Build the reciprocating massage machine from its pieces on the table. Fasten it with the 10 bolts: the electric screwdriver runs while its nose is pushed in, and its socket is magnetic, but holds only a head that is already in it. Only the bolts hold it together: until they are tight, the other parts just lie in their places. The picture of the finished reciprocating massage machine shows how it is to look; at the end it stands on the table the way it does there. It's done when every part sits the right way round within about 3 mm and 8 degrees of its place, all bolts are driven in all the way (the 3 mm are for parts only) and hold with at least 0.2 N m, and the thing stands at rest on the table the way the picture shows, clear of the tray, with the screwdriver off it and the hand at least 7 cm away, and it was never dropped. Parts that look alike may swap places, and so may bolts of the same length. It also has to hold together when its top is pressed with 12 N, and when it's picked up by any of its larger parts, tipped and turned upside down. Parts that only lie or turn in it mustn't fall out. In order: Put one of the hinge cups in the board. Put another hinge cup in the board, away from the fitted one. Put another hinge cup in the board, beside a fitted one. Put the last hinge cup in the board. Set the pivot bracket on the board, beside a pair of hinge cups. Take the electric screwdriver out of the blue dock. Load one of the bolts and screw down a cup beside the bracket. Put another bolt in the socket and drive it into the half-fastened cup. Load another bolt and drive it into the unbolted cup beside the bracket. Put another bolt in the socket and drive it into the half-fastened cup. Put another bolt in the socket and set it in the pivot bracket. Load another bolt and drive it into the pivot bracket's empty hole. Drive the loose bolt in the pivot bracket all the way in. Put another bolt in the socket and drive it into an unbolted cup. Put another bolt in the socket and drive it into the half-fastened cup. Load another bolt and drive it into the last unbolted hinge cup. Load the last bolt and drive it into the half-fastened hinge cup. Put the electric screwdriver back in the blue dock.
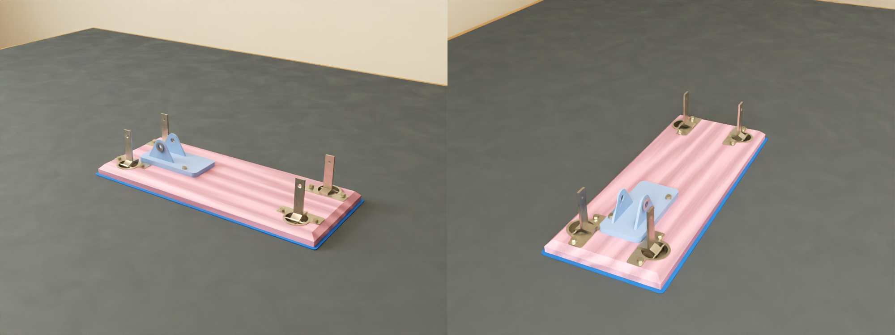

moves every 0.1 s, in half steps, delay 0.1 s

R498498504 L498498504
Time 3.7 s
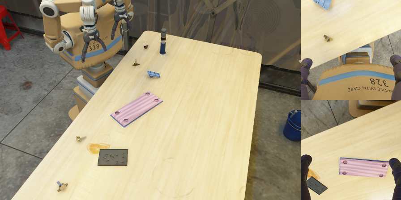C544 R425703548500600500569500572126t500426646i500574647e374645571 L458703606501600500430500428126t500575646i500426647e457647661

hold
hold
L501498503
R501498503
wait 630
R498492504e502496501 L498494504e503496499
R498480504e504484502 L498482504e501484503
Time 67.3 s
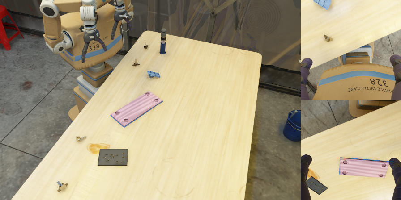C544 R425703548500600500569500572126t500426646i500574647e374645571 L458703606501600500430500428126t500575646i500426647e457647661

R498466504e504470502 L498466504e501468507
R498454504e504458502 L500452504498500499500e502452510
R498442504e504446502 L500444504e503442512
R500434504e505438503 L499436502e502432514
R501430503e504432500 L499430502e503424512
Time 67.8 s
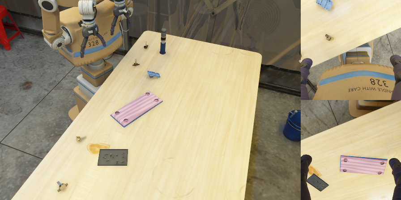C544 R425694548501600500569499572126t500426646i500574647e374636572 L458694606501600499430500428126t500575646i500426647e456637664

R502426501e504422495 L499426502e506416511
R501426503e503416488 L501426503e508406510
R501432503e503414479 L499432502e508404510
R502438501e502414472 L499436502e508402510
R502446501e504420467 L500446500e509406509
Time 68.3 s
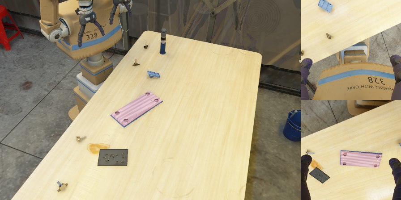C544 R425677548503600500569498572126t500426646i500574647e375623577 L458678606498600496430496428126t500575646i500426647e455624667

R501460503e505432460 L499460502e512418508
R502474501e504448462 L499474502e511436505
Re503466470 Le513456501
R501496503 L499496502
hold
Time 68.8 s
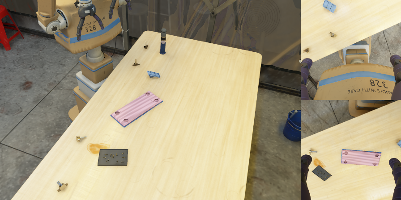C544 R425669548501600500569499572126t500426646i500574647e375612574 L458669606501600500430500428126t500575646i500426647e456611669

hold
L498494504500500500500
L498496504
hold
B500501505
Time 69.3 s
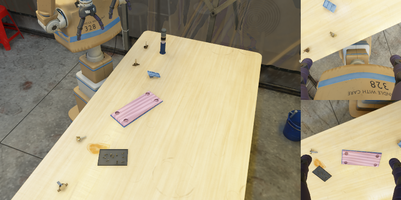C544 R425669548500600500569500572126t500426646i500574647e375612573 L458669606501600500430500428126t500575646i500426647e456611668

B501503519
B503505537
B504507553
B504509564
B505510569
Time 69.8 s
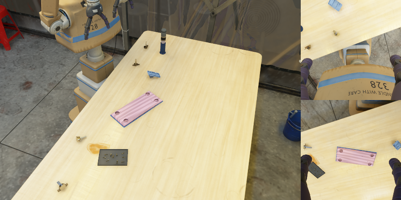C544 R436670551500600501563500578126t500426646i500574647e384612572 L463670612501600500437500422126t500575646i500426647e456611674

B505509565
B504508555
B502506541
B501503523
B501502513
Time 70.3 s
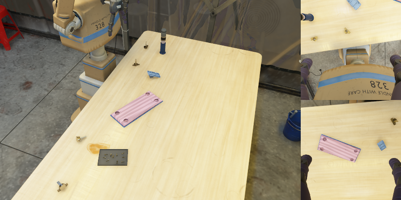C544 R460669562500600500545500589126t500426646i500574647e404611572 L474670628501600500454500411126t500575646i500426647e454611687

B503503521
B504504537
B506506554
B507507563
B507508567
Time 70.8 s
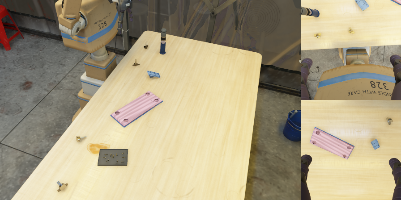C544 R471670569500600501535499594126t500426646i500574647e415612573 L478670635501600500464501407126t500575646i500426647e452611692

B507507563
B506506555
B504505539
B502503520
hold
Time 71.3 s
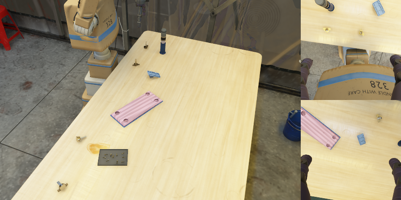C544 R490669586500600500516500599126t500426646i500574647e434611578 L484670652501600500484500401126t500575646i500426647e447611702

hold
hold
hold
hold
hold
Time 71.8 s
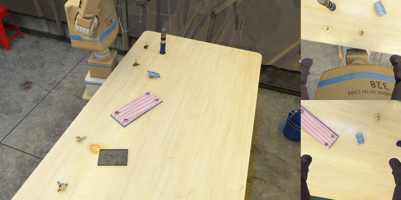C544 R491669586500600500515500599126t500426646i500574647e435611578 L484670653501600500485500401126t500575646i500426647e446611703

hold
hold
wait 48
L498500504500498500500t500495500i500505500
L499516511500492500500
L502536519500482500500t500490500i500510500
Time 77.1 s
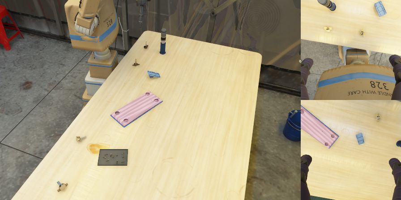C544 R491669586500600500515500599126t500426646i500574647e435611578 L484670653501600500486500401126t500572646i500429647e446611703

L504558529500470500500t500497501i500505501
L505574537500462500500t500490502i500515503
L506588545498456499500t500483503i500527503
L508590545499454497500t500481502i500529502
L508592545501454498500t500480500i500529498
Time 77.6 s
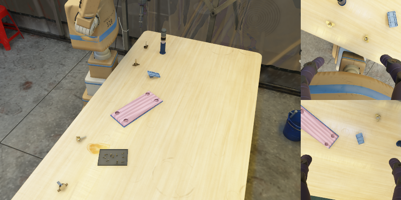C544 R491669586500600500515500599126t500426646i500574647e435611578 L486690662501600500520500402078t500551649i500457650e465615717

L506594545500452500500t500485498i500520496
L508594545500452500500t500478494i500522491
L508594545500452500500t500513498i500490499e554542532
L509594548500452500500t500507499i500485501
L507592547500454500500t500505500i500484502
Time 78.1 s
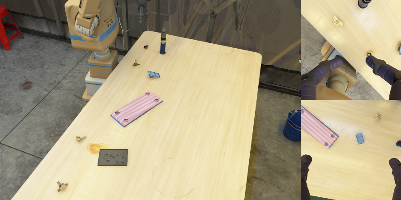C544 R491669586500600500515500599126t500426646i500574647e435611578 L488713672501600500555500416049t500540647i500474645e478624724

L509594546501454498500t500493499i500495500
L508594544501454498500t500496500i500505500
L509596542498452499500t500488500i500510500e543558516
L509594542498452499500t500497500i500505500
L507596543501454498500t500488498i500515497
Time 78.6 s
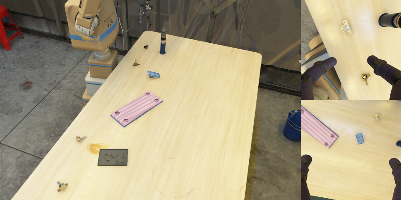C544 R491669587500600500515500599126t500426646i500574647e435611578 L491738683500600500584500446046t500533646i500470647e490637730

L504594539501458498500t500480494i500528490
L503588528499468497500t500475492i500534486
L501580518499480497500t500479493i500527489
L499562511501490498500t500510505i500482508
L497544505t500514506
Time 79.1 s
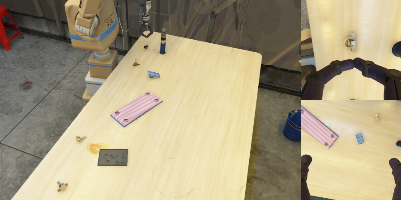C544 R491669587500600500515500599126t500426646i500574647e435611577 L493761690500600500596500472000t500511640i500499637e499655732

L497520501
L498506499498500499500
hold
hold
hold
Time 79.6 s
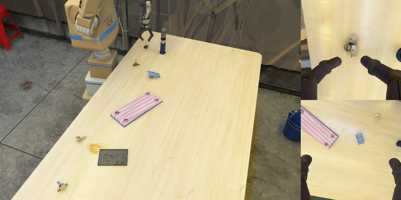C544 R491669587500600500515500599126t500426646i500574647e435611578 L493766691501600500596499473032t500525646i500476647e501660732

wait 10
L499510502
L502532505500498500500e507538503
L501544507e510556507
Re505502504 L499538506
L497522503
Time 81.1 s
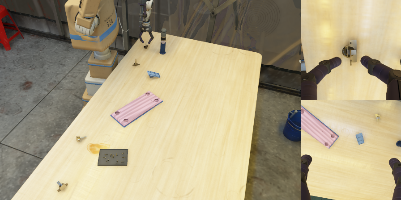C544 R491669587500600500515500599126t500426646i500574647e435611578 L493772692500600500597500474032t500525646i500476647e502666732

L496510500
hold
L498498499
Lt500495500i500505500
hold
Lt500495500i500505500
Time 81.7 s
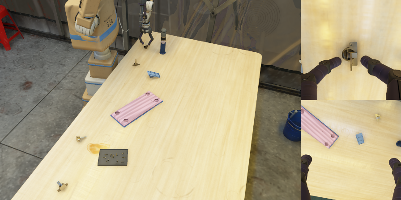C544 R491669587500600500515500599126t500426646i500574647e435611578 L493775692501600500597499474030t500524646i500477647e502670733

Lt500495500i500505500
Lt500495500i500505500
Lt500495500i500505500
Lt500495500i500506500
Lt500495500i500506500
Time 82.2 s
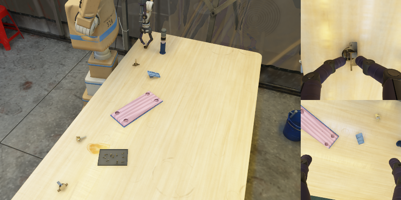C544 R491669587500600500515500599126t500426646i500574647e435611578 L493775692501600500597499474012t500514646i500485647e502670733

Lt500495500i500506500
Lt500495500i500506500
Lt500495500i500506500
Lt500499500i500502499
Lt500491495i500514492
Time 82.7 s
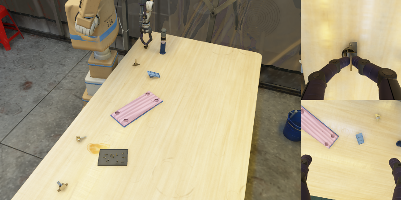C544 R491669587500600500515500599126t500426646i500574647e435611578 L493775692501600500597499474000t500508646i500492647e502670733

Lt500483490i500526484
Lt500478487i500532479
Li500531480
L498496499
L498490499
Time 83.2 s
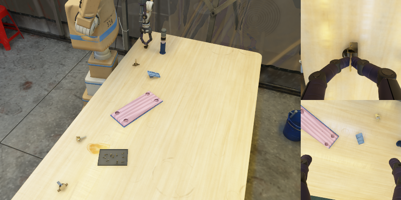C544 R491669587500600500515500599126t500426646i500574647e435611578 L493775692501600500597499474000t500506645i500494646e502670733

L498486499
L498488499
hold
hold
hold
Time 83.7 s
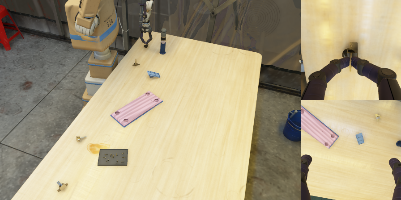C544 R491669587500600500515500599126t500426646i500574647e435611578 L493773692501600500597499474000t500506645i500494646e502668733

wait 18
Lt500480488i500530481
Lt500480489
L498488499t500481489i500529482
L498466499
L498440499
L498420499
L498416499
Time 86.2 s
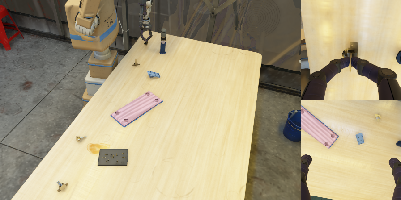C544 R491669587500600500515500599126t500426646i500574647e435611578 L493765692501600500597499474000t500506645i500494646e501664734

L498430499502500501500i500528483
L498454499
L497478501
L497492501
hold
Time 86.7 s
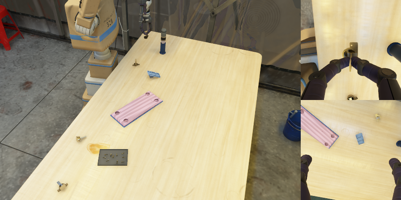C544 R491669587500600500515500599126t500426646i500574647e435611578 L493753692501600500597499474000t500506645i500494646e497653737

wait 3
B500498499
B498488494
B496474486
B493460478
B491449472
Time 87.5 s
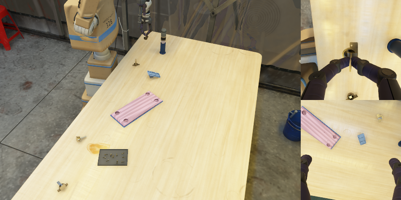C544 R487669579500600500517500598126t500426646i500574647e429611567 L492753684501600500596499472000t500506645i500494646e497653724

B490444470
B491446471
B492452474
B494462479
B497478488
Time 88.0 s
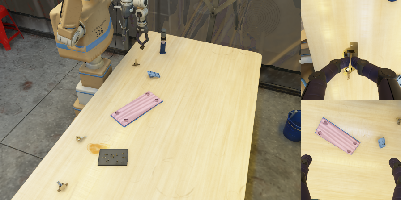C544 R471669548500600501526500596126t500426646i500574647e415611547 L486753652501600500593499463000t500506645i500494646e495653697

B499488493
B499484491
B499470484
B499455477
B499447472
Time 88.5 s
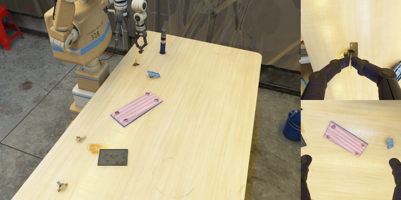C544 R465669537499600499531501595126t500426646i500574647e408611535 L484753640500600499591499459000t500506645i500494646e494653682

B499443469
B499444469
B499453474
B499465481
B499481489
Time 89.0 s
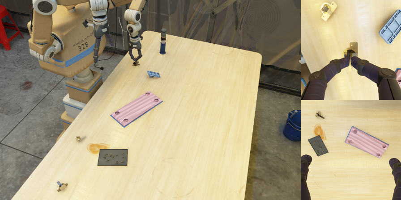C544 R446670503500600501540499592126t500426646i500574647e390611510 L475753604501600501587500450000t500506645i500494646e491653647

B500489493
B502481490
B505466482
B506453474
B506446469
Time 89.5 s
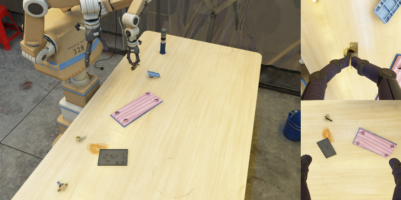C544 R439669492499600499544501590126t500426646i500574647e382611498 L473753591500600499584499446000t500506645i500494646e490653631

B506444468
B506448471
B505458476
B504472484
hold
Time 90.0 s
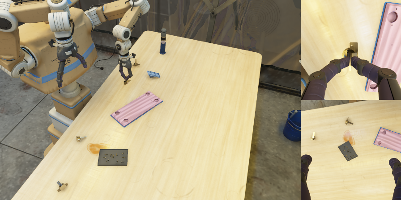C544 R419669460500600501553499585126t500426646i500574647e365611475 L463753556501600500578499438000t500506645i500494646e485653596

hold
hold
hold
hold
hold
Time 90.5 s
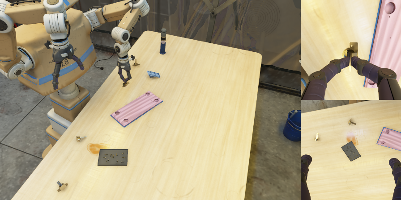C544 R417669458500600500554500584126t500426646i500574647e363611472 L462753552501600500577499437000t500506645i500494646e484653592

hold
hold
hold
hold
hold
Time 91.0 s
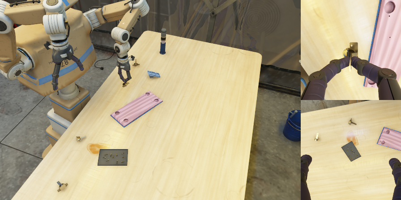C544 R417669457500600500554500584126t500426646i500574647e363611472 L462753552501600500577499437000t500506645i500494646e484653592

hold
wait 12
R495504497500504500500t500505500i500495500 L503498499500492500500
R490518489500512500500 L512500497500474500500
R487538476500522500500t500509500i500493500e480510444 L523502493498452499500
R484558464500532500500t500505502i500491503e471516429 L534504489499434497500
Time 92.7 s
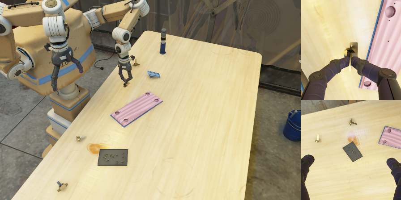C544 R416672456500600500559500581122t500430646i500569647e362612469 L464753552501600500585500447000t500506645i500494646e485654592

R477570459500540500500t500511503i500482504 L538506489499424497500
R474578455501546498500t500518503i500470503 L543506489498418499500
R474578455499546497500 L541504488498420499500
R474582452498548499500t500517500i500476498 L541502488498418499500
R472582452500548500500t500510498i500488497 L541502488496418498500e503510497
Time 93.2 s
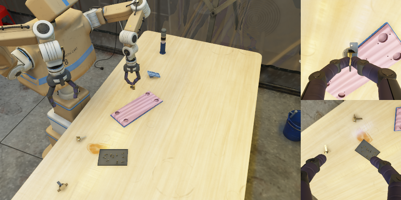C544 R411691444500600500584500554071t500451650i500539651e355619448 L475755548501600500599499512000t500506645i500494646e486658594

R473584450500548500500t500502496i500508496e485548442 L543504489496418498500
R473584450500548500500t500492497i500507498 L543504489498420499500
R472586452500548500500t500503498 L542506491498418499500
R470584451498548499500t500501500i500487498 L544504490496416498500
R472582452498546499500t500511499i500475495 L543506489496418498500
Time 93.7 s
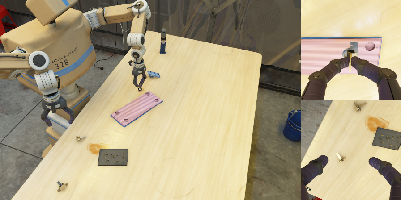C544 R404714431500600501599500514065t500456646i500538647e350632433 L487757544502600499565499576000t500506645i500494646e487662594

R472582452498548499500t500511499i500471493e492548465 L543504489496420498500e501514487
R472580452498548499500t500520496i500471490 L543506489496420498500
R472578452498548499500t500518496i500484494e492560465 L543506489496418500500
R474580452498548499500t500500501i500521506 L542506491496416500500
R474578452498548499500e492570470 L543504489496418500500
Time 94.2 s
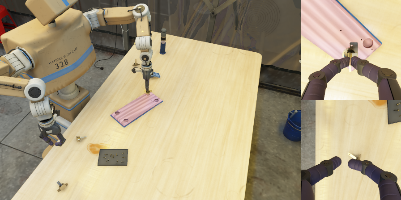C544 R397735418500600501596500472008t500478643i500503638e346646423 L499759541503600498499502600000t500506645i500494646e488666592

R473582450498548499500 L542504491496418500500
R474578452498544499500e492568479 L539510492496424500500
R477570459498540499500 L536528494496434500500
R481556469498534499500 L527542495498452499500
R488538479498524499500e502536492 L513542500498476499500
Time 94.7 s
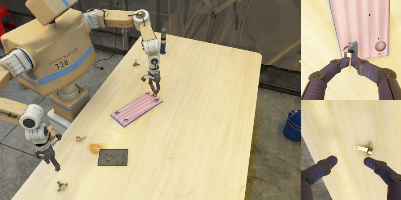C544 R391756406500600500578500437044t500469646i500530646e343663417 L509764539504600497437504578000t500506645i500494646e488673589

R491524487498514499500 L504532502
L499516502
hold
R501496503500500500500
L498496504
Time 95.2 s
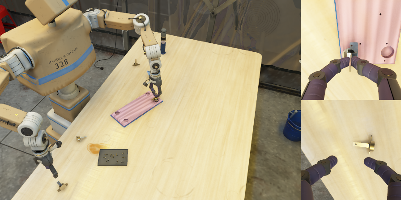C544 R389761403500600500572500430044t500469646i500530646e342668416 L511770538504600497433505574000t500506645i500494646e488678587

hold
R498496504
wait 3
L499498502500498500500
hold
hold
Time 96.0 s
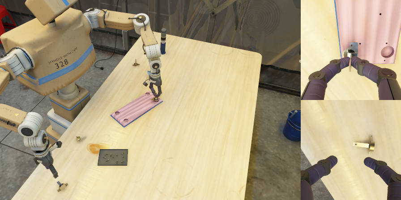C544 R390761403500600500572500430044t500469646i500530646e342668416 L511770538504600497432505573000t500506645i500494646e488678587

L498496504
hold
hold
L498498504
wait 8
L500500504
L504502506498498499500
L503502508
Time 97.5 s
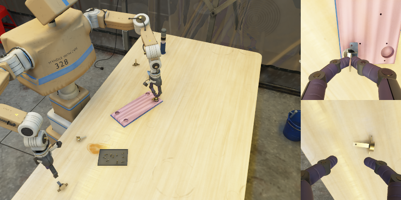C544 R390761403500600500572500430044t500469646i500530646e342668416 L511770539504600497432505573000t500506645i500494646e488678587

L500502504
L498502504
hold
hold
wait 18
L498502504
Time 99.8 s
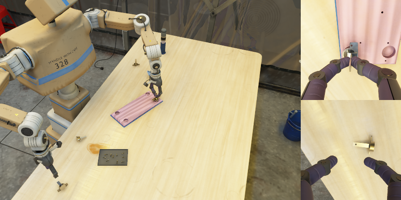C544 R390761403500600500572500430044t500469646i500530646e342668416 L511771539504600496432506573000t500506645i500494646e488678587

L498508504
L498508504
L499506502
L499504502
L499504502
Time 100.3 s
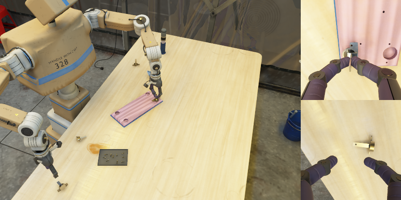C544 R390761403500600500572500430044t500469646i500530646e342668416 L511773539504600497431505573000t500506645i500494646e488680587

L498504504
L498504504
hold
Lt500482490
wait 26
Lt500486493i500522488
Lt500495498i500508497
Lt500501500i500499500
Lt500503500i500497500
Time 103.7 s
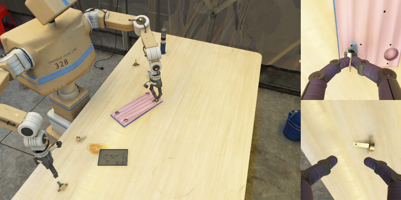C544 R390761403500600500572500430044t500469646i500530646e342668416 L511774539505600496431506573000t500507645i500493646e488680587

Lt500505500i500495500
Lt500514500i500486500
hold
Lt500508500i500491500
hold
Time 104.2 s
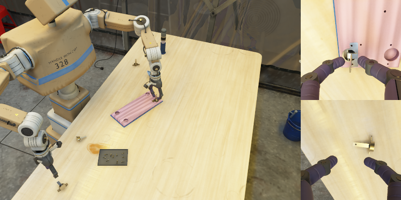C544 R390761403500600500572500430044t500469646i500530646e342668416 L511774539504600496432506573024t500521645i500481646e488681587

Lt500500501
R501498503 L499496502
R503508503 L497482503
R506520505 L497466503
R504534506e512526497 L497454503
R498540504 L498450504e499468502
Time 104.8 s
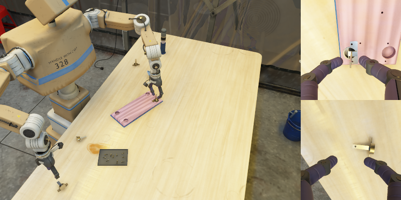C544 R391765404500600500572500430044t500469646i500530646e344670416 L511769539505600496432506573026t500522646i500479646e488678588

R497538503 L498456504
R497526501 L498466504
R501510503 L499478502
hold
hold
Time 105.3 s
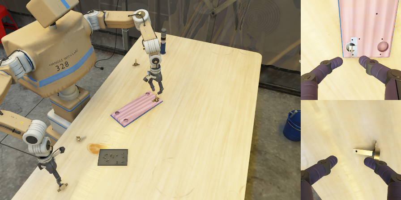C544 R390772404500600500572500430044t500469646i500530646e344675415 L511762539505600496432506573026t500521646i500479646e488673589

hold
hold
hold
R499496502
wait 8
R499504502
R502516501e507518499
R505522498499500497500 Le500502496
R509514495e513518500
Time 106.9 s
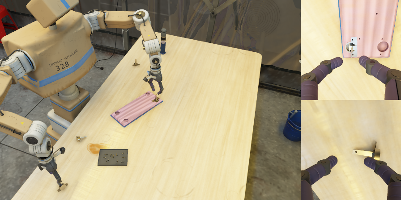C544 R391773403500600500572500430044t500469646i500530646e345676415 L511762539505600496432506573026t500521646i500479646e488673589

R513502491
R510502489
R517496488
R517496488
R516498490
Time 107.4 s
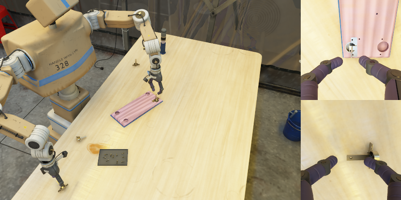C544 R394776400501600500572499430044t500469646i500530646e348679415 L511762539505600497432506573026t500521646i500479646e488672589

R514496489
R514496489
R516494485
R518492484
R521492483
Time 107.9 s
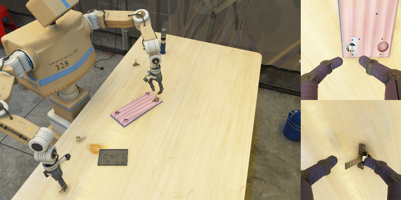C544 R398776397501600500572499430044t500469646i500530646e353679416 L511762539505600496432506573026t500521646i500479646e488672589

R522492481
R522492481
R516492485
R507494494
hold
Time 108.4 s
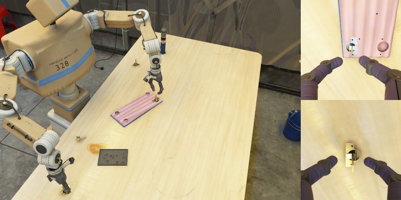C544 R403774391501600500572499430044t500469646i500530646e361680418 L511762539504600496432506573026t500521646i500479646e488672589

hold
hold
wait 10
Rt500504500i500495500
R499496502499500502500
R497494503501498503500t500504500i500495500
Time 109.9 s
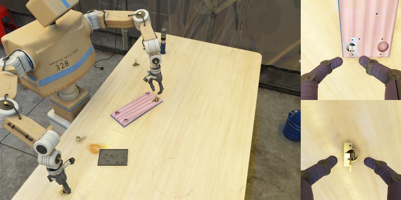C544 R404774391501600500572499430043t500470646i500529646e361680418 L511762539504600496432506573026t500521646i500479646e488672589

Rt500504500i500495500
Rt500504500i500495500
Rt500504500i500495500
Rt500504500i500495500
Rt500504500i500495500
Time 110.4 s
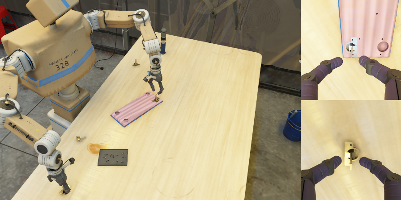C544 R403774391500600500572500431028t500477646i500521646e362680418 L511762539504600496432506573026t500521646i500479646e488672589

Rt500504500i500495500
Rt500504500i500495500
Rt500504500i500495500
Rt500504500i500495500
Rt500504500i500495500
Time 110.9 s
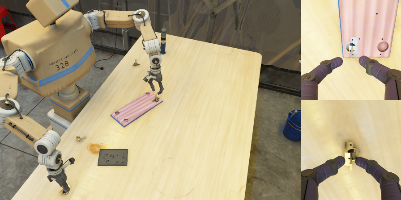C544 R403774391500600500572500431015t500483646i500514647e362680418 L511762539504600496432506573026t500521646i500479646e488672589

Rt500504500i500495500
Rt500504500i500495500
Rt500504500i500495500
Rt500504500i500495500
Rt500504500
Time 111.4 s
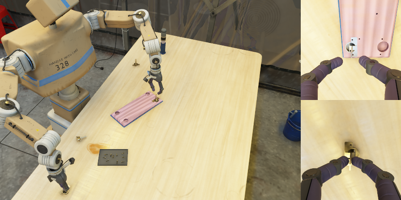C544 R403774391500600500572500431002t500489646i500507647e362680418 L511762539504600496432506573026t500521646i500479646e488672589

Rt500503499i500494498
Rt500511495i500482490
Rt500519489i500471481
Rt500521487i500468478
Rt500522488i500468479
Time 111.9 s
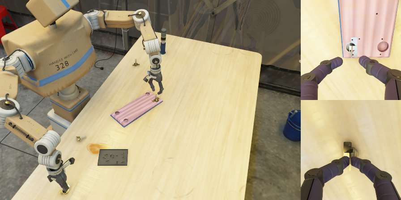C544 R403774391500600500572500431000t500492646i500505646e362680418 L511762539504600496432506573026t500521646i500479646e488672589

Rt500521488
hold
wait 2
R499490502
R498484504
R498486504
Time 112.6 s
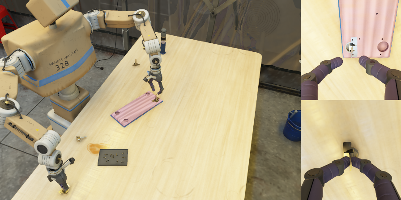C544 R403773391500600500572500431000t500493645i500505646e362680418 L511762539504600496432506573026t500521646i500479646e488672589

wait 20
Rt500520489
Ri500469480
R498492504t500519489 L499496502
R498472504i500470480 L499486502
R498452504t500519490 L498474504
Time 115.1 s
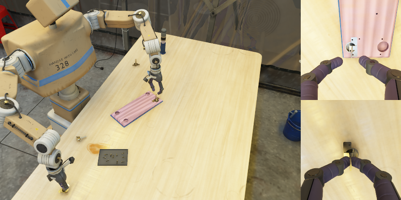C544 R403772391500600500572500431000t500492645i500505646e362679418 L511762539504600496432506573026t500521646i500479646e488672589

R497446503i500470481 L498472504
R498450504 L498476504
R498468504 L499486502
hold
hold
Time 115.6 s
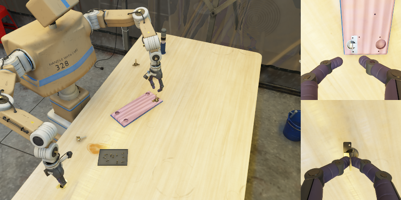C544 R403762391501600500572500431000t500492645i500505646e360673418 L511757539505600496432506573026t500521646i500479646e488670589

hold
hold
hold
B498503503
B490512513
B481523526
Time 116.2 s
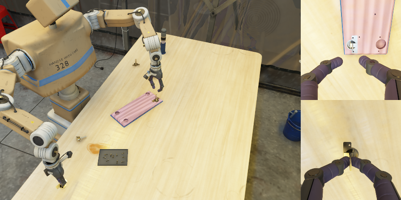C544 R404762392500600501573500431000t500492645i500505646e361673420 L511757540505600497431505572026t500521646i500479646e487670593

B474530535
B474530535
B481523526
L496498494 B490513514
B491513514
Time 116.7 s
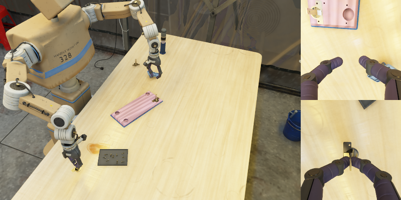C544 R417761413500600500579500439000t500492645i500505646e371673434 L509757571505600496424506565026t500521646i500479646e481670618

B485523524
B479532533
B478533535
B483526527
B491514515
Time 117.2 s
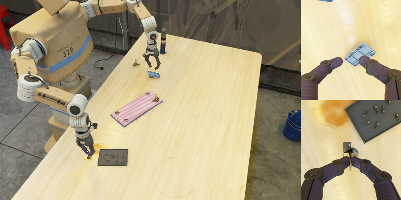C544 R428761431500600500584500446000t500492645i500505646e380673448 L506757597505600497419506558026t500521646i500479646e474670642

hold
hold
hold
hold
hold
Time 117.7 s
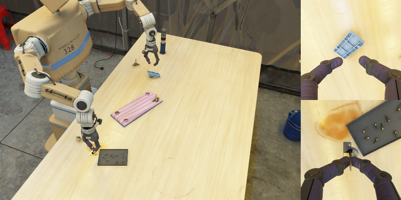C544 R431762435500600501585500448000t500492645i500505646e383673453 L505757603505600498418506556026t500521646i500479646e472670648

R498496504
hold
hold
hold
hold
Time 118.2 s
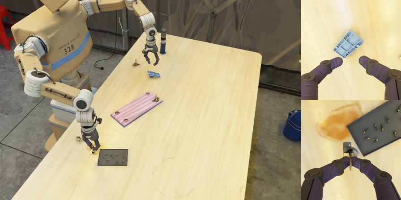C544 R431762436500600500585500448000t500492645i500505646e383673453 L505757603505600498418506556026t500521646i500479646e472670648

hold
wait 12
R500496509500494500500 L495498506500512500500t500503500i500497501
R504496520500482500500 L490498511501532498500
R508496535500466500500 L485496517503552499500i500498500
R511496547500452500500 L481496522504568500500
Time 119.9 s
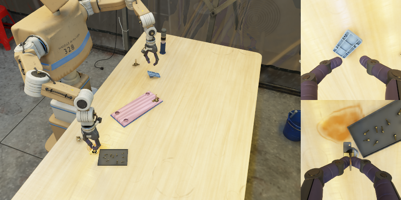C544 R432762437500600500588500453000t500492645i500505646e384673453 L505757604505600497424506564030t500524646i500477647e472669649

R515496558502440501500 L477496525504580500500
R516494565502434501500 L476498524504584500500
R515494567503432499500 L476498524503582499500e495482515
R514494566503430499500 L477496522503584499500
R513496563503432499500 L477494522504582502500
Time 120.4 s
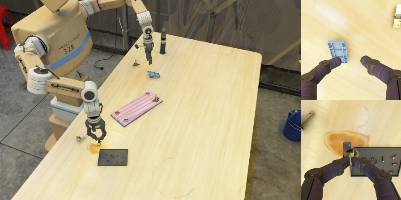C544 R436762451500600501600500503000t500492645i500505646e386671455 L499757609505600498481503598031t500524646i500477646e471665655

R515496567503430499500e533486524 L477496522504584502500
R516496565504432502500 L478496523504582500500
R514492564502430501500 L477496525503584499500
R515494562503432499500 L475498526503584499500e494502522
R515492562503432497500 L476496524502582501500
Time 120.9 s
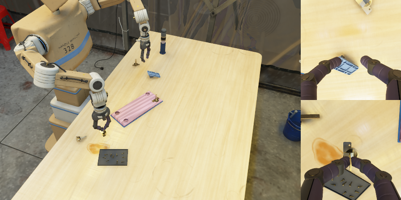C544 R441761469498600502576500565000t500492645i500505646e394667460 L493756615503600498558500582031t500524646i500477646e469661661

R514494564504432500500e533488533 L476496524504584502500
R517494563504432500500 L477494522503584499500e498502519
R516496560503432499500 L476496524503584499500
R515496562503432497500 L477496525502584501500
R514496566503430497500 L477498525504586502500
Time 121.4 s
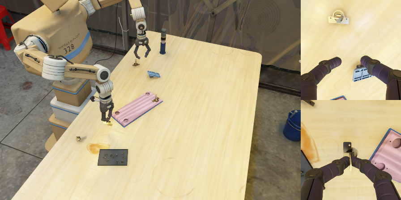C544 R446760485497600503526497596000t500492645i500505646e402664468 L487756621502600499598498522031t500524646i500476646e467661668

R514494566505430498500 L476496524503584499500
R514494564505430498500 L474496523503584499500e493504521
R515496562503432497500 L477496522502582501500
R514496564503430497500 L477496522502584501500
R515496562503432497500 L477494522502584501500
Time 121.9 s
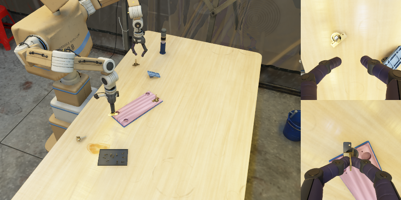C544 R450760500496600505471494595000t500492645i500505646e408663476 L481756627502600500590498456031t500524646i500476646e465661673

R512510554503442497500 L475496521502584501500
R510530540503456497500 L477496520502582501500
R505542522503472499500 L481498518502572501500
R503538508 L485496513502554501500
R500528500 L488496508502536501500
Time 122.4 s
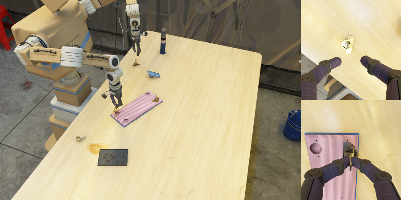C544 R453765512495600505432493573000t500492645i500505646e414665486 L477756633501600500540499408031t500524646i500476646e463660678

L492496503500516500500
hold
hold
L498498499
R496498498
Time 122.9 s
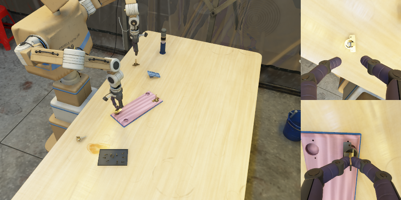C544 R454769512495600506431493572000t500492645i500505646e415668486 L475756634501600500525500403031t500524646i500476646e462660679

hold
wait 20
R497498497
R496500494
R496504494
R495506496
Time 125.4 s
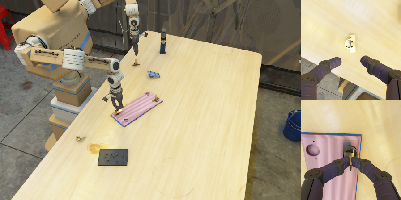C544 R453769511495600506431493572000t500492645i500505646e415668486 L475756634501600500525500403031t500524646i500476646e462660679

R496504498
hold
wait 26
R498500499
R500504500
R500506500
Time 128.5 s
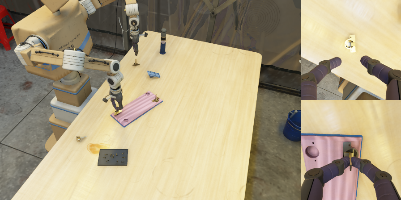C544 R453770511495600506431493572000t500492645i500505646e415669486 L475756634501600500525500403031t500524646i500476646e462660679

R498506499
R496504500e503514499
R496504500
R498504499e503518499
R496506498i500471481
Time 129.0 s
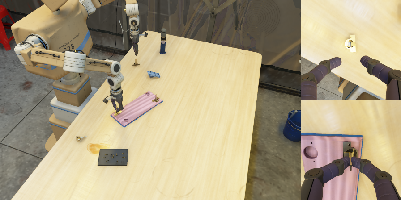C544 R454772511495600506431493572000t500492645i500505646e415671486 L475755634501600500525500403031t500524646i500476646e463660679

L498496499500500500500
hold
Ri500473483
hold
hold
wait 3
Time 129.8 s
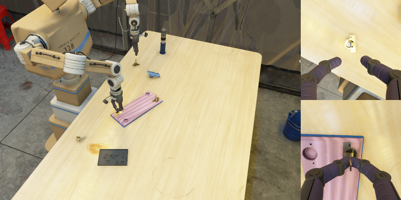C544 R453773511495600506431493572000t500494644i500503645e415673485 L475756634501600500525500403031t500524646i500476646e463659679

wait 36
Ri500474484
hold
hold
hold
Ri500473483
hold
hold
hold
hold
Rt500512494i500482490
Rt500503499i500495498
Rt500498500i500501500
Rt500496500i500503500
Rt500493500i500508500
Rt500484501i500517500
Rt500489501
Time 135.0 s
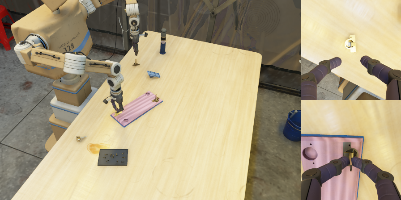C544 R453773511495600506431493572010t500485645i500511646e415673485 L475756634501600500525500403031t500524646i500476646e463659679

Ri500510501
hold
hold
R498492499 L496500498
R496472498 L496508498
R493452497 L495516496e509522495
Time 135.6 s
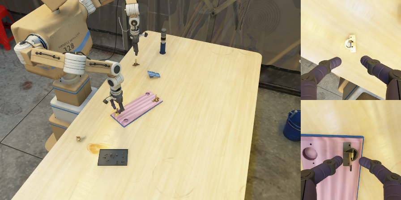C544 R454773511495600506431493572026t500478646i500521647e415672485 L475756634501600500525500403031t500524646i500476646e463660679

R483440485498500499500 L495526497
R467444471t500497500i500503500 L496532500
R447464449498502499500 L497532501500500500500
R431488430498504499500 L498526499
R424500421498504499500 L496518498
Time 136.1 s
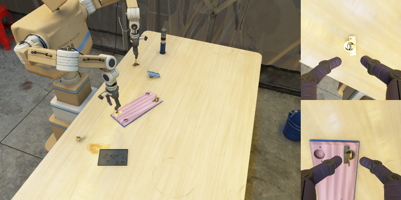C544 R448761506497600504431495573030t500476646i500523647e409664477 L475763634500600500525500403031t500524646i500476646e465665678

R423502423498504499500 L496512500
R423500424498504499500
R422500426496504498500
R423496424496504498500
R424496427e413522444
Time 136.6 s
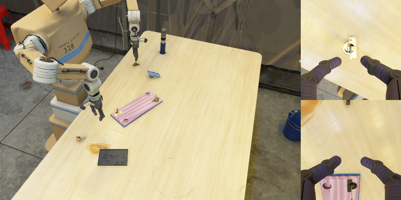C544 R429762486499600502434497575032t500476646i500524647e390663459 L475766634500600500525500403031t500524646i500476646e465667678

R426498431498504499500
R433502440 L498498499
R449502457496502498500
R467498471
R484498488
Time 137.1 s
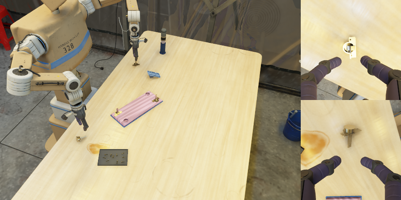C544 R412762470501600501436500577032t500476646i500524647e369667448 L475766634500600500525500403031t500524646i500476646e465667677

hold
L499498502
hold
R497496501
hold
hold
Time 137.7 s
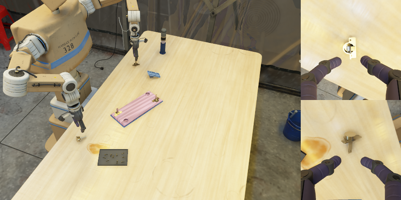C544 R410762468501600500436500577032t500476646i500524647e366668447 L475766634500600500525500403031t500524646i500476646e465667677

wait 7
L499502502
L501518503500498500500e504526502
L501532503500496500500
L499538502
L497532501
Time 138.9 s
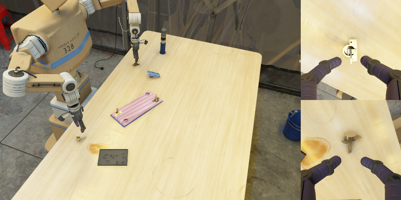C544 R410762468501600500436500577032t500476646i500524647e366668447 L475772634500600500527500404031t500524646i500476646e466672677

hold
L497504501
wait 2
Lt500494500i500505500
hold
Lt500494500
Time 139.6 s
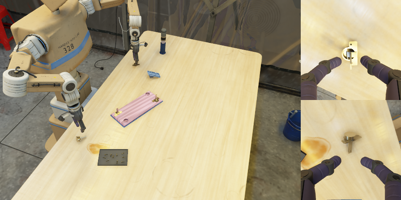C544 R410762468501600500436500577032t500476646i500524647e366668447 L475775634500600500527500404029t500523646i500477646e467674677

Lt500494500i500505500
Lt500495500i500505500
Lt500495500
Lt500494500i500505500
Lt500495500i500505500
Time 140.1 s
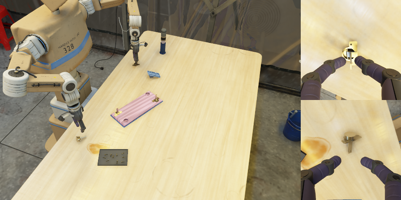C544 R410762468501600500436500577032t500476646i500524647e366668447 L475775634500600500527500404012t500514646i500485646e467674677

Lt500494500i500505500
Lt500495500i500505500
Lt500496500i500505500
Lt500499500i500502500
Lt500490495i500513494
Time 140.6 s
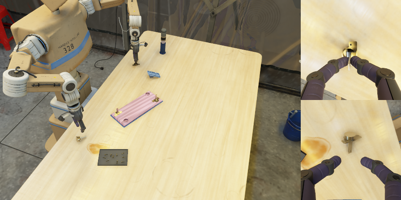C544 R410762468501600500436500577032t500476646i500524647e366668447 L475775634500600500527500404000t500507647i500491647e467674677

Lt500482490i500525486
Lt500477486i500532479
hold
Lt500478487i500532480
L499492502
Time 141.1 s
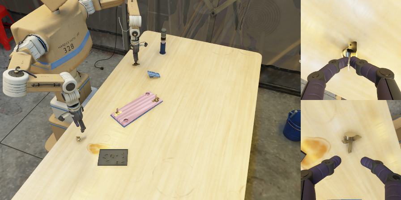C544 R410762468501600500436500577032t500476646i500524647e366668447 L475775634500600500527500404000t500504645i500492646e467674677

L499488502
L497488501
hold
hold
hold
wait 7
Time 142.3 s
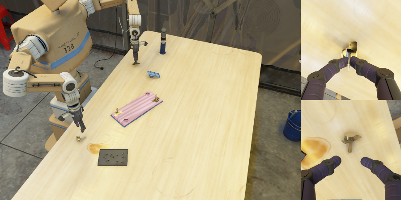C544 R410762468501600500436500577032t500476646i500524647e366668447 L475773634500600500527500404000t500504645i500492646e466673677

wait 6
Lt500479488
Lt500480488i500531481
hold
R499510502 L497480501
R499526502499502502500 L497458501t500480489
R499542502 L497446501i500530482
R500552500e516540499 L498448499
R501550498 L500464500e497488503
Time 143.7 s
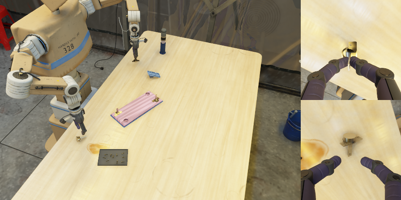C544 R410769468499600500437500578032t500476646i500524647e368671447 L475765634501600500526500404000t500504645i500492646e465669679

R498538499
R498520499 Lt500481489
hold
hold
hold
hold
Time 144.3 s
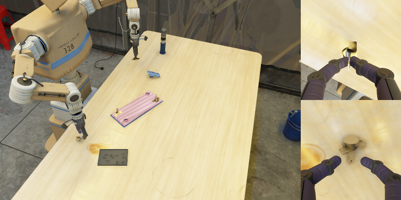C544 R410776468500600500437500578032t500476646i500524647e370677447 L475763634500600500526500404000t500504645i500492646e464668679

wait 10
R499498502
R497506501
R496518498503502499500
R496522498
R498518499
R499510502e505514503
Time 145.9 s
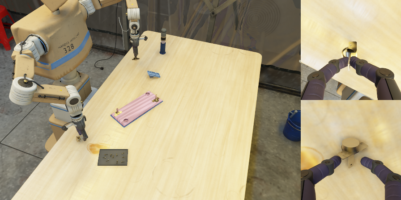C544 R410779467500600501438499578032t500476646i500524647e370679447 L475763634500600500526500404000t500504645i500492646e464668679

hold
hold
hold
Rt500504500i500495500
Rt500505500
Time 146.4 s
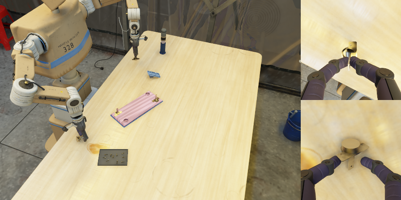C544 R410781467500600501438499578032t500476646i500524647e370680447 L475763634500600500526500404000t500504645i500492646e465667679

Ri500494500 Li500530481
Rt500505500i500494500
Rt500505500i500494500
Rt500505500i500494500
Rt500505500i500494500
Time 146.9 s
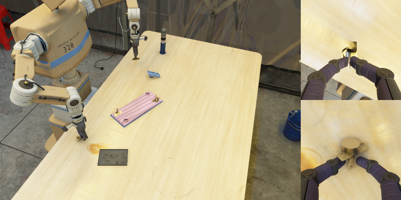C544 R410781467500600501438499578015t500484646i500515647e370680447 L475763634500600500526500404000t500504645i500492646e465667679

Rt500505500i500494500
Rt500505500i500494500
Rt500505500i500499499
Rt500507497i500488494
Rt500515492i500475487
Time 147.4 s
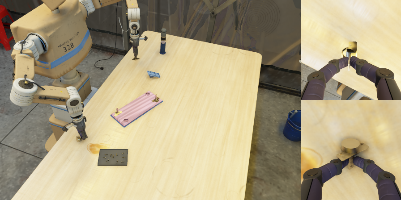C544 R410780467500600501438499578005t500489647i500511647e370680447 L475763634500600500526500404000t500504645i500492646e465667679

Rt500521487i500466479
Ri500472483
Rt500519489i500472483
hold
hold
hold
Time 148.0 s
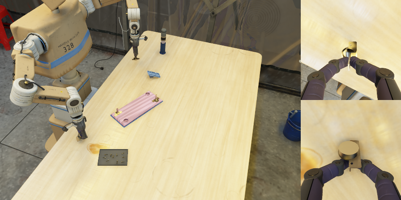C544 R410781467500600501438499578000t500493644i500505645e370680447 L475763634500600500526500404000t500504645i500492646e465667679

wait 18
R497494501t500513493i500479489
R497488501t500510495i500485493
R496480500t500507497i500489496
R495474497t500505498i500492497
R492470494t500504499i500494498
R488468492t500503498i500496498
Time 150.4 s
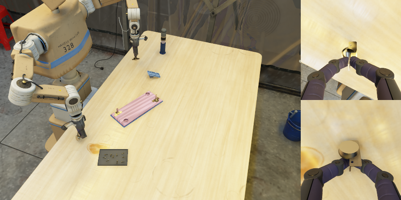C544 R409777467500600501438499578000t500492645i500506646e367678446 L475763634500600500526500404000t500504645i500492646e465667679

R487472490t500503499i500497499
R485478491t500502499i500498499
R485486493
Rt500503499
hold
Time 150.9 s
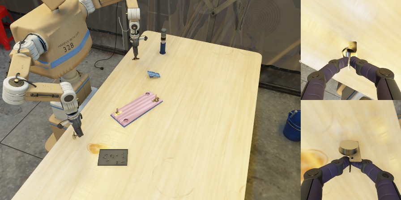C544 R407772465500600501438499578000t500491645i500507646e363677445 L475763634500600500526500404000t500504645i500492646e465667679

Rt500502499i500497499
hold
hold
Lt500481490
hold
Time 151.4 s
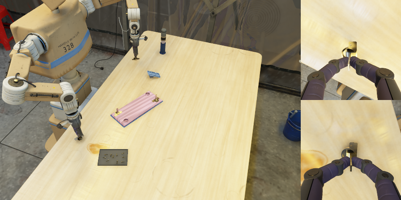C544 R407772465500600501438499578000t500492645i500506646e363677445 L475763634500600500526500404000t500504645i500492646e465667679

Ri500499500
hold
Lt500481489
Rt500501500
Ri500498499
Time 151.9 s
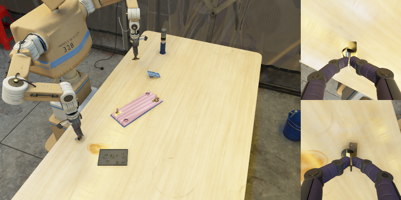C544 R407772465500600501438499578000t500493645i500506646e363677445 L475763634500600500526500404000t500504646i500492646e465667679

hold
hold
hold
hold
hold
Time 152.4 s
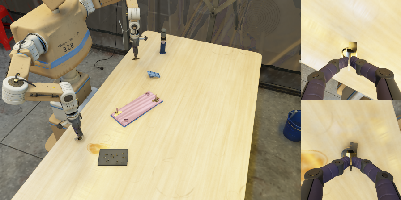C544 R407772465500600501438499578000t500493645i500506646e363677445 L475763634500600500526500404000t500504646i500492646e465667679

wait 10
Rt500506497i500491496
Rt500513494i500481491
R497484501t500518490i500473484
R497464501
R512448508t500518490
R538446522
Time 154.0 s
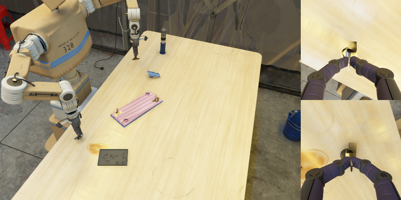C544 R406769465500600501438499578000t500495644i500504645e362676445 L475763634500600500526500404000t500504646i500492646e465667679

R565456537499498502500i500474484
R583474549501496503500
R589488555501496503500e606484542
R593494556502496501500e605480553
R592494554500496500500
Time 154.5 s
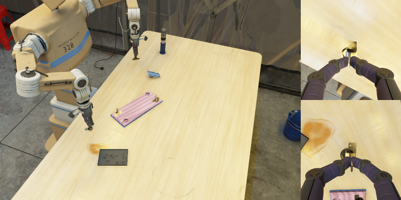C544 R423761474499600501436498577000t500495644i500504645e380670451 L475763634500600500526500404000t500504646i500492646e465667679

R595494553500496500500e594488568
R588496552502496501500
R591496551
R591496551501496498500
R588498552501496498500
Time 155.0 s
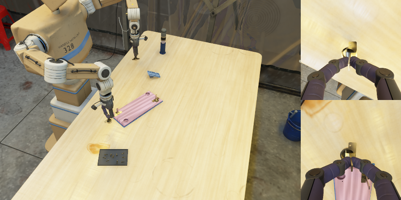C544 R447760487497600502434496575000t500495644i500504645e402668468 L475763634500600500527500404000t500504646i500492646e465668679

R579510548
R563528536500498500500
R540540523
R515540509
R500530500
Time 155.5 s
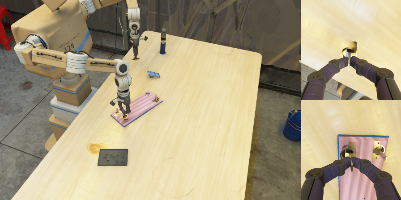C544 R466765498496600503432495573000t500495644i500504645e417674489 L475763634500600500526500404000t500504646i500492646e465668679

R495514497
hold
hold
hold
hold
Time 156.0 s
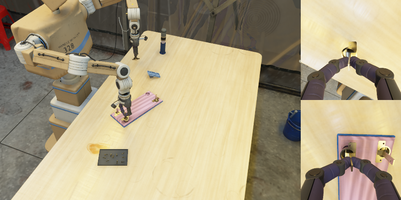C544 R466769498497600503432496573000t500495644i500504645e418677490 L475763634500600500527500404000t500504646i500492646e464668679

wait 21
R496500498502500501500
R496502498508500506500
R496502498510498507500
R496502498507498503500
R495504497
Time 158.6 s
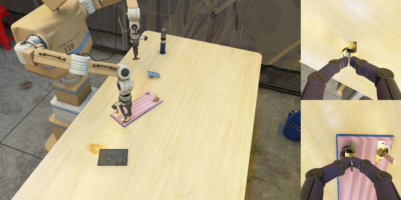C544 R466770498493600507432490573000t500495644i500504645e419679492 L475763634500600500526500404000t500504646i500492646e465668679

hold
hold
R496496500
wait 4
Rt500517491
hold
hold
hold
Ri500473483 Li500531480
hold
hold
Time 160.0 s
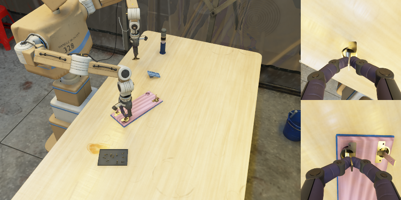C544 R466771498493599508431490572000t500495644i500504645e419680492 L475763634500600500526500404000t500504646i500492646e465668679

Rt500517490
hold
hold
hold
hold
hold
hold
hold
hold
hold
hold
hold
hold
R493498501
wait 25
R493502497
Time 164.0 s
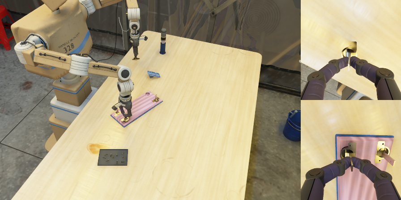C544 R466771498493599508431490572000t500495644i500504645e419680492 L475763634500600500526500404000t500504646i500492646e465668679

R493506497
R495506497
R496504500
R496504500
R494504499
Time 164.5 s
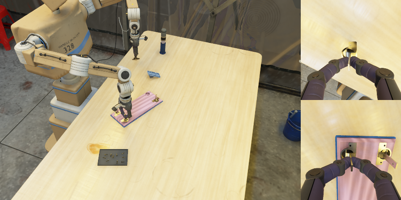C544 R466772497493599508431490572000t500495644i500504645e419681492 L475763634500600500526500404000t500504646i500492646e465668679

R494504499
hold
R496500500
hold
Rt500516491 Lt500482490
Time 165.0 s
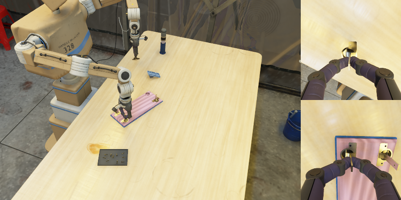C544 R466773498493599508431490572000t500496644i500503645e419682492 L475763634500600500526500404000t500503645i500494645e465668679

R494498499i500475484 Li500526483
hold
hold
hold
hold
hold
hold
hold
hold
Li500526484
hold
hold
hold
hold
hold
Lt500483490
hold
hold
hold
hold
hold
Li500525484
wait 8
Rt500510495i500483491
Rt500502499i500496498
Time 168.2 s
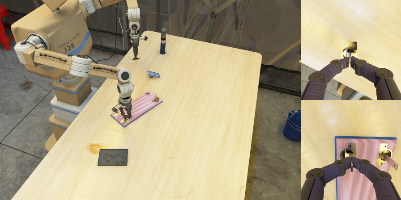C544 R466774498493599508431490572000t500496643i500503645e419682492 L475763634500600500526500404000t500503645i500496644e465668679

Rt500498500i500501500
Rt500497500i500503500 Lt500482490
Rt500493500i500508500 Li500525485
Rt500483501i500517500
Rt500487502i500515501 Lt500483490
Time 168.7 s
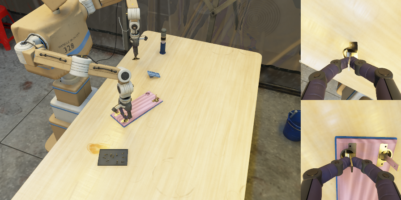C544 R466774497493599508432490572001t500490644i500508645e419682492 L475763634500600500526500404000t500502645i500496644e465668679

Ri500510501
Rt500498501
hold
R496490500
R496472500
R496452498
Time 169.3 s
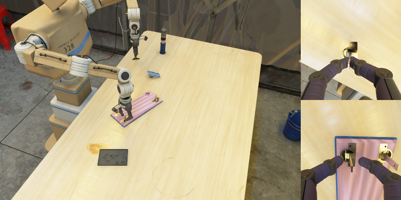C544 R466773498493599508431490572025t500479646i500521646e418680492 L475763634500600500526500404000t500502645i500496644e465668679

R496434498
R496428500
R496438500
R494458499
R494480499
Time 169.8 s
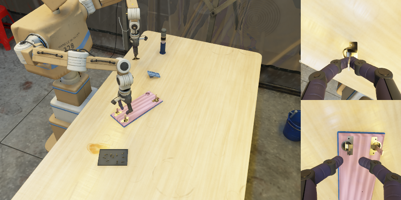C544 R466759497494600508431490572025t500479646i500521646e417672490 L475763634500600500526500404000t500502645i500496644e465668679

hold
hold
hold
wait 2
B501497501
B504488504
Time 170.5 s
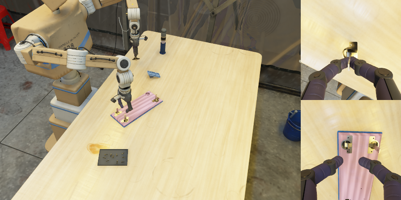C544 R466756497493599508431490572025t500479646i500521646e417670490 L475763634500600500526500404000t500502645i500496644e465668679

B510474509
B515460514
B519450518
B521445520
B523443521
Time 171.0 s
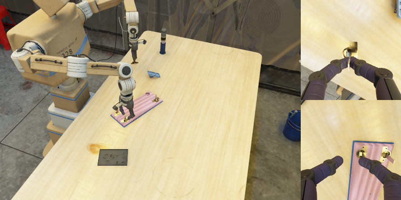C544 R470757482493599508428490569025t500479646i500521646e421671476 L473763620500600500531500405000t500502645i500496644e461667666

B521447519
B517455515
B512468511
B506483506
hold
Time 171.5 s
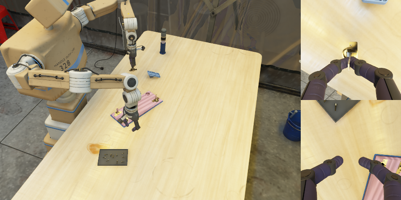C544 R476757464493599507425489565025t500479646i500521646e428670454 L471762601500600501536500407000t500502645i500496644e456668647

hold
hold
hold
hold
hold
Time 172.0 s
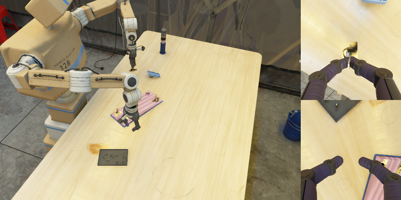C544 R476757464492599507425490565025t500479646i500521646e428670453 L471763601500600500536500407000t500502645i500496644e456668645

hold
hold
hold
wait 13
Lt500483489
hold
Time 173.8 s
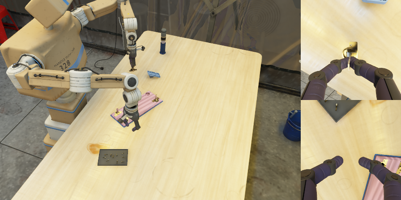C544 R476756465492599507425490565025t500479646i500521646e428670453 L471763602500600500536500407000t500502645i500496644e456668646

hold
L502496490500498500500t500483490
L513494473500494500500
L526492448502490501500
L536494426502484501500
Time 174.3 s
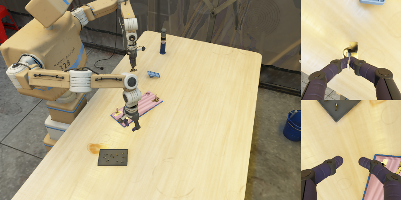C544 R476756465493599507425490565025t500479646i500521646e428670453 L473762599500600500538500407000t500501644i500495644e457667643

L542496409502480501500
L547496403503480499500
L549494404503480499500
L549492404503480499500
L549492404502478501500
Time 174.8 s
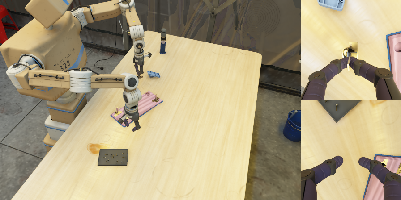C544 R476757465493599507425490565025t500479646i500521646e428670453 L484762578499600503552503414000t500501644i500495645e466668620

L552494403503478499500
L547504412503480499500
L539522425501484498500
L526536448501490498500
L513540477
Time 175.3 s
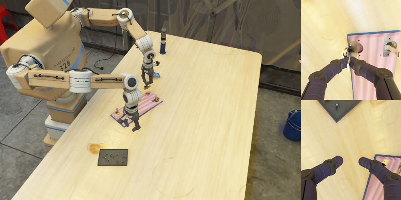C544 R476757464493599507425490565025t500479646i500521646e428670453 L496763555496600505566506425000t500501644i500495645e465673589

L502530496499498497500
L498516504
hold
hold
hold
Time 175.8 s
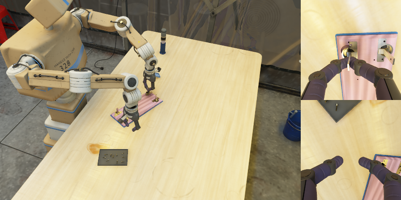C544 R476756464493599507425490565025t500479646i500521646e428670453 L498770551497600504568506427000t500501644i500495645e463679582

hold
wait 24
L493498506504500502500
L492500507507500503500
hold
L495500502
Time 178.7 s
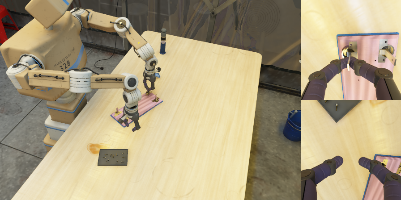C544 R476757464493599507425490565025t500479646i500521646e428670453 L498771552495600507568509427000t500501644i500495645e461681578

hold
hold
hold
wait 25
L491498505
hold
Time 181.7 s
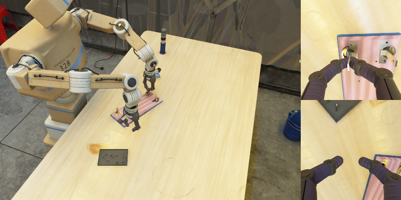C544 R476757464493599507425490565025t500479646i500521646e428670453 L498771552495600508568509427000t500501644i500495645e461681578

hold
L496496505
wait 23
L494500504
L494504504
L494506504
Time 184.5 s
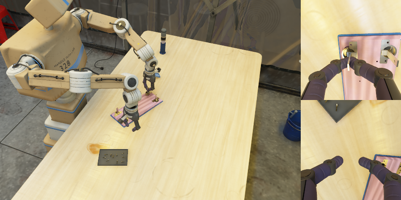C544 R476757464493599507425490565025t500479646i500521646e428670453 L498771552495600508568509427000t500501644i500495645e462681579

L495504502
L495504502
L495504502
L496502505
L496502505
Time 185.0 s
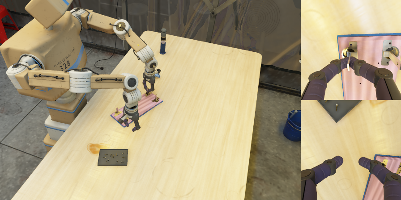C544 R476757464493599507425490565025t500479646i500521646e428670453 L497773552495600508568509427000t500501644i500495645e461682578

hold
L495498502
Li500526484
hold
hold
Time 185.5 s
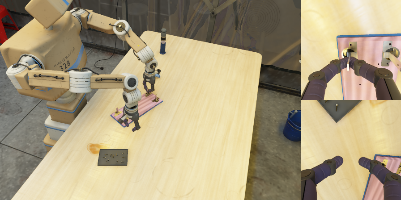C544 R476757464493599507425490565025t500479646i500521646e428670453 L498774552495600508568509427000t500501644i500495645e461683578

hold
hold
hold
hold
hold
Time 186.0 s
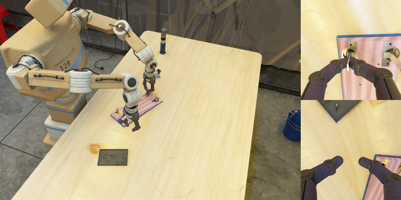C544 R476757464493599507425490565025t500479646i500521646e428670453 L498774552495600508568509427000t500501644i500495645e461683578

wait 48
Lt500487493i500520489
Lt500496498i500507497
Lt500501500i500499500
Lt500503500i500497500
Lt500505500i500496500
Lt500519500i500484500
Lt500518501i500485501
Lt500512501i500490501
Li500497501
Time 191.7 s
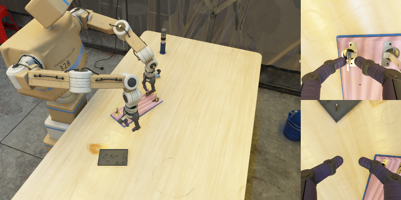C544 R476757464493599507425490565025t500479646i500521646e428670453 L498774552495600508568509427019t500518645i500482646e461683578

Lt500501501
L494494504
L494474504
L494454504501498498500
L497440512501486498500
L497440521501470498500t500506500i500494500
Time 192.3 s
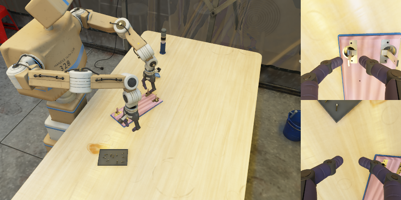C544 R476757464492599507425490565025t500479646i500521646e428670453 L498770552496600508568508427026t500522646i500479647e462679580

L497458534502448496500t500517500i500483500e510470535
L497480545502430496500
L498492552503420495500e512490550
L501494551503420495500e509490546
L502494547501420494500
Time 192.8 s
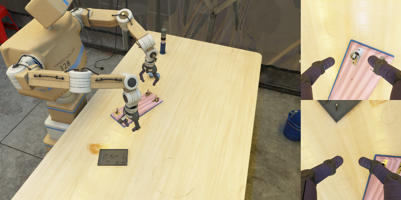C544 R476757464492599507425490565025t500479646i500521646e428670453 L498761560496600507594506466057t500538646i500464647e465672591

L501494545500420496500e507496543
L502492547500418496500
L501492549500418496500e504496539
L501496549502420496500e501496540
L502494547500422496500
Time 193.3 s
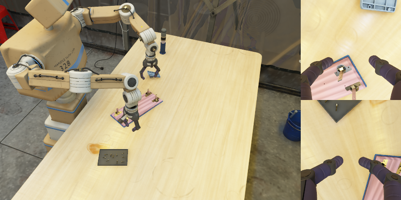C544 R476757464492599507425489565025t500479646i500521646e428670453 L500760571497600505593501536059t500538646i500462647e467670605

L500496547501420498500e499504539
L504486544499420497500e497494536
L501492545499420497500
L500492544499420497500e497498536
L501492545499420497500
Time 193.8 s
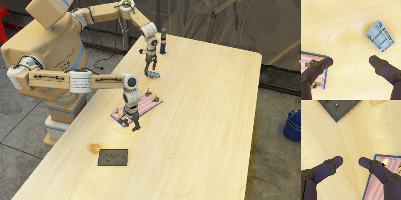C544 R476757465493599507425490565025t500479646i500521646e428671453 L502759583498600502547499588060t500538646i500462647e466669617

L503496546499422497500
L502514543501430498500
L502524534499440497500e498520519
Re501506507 L500532520498462499500
L499532506e503520495
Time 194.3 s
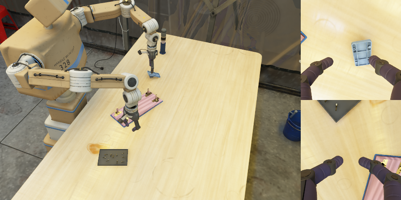C544 R476757465492599507425490565025t500479646i500521646e428670453 L504761594499600500485500599060t500538646i500462647e465672626

L496524500
L499500497501500498500
L496498500
hold
hold
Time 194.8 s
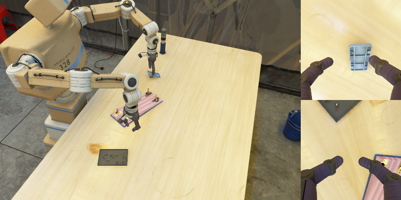C544 R476756465493599507425490565025t500479646i500521646e428670453 L504766595499600500478500597060t500538646i500462647e465674627

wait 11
L496500498
L496504498501500498500
L496508498
L496510498
L496510500
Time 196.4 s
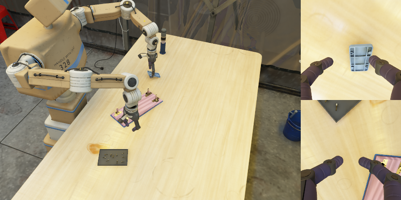C544 R476756465492599507425490565025t500479646i500521646e428670453 L504768595500600500478500597060t500538646i500462647e465675626

L496508500
L496508500
L496506498
L496506498
L496504498
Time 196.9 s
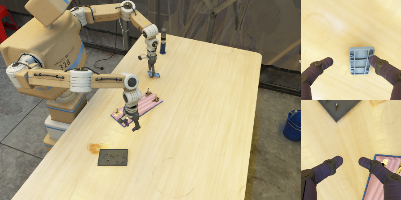C544 R476756465492599507425490565025t500479646i500521646e428670453 L504771595500600500478500597060t500538646i500462647e465677626

L496502498
L497502501
L497502501
L498502499
L496502498
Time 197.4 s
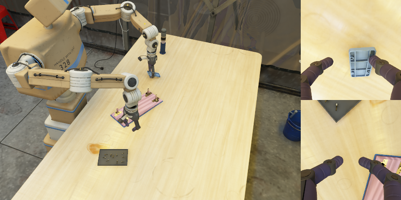C544 R476756465492599507425490565025t500479646i500521646e428670453 L504772595500600500478500597060t500539646i500462647e465678626

L496504498
hold
L496496498
hold
Lt500499500
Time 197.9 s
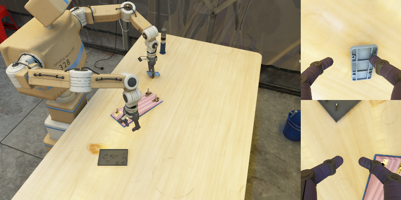C544 R476757465492599507425490565025t500479646i500521646e428670453 L504773595500600501478499598060t500539646i500462647e466678625

Lt500499500
hold
hold
hold
hold
L497498501
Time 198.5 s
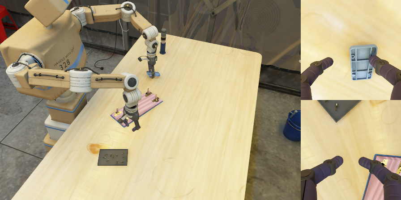C544 R476756465492599507425490565025t500479646i500521646e428670453 L504773595500600500478500597060t500539646i500462647e466678626

L496500505
L494502508
L493504510
L495504511
L495504511
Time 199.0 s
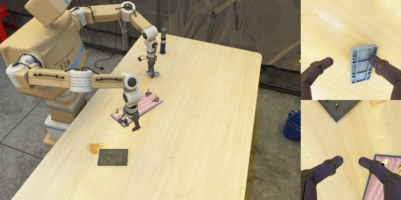C544 R476756465493599507425490565025t500479646i500521646e428670453 L504774596500600501478499597060t500539646i500462647e465678627

L496504509t500499500
L494506508
L495506506
L495508506
L495508506t500498500
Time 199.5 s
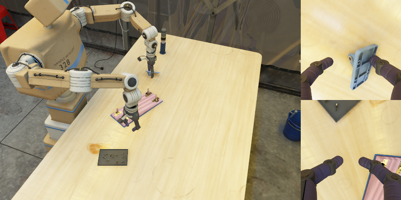C544 R476756465492599507425490565025t500479646i500521646e428670453 L503776599500600500478500598060t500539646i500462647e465679629

L496506509t500499500
L496506509t500501500
L495506506t500501500
L495504506
L494494508
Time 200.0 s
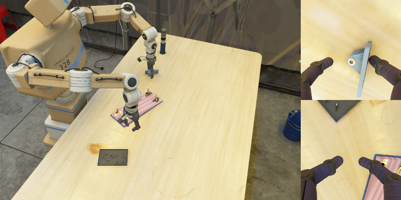C544 R476756465492599507425490565025t500479646i500521646e428670453 L503778601500600500478500597060t500539646i500462647e464681630

L493482510
L494470508
L497470507
hold
hold
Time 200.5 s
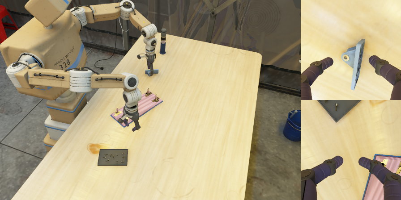C544 R476756465493599507425490565025t500479646i500521646e428670453 L502774603500600500478500597060t500539646i500462647e463679633

hold
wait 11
L496492498
L498482499
L502472501
L510470502501504498500
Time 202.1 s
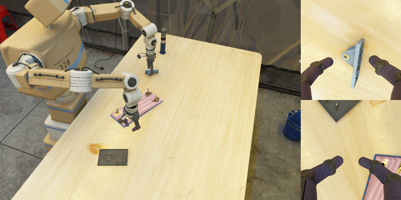C544 R476757465492599507425490565025t500479646i500521646e428670453 L502773603500600500478500597060t500539646i500462647e463678633

L521476507501510498500t500495500i500505500
L530486512500516500500
L532494512500518500500t500489500i500511500
L526496510500514500500t500496499i500506499
L516496508501510498500t500488497i500518496
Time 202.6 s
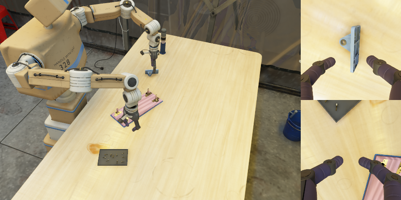C544 R476757465492599507425490565025t500479646i500521646e428670453 L509769606500600500489500599045t500531646i500469647e465676629

L507496503t500479493i500530489
Lt500477492i500532487
Lt500506503i500490504
L496496500t500511506i500485508
Lt500508505
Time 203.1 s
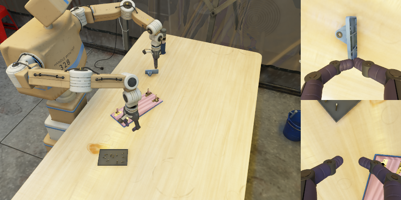C544 R476756465493599507425490565025t500479646i500521646e428670453 L511769607501600500492500600000t500512641i500496639e465676628

hold
Lt500499500i500499501
Lt500496500i500504500
Lt500496500i500504500
Lt500496500i500504500
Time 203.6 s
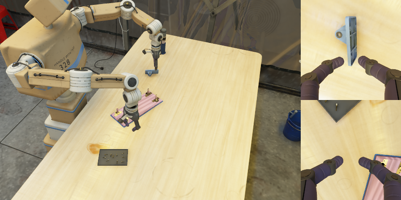C544 R476756465492599507425490565025t500479646i500521646e428670453 L511769607501600500491500600020t500519646i500482646e465676628

Lt500497499i500505499
Lt500491497i500514495
Lt500486494i500521490
Lt500489496i500516493
Lt500506503i500490504
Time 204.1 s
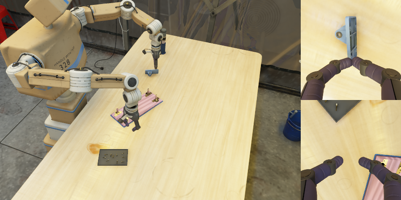C544 R476756465492599507425490565025t500479646i500521646e428670453 L511769607501600500491500600000t500508643i500496642e465676628

Li500489505
hold
Lt500503501i500495502
hold
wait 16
L496502498
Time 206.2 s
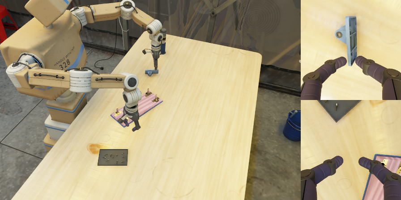C544 R476756465492599507425490565025t500479646i500521646e428670453 L511769607501600500491500600013t500516646i500485647e465676628

L495512497501500503500
L495518497
L496518498
L497514501
L497504507
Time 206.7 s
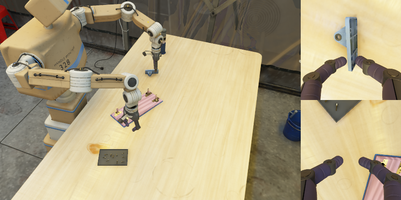C544 R476757465492599507425490565025t500479646i500521646e428670453 L511773607499600501491499600013t500516646i500485647e465678626

L494498513
L494496517
L493498519
L494502517
L495502515
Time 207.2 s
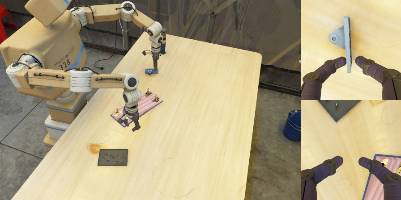C544 R476756465493599507425490565025t500479646i500521646e428670453 L511774611500600501491499600014t500516646i500485647e465679629

L496502514
L494502513
L493502510
L493502506t500502500i500498500
L496502500
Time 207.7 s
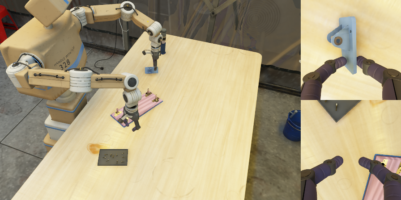C544 R476756465492599507425490565025t500479646i500521646e428670453 L510775614500600501491499600014t500516646i500485647e464680631

L497502497t500504500i500496500
L497504497
L496508498t500507500i500493500
L496510498t500505500i500494500
L495510497t500508500i500491500
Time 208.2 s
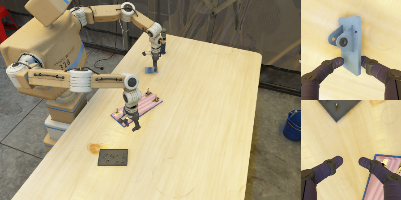C544 R476756465492599507425490565025t500479646i500521646e428670453 L510778614500600501491499600026t500522646i500479647e464681630

L495510496
L496508498t500506500i500493500
L497504503t500504500
L497500507t500509500i500491500
L496498509t500507500
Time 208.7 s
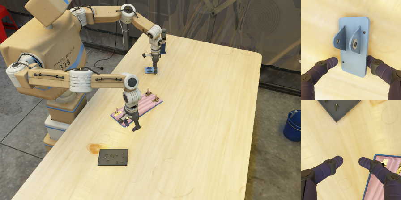C544 R476757465492599507425490565025t500479646i500521646e428670453 L510780614500600501491499600045t500531646i500470647e464683630

L495496506t500508500i500491500
L494492504
L495488502
L497482503
L497480501
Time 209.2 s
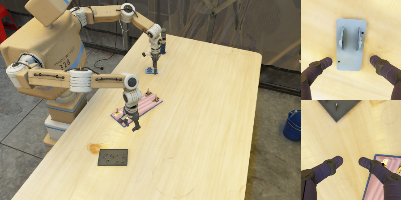C544 R476756465492599507425490565025t500479646i500521646e428670453 L510780616500600501491499600063t500540646i500460647e464683631

hold
hold
hold
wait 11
L487496499500504500500
L469496496501508498500e493488519
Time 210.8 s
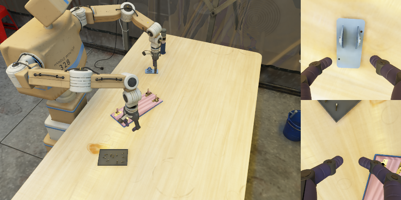C544 R476756465492599507425490565025t500479646i500521646e428670453 L510778616500600501492499600063t500540646i500460647e464681632

L455496497501512498500
L452496495500514500500
L462498496500512500500
L479496497
L492496498
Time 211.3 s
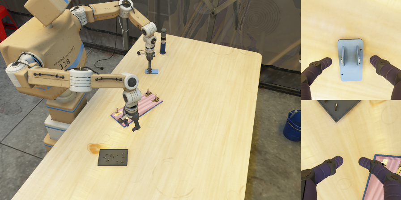C544 R476757465492599507425490565025t500479646i500521646e428670453 L501778615501600501502499600063t500540646i500460647e460679640

hold
Lt500495500i500505500
hold
Lt500495500i500505500
Li500504499
Lt500495499i500508499
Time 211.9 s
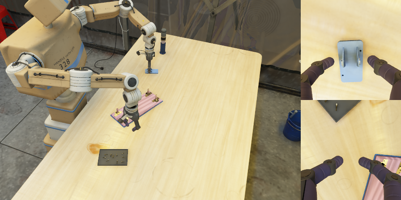C544 R476756465492599507425490565025t500479646i500521646e428670453 L501778615501600501502499600055t500536646i500464647e460679640

Lt500499500i500501500
Lt500495500i500504500
Lt500498500
Lt500495499i500507499
Lt500496499i500507499
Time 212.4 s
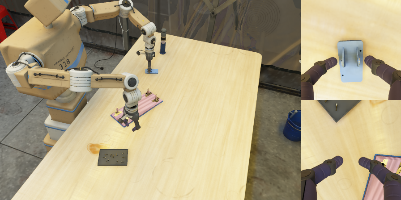C544 R476756465492599507425490565025t500479646i500521646e428670453 L501778615501600501502499600044t500531646i500470646e460679640

Lt500496499i500506499
Lt500500501i500498501
Lt500497501i500502501
Lt500497501
Lt500496500
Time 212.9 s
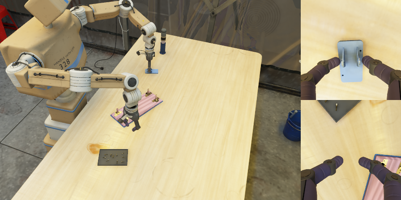C544 R476756465492599507425490565025t500479646i500521646e428670453 L501778615501600501502499600032t500525646i500476646e460679640

Lt500497499i500505499
Lt500496499i500507499
Lt500496499
Lt500496499i500505499
Lt500496499
Li500505498
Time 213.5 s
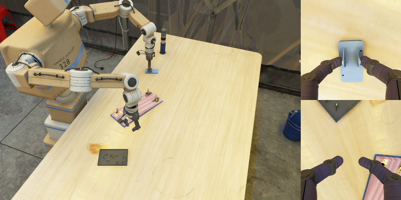C544 R476756465492599507425490565025t500479646i500521646e428670453 L501778615501600501502499600026t500522646i500479646e460679640

Lt500496499
hold
hold
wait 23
L496482500
L496460500
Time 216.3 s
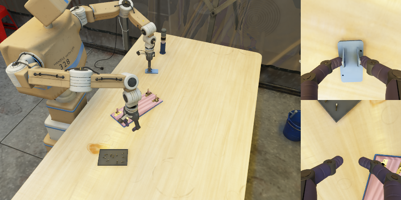C544 R476757465492599507425490565025t500479646i500521646e428670453 L501778615501600501502499600026t500522646i500479646e460679640

L497440488500512500500
L496434470500528500500
L495444445499550502500
L495460425499568502500
L495476412500576500500
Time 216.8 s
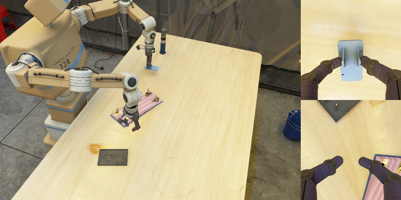C544 R476756465492599507425490565025t500479646i500521646e428670453 L500765607501600500527499596026t500522645i500479646e460672639

L495482412500576500500e521480430
L495482412500578500500
L494480413500580500500
L494478413498580499500
L495480412497580501500
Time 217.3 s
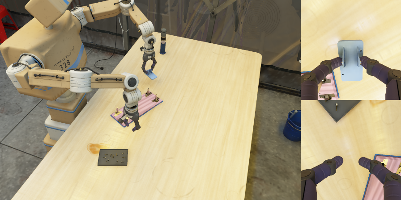C544 R476756465493599507425490565025t500479646i500521646e428670453 L499760585501600500582499557026t500522645i500479646e465666623

L496482412499578502500
L498482409498578499500
L498486409498578499500
L498490413498578499500
L497494415498578499500
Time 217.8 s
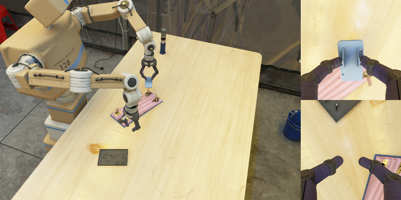C544 R476757464492599507425490565025t500479646i500521646e428670453 L499757562500600499600500491026t500522645i500479646e466663603

L496494414499580497500e485516409
L495504416499576497500
L495520425498568499500e478546415
L496540447498550499500
L497558472498528499500e488566455
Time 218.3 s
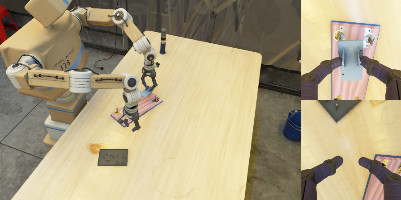C544 R476757464493599507425490565025t500479646i500521646e428670453 L498760542499600499574500433026t500522645i500479646e462667581

L499556493
L495550502i500505499
L493534506
L497512505499500497500
hold
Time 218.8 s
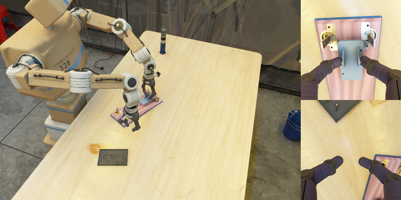C544 R476757464493599507425490565025t500479646i500521646e428670453 L498772540499600499569500427026t500522645i500479646e460679575

L497496503
hold
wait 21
L496498505498500504500
L495502506494500508500
L495504506493500510500e494526493
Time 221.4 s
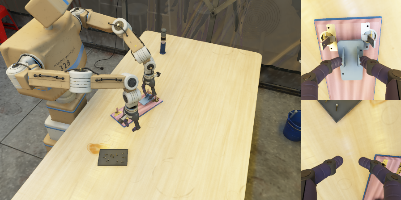C544 R476757464493599507425490565025t500479646i500521646e428670453 L498772540499600498569499427026t500522645i500479646e460679576

L495504506
L495502502i500506498
hold
hold
hold
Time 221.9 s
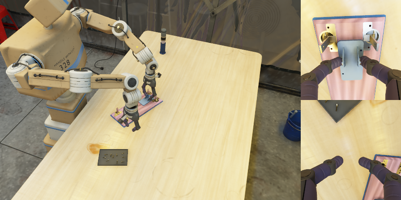C544 R476757464492599507425490565025t500479646i500521646e428670453 L498774540494600495569500427026t500522645i500479646e460682576

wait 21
L493500506497500501500
L493502506
L493502506
L494500504498500499500i500505499
Lt500499500i500502500
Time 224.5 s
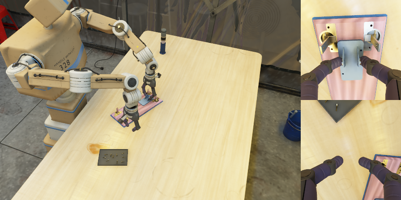C544 R476757464493599507425490565025t500479646i500521646e428670453 L498774541494600494568500427026t500522645i500479646e461682577

Lt500502500i500497500
Lt500507501i500492501
hold
Lt500505500i500494500
Lt500502500i500497500
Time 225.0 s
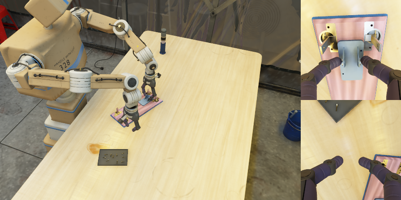C544 R476757464493599507425490565025t500479646i500521646e428670453 L497774541494600494568499427034t500526646i500475646e461682578

Lt500501500i500498500
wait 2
L497496503
L497488503
L495480502
L494472504
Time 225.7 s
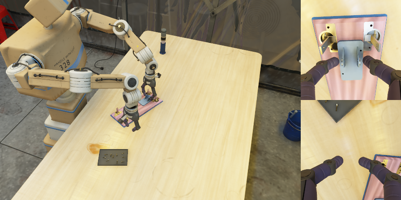C544 R476757464493599507425490565025t500479646i500521646e428670453 L498773541494600494568499427039t500528646i500472646e461681578

L494466504
L497474503
L497486503
hold
hold
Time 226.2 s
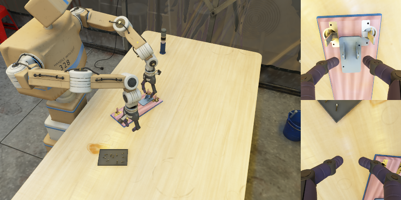C544 R476757464493599507425490565025t500479646i500521646e428670453 L498768541494600494568499427039t500528646i500472646e462677579

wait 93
L495486502t500511500i500489500
L493464501t500523500i500477500
L491448505494496504500t500532500i500467500
L485450513482488516500i500474500
L480466524469478530500t500514499
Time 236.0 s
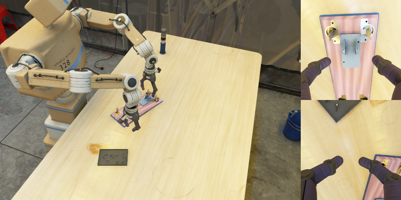C544 R476757464493599507425490565025t500479646i500521646e428670453 L497763540494599492569499428081t500550647i500452647e462673581

L475484530457470540500
L474494532452464546500
L476494533452460551500
L480490533456458552500
L483484532458456553500
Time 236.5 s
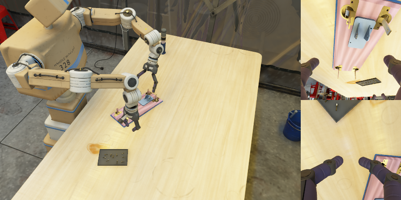C544 R476757465493599507425490565025t500479646i500521646e428670453 L492758545470584455586503448109t500563646i500438647e468679606

L488480532460456554500
L491478533463456556500
L496476538464456558500
L500474538467458557500
L502474538466458559500
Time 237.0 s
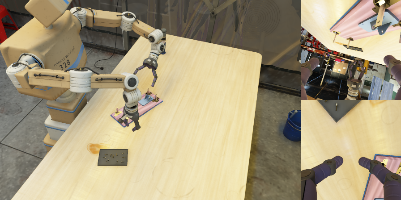C544 R476756465493599507425490565025t500479646i500521646e428670453 L491752553463547419591534478109t500564646i500438647e464694625

L506476540468458560500
L510478544467458562500
L515478549467458562500e470554517
L517480550468460560500
L519480550467460562500e459556523
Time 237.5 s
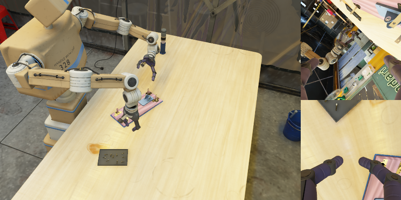C544 R476756465493599507425490565025t500479646i500521646e428670453 L495745564483507402568573494109t500564646i500438647e456708634

L520482551468462560500e447562528
L518484552469466552500e444560525
L517486550468468549500e438564515
L518488552468468551500e425574505
L522488561465464552500e409584496
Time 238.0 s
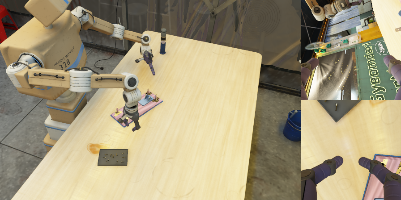C544 R476756465493599507425490565025t500479646i500521646e428670453 L503741577518481404528595486109t500564646i500438647e443722640

L525490574462460553500e397584483
L526492578460460552500e398572473
L526496582457458551500
L529498586453456549500
L527502590452454546500
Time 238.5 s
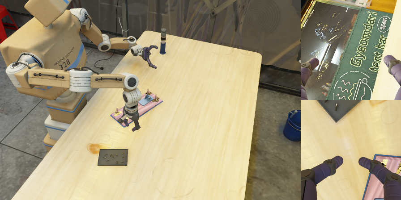C544 R476756465492599507425490565025t500479646i500521646e428670453 L511740597559471425492591459109t500564646i500438647e419742636

L525502593450454545500
L520504595450452541500
L516504598450450536500
L508508601449448529500
L502508605449446525500
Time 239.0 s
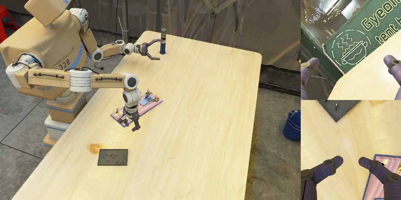C544 R476756465492599507425490565025t500479646i500521646e428670453 L518742624592478467486560421109t500564646i500438647e407750617

L497508602451444521500
L494506599451444515500
L489504601452440509500
L483500598457442502500
L489498594462444500500
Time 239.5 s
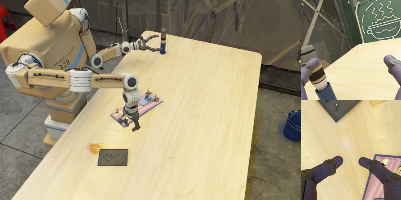C544 R476757465492599507425490565025t500479646i500521646e428670453 L517746652598492520522521405109t500564646i500438647e409749598

L502498587468452498500e554480474
L527496570479468497500
L552494555492484498500
L558492538
L547490526500498500500
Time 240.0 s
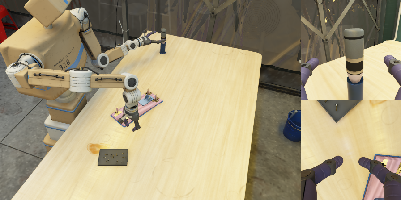C544 R476757465493599507425490565025t500479646i500521646e428670453 L520748674585500552552500415109t500564646i500437647e421745596

L530488512
hold
hold
hold
hold
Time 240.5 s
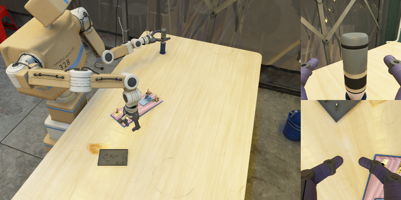C544 R476756465493599507425490565025t500479646i500521646e428670453 L526747678585500553553500415109t500564646i500437647e427743600

hold
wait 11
L508496506
L522498515
L535498520
L538498522
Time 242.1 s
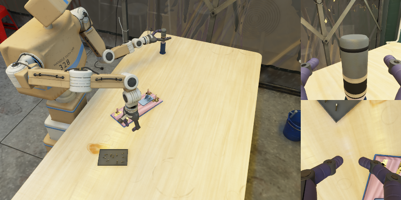C544 R476756465493599507425490565025t500479646i500521646e428670453 L530747680585500553553500415109t500564646i500437647e430742604

L535496520
L527496517
L523496513
L520496514
L514496509
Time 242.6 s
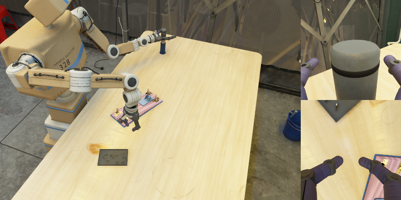C544 R476757465493599507425490565025t500479646i500521646e428670453 L538748684585500553553500415109t500564646i500437647e436739610

hold
hold
hold
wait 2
Lt500499501i500503501
Lt500488503i500543499
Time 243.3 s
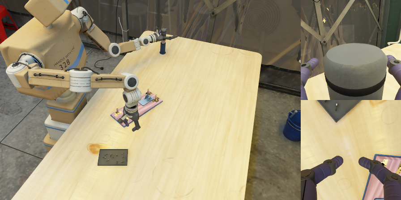C544 R476756465492599507425490565025t500479646i500521646e428670453 L540748686585500553553500415109t500564646i500437647e437738612

Lt500462503i500587470
Lt500443495i500593425
Lt500448490i500550391
Lt500467489i500491398
Li500476425
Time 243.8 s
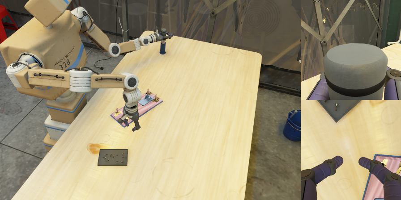C544 R476756465492599507425490565025t500479646i500521646e428670453 L540748686585500553553500415000t500519646i500531597e437738612

hold
Lt500483494i500482430
Lt500485494i500485431
Lt500482492i500488431
Lt500484495i500483430
Li500484430
Lt500485494i500485432
Lt500486495
Lt500485494i500486432
Lt500487496
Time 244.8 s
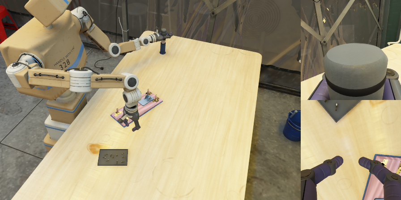C544 R476756465492599507425490565025t500479646i500521646e428670453 L540748686585500553553500415000t500507641i500524591e437738612

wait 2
L497494497t500487496
L501494494t500485494
L501494494t500487496
L501496494
hold
Li500480427
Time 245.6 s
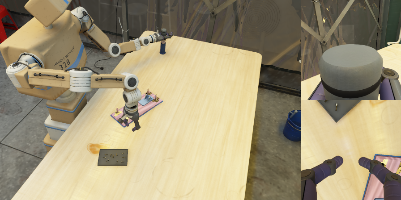C544 R476756465492599507425490565025t500479646i500521646e428670453 L540747685585500553553500415000t500508641i500524591e438738611

Li500474424
Lt500485494i500471424
Li500470426
Li500471436
Lt500492498i500470440
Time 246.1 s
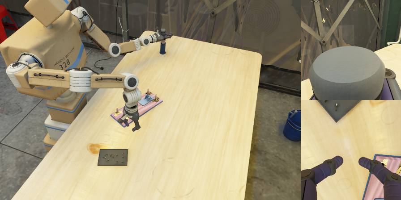C544 R476757465492599507425490565025t500479646i500521646e428670453 L541747685585500553553500415000t500501638i500520579e438737611

Lt500493498i500468441
Li500471439
Li500470442
Li500469441
Li500471440
Li500470442
Li500468442
Li500471442
Li500469441
Li500471439
L496494498i500470442
L494490499i500469441
L494484499i500471440
L495474497i500470442
L495466497i500469442
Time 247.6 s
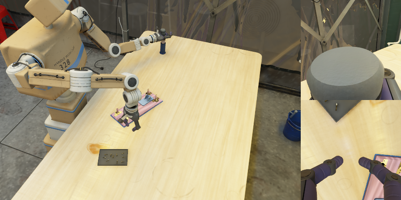C544 R476757465492599507425490565025t500479646i500521646e428670453 L540747685585500553553499415000t500501639i500520579e438738611

L495460497i500471440
L496462500i500469442
L498474499i500471440
Li500469441
Li500471442
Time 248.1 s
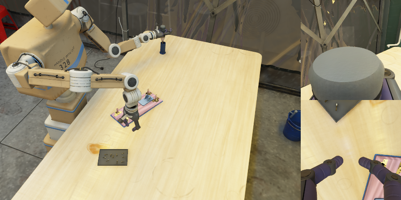C544 R476756465492599507425490565025t500479646i500521646e428670453 L540740685585499553553500415000t500501639i500520578e438737609

L496494498499500502500i500470443
Li500472440
Li500470442
Li500471440
Li500470442
Li500469442
Li500471443
Li500469442
Li500470442
Li500472441
Li500471442
Li500469442
Li500471440
Li500469442
Rt500498501i500502501 Li500471440
Rt500488504i500512504 Li500469441
Rt500472505i500531505 Li500471443
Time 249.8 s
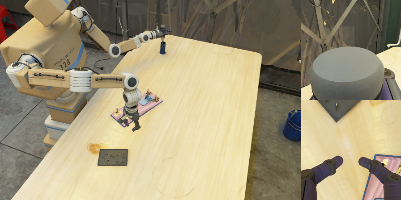C544 R476756465492599507425490565026t500479646i500521646e428670453 L540740685585500553553500415000t500501639i500520578e438737609

Rt500457501i500544501 Li500470443
Rt500462497i500541496 Li500472440
Ri500526495 Li500470442
Rt500487496 Li500471440
Li500470442
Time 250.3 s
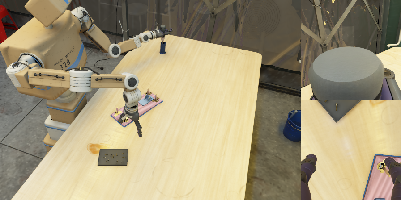C544 R476756465492599507425490565122t500431648i500570648e428670453 L540740685585500553553500415000t500501639i500520578e438737609

Li500469442
Rt500499500 Li500471443
Rt500501501 Li500469442
Li500470442
Rt500501500 Li500472441
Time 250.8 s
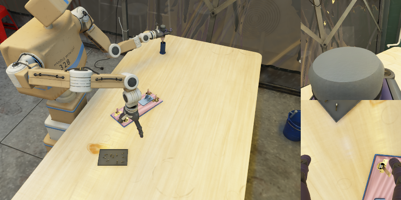C544 R476756465492599507425490565126t500424646i500574647e428670453 L540740685585500553553500415000t500501639i500520578e438737609

Li500471442
Li500469442
Li500471440
Li500469442
Li500471440
Li500469442
Li500471443
Li500470443
Li500472440
Li500470443
Li500471440
Li500470442
Li500469442
Li500471443
Li500469442
Li500470442
Li500472441
Li500471442
Li500469442
Li500471440
Li500469442
Li500471440
Li500469442
Li500471443
Li500470443
Li500472440
L498488499497500501500i500470443
L500470500497500503500i500471440
L501446498496500505500i500470442
L501422498495500506500i500469442
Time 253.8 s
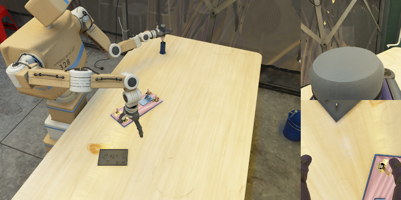C544 R476757465492599507425490565126t500425646i500574647e428670453 L540738685585500553553499415000t500501639i500520578e439737609

L500414491495502506500i500471443
L492428465497510507500i500469442
L483450433497520505500i500470443
L473470410498528504500i500472441
L470482398498530504500i500471442
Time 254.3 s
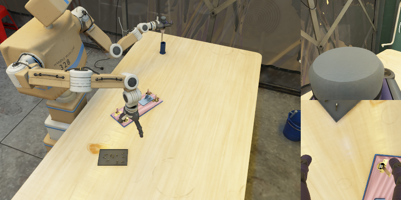C544 R476757465492599507425490565126t500425646i500574647e428670453 L539721676589506545545499411000t500501639i500519578e439736601

L469488395498532504500i500469443
L472490394499532502500i500471440
L474492395499532502500i500469442
L472490394499532502500i500471440
L470490394498534504500i500469442
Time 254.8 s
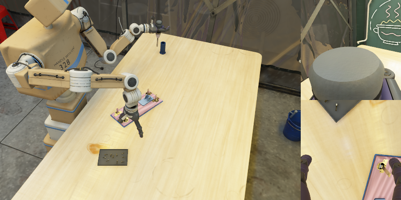C544 R476756465492599507425490565126t500425646i500574647e428670453 L532719649598508520521499402000t500501639i500519578e430741594

L467490394498534504500i500471443
L465488394499534502500i500470443
L465486395499534502500i500472441
L466488392499536502500i500470443
L466490392499536502500i500471440
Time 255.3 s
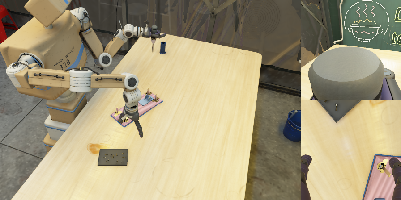C544 R476757465492599507425490565126t500425646i500574647e428670453 L525717625600509497497499400000t500501639i500519578e424744593

L466490396499534502500i500470442e482512525
L464490397499534502500i500469443e474518547
L460490396499536502500i500471443e473518558
L455490393501536503500i500469443e477514560
L454488395499536502500i500470443e488508550
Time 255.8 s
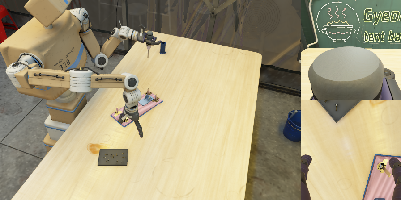C544 R476757465492599507425490565126t500425646i500574647e428670453 L516715599595509470470499405000t500501639i500519578e417747600

L454488399498536504500i500472442e495504548
L454488399499536502500i500471443e501502540
L453490401499534502500i500469443e502500538
L451492400499534502500i500471441
L448492399499534502500i500469442
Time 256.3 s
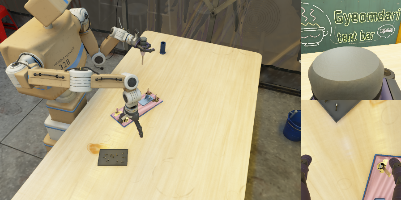C544 R476757465492599507425490565126t500425646i500574647e428670453 L505713572583509445445498417000t500501639i500519578e414749609

L447490400499534502500i500471441e516496508
L447490405499534502500i500469442e521496512
L444490406499534502500i500471443
L444492408500534500500i500470443
L442492407500534500500i500472441
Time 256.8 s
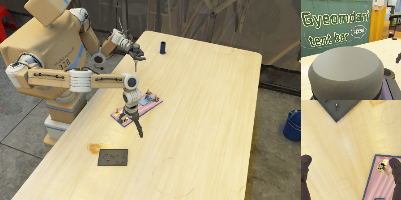C544 R476757465492599507425490565126t500425646i500574647e428670453 L492711547565508424424498435000t500501639i500519578e417748610

L441490409498534499500i500470443e525492485
L441490404497534501500i500471440e529490485
L443490403499532502500i500470442
L441488404500532500500i500469443
L437488407498532499500i500471444
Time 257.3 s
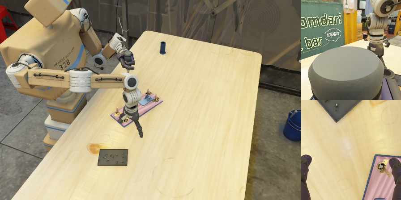C544 R476757464493599507425490565126t500425646i500574647e428670453 L477709523542507409409497458000t500501639i500519578e421747603

L435488408498534499500i500469443
L436488409500532500500i500470443
L442488416500530500500i500471441
L449488425500526500500i500473442
L460490444500520500500i500470442e528480482
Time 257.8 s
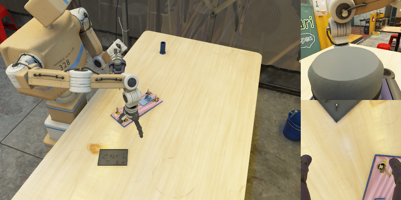C544 R476757464493599507425490565126t500425646i500574647e428670453 L462707499516505401401498484000t500501639i500519577e423743591

L472492465500514500500i500469443
L487496485500508500500i500471444
L495496497i500472441
L497496501502502501500i500469443
Li500470443
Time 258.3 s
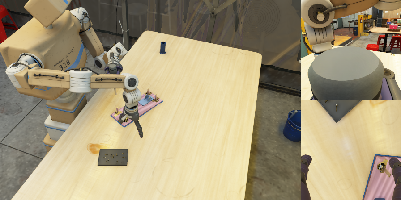C544 R476757464493599507425490565126t500425646i500574647e428670453 L455706490505504400400498495000t500501639i500519577e426741588

L499496502503500499500i500471441
Li500473442
L497496501503500499500i500470442
Li500469443
Li500471444 B500498500
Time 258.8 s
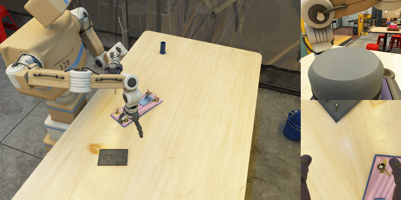C544 R476757464493599507425490565126t500425646i500574647e428670453 L456706490505504400400499495000t500501639i500519577e427741588

Li500472441 B499488500
Li500469443 B498474500
Li500470443 B498466500
Li500471441 B498469500
Li500473442 B499482500
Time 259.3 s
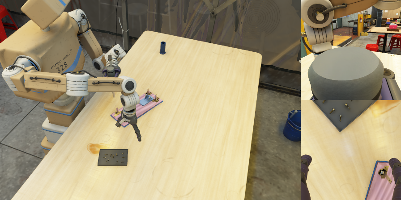C544 R473756456493599507425490565126t500425646i500574647e425670444 L453705482505504400400499495000t500501639i500519577e424741579

Li500470442
Li500469443
Li500471444
Li500472441
Li500469443
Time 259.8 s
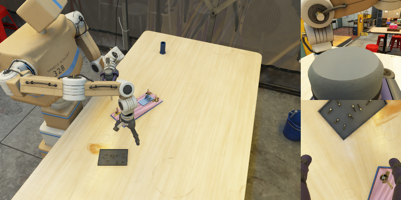C544 R472756452492599507425490565126t500425646i500574647e424670441 L452706478505504400400499495000t500501639i500519577e423741576

L497496501503500499500i500470443
L498496504i500471441
Li500473442
Li500470443
Li500471443
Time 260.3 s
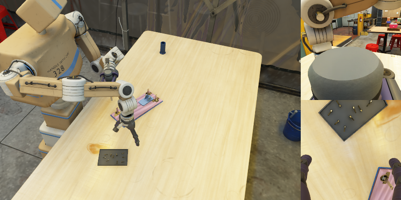C544 R472757452493599507425490565126t500425646i500574647e424670440 L451706478505505400400499495000t500501639i500519577e423741575

Li500469443
Li500471444
Li500472441
Li500469443
Li500470443
Li500471441
Li500473442
Li500470443
Li500471443
Li500469443
Li500471444
Li500472441
Li500469443
Li500470443
Li500471441
Li500473442
Li500470443
Li500471443
Li500469443
Li500471444
Li500472441
Li500469443
Li500470443
Li500471441
Li500473442
Li500470443
Li500471443
Li500469443
Li500471444
Li500472441
Li500469443
Li500470443
Li500471441
Li500473442
Li500470443
R494502499498502499500t500505500i500495500 Li500471444
R490514493497504497500 Li500469443
R485530484495506496500t500508501i500495501 Li500471444
R480544476494510495500t500507502i500490503 Li500472441
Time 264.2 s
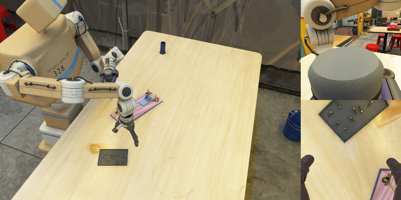C544 R471759451494600506426491566122t500430646i500569647e423671439 L451706478505505400400499495000t500501639i500519577e423741575

R480556473494512495500t500513503i500479504 Li500469443
R478564472493514492500t500521503i500466503 Li500470443
R481562478493510492500t500517502i500473501 Li500471441
R486556487495506496500t500518499i500474497 Li500473442
R492544494497504497500t500510497i500488496 Li500470443
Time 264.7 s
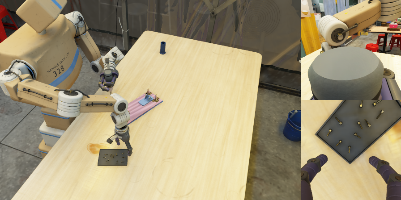C544 R467776444499600501432499574061t500455650i500533650e420680430 L451706477505505400400499495000t500501639i500519577e423741575

R495534497t500520494i500480491 Li500471444
R497520501t500519494i500481491 Li500469443
R497510501t500519494i500482492 Li500471444
Rt500513495i500491495 Li500472441
R497496501500500500500t500488496i500522493 Li500469443
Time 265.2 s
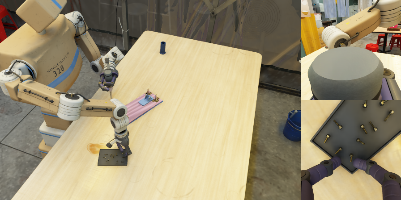C544 R467780443501600499433501574014t500479642i500509640e420683430 L451706478505505400400499495000t500501639i500519577e423741575

Rt500480496i500530499 Li500470443
Rt500482498 Li500471441
Li500473442
Ri500505501 Li500470443
Li500471444
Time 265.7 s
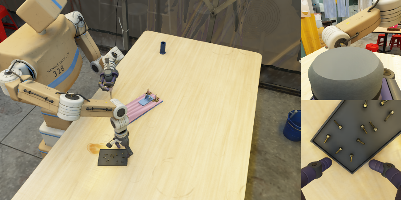C544 R467780443501600499433501575059t500461638i500537638e420683429 L451706478505505400400499495000t500501639i500519577e423741575

Rt500501500 Li500469443
Rt500501500 Li500471444
Li500472441
Li500469443
Li500470443
Li500471441
Li500473442
Li500470443
Li500471444
Li500469444
Li500471444
Li500472441
Li500469443
Li500470444
Li500471441
Li500473442
Li500470443
Li500471444
Li500469444
Li500471444
Li500472441
Li500469443
Li500470444
Li500471441
Li500473442
Li500470443
Li500471444
Rt500502497i500495493 Li500469444
R499484502t500505493 Li500471444
R498472504t500510492i500490493 Li500472441
R498468504t500505500i500498501 Li500469443
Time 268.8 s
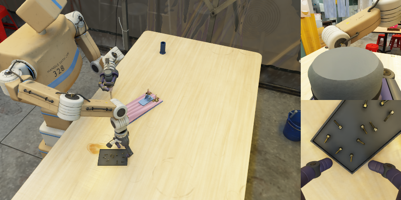C544 R467779443501600499433501574053t500464635i500534634e420683429 L451706478505505400400499495000t500501639i500519577e423741575

R497476503501500503500t500504501i500492499 Li500470444
R497500503t500508496i500485492 Li500471441
R497522501t500510493i500483490 Li500473442
R497528503t500511492i500483491 Li500470443
R497520503t500515494i500483494 Li500471444
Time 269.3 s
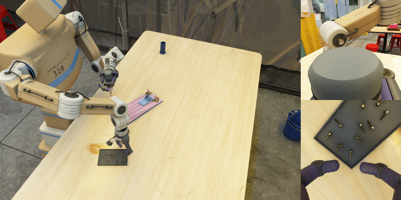C544 R467778443500600500433500575025t500476629i500518626e420682430 L451706478505505400400499495000t500501639i500519577e423741575

R497508503t500511497i500488497 Li500469444
Rt500508499i500491499 Li500471444
Rt500506500i500493500 Li500472441
Rt500506500i500495501 Li500469443
Rt500504501i500498502 Li500470444
Rt500497504i500509506 Li500471441
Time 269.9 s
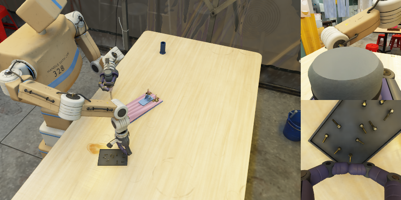C544 R467781444500600500433500575000t500491626i500504625e421684430 L451706478505505400400499495000t500501639i500519577e423741575

Ri500508505 Li500473442
Li500470443
Li500471444
Li500469444
Li500471444
Li500472442
Li500469443
Li500470444
Li500471441
Li500473442
Li500470443
Li500471444
Li500469444
Li500471444
Li500472442
Li500469443
Li500470444
Li500471441
Li500473442
Li500470443
Li500471444
R497500501 Li500469444
R497504501 Li500471444
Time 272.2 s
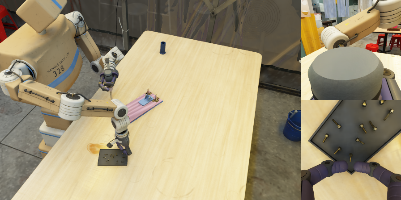C544 R467781443500600500433500575007t500488630i500512631e421684430 L451706478505505400400499495000t500501639i500519577e423741575

R497508501 Li500472442
R496508500501498498500 Li500469443
R496508500 Li500470444
R497506501 Li500471441
R499504502 Li500473442
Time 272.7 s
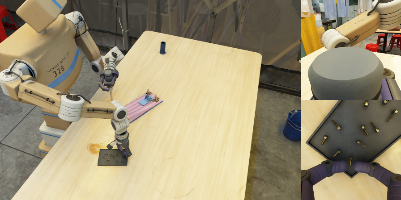C544 R467783443500600500433500574007t500488630i500512631e420686430 L451706478505505400400499495000t500501639i500519577e423741575

R497504501 Li500470443
R496504500 Li500471444
R496502500 Li500469444
R497496501 Li500471444
Li500472442
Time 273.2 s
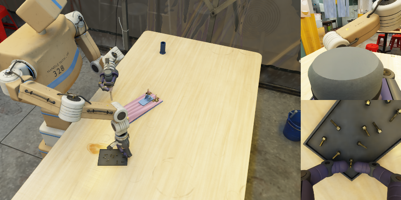C544 R467785443500600500433500574007t500488630i500511630e420687431 L451706478505505400400499495000t500501639i500519577e423741575

Li500469443
Li500470444
Li500471441
Ri500501500 Li500473442
Li500470443
Li500471444
Li500469444
R497500503 Li500471444
Rt500505500i500495500 Li500472442
Li500469443
Li500470444
Rt500504500i500496500 Li500471441
R497498501t500499500i500499500 Li500473442
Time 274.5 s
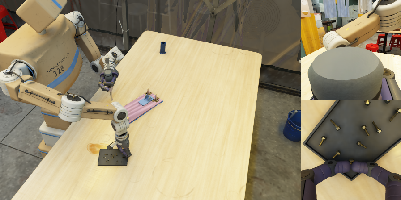C544 R467785443500600501433500574000t500492630i500508630e420687431 L451706478505505400400499495000t500501639i500519577e423741575

R497494501t500501499i500496498 Li500470443
R497488501t500501498i500495497 Li500471444
R497482501t500503498 Li500469444
R497480501i500495497 Li500471444
R497480503t500504498i500494497 Li500472442
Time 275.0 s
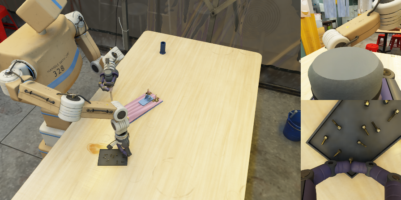C544 R467783443500600500433500574000t500492629i500507630e420686430 L451706478505505400400499495000t500501639i500519577e423741575

R497482503i500493496 Li500469443
Rt500505497 Li500470444
Li500471441
R497496501 Li500473442
Ri500493496 Li500470443
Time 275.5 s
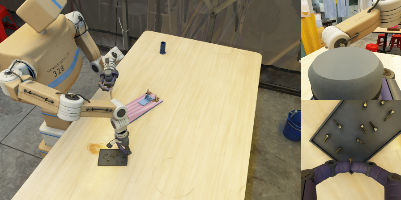C544 R467780443500600500433500574000t500493630i500506630e420684429 L451706478505505400400499495000t500501639i500519577e423741575

Li500471444
Li500469444
Li500471444
Li500472442
Li500469443
Li500470444
Li500471441
Li500473442
Li500470443
Li500471444
Li500469444
Li500471445
Li500472442
Li500469443
Li500470444
Li500471441
Li500473442
Li500470443
Li500471444
Li500469444
Li500471445
Li500472442
Li500469443
Li500470444
Li500471441
Li500473442
Li500470443
Li500471444
Li500469444
Li500471445
Li500472442
Li500469443
Li500470444
Li500471441
Li500473442
Li500470443
Li500471444
Li500469444
R497492503500502500500i500493497 Li500471445
R494474504503504499500 L499496502499500502500i500472442
R491458505506512496500 Li500469443
R485458513517534492500i500493496 L499496502497502503500i500470444
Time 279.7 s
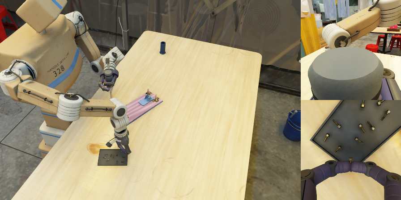C544 R466777443501600501434500575000t500493630i500506630e420683428 L451706478505504400400498495000t500501639i500519577e423741575

R479468521529556489500 L500496500i500471441
R477478527536566488500 L500498500497500503500i500473442
R477482527540568490500 L500496500496500505500i500470443
R477484527542568495500 L501498503496502505500i500471444
R477484527546566497500 L503498503496502505500i500469444
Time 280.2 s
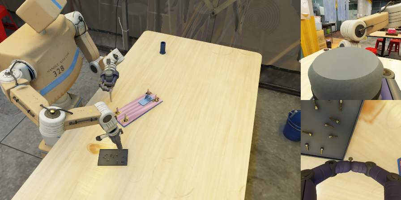C544 R462771449516596524478480595000t500493630i500506630e407684410 L452705477504500400400495496000t500501639i500519577e421742575

R478484527548564500500 L504498502494502504500i500471445
R478486527549562503500e430532456 L502496501493502506500i500472442
R478486529554560507500 L502496501493502506500i500469444
R477486531555558510500 L503496503493502506500i500470444
R478486529558556513500 L504496502493502506500i500471441
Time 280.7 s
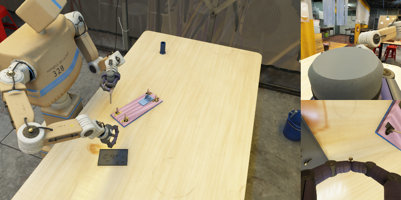C544 R458767456534581548529443577000t500493630i500506630e390693398 L453705477502493400400491499000t500501639i500519577e419742575

R478486527559552514500 L504496502493502506500i500473442e502502505
R478486529563548516500 L503496499493502506500i500470443e506502511
R478486529564544519500 L504498502493502506500i500471444
R478486529566542524500 L502496501493502506500i500469444
R477486531566538524500 L502498501493502506500i500471445
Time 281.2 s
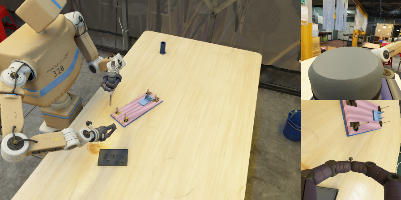C544 R453764463548557566563424519000t500493630i500506630e373701393 L454705477500486401401485502000t500501639i500519577e419743577

R477486531567532527500 L500498500493502506500i500472442
R477488531569528527500 L502498501494502504500i500469444
R479488532570524530500e477536511 L502498501494502504500i500470444
R479488532570520530500 L502498501496502505500i500471441
R476486533572516531500 L502498501496500505500i500473442
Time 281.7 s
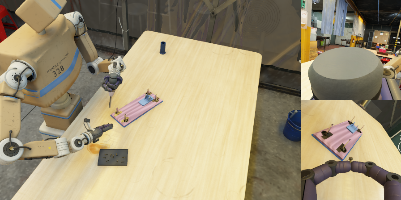C544 R447760472557524578578454457000t500493630i500506630e363711395 L455706476499479402402481505000t500501639i500519577e417744576

R478488534572512531500 L501496503497500503500i500470443
R489488539563508527500 Li500471444
R501488545551506524500 L499496502499502502500i500469444
R512488545531504514500 L499496502498502504500i500471445
R516490536513502506500 L499496502i500472442
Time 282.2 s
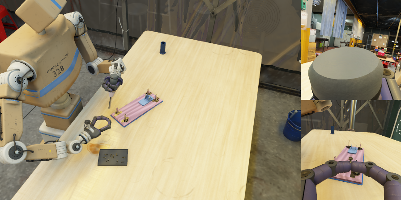C544 R445757480560499580580497440000t500493630i500506630e361721401 L455706476499476403402479506000t500501639i500519577e417744576

R512494521 L501496503497500501500i500469444
L502496501497500501500i500470444
Li500471441
Li500473443
Li500470443
Li500471444
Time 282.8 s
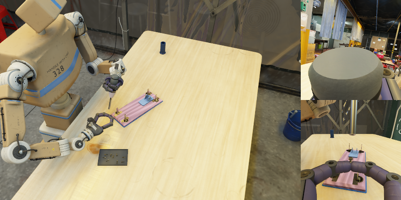C544 R448756484561497579579500439000t500493630i500506630e362725404 L455705476499474403403478507000t500501639i500519576e416744575

Li500469444
Li500471445
Li500472442
Li500469444
Li500470444
Li500471441
Li500473443
Li500470443
Li500471444
Li500469444
Li500471445
Li500472442
Li500469444
Li500470444
Li500471442
Li500473443
Li500470443
Li500471444
Li500469444
Li500471445
Li500472442
Li500469444
L497496501503500499500i500470444
R497496501500508500500 L489504490510498492500i500471442
R497496501500518500500 L479512475522496486500i500473443e515494505
R497498503500516500500 L468518459532492478500i500470443e524490505
L465522453539490472500i500471444e530486501
Ri500493495 L470526464533492476500i500469444e526488501
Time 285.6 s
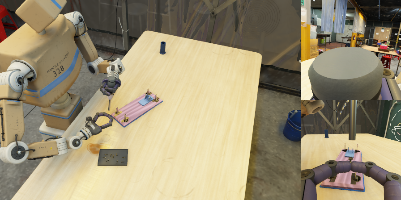C544 R447756484567497574574500433000t500493630i500506630e360726405 L452708470500486401401487502000t500501639i500519576e419743576

L480526477522494486500i500471445
L488516492511498494500i500472442
L494504499i500469444
L498498504503500499500i500470444
Li500471442
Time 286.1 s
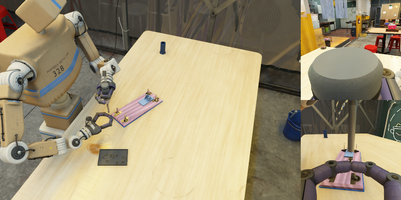C544 R448756484567497574574500433000t500493630i500506630e360726405 L448714465503502400400499497000t500501639i500519576e421742575

R499496502 Li500473443
Li500470444
Li500471444
Li500469444
Li500471445
Li500472442
Li500469444
Li500470444
Li500471442
Li500473443
Li500470444
Li500471444
Li500469444
Li500471445
Li500472442
Li500469444
L499498502i500470444
L499502502i500471442
L499504502i500473443
L499506502i500470444
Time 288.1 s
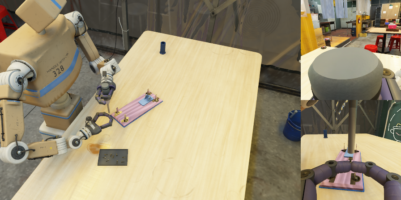C544 R448756484567497574574500433000t500493630i500506630e360726405 L448715465503502400400499497000t500501639i500519576e421742575

L499506502503498499500i500471444
L499504502i500469444
L497502503i500471445
L497500503500500500500i500472442
Rt500504498 L501500503500496500500i500469444
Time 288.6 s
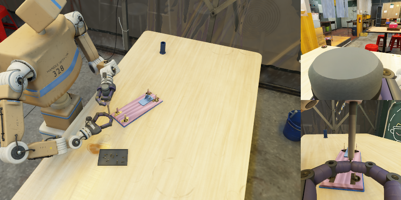C544 R448756484567497574574500433000t500493630i500506630e360726405 L448717464504503400400499496000t500501639i500519576e420742576

L504502502500488500500i500470444
L499500502502494501500i500471442
L493500501503508499500i500473443
L492500503502516501500i500470444
L492502503500516500500i500471444
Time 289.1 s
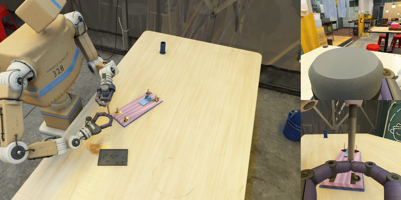C544 R447756484567497574574500433000t500493630i500506630e360726405 L448718464504503400400499496000t500501639i500519576e418743576

L497502503500504500500i500469444
L501500503500492500500i500471445
Li500472442
L498500504i500469444
Li500470444
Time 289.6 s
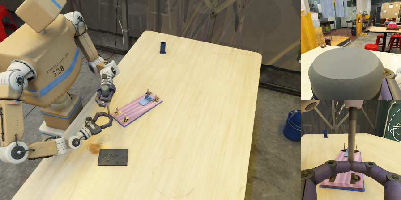C544 R447756484567497574574500433000t500493630i500506630e360726405 L447719464503503400400499497000t500501639i500519576e419743576

Li500471442
Li500473443
Li500470444
Li500471444
Li500469444
Li500471445
Li500472442
Li500469444
Li500470444
Li500471442
Li500473443
Rt500502499i500496498 Li500470444
Rt500501500i500499500 Li500471444
Rt500498500i500502500 Li500469444
Rt500495500i500505500 Li500471445
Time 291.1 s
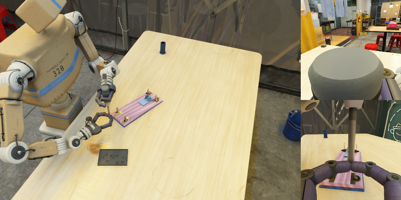C544 R448756484567497574574500433000t500493630i500506631e360726405 L448719464503503400400499497000t500501639i500519576e419743576

Rt500492500i500508500 Li500472442
Rt500492500 Li500469444
Rt500494500i500504500 Li500470444
Rt500498500 Li500471442
Rt500501500 L499492502i500473443
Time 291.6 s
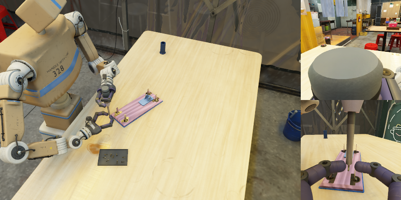C544 R448755484567497574574500433014t500483630i500514631e360726405 L448719464503503400400499496000t500501639i500519576e419743576

Rt500502500 Li500470444
L505486509500498500500i500471445
Rt500501500 L516472523i500469444
R503500508497500501500 L535472538503494499500i500471445
R515500516494500504500 L560484552503486499500i500472442
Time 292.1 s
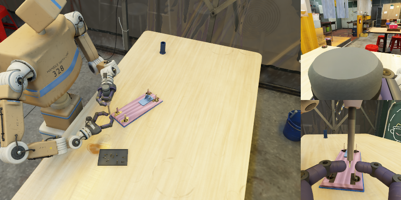C544 R448756484567497574574500433012t500485630i500514630e360726405 L449717466504502400400499496000t500501639i500519576e420743577

R529502527490500507500 L575500561502478501500i500469444
R541500539487500509500 L578508565500476500500i500470444
R551502548485500513500e560502517 L581512568501476498500i500471442
R555504552482498516500 L580514570501476498500i500473443
R562504553479498517500 L583512574502474501500i500470444
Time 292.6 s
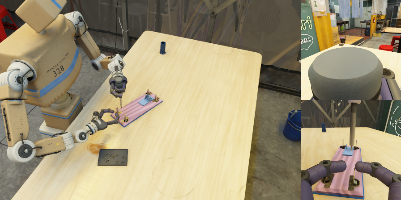C544 R456757491567507574574499433012t500485630i500514630e368727408 L468717481521502402402499479000t500501639i500519576e422744586

R563506549479498517500 L581510573502474501500i500471445e507502538
R563504549481500518500 L580506570502476501500i500469444
R564506552481500518500 L583508569502474501500i500471445
R566504553479500517500 L583506569500474500500i500472442
R564504552479498517500 L578512569501474498500i500469444
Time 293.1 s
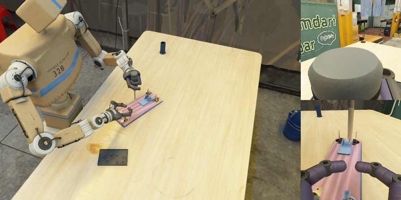C544 R472760504563529572575499434012t500485630i500514630e387726416 L490721499542502409409499458000t500501639i500519576e423744595

R562502551479498517500 L576512568503476499500i500470444
R564504552481498518500 L578514569502474501500i500471442
R559504549482500516500e578456574 L576516564502476501500i500473443
R549504542485500513500 L570522559502476501500i500470444
R535502529487500509500 L552530544502482501500i500471445
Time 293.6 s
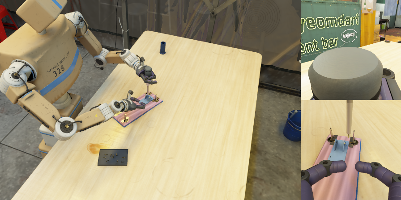C544 R489762517557549567576499435012t500485630i500514630e408719433 L511725517560502420420499440000t500501639i500519576e424743600

R524502520490500508500 L527544522502490501500i500469444
R512498512493500506500 L508550506i500471445
R505496504 L500546500i500472442
L496532498i500469444
L496514498i500470445
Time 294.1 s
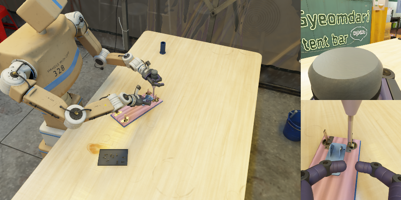C544 R495764522553557563577499436012t500485630i500514630e416713442 L519736523566502425425499434000t500501639i500519576e422744600

Li500471442
Li500473443
Li500470444
Li500471445
Li500469445
Li500471445
Li500472442
Li500469444
Li500470445
Li500471442
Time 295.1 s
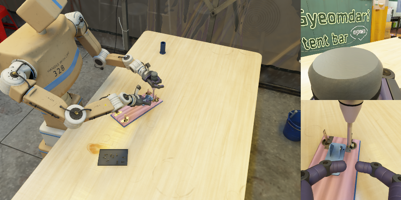C544 R495763522553557563577499436012t500485630i500514630e416713442 L519739523566502425425499434000t500501639i500519576e422744600

Li500473443
Li500470444
Li500471445
Li500469445
Li500471445
Li500472442
Li500469444
Li500470445
Li500471442
Li500473443
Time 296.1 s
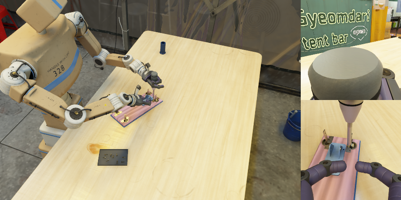C544 R495763522553557563577499436012t500485630i500514630e416713442 L519739523566502425425499434000t500501639i500519576e422744600

Li500470444
Li500471445
Li500469445
Li500471445
Li500472442
Li500469444
Li500470445
Li500471442
Li500473443
Li500470444
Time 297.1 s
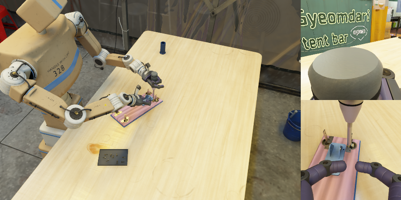C544 R495763522553557563577499436012t500485630i500514630e416713442 L519739523566502425425499434000t500501639i500519576e422744600

Li500471445
Li500469445
Li500471445
Li500471442
Li500469444
Li500470445
Li500471442
Li500473443
Li500470444
Li500471445
L496498498i500469445
L497502497i500471445
L498506495i500471442
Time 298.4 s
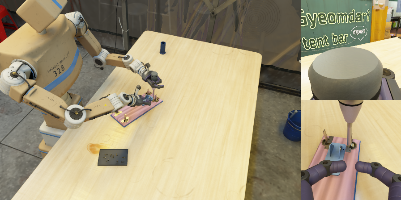C544 R495763522553557563577499436012t500485630i500514630e416713442 L519739523566502425425499434000t500501639i500519576e422744600

L498506495i500469444
L497506497i500470445
L496506498i500471442
L498506499i500473443
Li500470444
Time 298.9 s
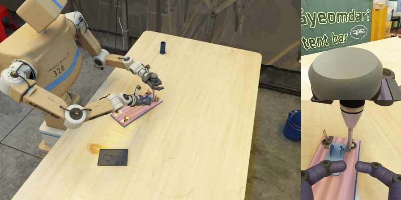C544 R495763522553557563577499436012t500485630i500514630e416713442 L519741522566502425425499434000t500501639i500519576e421744599

L497498501i500471445
Li500469445
L496496498i500471445
Li500471443
L498496499i500469444
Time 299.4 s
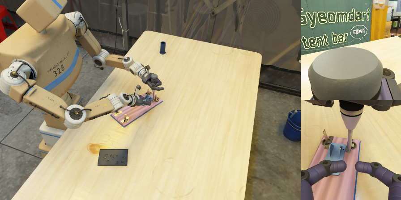C544 R495763522553557563577499436012t500485630i500514630e416713442 L519742522566502425425499434000t500501639i500519576e421744599

Li500470445
L497496501i500471442
L496498498i500473443
Li500470444
L498498499i500471445
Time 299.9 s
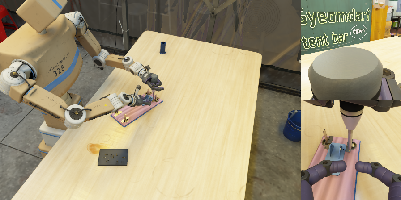C544 R495763522553557563577499436012t500485630i500514630e416713442 L519743522566502425425499434000t500501639i500519576e421744599

L498500499i500469445
L498500499i500471445
L496502498i500471443
Li500469444
L497502501i500470445
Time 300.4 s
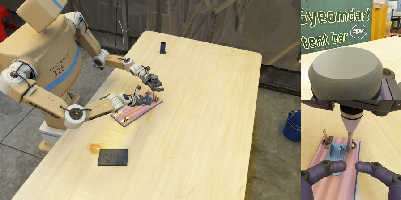C544 R495763522553557563577499436012t500485630i500514630e416713442 L519744522566502425425499434000t500501639i500519576e421745599

Li500471442
L498500499i500473443
Li500470444
L498500499i500471445
L498496499i500469445
L497496501i500471445
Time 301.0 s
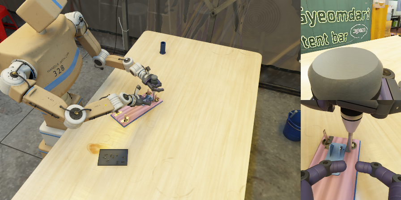C544 R495763522553557563577499436012t500485630i500514630e416713442 L519744522566502425425500434000t500501639i500519576e421744599

Li500471443
Li500469444
Li500470445
Li500471442
Li500473443
Li500470444
Li500471445
Li500469445
Li500471445
Li500471443
Li500469444
Li500470445
Li500471442
Li500473443
Li500470444
Li500471445
Li500469445
Li500471445
Li500471443
Li500469444
Li500470445
Li500471442
Li500473443
L496498498i500470444
L496502498i500471445
L496504500i500469445
L497506501i500471445
Li500471443
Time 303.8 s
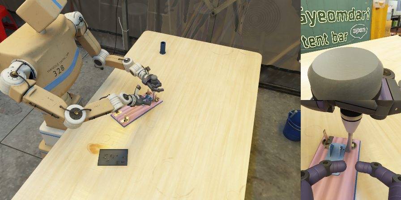C544 R495763522553557563577499436012t500485630i500514630e416713442 L519745522566502425425500434000t500501639i500519576e421745599

Li500469444
Li500470445
L497504501i500471442
Li500473443
Li500470444
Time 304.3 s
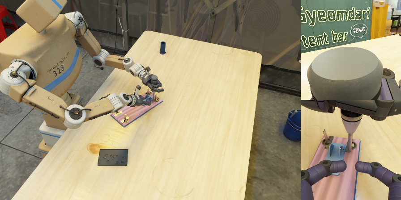C544 R495763522553557563577499436012t500485630i500514630e416713442 L519745522566503425425500434000t500501639i500519576e421744599

Li500471445
Li500469445
L496502500i500471445e496502485
Li500471443
L496504500i500469444
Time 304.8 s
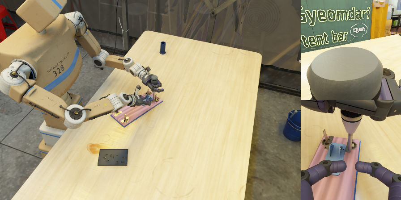C544 R495763522553557563577499436012t500485630i500514630e416713442 L519745522566503425425499434000t500501639i500519576e421745598

Li500470445
L497504501i500471442
Li500473443
Li500470444
Li500471445
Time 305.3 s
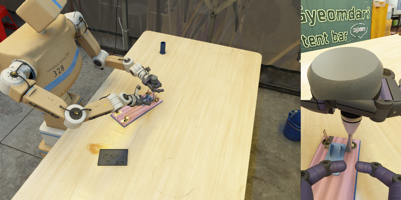C544 R495763522553557563577499436012t500485630i500514630e416713442 L519745522566503425425500434000t500501639i500519576e421745597

Li500469445
Li500471445
Li500471443
L496504500i500469444
L496506500i500470445
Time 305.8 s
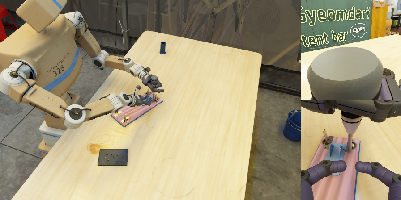C544 R495763522553557563577499436012t500485630i500514630e416713442 L519745522566503425425500434000t500501639i500519576e421745597

L497506501i500471442
L497506501i500473443
L497506501i500470444
L496508500i500471445
Li500469445
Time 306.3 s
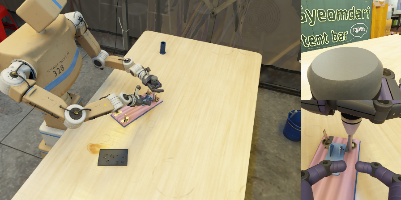C544 R495763522553557563577499436012t500485630i500514630e416713442 L519746522566503425425500434000t500501639i500519576e421745597

Li500471445
L497506501i500471443
L497508501i500469444
Li500470445
Li500471442
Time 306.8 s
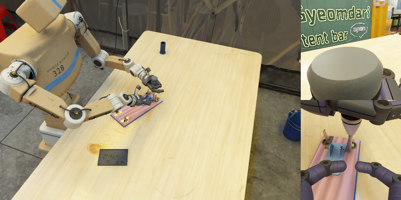C544 R495763522553557563577499436012t500485630i500514630e416713443 L519746522566504425425500434000t500501639i500519576e421745597

Li500473443
L496506500498500499500i500470444
Li500471445
L495506502i500469445
L495508502i500471445
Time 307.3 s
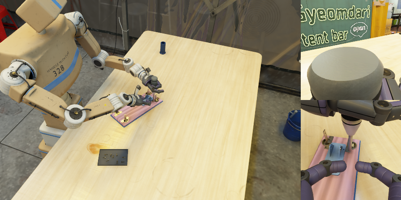C544 R495763522553557563577499436012t500485630i500514630e416713443 L519747522566504425425500434000t500501639i500519576e421745597

Li500471443
Li500469444
Li500470445
Li500471442
Li500473443
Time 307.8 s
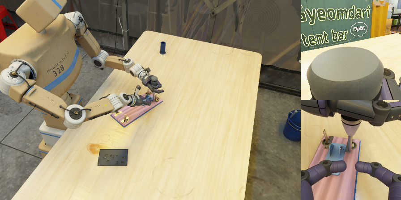C544 R495763522553557563577499436012t500485630i500514630e416713443 L519747522566504425425500434000t500501639i500519576e421745597

Li500470444
Li500471445
L497508501i500469445
Li500471445
Li500471443
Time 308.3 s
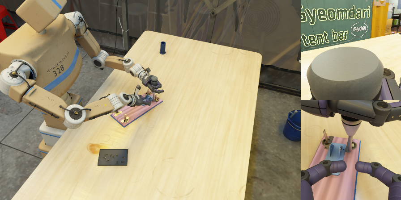C544 R495763522553557563577499436012t500485630i500514630e416713443 L519747522566504425425500434000t500501639i500519576e421745597

Li500469444
Li500470445
Li500471442
Li500473443
L495506502i500470444
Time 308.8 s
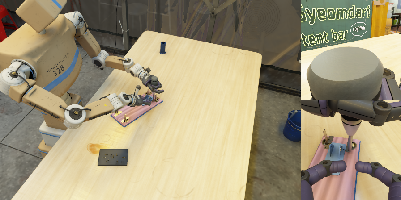C544 R495763522553557563577499436012t500485630i500514630e416713443 L519747522566504425425500434000t500501639i500519576e421745597

Li500471445
Li500469445
L496506500i500471446
Li500471443e488506459
Li500469444
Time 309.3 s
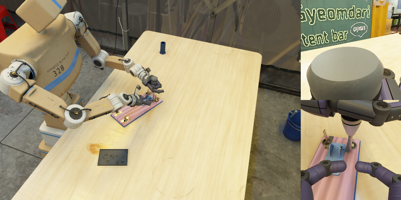C544 R495763522553557563577499436012t500485630i500514630e416713443 L519747522566504425425500434000t500501639i500519576e421745597

L494504499i500470445
L496500500i500471442
L497496501i500473443
L497492501i500470444
L496490500i500471445
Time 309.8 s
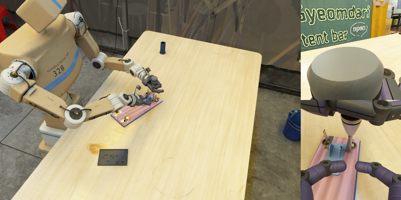C544 R495763522553557563577499436012t500485630i500514630e416713442 L519746522566504425425500434000t500501639i500519576e419746592

L496488500i500469445
L496482500i500471446
L497474501i500471443
L496476500i500469444
Li500470445
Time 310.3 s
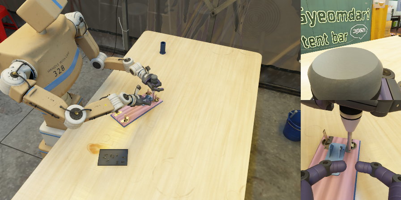C544 R495763522553557563577499436012t500485630i500514630e416713442 L519743522566502425425499434000t500501639i500519576e419746592

Li500471442
Li500473443
Li500470444
Li500471445
Li500469445
Li500471446
Li500471443
Li500469444
Li500470445
Li500471442
Li500473443
Li500470444
Li500471445
Li500469445
Li500471446
Li500471443
Li500469445
Li500470445
Li500471442
Li500473443
Li500470444
Li500471445
Li500469445
Li500471446
Li500471443
Li500469445
Li500470445
Li500471442
Li500473443
Li500470444
Li500471445
Li500469445
Li500471446
Li500471443
Li500469445
Li500470445
Li500471442
Li500473443
Li500470444
Li500471445
Li500469445
Li500471446
Li500471443
Li500469445
Li500470445
Li500471442
Li500473443
Li500470444
Li500471445
Li500469445
Li500471446
Li500471443
Li500469445
Li500470446
Li500471442
Li500473444
Li500470444
Li500471445
Li500469445
Li500471446
Li500471443
Li500469445
Li500470445
R495498491496496498500t500501499i500498499 L498486499i500471442
R489500475487488494500t500503499i500495498 L497464501i500473444
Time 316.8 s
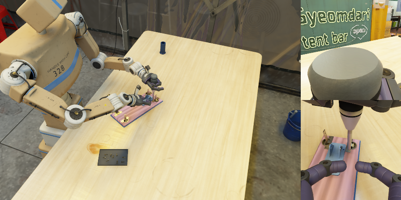C544 R495764522553557563577499436012t500485630i500514630e416713442 L519742522566502425425499434000t500501639i500519576e419746592

R483500455474480490500t500505498i500492497 L493444497502502501500i500470444
R478502437461470484500i500493497 L480432486502506501500i500471445
R476504423454460481500t500499501i500502502 L461434471502510501500i500469445
R472506412448452480500t500498502 L439446452499518502500i500471446
R469504406445446481500e510432465 L424460441499524502500i500471443
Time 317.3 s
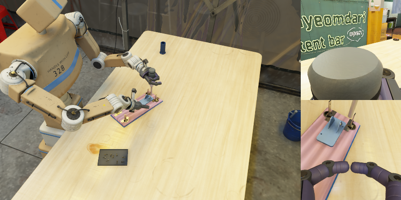C544 R491765507546568556588473460003t500489629i500508629e416707434 L514729518563502422422499437000t500501639i500519576e420745592

R468504403446444484500 L420468434502526501500i500469445
R468504403447440486500 L417470433502526501500i500470445
R469508406450438490500 L418472435500526500500i500471442
R470508409451436491500 L420470439500526500500i500473444
R470506409454436494500 L422470440502526501500i500470445
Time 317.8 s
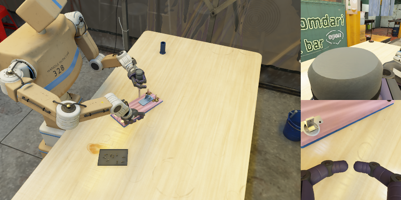C544 R483768483532586541587456524007t500488630i500512631e417692426 L493722502544502410410499456000t500501639i500519576e418745588

R468506408455434497500 L422468440502526501500i500471445
R469506411459432499500e509454509 L420468439502526501500i500469445
R471508411462430502500 L419468438500526500500i500469444
R471508411464430506500 L418466435500526500500i500472443
R469512411465428508500 L418466435502528501500i500469445
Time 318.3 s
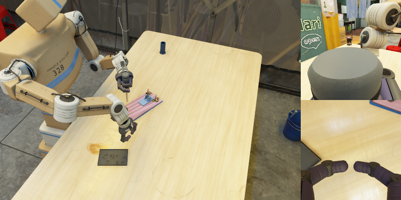C544 R475771459515597521552474581007t500488630i500512631e418680425 L472715485523502403403499477000t500501639i500519575e419743582

R470512409469430510500 L419468436502526501500i500470446e522488462
R471516416473434512500 L419470438500526500500i499471442e528486473
R475526431478446510500e510518520 L422474440500524500500i500473444e528484478
R483534455484462506500 L433474449502522501500i500470445e532476484
R490540480492482503500 L452480465502516501500i500471445e527480488
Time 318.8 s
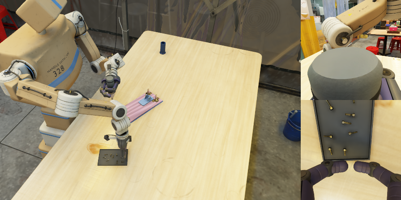C544 R469777438501600503502497600007t500488630i500512631e420678428 L452708468502501400400499498000t500501639i500519575e423740574

R495530496 L471484478502510501500i500469445
Li500469444
Li500472443
R497496503498500499500 L498496504i500469445
L498496504501500498500i500470446
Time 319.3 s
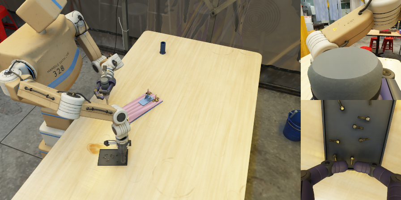C544 R468782436500600501497499600007t500488630i500512631e420682430 L447706464496501400400498504000t500501639i500519575e426737571

Li499471442
Li500473444
Li500470445
Li500471445
Li500469445
Li500469444
Li499472443
Li500469445
Li500470446
Li499471443
Li500473444
Li500470445
Li500471445
Li499472443
Li500471446
Li499471443
R498498504500502500500 Li500469445
R498502504500504500500 Li500470445
R498504504 Li499471443
R499504502 Li500472444
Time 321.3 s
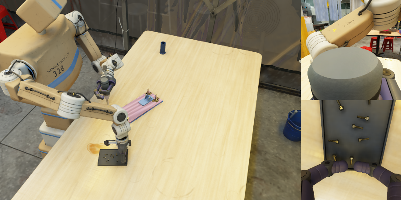C544 R468783436500600501498499600007t500488630i500512631e421683431 L447706464496501400400499504000t500501639i500519575e426738571

R499504502 Li500470445
R497504501 Li500471445
R497502501 Li500469445
R497502501 Li500471446
R498502504e501518507 Li500471445
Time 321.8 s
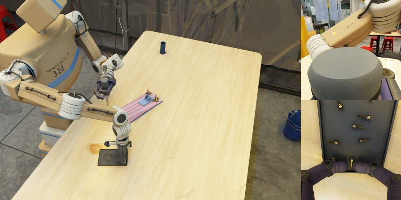C544 R469784436500600500499500600007t500488630i500512631e421685431 L447706464496501400400499504000t500501639i500519575e426738571

R497496503e502504505 Li500469445
Li500470445
Li499471443
Li499473444
Li500470445
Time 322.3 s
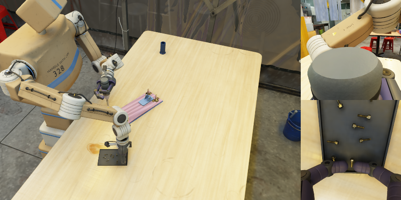C544 R469785436500600501499499600007t500488630i500512631e421685431 L447706464496501400400499504000t500501639i500519575e426738571

Li500471445
Li500469445
hold
Li499471443
R497498503 Li500469445
Rt500505500i500495500 Li500470446
R497500503 Li499471443
Rt500505500i500495500 Li499473444
Rt500504500i500496500 Li500470445
R497498501t500499500i500499500 Li500471445
R497494503t500501498i500496497 Li499472443
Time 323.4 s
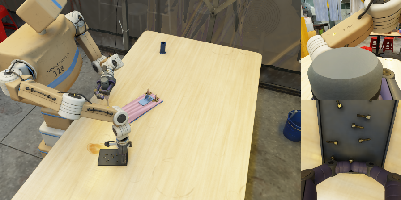C544 R469785436500600500499500600000t500493630i500507631e421685431 L447706464496501400400499504000t500501639i500519575e426738571

R497490503 Li500471446
R497484503t500503499i500495498 Li499471443
R497480503t500503499i500495498 Li500469445
R497478503t500504498i500494497 Li500470445
R497480501i500493496 Li499471443
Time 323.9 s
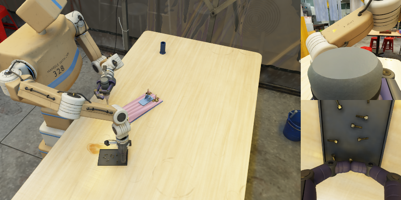C544 R469782436500600500499500600000t500493630i500506630e421682430 L447706464496501400400499504000t500501639i500519575e426738571

R497486501t500505497 Li499472444
Li499470445
Li500471445
Li500469445
Li500471446
Li499471445
Ri500492495 Li499469445
Li500470445
Li499471443
Li499473444
Li499470445
Li499471445
Li499469445
hold
Li499471443
Li499469445
Li500470446
Li499471443
Li499473444
Li499470445
Li499471445
Li499472443
Li500471446
Li499471443
Li499469445
Li499470445
Li499471443
Li499472444
Li499470445
Li499471445
Li499469445
Li499471446
Li499471445
Li499469445
Li499470445
Li499471443
Li499473444
Li499470445
Li499471445
Li499469445
hold
Li499471443
Li499469445
R497488503500502500500 Li499470446
R496468505503504499500 L497498503502502501500i499471443
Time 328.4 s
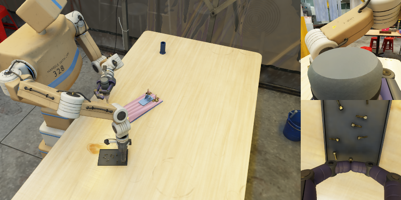C544 R469780436500600500499500600000t500493630i500506630e421682430 L447706464496501400400499504000t500501639i500519575e426738571

R490454511512514497500 L497500503502504501500i499472444
R480458524529534496500 L496502505503504499500i499470445
R472468536543552493500 L497504503501504498500i499471445
R467474542549562494500 L495506502501506498500i499472443
R466476544554562497500 L494506504502506501500i499471446
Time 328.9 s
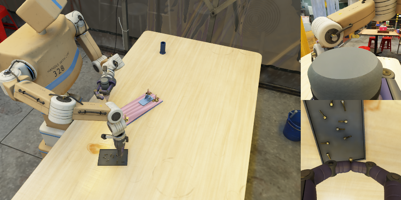C544 R466772441505598517519483597000t500493630i500506630e414678418 L446707464493501400400499507000t500501639i500519575e426737572

R468480545556560502500 L493504506502506501500i499471443
R468482545560558508500 L494506504503508499500i499469445
R469482543560554513500 L497506503501508498500i499470445
R469480543563552516500 L497506503501508498500i499471443
R469480543566548520500 L494508504502508501500i499472444
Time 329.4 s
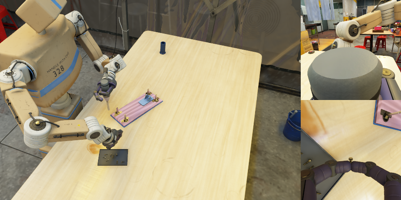C544 R459767452521581554563446556000t500493630i500506630e394689400 L445709464487501401401499513000t500501639i500519575e428737572

R472482542567544522500 L494506504502508501500i499470445
R472484542570540526500 L496506505502506501500i499471446
R473484545570534530500 L496506505501506498500i499469445
R472482546571528533500 L494506504501508498500i499471446
R471482548570524535500 L496506505503508499500i499471445
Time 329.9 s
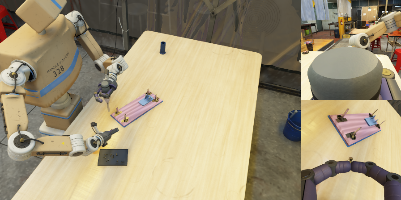C544 R452762463533547582585448495000t500493630i500506630e378702395 L444712465481501402402499519000t500501639i500519575e429736573

R468484549574520536500e468562521 L497504503503506499500i499469445
R474484552570516535500 L495504502503506499500i499470445
R481484560561510530500 L495502502i499471443
R491486562546506524500 L498502504500504500500i499473444
R502488554525504512500 L498500504500504500500i499470445
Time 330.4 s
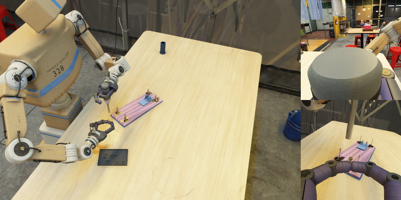C544 R446757476539506592592490462000t500493629i500506630e370717400 L443714465476502403403499524000t500501639i500519575e431735573

R508492539511502505500 L498500504i499471445
R506496520 L497500503503502499500i499469445
R500496509 L497500503
Li499471443
Li499469445
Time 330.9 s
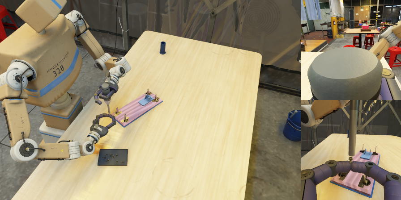C544 R448756484540498592592500460000t500493629i500506630e371722405 L443715465473502404404499526000t500501639i500519575e432734573

Li499470446
Li499471443
Li499472444
Li499470445
Li499471446
Li499472443
Li499471446
Li499471443
Li499469445
L498496504i499470445
Li499471443
Li499472444
Li499470445
Li499471446
Li499469445
Li499471446
Li499471445
Li499469445
Li499470445
L501498503501494498500i499471443
L505500503501486498500i499473444
L507502503503482499500i499470445
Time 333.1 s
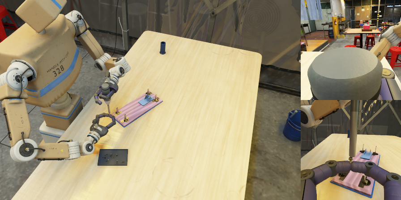C544 R448755484540498592592500460000t500493629i500506630e371722404 L443716465478502403403500522000t500501639i500519575e430736574

L505500503502486501500i499471445
Li499469445
hold
L498498504i499471443
L498500504i499469445
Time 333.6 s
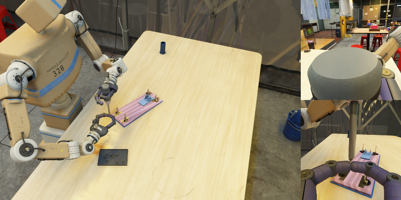C544 R448755484540498592592500460000t500493629i500506630e371722404 L445716465484502401401499516000t500501639i500519575e427738574

Rt500504498 L498500504i499470446
L499500502501496498500i499471443
L502502501501488498500i499472444
L502502501500492500500i499470445
L497500503500504500500i499471446
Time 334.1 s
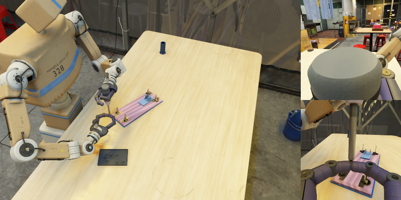C544 R448756484540498592592500460000t500493630i500506630e371722405 L445717465488502401401499512000t500501639i500519575e425739575

R499496502 L493500506500514500500i499472443
L490502507502518501500i499471446
L496502505500506500500i499471443
L501502503500494500500i499469445
L501502503500492500500i499470445
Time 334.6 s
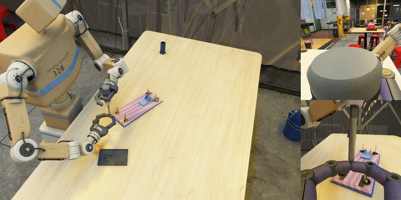C544 R448756484540498592592500460000t500493630i500506630e371722405 L444718465481502402402499519000t500501639i500519575e428737575

R499496502 L497496503500502500500i499471443
R499496502 L494496504500506500500i499472444
Li499470445
L498496504i499471446
Li499469445
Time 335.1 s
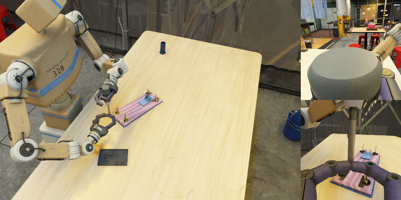C544 R448756484540498592592500460000t500493630i500506630e371722405 L444718465481502402402499519000t500501639i500519575e428737575

Li499471446
R499498502 Li499471445
Li499469445
Li499470446
Li499471443
Li499472444
Li499470445
Li499471446
Li499469445
hold
Li499471443
Rt500503498i500495497 Li499469445
Rt500501499i500499499 Li499470445
Rt500498500i500502500 Li499471443
Rt500496500i500504500 Li499472444
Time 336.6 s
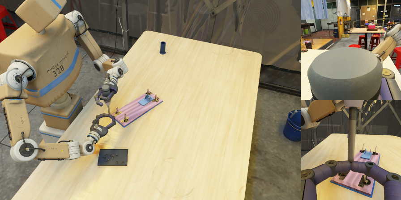C544 R448756484540498592592500460000t500493630i500506630e371722405 L444718465481502402402499519000t500501639i500519575e428738575

Rt500493500i500508500 Li499470445
Li499471446
Li499469445
hold
Li499471443
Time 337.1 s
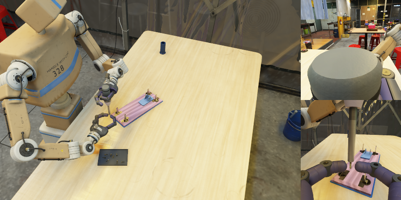C544 R448756484540498592592500460012t500486630i500514630e371722405 L444718465481502402402499519000t500501639i500519575e428738575

Li499469445
L501492507i499470445
L507480519i499471443
R502498505 L522474534501496498500i499472444
R510498516497504503500 L544484549501488498500i499470445
R522500528493508506500 L565498559503478499500i499471446
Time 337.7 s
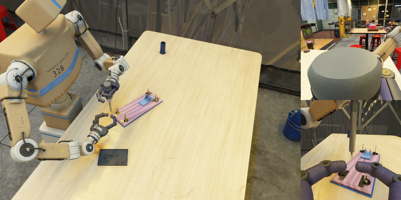C544 R448756485540498591592500460012t500486630i500514630e371723405 L447715470483501401401500517000t500501639i500519575e429737577

R533502537489510510500 L577506562502474501500i499469445
R543504544486514511500 L582508565500472500500
R552504550483516512500 L578508565501472498500i499471443
R557504557481518513500 L579508567501470498500i499469445
R557504562480518515500 L579508567503470499500i499470446
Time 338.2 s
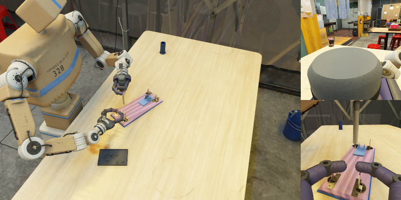C544 R459758495550512586586503450012t500486630i500514630e376725409 L468718485506502400400500494000t500501639i500519575e428740588

R557506562482518516500 L580508566502470501500i499471443
R556506559483518514500e558504547 L581508564500470500500i499473444
R557506557481520513500 L580510561500470500500i499470445
R557504557481520513500 L579510563503470499500i499471446
R558504560483520514500 L579508563503470499500i499472443
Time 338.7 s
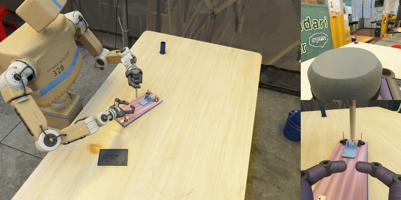C544 R476761511560533573576504435012t500486630i500514630e393727423 L492721503534501406406500466000t500501639i500519575e426742597

R560504561483520514500 L581506564502470501500i499471446
R560504561481520513500 L581506559502470501500i499471445
R557506562481520513500e565480588 L577504558502470501500i499469445
R556504559483520514500 L576504559503468499500i499470446
R548502549486516511500 L577506562503470499500i499471443
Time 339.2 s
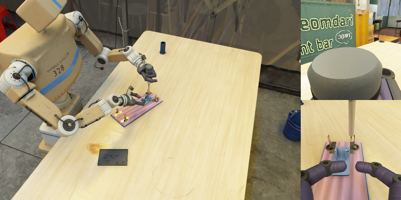C544 R491763525566548558565502424012t500486630i500514630e405726439 L511723518554501416416500446000t500501639i500519575e426742600

R538498537487514509500 L575510557500472500500i499472444
R528500526490510507500 L560522546500476500500i499470445
R517500517494508504500 L539536529502484501500i499471446
R506498507 L515550511i499472443
L500554500502496501500i499471446
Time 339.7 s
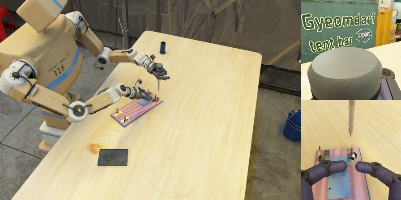C544 R499764532567557547557500418012t500486630i500514630e414720457 L528732531569501428428500431000t500501639i500519575e427742600

L495548497i499471445
L496534498i499469445
R496498498 L498516499i499470446
Li499471443
L498496499501500503500i499472444
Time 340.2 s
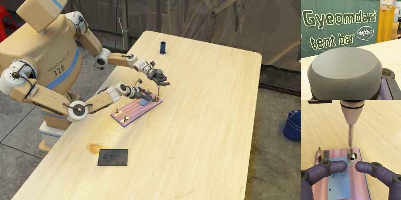C544 R499764532568557547557500418012t500486630i500514630e414720457 L527740530570501429429500430000t500501639i500519575e425743599

Li499470445
Li499471446
L496494498i499472443
Li499471446
Li499471445
Li499469445
Li499470446
Li499471443
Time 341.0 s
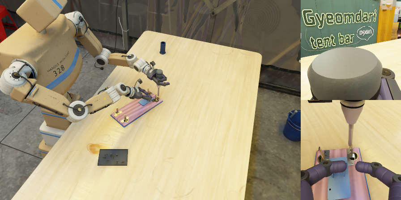C544 R499764532568557547557500418012t500486630i500514630e414720457 L527740530570501429429499430000t500501639i500519575e425743599

Li499472444
Li499470445
Li499471446
Li499472443
Li499471446
Li499471445
Li499469445
Li499470446
Li499471443
Li499472444
Li499470445
Li499471446
Li499472443
Li499471446
Li499471445
Li499469445
Li499470446
Li499471443
Li499472444
Li499470445
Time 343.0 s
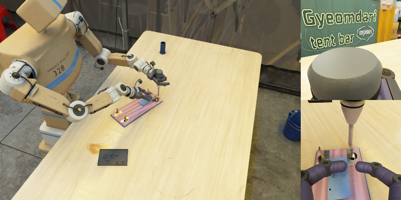C544 R499764532568557547557500418012t500486630i500514630e414720457 L527740530570501429429499430000t500501639i500519575e425743599

Li499471446
Li499472443
Li499471446
Li499471445
Li499469445
Li499470446
Li499471443
Li499472444
Li499470445
Li499471446
Li499472443
Li499471446
Li499471445
Li499469445
Li499470446
Li499471443
L497500497i499472444
L495502496i499470445
L495504496i499471446
L497504497i499472443
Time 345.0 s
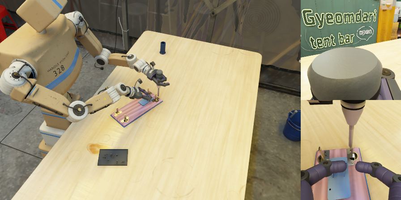C544 R499764532568557547557500418012t500486630i500514630e414720457 L527741530570501429429499430000t500501639i500519575e424743598

L499504497i499471446
L499502497i499471445
L497498501i499469445
Li499470446
L496496500i499471443
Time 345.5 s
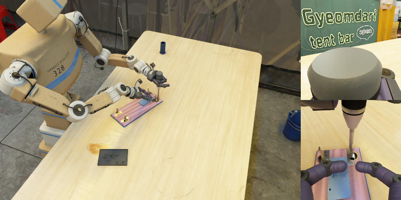C544 R499764532568557547557500418012t500486630i500514630e414720457 L527742530570501429429499430000t500501639i500519575e424743598

L497498497i499472444
L499498497i499470445
L500496500i499471446
L497496501i499472443
L496496500i499471446
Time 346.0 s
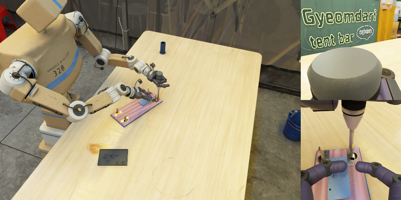C544 R499764532568557547557500418012t500486630i500514630e414720457 L527743530570501429429499430000t500501639i500519575e424743598

Li499471445
L498498499i499469445
L498500499i499470446
L498500499i499471443
L496500498i499472444
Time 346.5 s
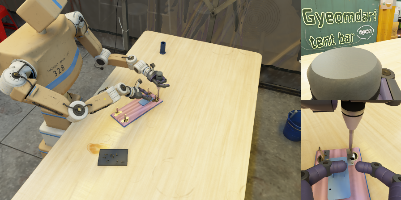C544 R499764532568557547557500418012t500486630i500514630e414720457 L527743530570501429429499430000t500501639i500519575e424743598

L496500498i499470445
L496502500i499471446
L497500501i499472443
L496496498i499471446
L498494499i499471445
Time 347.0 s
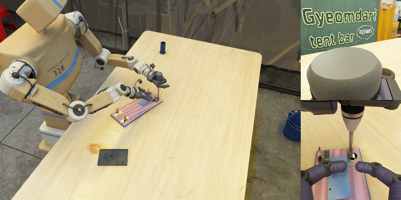C544 R499764532568557547557500418012t500486630i500514630e414720457 L527744530570501429429499430000t500501639i500519575e424743598

Li499469445
Li499470446
Li499471443
Li499472445
L496496498i499470445
Li499471446
Li499472443
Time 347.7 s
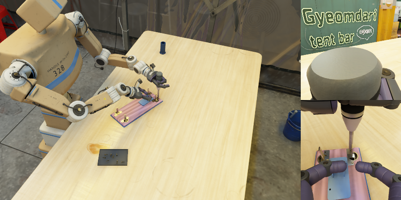C544 R499764532568557547557500418012t500486630i500514630e414720457 L527744530570501429429499430000t500501639i500519575e424743598

Li499471446
Li499471445
Li499469445
Li499470446
Li499471443
Li499472445
Li499470445
Li499471446
Li499472443
Li499471446
Li499471445
Li499469445
Li499470446
Li499471443
Li499472445
Li499470445
Li499471446
Li499472443
L497498501i499471446
L497500501i499471445
L497504501i499469445
L498506499i499470446
L496506498502500501500i499471443
L496504498i499472445
Li499470445
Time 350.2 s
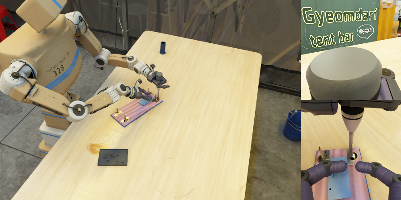C544 R499764532568557547557500418012t500486630i500514630e414720457 L527745530570502429429499430000t500502639i500519575e424743598

L497504501i499471446
Li499472443
L496504500i499471446
Li499471445
Li499469445
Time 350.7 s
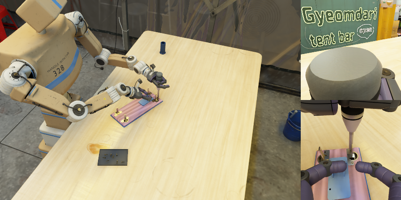C544 R499764532568557547557500418012t500486630i500514630e414720457 L527745530570502429429499430000t500501639i500519575e424743598

Li499470446
Li499471443e500500487
L496504500i499472445
Li499470445
Li499471446
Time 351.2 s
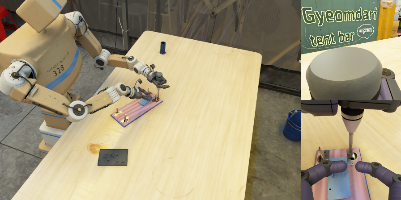C544 R499764532568557547557500418012t500486630i500514630e414720457 L527745530570502429429499430000t500502639i500519575e424743597

L496506498i499472443
Li499471446
L496504500i499471445
Li499469445
Li499470446
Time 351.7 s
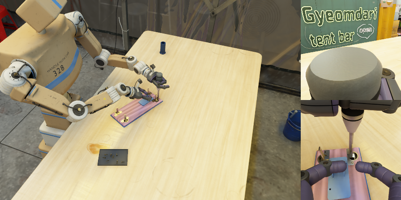C544 R499764532568557547557500418012t500486630i500514630e414720457 L527745530570502429429499430000t500501639i500519575e424743597

Li499471443
Li499472445
L496506500i499470445
Li499471446
L496508498i499472443
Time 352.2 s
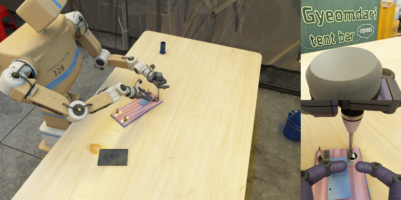C544 R499764532568557547557500418012t500486630i500514630e414720457 L527746530570502429429499430000t500501639i500519575e424743597

Li499471446
L496508500i499471445
Li499469445
Li499470446
L496508500i499471443
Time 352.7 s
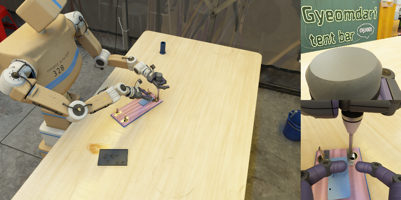C544 R499764532568557547557500418012t500486630i500514630e414720457 L527746530570502429429500430000t500501639i500519575e424743597

Li499472445
Li499470445
L496508500i499471446
Li499472443
Li499471446
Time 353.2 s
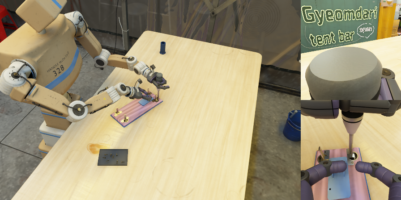C544 R499764532568557547557500418012t500486630i500514630e414720457 L527746530570503429429500430000t500502639i500519575e424743597

Li499471445
L496508500i499469445
Li499470446
Li499471443
Li499472445
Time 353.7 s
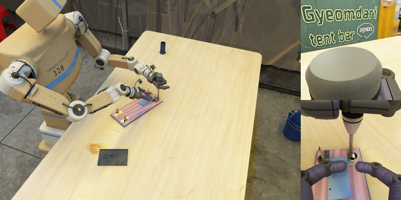C544 R499764532568557547557500418012t500486630i500514630e414720457 L527746530570503429429500430000t500501639i500519575e424743597

Li499470445
L496508500i499471446
Li499472443
Li499471446
L496508500i499471445
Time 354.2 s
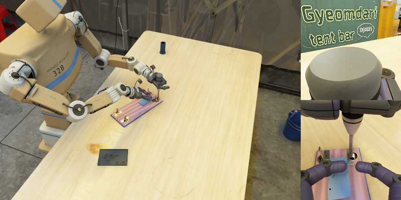C544 R499764532568557547557500418012t500486630i500514630e414720457 L527747530570503429429500430000t500502639i500519575e424743597

Li499469445
Li499470446
Li499471443
Li499472445
Li499470445
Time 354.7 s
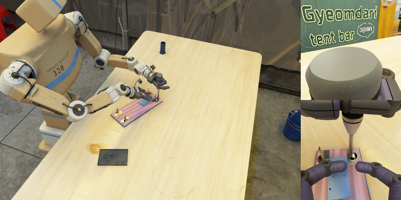C544 R499764532568557547557500418012t500486630i500514630e414720457 L527747530570503429429500430000t500502639i500519575e424743596

Li499471446
Li499472443
Li499471446
Li499471445
Li499469445
Li499470446e496502471
Li499471443
L494506499i499472445
L494504499i499470445
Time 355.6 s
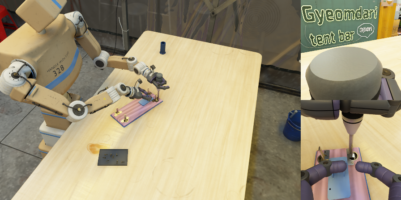C544 R499764532568557547557500418012t500486630i500514630e414720457 L527747530570503429429500430000t500502639i500519575e423743593

L495500502i499471446
L496494500i499472443
L496492500i499471446
L496488500i499471445
L496484500i499469445
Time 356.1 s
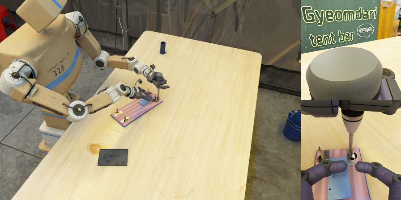C544 R499764532568557547557500418012t500486630i500514630e414720457 L527746530570503429429499430000t500502639i500519575e423744593

L497476501i499470446
L497474501i499471443
Li499471444
Li499471446
Li499472443
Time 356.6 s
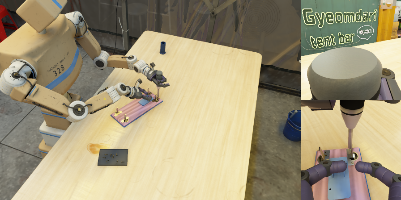C544 R499764532568557547557500418012t500486630i500514630e414720457 L527743531570501429429499430000t500502639i500519575e423744593

Li499471446
Li499471446
Li499469445
Li499469446
Li499473444
Li499470445
Li499470446
Li499471444
Li499472444
Li499469445
Li499469446
Li499473444
Li499470445
Li499470446
Li499471444
Li499472444
Li499469445
Li499469446
Li499473444
Li499470445
Li499470446
Li499471444
Li499472444
Li499469445
Li499469446
Li499473444
Li499470445
Li499470446
Li499471444
Li499472444
Li499469445
Li499469446
Li499473444
Li499470445
Li499470446
Li499471446
Li499470445
Li499471446
Li499471443
Li499471444
Li499471446
Li499472443
R493496490497500501500t500499500 L496484498i499471446
R487498472494498504500 L496464498i499470445
R476500447488494508500 L492444494502502501500i499471446
R466502425482490511500 L481432484502504501500i499471443
R462504410478490514500e494496446 L463436470502510501500i499471444
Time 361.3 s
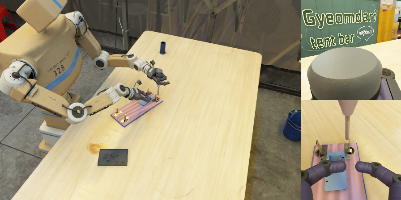C544 R497765527565561545559498419013t500485630i500514630e413720452 L527737530570501428428500430000t500502639i500519575e423743593

R461506403477490516500 L440452448502518501500i499471446
R460506400476488518500 L425464434502522501500i499472443
R463504399475488517500 L419472432499524502500i499473444
R461504398476488518500 L418474435499524502500i499469445
R460506396476486518500e504462453 L416470435500526500500i499470446
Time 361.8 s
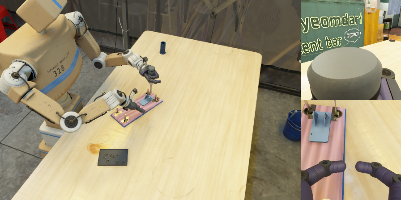C544 R487767503553576537567490426013t500485630i500514630e411718438 L512726518559502419419499441000t500502639i500519575e421745590

R459506397477486520500 L418468435502526501500i499471443
R459506397476486520500e506454459 L416468435502526501500i499471444
R462504401477486520500 L419470436502526501500i499471446
R462504401477486520500e504454467 L418468435500526500500i499471443
R461504398479486521500e503444464 L416466435500526500500i499472444
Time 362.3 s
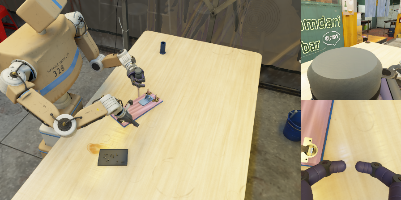C544 R477769477537589526577487437013t500485630i500514630e411709426 L491719501541502409409499459000t500502639i500519575e419745586

R460506396479486521500e504434462 L415466436502526501500i499469445
R462504396479484521500e504432469 L417468437502526501500i499469446
R463504399481484522500e506434478 L418470435502524501500i499473444
R462502401481484522500e506438487 L418470434500524500500i499470445
R462504401481484522500e506444492 L422470435500526500500i499470446e523480478
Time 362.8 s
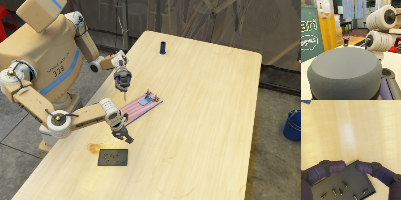C544 R466772448515598512587492452013t500485630i500514630e410691416 L467711482518501402402499482000t500502639i500519575e419742575

R465510409483486518500e509456500 L425470439502526501500i499471447e532478484
R471524425486488516500 L427472444503524499500i499470445e537478486
R477534450490492513500 L434476452503520499500i499471446e531478486
R486538478 L452484465502514501500i499471443e529482496
R495530496 L470488479502510501500i499471444
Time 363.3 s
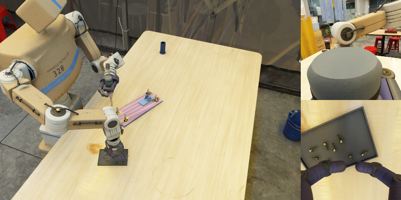C544 R459777429501600502592500461013t500485630i500514630e411687415 L450706467500501400400499500000t500502639i500519575e425738572

L485492493i499471446e516492503
R498500504498500499500 Li499471443
Li499472444
Li499469445
Li499469446
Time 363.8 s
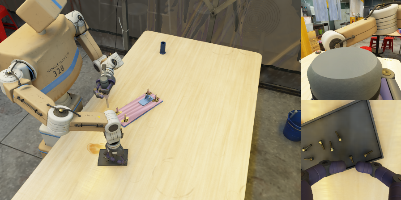C544 R459782428500600501592500461013t500485630i500514630e412689417 L446705464496502400400499504000t500502639i500519575e427737572

L498496504501500498500i499473444
Li499470445
Li499470446
Li499471447
Li499470445
Li499471446
Li499471443
Li499471444
Li499471446
Li499471443
Li499472444
Li499469445
Li499469446
R497500503 Li499473444
R496506505500502500500 Li499470445
R496508505 Li499470446
R497508503 Li499471447
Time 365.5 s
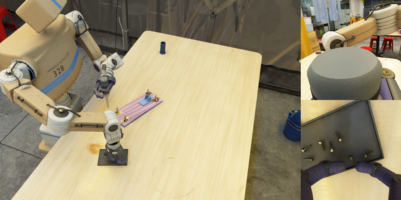C544 R459782428500600501592500461013t500485630i500514630e412690417 L446705464496501400400500504000t500502639i500519575e427737572

R497506501 Li499470445
R497504501 Li499471446
R497504503 Li499471443
R497504503 Li499471444
R497496501 Li499471446
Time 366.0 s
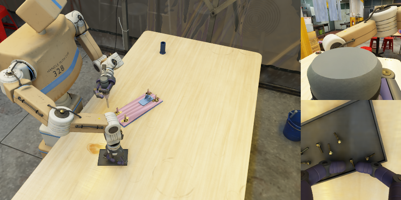C544 R459785429500600501592500461013t500485630i500514630e412691417 L446705464496501400400500504000t500502639i500519575e427737572

R497494501i500501502 Li499471443
Rt500500501 Li499472444
Li499469445
Ri500501501 Li499469446
Li499473444
Ri500502501 Li499470445
Li499470446
R497498503 Li499471447
Li499470445
Rt500501499i500499500 Li499471446
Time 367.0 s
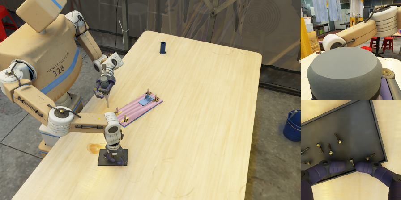C544 R458784429501600501592500461013t500485630i500514631e412691417 L446705464496501400400500504000t500502639i500519575e427737572

Rt500503498i500495498 Li499471443
Rt500505497i500492496 Li499471444
Rt500505498i500492496 Li499471446
Ri500495498 Li499471443
Rt500502500 Li499472444
Rt500503500i500497500 Li499469445
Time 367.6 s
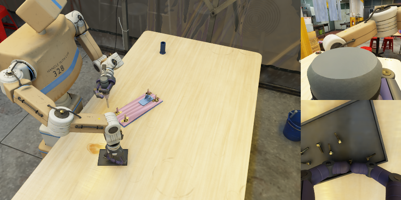C544 R458785428500600501592500460000t500490628i500506627e412691417 L446705464496501400400500504000t500502639i500519575e427737572

Li499469446
Rt500503499i500497499 Li499473444
Rt500501500i500499500 Li499470445
Rt500499501i500502502 Li499470446
Rt500496502i500506503 Li499471447
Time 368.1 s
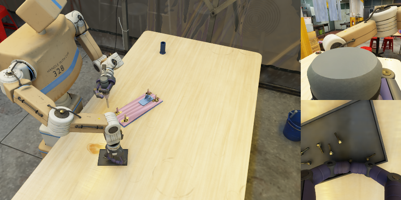C544 R458785429500600501592500461000t500492628i500505627e412691417 L446705464496501400400500504000t500502639i500519575e427737572

Ri500507503 Li499470445
Rt500497501i500507503 Li499471446
Ri500503501 Li499471443
Li499471444
R497500503t500503500i500498500 Li499471446
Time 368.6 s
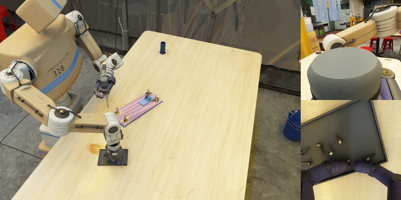C544 R458785429500600501592500461008t500488630i500512630e412691417 L446705464496501400400500504000t500502639i500519575e427737572

Rt500506500i500495500 Li499471443
Li499472444
Rt500504500i500496500 Li499469445
Rt500501500 Li499469446
R497496501t500500499i500497499 Li499473444
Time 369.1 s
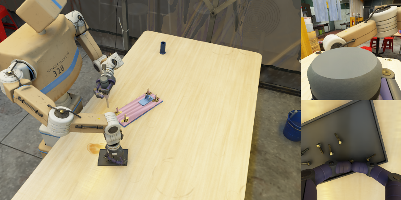C544 R458785429501600501592500461000t500493630i500508630e412691417 L446705464496501400400500504000t500502639i500519575e427737572

R497492503t500501498i500496497 Li499470445
R497486503 Li499470446
R497482503t500503498i500495497 Li499471447
R497478501t500504498i500494497 Li499470445
R498478504 Li499471446
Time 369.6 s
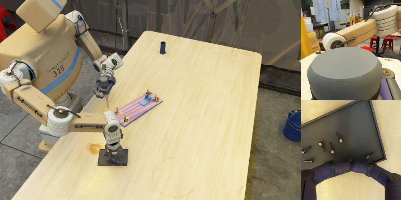C544 R458783429500600501592500460000t500493629i500507630e411690416 L446705464496501400400500504000t500502639i500519575e427737572

R498484504i500493497 Li499471443
Rt500504498i500493496 Li499471444
Li499471446
Li499471443
Li499472444
Li499469445
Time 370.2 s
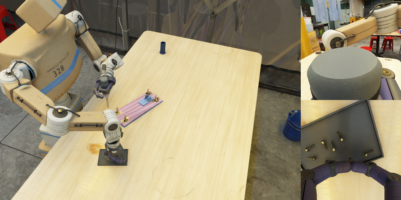C544 R458781429500600501592500461000t500493629i500507630e411689416 L446705464496501400400500504000t500502639i500519575e427737572

Li499469446
Li499473444
Li499470445
Li499470446
Li499471447
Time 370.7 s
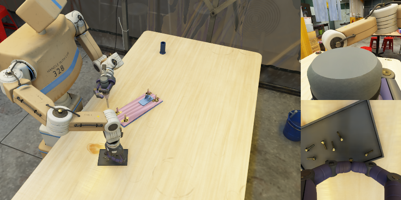C544 R458781429500600501592500461000t500494629i500506630e411689416 L446705464496501400400500504000t500502639i500519575e427737572

Rt500502499i500496498 Li499470445
Li499471446
Li499471443
Li499471444
Li499471446
Rt500503498i500495497 Li499471443
Rt500504498i500494496 Li499472444
Ri500493496 Li499469445
Li499469446
Li499473444
Li499470445
Li499470446
Li499471447
Li499470445
Li499471446
Li499471443
Li499471444
Li499471446
Ri500492495 Li499471443
Li499472444
Li499469445
Li499469446
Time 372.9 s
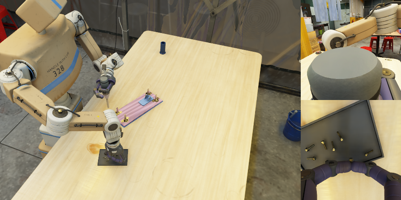C544 R458781429500600501592500461000t500494630i500506630e411689416 L446705464496501400400500504000t500502639i500519575e427737572

Li499473444
Li499470445
Li499470446
Li499471447
Li499470445
Li499471446
Li499471443
Li499471444
Li499471446
Li499471443
R498488504501502498500 Li499472444
R495468506502502496500 L498500504502498501500i499469445
R491452515510504489500e475474464 L500502504503494499500i499469446
R482454540523510473500 L501506503501492498500i499473444
R471462564540518457500 L501508503501492498500i499470445
R464466578553522447500t500502499i500495497 L504510502502492501500i499470446
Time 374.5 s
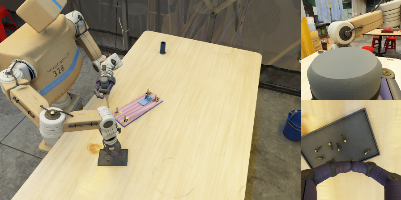C544 R457774432510599508590495457000t500494630i500506630e404686408 L447706465499501400400500501000t500502639i500519575e425738572

R466466583558520445500 L503508503502490501500i499471447
R466468588563520445500t500503498i500494496 L506510505502488501500i499470445
R465470590565518446500 L505510504501488498500i499471446e489510510
R463470589568516448500t500504498i500493495 L505510504501490498500i499471443
R464470587570514449500i500492495e425560505 L505510504500490500500i499471444e492508512
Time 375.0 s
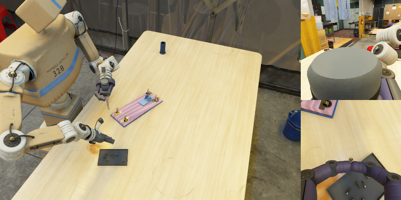C544 R450766454554571544575483436000t500494629i500506630e371696391 L448709465507501400400500493000t500502639i500519575e421741574

R466470583570514449500 L505510504502488501500i499471446
R473472582567512451500 L505512504502488501500i499471443
R486476577555508457500 L503508503500490500500i499472444
R502480572542506467500 L503508503501492498500i499469446
R516486556524504480500 L501504503503494499500i499469446
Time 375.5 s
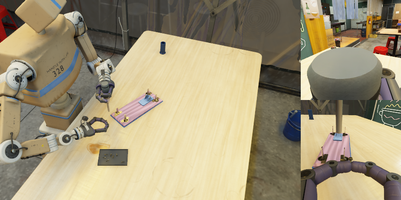C544 R444757477578509563563497422000t500494629i500506630e361720400 L450713465517501401401500483000t500502639i500519575e416744576

R523492537t500503498i500494496 L501502503502494501500i499473444
R515494520t500502499i500496497 L499502502i499470446
L499502502500496500500i499470446
R497496503500500500500 Li499471447
R497498501 Li499470445
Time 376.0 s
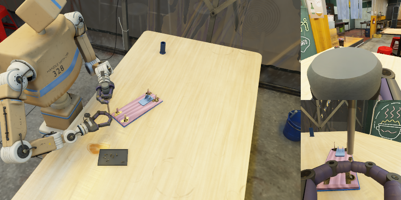C544 R448755484579500562562499421000t500494630i500506630e363724404 L451715465520501402402500480000t500502639i500519574e413745576

Li499471446
Li499471443
Li499471444
Li499471446
Li499471443
Li499472444
Li499469446
Li499469446
Li499473444
Li499470446
Li499470446
Li499471447
Li499470445
Li499471446
Li499471443
L501496503502498501500i499471444
L505498504502492501500i499471446e502500505
L506498505502488501500i499471443e500502509
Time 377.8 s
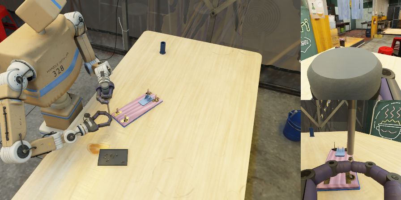C544 R448755484579500562562499421000t500494630i500506630e363724404 L451714465522501402402500478000t500502639i500519575e413745576

L506500507503488499500i499472444
Ri500496498 L503502503i499469446
L499502502i499469446
L499502502i499473444
L498502504i499470446
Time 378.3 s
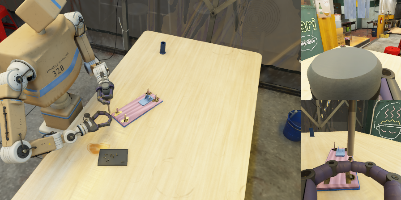C544 R448755484579500562562499421000t500494630i500506630e363724404 L453716466528501404404500472000t500502639i500519574e412746577

Li499470446
L501500503500496500500i499471447e501500503
L503498503500490500500i499470445e496502500
Rt500503498 L501500503i499471446
L495500502502504501500i499469446
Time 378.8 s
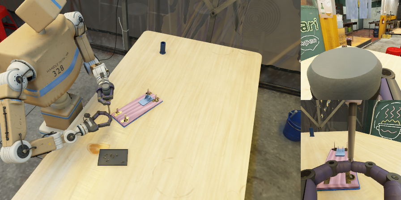C544 R448755484579500562562499421000t500494630i500506630e363724404 L453717466532501405405500468000t500502639i500519574e410746577

L491500500502514501500i499471447
L492498503502516501500i499471444
L497498503502506501500i499469446
L501502503502494501500i499470446
L501502503i499471444
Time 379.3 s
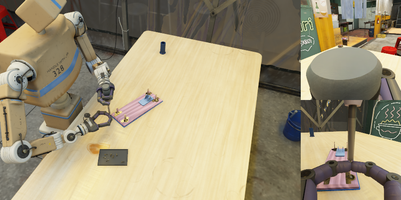C544 R448755484579500562562499421000t500494630i500506630e363724404 L452717466525501403403500475000t500502639i500519574e414745579

Li499472445
Li499470446
Li499471446
Li499469446
Li499471447
Li499471444
Li499469446
Li499470446
Li499471444
Li499472445
Li499470446
Rt500501499i500497498 Li499471446
Rt500501500i500499500 Li499469446
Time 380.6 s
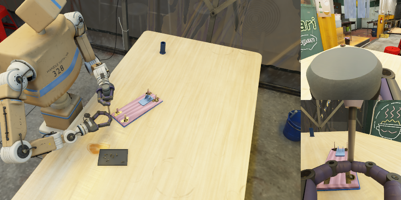C544 R448755484579500562562499421000t500494630i500506631e363724404 L453718466528501404404500472000t500502639i500519574e412746578

Rt500498500i500502500 Li499471447
Rt500496500i500505500 Li499471444
Rt500492500i500508500 Li499469446
Rt500492500 Li499470446
Rt500493500 Li499471444
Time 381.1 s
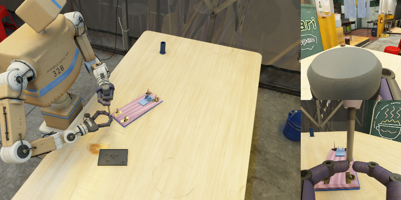C544 R448755484579500562562499421007t500488630i500511631e363724404 L453718466528502404404500472000t500502639i500519574e412746578

Rt500498500 Li499472445
Rt500501500 Li499470446
Li499471446
L505490509i499469446
L518476519500498500500i499471447
R503500508 L533474537500496500500i499471444
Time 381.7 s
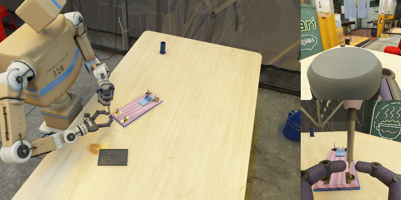C544 R448755484579500562562499421012t500485630i500514631e363724404 L454717467528501404404500472000t500502639i500519574e414746579

R510502520497498503500 L547486559502492501500i499469446e527498541
R519502535492496507500 L555500576502488501500i499470446
R529502547488494512500 L561506583502484501500i499471444
R538504557487494514500e557500515 L562510586503484499500i499472445
R543506564483494517500 L563510587503484499500i499470446
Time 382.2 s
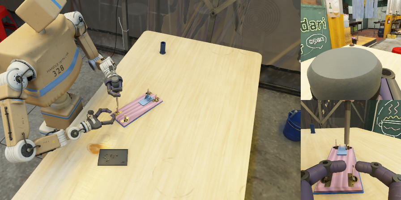C544 R452757490577506564564499423012t500485630i500514631e368725406 L465716481536501407407499464000t500502639i500519574e417746589

R545506569483492518500 L563512587502484501500i499471446
R543506569483492518500 L563514582500484500500i499469446
R543506569483492518500 L563514582500482500500i499471447e503494556
R543506569483492518500 L563512587502482501500i499471444
R546506568483492518500 L563510589502484501500i499469446
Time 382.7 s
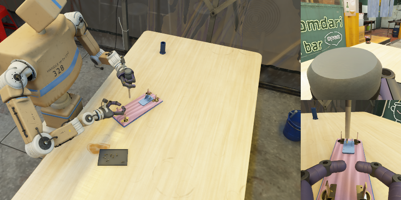C544 R463760507570526566569498427012t500485630i500514631e385725414 L483720503549501413413500451000t500502639i500519574e418745604

R548508568483492518500e585476559 L561510588502484501500i499470446
R549508567482492516500 L562512586502484501500i499471444
R546506568483492517500 L563514587502482501500i499472445
R543504564483494517500 L559518582502484501500i499470446
R535504554484494515500 L545526565502488501500i499471446
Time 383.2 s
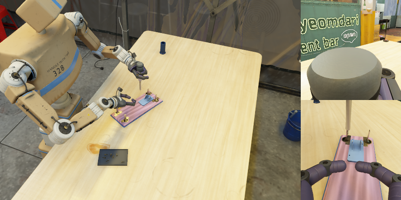C544 R476763524561545566574499433012t500485630i500514631e405720430 L500724526561501421421500439000t500502639i500519574e418742617

R528502544488494512500e538484566 L528538544502490501500i499469446
R518500533491496509500 L511550518i499471447
R509498519 L501552503i499471444
R504496506 L497546497i499469446
R500498500499500502500 L497534497i499470446
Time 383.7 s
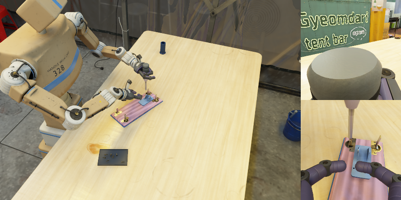C544 R483764535553556563577500436012t500485630i500514631e414717444 L507735536566502425425500434000t500502639i500519574e414743620

Li499471444
Li499472445
Li499470446
Li499471446
Li499469446
Li499471447
Li499471444
Li499469446
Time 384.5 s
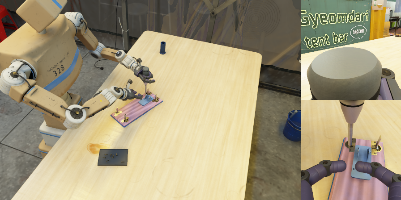C544 R483764535553557563577500436012t500485630i500514631e414716444 L507740536566502425425500434000t500502639i500519574e413744619

Li499470446
Li499471444
Li499472445
Li499470446
Li499471446
Li499469446
Li499471447
Li499471444
Li499469446
Li499470446
Li499471444
Li499472445
Li499470446
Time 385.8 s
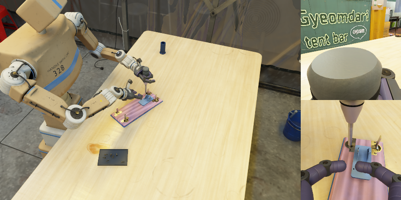C544 R483764535553557563577500436012t500485630i500514631e414716444 L507740536566502425425500434000t500502639i500519574e413744619

Li499471446
Li499469446
Li499471447
Li499471444
Li499469446
Li499470446
Li499471444
Li499472445
Li499470446
Li499471446
Li499469446
Li499471447
Li499471444
Li499469446
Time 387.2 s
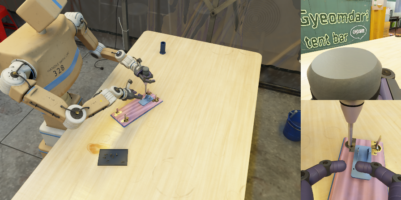C544 R483764535553557563577500436012t500485630i500514631e414716444 L507740536566502425425500434000t500502639i500519574e413744619

Li499470446
Li499471444
Li499472445
Li499470446
Li499471446
L496498498i499469446
L497500497i499471447
L498502495i499471444
L500502496i499469446
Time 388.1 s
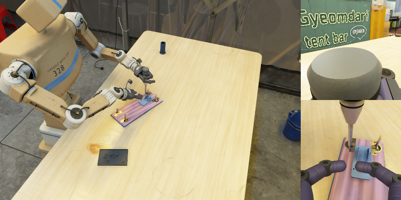C544 R483764535553557563577500436012t500485630i500514631e414716444 L507740535566502425425500434000t500502639i500519574e413744619

L499504497i499470446
L499504497i499471444
L498504499i499472445
Li499470446
L496498500i499471446
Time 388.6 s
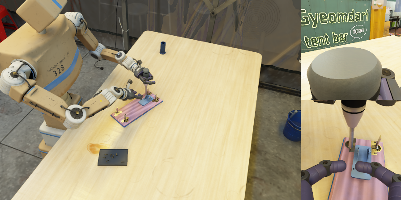C544 R483764535553557563577500436012t500485630i500514631e414716444 L507742535566501425425500434000t500502639i500519574e413744618

L495496497i499469446
L497496497i499471447
L499496497i499471444
L499496502i499469446
L497498501i499470446
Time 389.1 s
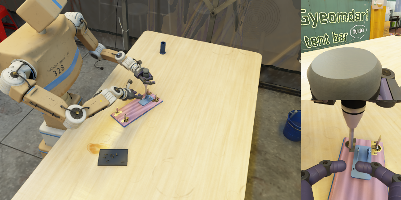C544 R483764535553557563577500436012t500485630i500514631e414716444 L507742535566502425425500434000t500502639i500519574e413744618

Li499471444
L496498498i499472445
L496498498i499470446
Li499471446
L499500497i499469446
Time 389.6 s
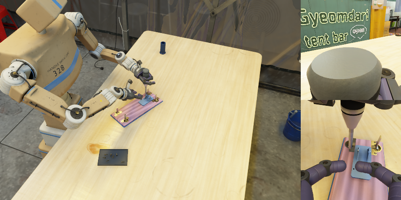C544 R483764535553557563577500436012t500485630i500514631e414716444 L507743535566502425425500434000t500502639i500519574e413744618

L498502499i499471447
L498502499i499471444
L498500499i499469446
L498500499i499470446
Li499471444
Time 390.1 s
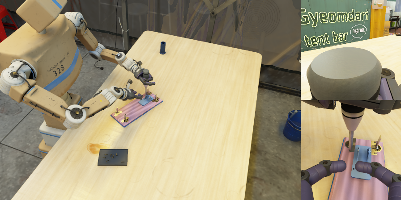C544 R483764535553557563577500436012t500485630i500514631e414716444 L507744535566501425425500434000t500502639i500519574e412744618

Li499472445
Li499470446
Li499471446
L496498498i499469446
Li499471447
Li499471444
Li499469446
Li499470446
Li499471444
Li499472445
Li499470446
Li499471446
Li499469446
Li499471447
Li499471444
Li499469446
Li499470446
Li499471444
Li499472445
Li499470446
Li499471446
Li499469446
Li499471447
L497498501i499471444
L497500501i499469446
L498502499i499470446
Li499471444
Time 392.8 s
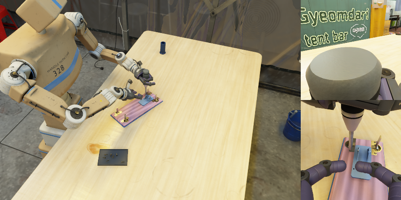C544 R483764535553557563577500436012t500485630i500514631e414716445 L507744535566502425425500434000t500502639i500519574e413744618

L498502499i499472445
Li499470446
L496502500i499471446
L496502498i499469446
Li499471447
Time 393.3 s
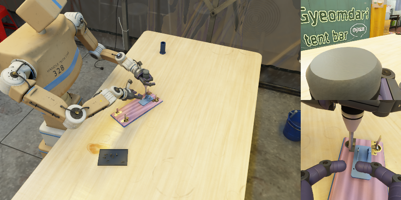C544 R483764535553557563577500436012t500485630i500514631e414716445 L507745535566503425425500434000t500502639i500519574e413744618

L498502499i499471444
Li499469446
Li499470446
Li499471444
Li499472445e492508483
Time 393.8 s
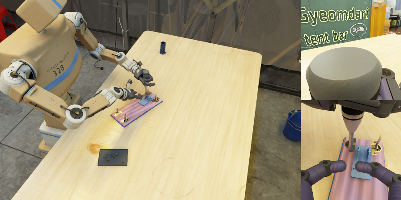C544 R483764535553557563577500436012t500485630i500514631e414716445 L507745535566503425425500434000t500502639i500519574e413744618

L496502500i499470446
L496504500i499471446
Li499469446
Li499471447
Li499471444
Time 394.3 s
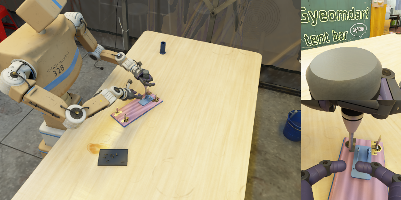C544 R483764535553557563577500436012t500485630i500514631e414716445 L507745535566503425425500434000t500502639i500519574e411745616

Li499469446
Li499470446
Li499471444
Li499472445
L498502499i499470446
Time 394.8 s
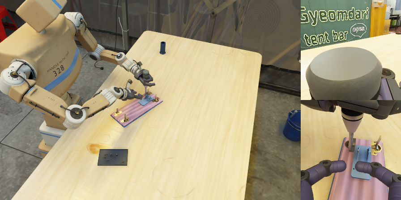C544 R483764535553557563577500436012t500485630i500514631e414716445 L507745535566503425425500434000t500502639i500519574e411745616

Li499471446
L498504499i499469446
L497504501i499471447
L497504501i499471444
L496504500i499469446
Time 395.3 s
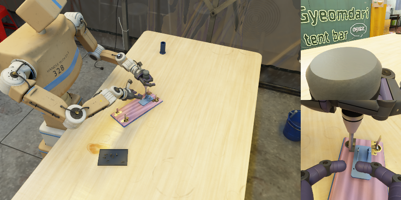C544 R483764535553557563577500436012t500485630i500514631e414716445 L507746535566503425425500434000t500502639i500519574e412745616

L496506498i499470446
Li499471444
L497504501i499472445
L497504501i499470446
Li499471446
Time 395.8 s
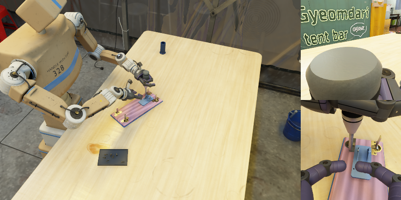C544 R483764535553557563577500436012t500485630i500514631e414716445 L507746535566503425425500434000t500502639i500519574e412745616

L497506501i499469446
Li499471447
Li499471444
Li499469446
Li499470446
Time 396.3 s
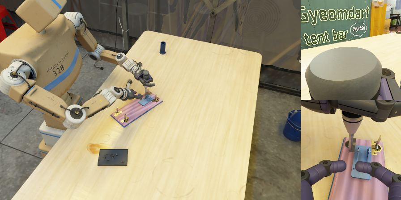C544 R483764535553557563577500436012t500485630i500514631e414716445 L507746535566503425425500434000t500502639i500519574e412745616

Li499471444
Li499472445
L496506498i499470446
Li499471446
Li499469446
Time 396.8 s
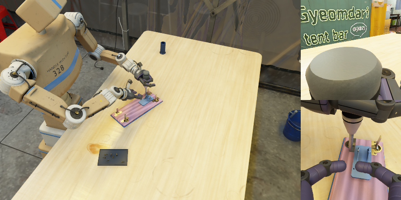C544 R483764535553557563577500436012t500485630i500514631e415716445 L507747535566503425425500434000t500502639i500519574e412745615

Li499471447
Li499471444
Li499469446
Li499470446
Li499471444
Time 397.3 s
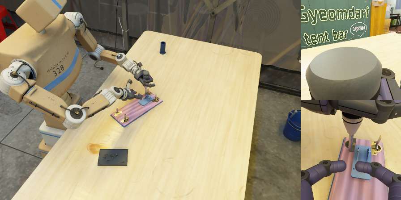C544 R483764535553557563577500436012t500485630i500514631e415716445 L507747535566504425425500434000t500502639i500519574e412745615

L496506500i499472445
Li499470446
Li499471446
Li499469446
Li499471447
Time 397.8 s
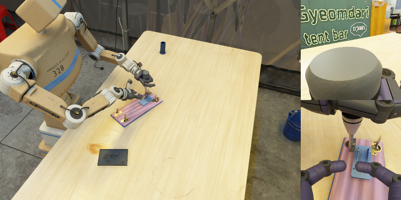C544 R483764535553557563577500436012t500485630i500514631e415716445 L507747535566504425425500434000t500502639i500519574e412745615

L497504501i499471444
Li499469446
Li499470446
Li499471444
Li499472445
Li499470446e478518448
Li499471446
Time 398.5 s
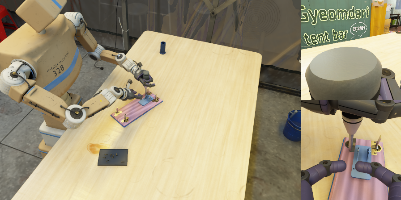C544 R483764535553557563577500436012t500485630i500514631e415716445 L507747535566503425425500434000t500502639i500520574e412745616

L496502498i499469446
L497500501i499471447
L497496501i499471444
L496492500i499469446
L496490500i499470446
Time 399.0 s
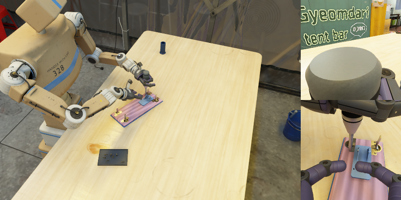C544 R483764535553557563577500436012t500485630i500514631e414716445 L507746535566503425425500434000t500502639i500519574e409748609

L496486500i499471444
L497482501i499472445
L498474499i499470446
L498478499i499471446
L498486499i499469446
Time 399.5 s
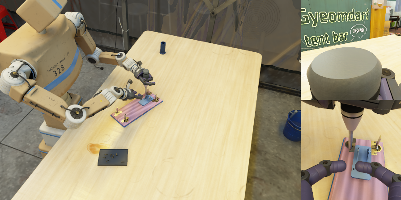C544 R483764535553557563577500436012t500485630i500514631e414716444 L507743535566502425425500434000t500502639i500519574e409747609

L498492499i499471447
Li499471444
Li499469446
Li499470447
Li499471444
Li499472445
Li499470446
Li499471446
Li499469446
Li499471447
Li499471444
Li499469446
Li499470447
Li499471444
Li499472445
Li499470446
Li499471446
Li499469446
Li499471447
Li499471444
Li499469446
Li499470447
Li499471444
Li499472445
Li499470446
Li499471446
Li499469446
Li499471447
Li499471444
Li499469446
Li499470447
Li499471444
Li499472445
Li499469446
Li499471446
Li499469446
Li499471447
Li499471444
Li499469446
Li499470447
Li499471444
Li499472445
Li499469446
Li499471446
Li499469446
Li499471447
Li499471444
Li499469446
Li499470447
Li499471444
Li499472445
Li499469446
Li499471446
Li499469446
Li499471447
Li499471444
Li499469446
Li499470447
Li499471444
Li499472445
Li499469446
Li499471446
R496496498t500503500i500497500 Li499469446
R492494488493494497500t500502499i500497499 L498482499i499471447
R486494474484486492500t500504498i500494497 L498466499i499471444
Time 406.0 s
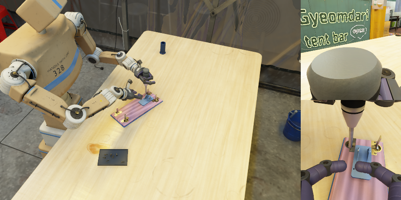C544 R483764535553557563577500436010t500486630i500513631e414716444 L507742535566502425425500434000t500502639i500519574e409747610

R480492453474476486500t500505497i500492496 L497448497i499469446
R472492436462468482500 L493436492502502501500i499470447
R464494420453460478500t500499501i500502502 L477438478500508500500i499471444
R464498411448452478500i500505503 L457454460500514500500i499472445
R465498404448446480500t500498502 L443464443502520501500i499469446
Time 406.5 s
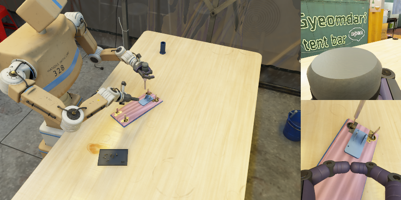C544 R477764520547568557588471462001t500490628i500507629e415708435 L505730533564501423423500436000t500502639i500519574e412746610

R465496404447444482500 L439466437501520503500i499471446
R461498403448442483500e501432461 L438468434502522501500i499469446
R459502404451440486500 L440470435500522500500i499471447
R460504405452438489500 L441470437500522500500i499471444
R462506405453434492500 L436468437502522501500i499469446
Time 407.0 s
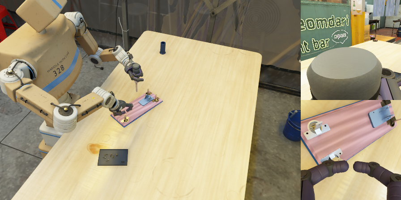C544 R467765495534584543585453525006t500489630i500511630e415693422 L490722516549501413413500451000t500502639i500519574e414746607

R462510405457434493500 L436468439502522501500i499470447
R462512405458432496500e493456481 L439468441502522501500i499471444
R460514405460430497500 L440468439500522500500i499472445e528492473
R461512407464430501500 L444470441502522501500i499469446
R460508405465428504500 L442466440500522500500i499471447
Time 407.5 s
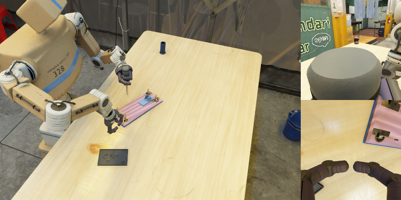C544 R458768471519595525549469581006t500489630i500511630e412682416 L474715500532501405405500468000t500502639i500520574e419746600

R460510405466430506500 L441472442502522501500i499469447
R462510405470428508500 L440470439502522501500i499471447
R463512408473428512500 L440468439502522501500i499471444
R467524423477440511500 L445470443500520500500i499469446
R477538445483456508500 L452472451500518500500i499470447
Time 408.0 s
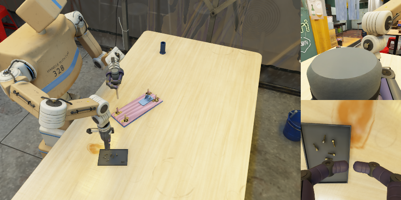C544 R448772446503600506491494599006t500489630i500511630e409675413 L459708484514501401401499486000t500502639i500520574e424743590

R485544471489474504500 L464480463502514501500i499471444
R493538490495488502500 L473484477502510501500i499472445
R497524501e511512514 L484490488i499469446
Li499471447
Li499469447
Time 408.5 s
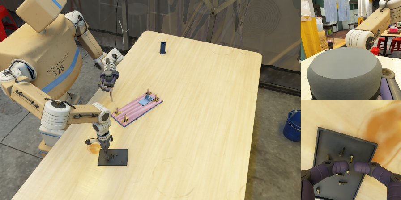C544 R446781441499600500475499597006t500489630i500511630e411679414 L452705476505500400400499495000t500502639i500519574e427740583

L497498503503502499500i499471447
Li499471444
Li499469446
Li499470447
Li499471444
Li499472445
Li499469446
Li499471447
Li499469447
Li499471447
Li499471444
Li499469446
Li499470447
Li499471444
Li499472445
Li499469446
Li499471447
R499498502 Li499469447
R499502502500504500500 Li499471447
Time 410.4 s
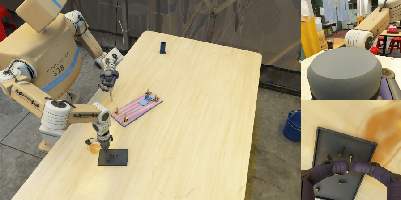C544 R446781441499600500475500597006t500489630i500511630e411678415 L451705476504501400400499496000t500502639i500519574e427739583

R499506502501506498500 Li499471444
R498508504 Li499469446
R497506503 Li499470447
R499506502498502499500 Li499471444
R499504502 Li499472445
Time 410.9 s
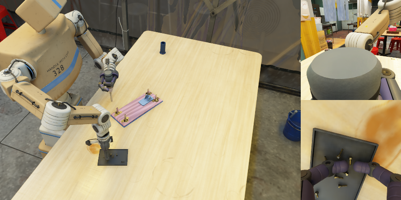C544 R446783441500600501478499598006t500489630i500511630e411680414 L451705476504501400400499496000t500502639i500519574e427739583

R499504502 Li499469446
R497504501 Li499471447
R497504501 Li499469447
R497496501 Li499471447
Li499471444
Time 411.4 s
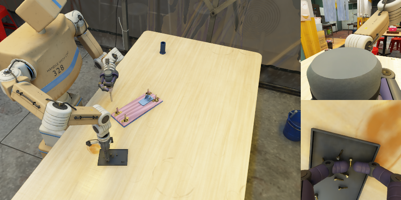C544 R446785441500600500479500598005t500489629i500511630e411681415 L451705476504501400400499496000t500502639i500519574e427739583

Li499469446
Li499470447
Li499471444
Li499472445
Li499469446
Li499471447
Li499469447
R497498501 Li499471447
R497500501t500505500i500495500 Li499471444
Li499469446
Rt500505500 Li499470447
Rt500503500i500495500 Li499471444
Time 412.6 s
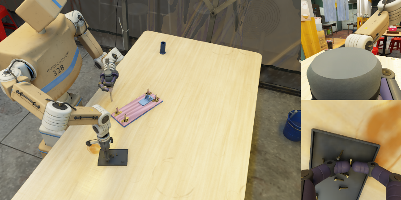C544 R446785441500600500479500598000t500492630i500509630e411681415 L451705476504501400400499496000t500502639i500519574e427739583

R499498502500500500500t500500499i500498498 Li499472445
R499494502t500501498i500495497 Li499469446
R499490502 Li499471447
R497484501t500503498i500495497 Li499469447
R497480501t500504498i500494497 Li499471447
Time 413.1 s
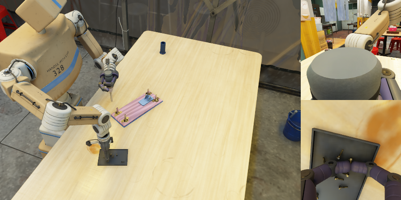C544 R446784441500600500479500598000t500493629i500507630e411681415 L451705476504501400400499496000t500502639i500519574e427739583

R499478502 Li499471444
R499482502t500505497i500493496 Li499469446
Li499470447
Li499471444
Li499472445
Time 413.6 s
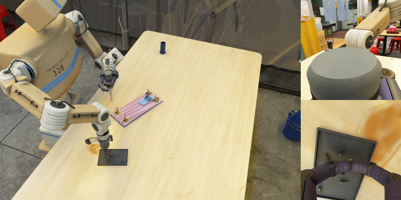C544 R446781440500600500479500598000t500493629i500507630e410678414 L451705476504501400400499496000t500502639i500520574e427739583

Li499469446
Li499471447
Li499469447
Li499471447
Li499471444
Li499469446
Li499470447
Li499471444
Li499472445
Li499469446
Li499471447
Li499469447
Li499471447
Li499471444
Li499469446
Li499470447
Rt500505498 Li499471444
Li499472445
Li499469446
Rt500504497 Li499471447
Ri500492495 Li499469447
Li499471447
Li499471444
Li499469446
Li499470447
Li499471444
Li499472445
Li499469446
Li499471447
Li499469447
Li499471447
Li499471444
Li499469446
Li499470447
Li499471444
Li499472445
Li499469446
Li499471447
Li499469447
Li499471447
Li499471444
Li499469446
Li499470447
Li499471444
Li499472445
Li499469446
Li499471447
Li499469447
Li499471447
Li499471444
Li499469446
Li499470447
Li499471444
Li499472445
Li499469446
Li499471447
Li499469447
Li499471447
Li499471444
Li499469446
Li499470447
Li499471444
Li499472445
R497494501 Li499469446
R498478504503502499500 L497496501i499471447
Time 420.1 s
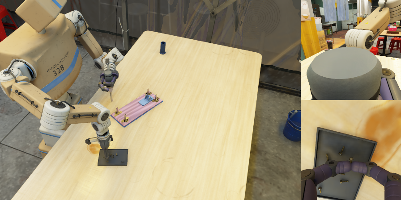C544 R446781440500600500479500598000t500493630i500507630e411678414 L451705476504501400400499496000t500502639i500520574e427739583

R499458506505508498500 L494498499502504501500i499469447
R497456516518526495500 L493498497i499471447
R496464527532546493500 L494500495503506499500i499471444
R496474533543558493500 L493500492501506498500i499469446
R496480533546562495500 L492500494501508498500i499470447
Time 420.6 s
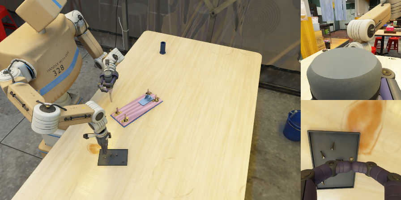C544 R446772444506599516501484599000t500493630i500507630e404676407 L450705475501501400400499499000t500502639i500520574e428739582

R496482533549560499500 L492500494502508501500i499471444
R495480535552560502500e433530458 L491500491502508501500i499472445
R494480537554558507500 L489502490502510501500i499469446
R494480537557554511500 L490504489503510499500i499471447
R494482537559552514500 L490504489501510498500i499469447
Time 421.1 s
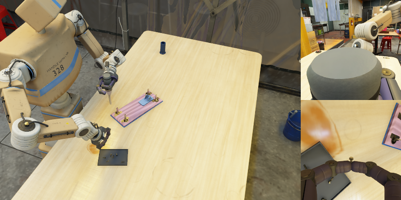C544 R445768454521584549549447569000t500493630i500507630e388683396 L448707472493501400400499507000t500502639i500519574e429737581

R494482537560550517500 L489502486501512498500i499471447
R494482537562546522500 L487504485502512501500i499471444
R494482537563542525500 L487502485502512501500i499469446
R497482536564538528500 L486502487503512499500i499470447
R496484538564532529500 L490504489503510499500i499471444
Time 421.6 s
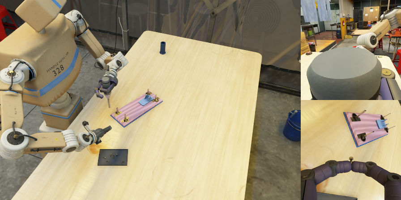C544 R445763463534556575578438511000t500493630i500507630e375693392 L445708468483501401401499517000t500502639i500519574e432735578

R496484538567528531500 L491506491501508498500i499472445
R496486538568524534500e492554516 L492508494500506500500i499469446
R495486540569520536500 L493510497503506499500i499471447
R498486543569514536500 L496510500503504499500i499469447
R501486549562510533500 L497508501i499471447
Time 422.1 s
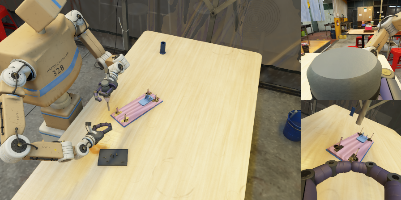C544 R444759472541519589590472465000t500494630i500507630e371705395 L443711465477501403403500523000t500502639i500519574e433733576

R505488555549508527500 L497508501i499471444
R511488553530504516500 L497506501i499469446
R513490543513502506500 L497504501i499470447
R511492525 L499502502i499471444
L498502504i499472445
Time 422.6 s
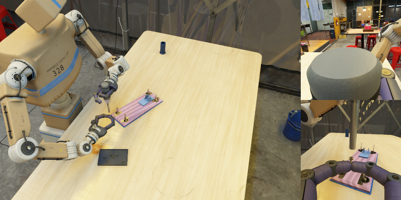C544 R447756484543498590590499457000t500494630i500507630e373718402 L443714465476501403403500524000t500502639i500519574e433734576

Li499469446
R498496504 Li499471447
Li499469447
Li499471447
Li499471444
Li499469446
Li499470447
Li499471444
Li499472445
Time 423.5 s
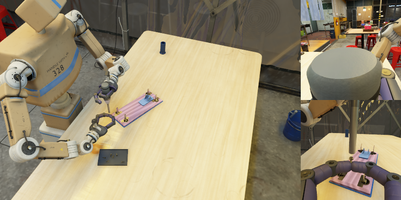C544 R447756484543498590590499457000t500494630i500507630e373719403 L443714465476501403403500524000t500502639i500519574e432734576

Li499469446
Li499471447
Li499469447
Li499470447
Li499471444
Li499469446
Li499470447
Li499471444
Li499472445
Li499469446
Li499471447
L498498504i499469447
L497500507i499470447
L497502507i499471444
L498502504i499469446
L499504502i499470447
L499504502i499471444
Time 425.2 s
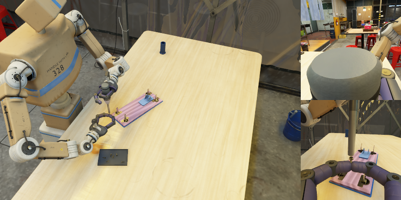C544 R447756484543498590590499457000t500494630i500507630e373719403 L443716466476501403403500524000t500502639i500519574e432735577

L498502504i499472445
Li499469446
L499500502500496500500i499471447
L504500500500490500500i499469447
L500500500503494499500i499470447
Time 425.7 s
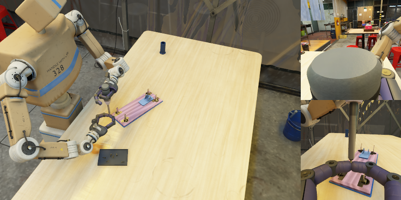C544 R447756484543499590590499457000t500494630i500507630e373719403 L443717465479501402402500521000t500502639i500519574e430736577

L494498504503506499500i499471444
L491500505502516501500i499472446
L490502507500516500500i499469446
L496502505500506500500i499471447
L501502503501494498500i499469447
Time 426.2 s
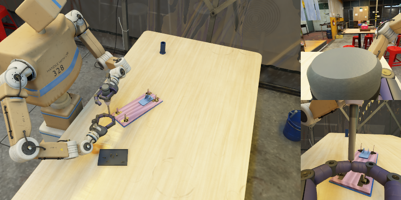C544 R448756484543499590590499457000t500493630i500507630e373719403 L442718466472501404404500528000t500502639i500519574e433734577

Li499470447
L499498502500496500500i499471444
R499498502 L499498502i499472446
Li499469446
Li499471447
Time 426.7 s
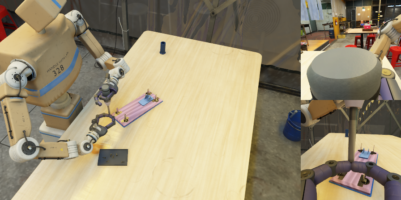C544 R448756484543498590590499457000t500493630i500507630e373719403 L443718465476501403403500524000t500502639i500520574e431735577

Li499469447
Li499470447
Li499471444
Li499472445
Li499469446
Li499471447
Li499469447
Li499470447
Li499471444
Li499472445
Rt500503498i500495497 L498496504i499469446
Rt500501500i500499500 Li499471447
Rt500498500i500502500 Li499469447
Rt500496500i500504500 Li499470447
Rt500493500i500507500 Li499471444
Rt500492500 Li499472445
Rt500495500 Li499469446
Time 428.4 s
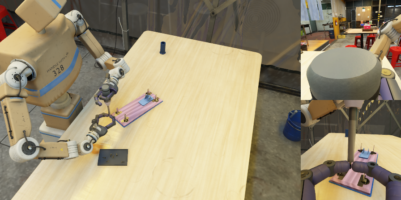C544 R448756484543498590590499457004t500489630i500510630e373719403 L443718466476501403403500524000t500502639i500520574e431735577

Rt500499500 Li499471447
Li499469447
Li499470447
L501490507503498499500i499471445
L508478521i499472445
R501496507 L522472539503494499500i499471447
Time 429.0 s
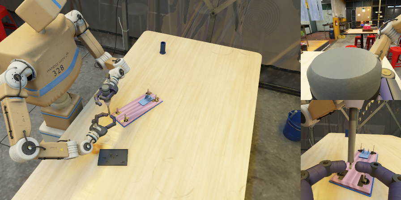C544 R448756484543498590590499457012t500485630i500514631e373719403 L443718466476501403403500524000t500502639i500519574e431735577

R510494516495500502500 L542482557501484498500i499471444
R524492529491500505500 L556496570500476500500i499469446
R537490544486500507500 L566504577500472500500i499470447
R546490552482500509500e555486514 L568508578501470498500i499471444
R552490559478500510500 L569510578503468499500i499472445
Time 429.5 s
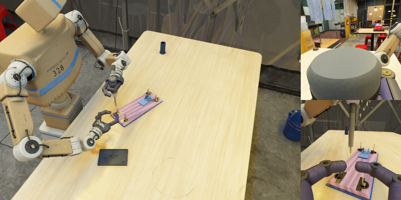C544 R454755491543506590590499457012t500485630i500514631e381717405 L457716482494501400400500506000t500502639i500519574e429739592

R553490562478500510500 L568508578502468501500i499471447
R555486563478500510500 L569506578500468500500i499471444
R557486566477500511500 L570508581500468500500i499469446
R559486567475500511500 L571508579501468498500i499470447
R556488565476502509500 L569508574501468498500i499471444
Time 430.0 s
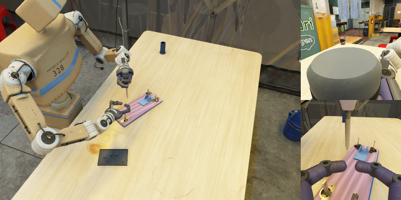C544 R467754505541524588591500458012t500485630i500514631e395714412 L474719500519501402402500481000t500502639i500520574e424742602

R555486563478502510500e577462562 L569508574502468501500i499472445
R552486559477500511500 L568510573502468501500i499471447
R556486559477500511500 L567510575502468501500i499471444
R553488557478500510500 L567512575502466501500i499469446
R546488552481502509500 L568510573500466500500i499470447
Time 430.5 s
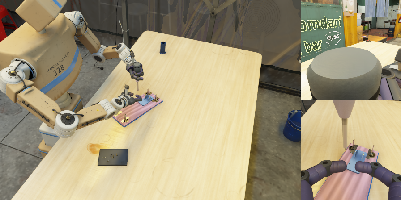C544 R481752521538544581591500458012t500486630i500514631e413705428 L493722520545501411411500455000t500502639i500520574e419743610

R536490541484502506500 L567510570500468500500i499471444
R526492530489500506500 L568508571502468501500i499469447
R517494517492500503500 L563512569502470501500i499470447
R506496507 L551524557502474501500i499471445
R499496502 L532538535502482501500i499472445
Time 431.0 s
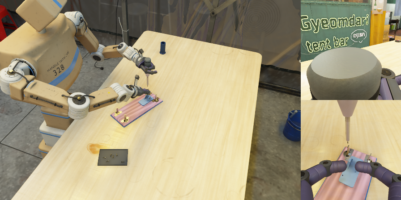C544 R491751531535556575591500458012t500486630i500514631e422698445 L511725539567500426426500433000t500502639i500519574e415744612

L516548514i499471448
L502552501i499471445
L497548497i499472446
L495534496i499469446
L495514496i499471445
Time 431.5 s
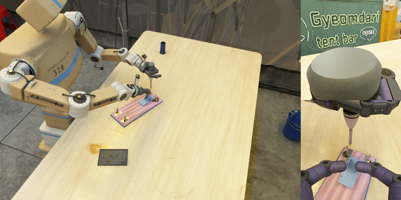C544 R491751531535557575591500458012t500486630i500514631e423697445 L516738544573500432432500427000t500502639i500520574e412746611

Li499472446
L496496498i499469446
Li499471445
Li499472446
L498496499i499469446
Li499471445
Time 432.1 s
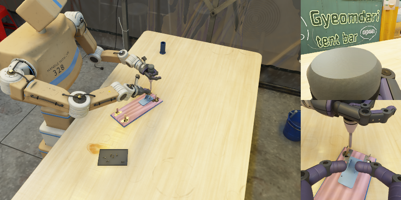C544 R491751531535557575591500458012t500486630i500514631e423697445 L516740544573500432432500427000t500502639i500520574e411746610

Li499472446
Li499469446
Li499471445
Li499472446
Li499469446
Li499471445
Li499472446
Li499469446
Li499471445
Li499472446
Li499469446
Li499471445
Li499472446
Li499469446
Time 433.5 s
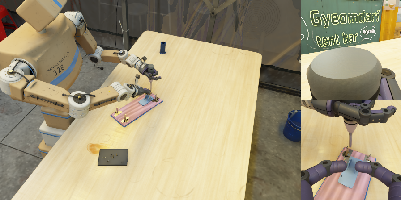C544 R491751531535557575591500458012t500486630i500514631e423697445 L516740544573500432432500427000t500502639i500520574e411746610

Li499471445
Li499472446
Li499469446
Li499471445
Li499472446
Li499469446
Li499471445
Li499472446
Li499469446
Li499471445
Li499472446
Li499469446
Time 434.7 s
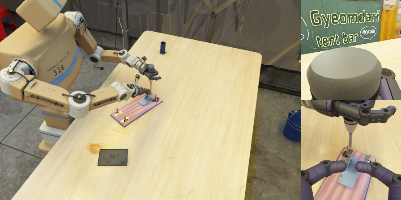C544 R491751531535557575591500458012t500486630i500514631e423697445 L516740544573500432432500427000t500502639i500520574e411746610

Li499471445
Li499472446
Li499469446
Li499471445
Li499472446
Li499469446
Li499471445
Li499472446
Li499469446
Li499471445
Li499472446
Li499469446
Li499471445
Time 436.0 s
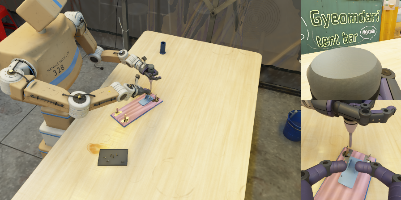C544 R491751531535557575591500458012t500486630i500514631e423697445 L516740544573500432432500427000t500502639i500520574e411746610

Li499472446
Li499469446
L495500496i499471445
L494504495i499472446
L495504496i499469446
L499502497i499471445
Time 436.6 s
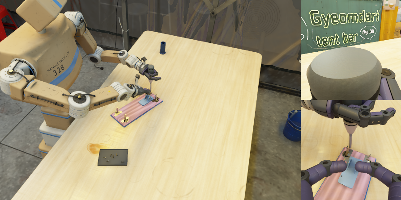C544 R491751531535557575591500458012t500486630i500514631e423697445 L516741543573500432432500427000t500502639i500520574e411746610

L498498499i499472446
Li499469446
L496496500i499471445
L496496498i499472446
Li499469446
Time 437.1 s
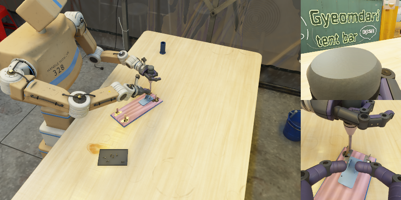C544 R491751531535557575591500458012t500486630i500514631e423697445 L516742544573500432432500427000t500502639i500520574e411746610

L498496499i499471445
Li499472446
L496496500i499469446
L496498498i499471445
Li499472446
L498498499i499469446
L498500499i499471445
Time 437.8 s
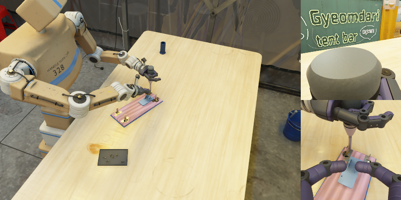C544 R491751531535557575591500458012t500486630i500514631e423697445 L515743544573500432432500427000t500502639i500520574e411746610

L498502499i499472446
L496500498i499469446
L496500498i499471445
L497500501i499472446
L498500499i499469446
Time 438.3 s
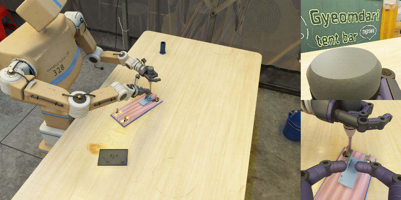C544 R491751531535557575591500458012t500486630i500514631e423697445 L515744544573500432432500427000t500502639i500520574e410746610

L498500499i499471445
Li499472446
L498496499i499469446
Li499471445
Li499472446
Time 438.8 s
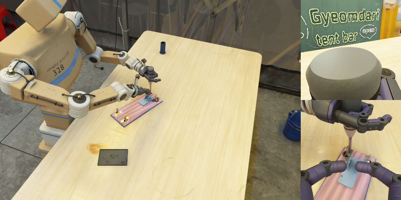C544 R491751531535557575591500458012t500486630i500514631e423697446 L516744544573501432432500427000t500502639i500520574e411746610

Li499469446
Li499471445
Li499472446
Li499469446
Li499471445
Li499472446
Li499469446
Li499471445
Li499472446
Li499469446
Li499471445
Li499472446
Li499469446
Li499471445
Li499472446
Li499469446
Li499471445
Li499472446
Li499469446
Li499471445
Li499472446
L496496500i499469446
L496500500i499471445
L498502499i499472446
L498506499i499469446
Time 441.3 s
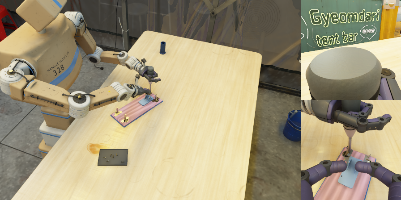C544 R491751531535557575591499458012t500486630i500514631e423697445 L515744544573500432432500427000t500502639i500520574e410746610

Li499471445
L496504498i499472446
L496504498i499469446
Li499471445
L496502500500500500500i499472446
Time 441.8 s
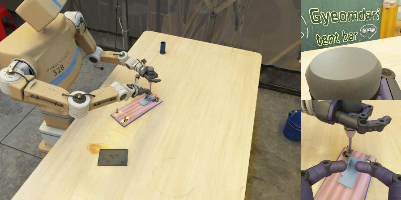C544 R491751531535557575591500458012t500486630i500514631e423697446 L516745544573501432432500427000t500502639i500520574e411746610

Li499469446
Li499471445
Li499472446
Li499469446
Li499471445e500502487
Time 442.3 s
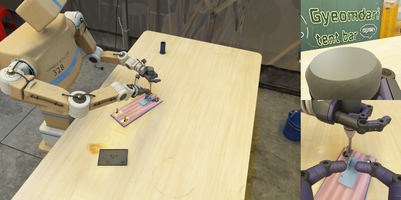C544 R491751531535557575591500458012t500486630i500514631e423697446 L516745544573502432432500427000t500502639i500520574e411746610

L497504501i499472446
L496504498i499469446
Li499471445
Li499472446
Li499469446
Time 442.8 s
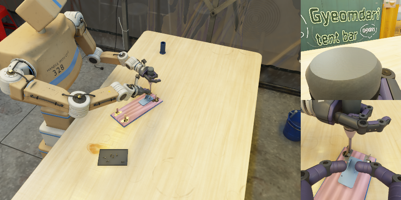C544 R491751531535557575591500458012t500485630i500514631e423697446 L516745544573502432432500427000t500502639i500520574e410747608

Li499471445
Li499472446
Li499469446
Li499471445
L496504500i499472446
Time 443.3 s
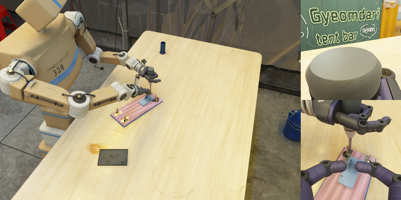C544 R491751531535557575591500458012t500486630i500514631e423697446 L516745544573502432432500427000t500502639i500520574e410747608

Li499469446
L497506501i499471445
Li499472446
L496506500i499469446
L496506500i499471445
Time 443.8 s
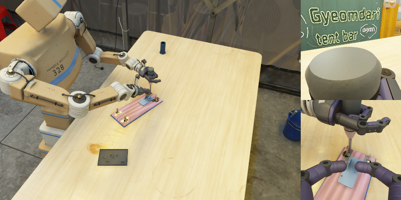C544 R491751531535557575591499458012t500486630i500514631e423697446 L516746544573502432432500427000t500502639i500520574e410747608

L496506498i499472446
L496506498i499469446
L496508500i499471445
Li499472446
Li499469446
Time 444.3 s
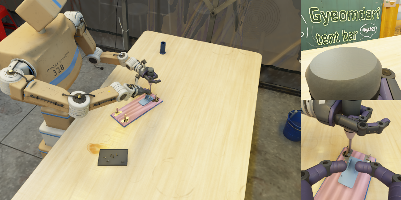C544 R491751531535557575591500458012t500486630i500514631e423697446 L516746544573502432432500427000t500502639i500520574e410747608

Li499471445
L497508501i499472446
Li499469446
Li499471445
Li499472446
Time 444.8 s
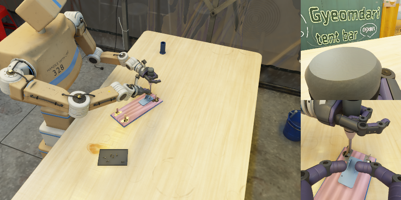C544 R491751531535557575591499458012t500486630i500514631e423697446 L516746544573502432432500427000t500502639i500520574e410747608

L496506500i499469446
Li499471445
L496506500i499472446
L496508500i499469446
Li499471445
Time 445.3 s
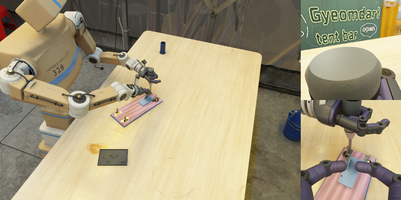C544 R491751531535557575591500458012t500486630i500514631e423697446 L516746544573502432432500427000t500502639i500520574e410747608

Li499472446
Li499469446
Li499471445
Li499472446
Li499470446
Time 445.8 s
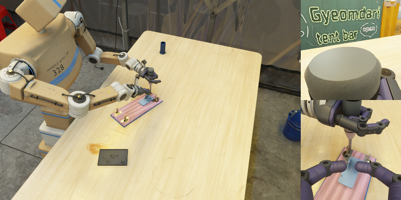C544 R491751531535557575591500458012t500486630i500514631e423697446 L516747544574502432432500426000t500502639i500520574e410747608

Li499471447
Li499469446
Li499470446
L496508500i499471447
Li499469446
Li499470446
Li499471447
L496506500i499469446
Li499470446
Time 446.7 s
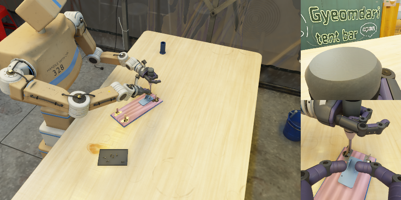C544 R491751531535557575591500458012t500486630i500514631e423697446 L516747544573503432432500427000t500502639i500520574e410747608

Li499471447
Li499469446
Li499470446
Li499471447e494508466
Li499469446
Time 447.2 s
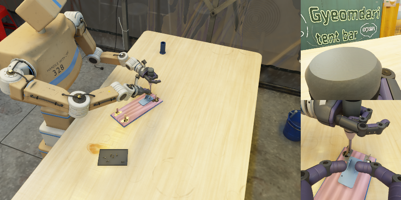C544 R491751531535557575591499458012t500486630i500514631e423697446 L516747544573502432432500427000t500502639i500520574e410747608

L496504498i499470446
L496500500i499471447
L495496502i499469446
L495492502i499470446
L497490501i499471447
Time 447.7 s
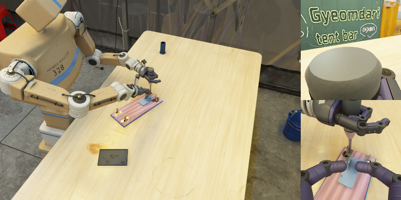C544 R491751531535557575591500458012t500486630i500514631e423697446 L516746544573502432432500427000t500502639i500520574e409748604

L497488501i499469446
L497480501i499470446
L496472500i499471447
L496478498i499469446
Li499470446
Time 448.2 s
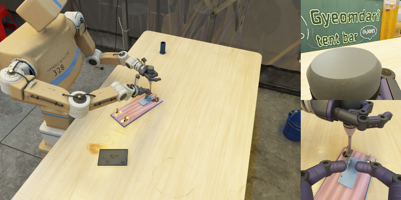C544 R491751531535557575591499458012t500486630i500514631e423697445 L515742544573500432432500427000t500502639i500520574e409748604

Li499471447
Li499469446
Li499470446
Li499471447
Li499469446
Li499470446
Li499471447
Li499469446
Li499470446
Li499471447
Li499469446
Li499470446
Li499471447
Li499469446
Li499470446
Li499471447
Li499469446
Li499470446
Li499471447
Li499469446
Li499470446
Li499471447
Li499469446
Li499470446
Li499471447
Li499469446
Li499470446
Li499471447
Li499469446
Li499470446
Li499471447
Li499469446
Li499470446
Li499471447
Li499469446
Li499470446
Li499471447
Li499469446
Li499470446
Li499471447
Li499469446
Li499470446
Li499471447
Li499469446
Li499470446
Li499471447
Li499469446
Li499470446
Li499471447
Li499469446
Li499470446
Li499471447
Li499469446
Li499470446
Li499471447
Li499469446
Li499470446
Li499471447
Li499469446
Li499470446
Li499471447
Li499469446
Li499470446
R494498493496496494500t500502499i500498499 L498488499i499471447
R489500482488486483500t500504499i500495498 L498474499i499469446
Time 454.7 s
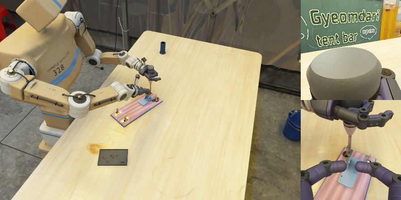C544 R491751531535557575591499458012t500486630i500514631e423697445 L516742544573501432432500427000t500502639i500520574e410748604

R481502469478472472500t500505497i500492496 L497456497i499470446
R475506458468460461500t500504498 L495444496i499471447
R471508449462452454500t500498502i500502502 L484442486502504501500i499469446
R470508446461448451500 L466450469502510501500i499470446
R470508446463448452500t500497502i500505503 L452460451502516501500i499471447
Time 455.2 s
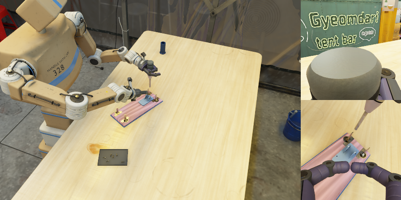C544 R486753522532564570593464491003t500489629i500508629e422692439 L514732542572501431431500428000t500502639i500520574e411747604

R471508445462446454500e498454475 L445468443500520500500i499469446
R469508444461442456500 L441472442500522500500i499470446
R471506445462440458500 L441474442502522501500i499471447
R470508446464440459500 L443474443502520501500i499469446
R472508447466440460500 L443472443502520501500i499470446
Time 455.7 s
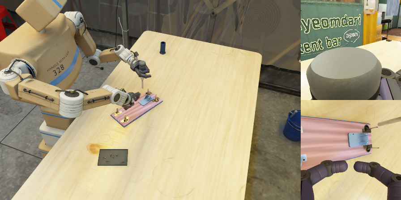C544 R479756508527574561561438548008t500487630i500512630e421681431 L500725528559501419419500441000t500502639i500520574e411747603

R469508448466436460500e495456491 L443470443501520503500i499471447
R469508448465436462500 L443470443502522501500i499469446e517496488
R471508449466436464500 L441472442500522500500i499470446
R470514446467434467500e493480490 L442476440502520501500i499471447
R472508447469432468500e491486487 L443470438502520501500i499469446e523494475
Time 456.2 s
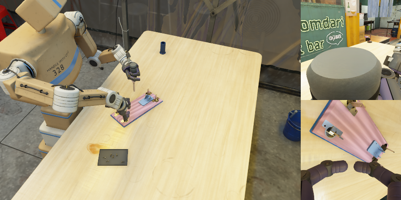C544 R471759493522584550495450586008t500487630i500512631e418670426 L484718511543501410410500457000t500502639i500520574e413746598

R470512446468430470500e491494482 L443474438502522501500i499470446
R470514446468428470500e490498484 L442476440502522501500i499471447
R473510448471428473500e491496485 L443474443502520501500i499469446
R472512447470426475500 L441476442502520501500i499470446
R472508447472426476500e492496488 L441472442500522500500i499471447
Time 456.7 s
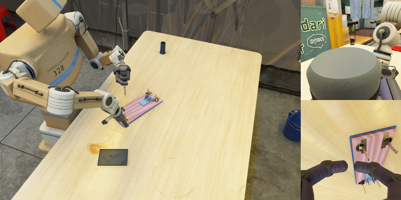C544 R465763480517590540438478576008t500487630i500512631e416669422 L471713497528501404404499472000t500502639i500520574e417746592

R471512449473426478500e491504485 L442478444502520501500i499469446e523492464
R472510452474426479500 L442474444502520501500i499470446
R470512451473424481500e492500490 L444476445502520501500i499471447
R471508449474422484500e491502487 L451474453500518500500i499469446
R470508446475422486500e491504485 L460482462503514499500i499470446e511484472
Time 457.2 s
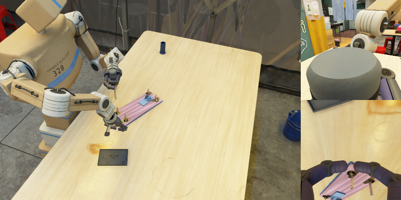C544 R457766467512595528403506523008t500487630i500512631e413667418 L456707482511501401401499489000t500502639i500520574e421743583

R472506447477420487500e491502487 L471484471503510499500i499471447
R470510451478422490500e493504490 L481488484502506501500i499471447
R468512450477420492500e493508490 L491496496502504501500i499469447
R472506452479422493500e492506488 Li499469447
R471508449480420495500e492508490 Li499470448
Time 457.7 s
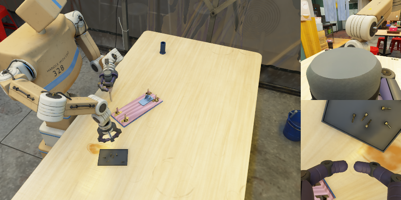C544 R450769453507599515412513454008t500487630i500512631e410668414 L451705476505501400400499495000t500502639i500519574e422741578

R471510449481418498500e492512490 L499498502i499471448e504502500
R472510447482418501500 Li499471445
R476512451485424500500e496510494 Li499471445
R479528459487434500500e498524495 Li499472446e504500502
R484536473488450501500e501536498 Li499469446e509506500
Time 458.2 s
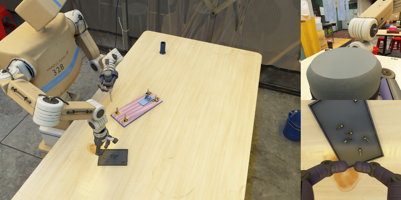C544 R443773439502600504462504408008t500487630i500512631e407670411 L451705476504501400400499496000t500502639i500520574e422740578

R489542486493472501500 Li499470446e515514496
R497532497 Li499471447e516512494
R499516502 Li499471447e514512493
Li499469447e514512493
R497496503 Li499469447e514512493
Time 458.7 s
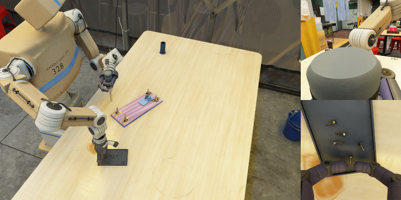C544 R442781436500600500479500402008t500487630i500512631e408677411 L451705476504501400400499496000t500502639i500520574e421739579

Li499470448e516512494
Li499471448e515512496
Li499471445e515512496
Li499471445e514512493
Li499472446e514512493
Li499469446e514512493
Li499470446
Li499471447
Li499471447
Li499469447
Li499469447
Li499470448
Li499471448
R499498502 Li499471445
R498504504500504500500 Li499471445
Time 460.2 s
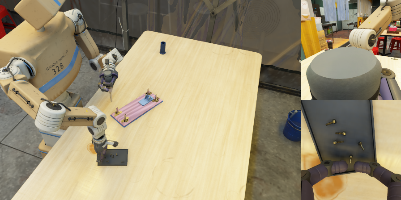C544 R442781436501600500479500402008t500487630i500512631e407677411 L451705476504501400400499496000t500502639i500520574e421739579

R497508503500508500500 Li499472446
R497506503 Li499469446
R497506501 Li499470446
R498504504 Li499471447
R498504504 Li499471447
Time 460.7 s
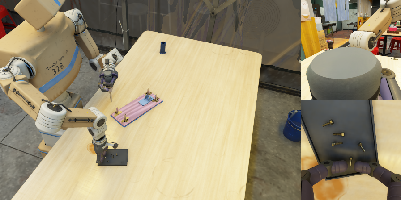C544 R441784436501600500475500403008t500487630i500512631e408679411 L451705476504501400400499496000t500502639i500520574e421739579

R499504502 Li499469447
R497504501 Li499469447
R497502501 Li499470448
R497496501 Li499471448
Li499471445
Li499471445
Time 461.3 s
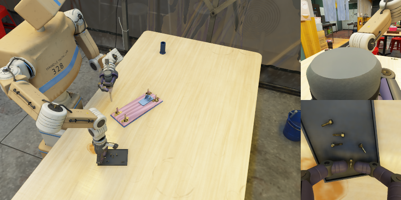C544 R441785436501600500475500403008t500487630i500512630e408679411 L451705476504501400400499496000t500502639i500520574e421739579

Li499472446
Li499469446
Li499470446
Li499471447
Li499471447
Li499469447
R499498502t500502500i500499500 Li499469447
R499500502t500506500i500495500 Li499470448
Li499471448
R497498503 Li499471445
Rt500503501i500496501 Li499471445
R497496501t500499500i500499500 Li499472446
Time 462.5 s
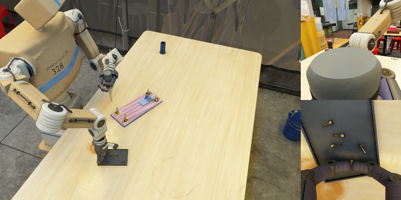C544 R441785436501600500475500403000t500493630i500508630e408679411 L451705476504501400400499496000t500502639i500520574e421739579

R499494502t500501498i500496497 Li499469446
R499490502 Li499470446
R499482502t500503498i500495497 Li499471447
R497478501t500504498i500495498 Li499471447
R497480501t500505498i500494498 Li499469447
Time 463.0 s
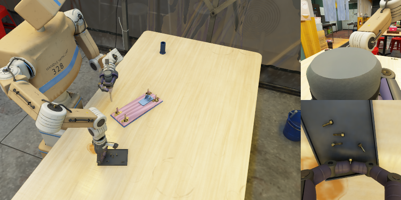C544 R441783436501600500475500403000t500492629i500506629e408678411 L451705476504501400400499496000t500502639i500520574e421739579

R499484502i500493497 Li499469447
R499490502t500505497i500493496 Li499470448
Ri500492496 Li499471448
Li499471445
Li499471445
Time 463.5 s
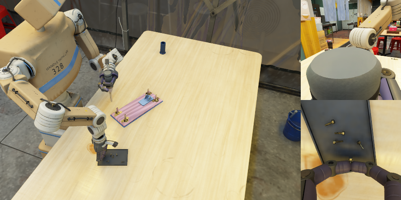C544 R441781436501600500475500403000t500493630i500506630e407676410 L451705476504501400400499496000t500502639i500519574e421739579

Rt500506496 Li499472446
Li499469446
Li499470446
Rt500505497 Li499471447
Ri500492495 Li499471447
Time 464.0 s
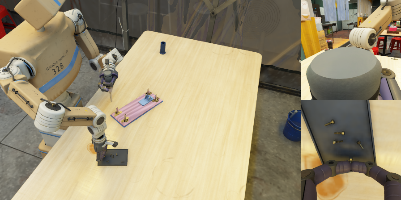C544 R441781436501600500475500403000t500493630i500506631e407676410 L451705476504501400400499496000t500502639i500520574e421739579

Li499469447
Li499469447
Li499470448
Li499471448
Li499471445
Li499471445
Li499472446
Li499469446
Li499470446
Li499471447
Li499471447
Li499469447
Li499469447
Li499470448
Li499471448
Li499471445
Li499471445
Li499472446
Li499469446
Li499470446
Li499471447
Li499471447
Li499469447
Li499469447
Li499470448
Li499471448
Li499471445
Li499471445
Li499472446
Li499469446
Li499470446
Li499471447
Li499471447
R499488502500502500500 Li499469447
R498468504502506501500 L497498501i499469447
R499454506507520499500 L496498498502502501500i499470448
R500460515515546496500 Li499471448
R497476521520566496500 L496498498503502499500i499471445
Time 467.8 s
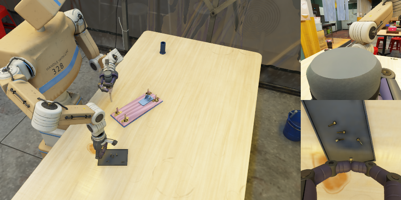C544 R442774437502600505461505408000t500493630i500506631e404674407 L451705476504501400400499496000t500502639i500519574e421739578

R498486523523576498500 L496498498501504498500i498471445
R498488523527578499500 L495498497i499472446
R500488524530578501500i500492494 L495498497502504501500i499469446
R498490523531576504500 L493498497i499470446
R498490523532574508500 L495498497502504501500i499471447
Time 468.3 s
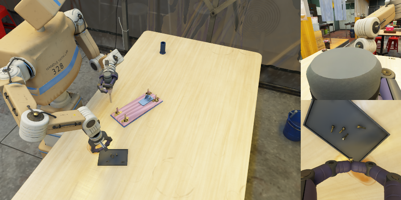C544 R442771442511597522416521450000t500493630i500506631e396677400 L450706475501501400400499499000t500502639i500520574e422738578

R498490523533572511500e467516480 L495500497500504500500i499471447
R498488523534572513500 L495500497501504498500i499469447
R498488523534572516500 L494500495503504499500i499469447
R499488522538570518500 L492498494502504501500i499470448
R499488522539568520500 L492498494502506501500i499471448
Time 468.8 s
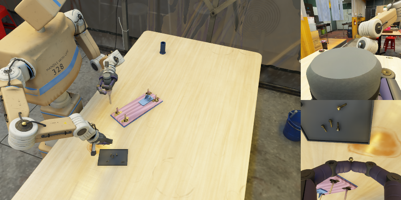C544 R442769448520590539403515517000t500493630i500506631e386682395 L449707473497501400400499503000t500502639i500519574e423738577

R499488522540566523500 L492500494501506498500i498471445
R498488523541564526500 L494500493501506498500i498471445
R498488523542562528500 L494500493502506501500i499472446
R497488525545562532500 L493500492502506501500i499469446
R497488525547560533500 L493502492503506499500i499470446
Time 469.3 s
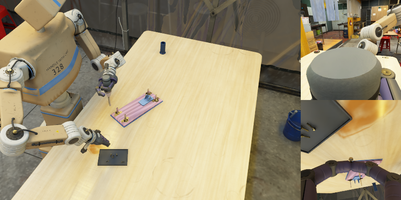C544 R443766454529578556429479567000t500493630i500506631e378688392 L447707470492501400400499508000t500502639i500520574e424737576

R497490525548556535500e478516499 L493500492501506498500i499471447
R499490522549554538500 L493500492500506500500i499471447
R499490522550552541500 L493500492502506501500i499469447
R499492522550548541500 L492502494503506499500i499469447
R500490524551546543500 L494500495503506499500i499470448
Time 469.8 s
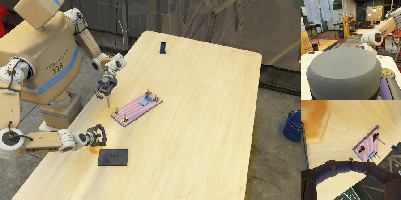C544 R443764459536562570480432571000t500493630i500506631e372692392 L445709467487501401401499513000t500502639i500519574e425735574

R500490524552544544500 L494502495i499471448
R499490526553542547500 L494502495500504500500i498471445
R498490523554538549500 L494502495501504498500i498471445
R499488526554534549500 L496502498i499472446
R499488526554532549500 L496504500503502499500i499469446
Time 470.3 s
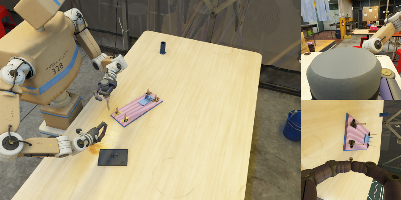C544 R444762466542541581538411525000t500493630i500506631e368700393 L444710465483501401401500517000t500502639i500520574e426734573

R500488529555528552500 L496506500502502501500i499470446
R500490524557524553500e500530513 L496506500i499470447
R500490524557522553500 L497504501i499471447
R500490524558520556500t500504498 L497504501i498471444
R499490526557516557500 L497504501i498471444
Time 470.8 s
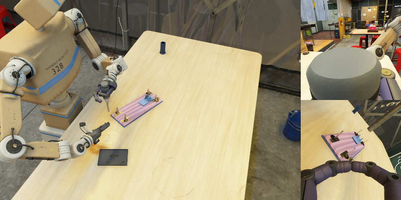C544 R444759471545522586573435478000t500493630i500506631e367707396 L444712465482501402402500518000t500502639i500520574e426734573

R500490524557512557500 L499504502i499472445
R501490527554508554500 L499502502i499471448
R507488538552506550500 L499500502i498471445
R510488544541506539500 L499500502i499472445
R515490544523504522500 L498498504i499473445
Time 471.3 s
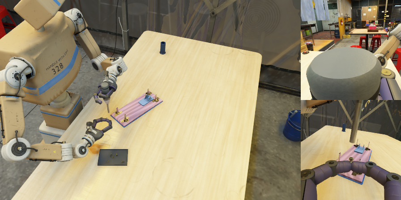C544 R445757479547502588588492453000t500493630i500506631e366717402 L444714465482501402402500518000t500502639i500520574e425735573

R514492533 L498498504i499469446
R507494519 L497498503i498471445
R501496507 Li499472446
L497496503501502498500i499469446
R499496502500500500500 L498496504i499470446
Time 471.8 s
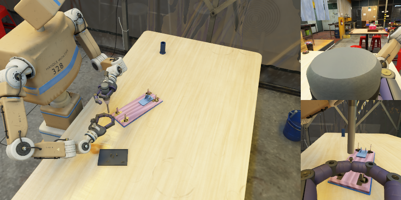C544 R447756484548499588588500452000t500493630i500506631e367721406 L443714465482501402402500518000t500502639i500520574e425735573

Li499471447
Li499471447
Li499469447
Li499469447
Li499470448
Li499471448
Li498471445
Li498471445
Li499472446
Li499469446
Li499470446
Li499471447
Li499471447
Ri500491494 Li499469447
Li499469447
Li499470448
L496500505502504501500i499471448
L495502506502506501500i498471445
L497504505503506499500i498471445
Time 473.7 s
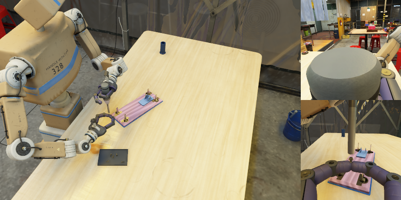C544 R448756484548499588588500452000t500493630i500506631e367721406 L443715465480501402402500520000t500502639i500520574e426734573

L498504504i499472446
L499504502i499469446
L498504504i499470446
Li499470447
L498500504500498500500i499471447
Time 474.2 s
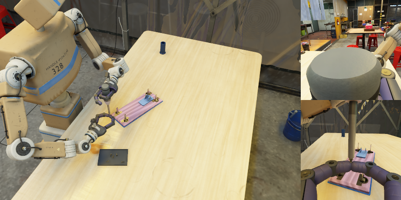C544 R448756484548499588588500452000t500493630i500506631e367721406 L443717465478501403403500522000t500502639i500520574e427734574

L502500501500492500500i498471444
L503500499502490501500i498471444
L499500502503498499500i498472445
L493500506503510499500i498473445
R498496504 L490500507500518500500i499469446
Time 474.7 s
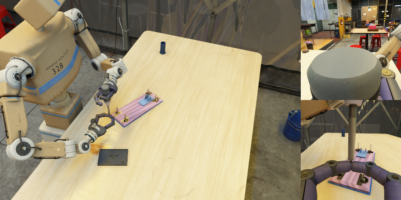C544 R447756484548499588588500452000t500493630i500506631e367721406 L444717465481501402402500519000t500502639i500520574e425735574

Li498471445
L501502503500498500500i498472446
L502502501503490499500i499469446
Li499470446
R499496502 L499498502500498500500i499471447
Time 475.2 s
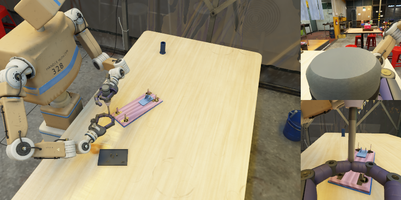C544 R447756484548499588588500452000t500493630i500506631e367721406 L443718465477502403403500523000t500502639i500520574e427734574

Li499471447
Li499469447
Li499469447
Li499470448
Li499471448
Li498471445
Li498471445
Li498472446
Li499469447
Rt500504498i500492495 L498496504i499470446
Rt500502499i500496498 Li499470447
Rt500499500i500501500 Li499471447
Rt500497500i500503500 Li498471444
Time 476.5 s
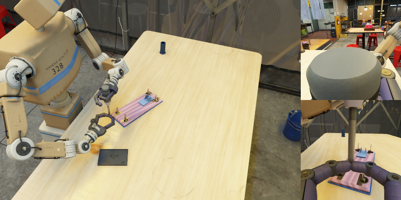C544 R447756484548499588588500452000t500493630i500506631e367721406 L443718465478502403402500522000t500502639i500520574e426734574

Rt500495500i500505500 Li498471444
Rt500492500i500507500 Li498472445
Rt500492500 Li498473445
Rt500495500 Li499469446
Rt500499500 Li498471445
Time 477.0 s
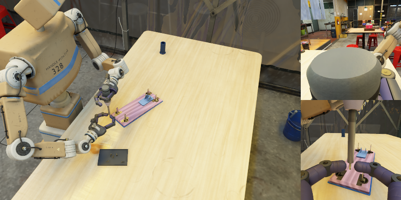C544 R447756484548499588588500452012t500484630i500513631e367721406 L443719465478501402402500522000t500502639i500520574e426734574

Rt500502500 Li498472446
Li499469446
L505486513i499470446
L513474528501498498500i499471447
R505498509497500501500 L531476547501488498500i499471447
R513500519492500503500 L548492562502478501500i499469447
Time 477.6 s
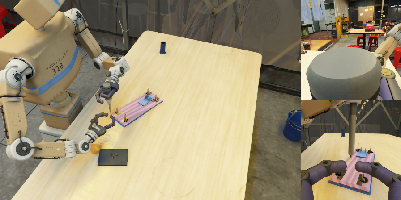C544 R448756484548499588588500452012t500486630i500514631e368721406 L446715470481501402402500519000t500502639i500520574e427735577

R525502531486498507500 L564506571502470501500i499469447
R532504539482498509500e546492506 L571512575501468498500i499470448
R541504545480498510500 L572514577501466498500i499471448
R544504551475498511500 L568514576500466500500i498471445
R548504558473498512500 L568512573500466500500i498471445
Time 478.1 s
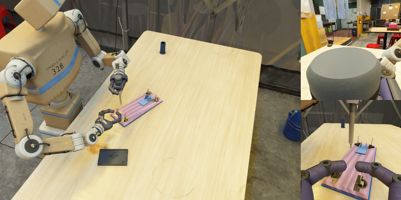C544 R456758493546514588589500453012t500486630i500514631e376720407 L463719487506501400400500494000t500502639i500520573e423740588

R548504562472498513500 L568512571501466498500i498472446
R550506563472498513500 L573512576503464499500i499469447
R549508560472498513500 L574512578502464501500i499470447
R551508557474498514500 L576512579502464501500i499470447
R550506554474498512500 L573514576500464500500i499471447
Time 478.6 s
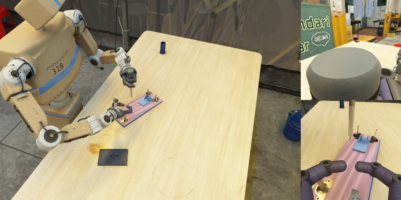C544 R469761508541538583590499456012t500486630i500514631e394718417 L483723506536501407407500464000t500502639i500520573e415744598

R542504548477498511500e573464560 L566520568500468500500i498471444
R536500541478498510500 L558528560502470501500i498471445
R528498530483498508500 L541538541502480501500i498472445
R519500522489498506500 L518550519502490501500i498473446
R509500513 L500552504i499469447
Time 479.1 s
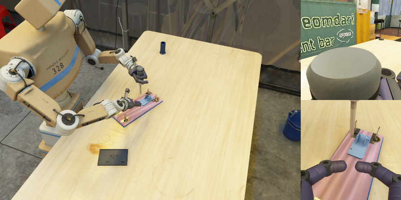C544 R479763518535555576591500458012t500486630i500514631e411710431 L498731521556501417417500444000t500502639i500520574e410745601

L494544499i498470446
L495526497i499471447
Li499471447
Li499469447
Li499469447
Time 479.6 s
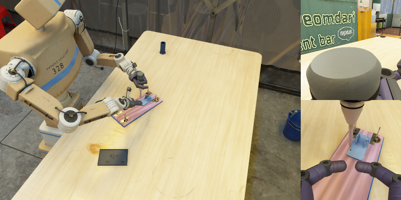C544 R480763520535557575591500458012t500486630i500514631e413709434 L498739521556501417417500444000t500502639i500520573e407746601

Li499470448
Li499471448
Li498471445
Li498471445
Li498472446
Li498469447
Li498470447
Li499470447
Li499471448
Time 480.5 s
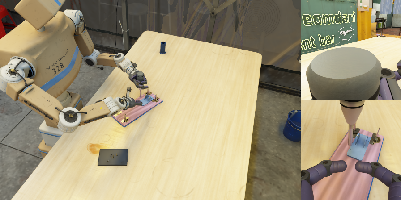C544 R480763519535557575591500458012t500486630i500514631e413709434 L498739521556501417417500444000t500502639i500520573e407746601

Li498471445
Li498471445
Li498472446
Li498473446
Li498469447
Li498470446
Li499471447
Li499471447
Li499469447
Li499469447
Li499470448
Li499471448
Li498471445
Li498471445
Li498472446
Li498469447
Li498470447
Li499470447
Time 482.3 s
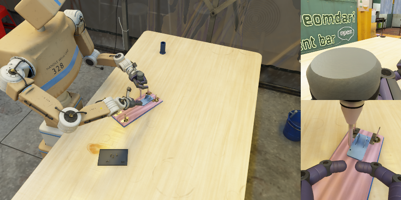C544 R480763520535557575591500458012t500486630i500514631e413709434 L498739521556501417417500444000t500502639i500520573e407746601

Li499471448
Li498471445
Li498471445
Li498472446
Li498473446
Li498469447
Li498470446
Li499471447
Li499471447
Li499469447
Li499469447
Li499470448
Li499471448
Li498471445
Li498471445
L498500499i498472446
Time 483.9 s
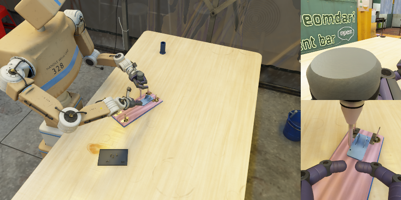C544 R480763519535557575591500458012t500486630i500514631e413709434 L498739521556501417417500444000t500502639i500520573e407746601

L499504497i498469447
L499506497i498470447
L499504497i499470447
L498502499i499471448
L497498501i498471445
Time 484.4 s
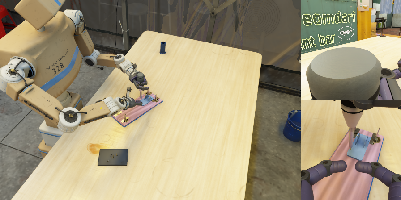C544 R480763519535557575591500458012t500486630i500514631e413709434 L498741521556501417417500444000t500502639i500520573e407746601

L497498501i498471445
L496498498i498472446
Li498473446
L498496499i498469447
L499496502i498470446
Li498471447
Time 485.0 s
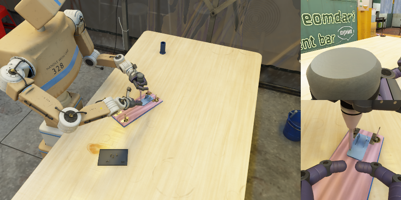C544 R480763519535557575591500458012t500486630i500514631e413709434 L498741521556501417417500444000t500502639i500520573e407746600

L498498499i499471447
Li498469447
L498498499i498469447
L497498501i499470448
L497500501i499471448
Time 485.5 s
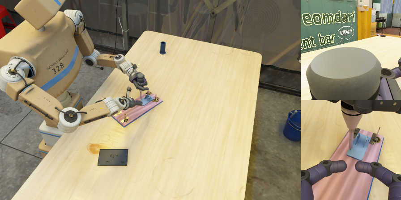C544 R480763519535557575591500458012t500486630i500514631e413709434 L498742521556501417417500444000t500502639i500520573e407746600

L498500499i498471445
L498500499i498471445
L498498499i498472446
L498498499i498469447
L498498499i498470447
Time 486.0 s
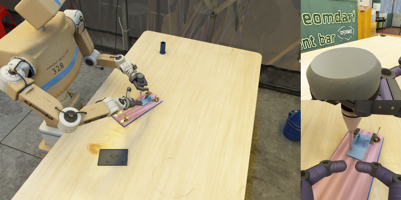C544 R480763519535557575591500458012t500486630i500514631e413709434 L498742521556501417417500444000t500502639i500520573e407746600

Li498470447
L498498499i499471448
Li498471445
L496498498i498471445
Li498472446
Li498473446
Li498469447
L497500501i498470446
Li498471447
L498496499502500501500i498471447
Li498469447
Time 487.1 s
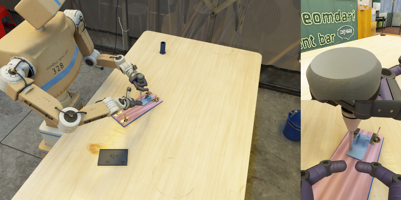C544 R480763519535557575591500458012t500486630i500514631e413709434 L498743521556502417417500444000t500502639i500520573e407746600

Li498469447
Li499470448
Li499471448
Li498471445
Li498471445
Li498472446
Li498469447
Li498470447
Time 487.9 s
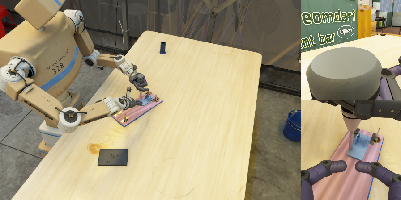C544 R480763519535557575591500458012t500486630i500514631e413709434 L498743521556502417417500444000t500502639i500519573e407746600

Li498470447
Li498471448
Li498471445
Li498471445
Li498472446
Li498473446
Li498469447
Li498470446
Li498471447
Li498471447
Li498469447
Li498469447
Li498470448
Li498471448
L497494501499500502500i498471445
L497490501i498471445
Li498472446
L496496498i498469447
Li498470447
L498498499i498470447
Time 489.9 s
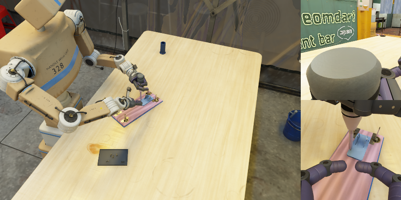C544 R480763520535557575591500458012t500486630i500514631e413709434 L498742521556501417417499444000t500502639i500520573e407746600

Li498471448
Li498471445
L497498501i498471445
Li498472446
Li498473446
Li498469447
L497500501i498470446
Li498471447
Li498471447
L498496499i498469447
Li498469447
Li498470448
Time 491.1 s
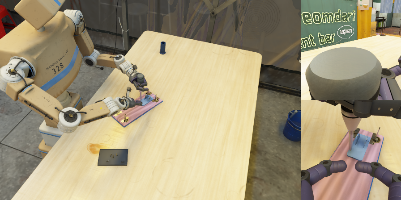C544 R480763519535557575591500458012t500486630i500514631e413709434 L498743521556502417417499444000t500502639i500520573e407746601

Li498471448
Li498471445
Li498471445
Li498472446
Li498469447
Li498470447
Li498470447
Li498471448
Li498471445
Li498471445
Li498472446
Li498473446
Li498469447
Li498470446
Li498471447
Li498471447
Li498469447
Li498469447
Li498470448
Li498471448
L498494499i498471445
L498492499i498471445
L499490497i498472446
L499494497i498469447
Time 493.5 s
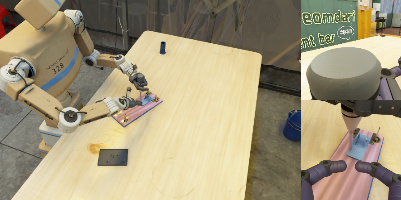C544 R480763520535557575591500458012t500486630i500514631e413709434 L498742521556501417417499444000t500502639i500520573e407746600

Li498470447
L497498501i498470447
L497498501i498471448
Li498471445
L498498499i498471445
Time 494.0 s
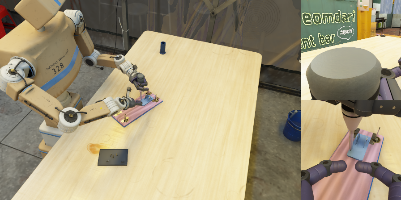C544 R480763520535557575591500458012t500486630i500514631e413709434 L498742521556501417417499444000t500502639i500520573e407746600

L499498497i498472446
Li498473446
Li498469447
L497498501i498470446
Li498471447
L498500499i498471447
Li498469447
L497496501i498469447
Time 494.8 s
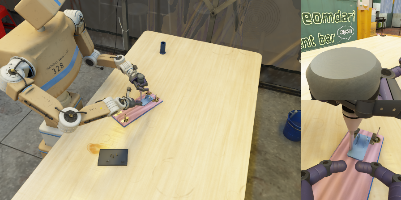C544 R480763519535557575591500458012t500486630i500514631e413709434 L498743521556501417417499444000t500502639i500520573e407746600

Li498470448
Li498471448
Li498471445
Li498471445
Li498472446
Li498469447
Li498470447
Li498470447
Li498471448
Li498471445
Li498471445
Li498472446
Li498473446
Li498469447
Li498470446
Li498471447
Li498471447
Li498469447
Li498469447
Li498470448
Li498471448
Li498471445
Li498471445
L498498499i498472446
L496502498i498469447
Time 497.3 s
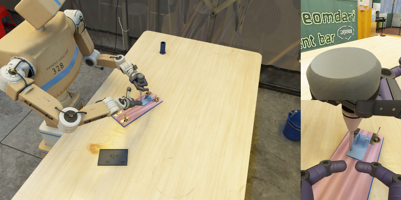C544 R480763519535557575591500458012t500486630i500514631e413709434 L498743521556501417417499444000t500502639i500520573e407746600

L496504498i498470447
L498506499i498470447
Li498471448
L497504501i498471445
Li498471445
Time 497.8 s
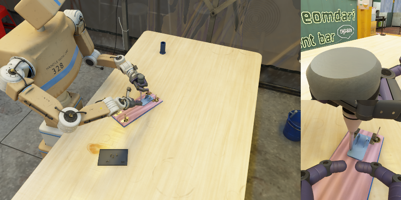C544 R480763519535557575591500458012t500486630i500514631e413709434 L498743521556502417417499444000t500502639i500520573e407746600

Li498472446
Li498473446
Li498469447
Li498470447
Li498471447
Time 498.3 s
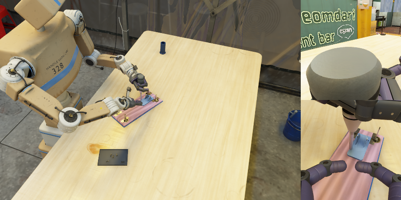C544 R480763519535557575591500458012t500486630i500514631e413709434 L498743521556502417417500444000t500502639i500520573e407746600

Li498471447
L497504501i498469447
Li498469447
Li498470448
Li498471448
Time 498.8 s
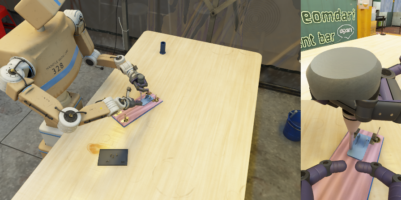C544 R479763519535557575591500458012t500486630i500514631e413709434 L498744521556502417417500444000t500502639i500519573e407746600

Li498471445
Li498471445
Li498472446
Li498469447
Li498470447
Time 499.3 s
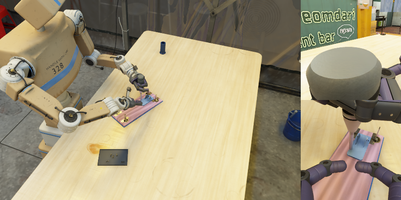C544 R480763519535557575591500458012t500486630i500514631e413709434 L498744521556502417417500444000t500502639i500520573e407746600

Li498470447
L496504498i498471448
L496502500i498471445
L496498500i498471445
L497496501i498472446
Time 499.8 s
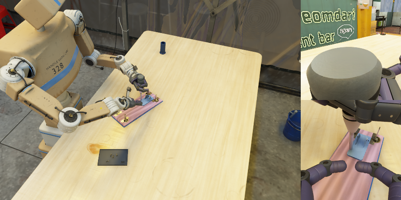C544 R480763519535557575591500458012t500486630i500514631e413709434 L498744521556503417417500444000t500502639i500520573e407746600

L498492499i498473446
L497488501i498469447
L497484501i498470447
L497478501i498471447
L496478498i498471447
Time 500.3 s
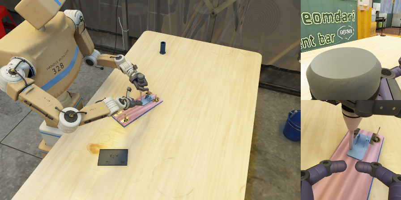C544 R480763520535557575591500458012t500486630i500514631e413709434 L498742521556501417417499444000t500502639i500520573e407746600

L498482499i498469447
L498488499i498469447
Li498470448
Li498471448
Li498471445
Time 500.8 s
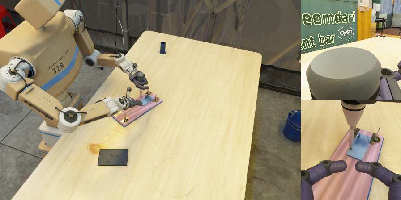C544 R480763520535557575591500458012t500486630i500514631e413709434 L498740521556501417417499444000t500502639i500520573e407746600

Li498471445
Li498472446
Li498469447
Li498470447
Li498470447
Li498471448
Li498471445
Li498471445
Li498472446
Li498473446
Li498469447
Li498470447
Li498471447
Li498471447
Li498469447
Li498469447
Li498470448
Li498471448
Li498471445
Li498471445
Li498472446
Li498469447
Li498470447
Li498470447
Li498471448
Li498471445
Li498471445
Li498472446
Li498473446
Li498469447
Li498470447
Li498471447
Li498471447
Li498469447
Li498469447
Li498470448
Li498471448
Li498471445
Li498471445
Li498472446
Li498469447
Li498470447
Li498470447
Li498471448
Li498471445
Li498471445
Li498472446
Li498473446
Li498469447
Li498470447
Li498471447
Li498471447
R497496492497496497500t500491500i500509500 L497488501i498469447
R495498478489490490500 L496470500i498469447
R491498458477480483500t500493500i500507500 L492454494i498470448
R487496437467470476500 L484444482503504499500i498471448
R484498420460460473500 L471444467502512501500i498471445
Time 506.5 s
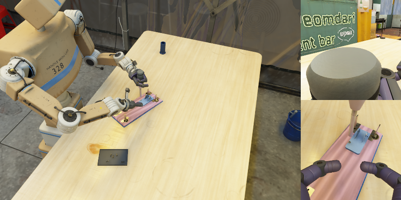C544 R479763514533562572594488468028t500477630i500522631e413707431 L497734520556501417417499444000t500502639i500519573e408746600

R484502411455454468500 L456454453502518501500i498471445
R485506409453448469500 L445464443502520501500i498472446
R485506405452444471500e511434481 L441466437500520500500i498469447
R486506401453442474500 L440466435502522501500i498470447
R483506404455440477500 L442468436502522501500i498470447
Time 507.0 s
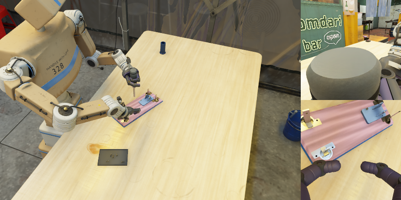C544 R475765490524580555589459520029t500477630i500522631e414693423 L485724507543501410410499457000t500502639i500520573e411745597

R483506404456438480500 L442466436502522501500i498471448
R484508402456436482500 L439468437502522501500i498471445
R485510405458436485500 L440468439500522500500i498471445
R484512407461434489500e512458517 L442468440501522498500i498472446
R484512407463432494500 L442468440503522499500i498473446e519484458
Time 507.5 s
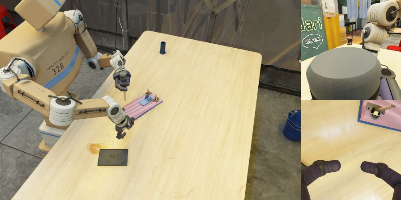C544 R471769465514593534555464576029t500477630i500522631e415680421 L470717490525501403403499475000t500502639i500520573e415744589

R482510406462430496500 L439466441502522501500i498469447
R481512408465430499500 L439472441502522501500i498470447
R485508409466430502500e515494525 L442468440500522500500i498471447
R488518417470436504500e514516526 L442470440502520501500i498471448e521478459
R488532435476450504500e511538523 L449472448502518501500i498469447e529472471
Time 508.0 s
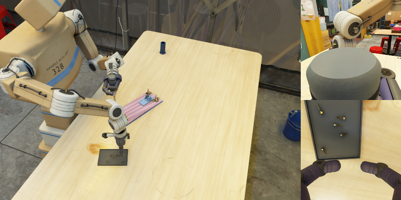C544 R467773440502600509498491600029t500477630i500522631e417673424 L455710474506500400400500494000t500502639i500520573e419740578

R493538459485466504500 L458470457503516499500i498469447e532470484
R492544483492484503500 L470484469503512499500i498470448
R498530499496494500500 L482486483i498471448
R498514504 L490492493500504500500i498471445
R497502503 Li498471445
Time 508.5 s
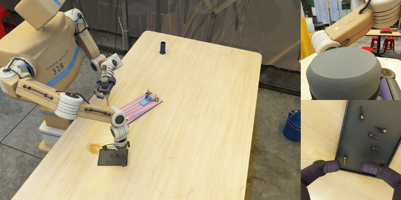C544 R467782432499600500477499597029t500477630i500522631e419681429 L447705464497501400400500503000t500502639i500520573e423736572

L498496504503500499500i498472446
Li498469447
Li498470447
Li498470447
Li498471448
Li498471445
Li498471445
Li498472446
Li498473446
Li498469447
Li498470447
Li498471447
Li498471448
Li498469447
Li498469447
R497496503500502500500 Li498470448
R498500504501506498500 Li498471448
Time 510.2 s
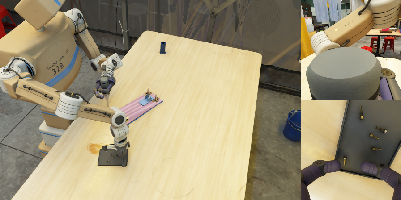C544 R467782432499600500478500597029t500477630i500522631e419681429 L446705464496501400400500504000t500502639i500520573e424735572

R500504504501510498500 Li498471445
R500506504501510498500 Li498471445
R500506504 Li498472446
R498506504 Li498469447
R496504505 Li498470447
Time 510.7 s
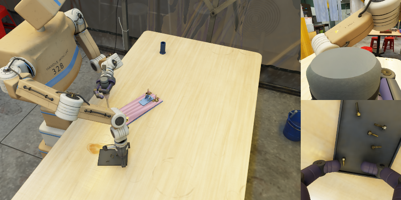C544 R467784432500600501484499599029t500477630i500522631e419683429 L446705464496501400400500504000t500502639i500520573e424735572

R497496503 Li498470447
R497494503 Li498471448
Li498471445
Li498471445
Li498472446
Li498473446
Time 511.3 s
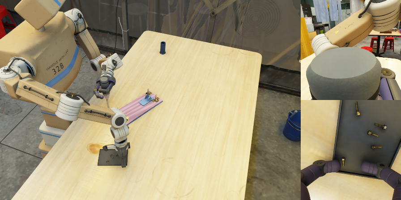C544 R467784432500600501484499599029t500477630i500522631e419683429 L446705464496501400400500504000t500502639i500520573e424735572

Li498469447
Li498470447
R497498503 Li498471447
R497500503 Li498471448
R497502503t500503499i500497499 Li498469447
Rt500505499i500494498 Li498469447
Rt500506498i500492496 Li498470448
Rt500505499i500493497 Li498471448
Ri500496499 Li498471445
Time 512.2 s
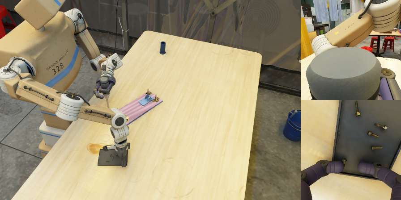C544 R467784433500600501484499599017t500482628i500516628e419684429 L446705464496501400400500504000t500502639i500519573e424735572

Rt500502500i500497500 Li498471445
Rt500502500 Li498472446
Rt500503500i500496500 Li498469447
Rt500504499i500496499 Li498470447
Rt500498502i500503503 Li498470447
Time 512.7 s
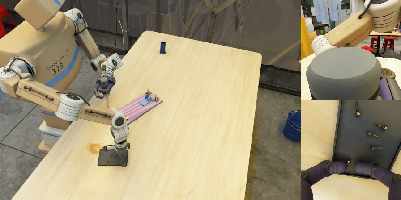C544 R467785433500600501483499599008t500487628i500511628e419684429 L446705464496501400400500504000t500502639i500520573e424735572

Rt500499502i500502503 Li498471448
Rt500501501i500499501 Li498471445
Rt500504499i500494498 Li498471445
Rt500505498i500493497 Li498472446
Rt500504498i500494497 Li498473446
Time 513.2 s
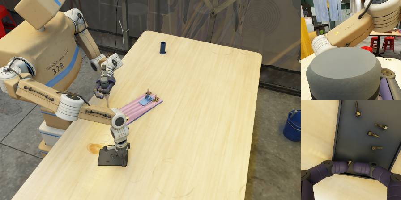C544 R467784433500600501484499599004t500489629i500509629e419684429 L446705464496501400400500504000t500502639i500520573e424735572

Rt500504499i500495498 Li498469447
Li498470447
Ri500497500 Li498471447
Ri500498500 Li498471448
Rt500499500i500501501 Li498469447
Rt500496502i500505503 Li498469447
Rt500496502i500507503 Li498470448
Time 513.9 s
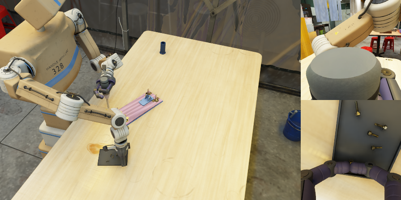C544 R467784433500600501484499599000t500491628i500506628e419684429 L446705464496501400400500504000t500502639i500520573e424735572

Ri500507503 Li498471448
Ri500507503 Li498471445
Ri500502501 Li498471445
R497498503 Li498472446
Rt500506500i500495500 Li498469447
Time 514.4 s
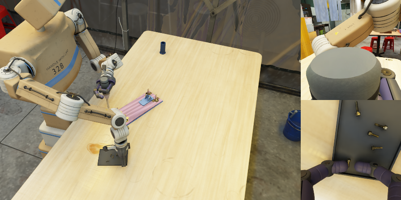C544 R467785433500600501483499599009t500488630i500513631e419684429 L446705464496501400400500504000t500502639i500520573e424735572

Rt500505500 Li498470447
Rt500505500i500495500 Li498470447
Rt500503500i500495500 Li498471448
R497496503t500499499i500498499 Li498471445
R497492503t500501498i500496497 Li498471445
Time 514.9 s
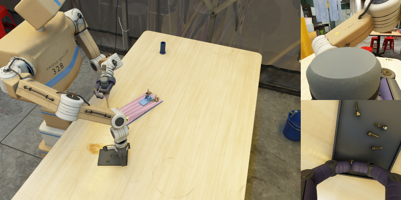C544 R467785433500600501484499599000t500493630i500508631e419684429 L446705464496501400400500504000t500502639i500520573e424735572

R499488502t500502498i500496497 Li498472446
R499482502t500503498i500495497 Li498473446
R498480504t500504498 Li498469447
R497478503i500494497 Li498470447
R497482503t500505497i500493496 Li498471447
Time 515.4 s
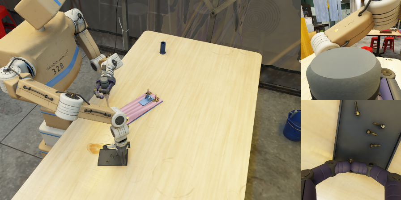C544 R467782433500600501483499599000t500493629i500507630e419682428 L446705464496501400400500504000t500502639i500520573e424735572

Li498471448
Li498469447
Li498469447
Li498470448
Li498471448
Li498471445
Li498471445
Li498472446
Li498469447
Li498470447
Li498470447
Li498471448
Li498471445
Li498471445
Li498472446
Li498473446
Li498469447
Li498470447
R496498505 Li498471447
R495504511 Li498471448
R495510515 Li498469447
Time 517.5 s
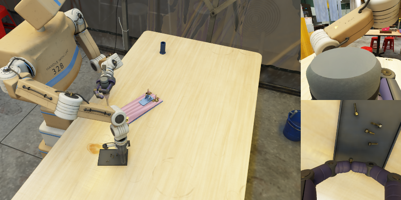C544 R467780433500600501483499599000t500493630i500507630e419681428 L446705464496501400400500504000t500502639i500520573e424735572

R497512512 Li498469447
R497512505 Li498470448
R497508503 Li498471448
R497504503t500503498i500495498 Li498471445
R497502501t500501500i500499500 Li498471445
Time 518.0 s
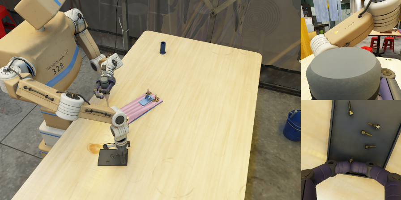C544 R467784435500600501484499599000t500493630i500507630e420683430 L446705464496501400400500504000t500502639i500520573e424735572

Rt500498500i500502500 Li498472446
Rt500496500i500504500 Li498469447
Rt500499500i500500501 Li498470447
Rt500503499i500496498 Li498470447
R497498503t500505498i500492497 Li498471448
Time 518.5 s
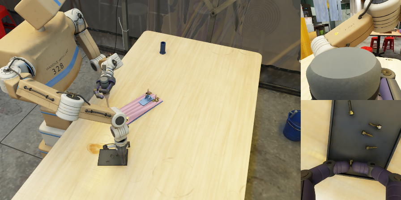C544 R467785435500600501484499599002t500490629i500509630e420684430 L446705464496501400400500504000t500502639i500520573e424735572

Rt500505498i500492496 Li498471445
Li498471445
R497494503 Li498472446
R497490501 Li498473446
R497486501 Li498469447
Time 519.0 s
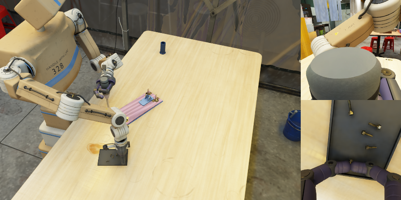C544 R467785435500600501483499599000t500493629i500507630e420684430 L446705464496501400400500504000t500502639i500520573e424735572

R497482501t500505497 Li498470447
R497480503i500493496 Li498471447
R497480503 Li498471448
R497484501 Li498469447
Li498469447
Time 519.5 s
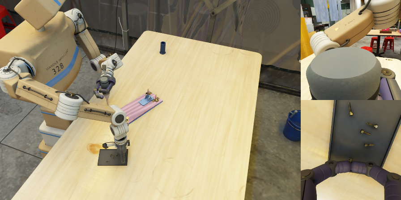C544 R467781435501600501483499599000t500493630i500506630e419681428 L446705464496501400400500504000t500502639i500520573e424735572

R498494504 Li498470448
Li498471448
Li498471445
Li498469448
Li498470448
Li498471448
Li498471445
Li498469448
Li498470448
Li498471448
Li498471445
Li498469448
Li498470448
Li498471448
Li498471445
Li498469448
Li498470448
Li498471448
Li498471445
Li498469448
Li498470448
Li498471448
Li498471445
Li498469448
Li498470448
Li498471448
Li498471445
Li498469448
Li498470448
Li498471448
Li498471445
Li498469448
Li498470448
Li498471448
Li498471445
Li498469448
Li498470448
Li498471448
Li498471445
Li498469448
Li498470448
Li498471448
Li498471445
R497486503500502500500 Li498469448
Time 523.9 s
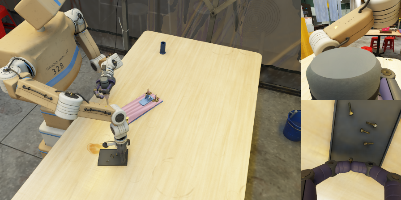C544 R467780435500600501484499599000t500493630i500506630e419681428 L446705464496501400400500504000t500502639i500520573e424735572

R494466504503504499500 L498498504i498470448
R490456513511518496500 L498500504i498471448
R479460526525540489500 L498502504i498471445
R472470536535558486500 L497504501i498469448
R471476539543564487500 L497506501i498470448
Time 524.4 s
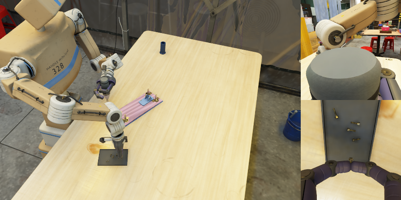C544 R465773438507599511502489599000t500493630i500506630e415677420 L447706465496501400400500504000t500502639i500520573e423736572

R470478541549564490500 L497506501i498471448
R470480541552564493500 L498506504i498471445
R472482542554562497500 L498504504i498469448
R472482542557560500500 L498504504i498470448
R472482542562558504500 L498504504i498471448
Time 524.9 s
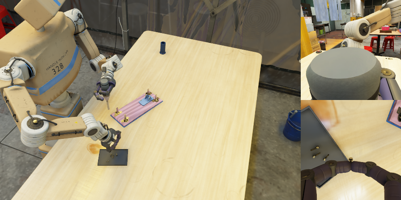C544 R459768449528586542550450571000t500493629i500506630e394685400 L446708464496501400400500504000t500502639i500519573e422736573

R472482542564554510500 L498506504502502501500i498471445
R474484543565548512500 L498506504i498469448
R473484545567544513500e441536488 L500506504i498470448
R473484545569542517500 L498506504i498471448
R473484545570538519500 L497504503i498471445
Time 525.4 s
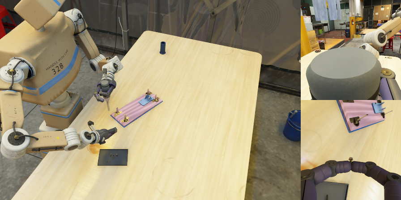C544 R453764460545560566575434508000t500493629i500506630e376695393 L446711465495501400400500505000t500502639i500519573e422737574

R473484545573534523500 L497504503i498469448
R475486546573528523500 L497504503i498470448
R475486544575522524500 L498504504i498471448
R475486546576518526500 L499504502i498471445
R478486547574514526500 L499502502i498469448
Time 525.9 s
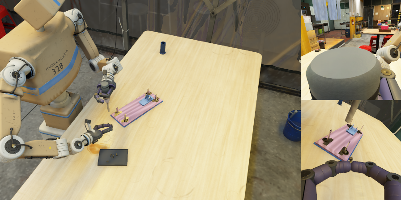C544 R447759471555523580581465454000t500493629i500506630e366706395 L446713465495501400400500505000t500502639i500520573e421738574

R486486553565510521500 L497502501501502498500i498470448
R498486556550506516500e507554538 L499502502i498471448
R510488549527502508500 L499502502i498471445
R514492535 L498500504i498469448
L497500503i498470448
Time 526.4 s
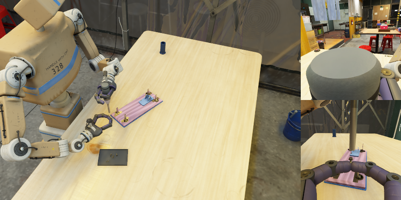C544 R447756483558497581581500441000t500493629i500506630e366720404 L446714465494501400400500506000t500502639i500520573e421738575

Li498471448
R497496501 Li498471445
Li498469448
Li498470448
Li498471448
Li498471445
Li498469448
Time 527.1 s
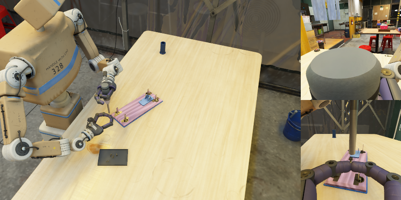C544 R447755484559497581581500441000t500493629i500506630e366720404 L446715465495501400400500505000t500502639i500520573e421738575

Li498470448
Li498471448
Li498471445
Li498469448
Li498470448
Li498471448
Li498471445
Li498469448
Li498470448
Li498471448
Li498471445
Li498469448
L499498502502496501500i498470448
L501500503502490501500i498471448e489506504
L501500503503488499500i498471445
L501502503i498469448e501504512
L501502503i498470448
L498502504i498471448
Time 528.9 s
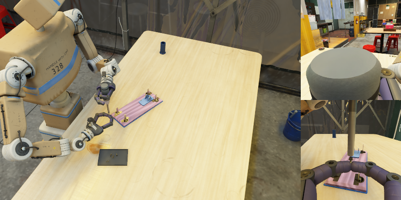C544 R447755484559497581581500441000t500493629i500506630e366720404 L447715464501502400400500499000t500502639i500520573e419739576

L498500504500500500500i498471445
L498500504i498469448
L501500503502496501500i498470448
L504500502502490501500i498471448
L502500501i498471448
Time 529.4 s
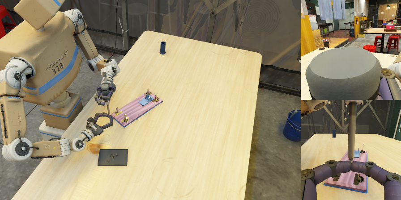C544 R447755484559498581581500441000t500493629i500506630e366720404 L447717465502501400400500498000t500502639i500519573e418739577

L497500503501504498500i498469447
L489500504501514498500i498470447
L489500504500518500500i498471448
Ri500492495 L495500502500508500500i498472446
L501502503502494501500i498469447
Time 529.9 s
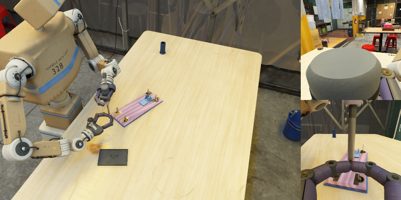C544 R447756484559498581581500441000t500493630i500506630e366720404 L446717465496501400400500504000t500502639i500519573e421739577

L501502503i498471445
L499500502500496500500i498472446
Li498471448
R499496502 L498498504500500500500i498471445
Li498471445
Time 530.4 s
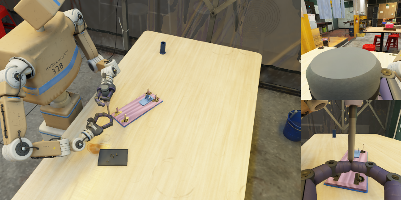C544 R447756484559498581581500441000t500493630i500506630e366720404 L447718464500502400400500500000t500502639i500520573e419739577

Li498472446
Li498473446
Li498469447
Li498470447
Li498471448
Li498472446
L498496504i498469447
L498492504i498471445
L498488504i498472446
L498484504i498471448
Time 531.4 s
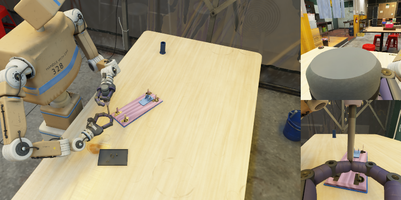C544 R447755484559497581581500441000t500493630i500506630e366720404 L447717465500502400400500500000t500502639i500520573e419739577

L499484502i498471445
L499490502i498471445
L499494502500502500500i498472446
Li498473446
Li498469447
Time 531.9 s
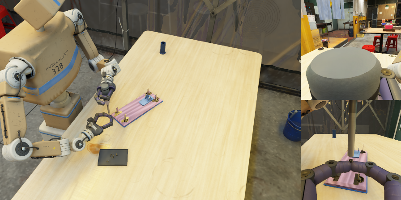C544 R447755484559497581581500441000t500493630i500506630e366720404 L447716465499501400400500501000t500502639i500520573e419739576

L497496503i498470447
Li498471448
Li498472446
Li498469447
Li498471445
Li498472446
Li498471448
Li498471445
Li498471445
Li498472446
Li498473446
Li498469447
Li498470447
L497498501i498471448
L496500500502502501500i498472446
L496502500502504501500i498469447
L497502501i498471445
L499502502i498472446
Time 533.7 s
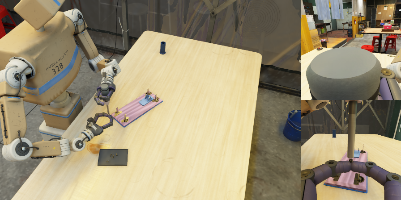C544 R447756484559497581581500441000t500493630i500506630e366720404 L446716464498501400400500502000t500502639i500520573e420739576

L498502504i498471448
Li498471445
L497500503i498471445
L499498502501496498500i498472446
L504498502501490498500i498473446
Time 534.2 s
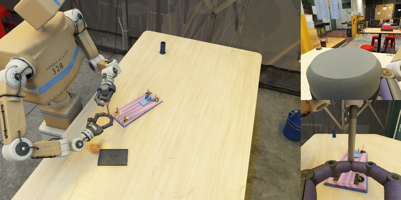C544 R447756484559498581581500441000t500493630i500506630e366720404 L446718464497501400400500503000t500502639i500520573e420739577

L504496502502490501500i498469447
R498498504 L499496502502500501500i498470447
L492496503500512500500i498471448
L489498504501518498500i498472446
R499498502 L489498504502516501500i498469447
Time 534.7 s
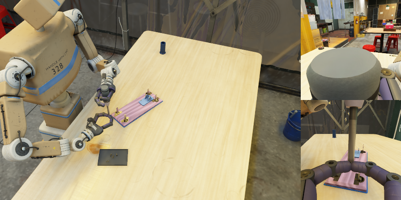C544 R447756484559497581581500441000t500493630i500506630e366720404 L446718464499501400400500501000t500502639i500520573e419739577

L497498503502504501500i498471445
L503500503502492501500i498472446
L504500502503490499500i498471448
Li498471445
L501498503500498500500i498471445
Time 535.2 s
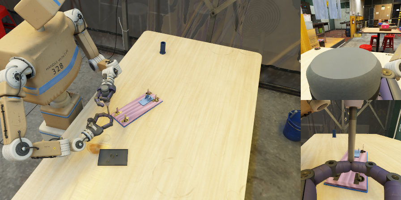C544 R447756484559498581581500441000t500493630i500506630e366720404 L446718464496502400400500504000t500502639i500520573e420739577

Li498472446
Li498473446
Li498469447
Li498470447
Li498471448
Li498472446
Li498469447
Li498471445
Li498472446
Li498471448
Rt500504498i500493495 Li498471445
Rt500502499i500497498 Li498471445
Rt500499500i500501500 Li498472446
Rt500497500i500503500 Li498473446
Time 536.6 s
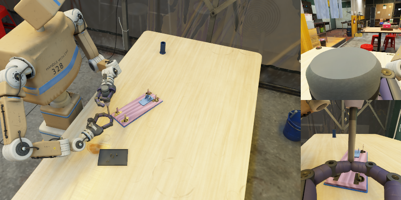C544 R447756484559497581581500441000t500493630i500506630e366720404 L446718464497502400400500503000t500502639i500520573e420739577

Rt500495500i500505500 Li498469447
Rt500493500i500507500 Li498470447
Rt500493500 Li498471448
Li498472446
Rt500499500 Li498469447
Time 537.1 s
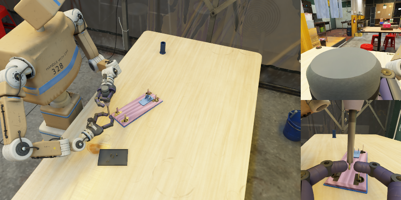C544 R447756484559497581581499441010t500486630i500513630e366720404 L446719464497502400400500503000t500502639i500520573e420739577

Li498471445
Rt500501500 Li498472446
L506484511i498471448
L516470527501498498500i498471445
R507498510497500503500 L539472549501490498500i498471445
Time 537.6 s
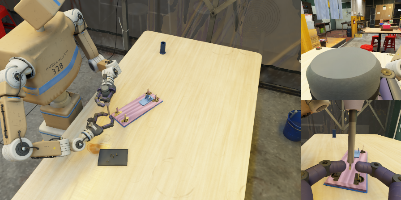C544 R447756484559497581581500441012t500485630i500514630e366720404 L447718465497501400400500503000t500502639i500520573e420739577

R515500520494500504500 L560490565500482500500i498472446
R529502533490502507500 L574506574502476501500i498473446
R540504543486502511500 L578512574503474499500i498469447
R550504550483502514500 L581512573501474498500i498470447
R556506555480502515500 L584512572500472500500i498471448
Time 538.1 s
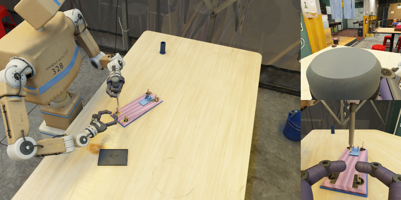C544 R453757489559505580581500441012t500485630i500514630e371721406 L462717480513502401401500487000t500502639i500520573e421740587

R560506556480504515500 L584512572502472501500i498472446
R560506556480504515500 L580508570502472501500i498469447
R558506556479504517500e576490540 L580508570500472500500i498471445
R558504556479504517500 L581510573500472500500i498472446
R556502555479502517500 L581510573503472499500i498471448
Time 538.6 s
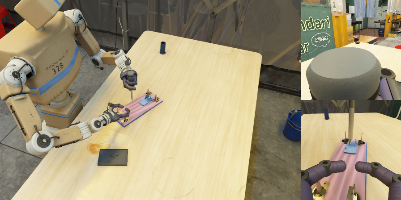C544 R468760503559526577579501439012t500485630i500514630e387721414 L484720498536501407407500464000t500502639i500520573e419742596

R558502556478502514500 L578512569503472499500i498471445
R560502556478504514500 L579512567502472501500i498469448
R558502556480504515500 L583512569502472501500i498470448
R550500550483504514500 L578514565502474501500i498471448
R542500542483502512500 L567522555502476501500i498469447
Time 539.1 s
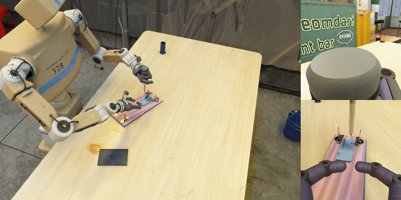C544 R483762517556546569578500437012t500485630i500514630e405716430 L506724516556501417417500444000t500502639i500519573e420741601

R532500530487502509500 L542536537502484501500i498470447
R521498521490502507500 L515550516i498471445
R510498511494502504500 L498554504502496501500i498472446
R503496503 L495544497i498471448
L496526498i498471445
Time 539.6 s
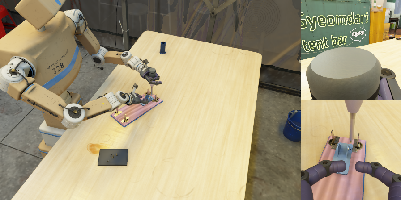C544 R492763524553557563577500436012t500485630i500514630e414711442 L516735525565501424424500435000t500502639i500520573e419742601

L498510499i498469448
Li498470448
Li498471448
L496496498501500503500i498469448
Li498470447
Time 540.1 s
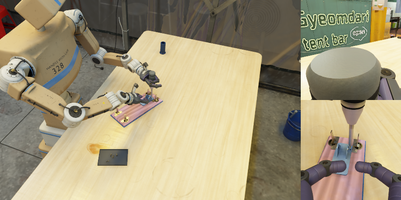C544 R492763524553557563577500436012t500485630i500514630e415711442 L516739525566501425425500434000t500502639i500520573e418742601

Li498471448
Li498472446
Li498469447
Li498471445
Li498472446
Li498471448
Li498471445
Li498469448
Li498470448
Li498471448
Li498469447
Li498470447
Li498471445
Li498472446
Li498471448
Li498471445
Li498469448
Li498470448
Li498471448
Li498469448
Li498470447
Li498471448
Li498472446
Li498469447
Li498471445
Li498472446
Li498471448
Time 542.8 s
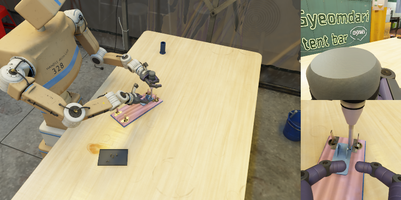C544 R492763524553557563577500436012t500485630i500514630e415711442 L516739525566501425425500434000t500502639i500520573e418742600

Li498471445
Li498469448
Li498470448
Li498471448
Li498469447
Li498470447
Li498471445
Li498472446
Li498471448
Li498471445
Li498469448
Li498470448
Li498471448
Li498469448
L498500499i498470447
L499502497i498471448
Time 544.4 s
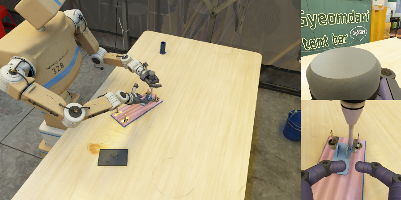C544 R492763524553557563577500436012t500485630i500514630e415711442 L516739525566501425425500434000t500502639i500519573e418742600

L499504497i498472446
Li498469447
L497500501i498471445
Li498472446
L496496498i498471448
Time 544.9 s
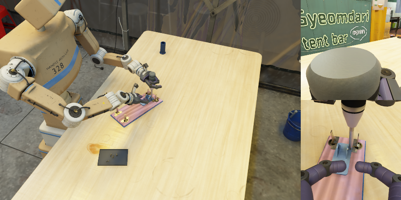C544 R492763524553557563577500436012t500485630i500514630e415711442 L516741525566501425425500434000t500502639i500520573e418742600

L497496497i498471445
Li498469448
L497498501i498470448
L496496500i498471448
L496498500i498472446
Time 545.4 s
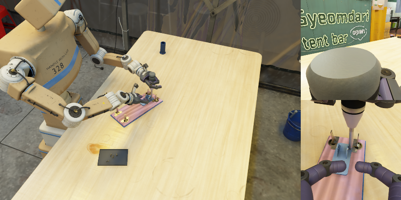C544 R492763524553557563577500436012t500485630i500514630e415711442 L516741525566501425425500434000t500502639i500519573e418742600

Li498469447
L498498499i498471445
L498498499i498472446
L498500499i498471448
L497502501i498471445
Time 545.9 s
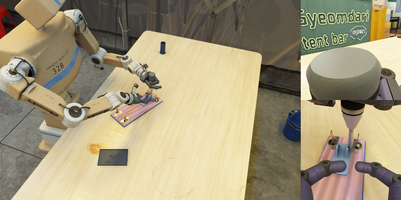C544 R492763524553557563577500436012t500485630i500514630e415711442 L516741525566501425425500434000t500502639i500520573e418742600

Li498469448
Li498470448
L498498499i498471448
Li498472446
L497498497i498469447
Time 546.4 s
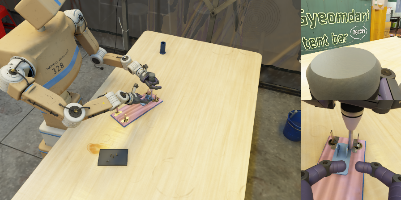C544 R492763524553557563577500436012t500485630i500514630e415711442 L516743525566501425425500434000t500502639i500520573e417742600

L498496499i498471445
L498496499i498472446
Li498471448
L496498498i498471445
Li498469448
Li498470448
Li498471448
Li498472446
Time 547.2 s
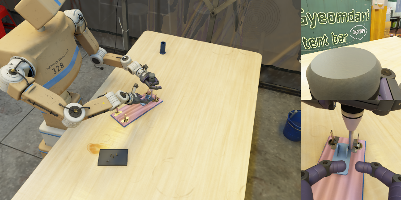C544 R492763524553557563577500436012t500485630i500514630e415711442 L516743525566501425425500434000t500502639i500520573e417742600

Li498469447
Li498471445
Li498472446
Li498471448
Li498471445
Li498469448
Li498470448
Li498471448
Li498472446
Li498469447
Li498471445
Li498472446
Li498471448
Li498471445
Li498469448
Li498470448
Li498471448
Li498472446
Li498469447
Li498471445
Li498472446
Li498471448
Li498471445
Li498469448
Li498470448
Li498471448
L498500499i498472446
L498502499i498469447
L498504499i498471445
Li498472446
L496502498i498471448
L496504500i498471445
Li498469448
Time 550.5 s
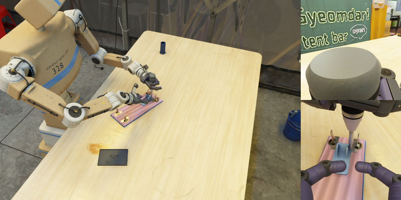C544 R492763524553557563577500436012t500485630i500514630e415711442 L516743525566502425425500434000t500502639i500520573e418742600

Li498470448
Li498471448
Li498472446
Li498469447
Li498471445
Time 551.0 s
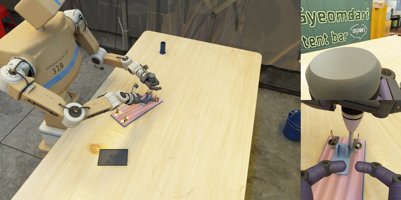C544 R492763524553557563577500436012t500485630i500514630e415711442 L516744525566502425425500434000t500502639i500520573e418742600

Li498472446e501500489
Li498471448
L496504498i498471445
L496506498i498469448
L497506501i498470448
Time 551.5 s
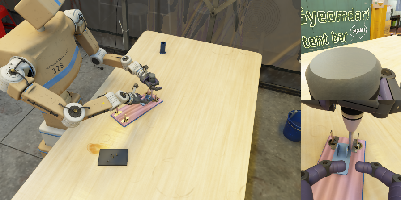C544 R492763524553557563577500436012t500485630i500514630e415711442 L516744525566502425425500434000t500502639i500520573e417742599

L497506501i498471448
Li498472446
L496506500i498469447
L496506500i498471445
Li498472446
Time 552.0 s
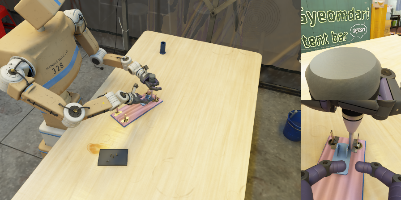C544 R492763524553557563577500436012t500485630i500514630e415711443 L516744525566503425425500434000t500502639i500520573e417742599

L496506500i498471448
Li498471445
L496508500i498469448
Li498470448
Li498471448
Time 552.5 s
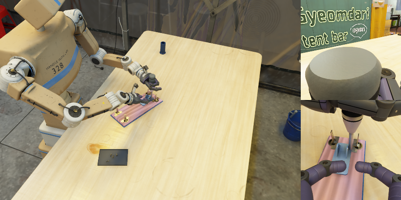C544 R492763524553557563577500436012t500485630i500514630e415711443 L516745525566503425425500434000t500502639i500520573e417742599

Li498472446
L497506501i498469447
Li498471445
Li498472446
L496506500i498471448
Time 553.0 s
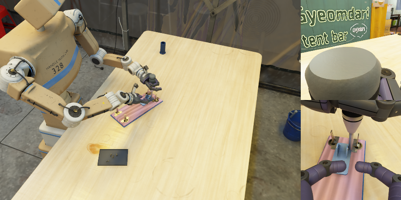C544 R492763524553557563577500436012t500485630i500514630e415711443 L516745525566503425425500434000t500502639i500520573e418742599

Li498471445
Li498469448
L496508500i498470448
Li498471448
Li498472446
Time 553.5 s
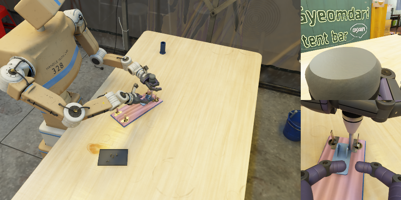C544 R492763524553557563577500436012t500485630i500514630e415711443 L516745525566503425425500434000t500502639i500519573e418742599

L496506500i498469447
Li498471445
Li498472446
Li498471448
L496506500i498471445
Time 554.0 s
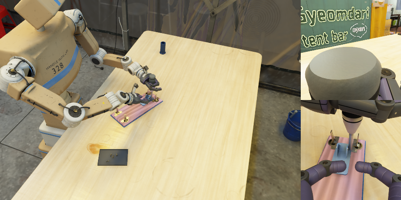C544 R492763524553557563577500436012t500485630i500514630e415711443 L516745525566503425425500434000t500502639i500520573e418742599

Li498469448
L496508500i498470448
Li498471448
Li498472446
Li498469447
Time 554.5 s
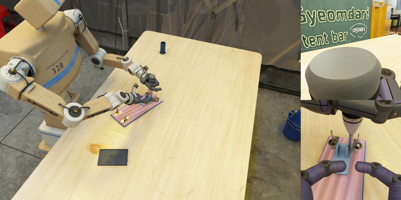C544 R492763524553557563577499436012t500485630i500514630e415711443 L516745525566503425425500434000t500502639i500519573e418742599

Li498471445
Li498472446
Li498471448
Li498471445
Li498469448
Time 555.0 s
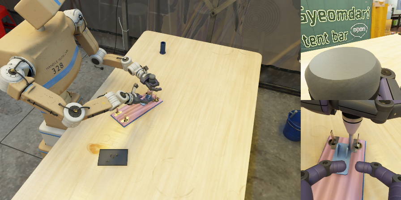C544 R492763524553557563577500436012t500485630i500514630e415711443 L516745525566503425425500434000t500502639i500520573e417742599

Li498470448
Li498471448e493504464
Li498472446
L496504500i498469447
L497500501i498471445
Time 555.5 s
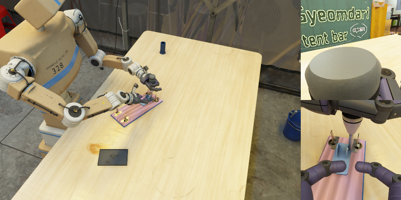C544 R492763524553557563577500436012t500485630i500514630e415711443 L516745525566503425425500434000t500502639i500520573e416743594

L497494501i498472446
L496492500i498471448
L496490500i498471445
L496488500i498469448
L496482500i498470448
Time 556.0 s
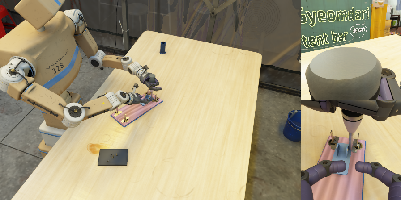C544 R492763524553557563577500436012t500485630i500514630e415711442 L516744525566503425425500434000t500502639i500520573e416743594

L496474500i498471448
L496474498i498472446
Li498469447
Li498471445
Li498472446
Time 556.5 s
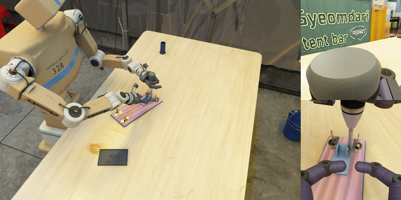C544 R492763524553557563577499436012t500485630i500514630e415711442 L516741525566501425425500434000t500502639i500520573e416743594

Li498471448
Li498471445
Li498469448
Li498470448
Li498471448
Li498472446
Li498469447
Li498471445
Li498472446
Li498471448
Li498471445
Li498469448
Li498470448
Li498471448
Li498472446
Li498469447
Li498471445
Li498472446
Li498471448
Li498471445
Li498469448
Li498470448
Li498471448
Li498472446
Li498469447
Li498471445
Li498472446
Li498471448
Li498471445
Li498469448
Li498470448
Li498471448
Li498472446
Li498469447
Li498471445
Li498472446
Li498471448
Li498471445
Li498469448
Li498470448
Li498471448
R492498498 L498486499i498472446
R479498497 L497464501i498469447
R465498495 L486446498502502501500i498471445
R450496490 L463442494502508501500i498472446
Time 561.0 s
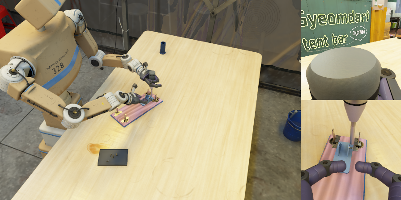C544 R489763524553557563577499436012t500485630i500514630e414712441 L516737525566501425425500434000t500502639i500520573e416743594

R444496487 L437456488502512501500i498471448
R443496489 L415472483500518500500i498471445
R452496493502500501500 L419500485500518500500i498469448
R465496495e488502479 L448530489i498470448
R478498494 L476548495500506500500i498471448
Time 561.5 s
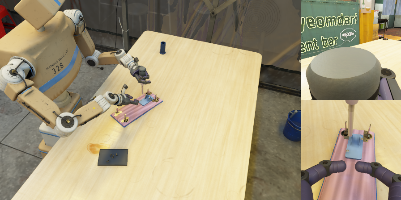C544 R477763522553557563576500435012t500485630i500514630e408716433 L499731522557501418418500443000t500502639i500520573e410745597

R490498498 L491548496i498472446
L496532498i498471448
L496514498i498471445
L497502501i498469448
Li498470448
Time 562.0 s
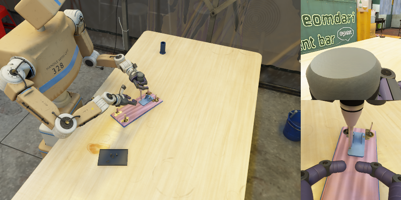C544 R475763521553557563576500435012t500485630i500514630e407716431 L498740521556500417417500444000t500502639i500520573e406746598

Li498471448
Li498472447
Li498471448
Li498471445
Li498469448
Li498470448
Li498471448
Li498472447
Li498471448
Li498471445
Li498469448
Li498470447
Li498471448
Li498472446
Li498471448
Li498471445
Li498469448
Li498470448
Li498471448
Li498472447
Li498471448
Li498471445
Li498469448
Li498470447
Li498471448
Li498472446
Li498471448
Li498471445
Li498469448
Li498470448
Li498471448
Li498472447
Li498471449
Li498471445
Li498469448
Li498470447
Li498471448
Li498472446
Li498471448
Li498471445
Li498469448
Li498470447
Li498471448
Li498472446
Li498471449
Li498471445
Li498469448
L497502501i498470447
L497506501i498471448
L498506499i498472446
L499502497i498471449
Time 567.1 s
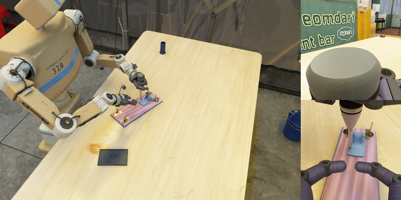C544 R475763521553557563576500436012t500485630i500514630e407715431 L498741521556500417417500444000t500502639i500520573e406746598

L498500499i498471445
L496498500i498469448
Li498470447
L496496498i498471448
L499496497i498472446
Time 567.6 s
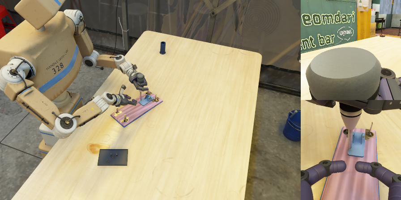C544 R475763521553557563576500436012t500485630i500514630e407715431 L498742521556500417417500444000t500502639i500520573e406746598

Li498471449
Li498471445
L496496500i498469448
L497496501i498470447
L497498501i498471448
L500498500i498472446
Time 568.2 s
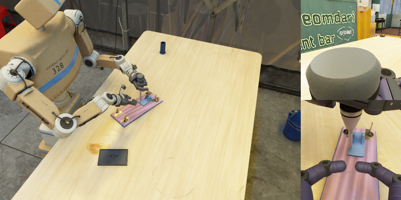C544 R475763521553557563576500436012t500485630i500514630e407715431 L497742521556500417417500444000t500502639i500520573e406746598

Li498471449
Li498471445
Li498469448
Li498470447
Li498471448
Li498472446
Li498471449
Li498471445
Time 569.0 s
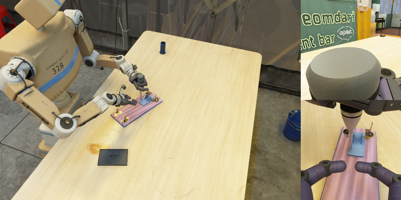C544 R475763521553557563576500436012t500485630i500514630e407715431 L498743521556500417417500444000t500502639i500520573e406746598

Li498469448
Li498470447
Li498471448
Li498472446
Li498471449
Li498471445
Li498469448
Li498470447
Li498471448
Li498472446
Li498471449
Li498471445
Li498469448
L498498499i498470447
L498502499i498471448
L498506499i498472446
L497510501i498471449
Li498471445
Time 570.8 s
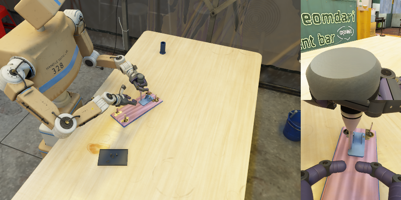C544 R475763521553557563576500435012t500485630i500514630e407715431 L498743521556501417417500444000t500502639i500520573e406746598

Li498469448
Li498470447
L498504499i498471448
Li498472446
Li498471449
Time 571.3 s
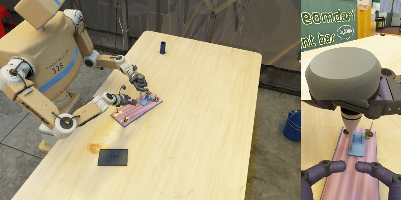C544 R475763521553557563576500435012t500485630i500514630e407715431 L498744521556502417417500444000t500502639i500520573e406746598

Li498471445
Li498469448
Li498470447
Li498471448
L496504500i498472446
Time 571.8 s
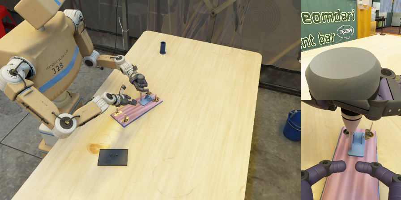C544 R475763521553557563576500436012t500485630i500514630e407715431 L498744521556502417417500444000t500502639i500520573e406746598

Li498471449
L496506500i498471445
L497506501i498469448
Li498470447
L497506501i498471448
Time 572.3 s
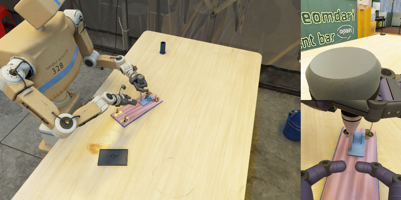C544 R475763521553557563576500436012t500485630i500514630e407715431 L498745521556502417417500444000t500502639i500520573e406746598

Li498472446
L496506500i498471449
Li498471445
L496506500i498469448
L497506501i498470447
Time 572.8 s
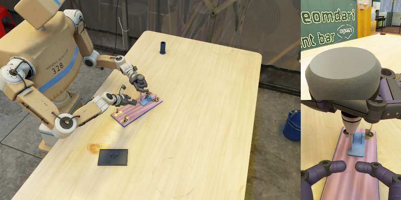C544 R475763521553557563576500435012t500485630i500514630e407715431 L498745521556502417417500444000t500502639i500520573e406746598

Li498471448
L497508503i498472446
Li498471449
Li498471445
L496506500i498469448
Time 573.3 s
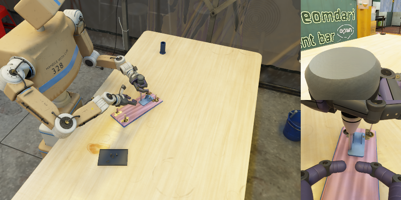C544 R475763521553557563576500436012t500485630i500514630e407715431 L498745521556502417417500444000t500502639i500520573e406746598

Li498470447
L496508500i498471448
Li498472446
Li498471449
L496506500i498471445
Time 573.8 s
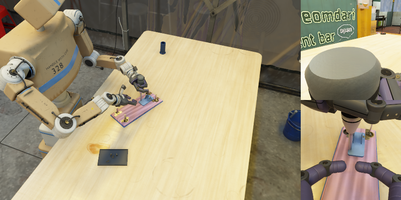C544 R475763521553557563576500436012t500485630i500514630e407715431 L498745521556502417417500444000t500502639i500520573e406746598

Li498469448
Li498470447
Li498471448
Li498472446
Li498471449
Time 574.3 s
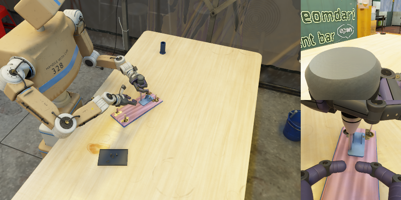C544 R475763521553557563576500436012t500485630i500514630e407715431 L498745521556502417417500444000t500502639i500520573e406746598

Li498471445
Li498469448
Li498470447
L497502503i498471448
L497498503i498472446
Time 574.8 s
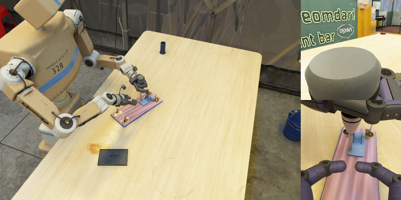C544 R475763521553557563576500436012t500485630i500514630e407715431 L498745521556502417417500444000t500502639i500520573e406746598

L497494501i498471449
L496492500i498471445
L496488500i498469448
L497484501i498470447
L497476501i498471448
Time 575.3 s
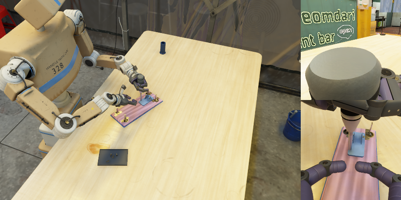C544 R475763521553557563576500436012t500485630i500514630e407715431 L498744521556502417417500444000t500502639i500520573e406746598

L497474501i498472446
Li498471449
Li498471445
Li498469448
Li498470447
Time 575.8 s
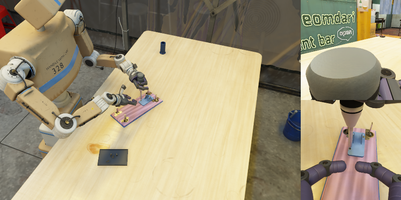C544 R475763521553557563576500435012t500485630i500514630e407715431 L498741521556500417417500444000t500502639i500520573e406746598

Li498471448
Li498472447
Li498471449
Li498471448
Li498469448
Li498470447
Li498471446
Li498469448
Li498470448
Li498471448
Li498472447
Li498471449
Li498471448
Li498469448
Li498470447
Li498471446
Li498469448
Li498470447
Li498471448
Li498472447
Li498472447
Li498471449
Li498471446
Li498469448
Li498470447
Li498471448
Li498472447
Li498472447
Li498471449
Li498471446
Li498469448
Li498470447
Li498471448
Li498472447
Li498472447
Li498471449
Li498471445
Li498469448
Li498470447
Li498471448
Li498472447
R497496492494494495500t500501500i500498500 L498486499i498472447
R494494480483484490500t500503499i500495498 L498470499i498471449
R489494466469472481500t500505498i500493496 L495452496i498471445
R485494456457462474500t500505498i500493496 L488440488502504501500i498469448
R485496447451454468500i500495498 L475438473502510501500i498470447
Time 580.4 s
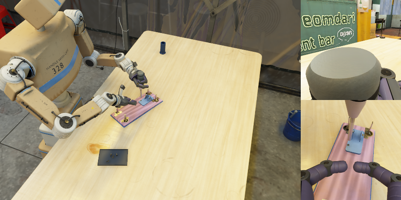C544 R474762518551560562582487444006t500488629i500510629e408712428 L498736521556500417417500444000t500503639i500520573e407746598

R489496442450448470500t500498502i500504503 L456448457502516501500i498471448
R490498440449446472500i500506504e519438478 L441458446502518501500i498472447
R488500441449444472500 L437460442502520501500i498472447
R486502440451442473500 L438462443502522501500i498471449
R486504440452440475500 L437462442500522500500i498471445
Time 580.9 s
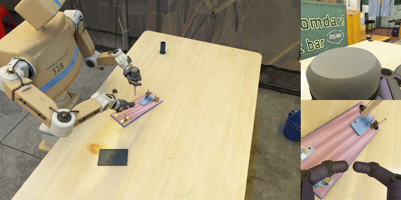C544 R471763503543573553587450498007t500488630i500511630e411698421 L487724510545501411411500455000t500503639i500520573e409746595

R486506440453438478500 L436466444500522500500i498469448
R488508441455436479500e509450495 L436464444503522499500i498469448
R488508440456436480500 L437462445503522499500i498470447
R486508440458436481500 L437462445502522501500i498471446
R483508441459432483500 L436462444502522501500i498469448
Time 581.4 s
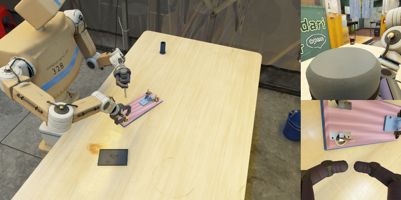C544 R468765487533584542558447561008t500488630i500512630e412686418 L471716495528501404404500472000t500503639i500520573e413744589

R485506447462430487500 L438462443502522501500i498470447
R488504446463428489500e510458511 L439464445502522501500i498471446
R487506443465430490500 L448468451502518501500i498469448e519484463
R487506443467428491500 L458474463500514500500i498470447
R484508444468428494500 L471484473502510501500i498471446
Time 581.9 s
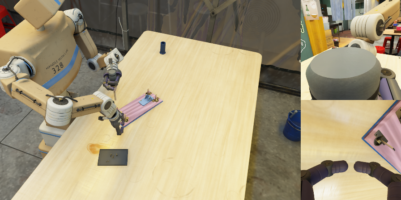C544 R465768472522593529501470595008t500488630i500512630e413677418 L455707480510501401401500490000t500503639i500520573e417740580

R487504443469424495500e511466518 L481484484503508499500i498469448
R485506442470424497500 L489492495i498470447e507494494
R486506445471424500500 Li498471446
R483510446472422503500 Li498469448
R488504446476422504500e509498513 Li498470447
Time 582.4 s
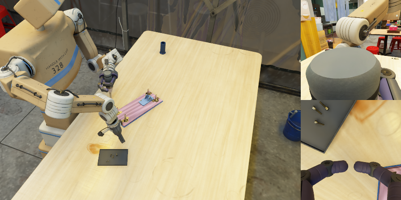C544 R460771455510599514435496576008t500488630i500512630e416669422 L451705476505501400400500495000t500503639i500520573e419739576

R486508445480424506500e507514510 Li498471446e504500502
R488518450481430507500e508524510 Li498469448e501498503
R492528461486444507500e510530516 Li498470447e497490503
R492542474489462506500 Li498471446e496492505
R496540489495482502500 Li498469448e496492505
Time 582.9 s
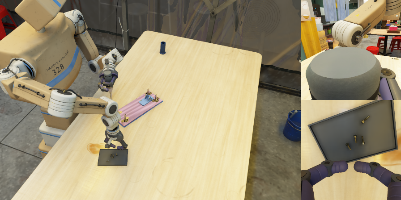C544 R458777443500600501404500527008t500488630i500512630e417675424 L451705476505501400400500495000t500503639i500520573e420740576

R498528499 Li498470447e497492505
R498512504 Li498471446e497492505
Li498469448e497492505
Li498470447e497492505
R497496501 Li498471446e497492505
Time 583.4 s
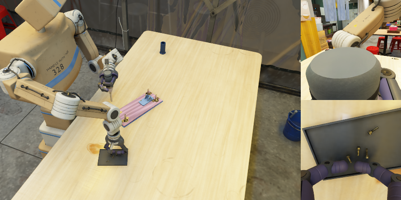C544 R458782442500600500402500522008t500488630i500512630e418677425 L451705476505501400400500495000t500503639i500520573e420740576

Li498469448e497492505
Li498470447e498492504
Li498471446e498492504
Li498469448e498492504
Li498470447e498492504
Li498471446
Li498469448
Li498470447
Li498471446
Li498469448
Li498470447
Li498471446
Li498469448
R499500502 Li498470447
R499504502 Li498471446
R497506501501498498500e500516500 Li498469448
R497504501 Li498470447e502500501
R498502499 Li498471446e503502499
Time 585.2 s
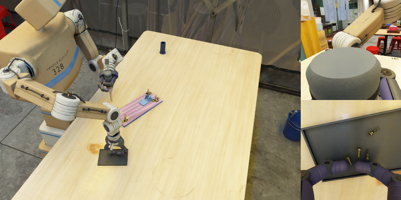C544 R458783442500600500402500521008t500488630i500512630e418679425 L451705476505501400400500495000t500503639i500520573e419740576

R498506499 Li498469448e508506497
R500504500 Li498470447e508506497
R499502502 Li498471446e510504498
R497496501 Li498469448
Li498470447
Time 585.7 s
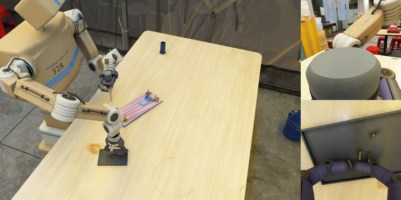C544 R458785441500600500402500521008t500488630i500512630e417680425 L451705476505501400400500495000t500503639i500520573e419739576

Li498471446
Li498469448
Li498470447
Li498471446
Li498469448
Li498470447
Li498471446
R498498504 Li498469448
R498500504t500506500i500495500 Li498470447
Li498471446
Li498469448
Rt500503500i500496500 Li498470447
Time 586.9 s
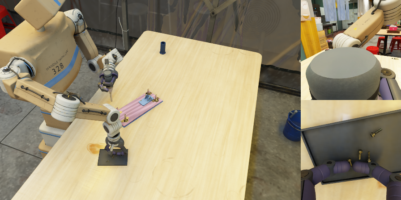C544 R458785442501600500402500521000t500492630i500509630e417680425 L451705476505501400400500495000t500503639i500520573e419739576

R497496501t500499500i500499500 Li498471446
R498494499t500501499i500496498 Li498469448
R498490499t500501498 Li498470447
R497484501t500503498i500495497 Li498471446
R497478503t500504498i500494497 Li498469448
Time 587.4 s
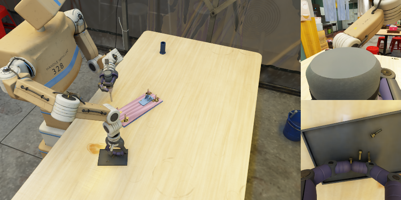C544 R458784441500600500402500521000t500493630i500507630e417680424 L451705476505501400400500495000t500503639i500520573e419739576

R497478503 Li498470447
R499482502t500504498i500493496 Li498471446
Li498469448
Li498470447
Li498471446
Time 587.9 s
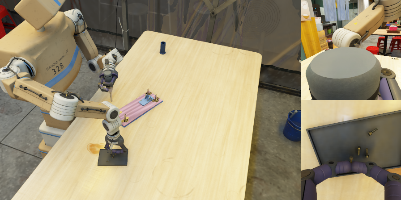C544 R458781441500600500402500521000t500493630i500507630e417677423 L451705476505501400400500495000t500503639i500520573e419739576

Li498469448
Li498470447
Li498471446
Li498469448
Li498470447
Li498471446
Li498469448
Li498470447
Li498471446
Li498469448
Li498470447
Li498471446
Li498469448
Li498470447
Li498471446
Li498469448
Li498470447
Li498471446
Li498469448
Li498470447
Li498471446
Li498469448
Li498470447
Li498471446
Li498469448
Li498470447
Li498471446
Li498469448
Li498470447
Li498471446
Li498469448
Li498470447
Li498471446
Li498469448
Li498470447
Li498471446
Li498469448
Li498470447
Li498471446
Li498469448
R497492503 Li498470447
R497474503500504500500 L497498501i498471446
R496456505503514497500 L496498498i498469448
R492456512512536492500 L495498497i498470447
R486470520521558488500 L495500496502498501500i498471446
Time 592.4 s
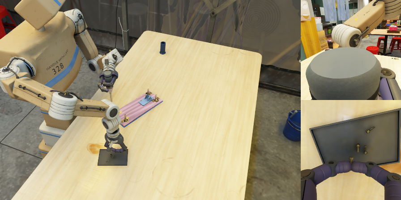C544 R458776442501600501403501525000t500493630i500507630e416674421 L451705476505501400400500495000t500503639i500520573e419739576

R485480524528570487500 L498500495i498469448
R486484526532574488500 L498500495i498470447e505500504
R486486526535574490500 L498500495501498498500i498471446e509498509
R485486528536574493500 L496500494i498469448
R486486526539570496500 L495500491i498470447
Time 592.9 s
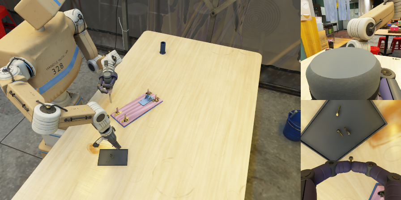C544 R455771448518596519434497575000t500493630i500507630e403677406 L451706474506501400400500494000t500503639i500520573e418739576

R486486526543570498500e443528461 L495500491502498501500i498471446
R486488526546568501500 L497500492i498469448e499500497
R484488526549566503500 L496500494502498501500i498470447
R486486526550562506500 L495500491i498471446e500498500
R485488528554560507500 L494502489500498500500i498469448e503500499
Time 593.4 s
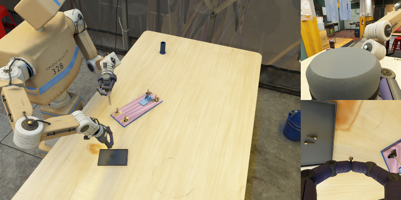C544 R453768454536586537488465593000t500493630i500507630e388684396 L450707471507501400400500493000t500503639i500520573e417739576

R487486529557558511500 L497502488500496500500i498470447
R486488526560556513500 L498502490i498471446e505500503
R485488528561554515500 L495502491i498469448
R487488529563550516500 L495502491503498499500i498470447e509498504
R487488529562546518500 L495502491i498471446e507498503
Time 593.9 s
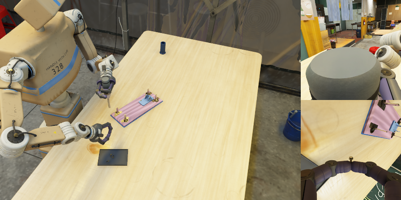C544 R450765461551568553535427559000t500493630i500507630e374692392 L449709468509501400400500491000t500503639i500520573e417740576

R485488528564542519500 L497504492502498501500i498469448e507498503
R486488526567540522500 L497506492500498500500i498470447
R486488525569536523500 L498506495i498471446
R486488526571532524500 L497506497i498469448
R485488528571528526500 L498506499i498470447
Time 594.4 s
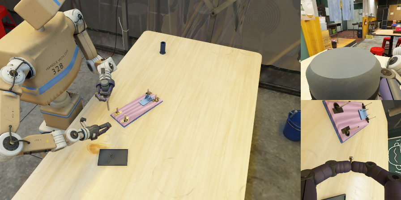C544 R447762468564542565563423487000t500493630i500506630e365702393 L449711465511500401401500489000t500503639i500520573e417740576

R487488529571524526500 L498506499502498501500i498471446
R487488529573522527500e493542519 L500506500i498469448
R487490527572518529500 L497504501i498470447
R490488531572514529500 L497502501i498471446
R498488537569510527500 L497502503i498469448
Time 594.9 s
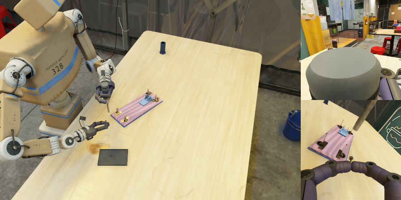C544 R444759474569518570570460441000t500493630i500506630e363709396 L449713464512501401401500488000t500503639i500520573e416741576

R510488540558508522500 L498502504i498470447
R517488539536504512500 L498502504i498471446
R522490534515502505500 Li498469448
R515492520 L497500503i498470447
L498500504i498471446
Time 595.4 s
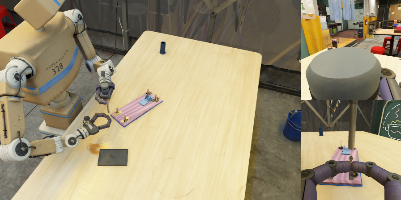C544 R447756483572500570570500428000t500493629i500506630e364720404 L449714464512500401401500488000t500503639i500520573e415741576

R499496502500500500500 L499500502i498469448
L499498502i498470447
Li498471446
Li498469448
Li498470447
Li498471446
Li498469448
Li498470447
Li498471446
Li498469448
Li498470447
Li498471446
Li498469448
Li498470447
Li498471446
Li498469448
Li498470447
Li498471446
Li498469448
L498498504502502501500i498470447
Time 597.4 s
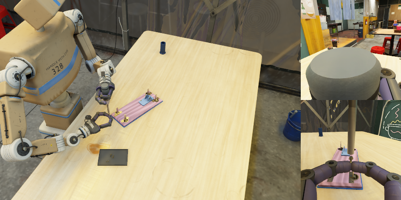C544 R448756484572500570570500428000t500493629i500506630e365720404 L449715464512501401401500488000t500503639i500520573e415741576

L498500504502504501500i498471446
L499500502i498469448
L497500501i498470447
L497502501i498471446
Li498469448
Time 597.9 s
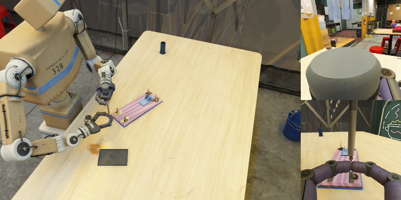C544 R448756484572500570570500428000t500493629i500506630e365720404 L449716464510501400400499490000t500503639i500520573e416741577

L498502504i498470447
Li498471446
L500500504503496499500i498469448
L504502502503490499500i498470447
L501502503500494500500i498471446
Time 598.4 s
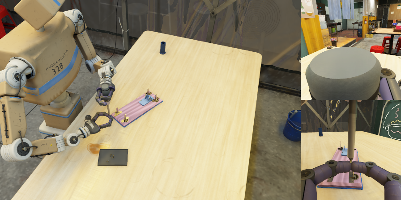C544 R448756484572500570570500428000t500493630i500506630e365720404 L449717465512501401401500488000t500503639i500520573e415741577

L495500502500506500500i498469448
L492500503500516500500i498470447
Rt500504497 L492500503500516500500i498471446
L496502505500504500500i498469448
L500500504502492501500i498470447
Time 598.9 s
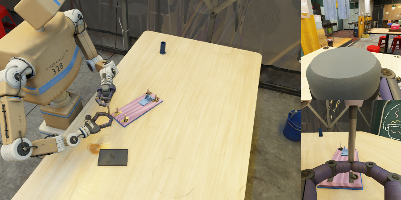C544 R448756484572500570570500428000t500493630i500507630e365720404 L448718464505501400400500495000t500503639i500520573e417740577

Li498471446
Li498469448
Li498470447
Li498471446
Li498469448
Li498470447
Li498471446
Li498469448
Li498470447
Li498471446
Li498469448
Li498470447
Li498471446
Li498469448
Rt500502499i500497498 Li498470447
Rt500499500i500501500 Li498471446
Rt500497500i500503500 Li498469448
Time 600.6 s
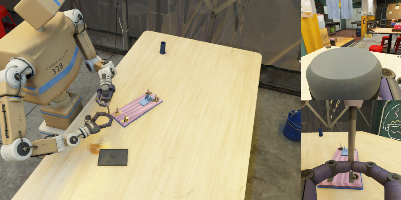C544 R448756484572500570570500428000t500493630i500507630e365720404 L449718465509501400400500491000t500503639i500520573e415741577

Rt500495500i500505500 Li498470447
Rt500493500i500507500 L499496502i498471446
R498498504t500494500 Li498469448
Rt500495500 Li498470447
Rt500499500 Li498471446
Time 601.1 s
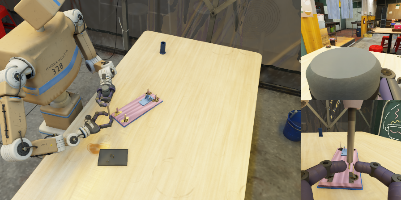C544 R448756484572499570570500428012t500485630i500513630e365720404 L449718465509501400400499491000t500503639i500520573e415741577

Rt500501500 Li498469448
R497498501 Li498470447
L506488511501498498500i498471446
L520478524i498469448
R500500504496502505500 L542486537502494501500i498470447
R505504509490504513500 L564508547502488501500i498471446
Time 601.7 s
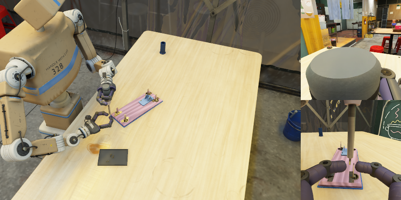C544 R447756483572500570570500428012t500485630i500514630e365720404 L450717466510501401401500490000t500503639i500520573e416741578

R509506513482506520500 L574528554503482499500i498469448
R512510517477508527500 L576536559501480498500i498470447
R515512520471510533500e535478492 L569540556501482498500i498471446
R516516523469512539500 L559544545502484501500i498469448
R515514520467512538500 L541552530i498470447
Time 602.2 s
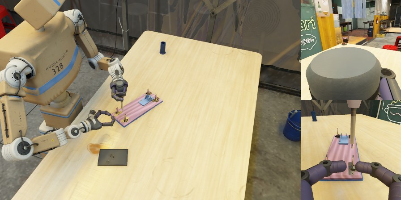C544 R451760487573528562564501423012t500485630i500514630e371716402 L470725481525501403403500475000t500503639i500520573e417743588

R512512517472510531500 L517558515502494501500i498471446
R510508511477510525500 L503558508i498469448
R508504510483508518500 L498548504i498470447
R504500506490504513500 L498530504i498471446
R501500503 L499512502i498469448
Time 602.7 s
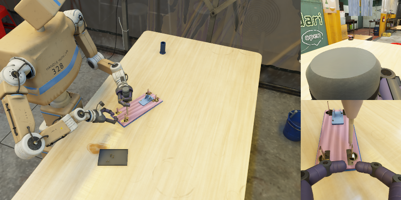C544 R454764490569554549558500418012t500485630i500514630e380714405 L474738483529501404404500471000t500503639i500520573e415744590

Li498470447
Li498471446
Li498469448
Li498470447
Li498471446
Li498469448
Li498470447
Li498471446
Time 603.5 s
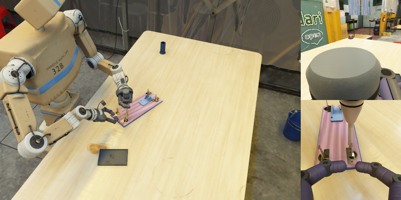C544 R454764490567557547557500418012t500485630i500514630e382713405 L475740483529501404404500471000t500503639i500520573e414744590

Li498469448
Li498470447
Li498471446
Li498469448
Li498470447
Li498471446
Li498469448
Li498470447
Li498471446
Li498469448
Li498470447
Li498471446
Li498469448
Li498470447
Li498471446
Li498469448
Li498470447
Li498471446
Li498469448
Li498470447
Li498471446
Li498469448
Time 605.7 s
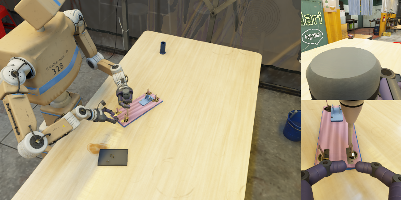C544 R454764490567557547557500418012t500485630i500514630e382713405 L475740483529501404404500471000t500503639i500520573e414744590

Li498470447
Li498471446
Li498469448
Li498470447
Li498471446
Li498469448
Li498470447
Li498471446
Li498469448
L497498501i498470447
L497500501i498471446
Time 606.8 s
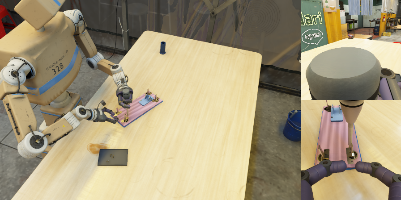C544 R454764490567557547557500418012t500485630i500514630e382713405 L475740483529501404404500471000t500503639i500520573e414744590

L497502501i498469448
L499504502i498470447
L499504502i498471446
L500502500i498469448
L499500502i498470447
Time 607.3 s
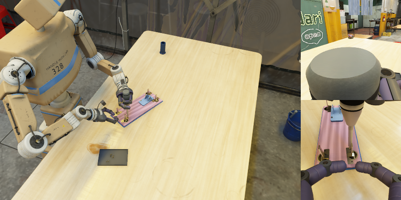C544 R454764490567557547557500418012t500485630i500514630e382713405 L475742483529501404404500471000t500503639i500520573e414744590

Li498471446
L497500503i498469448
Li498470447
L498498499i498471446
L501498503i498469448
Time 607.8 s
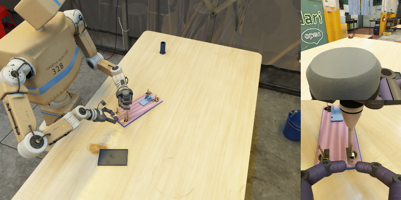C544 R454764490567557547557500418012t500485630i500514630e382713405 L474742483529501404404500471000t500503639i500520573e414744590

Li498470447
L498498504i498471446
L497498501i498469448
L497498501i498470447
L498498499i498471446
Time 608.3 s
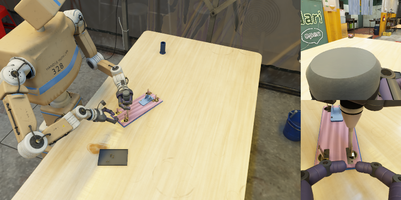C544 R454764490567557547557500418012t500485630i500514630e382713405 L475743483529501404404500471000t500503639i500520573e414744590

L497500501i498469448
L499500502i498470447
L499502502i498471446
L499502502i498469448
Li498470447
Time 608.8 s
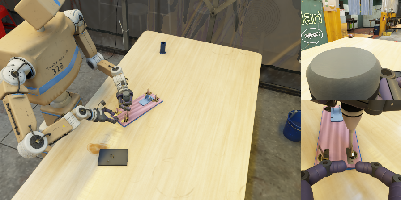C544 R454764490567557547557500418012t500485630i500514630e382713405 L475744483529501404404500471000t500503639i500520573e414744590

L499500502i498471446
L499500502i498469448
Li498470447
L499496502i498471446
Li498469448
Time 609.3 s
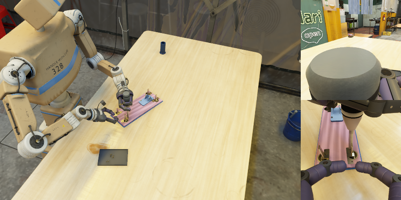C544 R454764490567557547557500418012t500485630i500514630e382713405 L475744483529502404404500471000t500503639i500520573e414744589

Li498470447
L497496503i498471446
Li498469448
Li498470447
Li498471446
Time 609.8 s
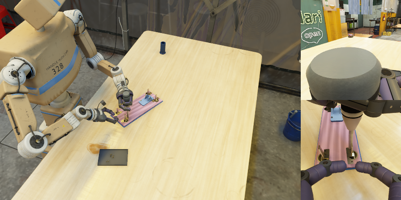C544 R454764490567557547557500418012t500485630i500514630e382713405 L475744483529501404404500471000t500503639i500520573e414744590

Li498469448
Li498470447
Li498471446
Li498469448
Li498470447
Li498471446
Li498469448
Li498470447
Li498471446
Li498469448
Li498470447
Li498471446
Li498469448
Li498470447
Li498471446
Li498469448
Li498470447
L497498501i498471446
L497502501i498469448
L499504502i498470447
L499506502i498471446
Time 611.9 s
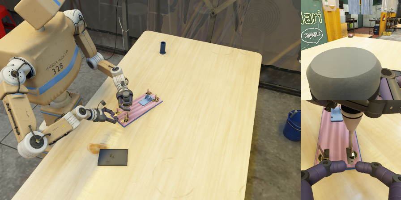C544 R454764490567557547557500418012t500485630i500514630e382713405 L475744483529502404404500471000t500503639i500520573e414744589

Li498469448
Li498470447
L498504504i498471446
Li498469448
Li498470447
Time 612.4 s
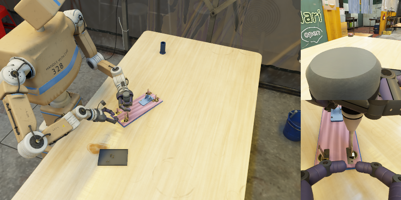C544 R454764490567557547557500418012t500485630i500514630e382713405 L475745483529502404404500471000t500503639i500520573e414744589

Li498471446
Li498469448
Li498470447
Li498471446
L497504503i498469448e493502490
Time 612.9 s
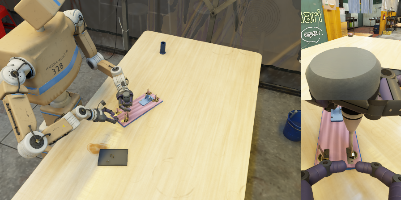C544 R454764490567557547557500418012t500485630i500514630e382713405 L475745483529502404404500471000t500503639i500520573e414744589

Li498470447
L497504503i498471446
L498504504i498469448
Li498470447
Li498471446
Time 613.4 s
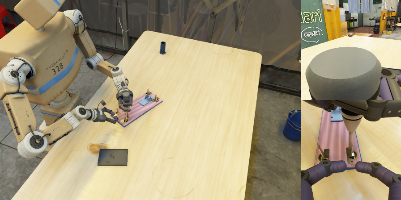C544 R454764490567557547557500418012t500485630i500514630e382713405 L475745483529502404404500471000t500503639i500520573e413744588

Li498469448
Li498470447
Li498471446
Li498469448
L497504503i498470447
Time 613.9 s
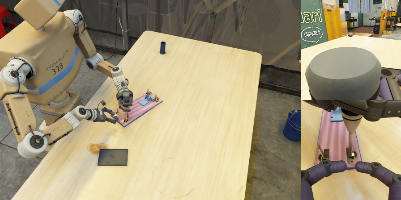C544 R454764490567557547557500418012t500485630i500514630e382713405 L475745483529502404404500471000t500503639i500520573e413744588

L497506503i498471446
Li498469448
L498506504i498470447
L498506504i498471446
L498508504i498469448
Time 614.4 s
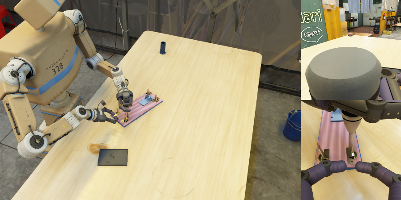C544 R454764490567557547557500418012t500485630i500514630e382713405 L475746483529503404404500471000t500503639i500520573e413744588

Li498470447
Li498471446
L497506503i498469448
Li498470447
L497506503i498471446
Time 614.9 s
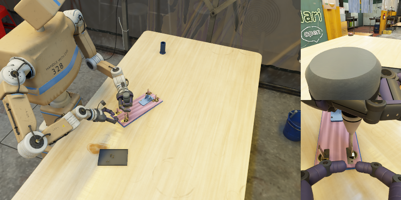C544 R454764490567557547557500418012t500485630i500514630e382713405 L475746483529503404404500471000t500503639i500520573e413744588

L498508504i498469448
Li498470447
Li498471446
L497506503i498469448
Li498470447
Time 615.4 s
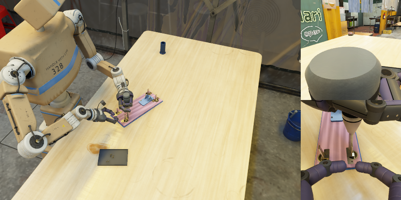C544 R454764490567557547557500418012t500485630i500514630e382713405 L475747483529503404404500471000t500503639i500520573e413744588

L497506503i498471446
Li498469448
Li498470447
Li498471446
L498508504i498469448
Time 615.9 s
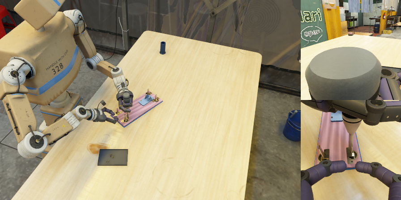C544 R454764490567557547557500418012t500485630i500514630e382713405 L475747483529503404404500471000t500503639i500520573e413744588

Li498470447
Li498471446
Li498469448
L497506503i498470447
Li498471446
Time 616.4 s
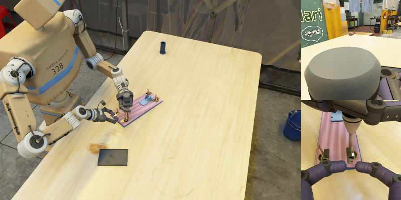C544 R454764490567557547557500418012t500485630i500514630e382713405 L475747483529503404404500471000t500503639i500520573e413744588

Li498469448
L496508505i498470447
Li498471446
Li498469448
Li498470447
Li497471446
Li498469448
Li498470447
Li497471446e482502472
L498506504i498469448
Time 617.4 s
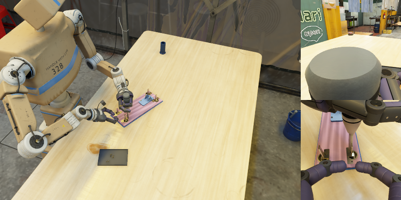C544 R454764490567557547557500418012t500485630i500514630e382713405 L475747483529503404404501471000t500503640i500520573e413744588

L497504503i498470447
L497500503i497471446
L497496503i498469448
L497494503i498470447
L497490503i497471446
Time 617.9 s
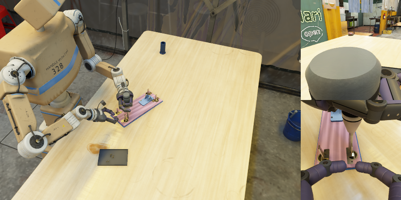C544 R454764490567557547557500418012t500485630i500514630e382713405 L475746483529503404404500471000t500503640i500520573e411744585

L497486503i498469448
L497480503i498470447
L497474503i497471446
L498482504i498469448
L499490502i498470447
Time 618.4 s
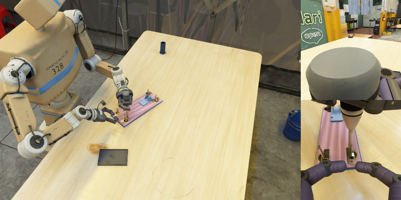C544 R454764490567557547557500418012t500485630i500514630e382713405 L474743483529501404404500471000t500503640i500520573e410744585

Li497471446
L499496502i498469448
Li498470447
Li497471446
Li498469448
Li498470447
Li497471446
Li498469448
Li498470447
Li497471446
Li498469448
Li498470447
Li497471446
Li498469448
Li498470447
Li497471446
Li498469448
Li498470447
Li497471446
Li498469448
Li498470447
Li497471446
Li498469448
Li498470447
Li497471446
Li498469448
Li498470447
Li497471446
Li498469448
Li498470447
Li497471446
Li498469448
Li498470447
Li497471446
Li498469448
Li498470447
Li497471446
Li498469448
Li498470447
Li497471446
Li498469448
Li498470447
Li497471446
Li498469448
Li498470447
Li497471446
Li498469448
Li498470447
Li497471446
Li498469448
Li498470447
Li497471446
Li498469448
Li498470447
Li497471446
Li498469448
Li498470447
Li497471446
Li498469448
Li498470447
Li497471446
Li498469448
Li498470447
R498498499493494497500t500495500i500505500 L499488502i497471446
R497498492480484491500 L499474502i498469448
R498500486464470483500 L497456501i498470447
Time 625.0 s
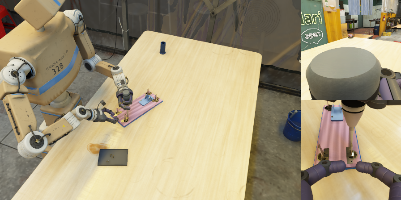C544 R454764489567557547560496420017t500483630i500516630e382713405 L475741483529501404404500471000t500503640i500520573e410744585

R498500481451460477500 L496446500i497471446
R496500476443452476500 L487438494502504501500i498469448
R495500473443450476500 L474436486500510500500i498470447
R497500474443446476500 L459438474500516500500i497471446
R496500476445446477500e523460493 L451442468500518500500i498469448
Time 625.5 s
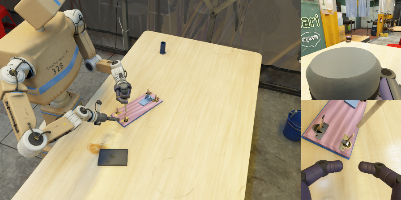C544 R453765483562565544578454459022t500480630i500519630e385706402 L471728481525501403403500475000t500503640i500520573e412743583

R497502474444446478500 L445444466502518501500i498470447
R497502474444444478500 L443446465503520499500i497471446
R494502475446442479500 L443444467501520498500i498469448
R494502475448440478500 L445444466500520500500i498470447e534478478
R494502475449440481500 L449448468502518501500i497471446e540476485
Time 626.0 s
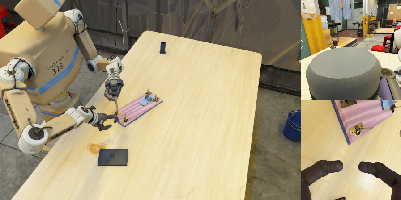C544 R452766476555574540570434526022t500480630i500519630e389698400 L457715471509501400400500491000t500503640i500520573e417740577

R496502476451438482500 L454456472502516501500i498469448
R496502476451436482500 L461464480500514500500i498470448
R496502476453436483500 L470472484500510500500i497471446e523486489
R496500476455436483500 L482482492503506499500i498469448
R496500476454432485500e520468505 L490490498503504499500i498470448
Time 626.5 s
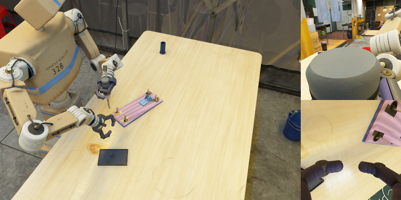C544 R451768469547581535529449581022t500480630i500519630e392691400 L447706464497500400400500503000t500503640i500520573e423736573

R498500477456432486500 Li497471446
R498500475456432486500 L498498504i498469448
R497502474458430487500 Li498470448
R496502476459430488500e515472507 Li497471446
R497502474463430489500 Li498469448
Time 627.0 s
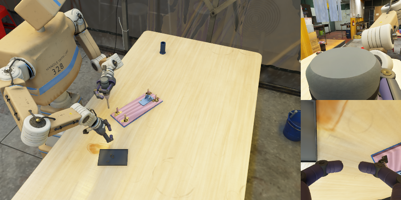C544 R450769462538588528469483594022t500480630i500519630e395684401 L447706464496501400400500504000t500503640i500520573e425735573

R497500474463428489500 Li498470448
R497502474465426490500 Li497471446
R496500476467426491500 Li498469448
R496498476468426494500 Li498470448
R494500475468424494500e518474513 Li497471446
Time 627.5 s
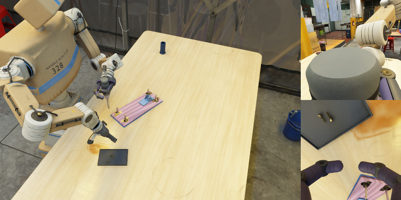C544 R450770455530593523418513556022t500480630i500519630e398679402 L447706464496501400400500504000t500503640i500520573e424735573

R496500476469424495500 Li498469448
R496502476471422495500 Li498470448
R496500476473422496500 Li497471446
R497500474475422497500 Li498469448
R496502476477424498500 Li498470448
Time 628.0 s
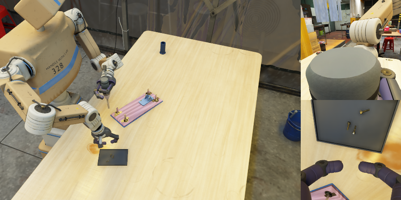C544 R448771448521597516403523487022t500480630i500519630e401673405 L447706464496501400400500504000t500503640i500520573e424735573

R496502476478422501500e512494512 Li497471446
R494502475478422501500 Li498469448e506502501
R494500475479420502500e509504509 Li498470448e504496502
R498496477483420503500 Li497471446e497486505
R494504475484422506500 Li498469448e497488505
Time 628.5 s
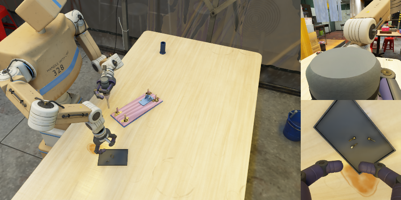C544 R447772441512599509435515425022t500480630i500519630e404671407 L447705464496501400400500504000t500503640i500520573e425737572

R497502474485420504500e515496516 Li498470448e497488505
R494502475487420505500 Li497471446e497488505
R495508478488422508500e517504517 Li498469448e497488505
R497520479490430508500 Li498470448e497488505
R499532484493446506500 Li497471446e497488505
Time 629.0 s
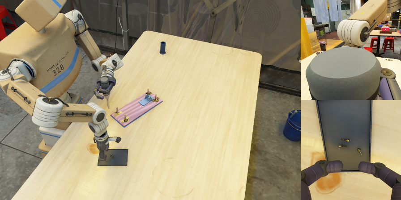C544 R446774434503600502498502400022t500480630i500519630e407670410 L447706464496501400400500504000t500503640i500520573e425737572

R499538493497472503500 Li498469448e497488505
R496532498498490499500 Li498470448e497488505
R497516501 Li497471446e497488505
Li498469448e497488505
Li498470448e497488505
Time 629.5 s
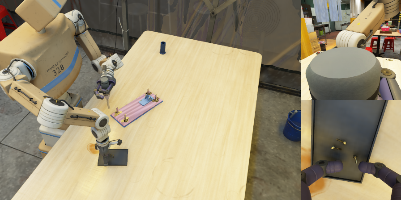C544 R446782432501600500517500401022t500480630i500519630e410675413 L447706464496501400400500504000t500503640i500520573e425737572

Li497471446e497488505
Li498469448e497488505
Li498470448e497488505
Li497471446e497488505
Li498469448e497488505
Li498470448e497488505
Li497471446
Li498469448
Li498470448
Li497471446
Li498469448
Li498470448
R498498504 Li497471446
R498502504499498502500 Li498469448
R498506504e503518503 Li498470448
R499506502 Li497471446
R499504502 Li498469448
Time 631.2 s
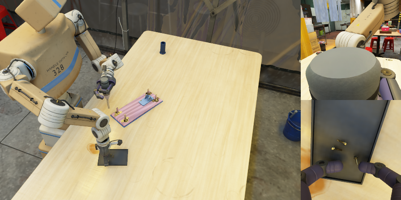C544 R446783432500600500517500402022t500480630i500519630e410676413 L447706464496501400400500504000t500503640i500520573e425737572

R499504502 Li498470448
R497504501 Li497471446
R497504501 Li498469448
R499496502i500501501 Li498470448
Li497471446
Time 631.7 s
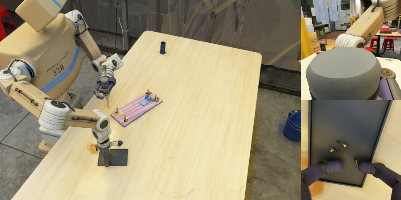C544 R446785432500600500517500401021t500480630i500518629e410678413 L447705464496501400400500504000t500503640i500520573e425737572

Ri500502502 Li498469448
Li498470448
Li497471446
Li498469448
Li498470448
Li497471446
R497498501 Li498469448
Ri500502501 Li498470448
Rt500502500i500498500 Li497471446
Rt500504499i500495498 Li498469448
Rt500505498i500492497 Li498470448
Rt500505498i500493497 Li497471446
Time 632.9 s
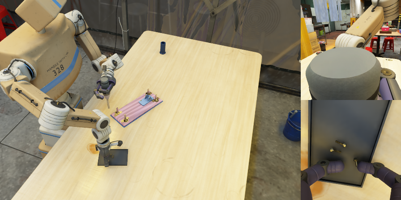C544 R446784432500600500517500401017t500483629i500516629e410677413 L447706464496501400400500504000t500503640i500520573e425737572

R498498504t500503499 Li498469448
Rt500503500i500496499 Li498470448
Ri500498500 Li497471446
Rt500503500i500497500 Li498469448
Rt500503500i500496500 Li498470448
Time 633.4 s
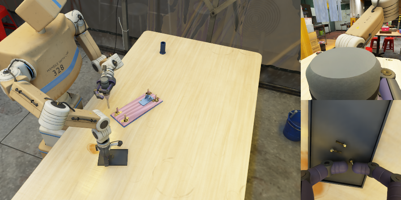C544 R446785432500600500517500401005t500488628i500509627e410678413 L447706464496501400400500504000t500503640i500520573e425737572

Rt500503499 Li497471446
Rt500502500 Li498469448
Rt500503499i500497499 Li498470448
Rt500502500i500498500 Li497471446
Rt500500501i500501502 Li498469448
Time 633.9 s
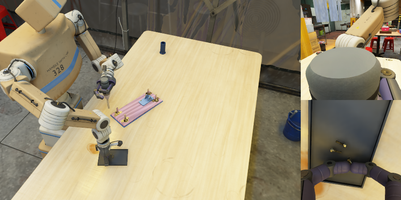C544 R446785432500600500517500401000t500492628i500506627e410678413 L447706464496501400400500504000t500503640i500520573e425737572

Rt500497502i500505503 Li498470448
R497498501t500496502i500506503 Li497471446
R497500501t500504501i500498503 Li498469448
Ri500497502 Li498470448
Li497471446
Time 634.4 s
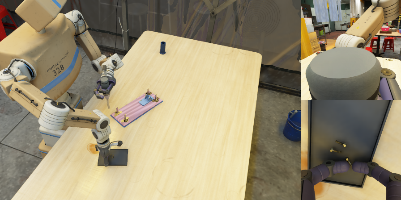C544 R446785432500600500517500401000t500491630i500508630e410678413 L447706464496501400400500504000t500503640i500520573e425737572

Rt500500499i500498499 Li498469448
Rt500502498i500495497 Li498470448
Rt500504497i500493495 Li497471446
Ri500492496 Li498469448
Li498470448
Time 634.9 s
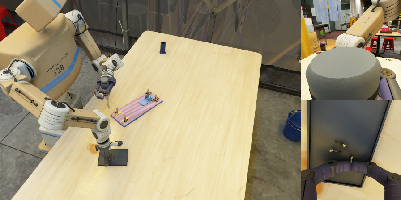C544 R446785432500600500517500401000t500493630i500507630e410678413 L447706464496501400400500504000t500503640i500520573e425737572

R498498504 Li497471446
R498494504 Li498469448
R497488505 Li498470448
R497482503 Li497471446
R497478503 Li498469448
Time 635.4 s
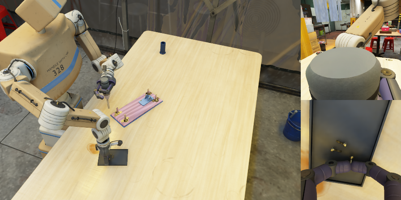C544 R446783432500600500517500401000t500493630i500506631e410677413 L447706464496501400400500504000t500503640i500520573e425737572

R498480504 Li498470448
R499482502 Li497471446
R499490502 Li498469448
Li498470448
Li497471446
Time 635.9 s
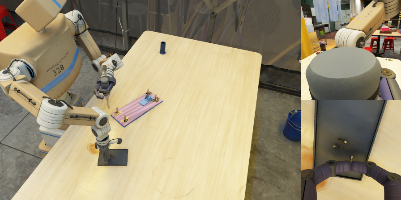C544 R446780432500600500517500401000t500493630i500506631e409675412 L447706464496501400400500504000t500503640i500520573e425737572

Li498469448
Li498470448
Li497471446
Li498469448
Li498470448
Li497471446
Li498469448
Li497470448
Li497471446
Li498469448
Li497470448
Li497471446
R498502504 Li498469448
R499510502 Li497470448
R499514502 Li497471446
R499512502 Li498469448
R497508501 Li497470448
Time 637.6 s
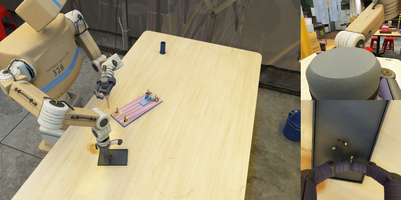C544 R446783433500600500517500401000t500493630i500506631e410676413 L447706464496501400400500504000t500503640i500520573e425737572

R497504501 Li497471446
Li498469448
Li497470448
Li497471446
Li498469448
Li497470448
Li497471446
Ri500493496 Li498469448
Rt500502499i500497498 Li497470448
Rt500499500i500501500 Li497471446
Rt500497500i500502500 Li498469448
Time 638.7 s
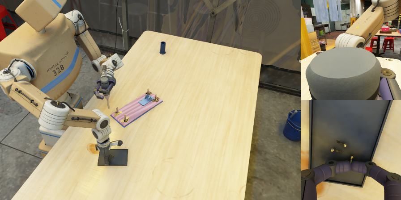C544 R446784432500600500517500401000t500493630i500506631e410678413 L447706464496501400400500504000t500503640i500520573e425737572

Rt500495500i500505500 Li497470448
Rt500493500i500508500 Li497471446
Ri500506500 Li498469448
Li497470448
Li497471446
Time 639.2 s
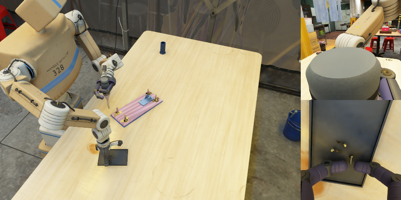C544 R446784432500600500517500401010t500486630i500513631e410678413 L447706464496501400400500504000t500503640i500520573e425737572

Li498469448
Li497470448
Li497471446
Li498469448
R497492501 Li497470448
R497484501 Li497471446
R497480503 Li498469448
R497480503 Li497470448
R497486501 Li497471446
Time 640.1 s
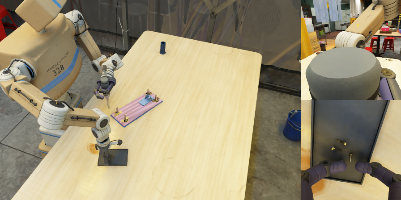C544 R446782432500600500517500401012t500485630i500514631e409676413 L447706464496501400400500504000t500503640i500520573e425737572

R499492502 Li498469448
Li497470448
Li497471446
Li498469448
Li497470448
Li497471446
Li498469448
Li497470448
Li497471446
Li498469448
Li497470448
Li497471446
Li498469448
Li497470448
Li497471446
Li498469448
Li497470448
Li497471446
Li498469448
Li497470448
Li497471446
Li498469448
Li497470448
Li497471446
Li498469448
Li497470448
Li497471446
Li498469448
Li497470448
Li497471446
Li498469448
Li497470448
Li497471446
Li498469448
Li497470448
Li497471446
Li498469448
Li497470448
Li497471446
Li498469448
Li497470448
Li497471446
Li498469448
Li497470448
Li497471446
Li498469448
Li497470448
Li497471446
Li497469448
Li497470448
Li497471446
Li497469448
Li497470448
Li497471446
Li497469448
Li497470448
Li497471446
Li497469448
Li497470448
Li497471446
Li497469448
Li497470448
Li497471446
Li497469448
Li497470448
Li497471446
Li497469448
Li497470448
Li497471446
Li497469448
Li497470448
Li497471446
Li497469448
R499494502t500502500i500498500 Li497470448
R497478501t500503499i500497498 Li497471446
R497460501t500505498i500494497 Li497469448
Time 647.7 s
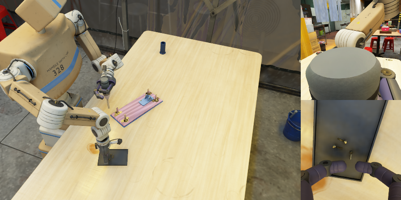C544 R446780432500600500517500401011t500486630i500513631e409674412 L447706464496501400400500504000t500503640i500520573e425737572

R501470503t500505497i500493496 L498494504i497470448
R507496503500502500500t500504499i500495498 Li497471446
R507522503t500497502i500503503 L498496504i497469448
R505530504 Li497470448
R498522504 Li497471446
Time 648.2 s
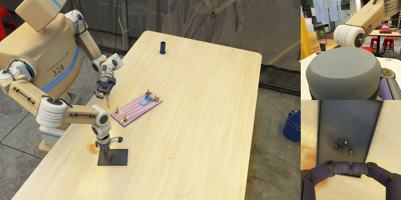C544 R447778432500600500516500401000t500491628i500508628e409674413 L447705464496501400400500504000t500503640i500520573e426737572

Li497469448
R499498502i500501500 Li497470448
R499496502 Li497471446
Li497469448
Li497470448
Li497471446
Li497469448
Li497470448
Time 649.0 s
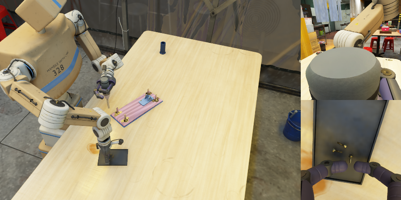C544 R447782433500600500516500401008t500487630i500512631e410676413 L447705464496501400400500504000t500503640i500520573e425737572

Li497471446
Li497469448
Li497470448
Li497471446
Li497469448
Li497469448
Li497470448
R499498502 Li497471446
R498502504501502498500 Li497471446
R498508504 Li497469448
R498508504 Li497470448
R499506502 Li497471446
R499504502 Li497471446
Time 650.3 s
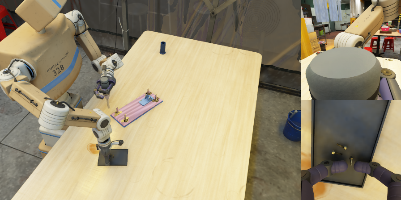C544 R447783433501600501515501401008t500487630i500512631e410677413 L447705464496501400400500504000t500503640i500520573e425737572

R499504502 Li497469448
R498504504 Li497470448
R499504502 Li497471446
R499496502 Li497471446
Li497469448
Li497470448
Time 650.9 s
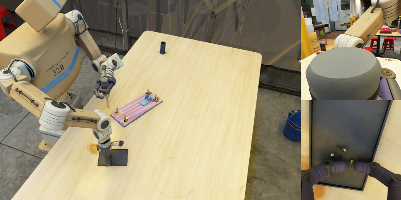C544 R448785433501600501515500401008t500487630i500512630e410678414 L447705464496501400400500504000t500503640i500520573e425737572

Li497471446
Li497471446
Li497469448
Li497470448
Li497471446
R497498503 Li497471446
Li497469448
Rt500505500i500495500 Li497470448
Li497471446
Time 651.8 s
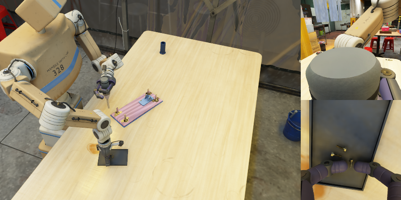C544 R447785433501600501516501401008t500487630i500512630e410678414 L447705464496501400400500504000t500503640i500520573e425737572

Rt500505500 Li497471446
Rt500504500i500495500 Li497469448
Rt500501500i500498500 Li497470448
R497494503t500500499i500497498 Li497471446
R497490503t500501498i500495497 Li497471446
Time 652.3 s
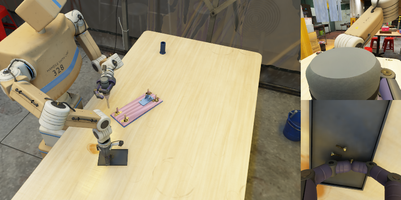C544 R447784433501600501515500401000t500493630i500507631e410678414 L447705464496501400400500504000t500503640i500520573e425737572

R499484502t500502498 Li497469448
R500480500t500504498i500495498 Li497470448
R500478500i500494497 Li497471446
R499482502t500505497 Li497471446
R499488502i500493496 Li497469448
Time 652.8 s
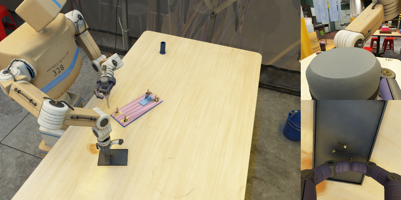C544 R447781433501600501516501401000t500492630i500506630e410676413 L447705464496501400400500504000t500503640i500520573e425737572

Li497470448
Li497471446
Rt500505497 Li497471446
Li497469448
Li497470448
Li497471446
Li497471446
Li497469448
Li497470448
Li497471446
Li497471446
Li497469448
Li497470448
Li497471446
Li497471446
Li497469448
Li497470448
Li497471446
Li497471446
Li497469448
Li497470448
Li497471446
Li497471446
Li497469448
Li497470448
Li497471446
Li497471446
Li497469448
Li497470448
Li497471446
Li497471446
Li497469448
Li497470448
Li497471446
Li497471446
Ri500492495 Li497469448
Li497470448
Li497471446
Li497471446
Li497469448
Li497470448
R497494503 Li497471446
R496476505500504500500 Li497471446
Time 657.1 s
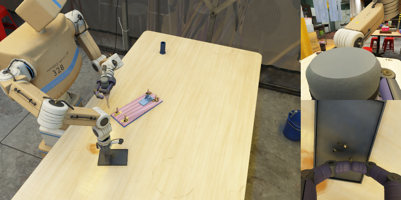C544 R448780433501600501516501401000t500493630i500506630e409675413 L447705464496501400400500504000t500503640i500520572e425737572

R495456506503512499500 L498498504502502501500i497469448
R497458512509536500500 L497498503i497470448
R497470516518560499500 L497500503503502499500i497471446
R495482520522574499500 L497500503501502498500i497471446
R494488522524576500500 L497500503501504498500i497469448
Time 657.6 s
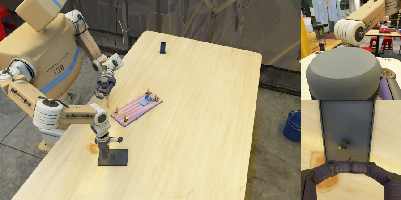C544 R447773435502600507492507401000t500493630i500506630e406673409 L446706464495501400400500505000t500503640i500520573e426737572

R496490522525576503500 L497500503i497470448
R498488523528576506500 L497500503502504501500i497471446
R498488523529574509500 L496500505i497471446
R495488524530574512500 L496500505502504501500i497469448
R495488524530574516500 L497500503i497470448
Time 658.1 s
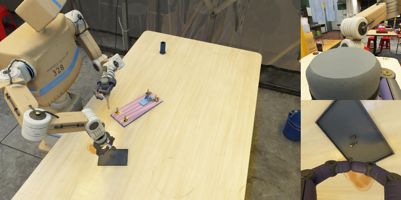C544 R447771441510596526432525431000t500493630i500506630e397678401 L446707464492501400400500508000t500503640i500520573e427736573

R495488524531572519500 L497500503501504498500i497471446
R496490522533570520500e472518485 L496502505501504498500i497471446
R495490524534570522500 L496502505502504501500i497469448
R496490522535568525500 L495502502502504501500i497470448
R496490522538568528500 L495502502503504499500i497471446
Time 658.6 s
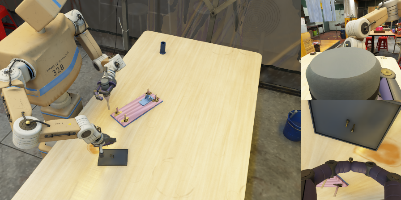C544 R447768447517589543403522494000t500493630i500506630e389683396 L445708465489501401401500511000t500503640i500520573e427736573

R496488522539564531500 L497502503501504498500i497471446
R495488524539562534500 L497502503501504498500i497469448
R496488522539560536500 L497502505502506501500i497470448
R495490524540560538500 L496502505i497471446
R495490524541558541500 L497502503502504501500i497471446
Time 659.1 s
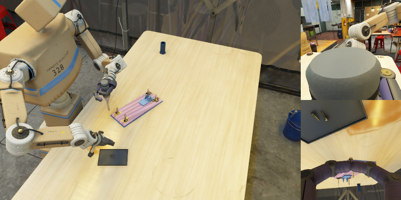C544 R446766452523577560415486550000t500493630i500506630e381689394 L444710465485501401401500515000t500503640i500520572e428735574

R495490524542556543500 L495502502501504498500i497469448
R495488524543552544500 L497500503501506498500i497470448
R495490524544550547500 L497502503i497471446
R495490524544548547500 L497502503502504501500i497471446
R495490524545546550500e487522500 L497502503502504501500i497469448
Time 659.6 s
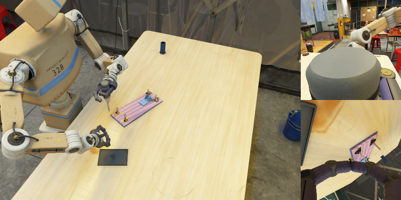C544 R446764458528562573460438568000t500493630i500506630e376696393 L444711465481501402402500519000t500503640i500520573e429735574

R495490524544542551500 L497500503503504499500i497470448
R496490522545540554500 L497500503501504498500i497471446
R496488522547538555500 L496500505501504498500i497471446
R496490522547534555500 L496502505503504499500i497469448
R495490524548532558500t500504498 L497502503503504499500i497470448
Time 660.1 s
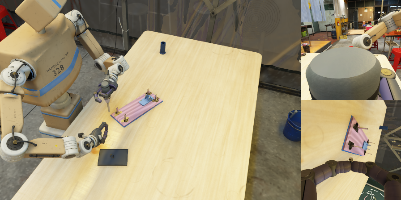C544 R446761464533544583518410540000t500493630i500506630e372702394 L443712465478501403403500522000t500503640i500520573e430734574

R495490524548528558500 L497500503500504500500i497471446
R495492524549526560500 L497500503500504500500i497471446
R497492525549522560500 L497500503i497469448
R496490527550520563500 L497500503503502499500i497470448
R497490525549516560500 L497500503503504499500i497471446
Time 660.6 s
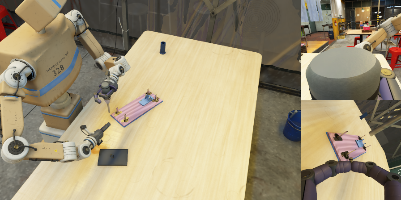C544 R445759470536525590568427493000t500493630i500506630e369710397 L443714465475500403403500525000t500503640i500520573e431734574

R497490525549512560500 Li497471446
R499492526550510563500e500536524 L498498504i497469448
R501492536546508559500 L496498505i497470448
R504490544537506548500 L496500505500502500500i497471446
R509490546525504531500 Li497471446
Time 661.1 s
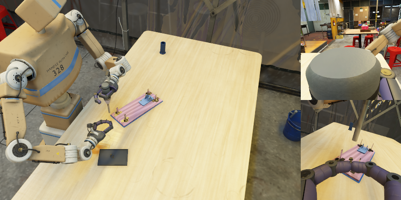C544 R445757476538505593591482464000t500493630i500506630e368720402 L442714465473501404404500527000t500503640i500520572e432733574

R512492541 Li497469448
R509494528504500502500 L497498501503502499500i497470448
Li497471446
R498496504 Li497471446
L497496503i497469448
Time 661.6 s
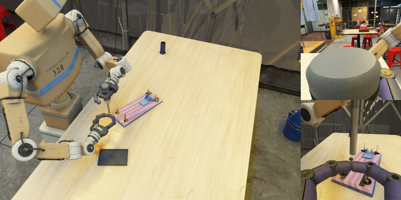C544 R447756484538499592592500462000t500493630i500506630e370725407 L442715465471501404404500529000t500503640i500520573e432733574

Li497470448
L498496504i497471446
Li497471446
Li497469448
Li497470448
Li497471446
Li497471446
Li497469448
Li497470448
Li497471446
Li497471446
Li497469448
Li497470448
Li497471446
Li497471446
Li497469448
Li497470448
L500498504501496498500i497471446
L501502507501492498500i497471446
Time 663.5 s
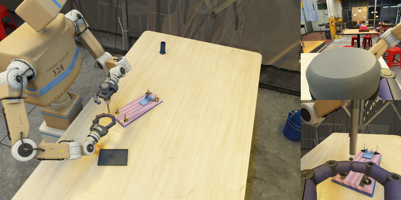C544 R447756484539499592592499461000t500493630i500506630e370725407 L442715465472501404404500528000t500503640i500520572e432733574

L501504507i497469448
R499496502 L498504504502496501500i497470448
Li497471446
L497498503i497471446
L498498504i497469448
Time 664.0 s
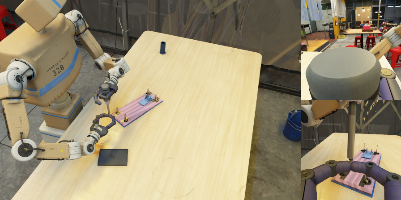C544 R447756484539499592592499461000t500493630i500506630e370724407 L442717466476501403403500524000t500503640i500520573e430735575

L498500504i497470448
L499500502i497471446
L498500504i497471446
L501500503501496498500i497469448
L504500502501490498500i497470448
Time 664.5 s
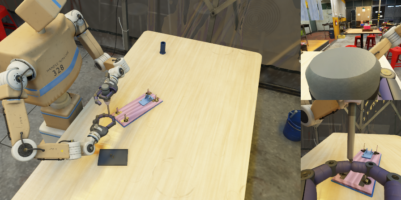C544 R447756484539499592592500461000t500493630i500506630e370725407 L442717466476501403403500524000t500503640i500520573e430735575

L499498502501496498500i497471446
L494498504500508500500i497471446
L491498505500516500500i497469448
L493500506500514500500i497470448
L498500504500502500500i497471446
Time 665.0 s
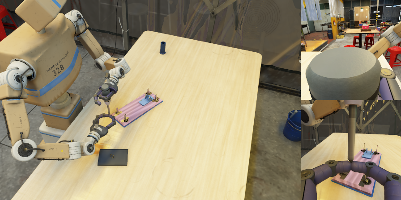C544 R447756484539499592592500461000t500493630i500506631e370725407 L442718466473501404404500527000t500503640i500520572e430735575

L501500503500492500500i497471446
L501500503i497469448
Li497470448
Li497471446
Li497471446
Li497469448
Li497470448
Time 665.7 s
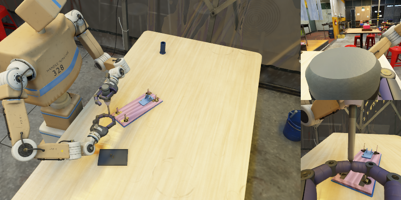C544 R447756484539499592592499461000t500493630i500506631e370725407 L442718466475501403403500525000t500503640i500520572e430735575

L498498504500500500500i497471446
L498494504i497471446
L498490504i497469448
L498488504i497470448
L497486503i497471446
Li497471446
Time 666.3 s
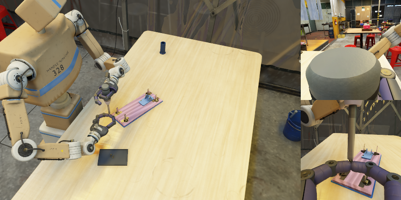C544 R447755484538499592592499461000t500493630i500506631e370725407 L442717466475501403403500525000t500503640i500520572e430735575

Li497469448
Li497470448
Li497471446
Li497471446
Li497469448
Li497470448
Li497471446
Li497471446
Li497469448
Li497470448
Li497471446
Li497471446
Li497469448
Li497470448
Li497471446
Li497471446
Li497469448
L501498503i497470448
L501500503i497471446
L499502502i497471446
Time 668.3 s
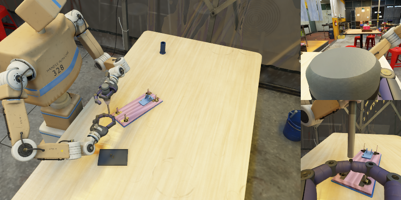C544 R447756484539499592592499461000t500493630i500506631e370724407 L442716466475501403403500525000t500503640i500520572e430735575

L497502501i497469448
L499502502i497470448
Li497471446
L498500504i497471446
L498500504i497469448
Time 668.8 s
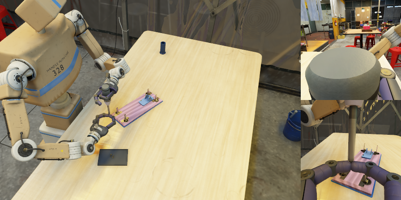C544 R447756484539499592592499461000t500493630i500506631e370724407 L442718466475500403403500525000t500503640i500520573e430735575

L501498503503494499500i497470448
L506498501503486499500i497471446
L502498501501492498500i497471446
L494498504501504498500i497469448
R499498502 L490498507503516499500i497470448
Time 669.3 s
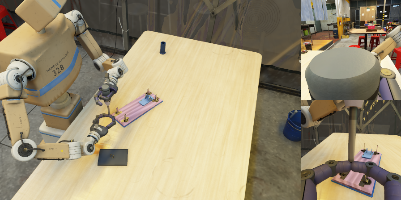C544 R447756484539499592592499461000t500493630i500506631e370725407 L443718465480501402402500520000t500503640i500520573e427737576

L490498507502518501500i497471446
L493498506500514500500i497471446
L497498503501502498500i497469448
L502500501503490499500i497470448
Li497471446
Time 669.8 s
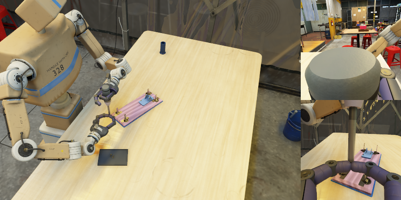C544 R447756484539499592592499461000t500493630i500506631e370725407 L442718466472501404404500528000t500503640i500520572e431734575

L501498503500496500500i497471446
Li497469448
Li497470448
Li497471446
Li497471446
Li497469448
Li497470448
Li497471446
Li497471446
Li497469448
Li497470448
Li497471446
Rt500503498i500494496 Li497471446
Rt500501499i500499499 Li497469448
Rt500498500i500502500 Li497470448
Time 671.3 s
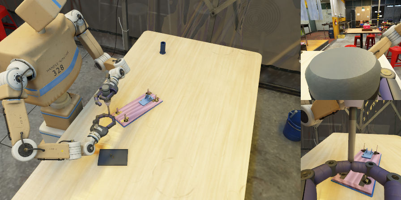C544 R447756484539499592592499461000t500493630i500506631e370725407 L443718466475501403403500525000t500503640i500520573e430735575

Rt500496500i500504500 Li497471446
Rt500493500i500507500 Li497471446
Rt500492500 Li497469448
Li497470448
Rt500499500 Li497471446
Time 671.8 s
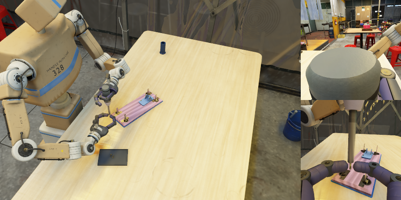C544 R447756484538499592592499462009t500486630i500512630e370725407 L443719466475501403403500525000t500503640i500520572e430735575

Li497471446
Li497469448
L499492506i497470448
L507480519501498498500i497471446
R499498502496500500500 L521478530503490499500i497471446
R503500499489502506500 L546498530503476499500i497469448
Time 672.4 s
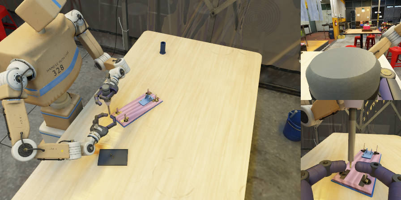C544 R447756484539499592592499461012t500485630i500514631e370725407 L443718467476500403403500524000t500503640i500520572e430736576

R507506494478502510500 L564524528500462500500i497470448
R512510488469502514500 L579540530501452498500i497471446
R516514485461502517500 L577544529501452498500i497471446
R517516483456502519500 L558548522503464499500i497469448
R519518482453502520500 L537556515502474501500i497470448
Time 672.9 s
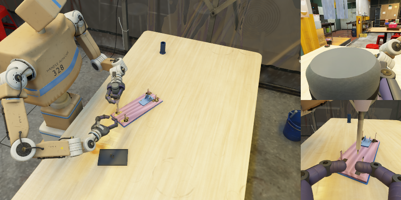C544 R450759482539521590592500460012t500485630i500514631e372719403 L460723474506501400400501494000t500503640i500520572e421742583

R518516484457504517500 L516558508i497471446
R514510489465504514500 L503554503i497471446
R510506493473502510500 L499546502i497471446
R507502499483500508500 L497536503i497469448
R502500501491500505500 L497516503i497470448
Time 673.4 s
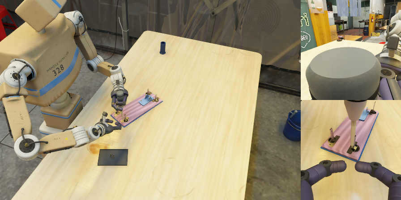C544 R454764477536553576591499458012t500485630i500514631e379712401 L465738476517501401401500483000t500503640i500520572e415745584

Li497471446
Li497471446
R499496502 Li497471446
Re507492499 L499496502i497469448
Li497470448
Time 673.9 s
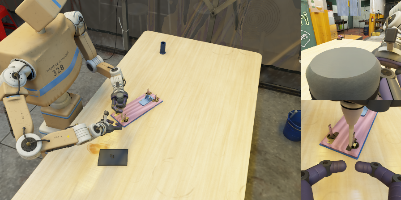C544 R454764477535557574591500458012t500485630i500514631e381712402 L465740476517501402402500483000t500503640i500520572e414745585

Li497471446
Li497471446
Li497471446
Li497469448
Li497470448
Li497471446
Li497471446
Li497471446
Li497469448
Li497470448
Li497471446
Li497471446
Li497471446
Li497469448
Li497470448
Li497471446
Li497471446
Li497471446
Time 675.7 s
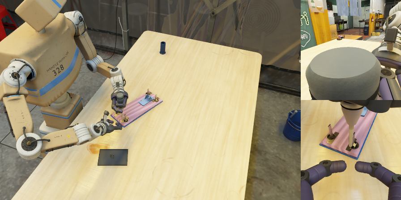C544 R454764477535557574591500458012t500485630i500514631e382711401 L465740476517501402402500483000t500503640i500520572e414745584

Li497469448
Li497470448
Li497471446
Li497471446
Li497471446
Li497469448
Li497470448
Li497471446
Li497471446
Li497471446
Li497469448
Li497470448
L499500502i497471446
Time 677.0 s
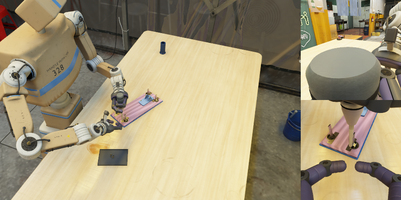C544 R454764477535557574591500458012t500485630i500514631e382711401 L465740476517501402402500483000t500503640i500520572e414745584

L499504502i497471446
L499504502i497471446
L497502501i497469448
L497500503i497470448
Li497471446
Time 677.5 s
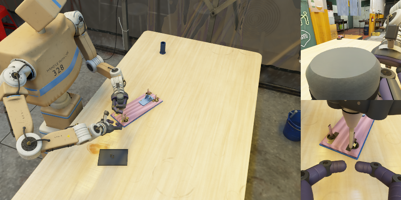C544 R454764477535557574591500458012t500485630i500514631e382711401 L465742475517501402402500483000t500503640i500520572e414745584

L498498504i497471446
L499498502i497471446
Li497469448
L500498504i497470448
L498498504i497471446
L497500503i497471446
Li497471446
L499496502i497469448
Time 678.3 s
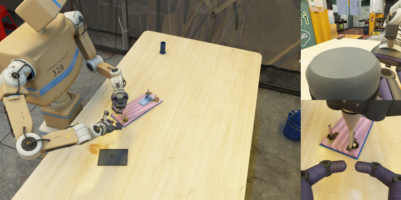C544 R454764477535557574591500458012t500485630i500514631e382711401 L465742476517501402402500483000t500503640i500520572e414745585

Li497470448
Li497471446
L498494504i497471446
Li497471446
Li497469448
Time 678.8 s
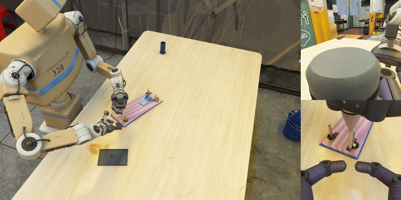C544 R454764477535557574591500458012t500485630i500514631e382711401 L465742476517501402402500483000t500503640i500520572e414745585

Li497470448
Li497471446
Li497471446
Li497471446
Li497469448
Li497470448
Li497471446
Li497471446
Li497471446
Li497469448
Li497470448
Li497471446
Li497471446
Li497471446
Li497469448
Li497470448
L498492504i497471446
L498490504i497471446
L498494504i497471446
Li497469448
Li497470448
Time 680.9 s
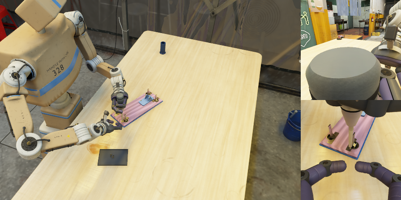C544 R454764477535557574591500458012t500485630i500514631e382711401 L465742476517501402401500483000t500503640i500520572e414745585

L497498503i497471446
L497498501i497471446
L499498502i497471446
Li497471446
Li497469448
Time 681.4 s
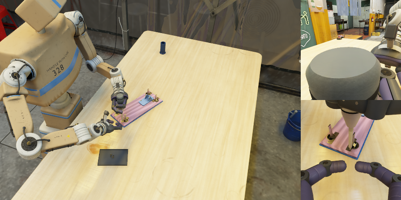C544 R454764477535557574591500458012t500485630i500514631e382711401 L465742476517501402402500483000t500503640i500520572e414746585

Li497470448
Li497471446
L497498501i497471446
L497500501i497471446
Li497471446
L498500504i497469448
L500500504i497470448
L501502503i497471446
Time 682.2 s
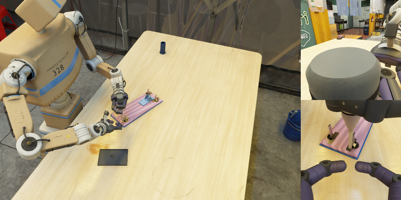C544 R454764477535557574591500458012t500485630i500514631e382711401 L465743476517501402402500483000t500503640i500520572e414746585

Li497471446
L499500502i497471446
L499500502i497469448
L499502502i497470448
Li497471446
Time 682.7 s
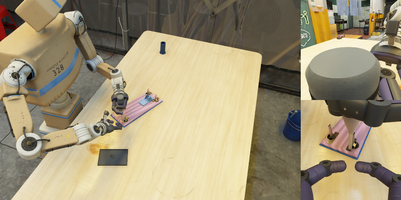C544 R454764477535557574591500458012t500485630i500514631e382711401 L465744476517501402402500483000t500503640i500520572e414746585

Li497471446
Li497471446
Li497469448
Li497470448
Li497471446
Li497471446
Li497471446
Li497469448
Li497470448
Li497471446
Li497471446
Li497471446
Li497469448
Li497470448
Li497471446
Li497471446
Li497471446
Li497469448
Li497470448
Li497471446
L498498504i497471446
L498502504i497471446
Li497469448
L499504502i497470448
Li497471446
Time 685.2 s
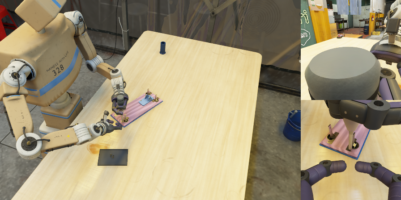C544 R454764477535557574591500458012t500485630i500514631e382711401 L465744476517502402402500483000t500503640i500520572e414745585

L498502504i497471446
L498502504i497471446
L498504504i497469448
Li497470448
Li497471446
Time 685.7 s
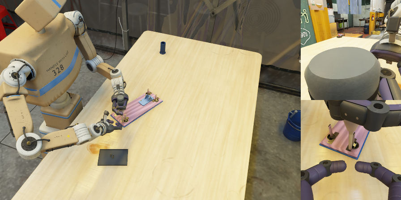C544 R454764477535557574591500458012t500485630i500514631e382711401 L466745476517502402402500483000t500503640i500520572e414745585

Li497471446
Li497471446
Li497469448
Li497470448e494500493
L498502504i497471446
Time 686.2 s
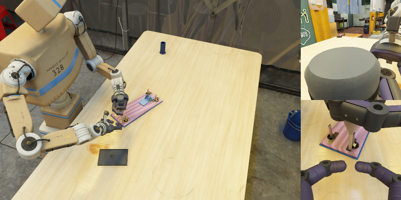C544 R454764477535557574591500458012t500485630i500514631e382711401 L466745476517502402402500483000t500503640i500520572e414745585

Li497471446
L497502503i497471446
Li497469448
Li497470448
L498502504i497471446
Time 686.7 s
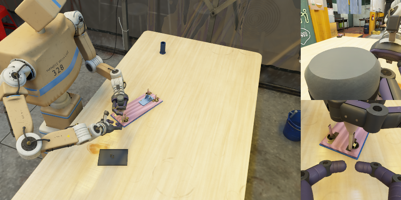C544 R454764477535557574591500458012t500485630i500514631e382711401 L465745476517502402402500483000t500503640i500520572e413746584

Li497471446
Li497471446
Li497469448
L498502504i497470448
L497504503i497471446
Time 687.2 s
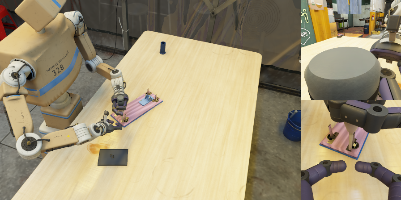C544 R454764477535557574591500458012t500485630i500514631e382711401 L466745476517502402402500483000t500503640i500520572e413746584

L497506503i497471446
Li497471446
L498504504i497469448
L498504504i497470448
L498506504i497471446
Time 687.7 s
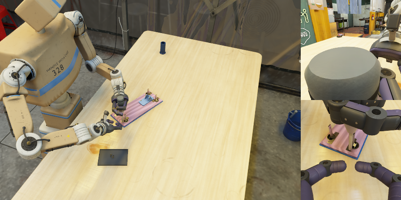C544 R454764477535557574591500458012t500485630i500514631e382711401 L465746476517503402402500483000t500503640i500520572e413746584

Li497471446
L498506504i497471446
Li497469448
Li497470448
L497506503i497471446
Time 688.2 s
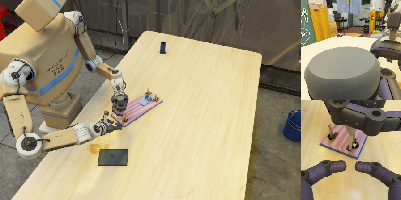C544 R454764477535557574591500458012t500485630i500514631e382711401 L466746476517503402402500483000t500503640i500520572e413745584

Li497471446
Li497471446
L498506504i497469448
Li497470448
Li497471446
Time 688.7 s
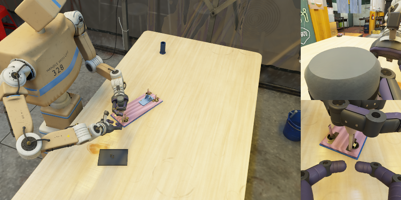C544 R454764477535557574591500458012t500485630i500514631e382711401 L466746476517503402402500483000t500503640i500520572e413745584

Li497471446
L497506505i497471446
Li497469448
Li497470448
L498506504i497471446
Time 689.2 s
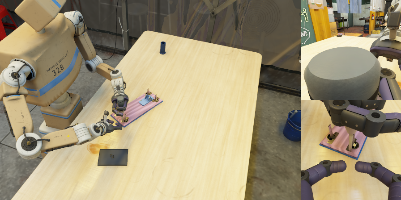C544 R454764477535557574591500458012t500485630i500514631e382711401 L466747476517503402402500483000t500503640i500520572e413746584

Li497471446
L497506503i497471446
Li497469448
L497506503i497470448
Li497471446
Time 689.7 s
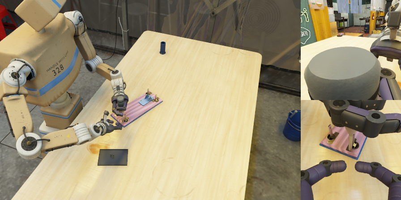C544 R454764477535557574591500458012t500485630i500514631e382711401 L466747476518503402402500482000t500503640i500520572e413746584

Li497471446
Li497471446
Li497469448
Li497470448
Li497471446
Li497471446
Li497471446
Li497469448
Li497470448e484502482
Li497471446
Li497471446
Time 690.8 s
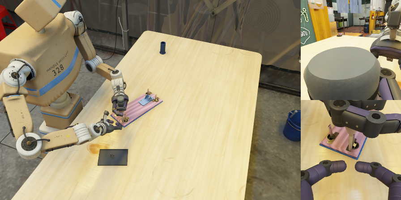C544 R454764477535557574591500458012t500485630i500514631e382711401 L466747476518503402402500482000t500503640i500520572e412746582

L498502504i497471446
L498498504i497469448
L498494504i497470448
L497490505i497471446
L497488505i497471446
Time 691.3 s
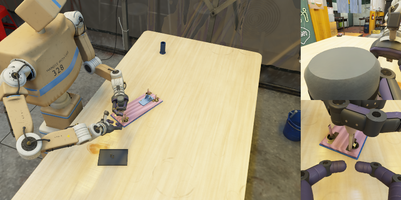C544 R455764477535557574591500458012t500485630i500514631e382711401 L466746476517503402402500483000t500503640i500520572e411746581

L498484504i497471446
L498478504i497469448
L498474504i497470448
Li497471446
Li497471446
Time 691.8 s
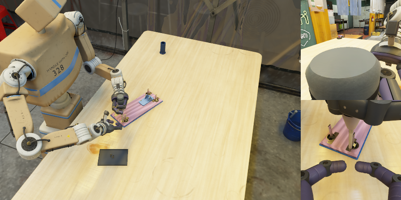C544 R454764477535557574591500458012t500485630i500514631e382711401 L465743476517501402402500483000t500503640i500520572e411746581

Li497471446
Li497469448
Li497470448
Li497471446
Li497471446
Li497471446
Li497469448
Li497470448
Li497471446
Li497471446
Li497471446
Li497469448
Li497470448
Li497471446
Li497471446
Li497471446
Li497469448
Li497470448
Li497471446
Li497471446
Li497471446
Li497469448
Li497470448
Li497471446
Li497471446
Li497471446
Li497469448
Li497470448
Li497471446
Li497471446
Li497471446
Li497469448
Li497470448
Li497471446
Li497471446
Li497471446
Li497469448
Li497470448
Li497471446
Li497471446
Li497471446
Li497469448
Li497470448
Li497471446
Li497471446
Li497471446
Li497469448
Li497470448
Li497471446
Li497471446
Li497471446
Li497469448
Li497470448
Li497471446
Li497471446
Li497471446
Li497469448
Li497470448
Li497471446
Li497471446
Li497471446
Li497469448
R498498495494498499500t500501500 L498492504i497470448
R498502481482492501500 L497482501i497471446
R496508461466486502500 L497470501i497471446
R497512439448480502500 L498460504i497471446
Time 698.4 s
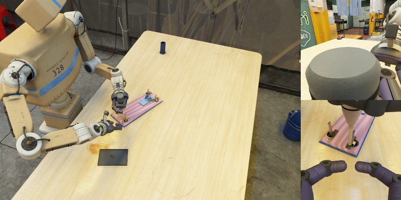C544 R454765475533561572592497460011t500486630i500514631e383709401 L465741476517501402402500483000t500503640i500520572e411746581

R495516421437472504500 L498458504i497469448
R495516412430466507500 L499460502i497470448
R493516406427462510500 L498464499i497471446
R491516410427460515500e584432543 L499470502i497471446
R491522419434462518500e582430551 L497480503i497471446
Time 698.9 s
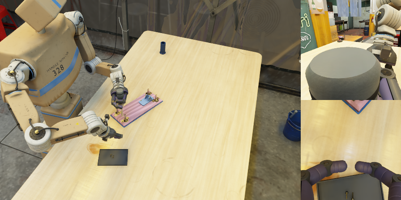C544 R453770454517591538598487488011t500486630i500514631e395697403 L466733476517501402402500483000t500503640i500520572e412745580

R494532433446468517500e571446557 Li497469448
R494542451459476512500 Li497470448
R496540476478488505500e530500536 Li497471446
R494534493 Li497471446
R497516501497500501500 Li497471446
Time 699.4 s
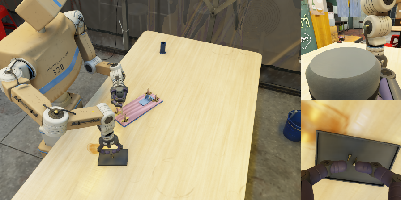C544 R451780438501600502599499515011t500486630i500514631e409688414 L465731476517501402402500483000t500503640i500520572e412744580

Li497471446
Li497469448
Li497470448
Li497471446
Li497471446
Li497471446
Li497471446
Li497469448
Li497470448
Li497471446
Li497471446
Li497471446
Li497471446
Li497469448
Li497470448
Li497471446
Li497471446
R497498501500502500500 Li497471446
R497502501500510500500 Li497471446
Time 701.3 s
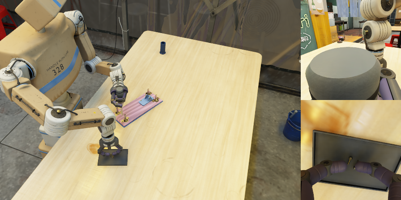C544 R451782438500600501599500515011t500486630i500514631e410688415 L465731476517501402402500483000t500503640i500520572e412744580

R497506501498512499500 Li497469448
R497506501498508499500 Li497470448
R497504501 Li497471446
R497504503 Li497471446
R498504504 Li497471446
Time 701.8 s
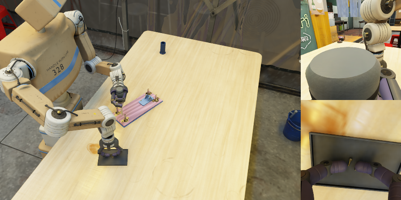C544 R451784438500600500600500509011t500486630i500514630e410690415 L465731476517501402402500483000t500503640i500520572e412744580

R499496502 Li497471446
R497494501i500501502 Li497469448
Li497470448
Li497471446
Li497471446
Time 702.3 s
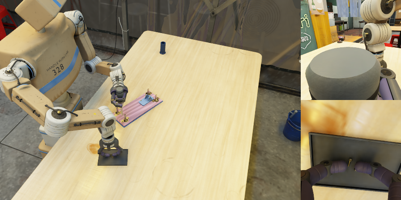C544 R451784438500600500600500509010t500486630i500513630e410690415 L465731476517501402402500483000t500503640i500520572e412744580

Li497471446
Li497471446
Li497469448
Li497470448
R498500504 Li497471446
R497504503t500502500i500498501 Li497471446
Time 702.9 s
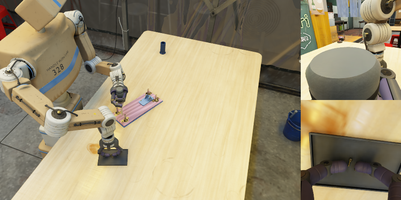C544 R451784438500600500600500509010t500486630i500513630e410690415 L465731476517501402402500483000t500503640i500520572e412744580

Rt500502499i500497499 Li497471446
R497502501t500504498i500495498 Li497471446
Rt500505497i500494497 Li497469448
Li497470448
Rt500498502i500503503 Li497470448
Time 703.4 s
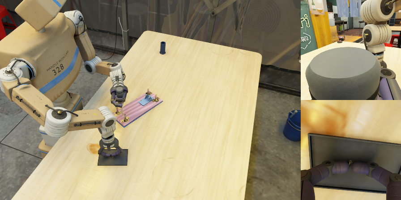C544 R451785438500600500600500509000t500491628i500507627e410690415 L465731476517501402402500483000t500503640i500520572e412744580

Li497470448
Rt500500501i500500502 Li497470448
Rt500503498i500497499 Li497470448
Rt500502499i500498500 Li497470448
Rt500499500i500502500 Li497470448
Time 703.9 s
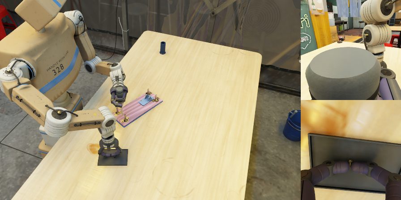C544 R451785438500600500600500509000t500491629i500507629e410690415 L465731476517501402402500483000t500503640i500520572e412744580

Rt500497502i500505502 Li497470448
Rt500497501i500506502 Li497470448
Ri500505502 Li497470448
Ri500504502 Li497470448
Li497470448
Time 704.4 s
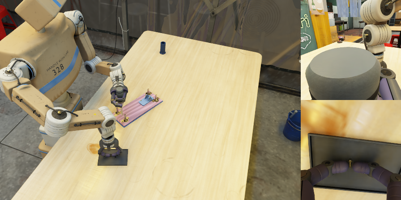C544 R451785438500600500600500509006t500488630i500511630e410690415 L465731476517501402402500483000t500503640i500520572e412744580

R497500501t500504501i500499502 Li497470448
Rt500505500i500496501 Li497470448
R497500501t500505500 Li497470448
Rt500504500i500496501 Li497470448
Rt500499500i500499500 Li497470448
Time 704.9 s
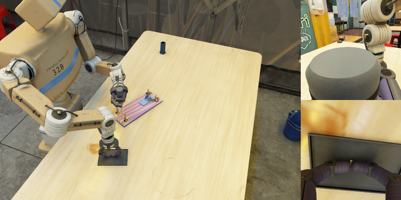C544 R451785438501600500600499509000t500492630i500508630e410690415 L465731476517501402402500483000t500503640i500520572e412744580

Rt500501498i500497498 Li497470448
Rt500502498i500496497 Li497470448
R497496501 Li497470448
R497492501t500504498i500496498 Li497470448
R499486502i500495498 Li497470448
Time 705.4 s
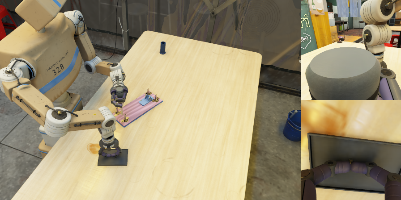C544 R451785438500600500600500509000t500492629i500507629e410690415 L465731476517501402402500483000t500503640i500520572e412744580

R497482501i500494497 Li497470448
R497480503t500504497i500493496 Li497470448
R497480503t500505497 Li497470448
Li497470448
R499492502 Li497470448
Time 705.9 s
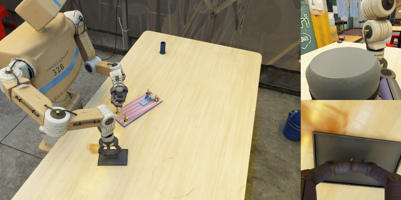C544 R451781438500600500600500509000t500493630i500507630e409689414 L465731476517501402402500483000t500503640i500520572e412744580

Li497470448
Li497470448
Li497470448
Li497470448
Li497470448
Li497470448
Li497470448
Li497470448
Li497470448
Li497470448
Li497470448
Li497470448
Li497470448
Li497470448
Li497470448
Li497470448
Li497470448
Li497470448
Li497470448
Li497470448
Li497470448
Li497470448
Li497470448
Li497470448
Li497470448
Li497470448
Li497470448
Li497470448
Li497470448
Li497470448
Li497470448
Li497470448
Li497470448
Li497470448
Li497470448
Li497470448
Li497470448
Li497470448
Li497470448
R498492504501502498500 Li497470448
R498472504503502497500 L496490500i497470448
R496454509508506493500t500504498e484474477 L490486498i497470448
R489452524522516481500 L487480494i497470448
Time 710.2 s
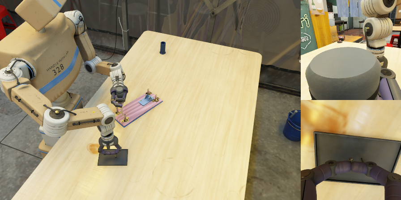C544 R451779438501600501600499508000t500493630i500507630e409687413 L465730476517501402402500483000t500503640i500520572e412744580

R483462541537528468500 L484478492i497470448
R480470552549534461500 L480474491i497470448
R480470557556536460500 L479472488i497470448
R481470560560536462500 L478468485i497470448e508500493
R482472562563534463500e384536460 L478466485i497470448e514500498
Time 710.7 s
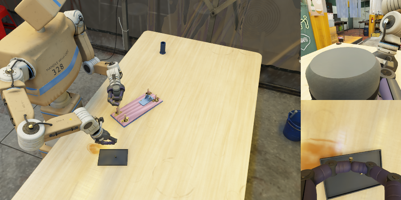C544 R449770449530591528595475481000t500493630i500507630e388689397 L461725473517501402402500483000t500503640i500520572e410744577

R482472562566532467500 L477464487i497470448
R482472558568528468500 L475464486500502500500i497470448e513494495
R482474558572524469500 L474464484i497470448e521492498
R482478558573522470500t500504497 L476464485i497470448e523490502
R483478556573518472500 L475468486i497470448e521492498
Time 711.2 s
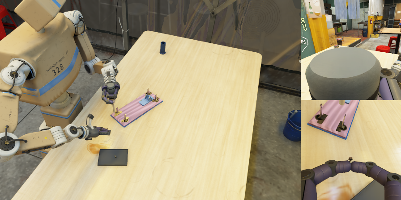C544 R445762465562553558577474442000t500493630i500506630e364699391 L455717469517501401401500483000t500503640i500520572e413743577

R485480557570514473500t500505497i500493496 L476472489i497470448
R496482560562510476500 L478480490i497470448e510496493
R510484560549506481500 L482488492i497470448
R521488549527504488500 L489500495i497470448e509498504
R523490535511502496500 L496508500i497470448
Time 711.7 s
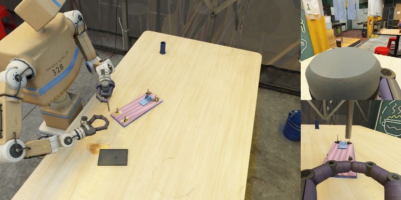C544 R445756481575501566566498425000t500493630i500506630e362721403 L450712465517501401401500483000t500503640i500520572e415742576

R515494520 L499510502i497470448
L499508502i497470448
R497496501 Li497470448
R497496501 Li497470448
Li497470448
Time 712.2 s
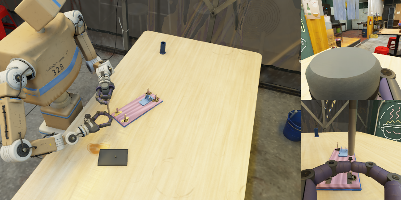C544 R448755484575499566566499425000t500493630i500506630e364722404 L450715465516501401401500484000t500503640i500520572e415743577

Li497470448
Li497470448
Li497470448
Li497470448
Li497470448
Li497470448
Li497470448
Li497470448
Li497470448
Li497470448
Li497470448
Li497470448
Li497470448
Li497470448
Li497470448
L501496503i497470448
L505498504502496501500i497470448
L506500507502492501500i497470448
L502502505i497470448
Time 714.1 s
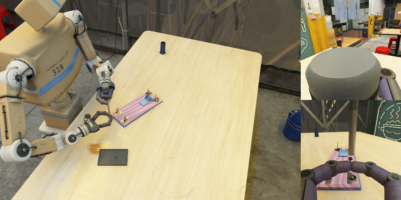C544 R448755484575499566566499425000t500493630i500506630e364722404 L451715465518501402402500482000t500503640i500520572e415743577

Li497470448
Li497470448
L497498501i497470448
L498500504i497470448
L498500504i497470448
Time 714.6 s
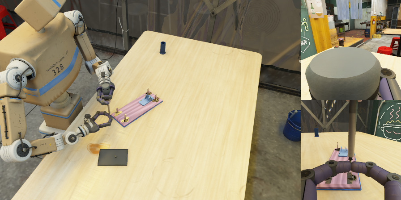C544 R448755484575499566566499425000t500493630i500506630e364722404 L451716465520501402402500480000t500503640i500520572e414743577

L498500504i497470448
L499500502502498501500i497470448
L501500503500492500500i497470448
L504502502501490498500i497470448
L499502502503498499500i497470448
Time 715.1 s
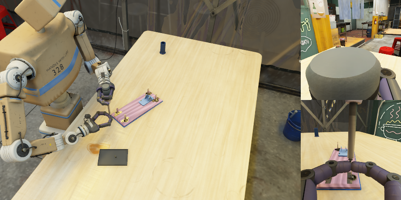C544 R448755484575499566566499425000t500493630i500506630e364722404 L452716465523500403403500477000t500503640i500520572e412744577

L493498501502510501500i497470448
L490498502500518500500i497470448
L494500504500512500500i497470448
Ri500493496 L500502504502498501500i497470448
Rt500502499i500496498 L503502503502492501500i497470448
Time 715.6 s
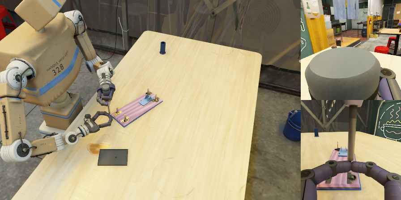C544 R448755484575500566566499425000t500493630i500506630e364722404 L451717465518501402402500482000t500503640i500520572e414743578

L501498503501494498500i497470448
Rt500503498i500495497 Li497470448
Rt500504497i500494496 L498498504i497470448
Ri500493496 Li497470448
Rt500505497i500492496 Li497470448
Li497470448
Li497470448
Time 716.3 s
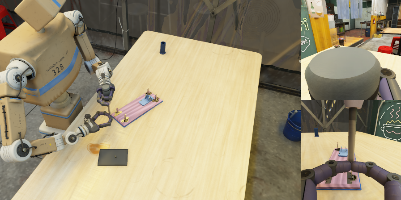C544 R448755484575499566566499425000t500493630i500506630e364722404 L451718465520501402402500480000t500503640i500520572e413744578

Li497470448
Li497470448
Li497470448
Li497470448
Rt500504497i500494496 Li497470448
Rt500501499i500498499 Li497470448
Rt500499500i500501500 Li497470448
Rt500497500i500503500 Li497470448
Rt500494500i500506500 Li497470448
Rt500492500i500507500 L498496504500500500500i497470448
Rt500493500 Li497470448
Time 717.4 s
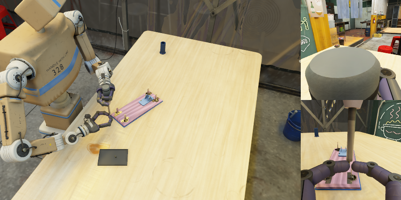C544 R448755484575499566566499425004t500489630i500510630e364722404 L451718465520501402402500480000t500503640i500520572e413744578

Li497470448
Rt500500499 Li497470448
L497496501i497470448
Rt500502500 L500494504i497470448
L510484516i497470448e519496511
R498500504 L520476533i497470448
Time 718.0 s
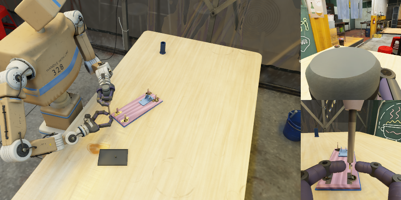C544 R448755484575499566566499425012t500485630i500514631e364722404 L451718465520501402402500480000t500503640i500520572e412744578

R500504509493494506500 L526494563i497470448
R503506517483488512500 L525518589i497470448
R505510527474480519500 L523534603i497470448
R505514533467474524500 L522540605i497470448
R506516536462470529500 L521546589i497470448
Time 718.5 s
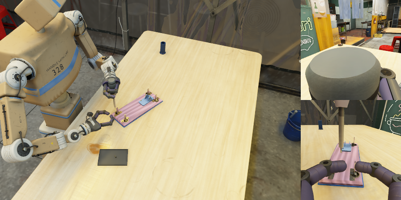C544 R448757487570511571572497430012t500486630i500514631e367718402 L457720482521501402402500479000t500503640i500520572e415745592

R506516536460468530500 L519552568i497470448
R506514534462470529500e587450507 L510558540i497470448
R504512530469474525500 L503560517i497470448
R502508523476478520500 L498556504i497470448
R500506513483484514500 L500546500i497470448
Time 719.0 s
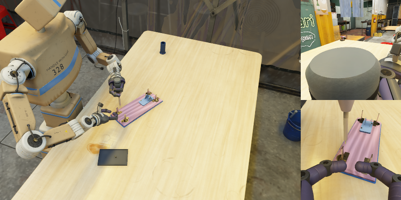C544 R450763495544548576587498451012t500486630i500514631e385708402 L461734496520501402402500480000t500503640i500520572e411745606

R499500506490492508500 L498524499i497470448
Li497470448
Li497470448
Li497470448
L499496502i497470448
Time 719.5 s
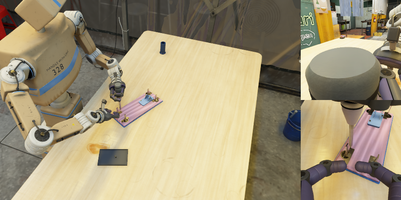C544 R450764497535557575591500458012t500486630i500514631e391704404 L461740496520501402402500480000t500503640i500520572e409746606

Li497470448
Li497470448
Li497470448
R499498502 Li497470448
Li497470448
Li497470448
Li497470448
Li497470448
Li497470448
Li497470448
Li497470448
Li497470448
Li497470448
Li497470448
Li497470448
Li497470448
Li497470448
Li497470448
Li497470448
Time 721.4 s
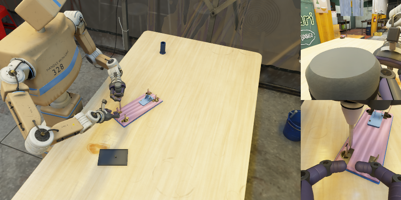C544 R450764497535557575591500458012t500486630i500514631e392704404 L461740496520501402402500480000t500503640i500520572e409746606

Li497470448
Li497470448
Li497470448
Li497470448
Li497470448
Li497470448
Li497470448
Li497470448
Li497470448
Li497470448
Li497470448
Li497470448
Li497470448
Li497470448
Li497470448
L497500501i497470448
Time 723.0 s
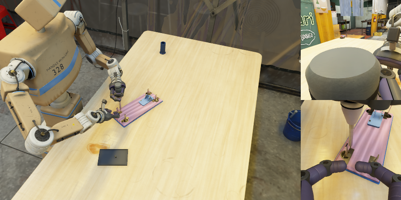C544 R450764497535557575591500458012t500486630i500514631e392704404 L461740496520501402402500480000t500503640i500520572e409746606

L496504500i497470448
L496504500i497470448
L496502498i497470448
L497500501i497470448
Li497470448
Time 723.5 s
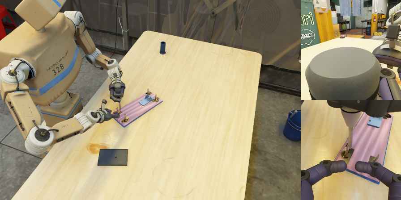C544 R450764497535557575591500458012t500486630i500514631e392704404 L461742496520501402402500480000t500503640i500520572e409746606

Li497470448
L498498499i497470448
Li497470448
L499496502i497470448
Li497470448
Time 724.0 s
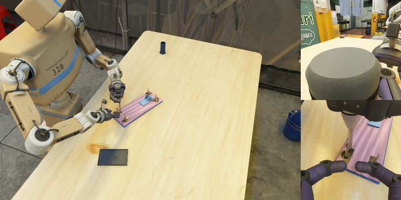C544 R450764497535557575591500458012t500486630i500514631e392704404 L461742496520501402402500480000t500503640i500520572e409746606

L497496501i497470448
Li497470448
L497500501i497470448
Li497470448
L499502502i497470448
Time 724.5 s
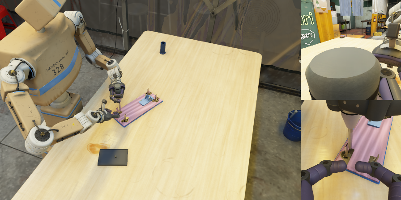C544 R450764497535557575591500458012t500486630i500514631e392704404 L461742496520501402402500480000t500503640i500520572e409746606

L497502501i497470448
L497502501i497470448
L497500501i497470448
L497500501i497470448
L497500501i497470448
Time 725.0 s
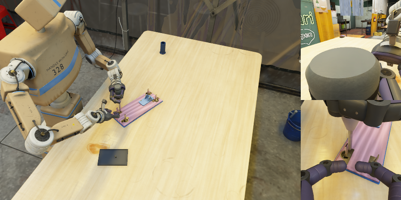C544 R450764497535557575591500458012t500486630i500514631e392704404 L461744496520501402402500480000t500503640i500520572e408746606

L497500501i497470448
Li497470448
Li497470448
Li497470448
L499498502i497470448
Li497470448
Li497470448
Li497470448
Li497470448
Li497470448
Li497470448
Li497470448
Li497470448
Li497470448
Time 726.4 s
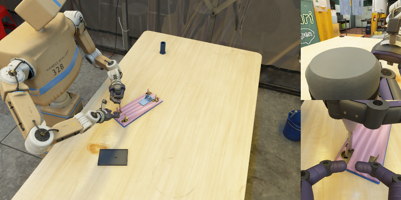C544 R450764497535557575591500458012t500486630i500514631e392704404 L461744496520501402402500480000t500503640i500520572e408746606

Li497470448
Li497470448
Li497470448
Li497470448
Li497470448
Li497470448
Li497470448
Li497470448
Li497470448
Li497470448
L497500501i497470448
L497502501i497470448
L497504501i497470448
Li497470448
L499502502i497470448
L499502502i497470448
L498504504i497470448
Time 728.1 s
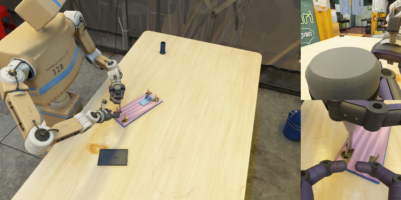C544 R450764497535557575591500458012t500486630i500514631e392704404 L461745496520502402402501480000t500503640i500520572e409746606

Li497470448
Li497470448
Li497470448
Li497470448
Li497470448
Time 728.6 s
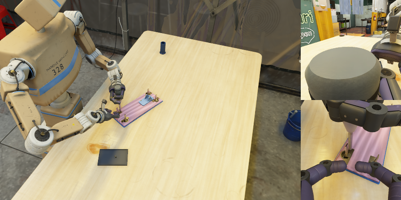C544 R450764497535557575591500458012t500486630i500514631e392704404 L461745496520502402402501480000t500503640i500520572e409746606

Li497470448
L497502501i497470448
L497504501i497470448
Li497470448
Li497470448
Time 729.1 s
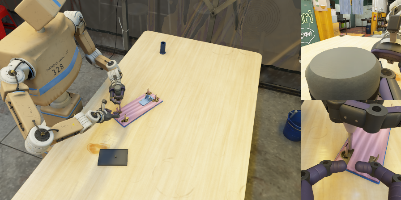C544 R450764497535557575591500458012t500486630i500514631e392704404 L461745496520502402402501480000t500503640i500520572e408746606

Li497470448
Li497470448
Li497470448
Li497470448
Li497470448
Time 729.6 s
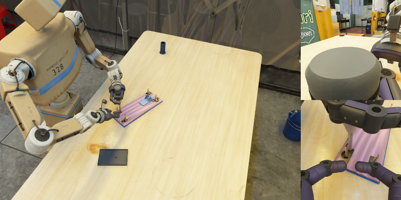C544 R450764497535557575591500458012t500486630i500514631e392704404 L461745496520502402402501480000t500503640i500520572e408746606

Li497470448
L498504504i497470448
L498506504i497470448
Li497470448
L499506502i497470448
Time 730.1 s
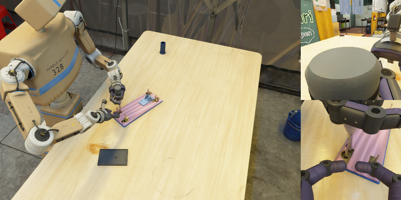C544 R450764497535557575591500458012t500486630i500514631e392704404 L461746496520502402402501480000t500503640i500520572e408746606

Li497470448
L497506501i497470448
L497506503i497470448
Li497470448
Li497470448
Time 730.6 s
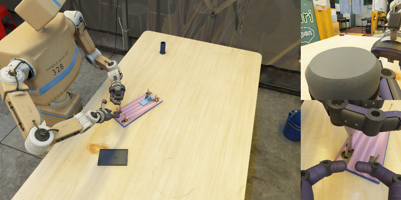C544 R450764497535557575591500458012t500486630i500514631e392704404 L461746496520502402402501480000t500503640i500520572e408746606

L498506504i497470448
Li497470448
Li497470448
L497506501i497470448
Li497470448
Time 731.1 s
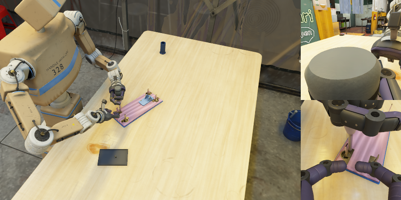C544 R450764497535557575591500458012t500486630i500514631e392704404 L461746496520502402402501480000t500503640i500520572e408746606

Li497470448
L498506504i497470448
Li497470448
Li497470448
L497506503i497470448
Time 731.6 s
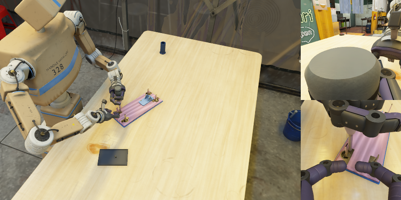C544 R450764497535557575591500458012t500486630i500514631e392704404 L461747496520503402402501480000t500503640i500520572e409746606

Li497470448
L497506503i497470448
Li497470448
Li497470448
L498508504i497470448
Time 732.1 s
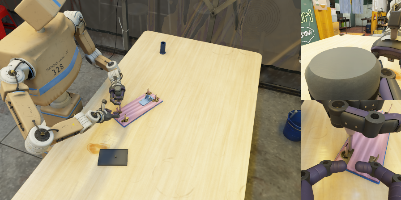C544 R450764497535557575591500458012t500486630i500514631e392704404 L461747496520503402402501480000t500503640i500520572e408746606

Li497470448
L497506503497500501500i497470448
Li497470448
Li497470448
L497506503i497470448
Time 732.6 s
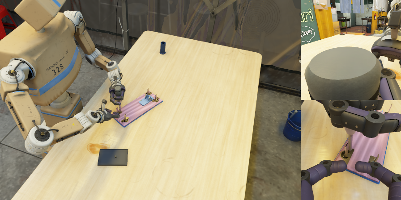C544 R450764497535557575591500458012t500486630i500514631e392704404 L461747496520503402402500480000t500503640i500520572e408746606

Li497470448
Li497470448
Li497470448
Li497470448
Li497470448e477510474
Li497470448
L497504503i497470448
L497500501i497470448
L499496502i497470448
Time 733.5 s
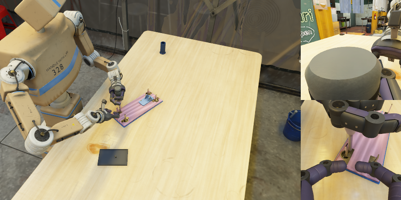C544 R450764497535557575591500458012t500486630i500514631e392705404 L461747496520503402402500480000t500503640i500520572e406747603

L497494503i497470448
L497492503i497470448
L497488503i497470448
L498484504i497470448
L498476504i497470448
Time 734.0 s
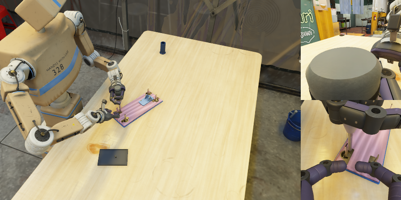C544 R450764497535557575591500458012t500486630i500514631e392705404 L461745496520501402402500480000t500503640i500520572e405748603

L499476502i497470448
L499484502i497470448
Li497470448
Li497470448
Li497470448
Li497470448
Li497470448
Li497470448
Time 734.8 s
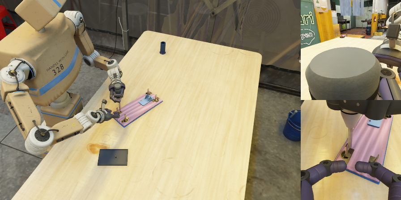C544 R450764497535557575591500458012t500486630i500514631e392705404 L461742496520501402402500480000t500503640i500520572e406747603

Li497470448
Li497470448
Li497470448
Li497470448
Li497470448
Li497470448
Li497470448
Li497470448
Li497470448
Li497470448
Li497470448
Li497470448
Li497470448
Li497470448
Li497470448
Li497470448
Li497470448
Li497470448
Li497470448
Li497470448
Li497470448
Li497470448
Li497470448
Li497470448
Li497470448
Li497470448
Li497470448
Li497470448
Li497470448
Li497470448
Li497470448
Li497470448
Li497470448
Li497470448
Li497470448
Li497470448
Li497470448
Li497470448
Li497470448
Li497470448
Li497470448
Li497470448
Li497470448
Li497470448
Li497470448
Li497470448
Li497470448
Li497470448
Li497470448
Li497470448
Li497470448
Li497470448
Li497470448
Li497470448
Li497470448
Li497470448
R497496501499500497500t500502500i500498500 Li497470448
R498498495492490490500t500502499i500497499 L497486501i497470448
R500500487481478478500t500504498i500494497 L497472501i497470448
R503502475471466467500t500501500i500499500 L497458501i497470448
R504504467462456458500i500501501 L498450499i497470448
R504504462459450455500t500499501e521458498 L494444493502502501500i497470448
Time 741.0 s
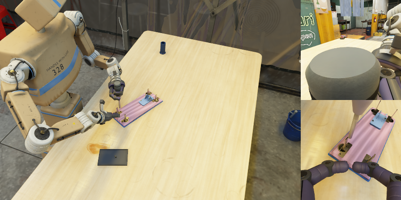C544 R450765492532563571594474480006t500488630i500511630e393700403 L461735496521501402402500479000t500503640i500520572e407747602

R504502462457446454500 L491440482502504501500i497470448
R504502462458446457500 L486440474501506498500i497470448
R504504462458442457500 L481440465501510498500i497470448
R502502461461440460500 L478442461502510501500i497470448
R502502461461438460500 L479442459502510501500i497470448
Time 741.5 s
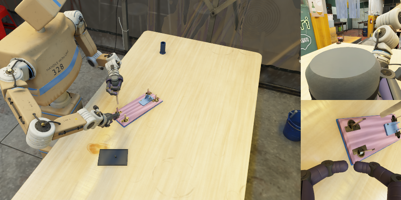C544 R452767483527574561576444534007t500488630i500512630e397692403 L458722489515500401401500485000t500503640i500520572e413746597

R503502464462438463500 L478444461502510501500i497470448
R505502465463436465500e524460511 L479444464502510501500i497470448
R503502464464434468500 L481448469500508500500i497470448
R503502464464432468500 L482456472501508498500i497470448
R503502464465432471500 L485466480503506499500i497470448
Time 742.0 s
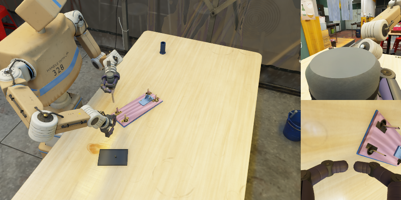C544 R453768472521584550524446581007t500488630i500512630e401683405 L453710479508500400400500492000t500503640i500520572e422742587

R503504464467430471500 L489474486502504501500i497470448
R503504464468428474500e523466522 L494484495i497470448
R503504464467428476500 Li497470448
R503502464468426479500 Li497470448
R503502464469424481500 Li497470448
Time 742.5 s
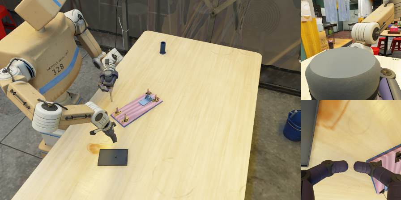C544 R454770463515592536459473587007t500488630i500512630e405675408 L451705476505500400400500495000t500503640i500520572e425739583

R503502464473424483500e520484523 Li497470448
R504502462474424486500 Li497470448e507498499
R502504461475424488500e517496521 Li497470448
R500508462474422490500 L499500502503500499500i497470448
R506498463476422491500e518496524 Li497470448
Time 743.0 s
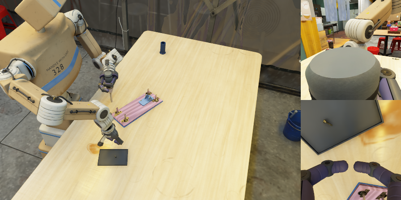C544 R455772451507598520407499538007t500488630i500512630e410671414 L451706476506501400400500494000t500503640i500520572e425739583

R505500465476420495500e519508522 Li497470448e503496499
R503502464477420498500 Li497470448
R502508463478420501500e518510524 Li497470448
R505510465482428501500 Li497470448e506496501
R503530470486438502500e517530521 Li497470448e500492504
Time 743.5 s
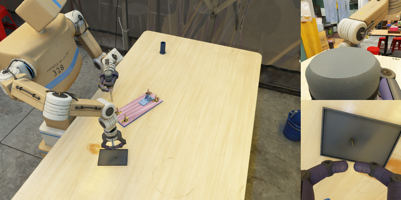C544 R456774442501600505403503475007t500488630i500512630e413671418 L451706477505501400400500495000t500503640i500520572e426740583

R501534483490458502500 Li497470448
R496538494494480499500 Li497470448
R497528501 L497502503i497470448
Li497470448
Li497470448
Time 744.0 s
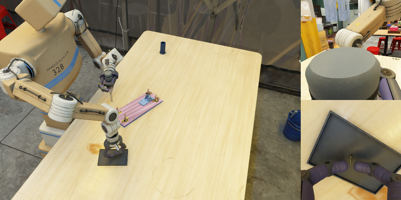C544 R456782438500600500412500452007t500488630i500512630e416677422 L451706476505501400400500495000t500503640i500520572e425739583

R497496503 Li497470448
Li497470448
Li497470448
Li497470448
Li497470448
Li497470448
Li497470448
Li497470448
Li497470448
Li497470448
Li497470448
Li497470448
Li497470448
Li497470448
R497502501500502500500 Li497470448
R497506501502504501500 Li497470448
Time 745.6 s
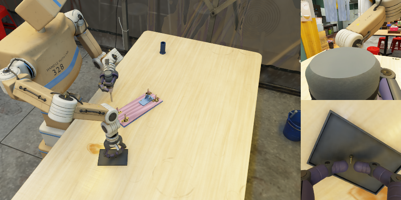C544 R456782439500600500412500453007t500488630i500512630e416678422 L451705477505501400400500495000t500503640i500520572e425739583

R497508501502504501500 Li497470448
R497506501 Li497470448
R499504502 Li497470448
R499502502 Li497470448
R497502501 Li497470448
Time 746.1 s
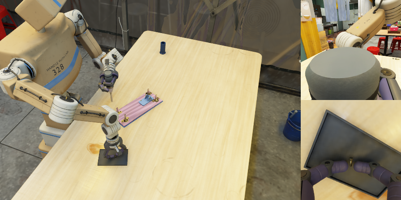C544 R456784439500600500411500454007t500488630i500512630e416679422 L451705476505501400400500495000t500503640i500520572e425739583

R497502501 Li497470448
R497504501 Li497470448
R497496501 Li497470448
Rt500499501 Li497470448
Li497470448
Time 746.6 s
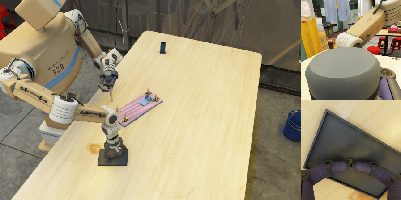C544 R456785439500600500411500454007t500488630i500512630e416680422 L451706477505501400400500495000t500503640i500520572e425739583

Li497470448
Li497470448
Li497470448
Li497470448
Li497470448
Li497470448
R497500501 Li497470448
Rt500505500i500495500 Li497470448
R497500501 Li497470448
Li497470448
Rt500504500i500496500 Li497470448
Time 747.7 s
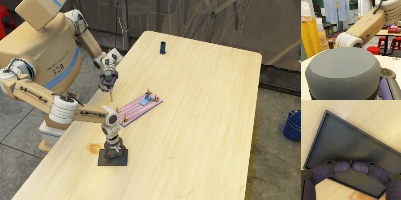C544 R456785438500600500411500454000t500492630i500508630e416680422 L451705477505501400400500495000t500503640i500520572e425739583

Rt500499500i500499500 Li497470448
R497496501t500500499i500497498 Li497470448
R499492502t500501498i500496497 Li497470448
R499484502t500502499i500496498 Li497470448
R498480504t500503499i500496498 Li497470448
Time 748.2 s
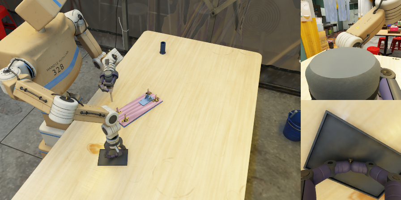C544 R456784438500600500411500454000t500492629i500506629e416680422 L451706476505501400400500495000t500503640i500520572e425739583

R497478501t500503498i500495498 Li497470448
R497480501t500504497i500494497 Li497470448
R497486501t500505497 Li497470448
Li497470448
Li497470448
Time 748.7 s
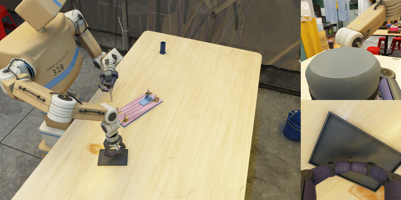C544 R456781438500600500411500454000t500492630i500506630e415677421 L451705477505501400400500495000t500503640i500520572e425739583

Ri500493496 Li497470448
Li497470448
Li497470448
Li497470448
Li497470448
Li497470448
Li497470448
Li497470448
Li497470448
Li497470448
Li497470448
Li497470448
Li497470448
Li497470448
Li497470448
Li497470448
R498496504 Li497470448
R497478505500504500500i500493497 L497496501i497470448
R497458507503512499500 L496496498502502501500i497470448
R495456511512534497500 L495498497i497470448
R490470517522556495500i500493496 L495498497503502499500i497470448
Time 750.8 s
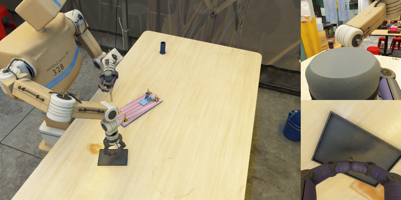C544 R456777439500600501410501457000t500493630i500506630e415675420 L451705476505501400400500495000t500503640i500520572e425739583

R488482521527570495500 L494500495503502499500i497470448
R489486524530576496500 L494498495500504500500i497470448
R488488525533578500500 L495498496500504500500i497470448
R488486525536576503500 L497500497502504501500i497470448
R488486525539576507500 L495500496502504501500i497470448
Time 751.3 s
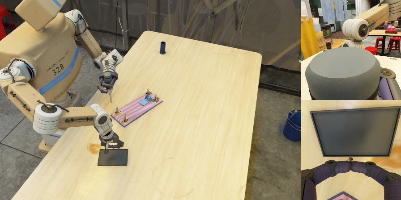C544 R454772445512597523403506523000t500493630i500506630e401679405 L450706474502500400400500498000t500503640i500520572e426738582

R490486526540574510500e454524466 L494498495502504501500i497470448
R490486526541572512500 L492498494501506498500i497470448
R488486525542568515500 L493500492i497470448
R488486525544566518500 L493502492503506499500i497470448
R488486525547564522500 L491502491502506501500i497470448
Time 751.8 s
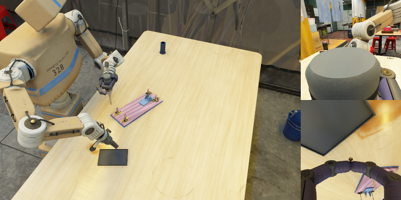C544 R453769451523588542432483572000t500493630i500506630e391684398 L449707472498500400400501502000t500503640i500520572e427738581

R490486526549564527500 L491500491502506501500i497470448
R490488526549560527500 L491500491502506501500i497470448
R490488526552558531500 L491500491503508499500i497470448
R488488525553556533500 L493502490501508498500i497470448
R488486525554552536500 L493500490500506500500i497470448
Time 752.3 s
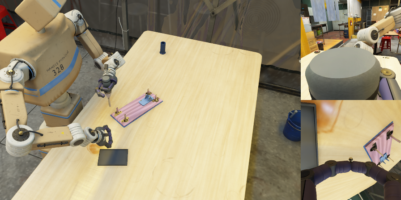C544 R451765458534570563491436576000t500493630i500506630e378694393 L447708469492501400400500508000t500503640i500520572e429736578

R488486525556550537500 L493500492502506501500i497470448
R490488526557546539500e473524501 L492502494i497470448
R489490528558544542500 L493502492503506499500i497470448
R489490528559540543500 L494504493i497470448
R487490527560536546500 L494506495500504500500i497470448
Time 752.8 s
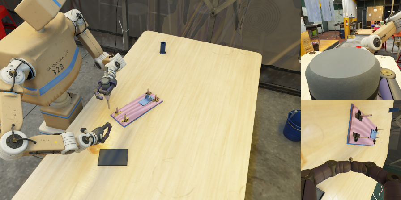C544 R449763464542551575538415537000t500493630i500506630e372699393 L445709466487501401401500513000t500503640i500520572e429735577

R489488528560532546500 L493508497i497470448
R488488530561528548500 L495506497503502499500i497470448
R489488528563524549500 L496506498503502499500i497470448
R490488526563520549500 L497506501i497470448
R492488527564516552500 L499506502i497470448
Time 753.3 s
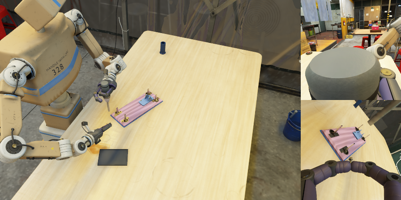C544 R446760471547524585576440474000t500493630i500506630e366710397 L444712465485501401401500515000t500503640i500520572e429735576

R492488527562512551500e494540522 L499504502i497470448
R496488533557510548500i500493495 L499502502i497470448
R502488543552508544500 L499502502i497470448
R510486544536504528500 L499502502i497470448
R516488542516502512500 L498502504i497470448
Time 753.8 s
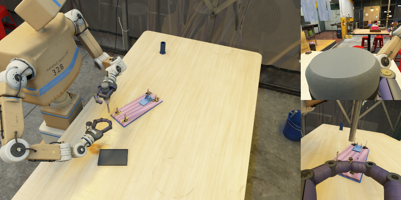C544 R445757478550503587586491451000t500493629i500506630e365718401 L444714464485501401401500515000t500503640i500520572e428735577

R513492528 L498500504i497470448
Rt500504498 L498498504i497470448
L499498502i497470448
Li497470448
Li497470448
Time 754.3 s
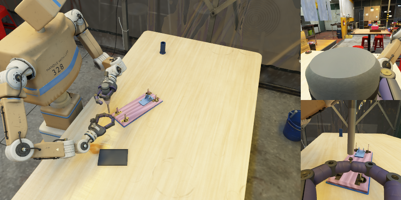C544 R448756484550499586586500450000t500493630i500506630e367722405 L444715465485501401401500515000t500503640i500520572e428736577

L498496504i497470448
Li497470448
Li497470448
Li497470448
Li497470448
Li497470448
Li497470448
Li497470448
Li497470448
Li497470448
Li497470448
Li497470448
Li497470448
Li497470448
Li497470448
L498498504501502498500i497470448
L498500504i497470448
L498502504502502501500i497470448
L498502504i497470448
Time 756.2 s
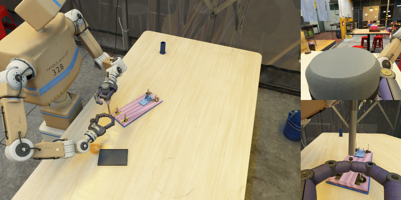C544 R448756484550499586586499449000t500493630i500506630e367722404 L444715465484500401401501516000t500503640i500520572e428736577

L498502504i497470448
L498502504501500498500i497470448
L498502504i497470448
Li497470448
L499500502502496501500i497470448
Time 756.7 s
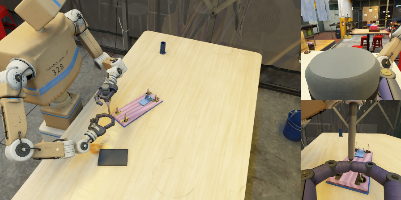C544 R448756484551499586586499449000t500493630i500506630e367722404 L444717465483500401401500517000t500503640i500520572e428736577

L503500499503490499500i497470448
L500498500503494499500i497470448
L494498504501506498500i497470448
L490500507500516500500i497470448
L492500507500516500500i497470448
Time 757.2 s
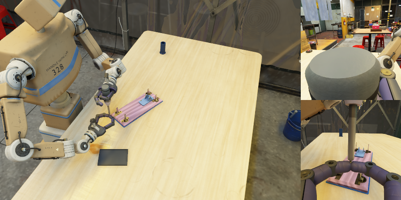C544 R448756484551499586586499449000t500493630i500506630e367722404 L444717465484500401401501516000t500503640i500520572e427737577

L498502504502504501500i497470448
L502502501503492499500i497470448
Li497470448
Li497470448
L500498504i497470448
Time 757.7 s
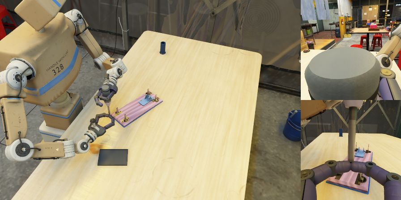C544 R448756484550499586586499450000t500493630i500506630e367722405 L444718465483501401401500517000t500503640i500520572e428736577

Li497470448
Li497470448
Li497470448
Li497470448
Li497470448
Li497470448
Li497470448
Li497470448
Li497470448
Rt500502499i500496498 Li497470448
Rt500499500i500499500 Li497470448
Rt500498500i500502500 Li497470448
Rt500496500i500505500 Li497470448
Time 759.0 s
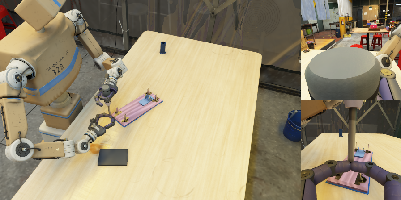C544 R448756484550499586586499449000t500492630i500506631e367722405 L444718465483502401401500517000t500503640i500520572e428736578

Rt500493500i500508500 Li497470448
Rt500493500 Li497470448
Rt500494500 Li497470448
Rt500499500 Li497470448
Rt500501500 Li497470448
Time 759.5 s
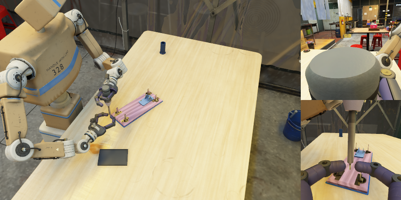C544 R448756484550499586586499450013t500484630i500514631e367722404 L444719465483501401401500517000t500503640i500519572e428736578

L497494501500500500500i497470448
Rt500501500 L502488510i497470448
L507476523500498500500i497470448
R496500505495500502500 L515482544501492498500i497470448
R494504508488498508500 L517506567503482499500i497470448
R492508512476496513500 L519530584502474501500i497470448
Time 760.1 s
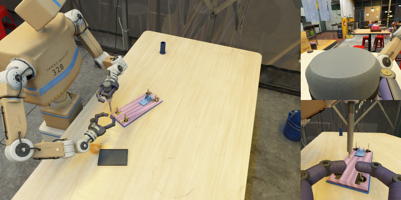C544 R448756484550501586586499450012t500485630i500514631e367721404 L447716471487501401401501513000t500503640i500519572e428737580

R489510515467494518500 L520540591500470500500i497470448
R487512518462494520500 L516546576501474498500i497470448
R484516521457492522500 L511554553501480498500i497470448
R485516522457492522500 L504556529500488500500i497470448
R487514518459494521500 L501558512i497470448
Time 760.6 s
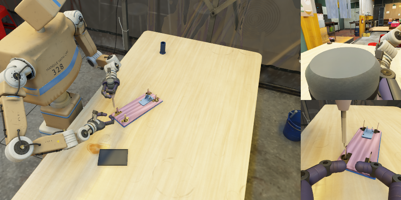C544 R445761488543535583589499454012t500485630i500514631e371714400 L451728488508501400400501492000t500503640i500519572e413746597

R490512513468494516500e545476503 L498554504i497470448
R491508509477496511500 L497544503i497470448
R495502506486498507500 L497528503i497470448
Li497470448
R498496504497498501500 L497500501i497470448
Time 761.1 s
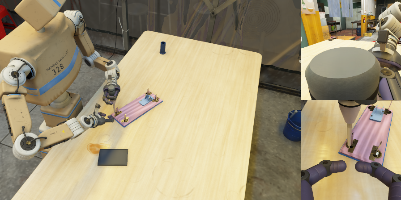C544 R443764490536556575590499457012t500485630i500514631e379710400 L451740489509500400400500491000t500503640i500519572e407747600

Li497470448
R499498502 Li497470448
Li497470448
Li497470448
Li497470448
Li497470448
Li497470448
Li497470448
Li497470448
Li497470448
Li497470448
Li497470448
Li497470448
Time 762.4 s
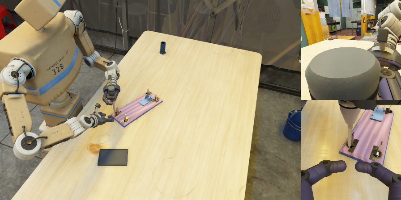C544 R443764490535557575591499458012t500485630i500514631e380709401 L451740489509500400400500491000t500503640i500519572e407747600

Li497470448
Li497470448
Li497470448
Li497470448
Li497470448
Li497470448
Li497470448
Li497470448
Li497470448
Li497470448
Li497470448
Li497470448
Li497470448
Li497470448
Li497470448
Li497470448
Li497470448
Li497470448
Li497470448
Li497470448
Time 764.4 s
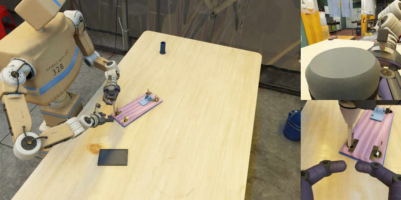C544 R443764490535557575591499458012t500485630i500514631e380709401 L451740489509500400400500491000t500503640i500519572e407747600

Li497470448
Li497470448
Li497470448
L499500502i497470448
L498504499i497470448
L498504499i497470448
L500502500i497470448
L501502503i497470448
L498500504i497470448
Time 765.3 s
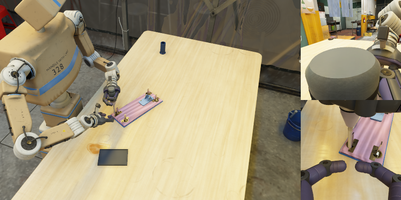C544 R443764490535557575591499458012t500485630i500514631e380709401 L451742489509500400400500491000t500503640i500519572e407747599

Li497470448
L497498501i497470448
Li497470448
Li497470448
Li497470448
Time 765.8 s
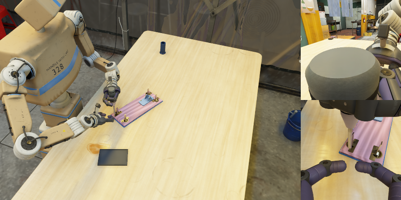C544 R443764490535557575591499458012t500485630i500514631e380709401 L451742489509500400400500491000t500503640i500519572e407747599

L497496503i497470448
L495498502i497470448
L497500501i497470448
L499500502i497470448
L501500503i497470448
L501502503i497470448
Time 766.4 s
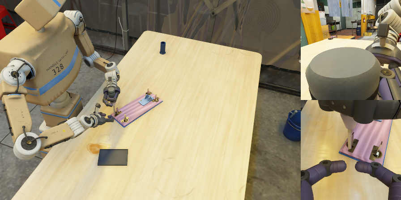C544 R443764490535557575591499458012t500485630i500514631e380709401 L451743489509500400400500491000t500503640i500519572e407747599

L501502503i497470448
L499500502i497470448
L499500502i497470448
L499502502i497470448
Li497470448
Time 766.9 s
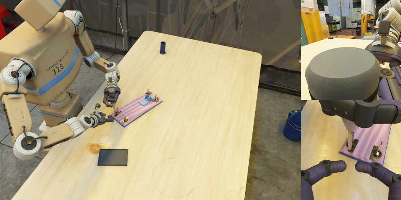C544 R443764490535557575591499458012t500485630i500514631e380709401 L452744489509500400400500491000t500503640i500519572e407747599

L499496502i497470448
Li497470448
Li497470448
Li497470448
L497496503i497470448
Li497470448
Li497470448
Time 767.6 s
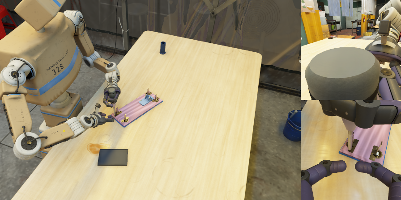C544 R443764490535557575591499458012t500485630i500514631e380709401 L451744489509500400400500491000t500503640i500519572e407747599

Li497470448
Li497470448
Li497470448
Li497470448
Li497470448
Li497470448
L499496502i497470448
Li497470448
Li497470448
Li497470448
Li497470448
Li497470448
Li497470448
Li497470448
Li497470448
Li497470448
Li497470448
Li497470448
Li497470448
L499494502i497470448
L499492502i497470448
Li497470448
L497496501i497470448
L499498502i497470448
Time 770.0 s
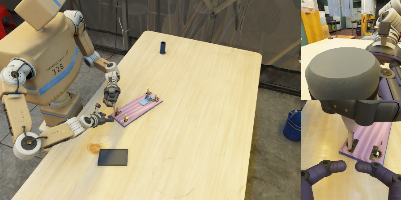C544 R443764490535557575591499458012t500485630i500514631e380709401 L452743489509500400400500491000t500503640i500519572e407747599

Li497470448
L500498504i497470448
L498498504i497470448
L499498502i497470448
Li497470448
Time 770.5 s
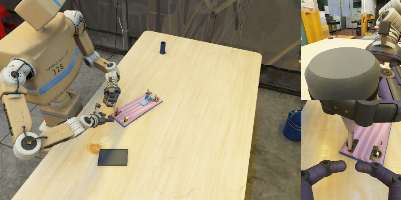C544 R443764490535557575591499458012t500485630i500514631e380709401 L452744489509500400400500491000t500503640i500519572e407747599

Li497470448
L497498501i497470448
Li497470448
L497500501i497470448
Li497470448
Li497470448
L499496502i497470448
Li497470448
Li497470448
Li497470448
Li497470448
Li497470448
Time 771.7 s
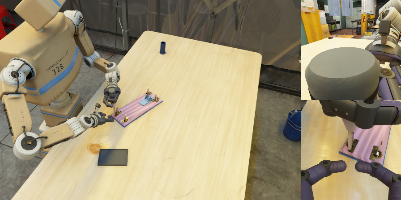C544 R443764490535557575591499458012t500485630i500514631e380709401 L452744489509501400400500491000t500503640i500519572e407747599

Li497470448
Li497470448
Li497470448
Li497470448
Li497470448
Li497470448
Li497470448
Li497470448
Li497470448
Li497470448
Li497470448
Li497470448
Li497470448
Li497470448
Li497470448
Li497470448
Li497470448
L498498504i497470448
L498502504i497470448
L499506502i497470448
L499508502i497470448
Li497470448
Li497470448
Li497470448
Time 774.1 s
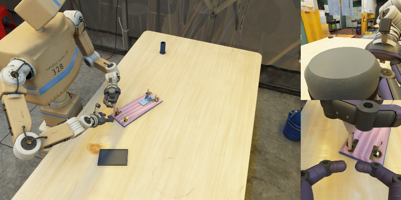C544 R443764490535557575591499458012t500485630i500514631e380709401 L452745489509501400400500491000t500503640i500519572e407747599

Li497470448
Li497470448
Li497470448
Li497470448
Li497470448
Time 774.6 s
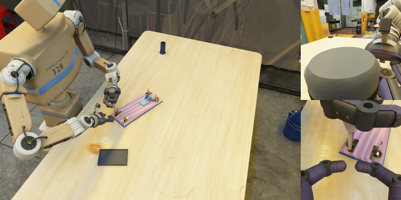C544 R443764490535557575591499458012t500485630i500514631e380709401 L452745489509502400400500491000t500503640i500519572e407747599

Li497470448
L497504503i497470448
Li497470448
Li497470448
Li497470448
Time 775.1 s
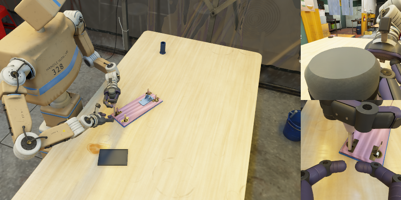C544 R443764490535557575591499458012t500485630i500514631e380709401 L452745489509502400400500491000t500503640i500519572e407747599

Li497470448
Li497470448
Li497470448
Li497470448
Li497470448
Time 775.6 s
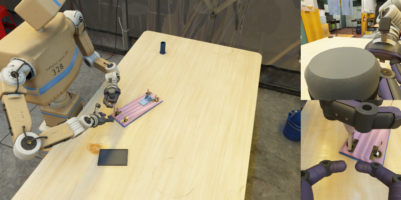C544 R443764490535557575591499458012t500485630i500514631e380709401 L452745489509502400400500491000t500503640i500519572e407747599

Li497470448
L498504504i497470448
L498506504i497470448
Li497470448
L499506502i497470448
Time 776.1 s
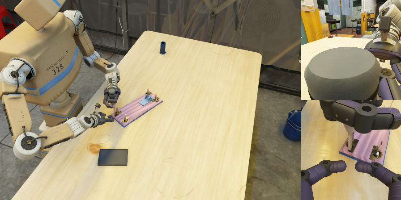C544 R443764490535557575591499458012t500485630i500514631e380709401 L452745489509502400400500491000t500503640i500519572e407747599

Li497470448
L498506504i497470448
L498506504i497470448
Li497470448
L498506504i497470448
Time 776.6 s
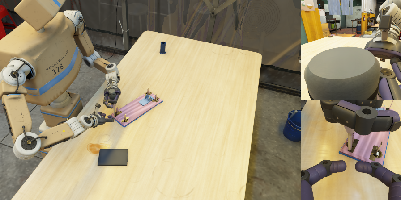C544 R443764490535557575591499458012t500485630i500514631e380709401 L452746489509502400400500491000t500503640i500519572e407747599

Li497470448
L498506504i497470448
L497508503i497470448
Li497470448
Li497470448
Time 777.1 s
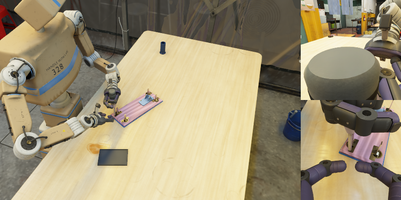C544 R443764490535557575591499458012t500485630i500514631e380709401 L452746489509502400400500491000t500503640i500519572e407747599

L498506504i497470448
Li497470448
L498506504i497470448
Li497470448
L498508504i497470448
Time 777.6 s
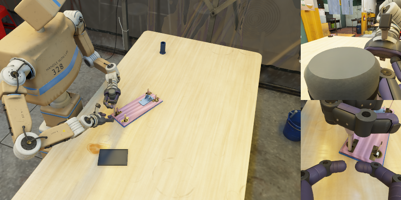C544 R443764490535557575591499458012t500485630i500514631e380709401 L452746489509502400400501491000t500503640i500519572e407747599

Li497470448
Li497470448
Li497470448
Li497470448
Li497470448
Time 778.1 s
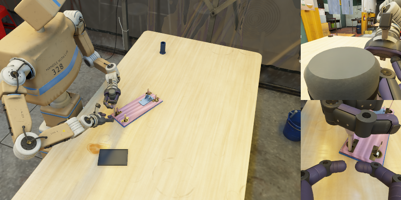C544 R443764490535557575591499458012t500485630i500514631e380709401 L452747489509502400400500491000t500503640i500519572e407747599

Li497470448
Li497470448
Li497470448
Li497470448
L498508504i497470448
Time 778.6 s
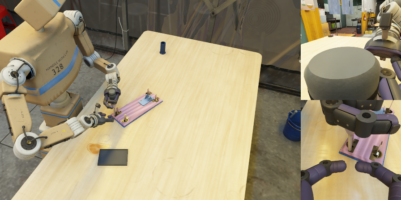C544 R443764490535557575591499458012t500485630i500514631e380709401 L452747489509502400400501491000t500503640i500519572e407747599

Li497470448
Li497470448
Li497470448
Li497470448
Li497470448
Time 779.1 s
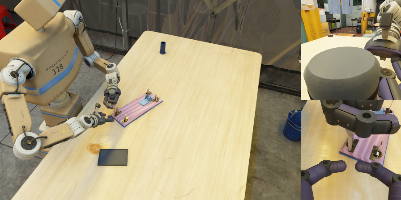C544 R443764490535557575591499458012t500485630i500514631e380709401 L452747489509503400400501491000t500503640i500519572e407747599

Li497470448
Li497470448e486504487
Li497470448
L497506503i497470448
L497502503i497470448
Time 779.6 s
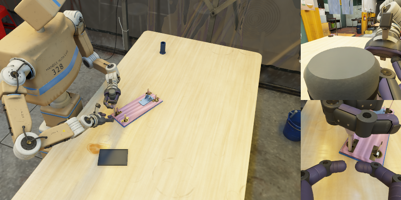C544 R443764490535557575591499458012t500485630i500514631e380709401 L452747489509502400400501491000t500503640i500519572e406747597

L498498504i497470448
L498496504i497470448
L497494503i497470448
L497492503i497470448
L497488503i497470448
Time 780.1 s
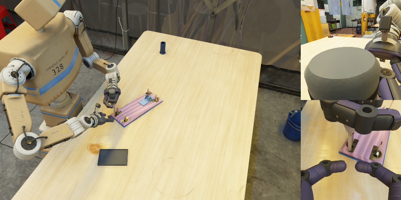C544 R443764490535557575591499458012t500485630i500514631e380709401 L452745489509502400400500491000t500503640i500519572e405747597

L498480504i497470448
L498474504i497470448
L499482502i497470448
L499492502i497470448
Li497470448
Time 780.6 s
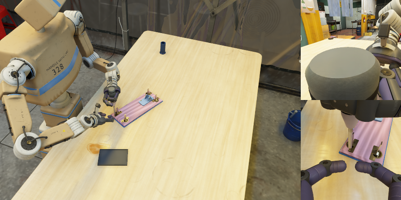C544 R443764490535557575591499458012t500485630i500514631e380709401 L452742489509500400400500491000t500503640i500519572e406747597

Li497470448
Li497470448
Li497470448
Li497470448
Li497470448
Li497470448
Li497470448
Li497470448
Li497470448
Li497470448
Li497470448
Li497470448
Li497470448
Li497470448
Li497470448
Li497470448
Li497470448
Li497470448
Li497470448
Li497470448
Li497470448
Li497470448
Li497470448
Li497470448
Li497470448
Li497470448
Li497470448
Li497470448
Li497470448
Li497470448
Li497470448
Li497470448
Li497470448
Li497470448
Li497470448
Li497470448
Li497470448
Li497470448
Li497470448
Li497470448
Li497470448
Li497470448
Li497470448
Li497470448
R496496494 L499482502i497470448
R491492481 L499458502i497470448
R486488463 L504440511502496501500i497470448
R481484445 L511434525502492501500i497470448
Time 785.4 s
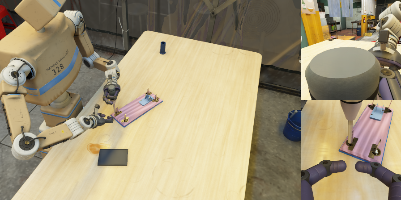C544 R442764487535557575591499458012t500485630i500514631e378709400 L452737489509500400400500491000t500503640i500519572e406747597

R478482433 L521448549503486499500i497470448
R476478429 L534468575501478498500i497470448
R475476426 L542482594500474500500i497470448
R475478425 L546484601500472500500i497470448
R476480423 L548484601500470500500i497470448
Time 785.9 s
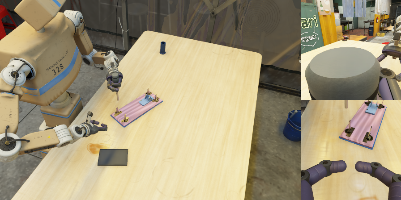C544 R436759469535557575591499458012t500485630i500514631e367700392 L460728506526501403403500474000t500503640i500519572e403747605

R477480426 L547488599500470500500i497470448
R477476426 L549490600502470501500i497470448
R479476426 L548490597502472501500i497470448
R479480431 L548490597500470500500i497470448
R480484438 L547488599500470500500i497470448
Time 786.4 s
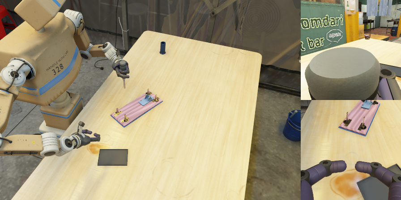C544 R430754450535557574591499458012t500485630i500514631e355691389 L473726530549501413413500451000t500503640i500519572e396745619

R484488453 L547488599500470500500i497470448
R488490468 L549488600503470499500i497470448
R493492481 L550490601502468501500i497470448
L549492598502468501500i497470448
L548492595500470500500i497470448
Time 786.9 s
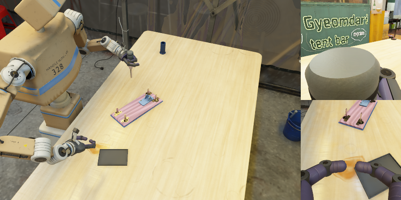C544 R427752440535557575591499458012t500485630i500514631e351686388 L486723556570501428428500430000t500503640i500519572e390742627

L548492595500470500500i497470448
L546490596500470500500i497470448
L546486596502470501500i497470448
L546486596502470501500i497470448
L546486596502470501500i497470448
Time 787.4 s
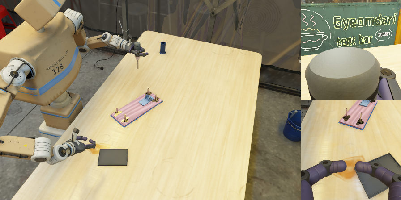C544 R427752440535557575591499458012t500485630i500514631e351686388 L498721580585501448448501415000t500503640i500519572e388740631

L548490597500470500500i497470448
L549490598499470502500i497470448
L550492596501470503500i497470448
L549488598502468501500i497470448
L548490597502468501500i497470448
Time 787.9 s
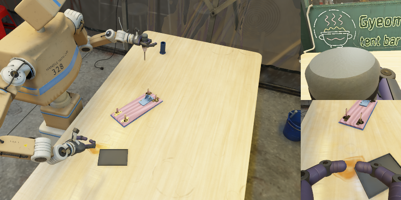C544 R428752440535557575591499458012t500485630i500514631e351686388 L513719608596500474474501404000t500503640i500519572e393739632

L547488594499470502500i497470448
L547486594499470502500i497470448
L548486593501470503500i497470448
L548488591502470501500i497470448
L545490585502472501500i497470448
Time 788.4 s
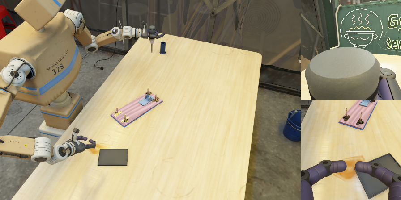C544 R428752440535557575591499458012t500485630i500514631e351686388 L524717630600500496496500400000t500503640i500519572e400739631

L534494569501478503500i497470448
L522494552501482503500i497470448
L512494532i497470448
L504496511499496502500i497470448
L499496502499498502500i497470448
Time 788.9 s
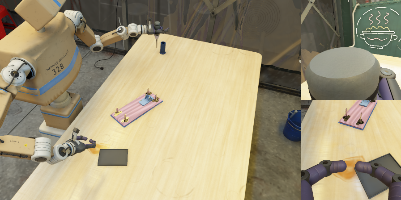C544 R428752440535557575591499458012t500485630i500514631e351686388 L531716644599500511511501401000t500503640i500519572e409737630

Li497470448
Li497470448
L498496499499500502500i497470448
Li497470448
Li497470448 B501504500
L498496499499500502500i497470448 B502517500
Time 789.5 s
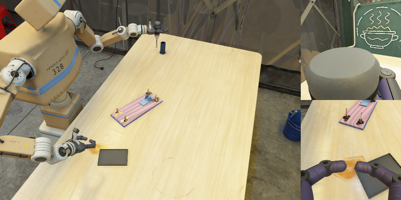C544 R428752440535557575591499458012t500485630i500514631e351686388 L531716644599500511511500401000t500503640i500519572e409737630

Li497470448 B504532500
Li497470448 B505540501
Li497470448 B505539501
Li497470448 B503527500
Li497470448
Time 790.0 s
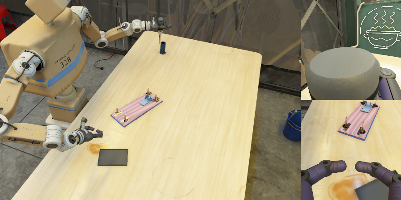C544 R434752457535557574591499458012t500485630i500514631e357686402 L538717661599501512512500401000t500503640i500519572e415737644

Li497470448
Li497470448
Li497470448
Li497470448
Li497470448
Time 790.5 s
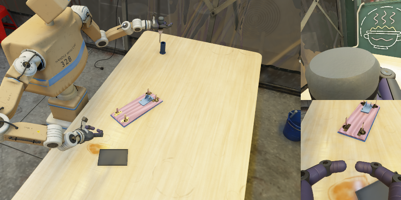C544 R434752457535557575591499458012t500485630i500514631e358686404 L538717661599500512512500401000t500503640i500519572e416737647

L497496501499500502500i497470448
Li497470448
Li497470448
Li497470448
Li497470448
Li497470448
Li497470448
Li497470448
Li497470448
Li497470448
Li497470448
Li497470448
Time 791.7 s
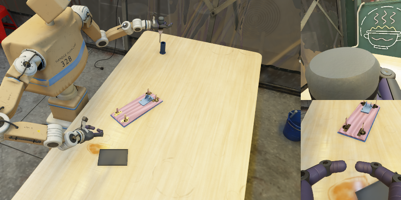C544 R434752457535557575591499458012t500485630i500514631e357686404 L538717661599501512512500401000t500503640i500519572e416737647

Li497470448
Li497470448
Li497470448
Li497470448
Li497470448
Li497470448
L499496502i497470448
L503500517499498502500i497470448
L511504538499494502500i497470448
L521510565499490502500i497470448
L526516582502486501500i497470448
L522530572502488501500i497470448
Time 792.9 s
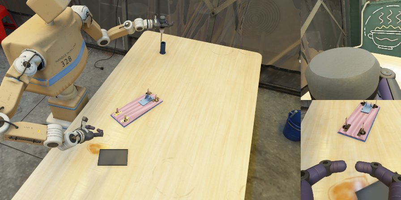C544 R434752457535557575591499458012t500485630i500514631e357686404 L542719673598500518518500402000t500503640i500519572e420735648

L514546546501492503500i497470448
L504554524i497470448
L498560508i496471447
L497562501i496471447
L498564499i496471447
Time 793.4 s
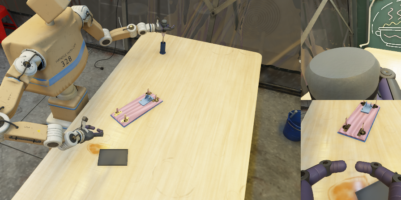C544 R434752457535557575591499458012t500485630i500514631e357686404 L544732679598501521521500402000t500503640i500519572e422735647

L501554498i496471446
L501540498i496471446
L498522499i496471446
Li496471446
Li496471446
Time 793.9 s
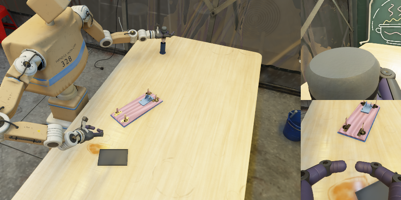C544 R434752457535557575591499458012t500485630i500514631e357686404 L545744679598500521521500402000t500503640i500519572e423736644

Li496471446
Li496471446
Li496471446
L498498499i496471446
L498502499i496471446
L496506498i496471446
L496506500i496471446
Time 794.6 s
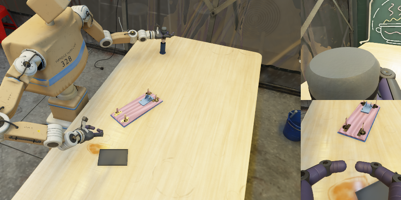C544 R434752457535557575591499458012t500485630i500514631e357686404 L545745679598501521521500402000t500503640i500519572e423736644

L497506501i496471446
L497506501i496471446
L498504499i496471446
L498504499i496471446
L500502500i496471446
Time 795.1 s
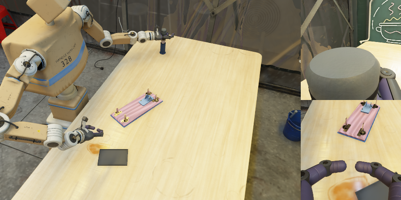C544 R434752457535557575591499458012t500485630i500514631e357686404 L544747679598501521521500402000t500503640i500519572e423736643

L500502500i496471446
L498502499i496471446
L498496499i496471446
Li496471446
Li496471446
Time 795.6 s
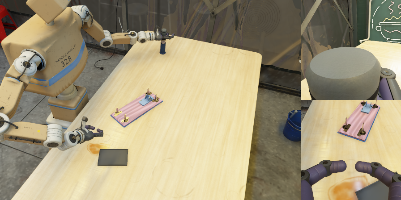C544 R434752457535557575591499458012t500485630i500514631e357686404 L545748679598502521521501402000t500503640i500519572e424736644

Li496471446
Li496471446
Li496471446
Li496471446
Li496471446
L498496499498500499500t500497500i500498457
Lt500509506i500513475
Lt500533511i500521523
L498496499500498500500t500555506i500486567
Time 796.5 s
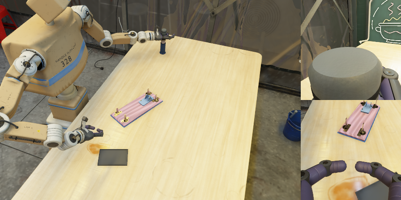C544 R434752457535557575591499458012t500485630i500514631e357686404 L544748679598501520520500402000t500514645i500521573e424736644

Lt500544501i500424578
Lt500527497i500405562
L499498502500500500500t500516496i500419517
Li500462496
L497498501t500505498i500480494
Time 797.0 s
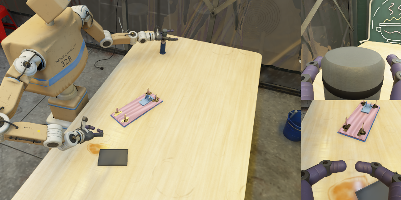C544 R434752457535557575591499458012t500485630i500514631e357686404 L545747679598501521521500402114t500571647i500440651e424736643

Li500489496
hold
L486496498
L468496494
L445498490i500499500
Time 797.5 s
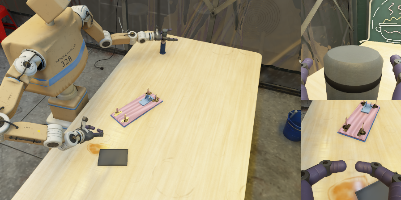C544 R434752457535557575591499458012t500485630i500514631e357686404 L543747679598501521521500402126t500574646i500427646e423737643

L430498485
L423498484
L423498484
L425498485
L431498483
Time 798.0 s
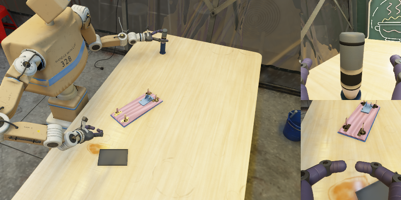C544 R434752457535557575591499458012t500485630i500514631e357686404 L525747675598501521521500402126t500574646i500426646e405742641

L445498486
L458498491
L476498495
hold
hold
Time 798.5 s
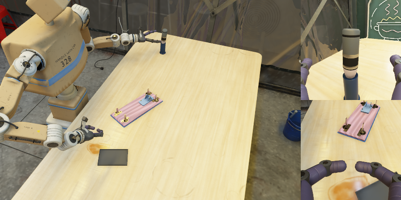C544 R434752457535557575591499458012t500485630i500514631e358686404 L514747672598501521521500402126t500574646i500426646e392744639

L499498502
hold
L497498501
hold
hold
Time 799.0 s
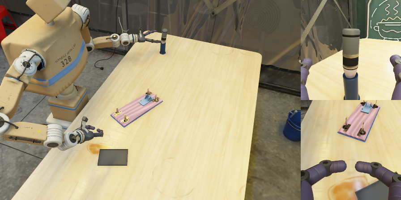C544 R434752457535557575591499458012t500485630i500514631e358686404 L514747672598501521521500402126t500574646i500426646e392744639

hold
hold
hold
hold
hold
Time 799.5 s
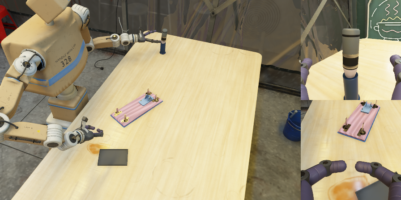C544 R434752457535557575591499458012t500485630i500514631e358686404 L514747672598501521521500402126t500574646i500426646e392744639

done
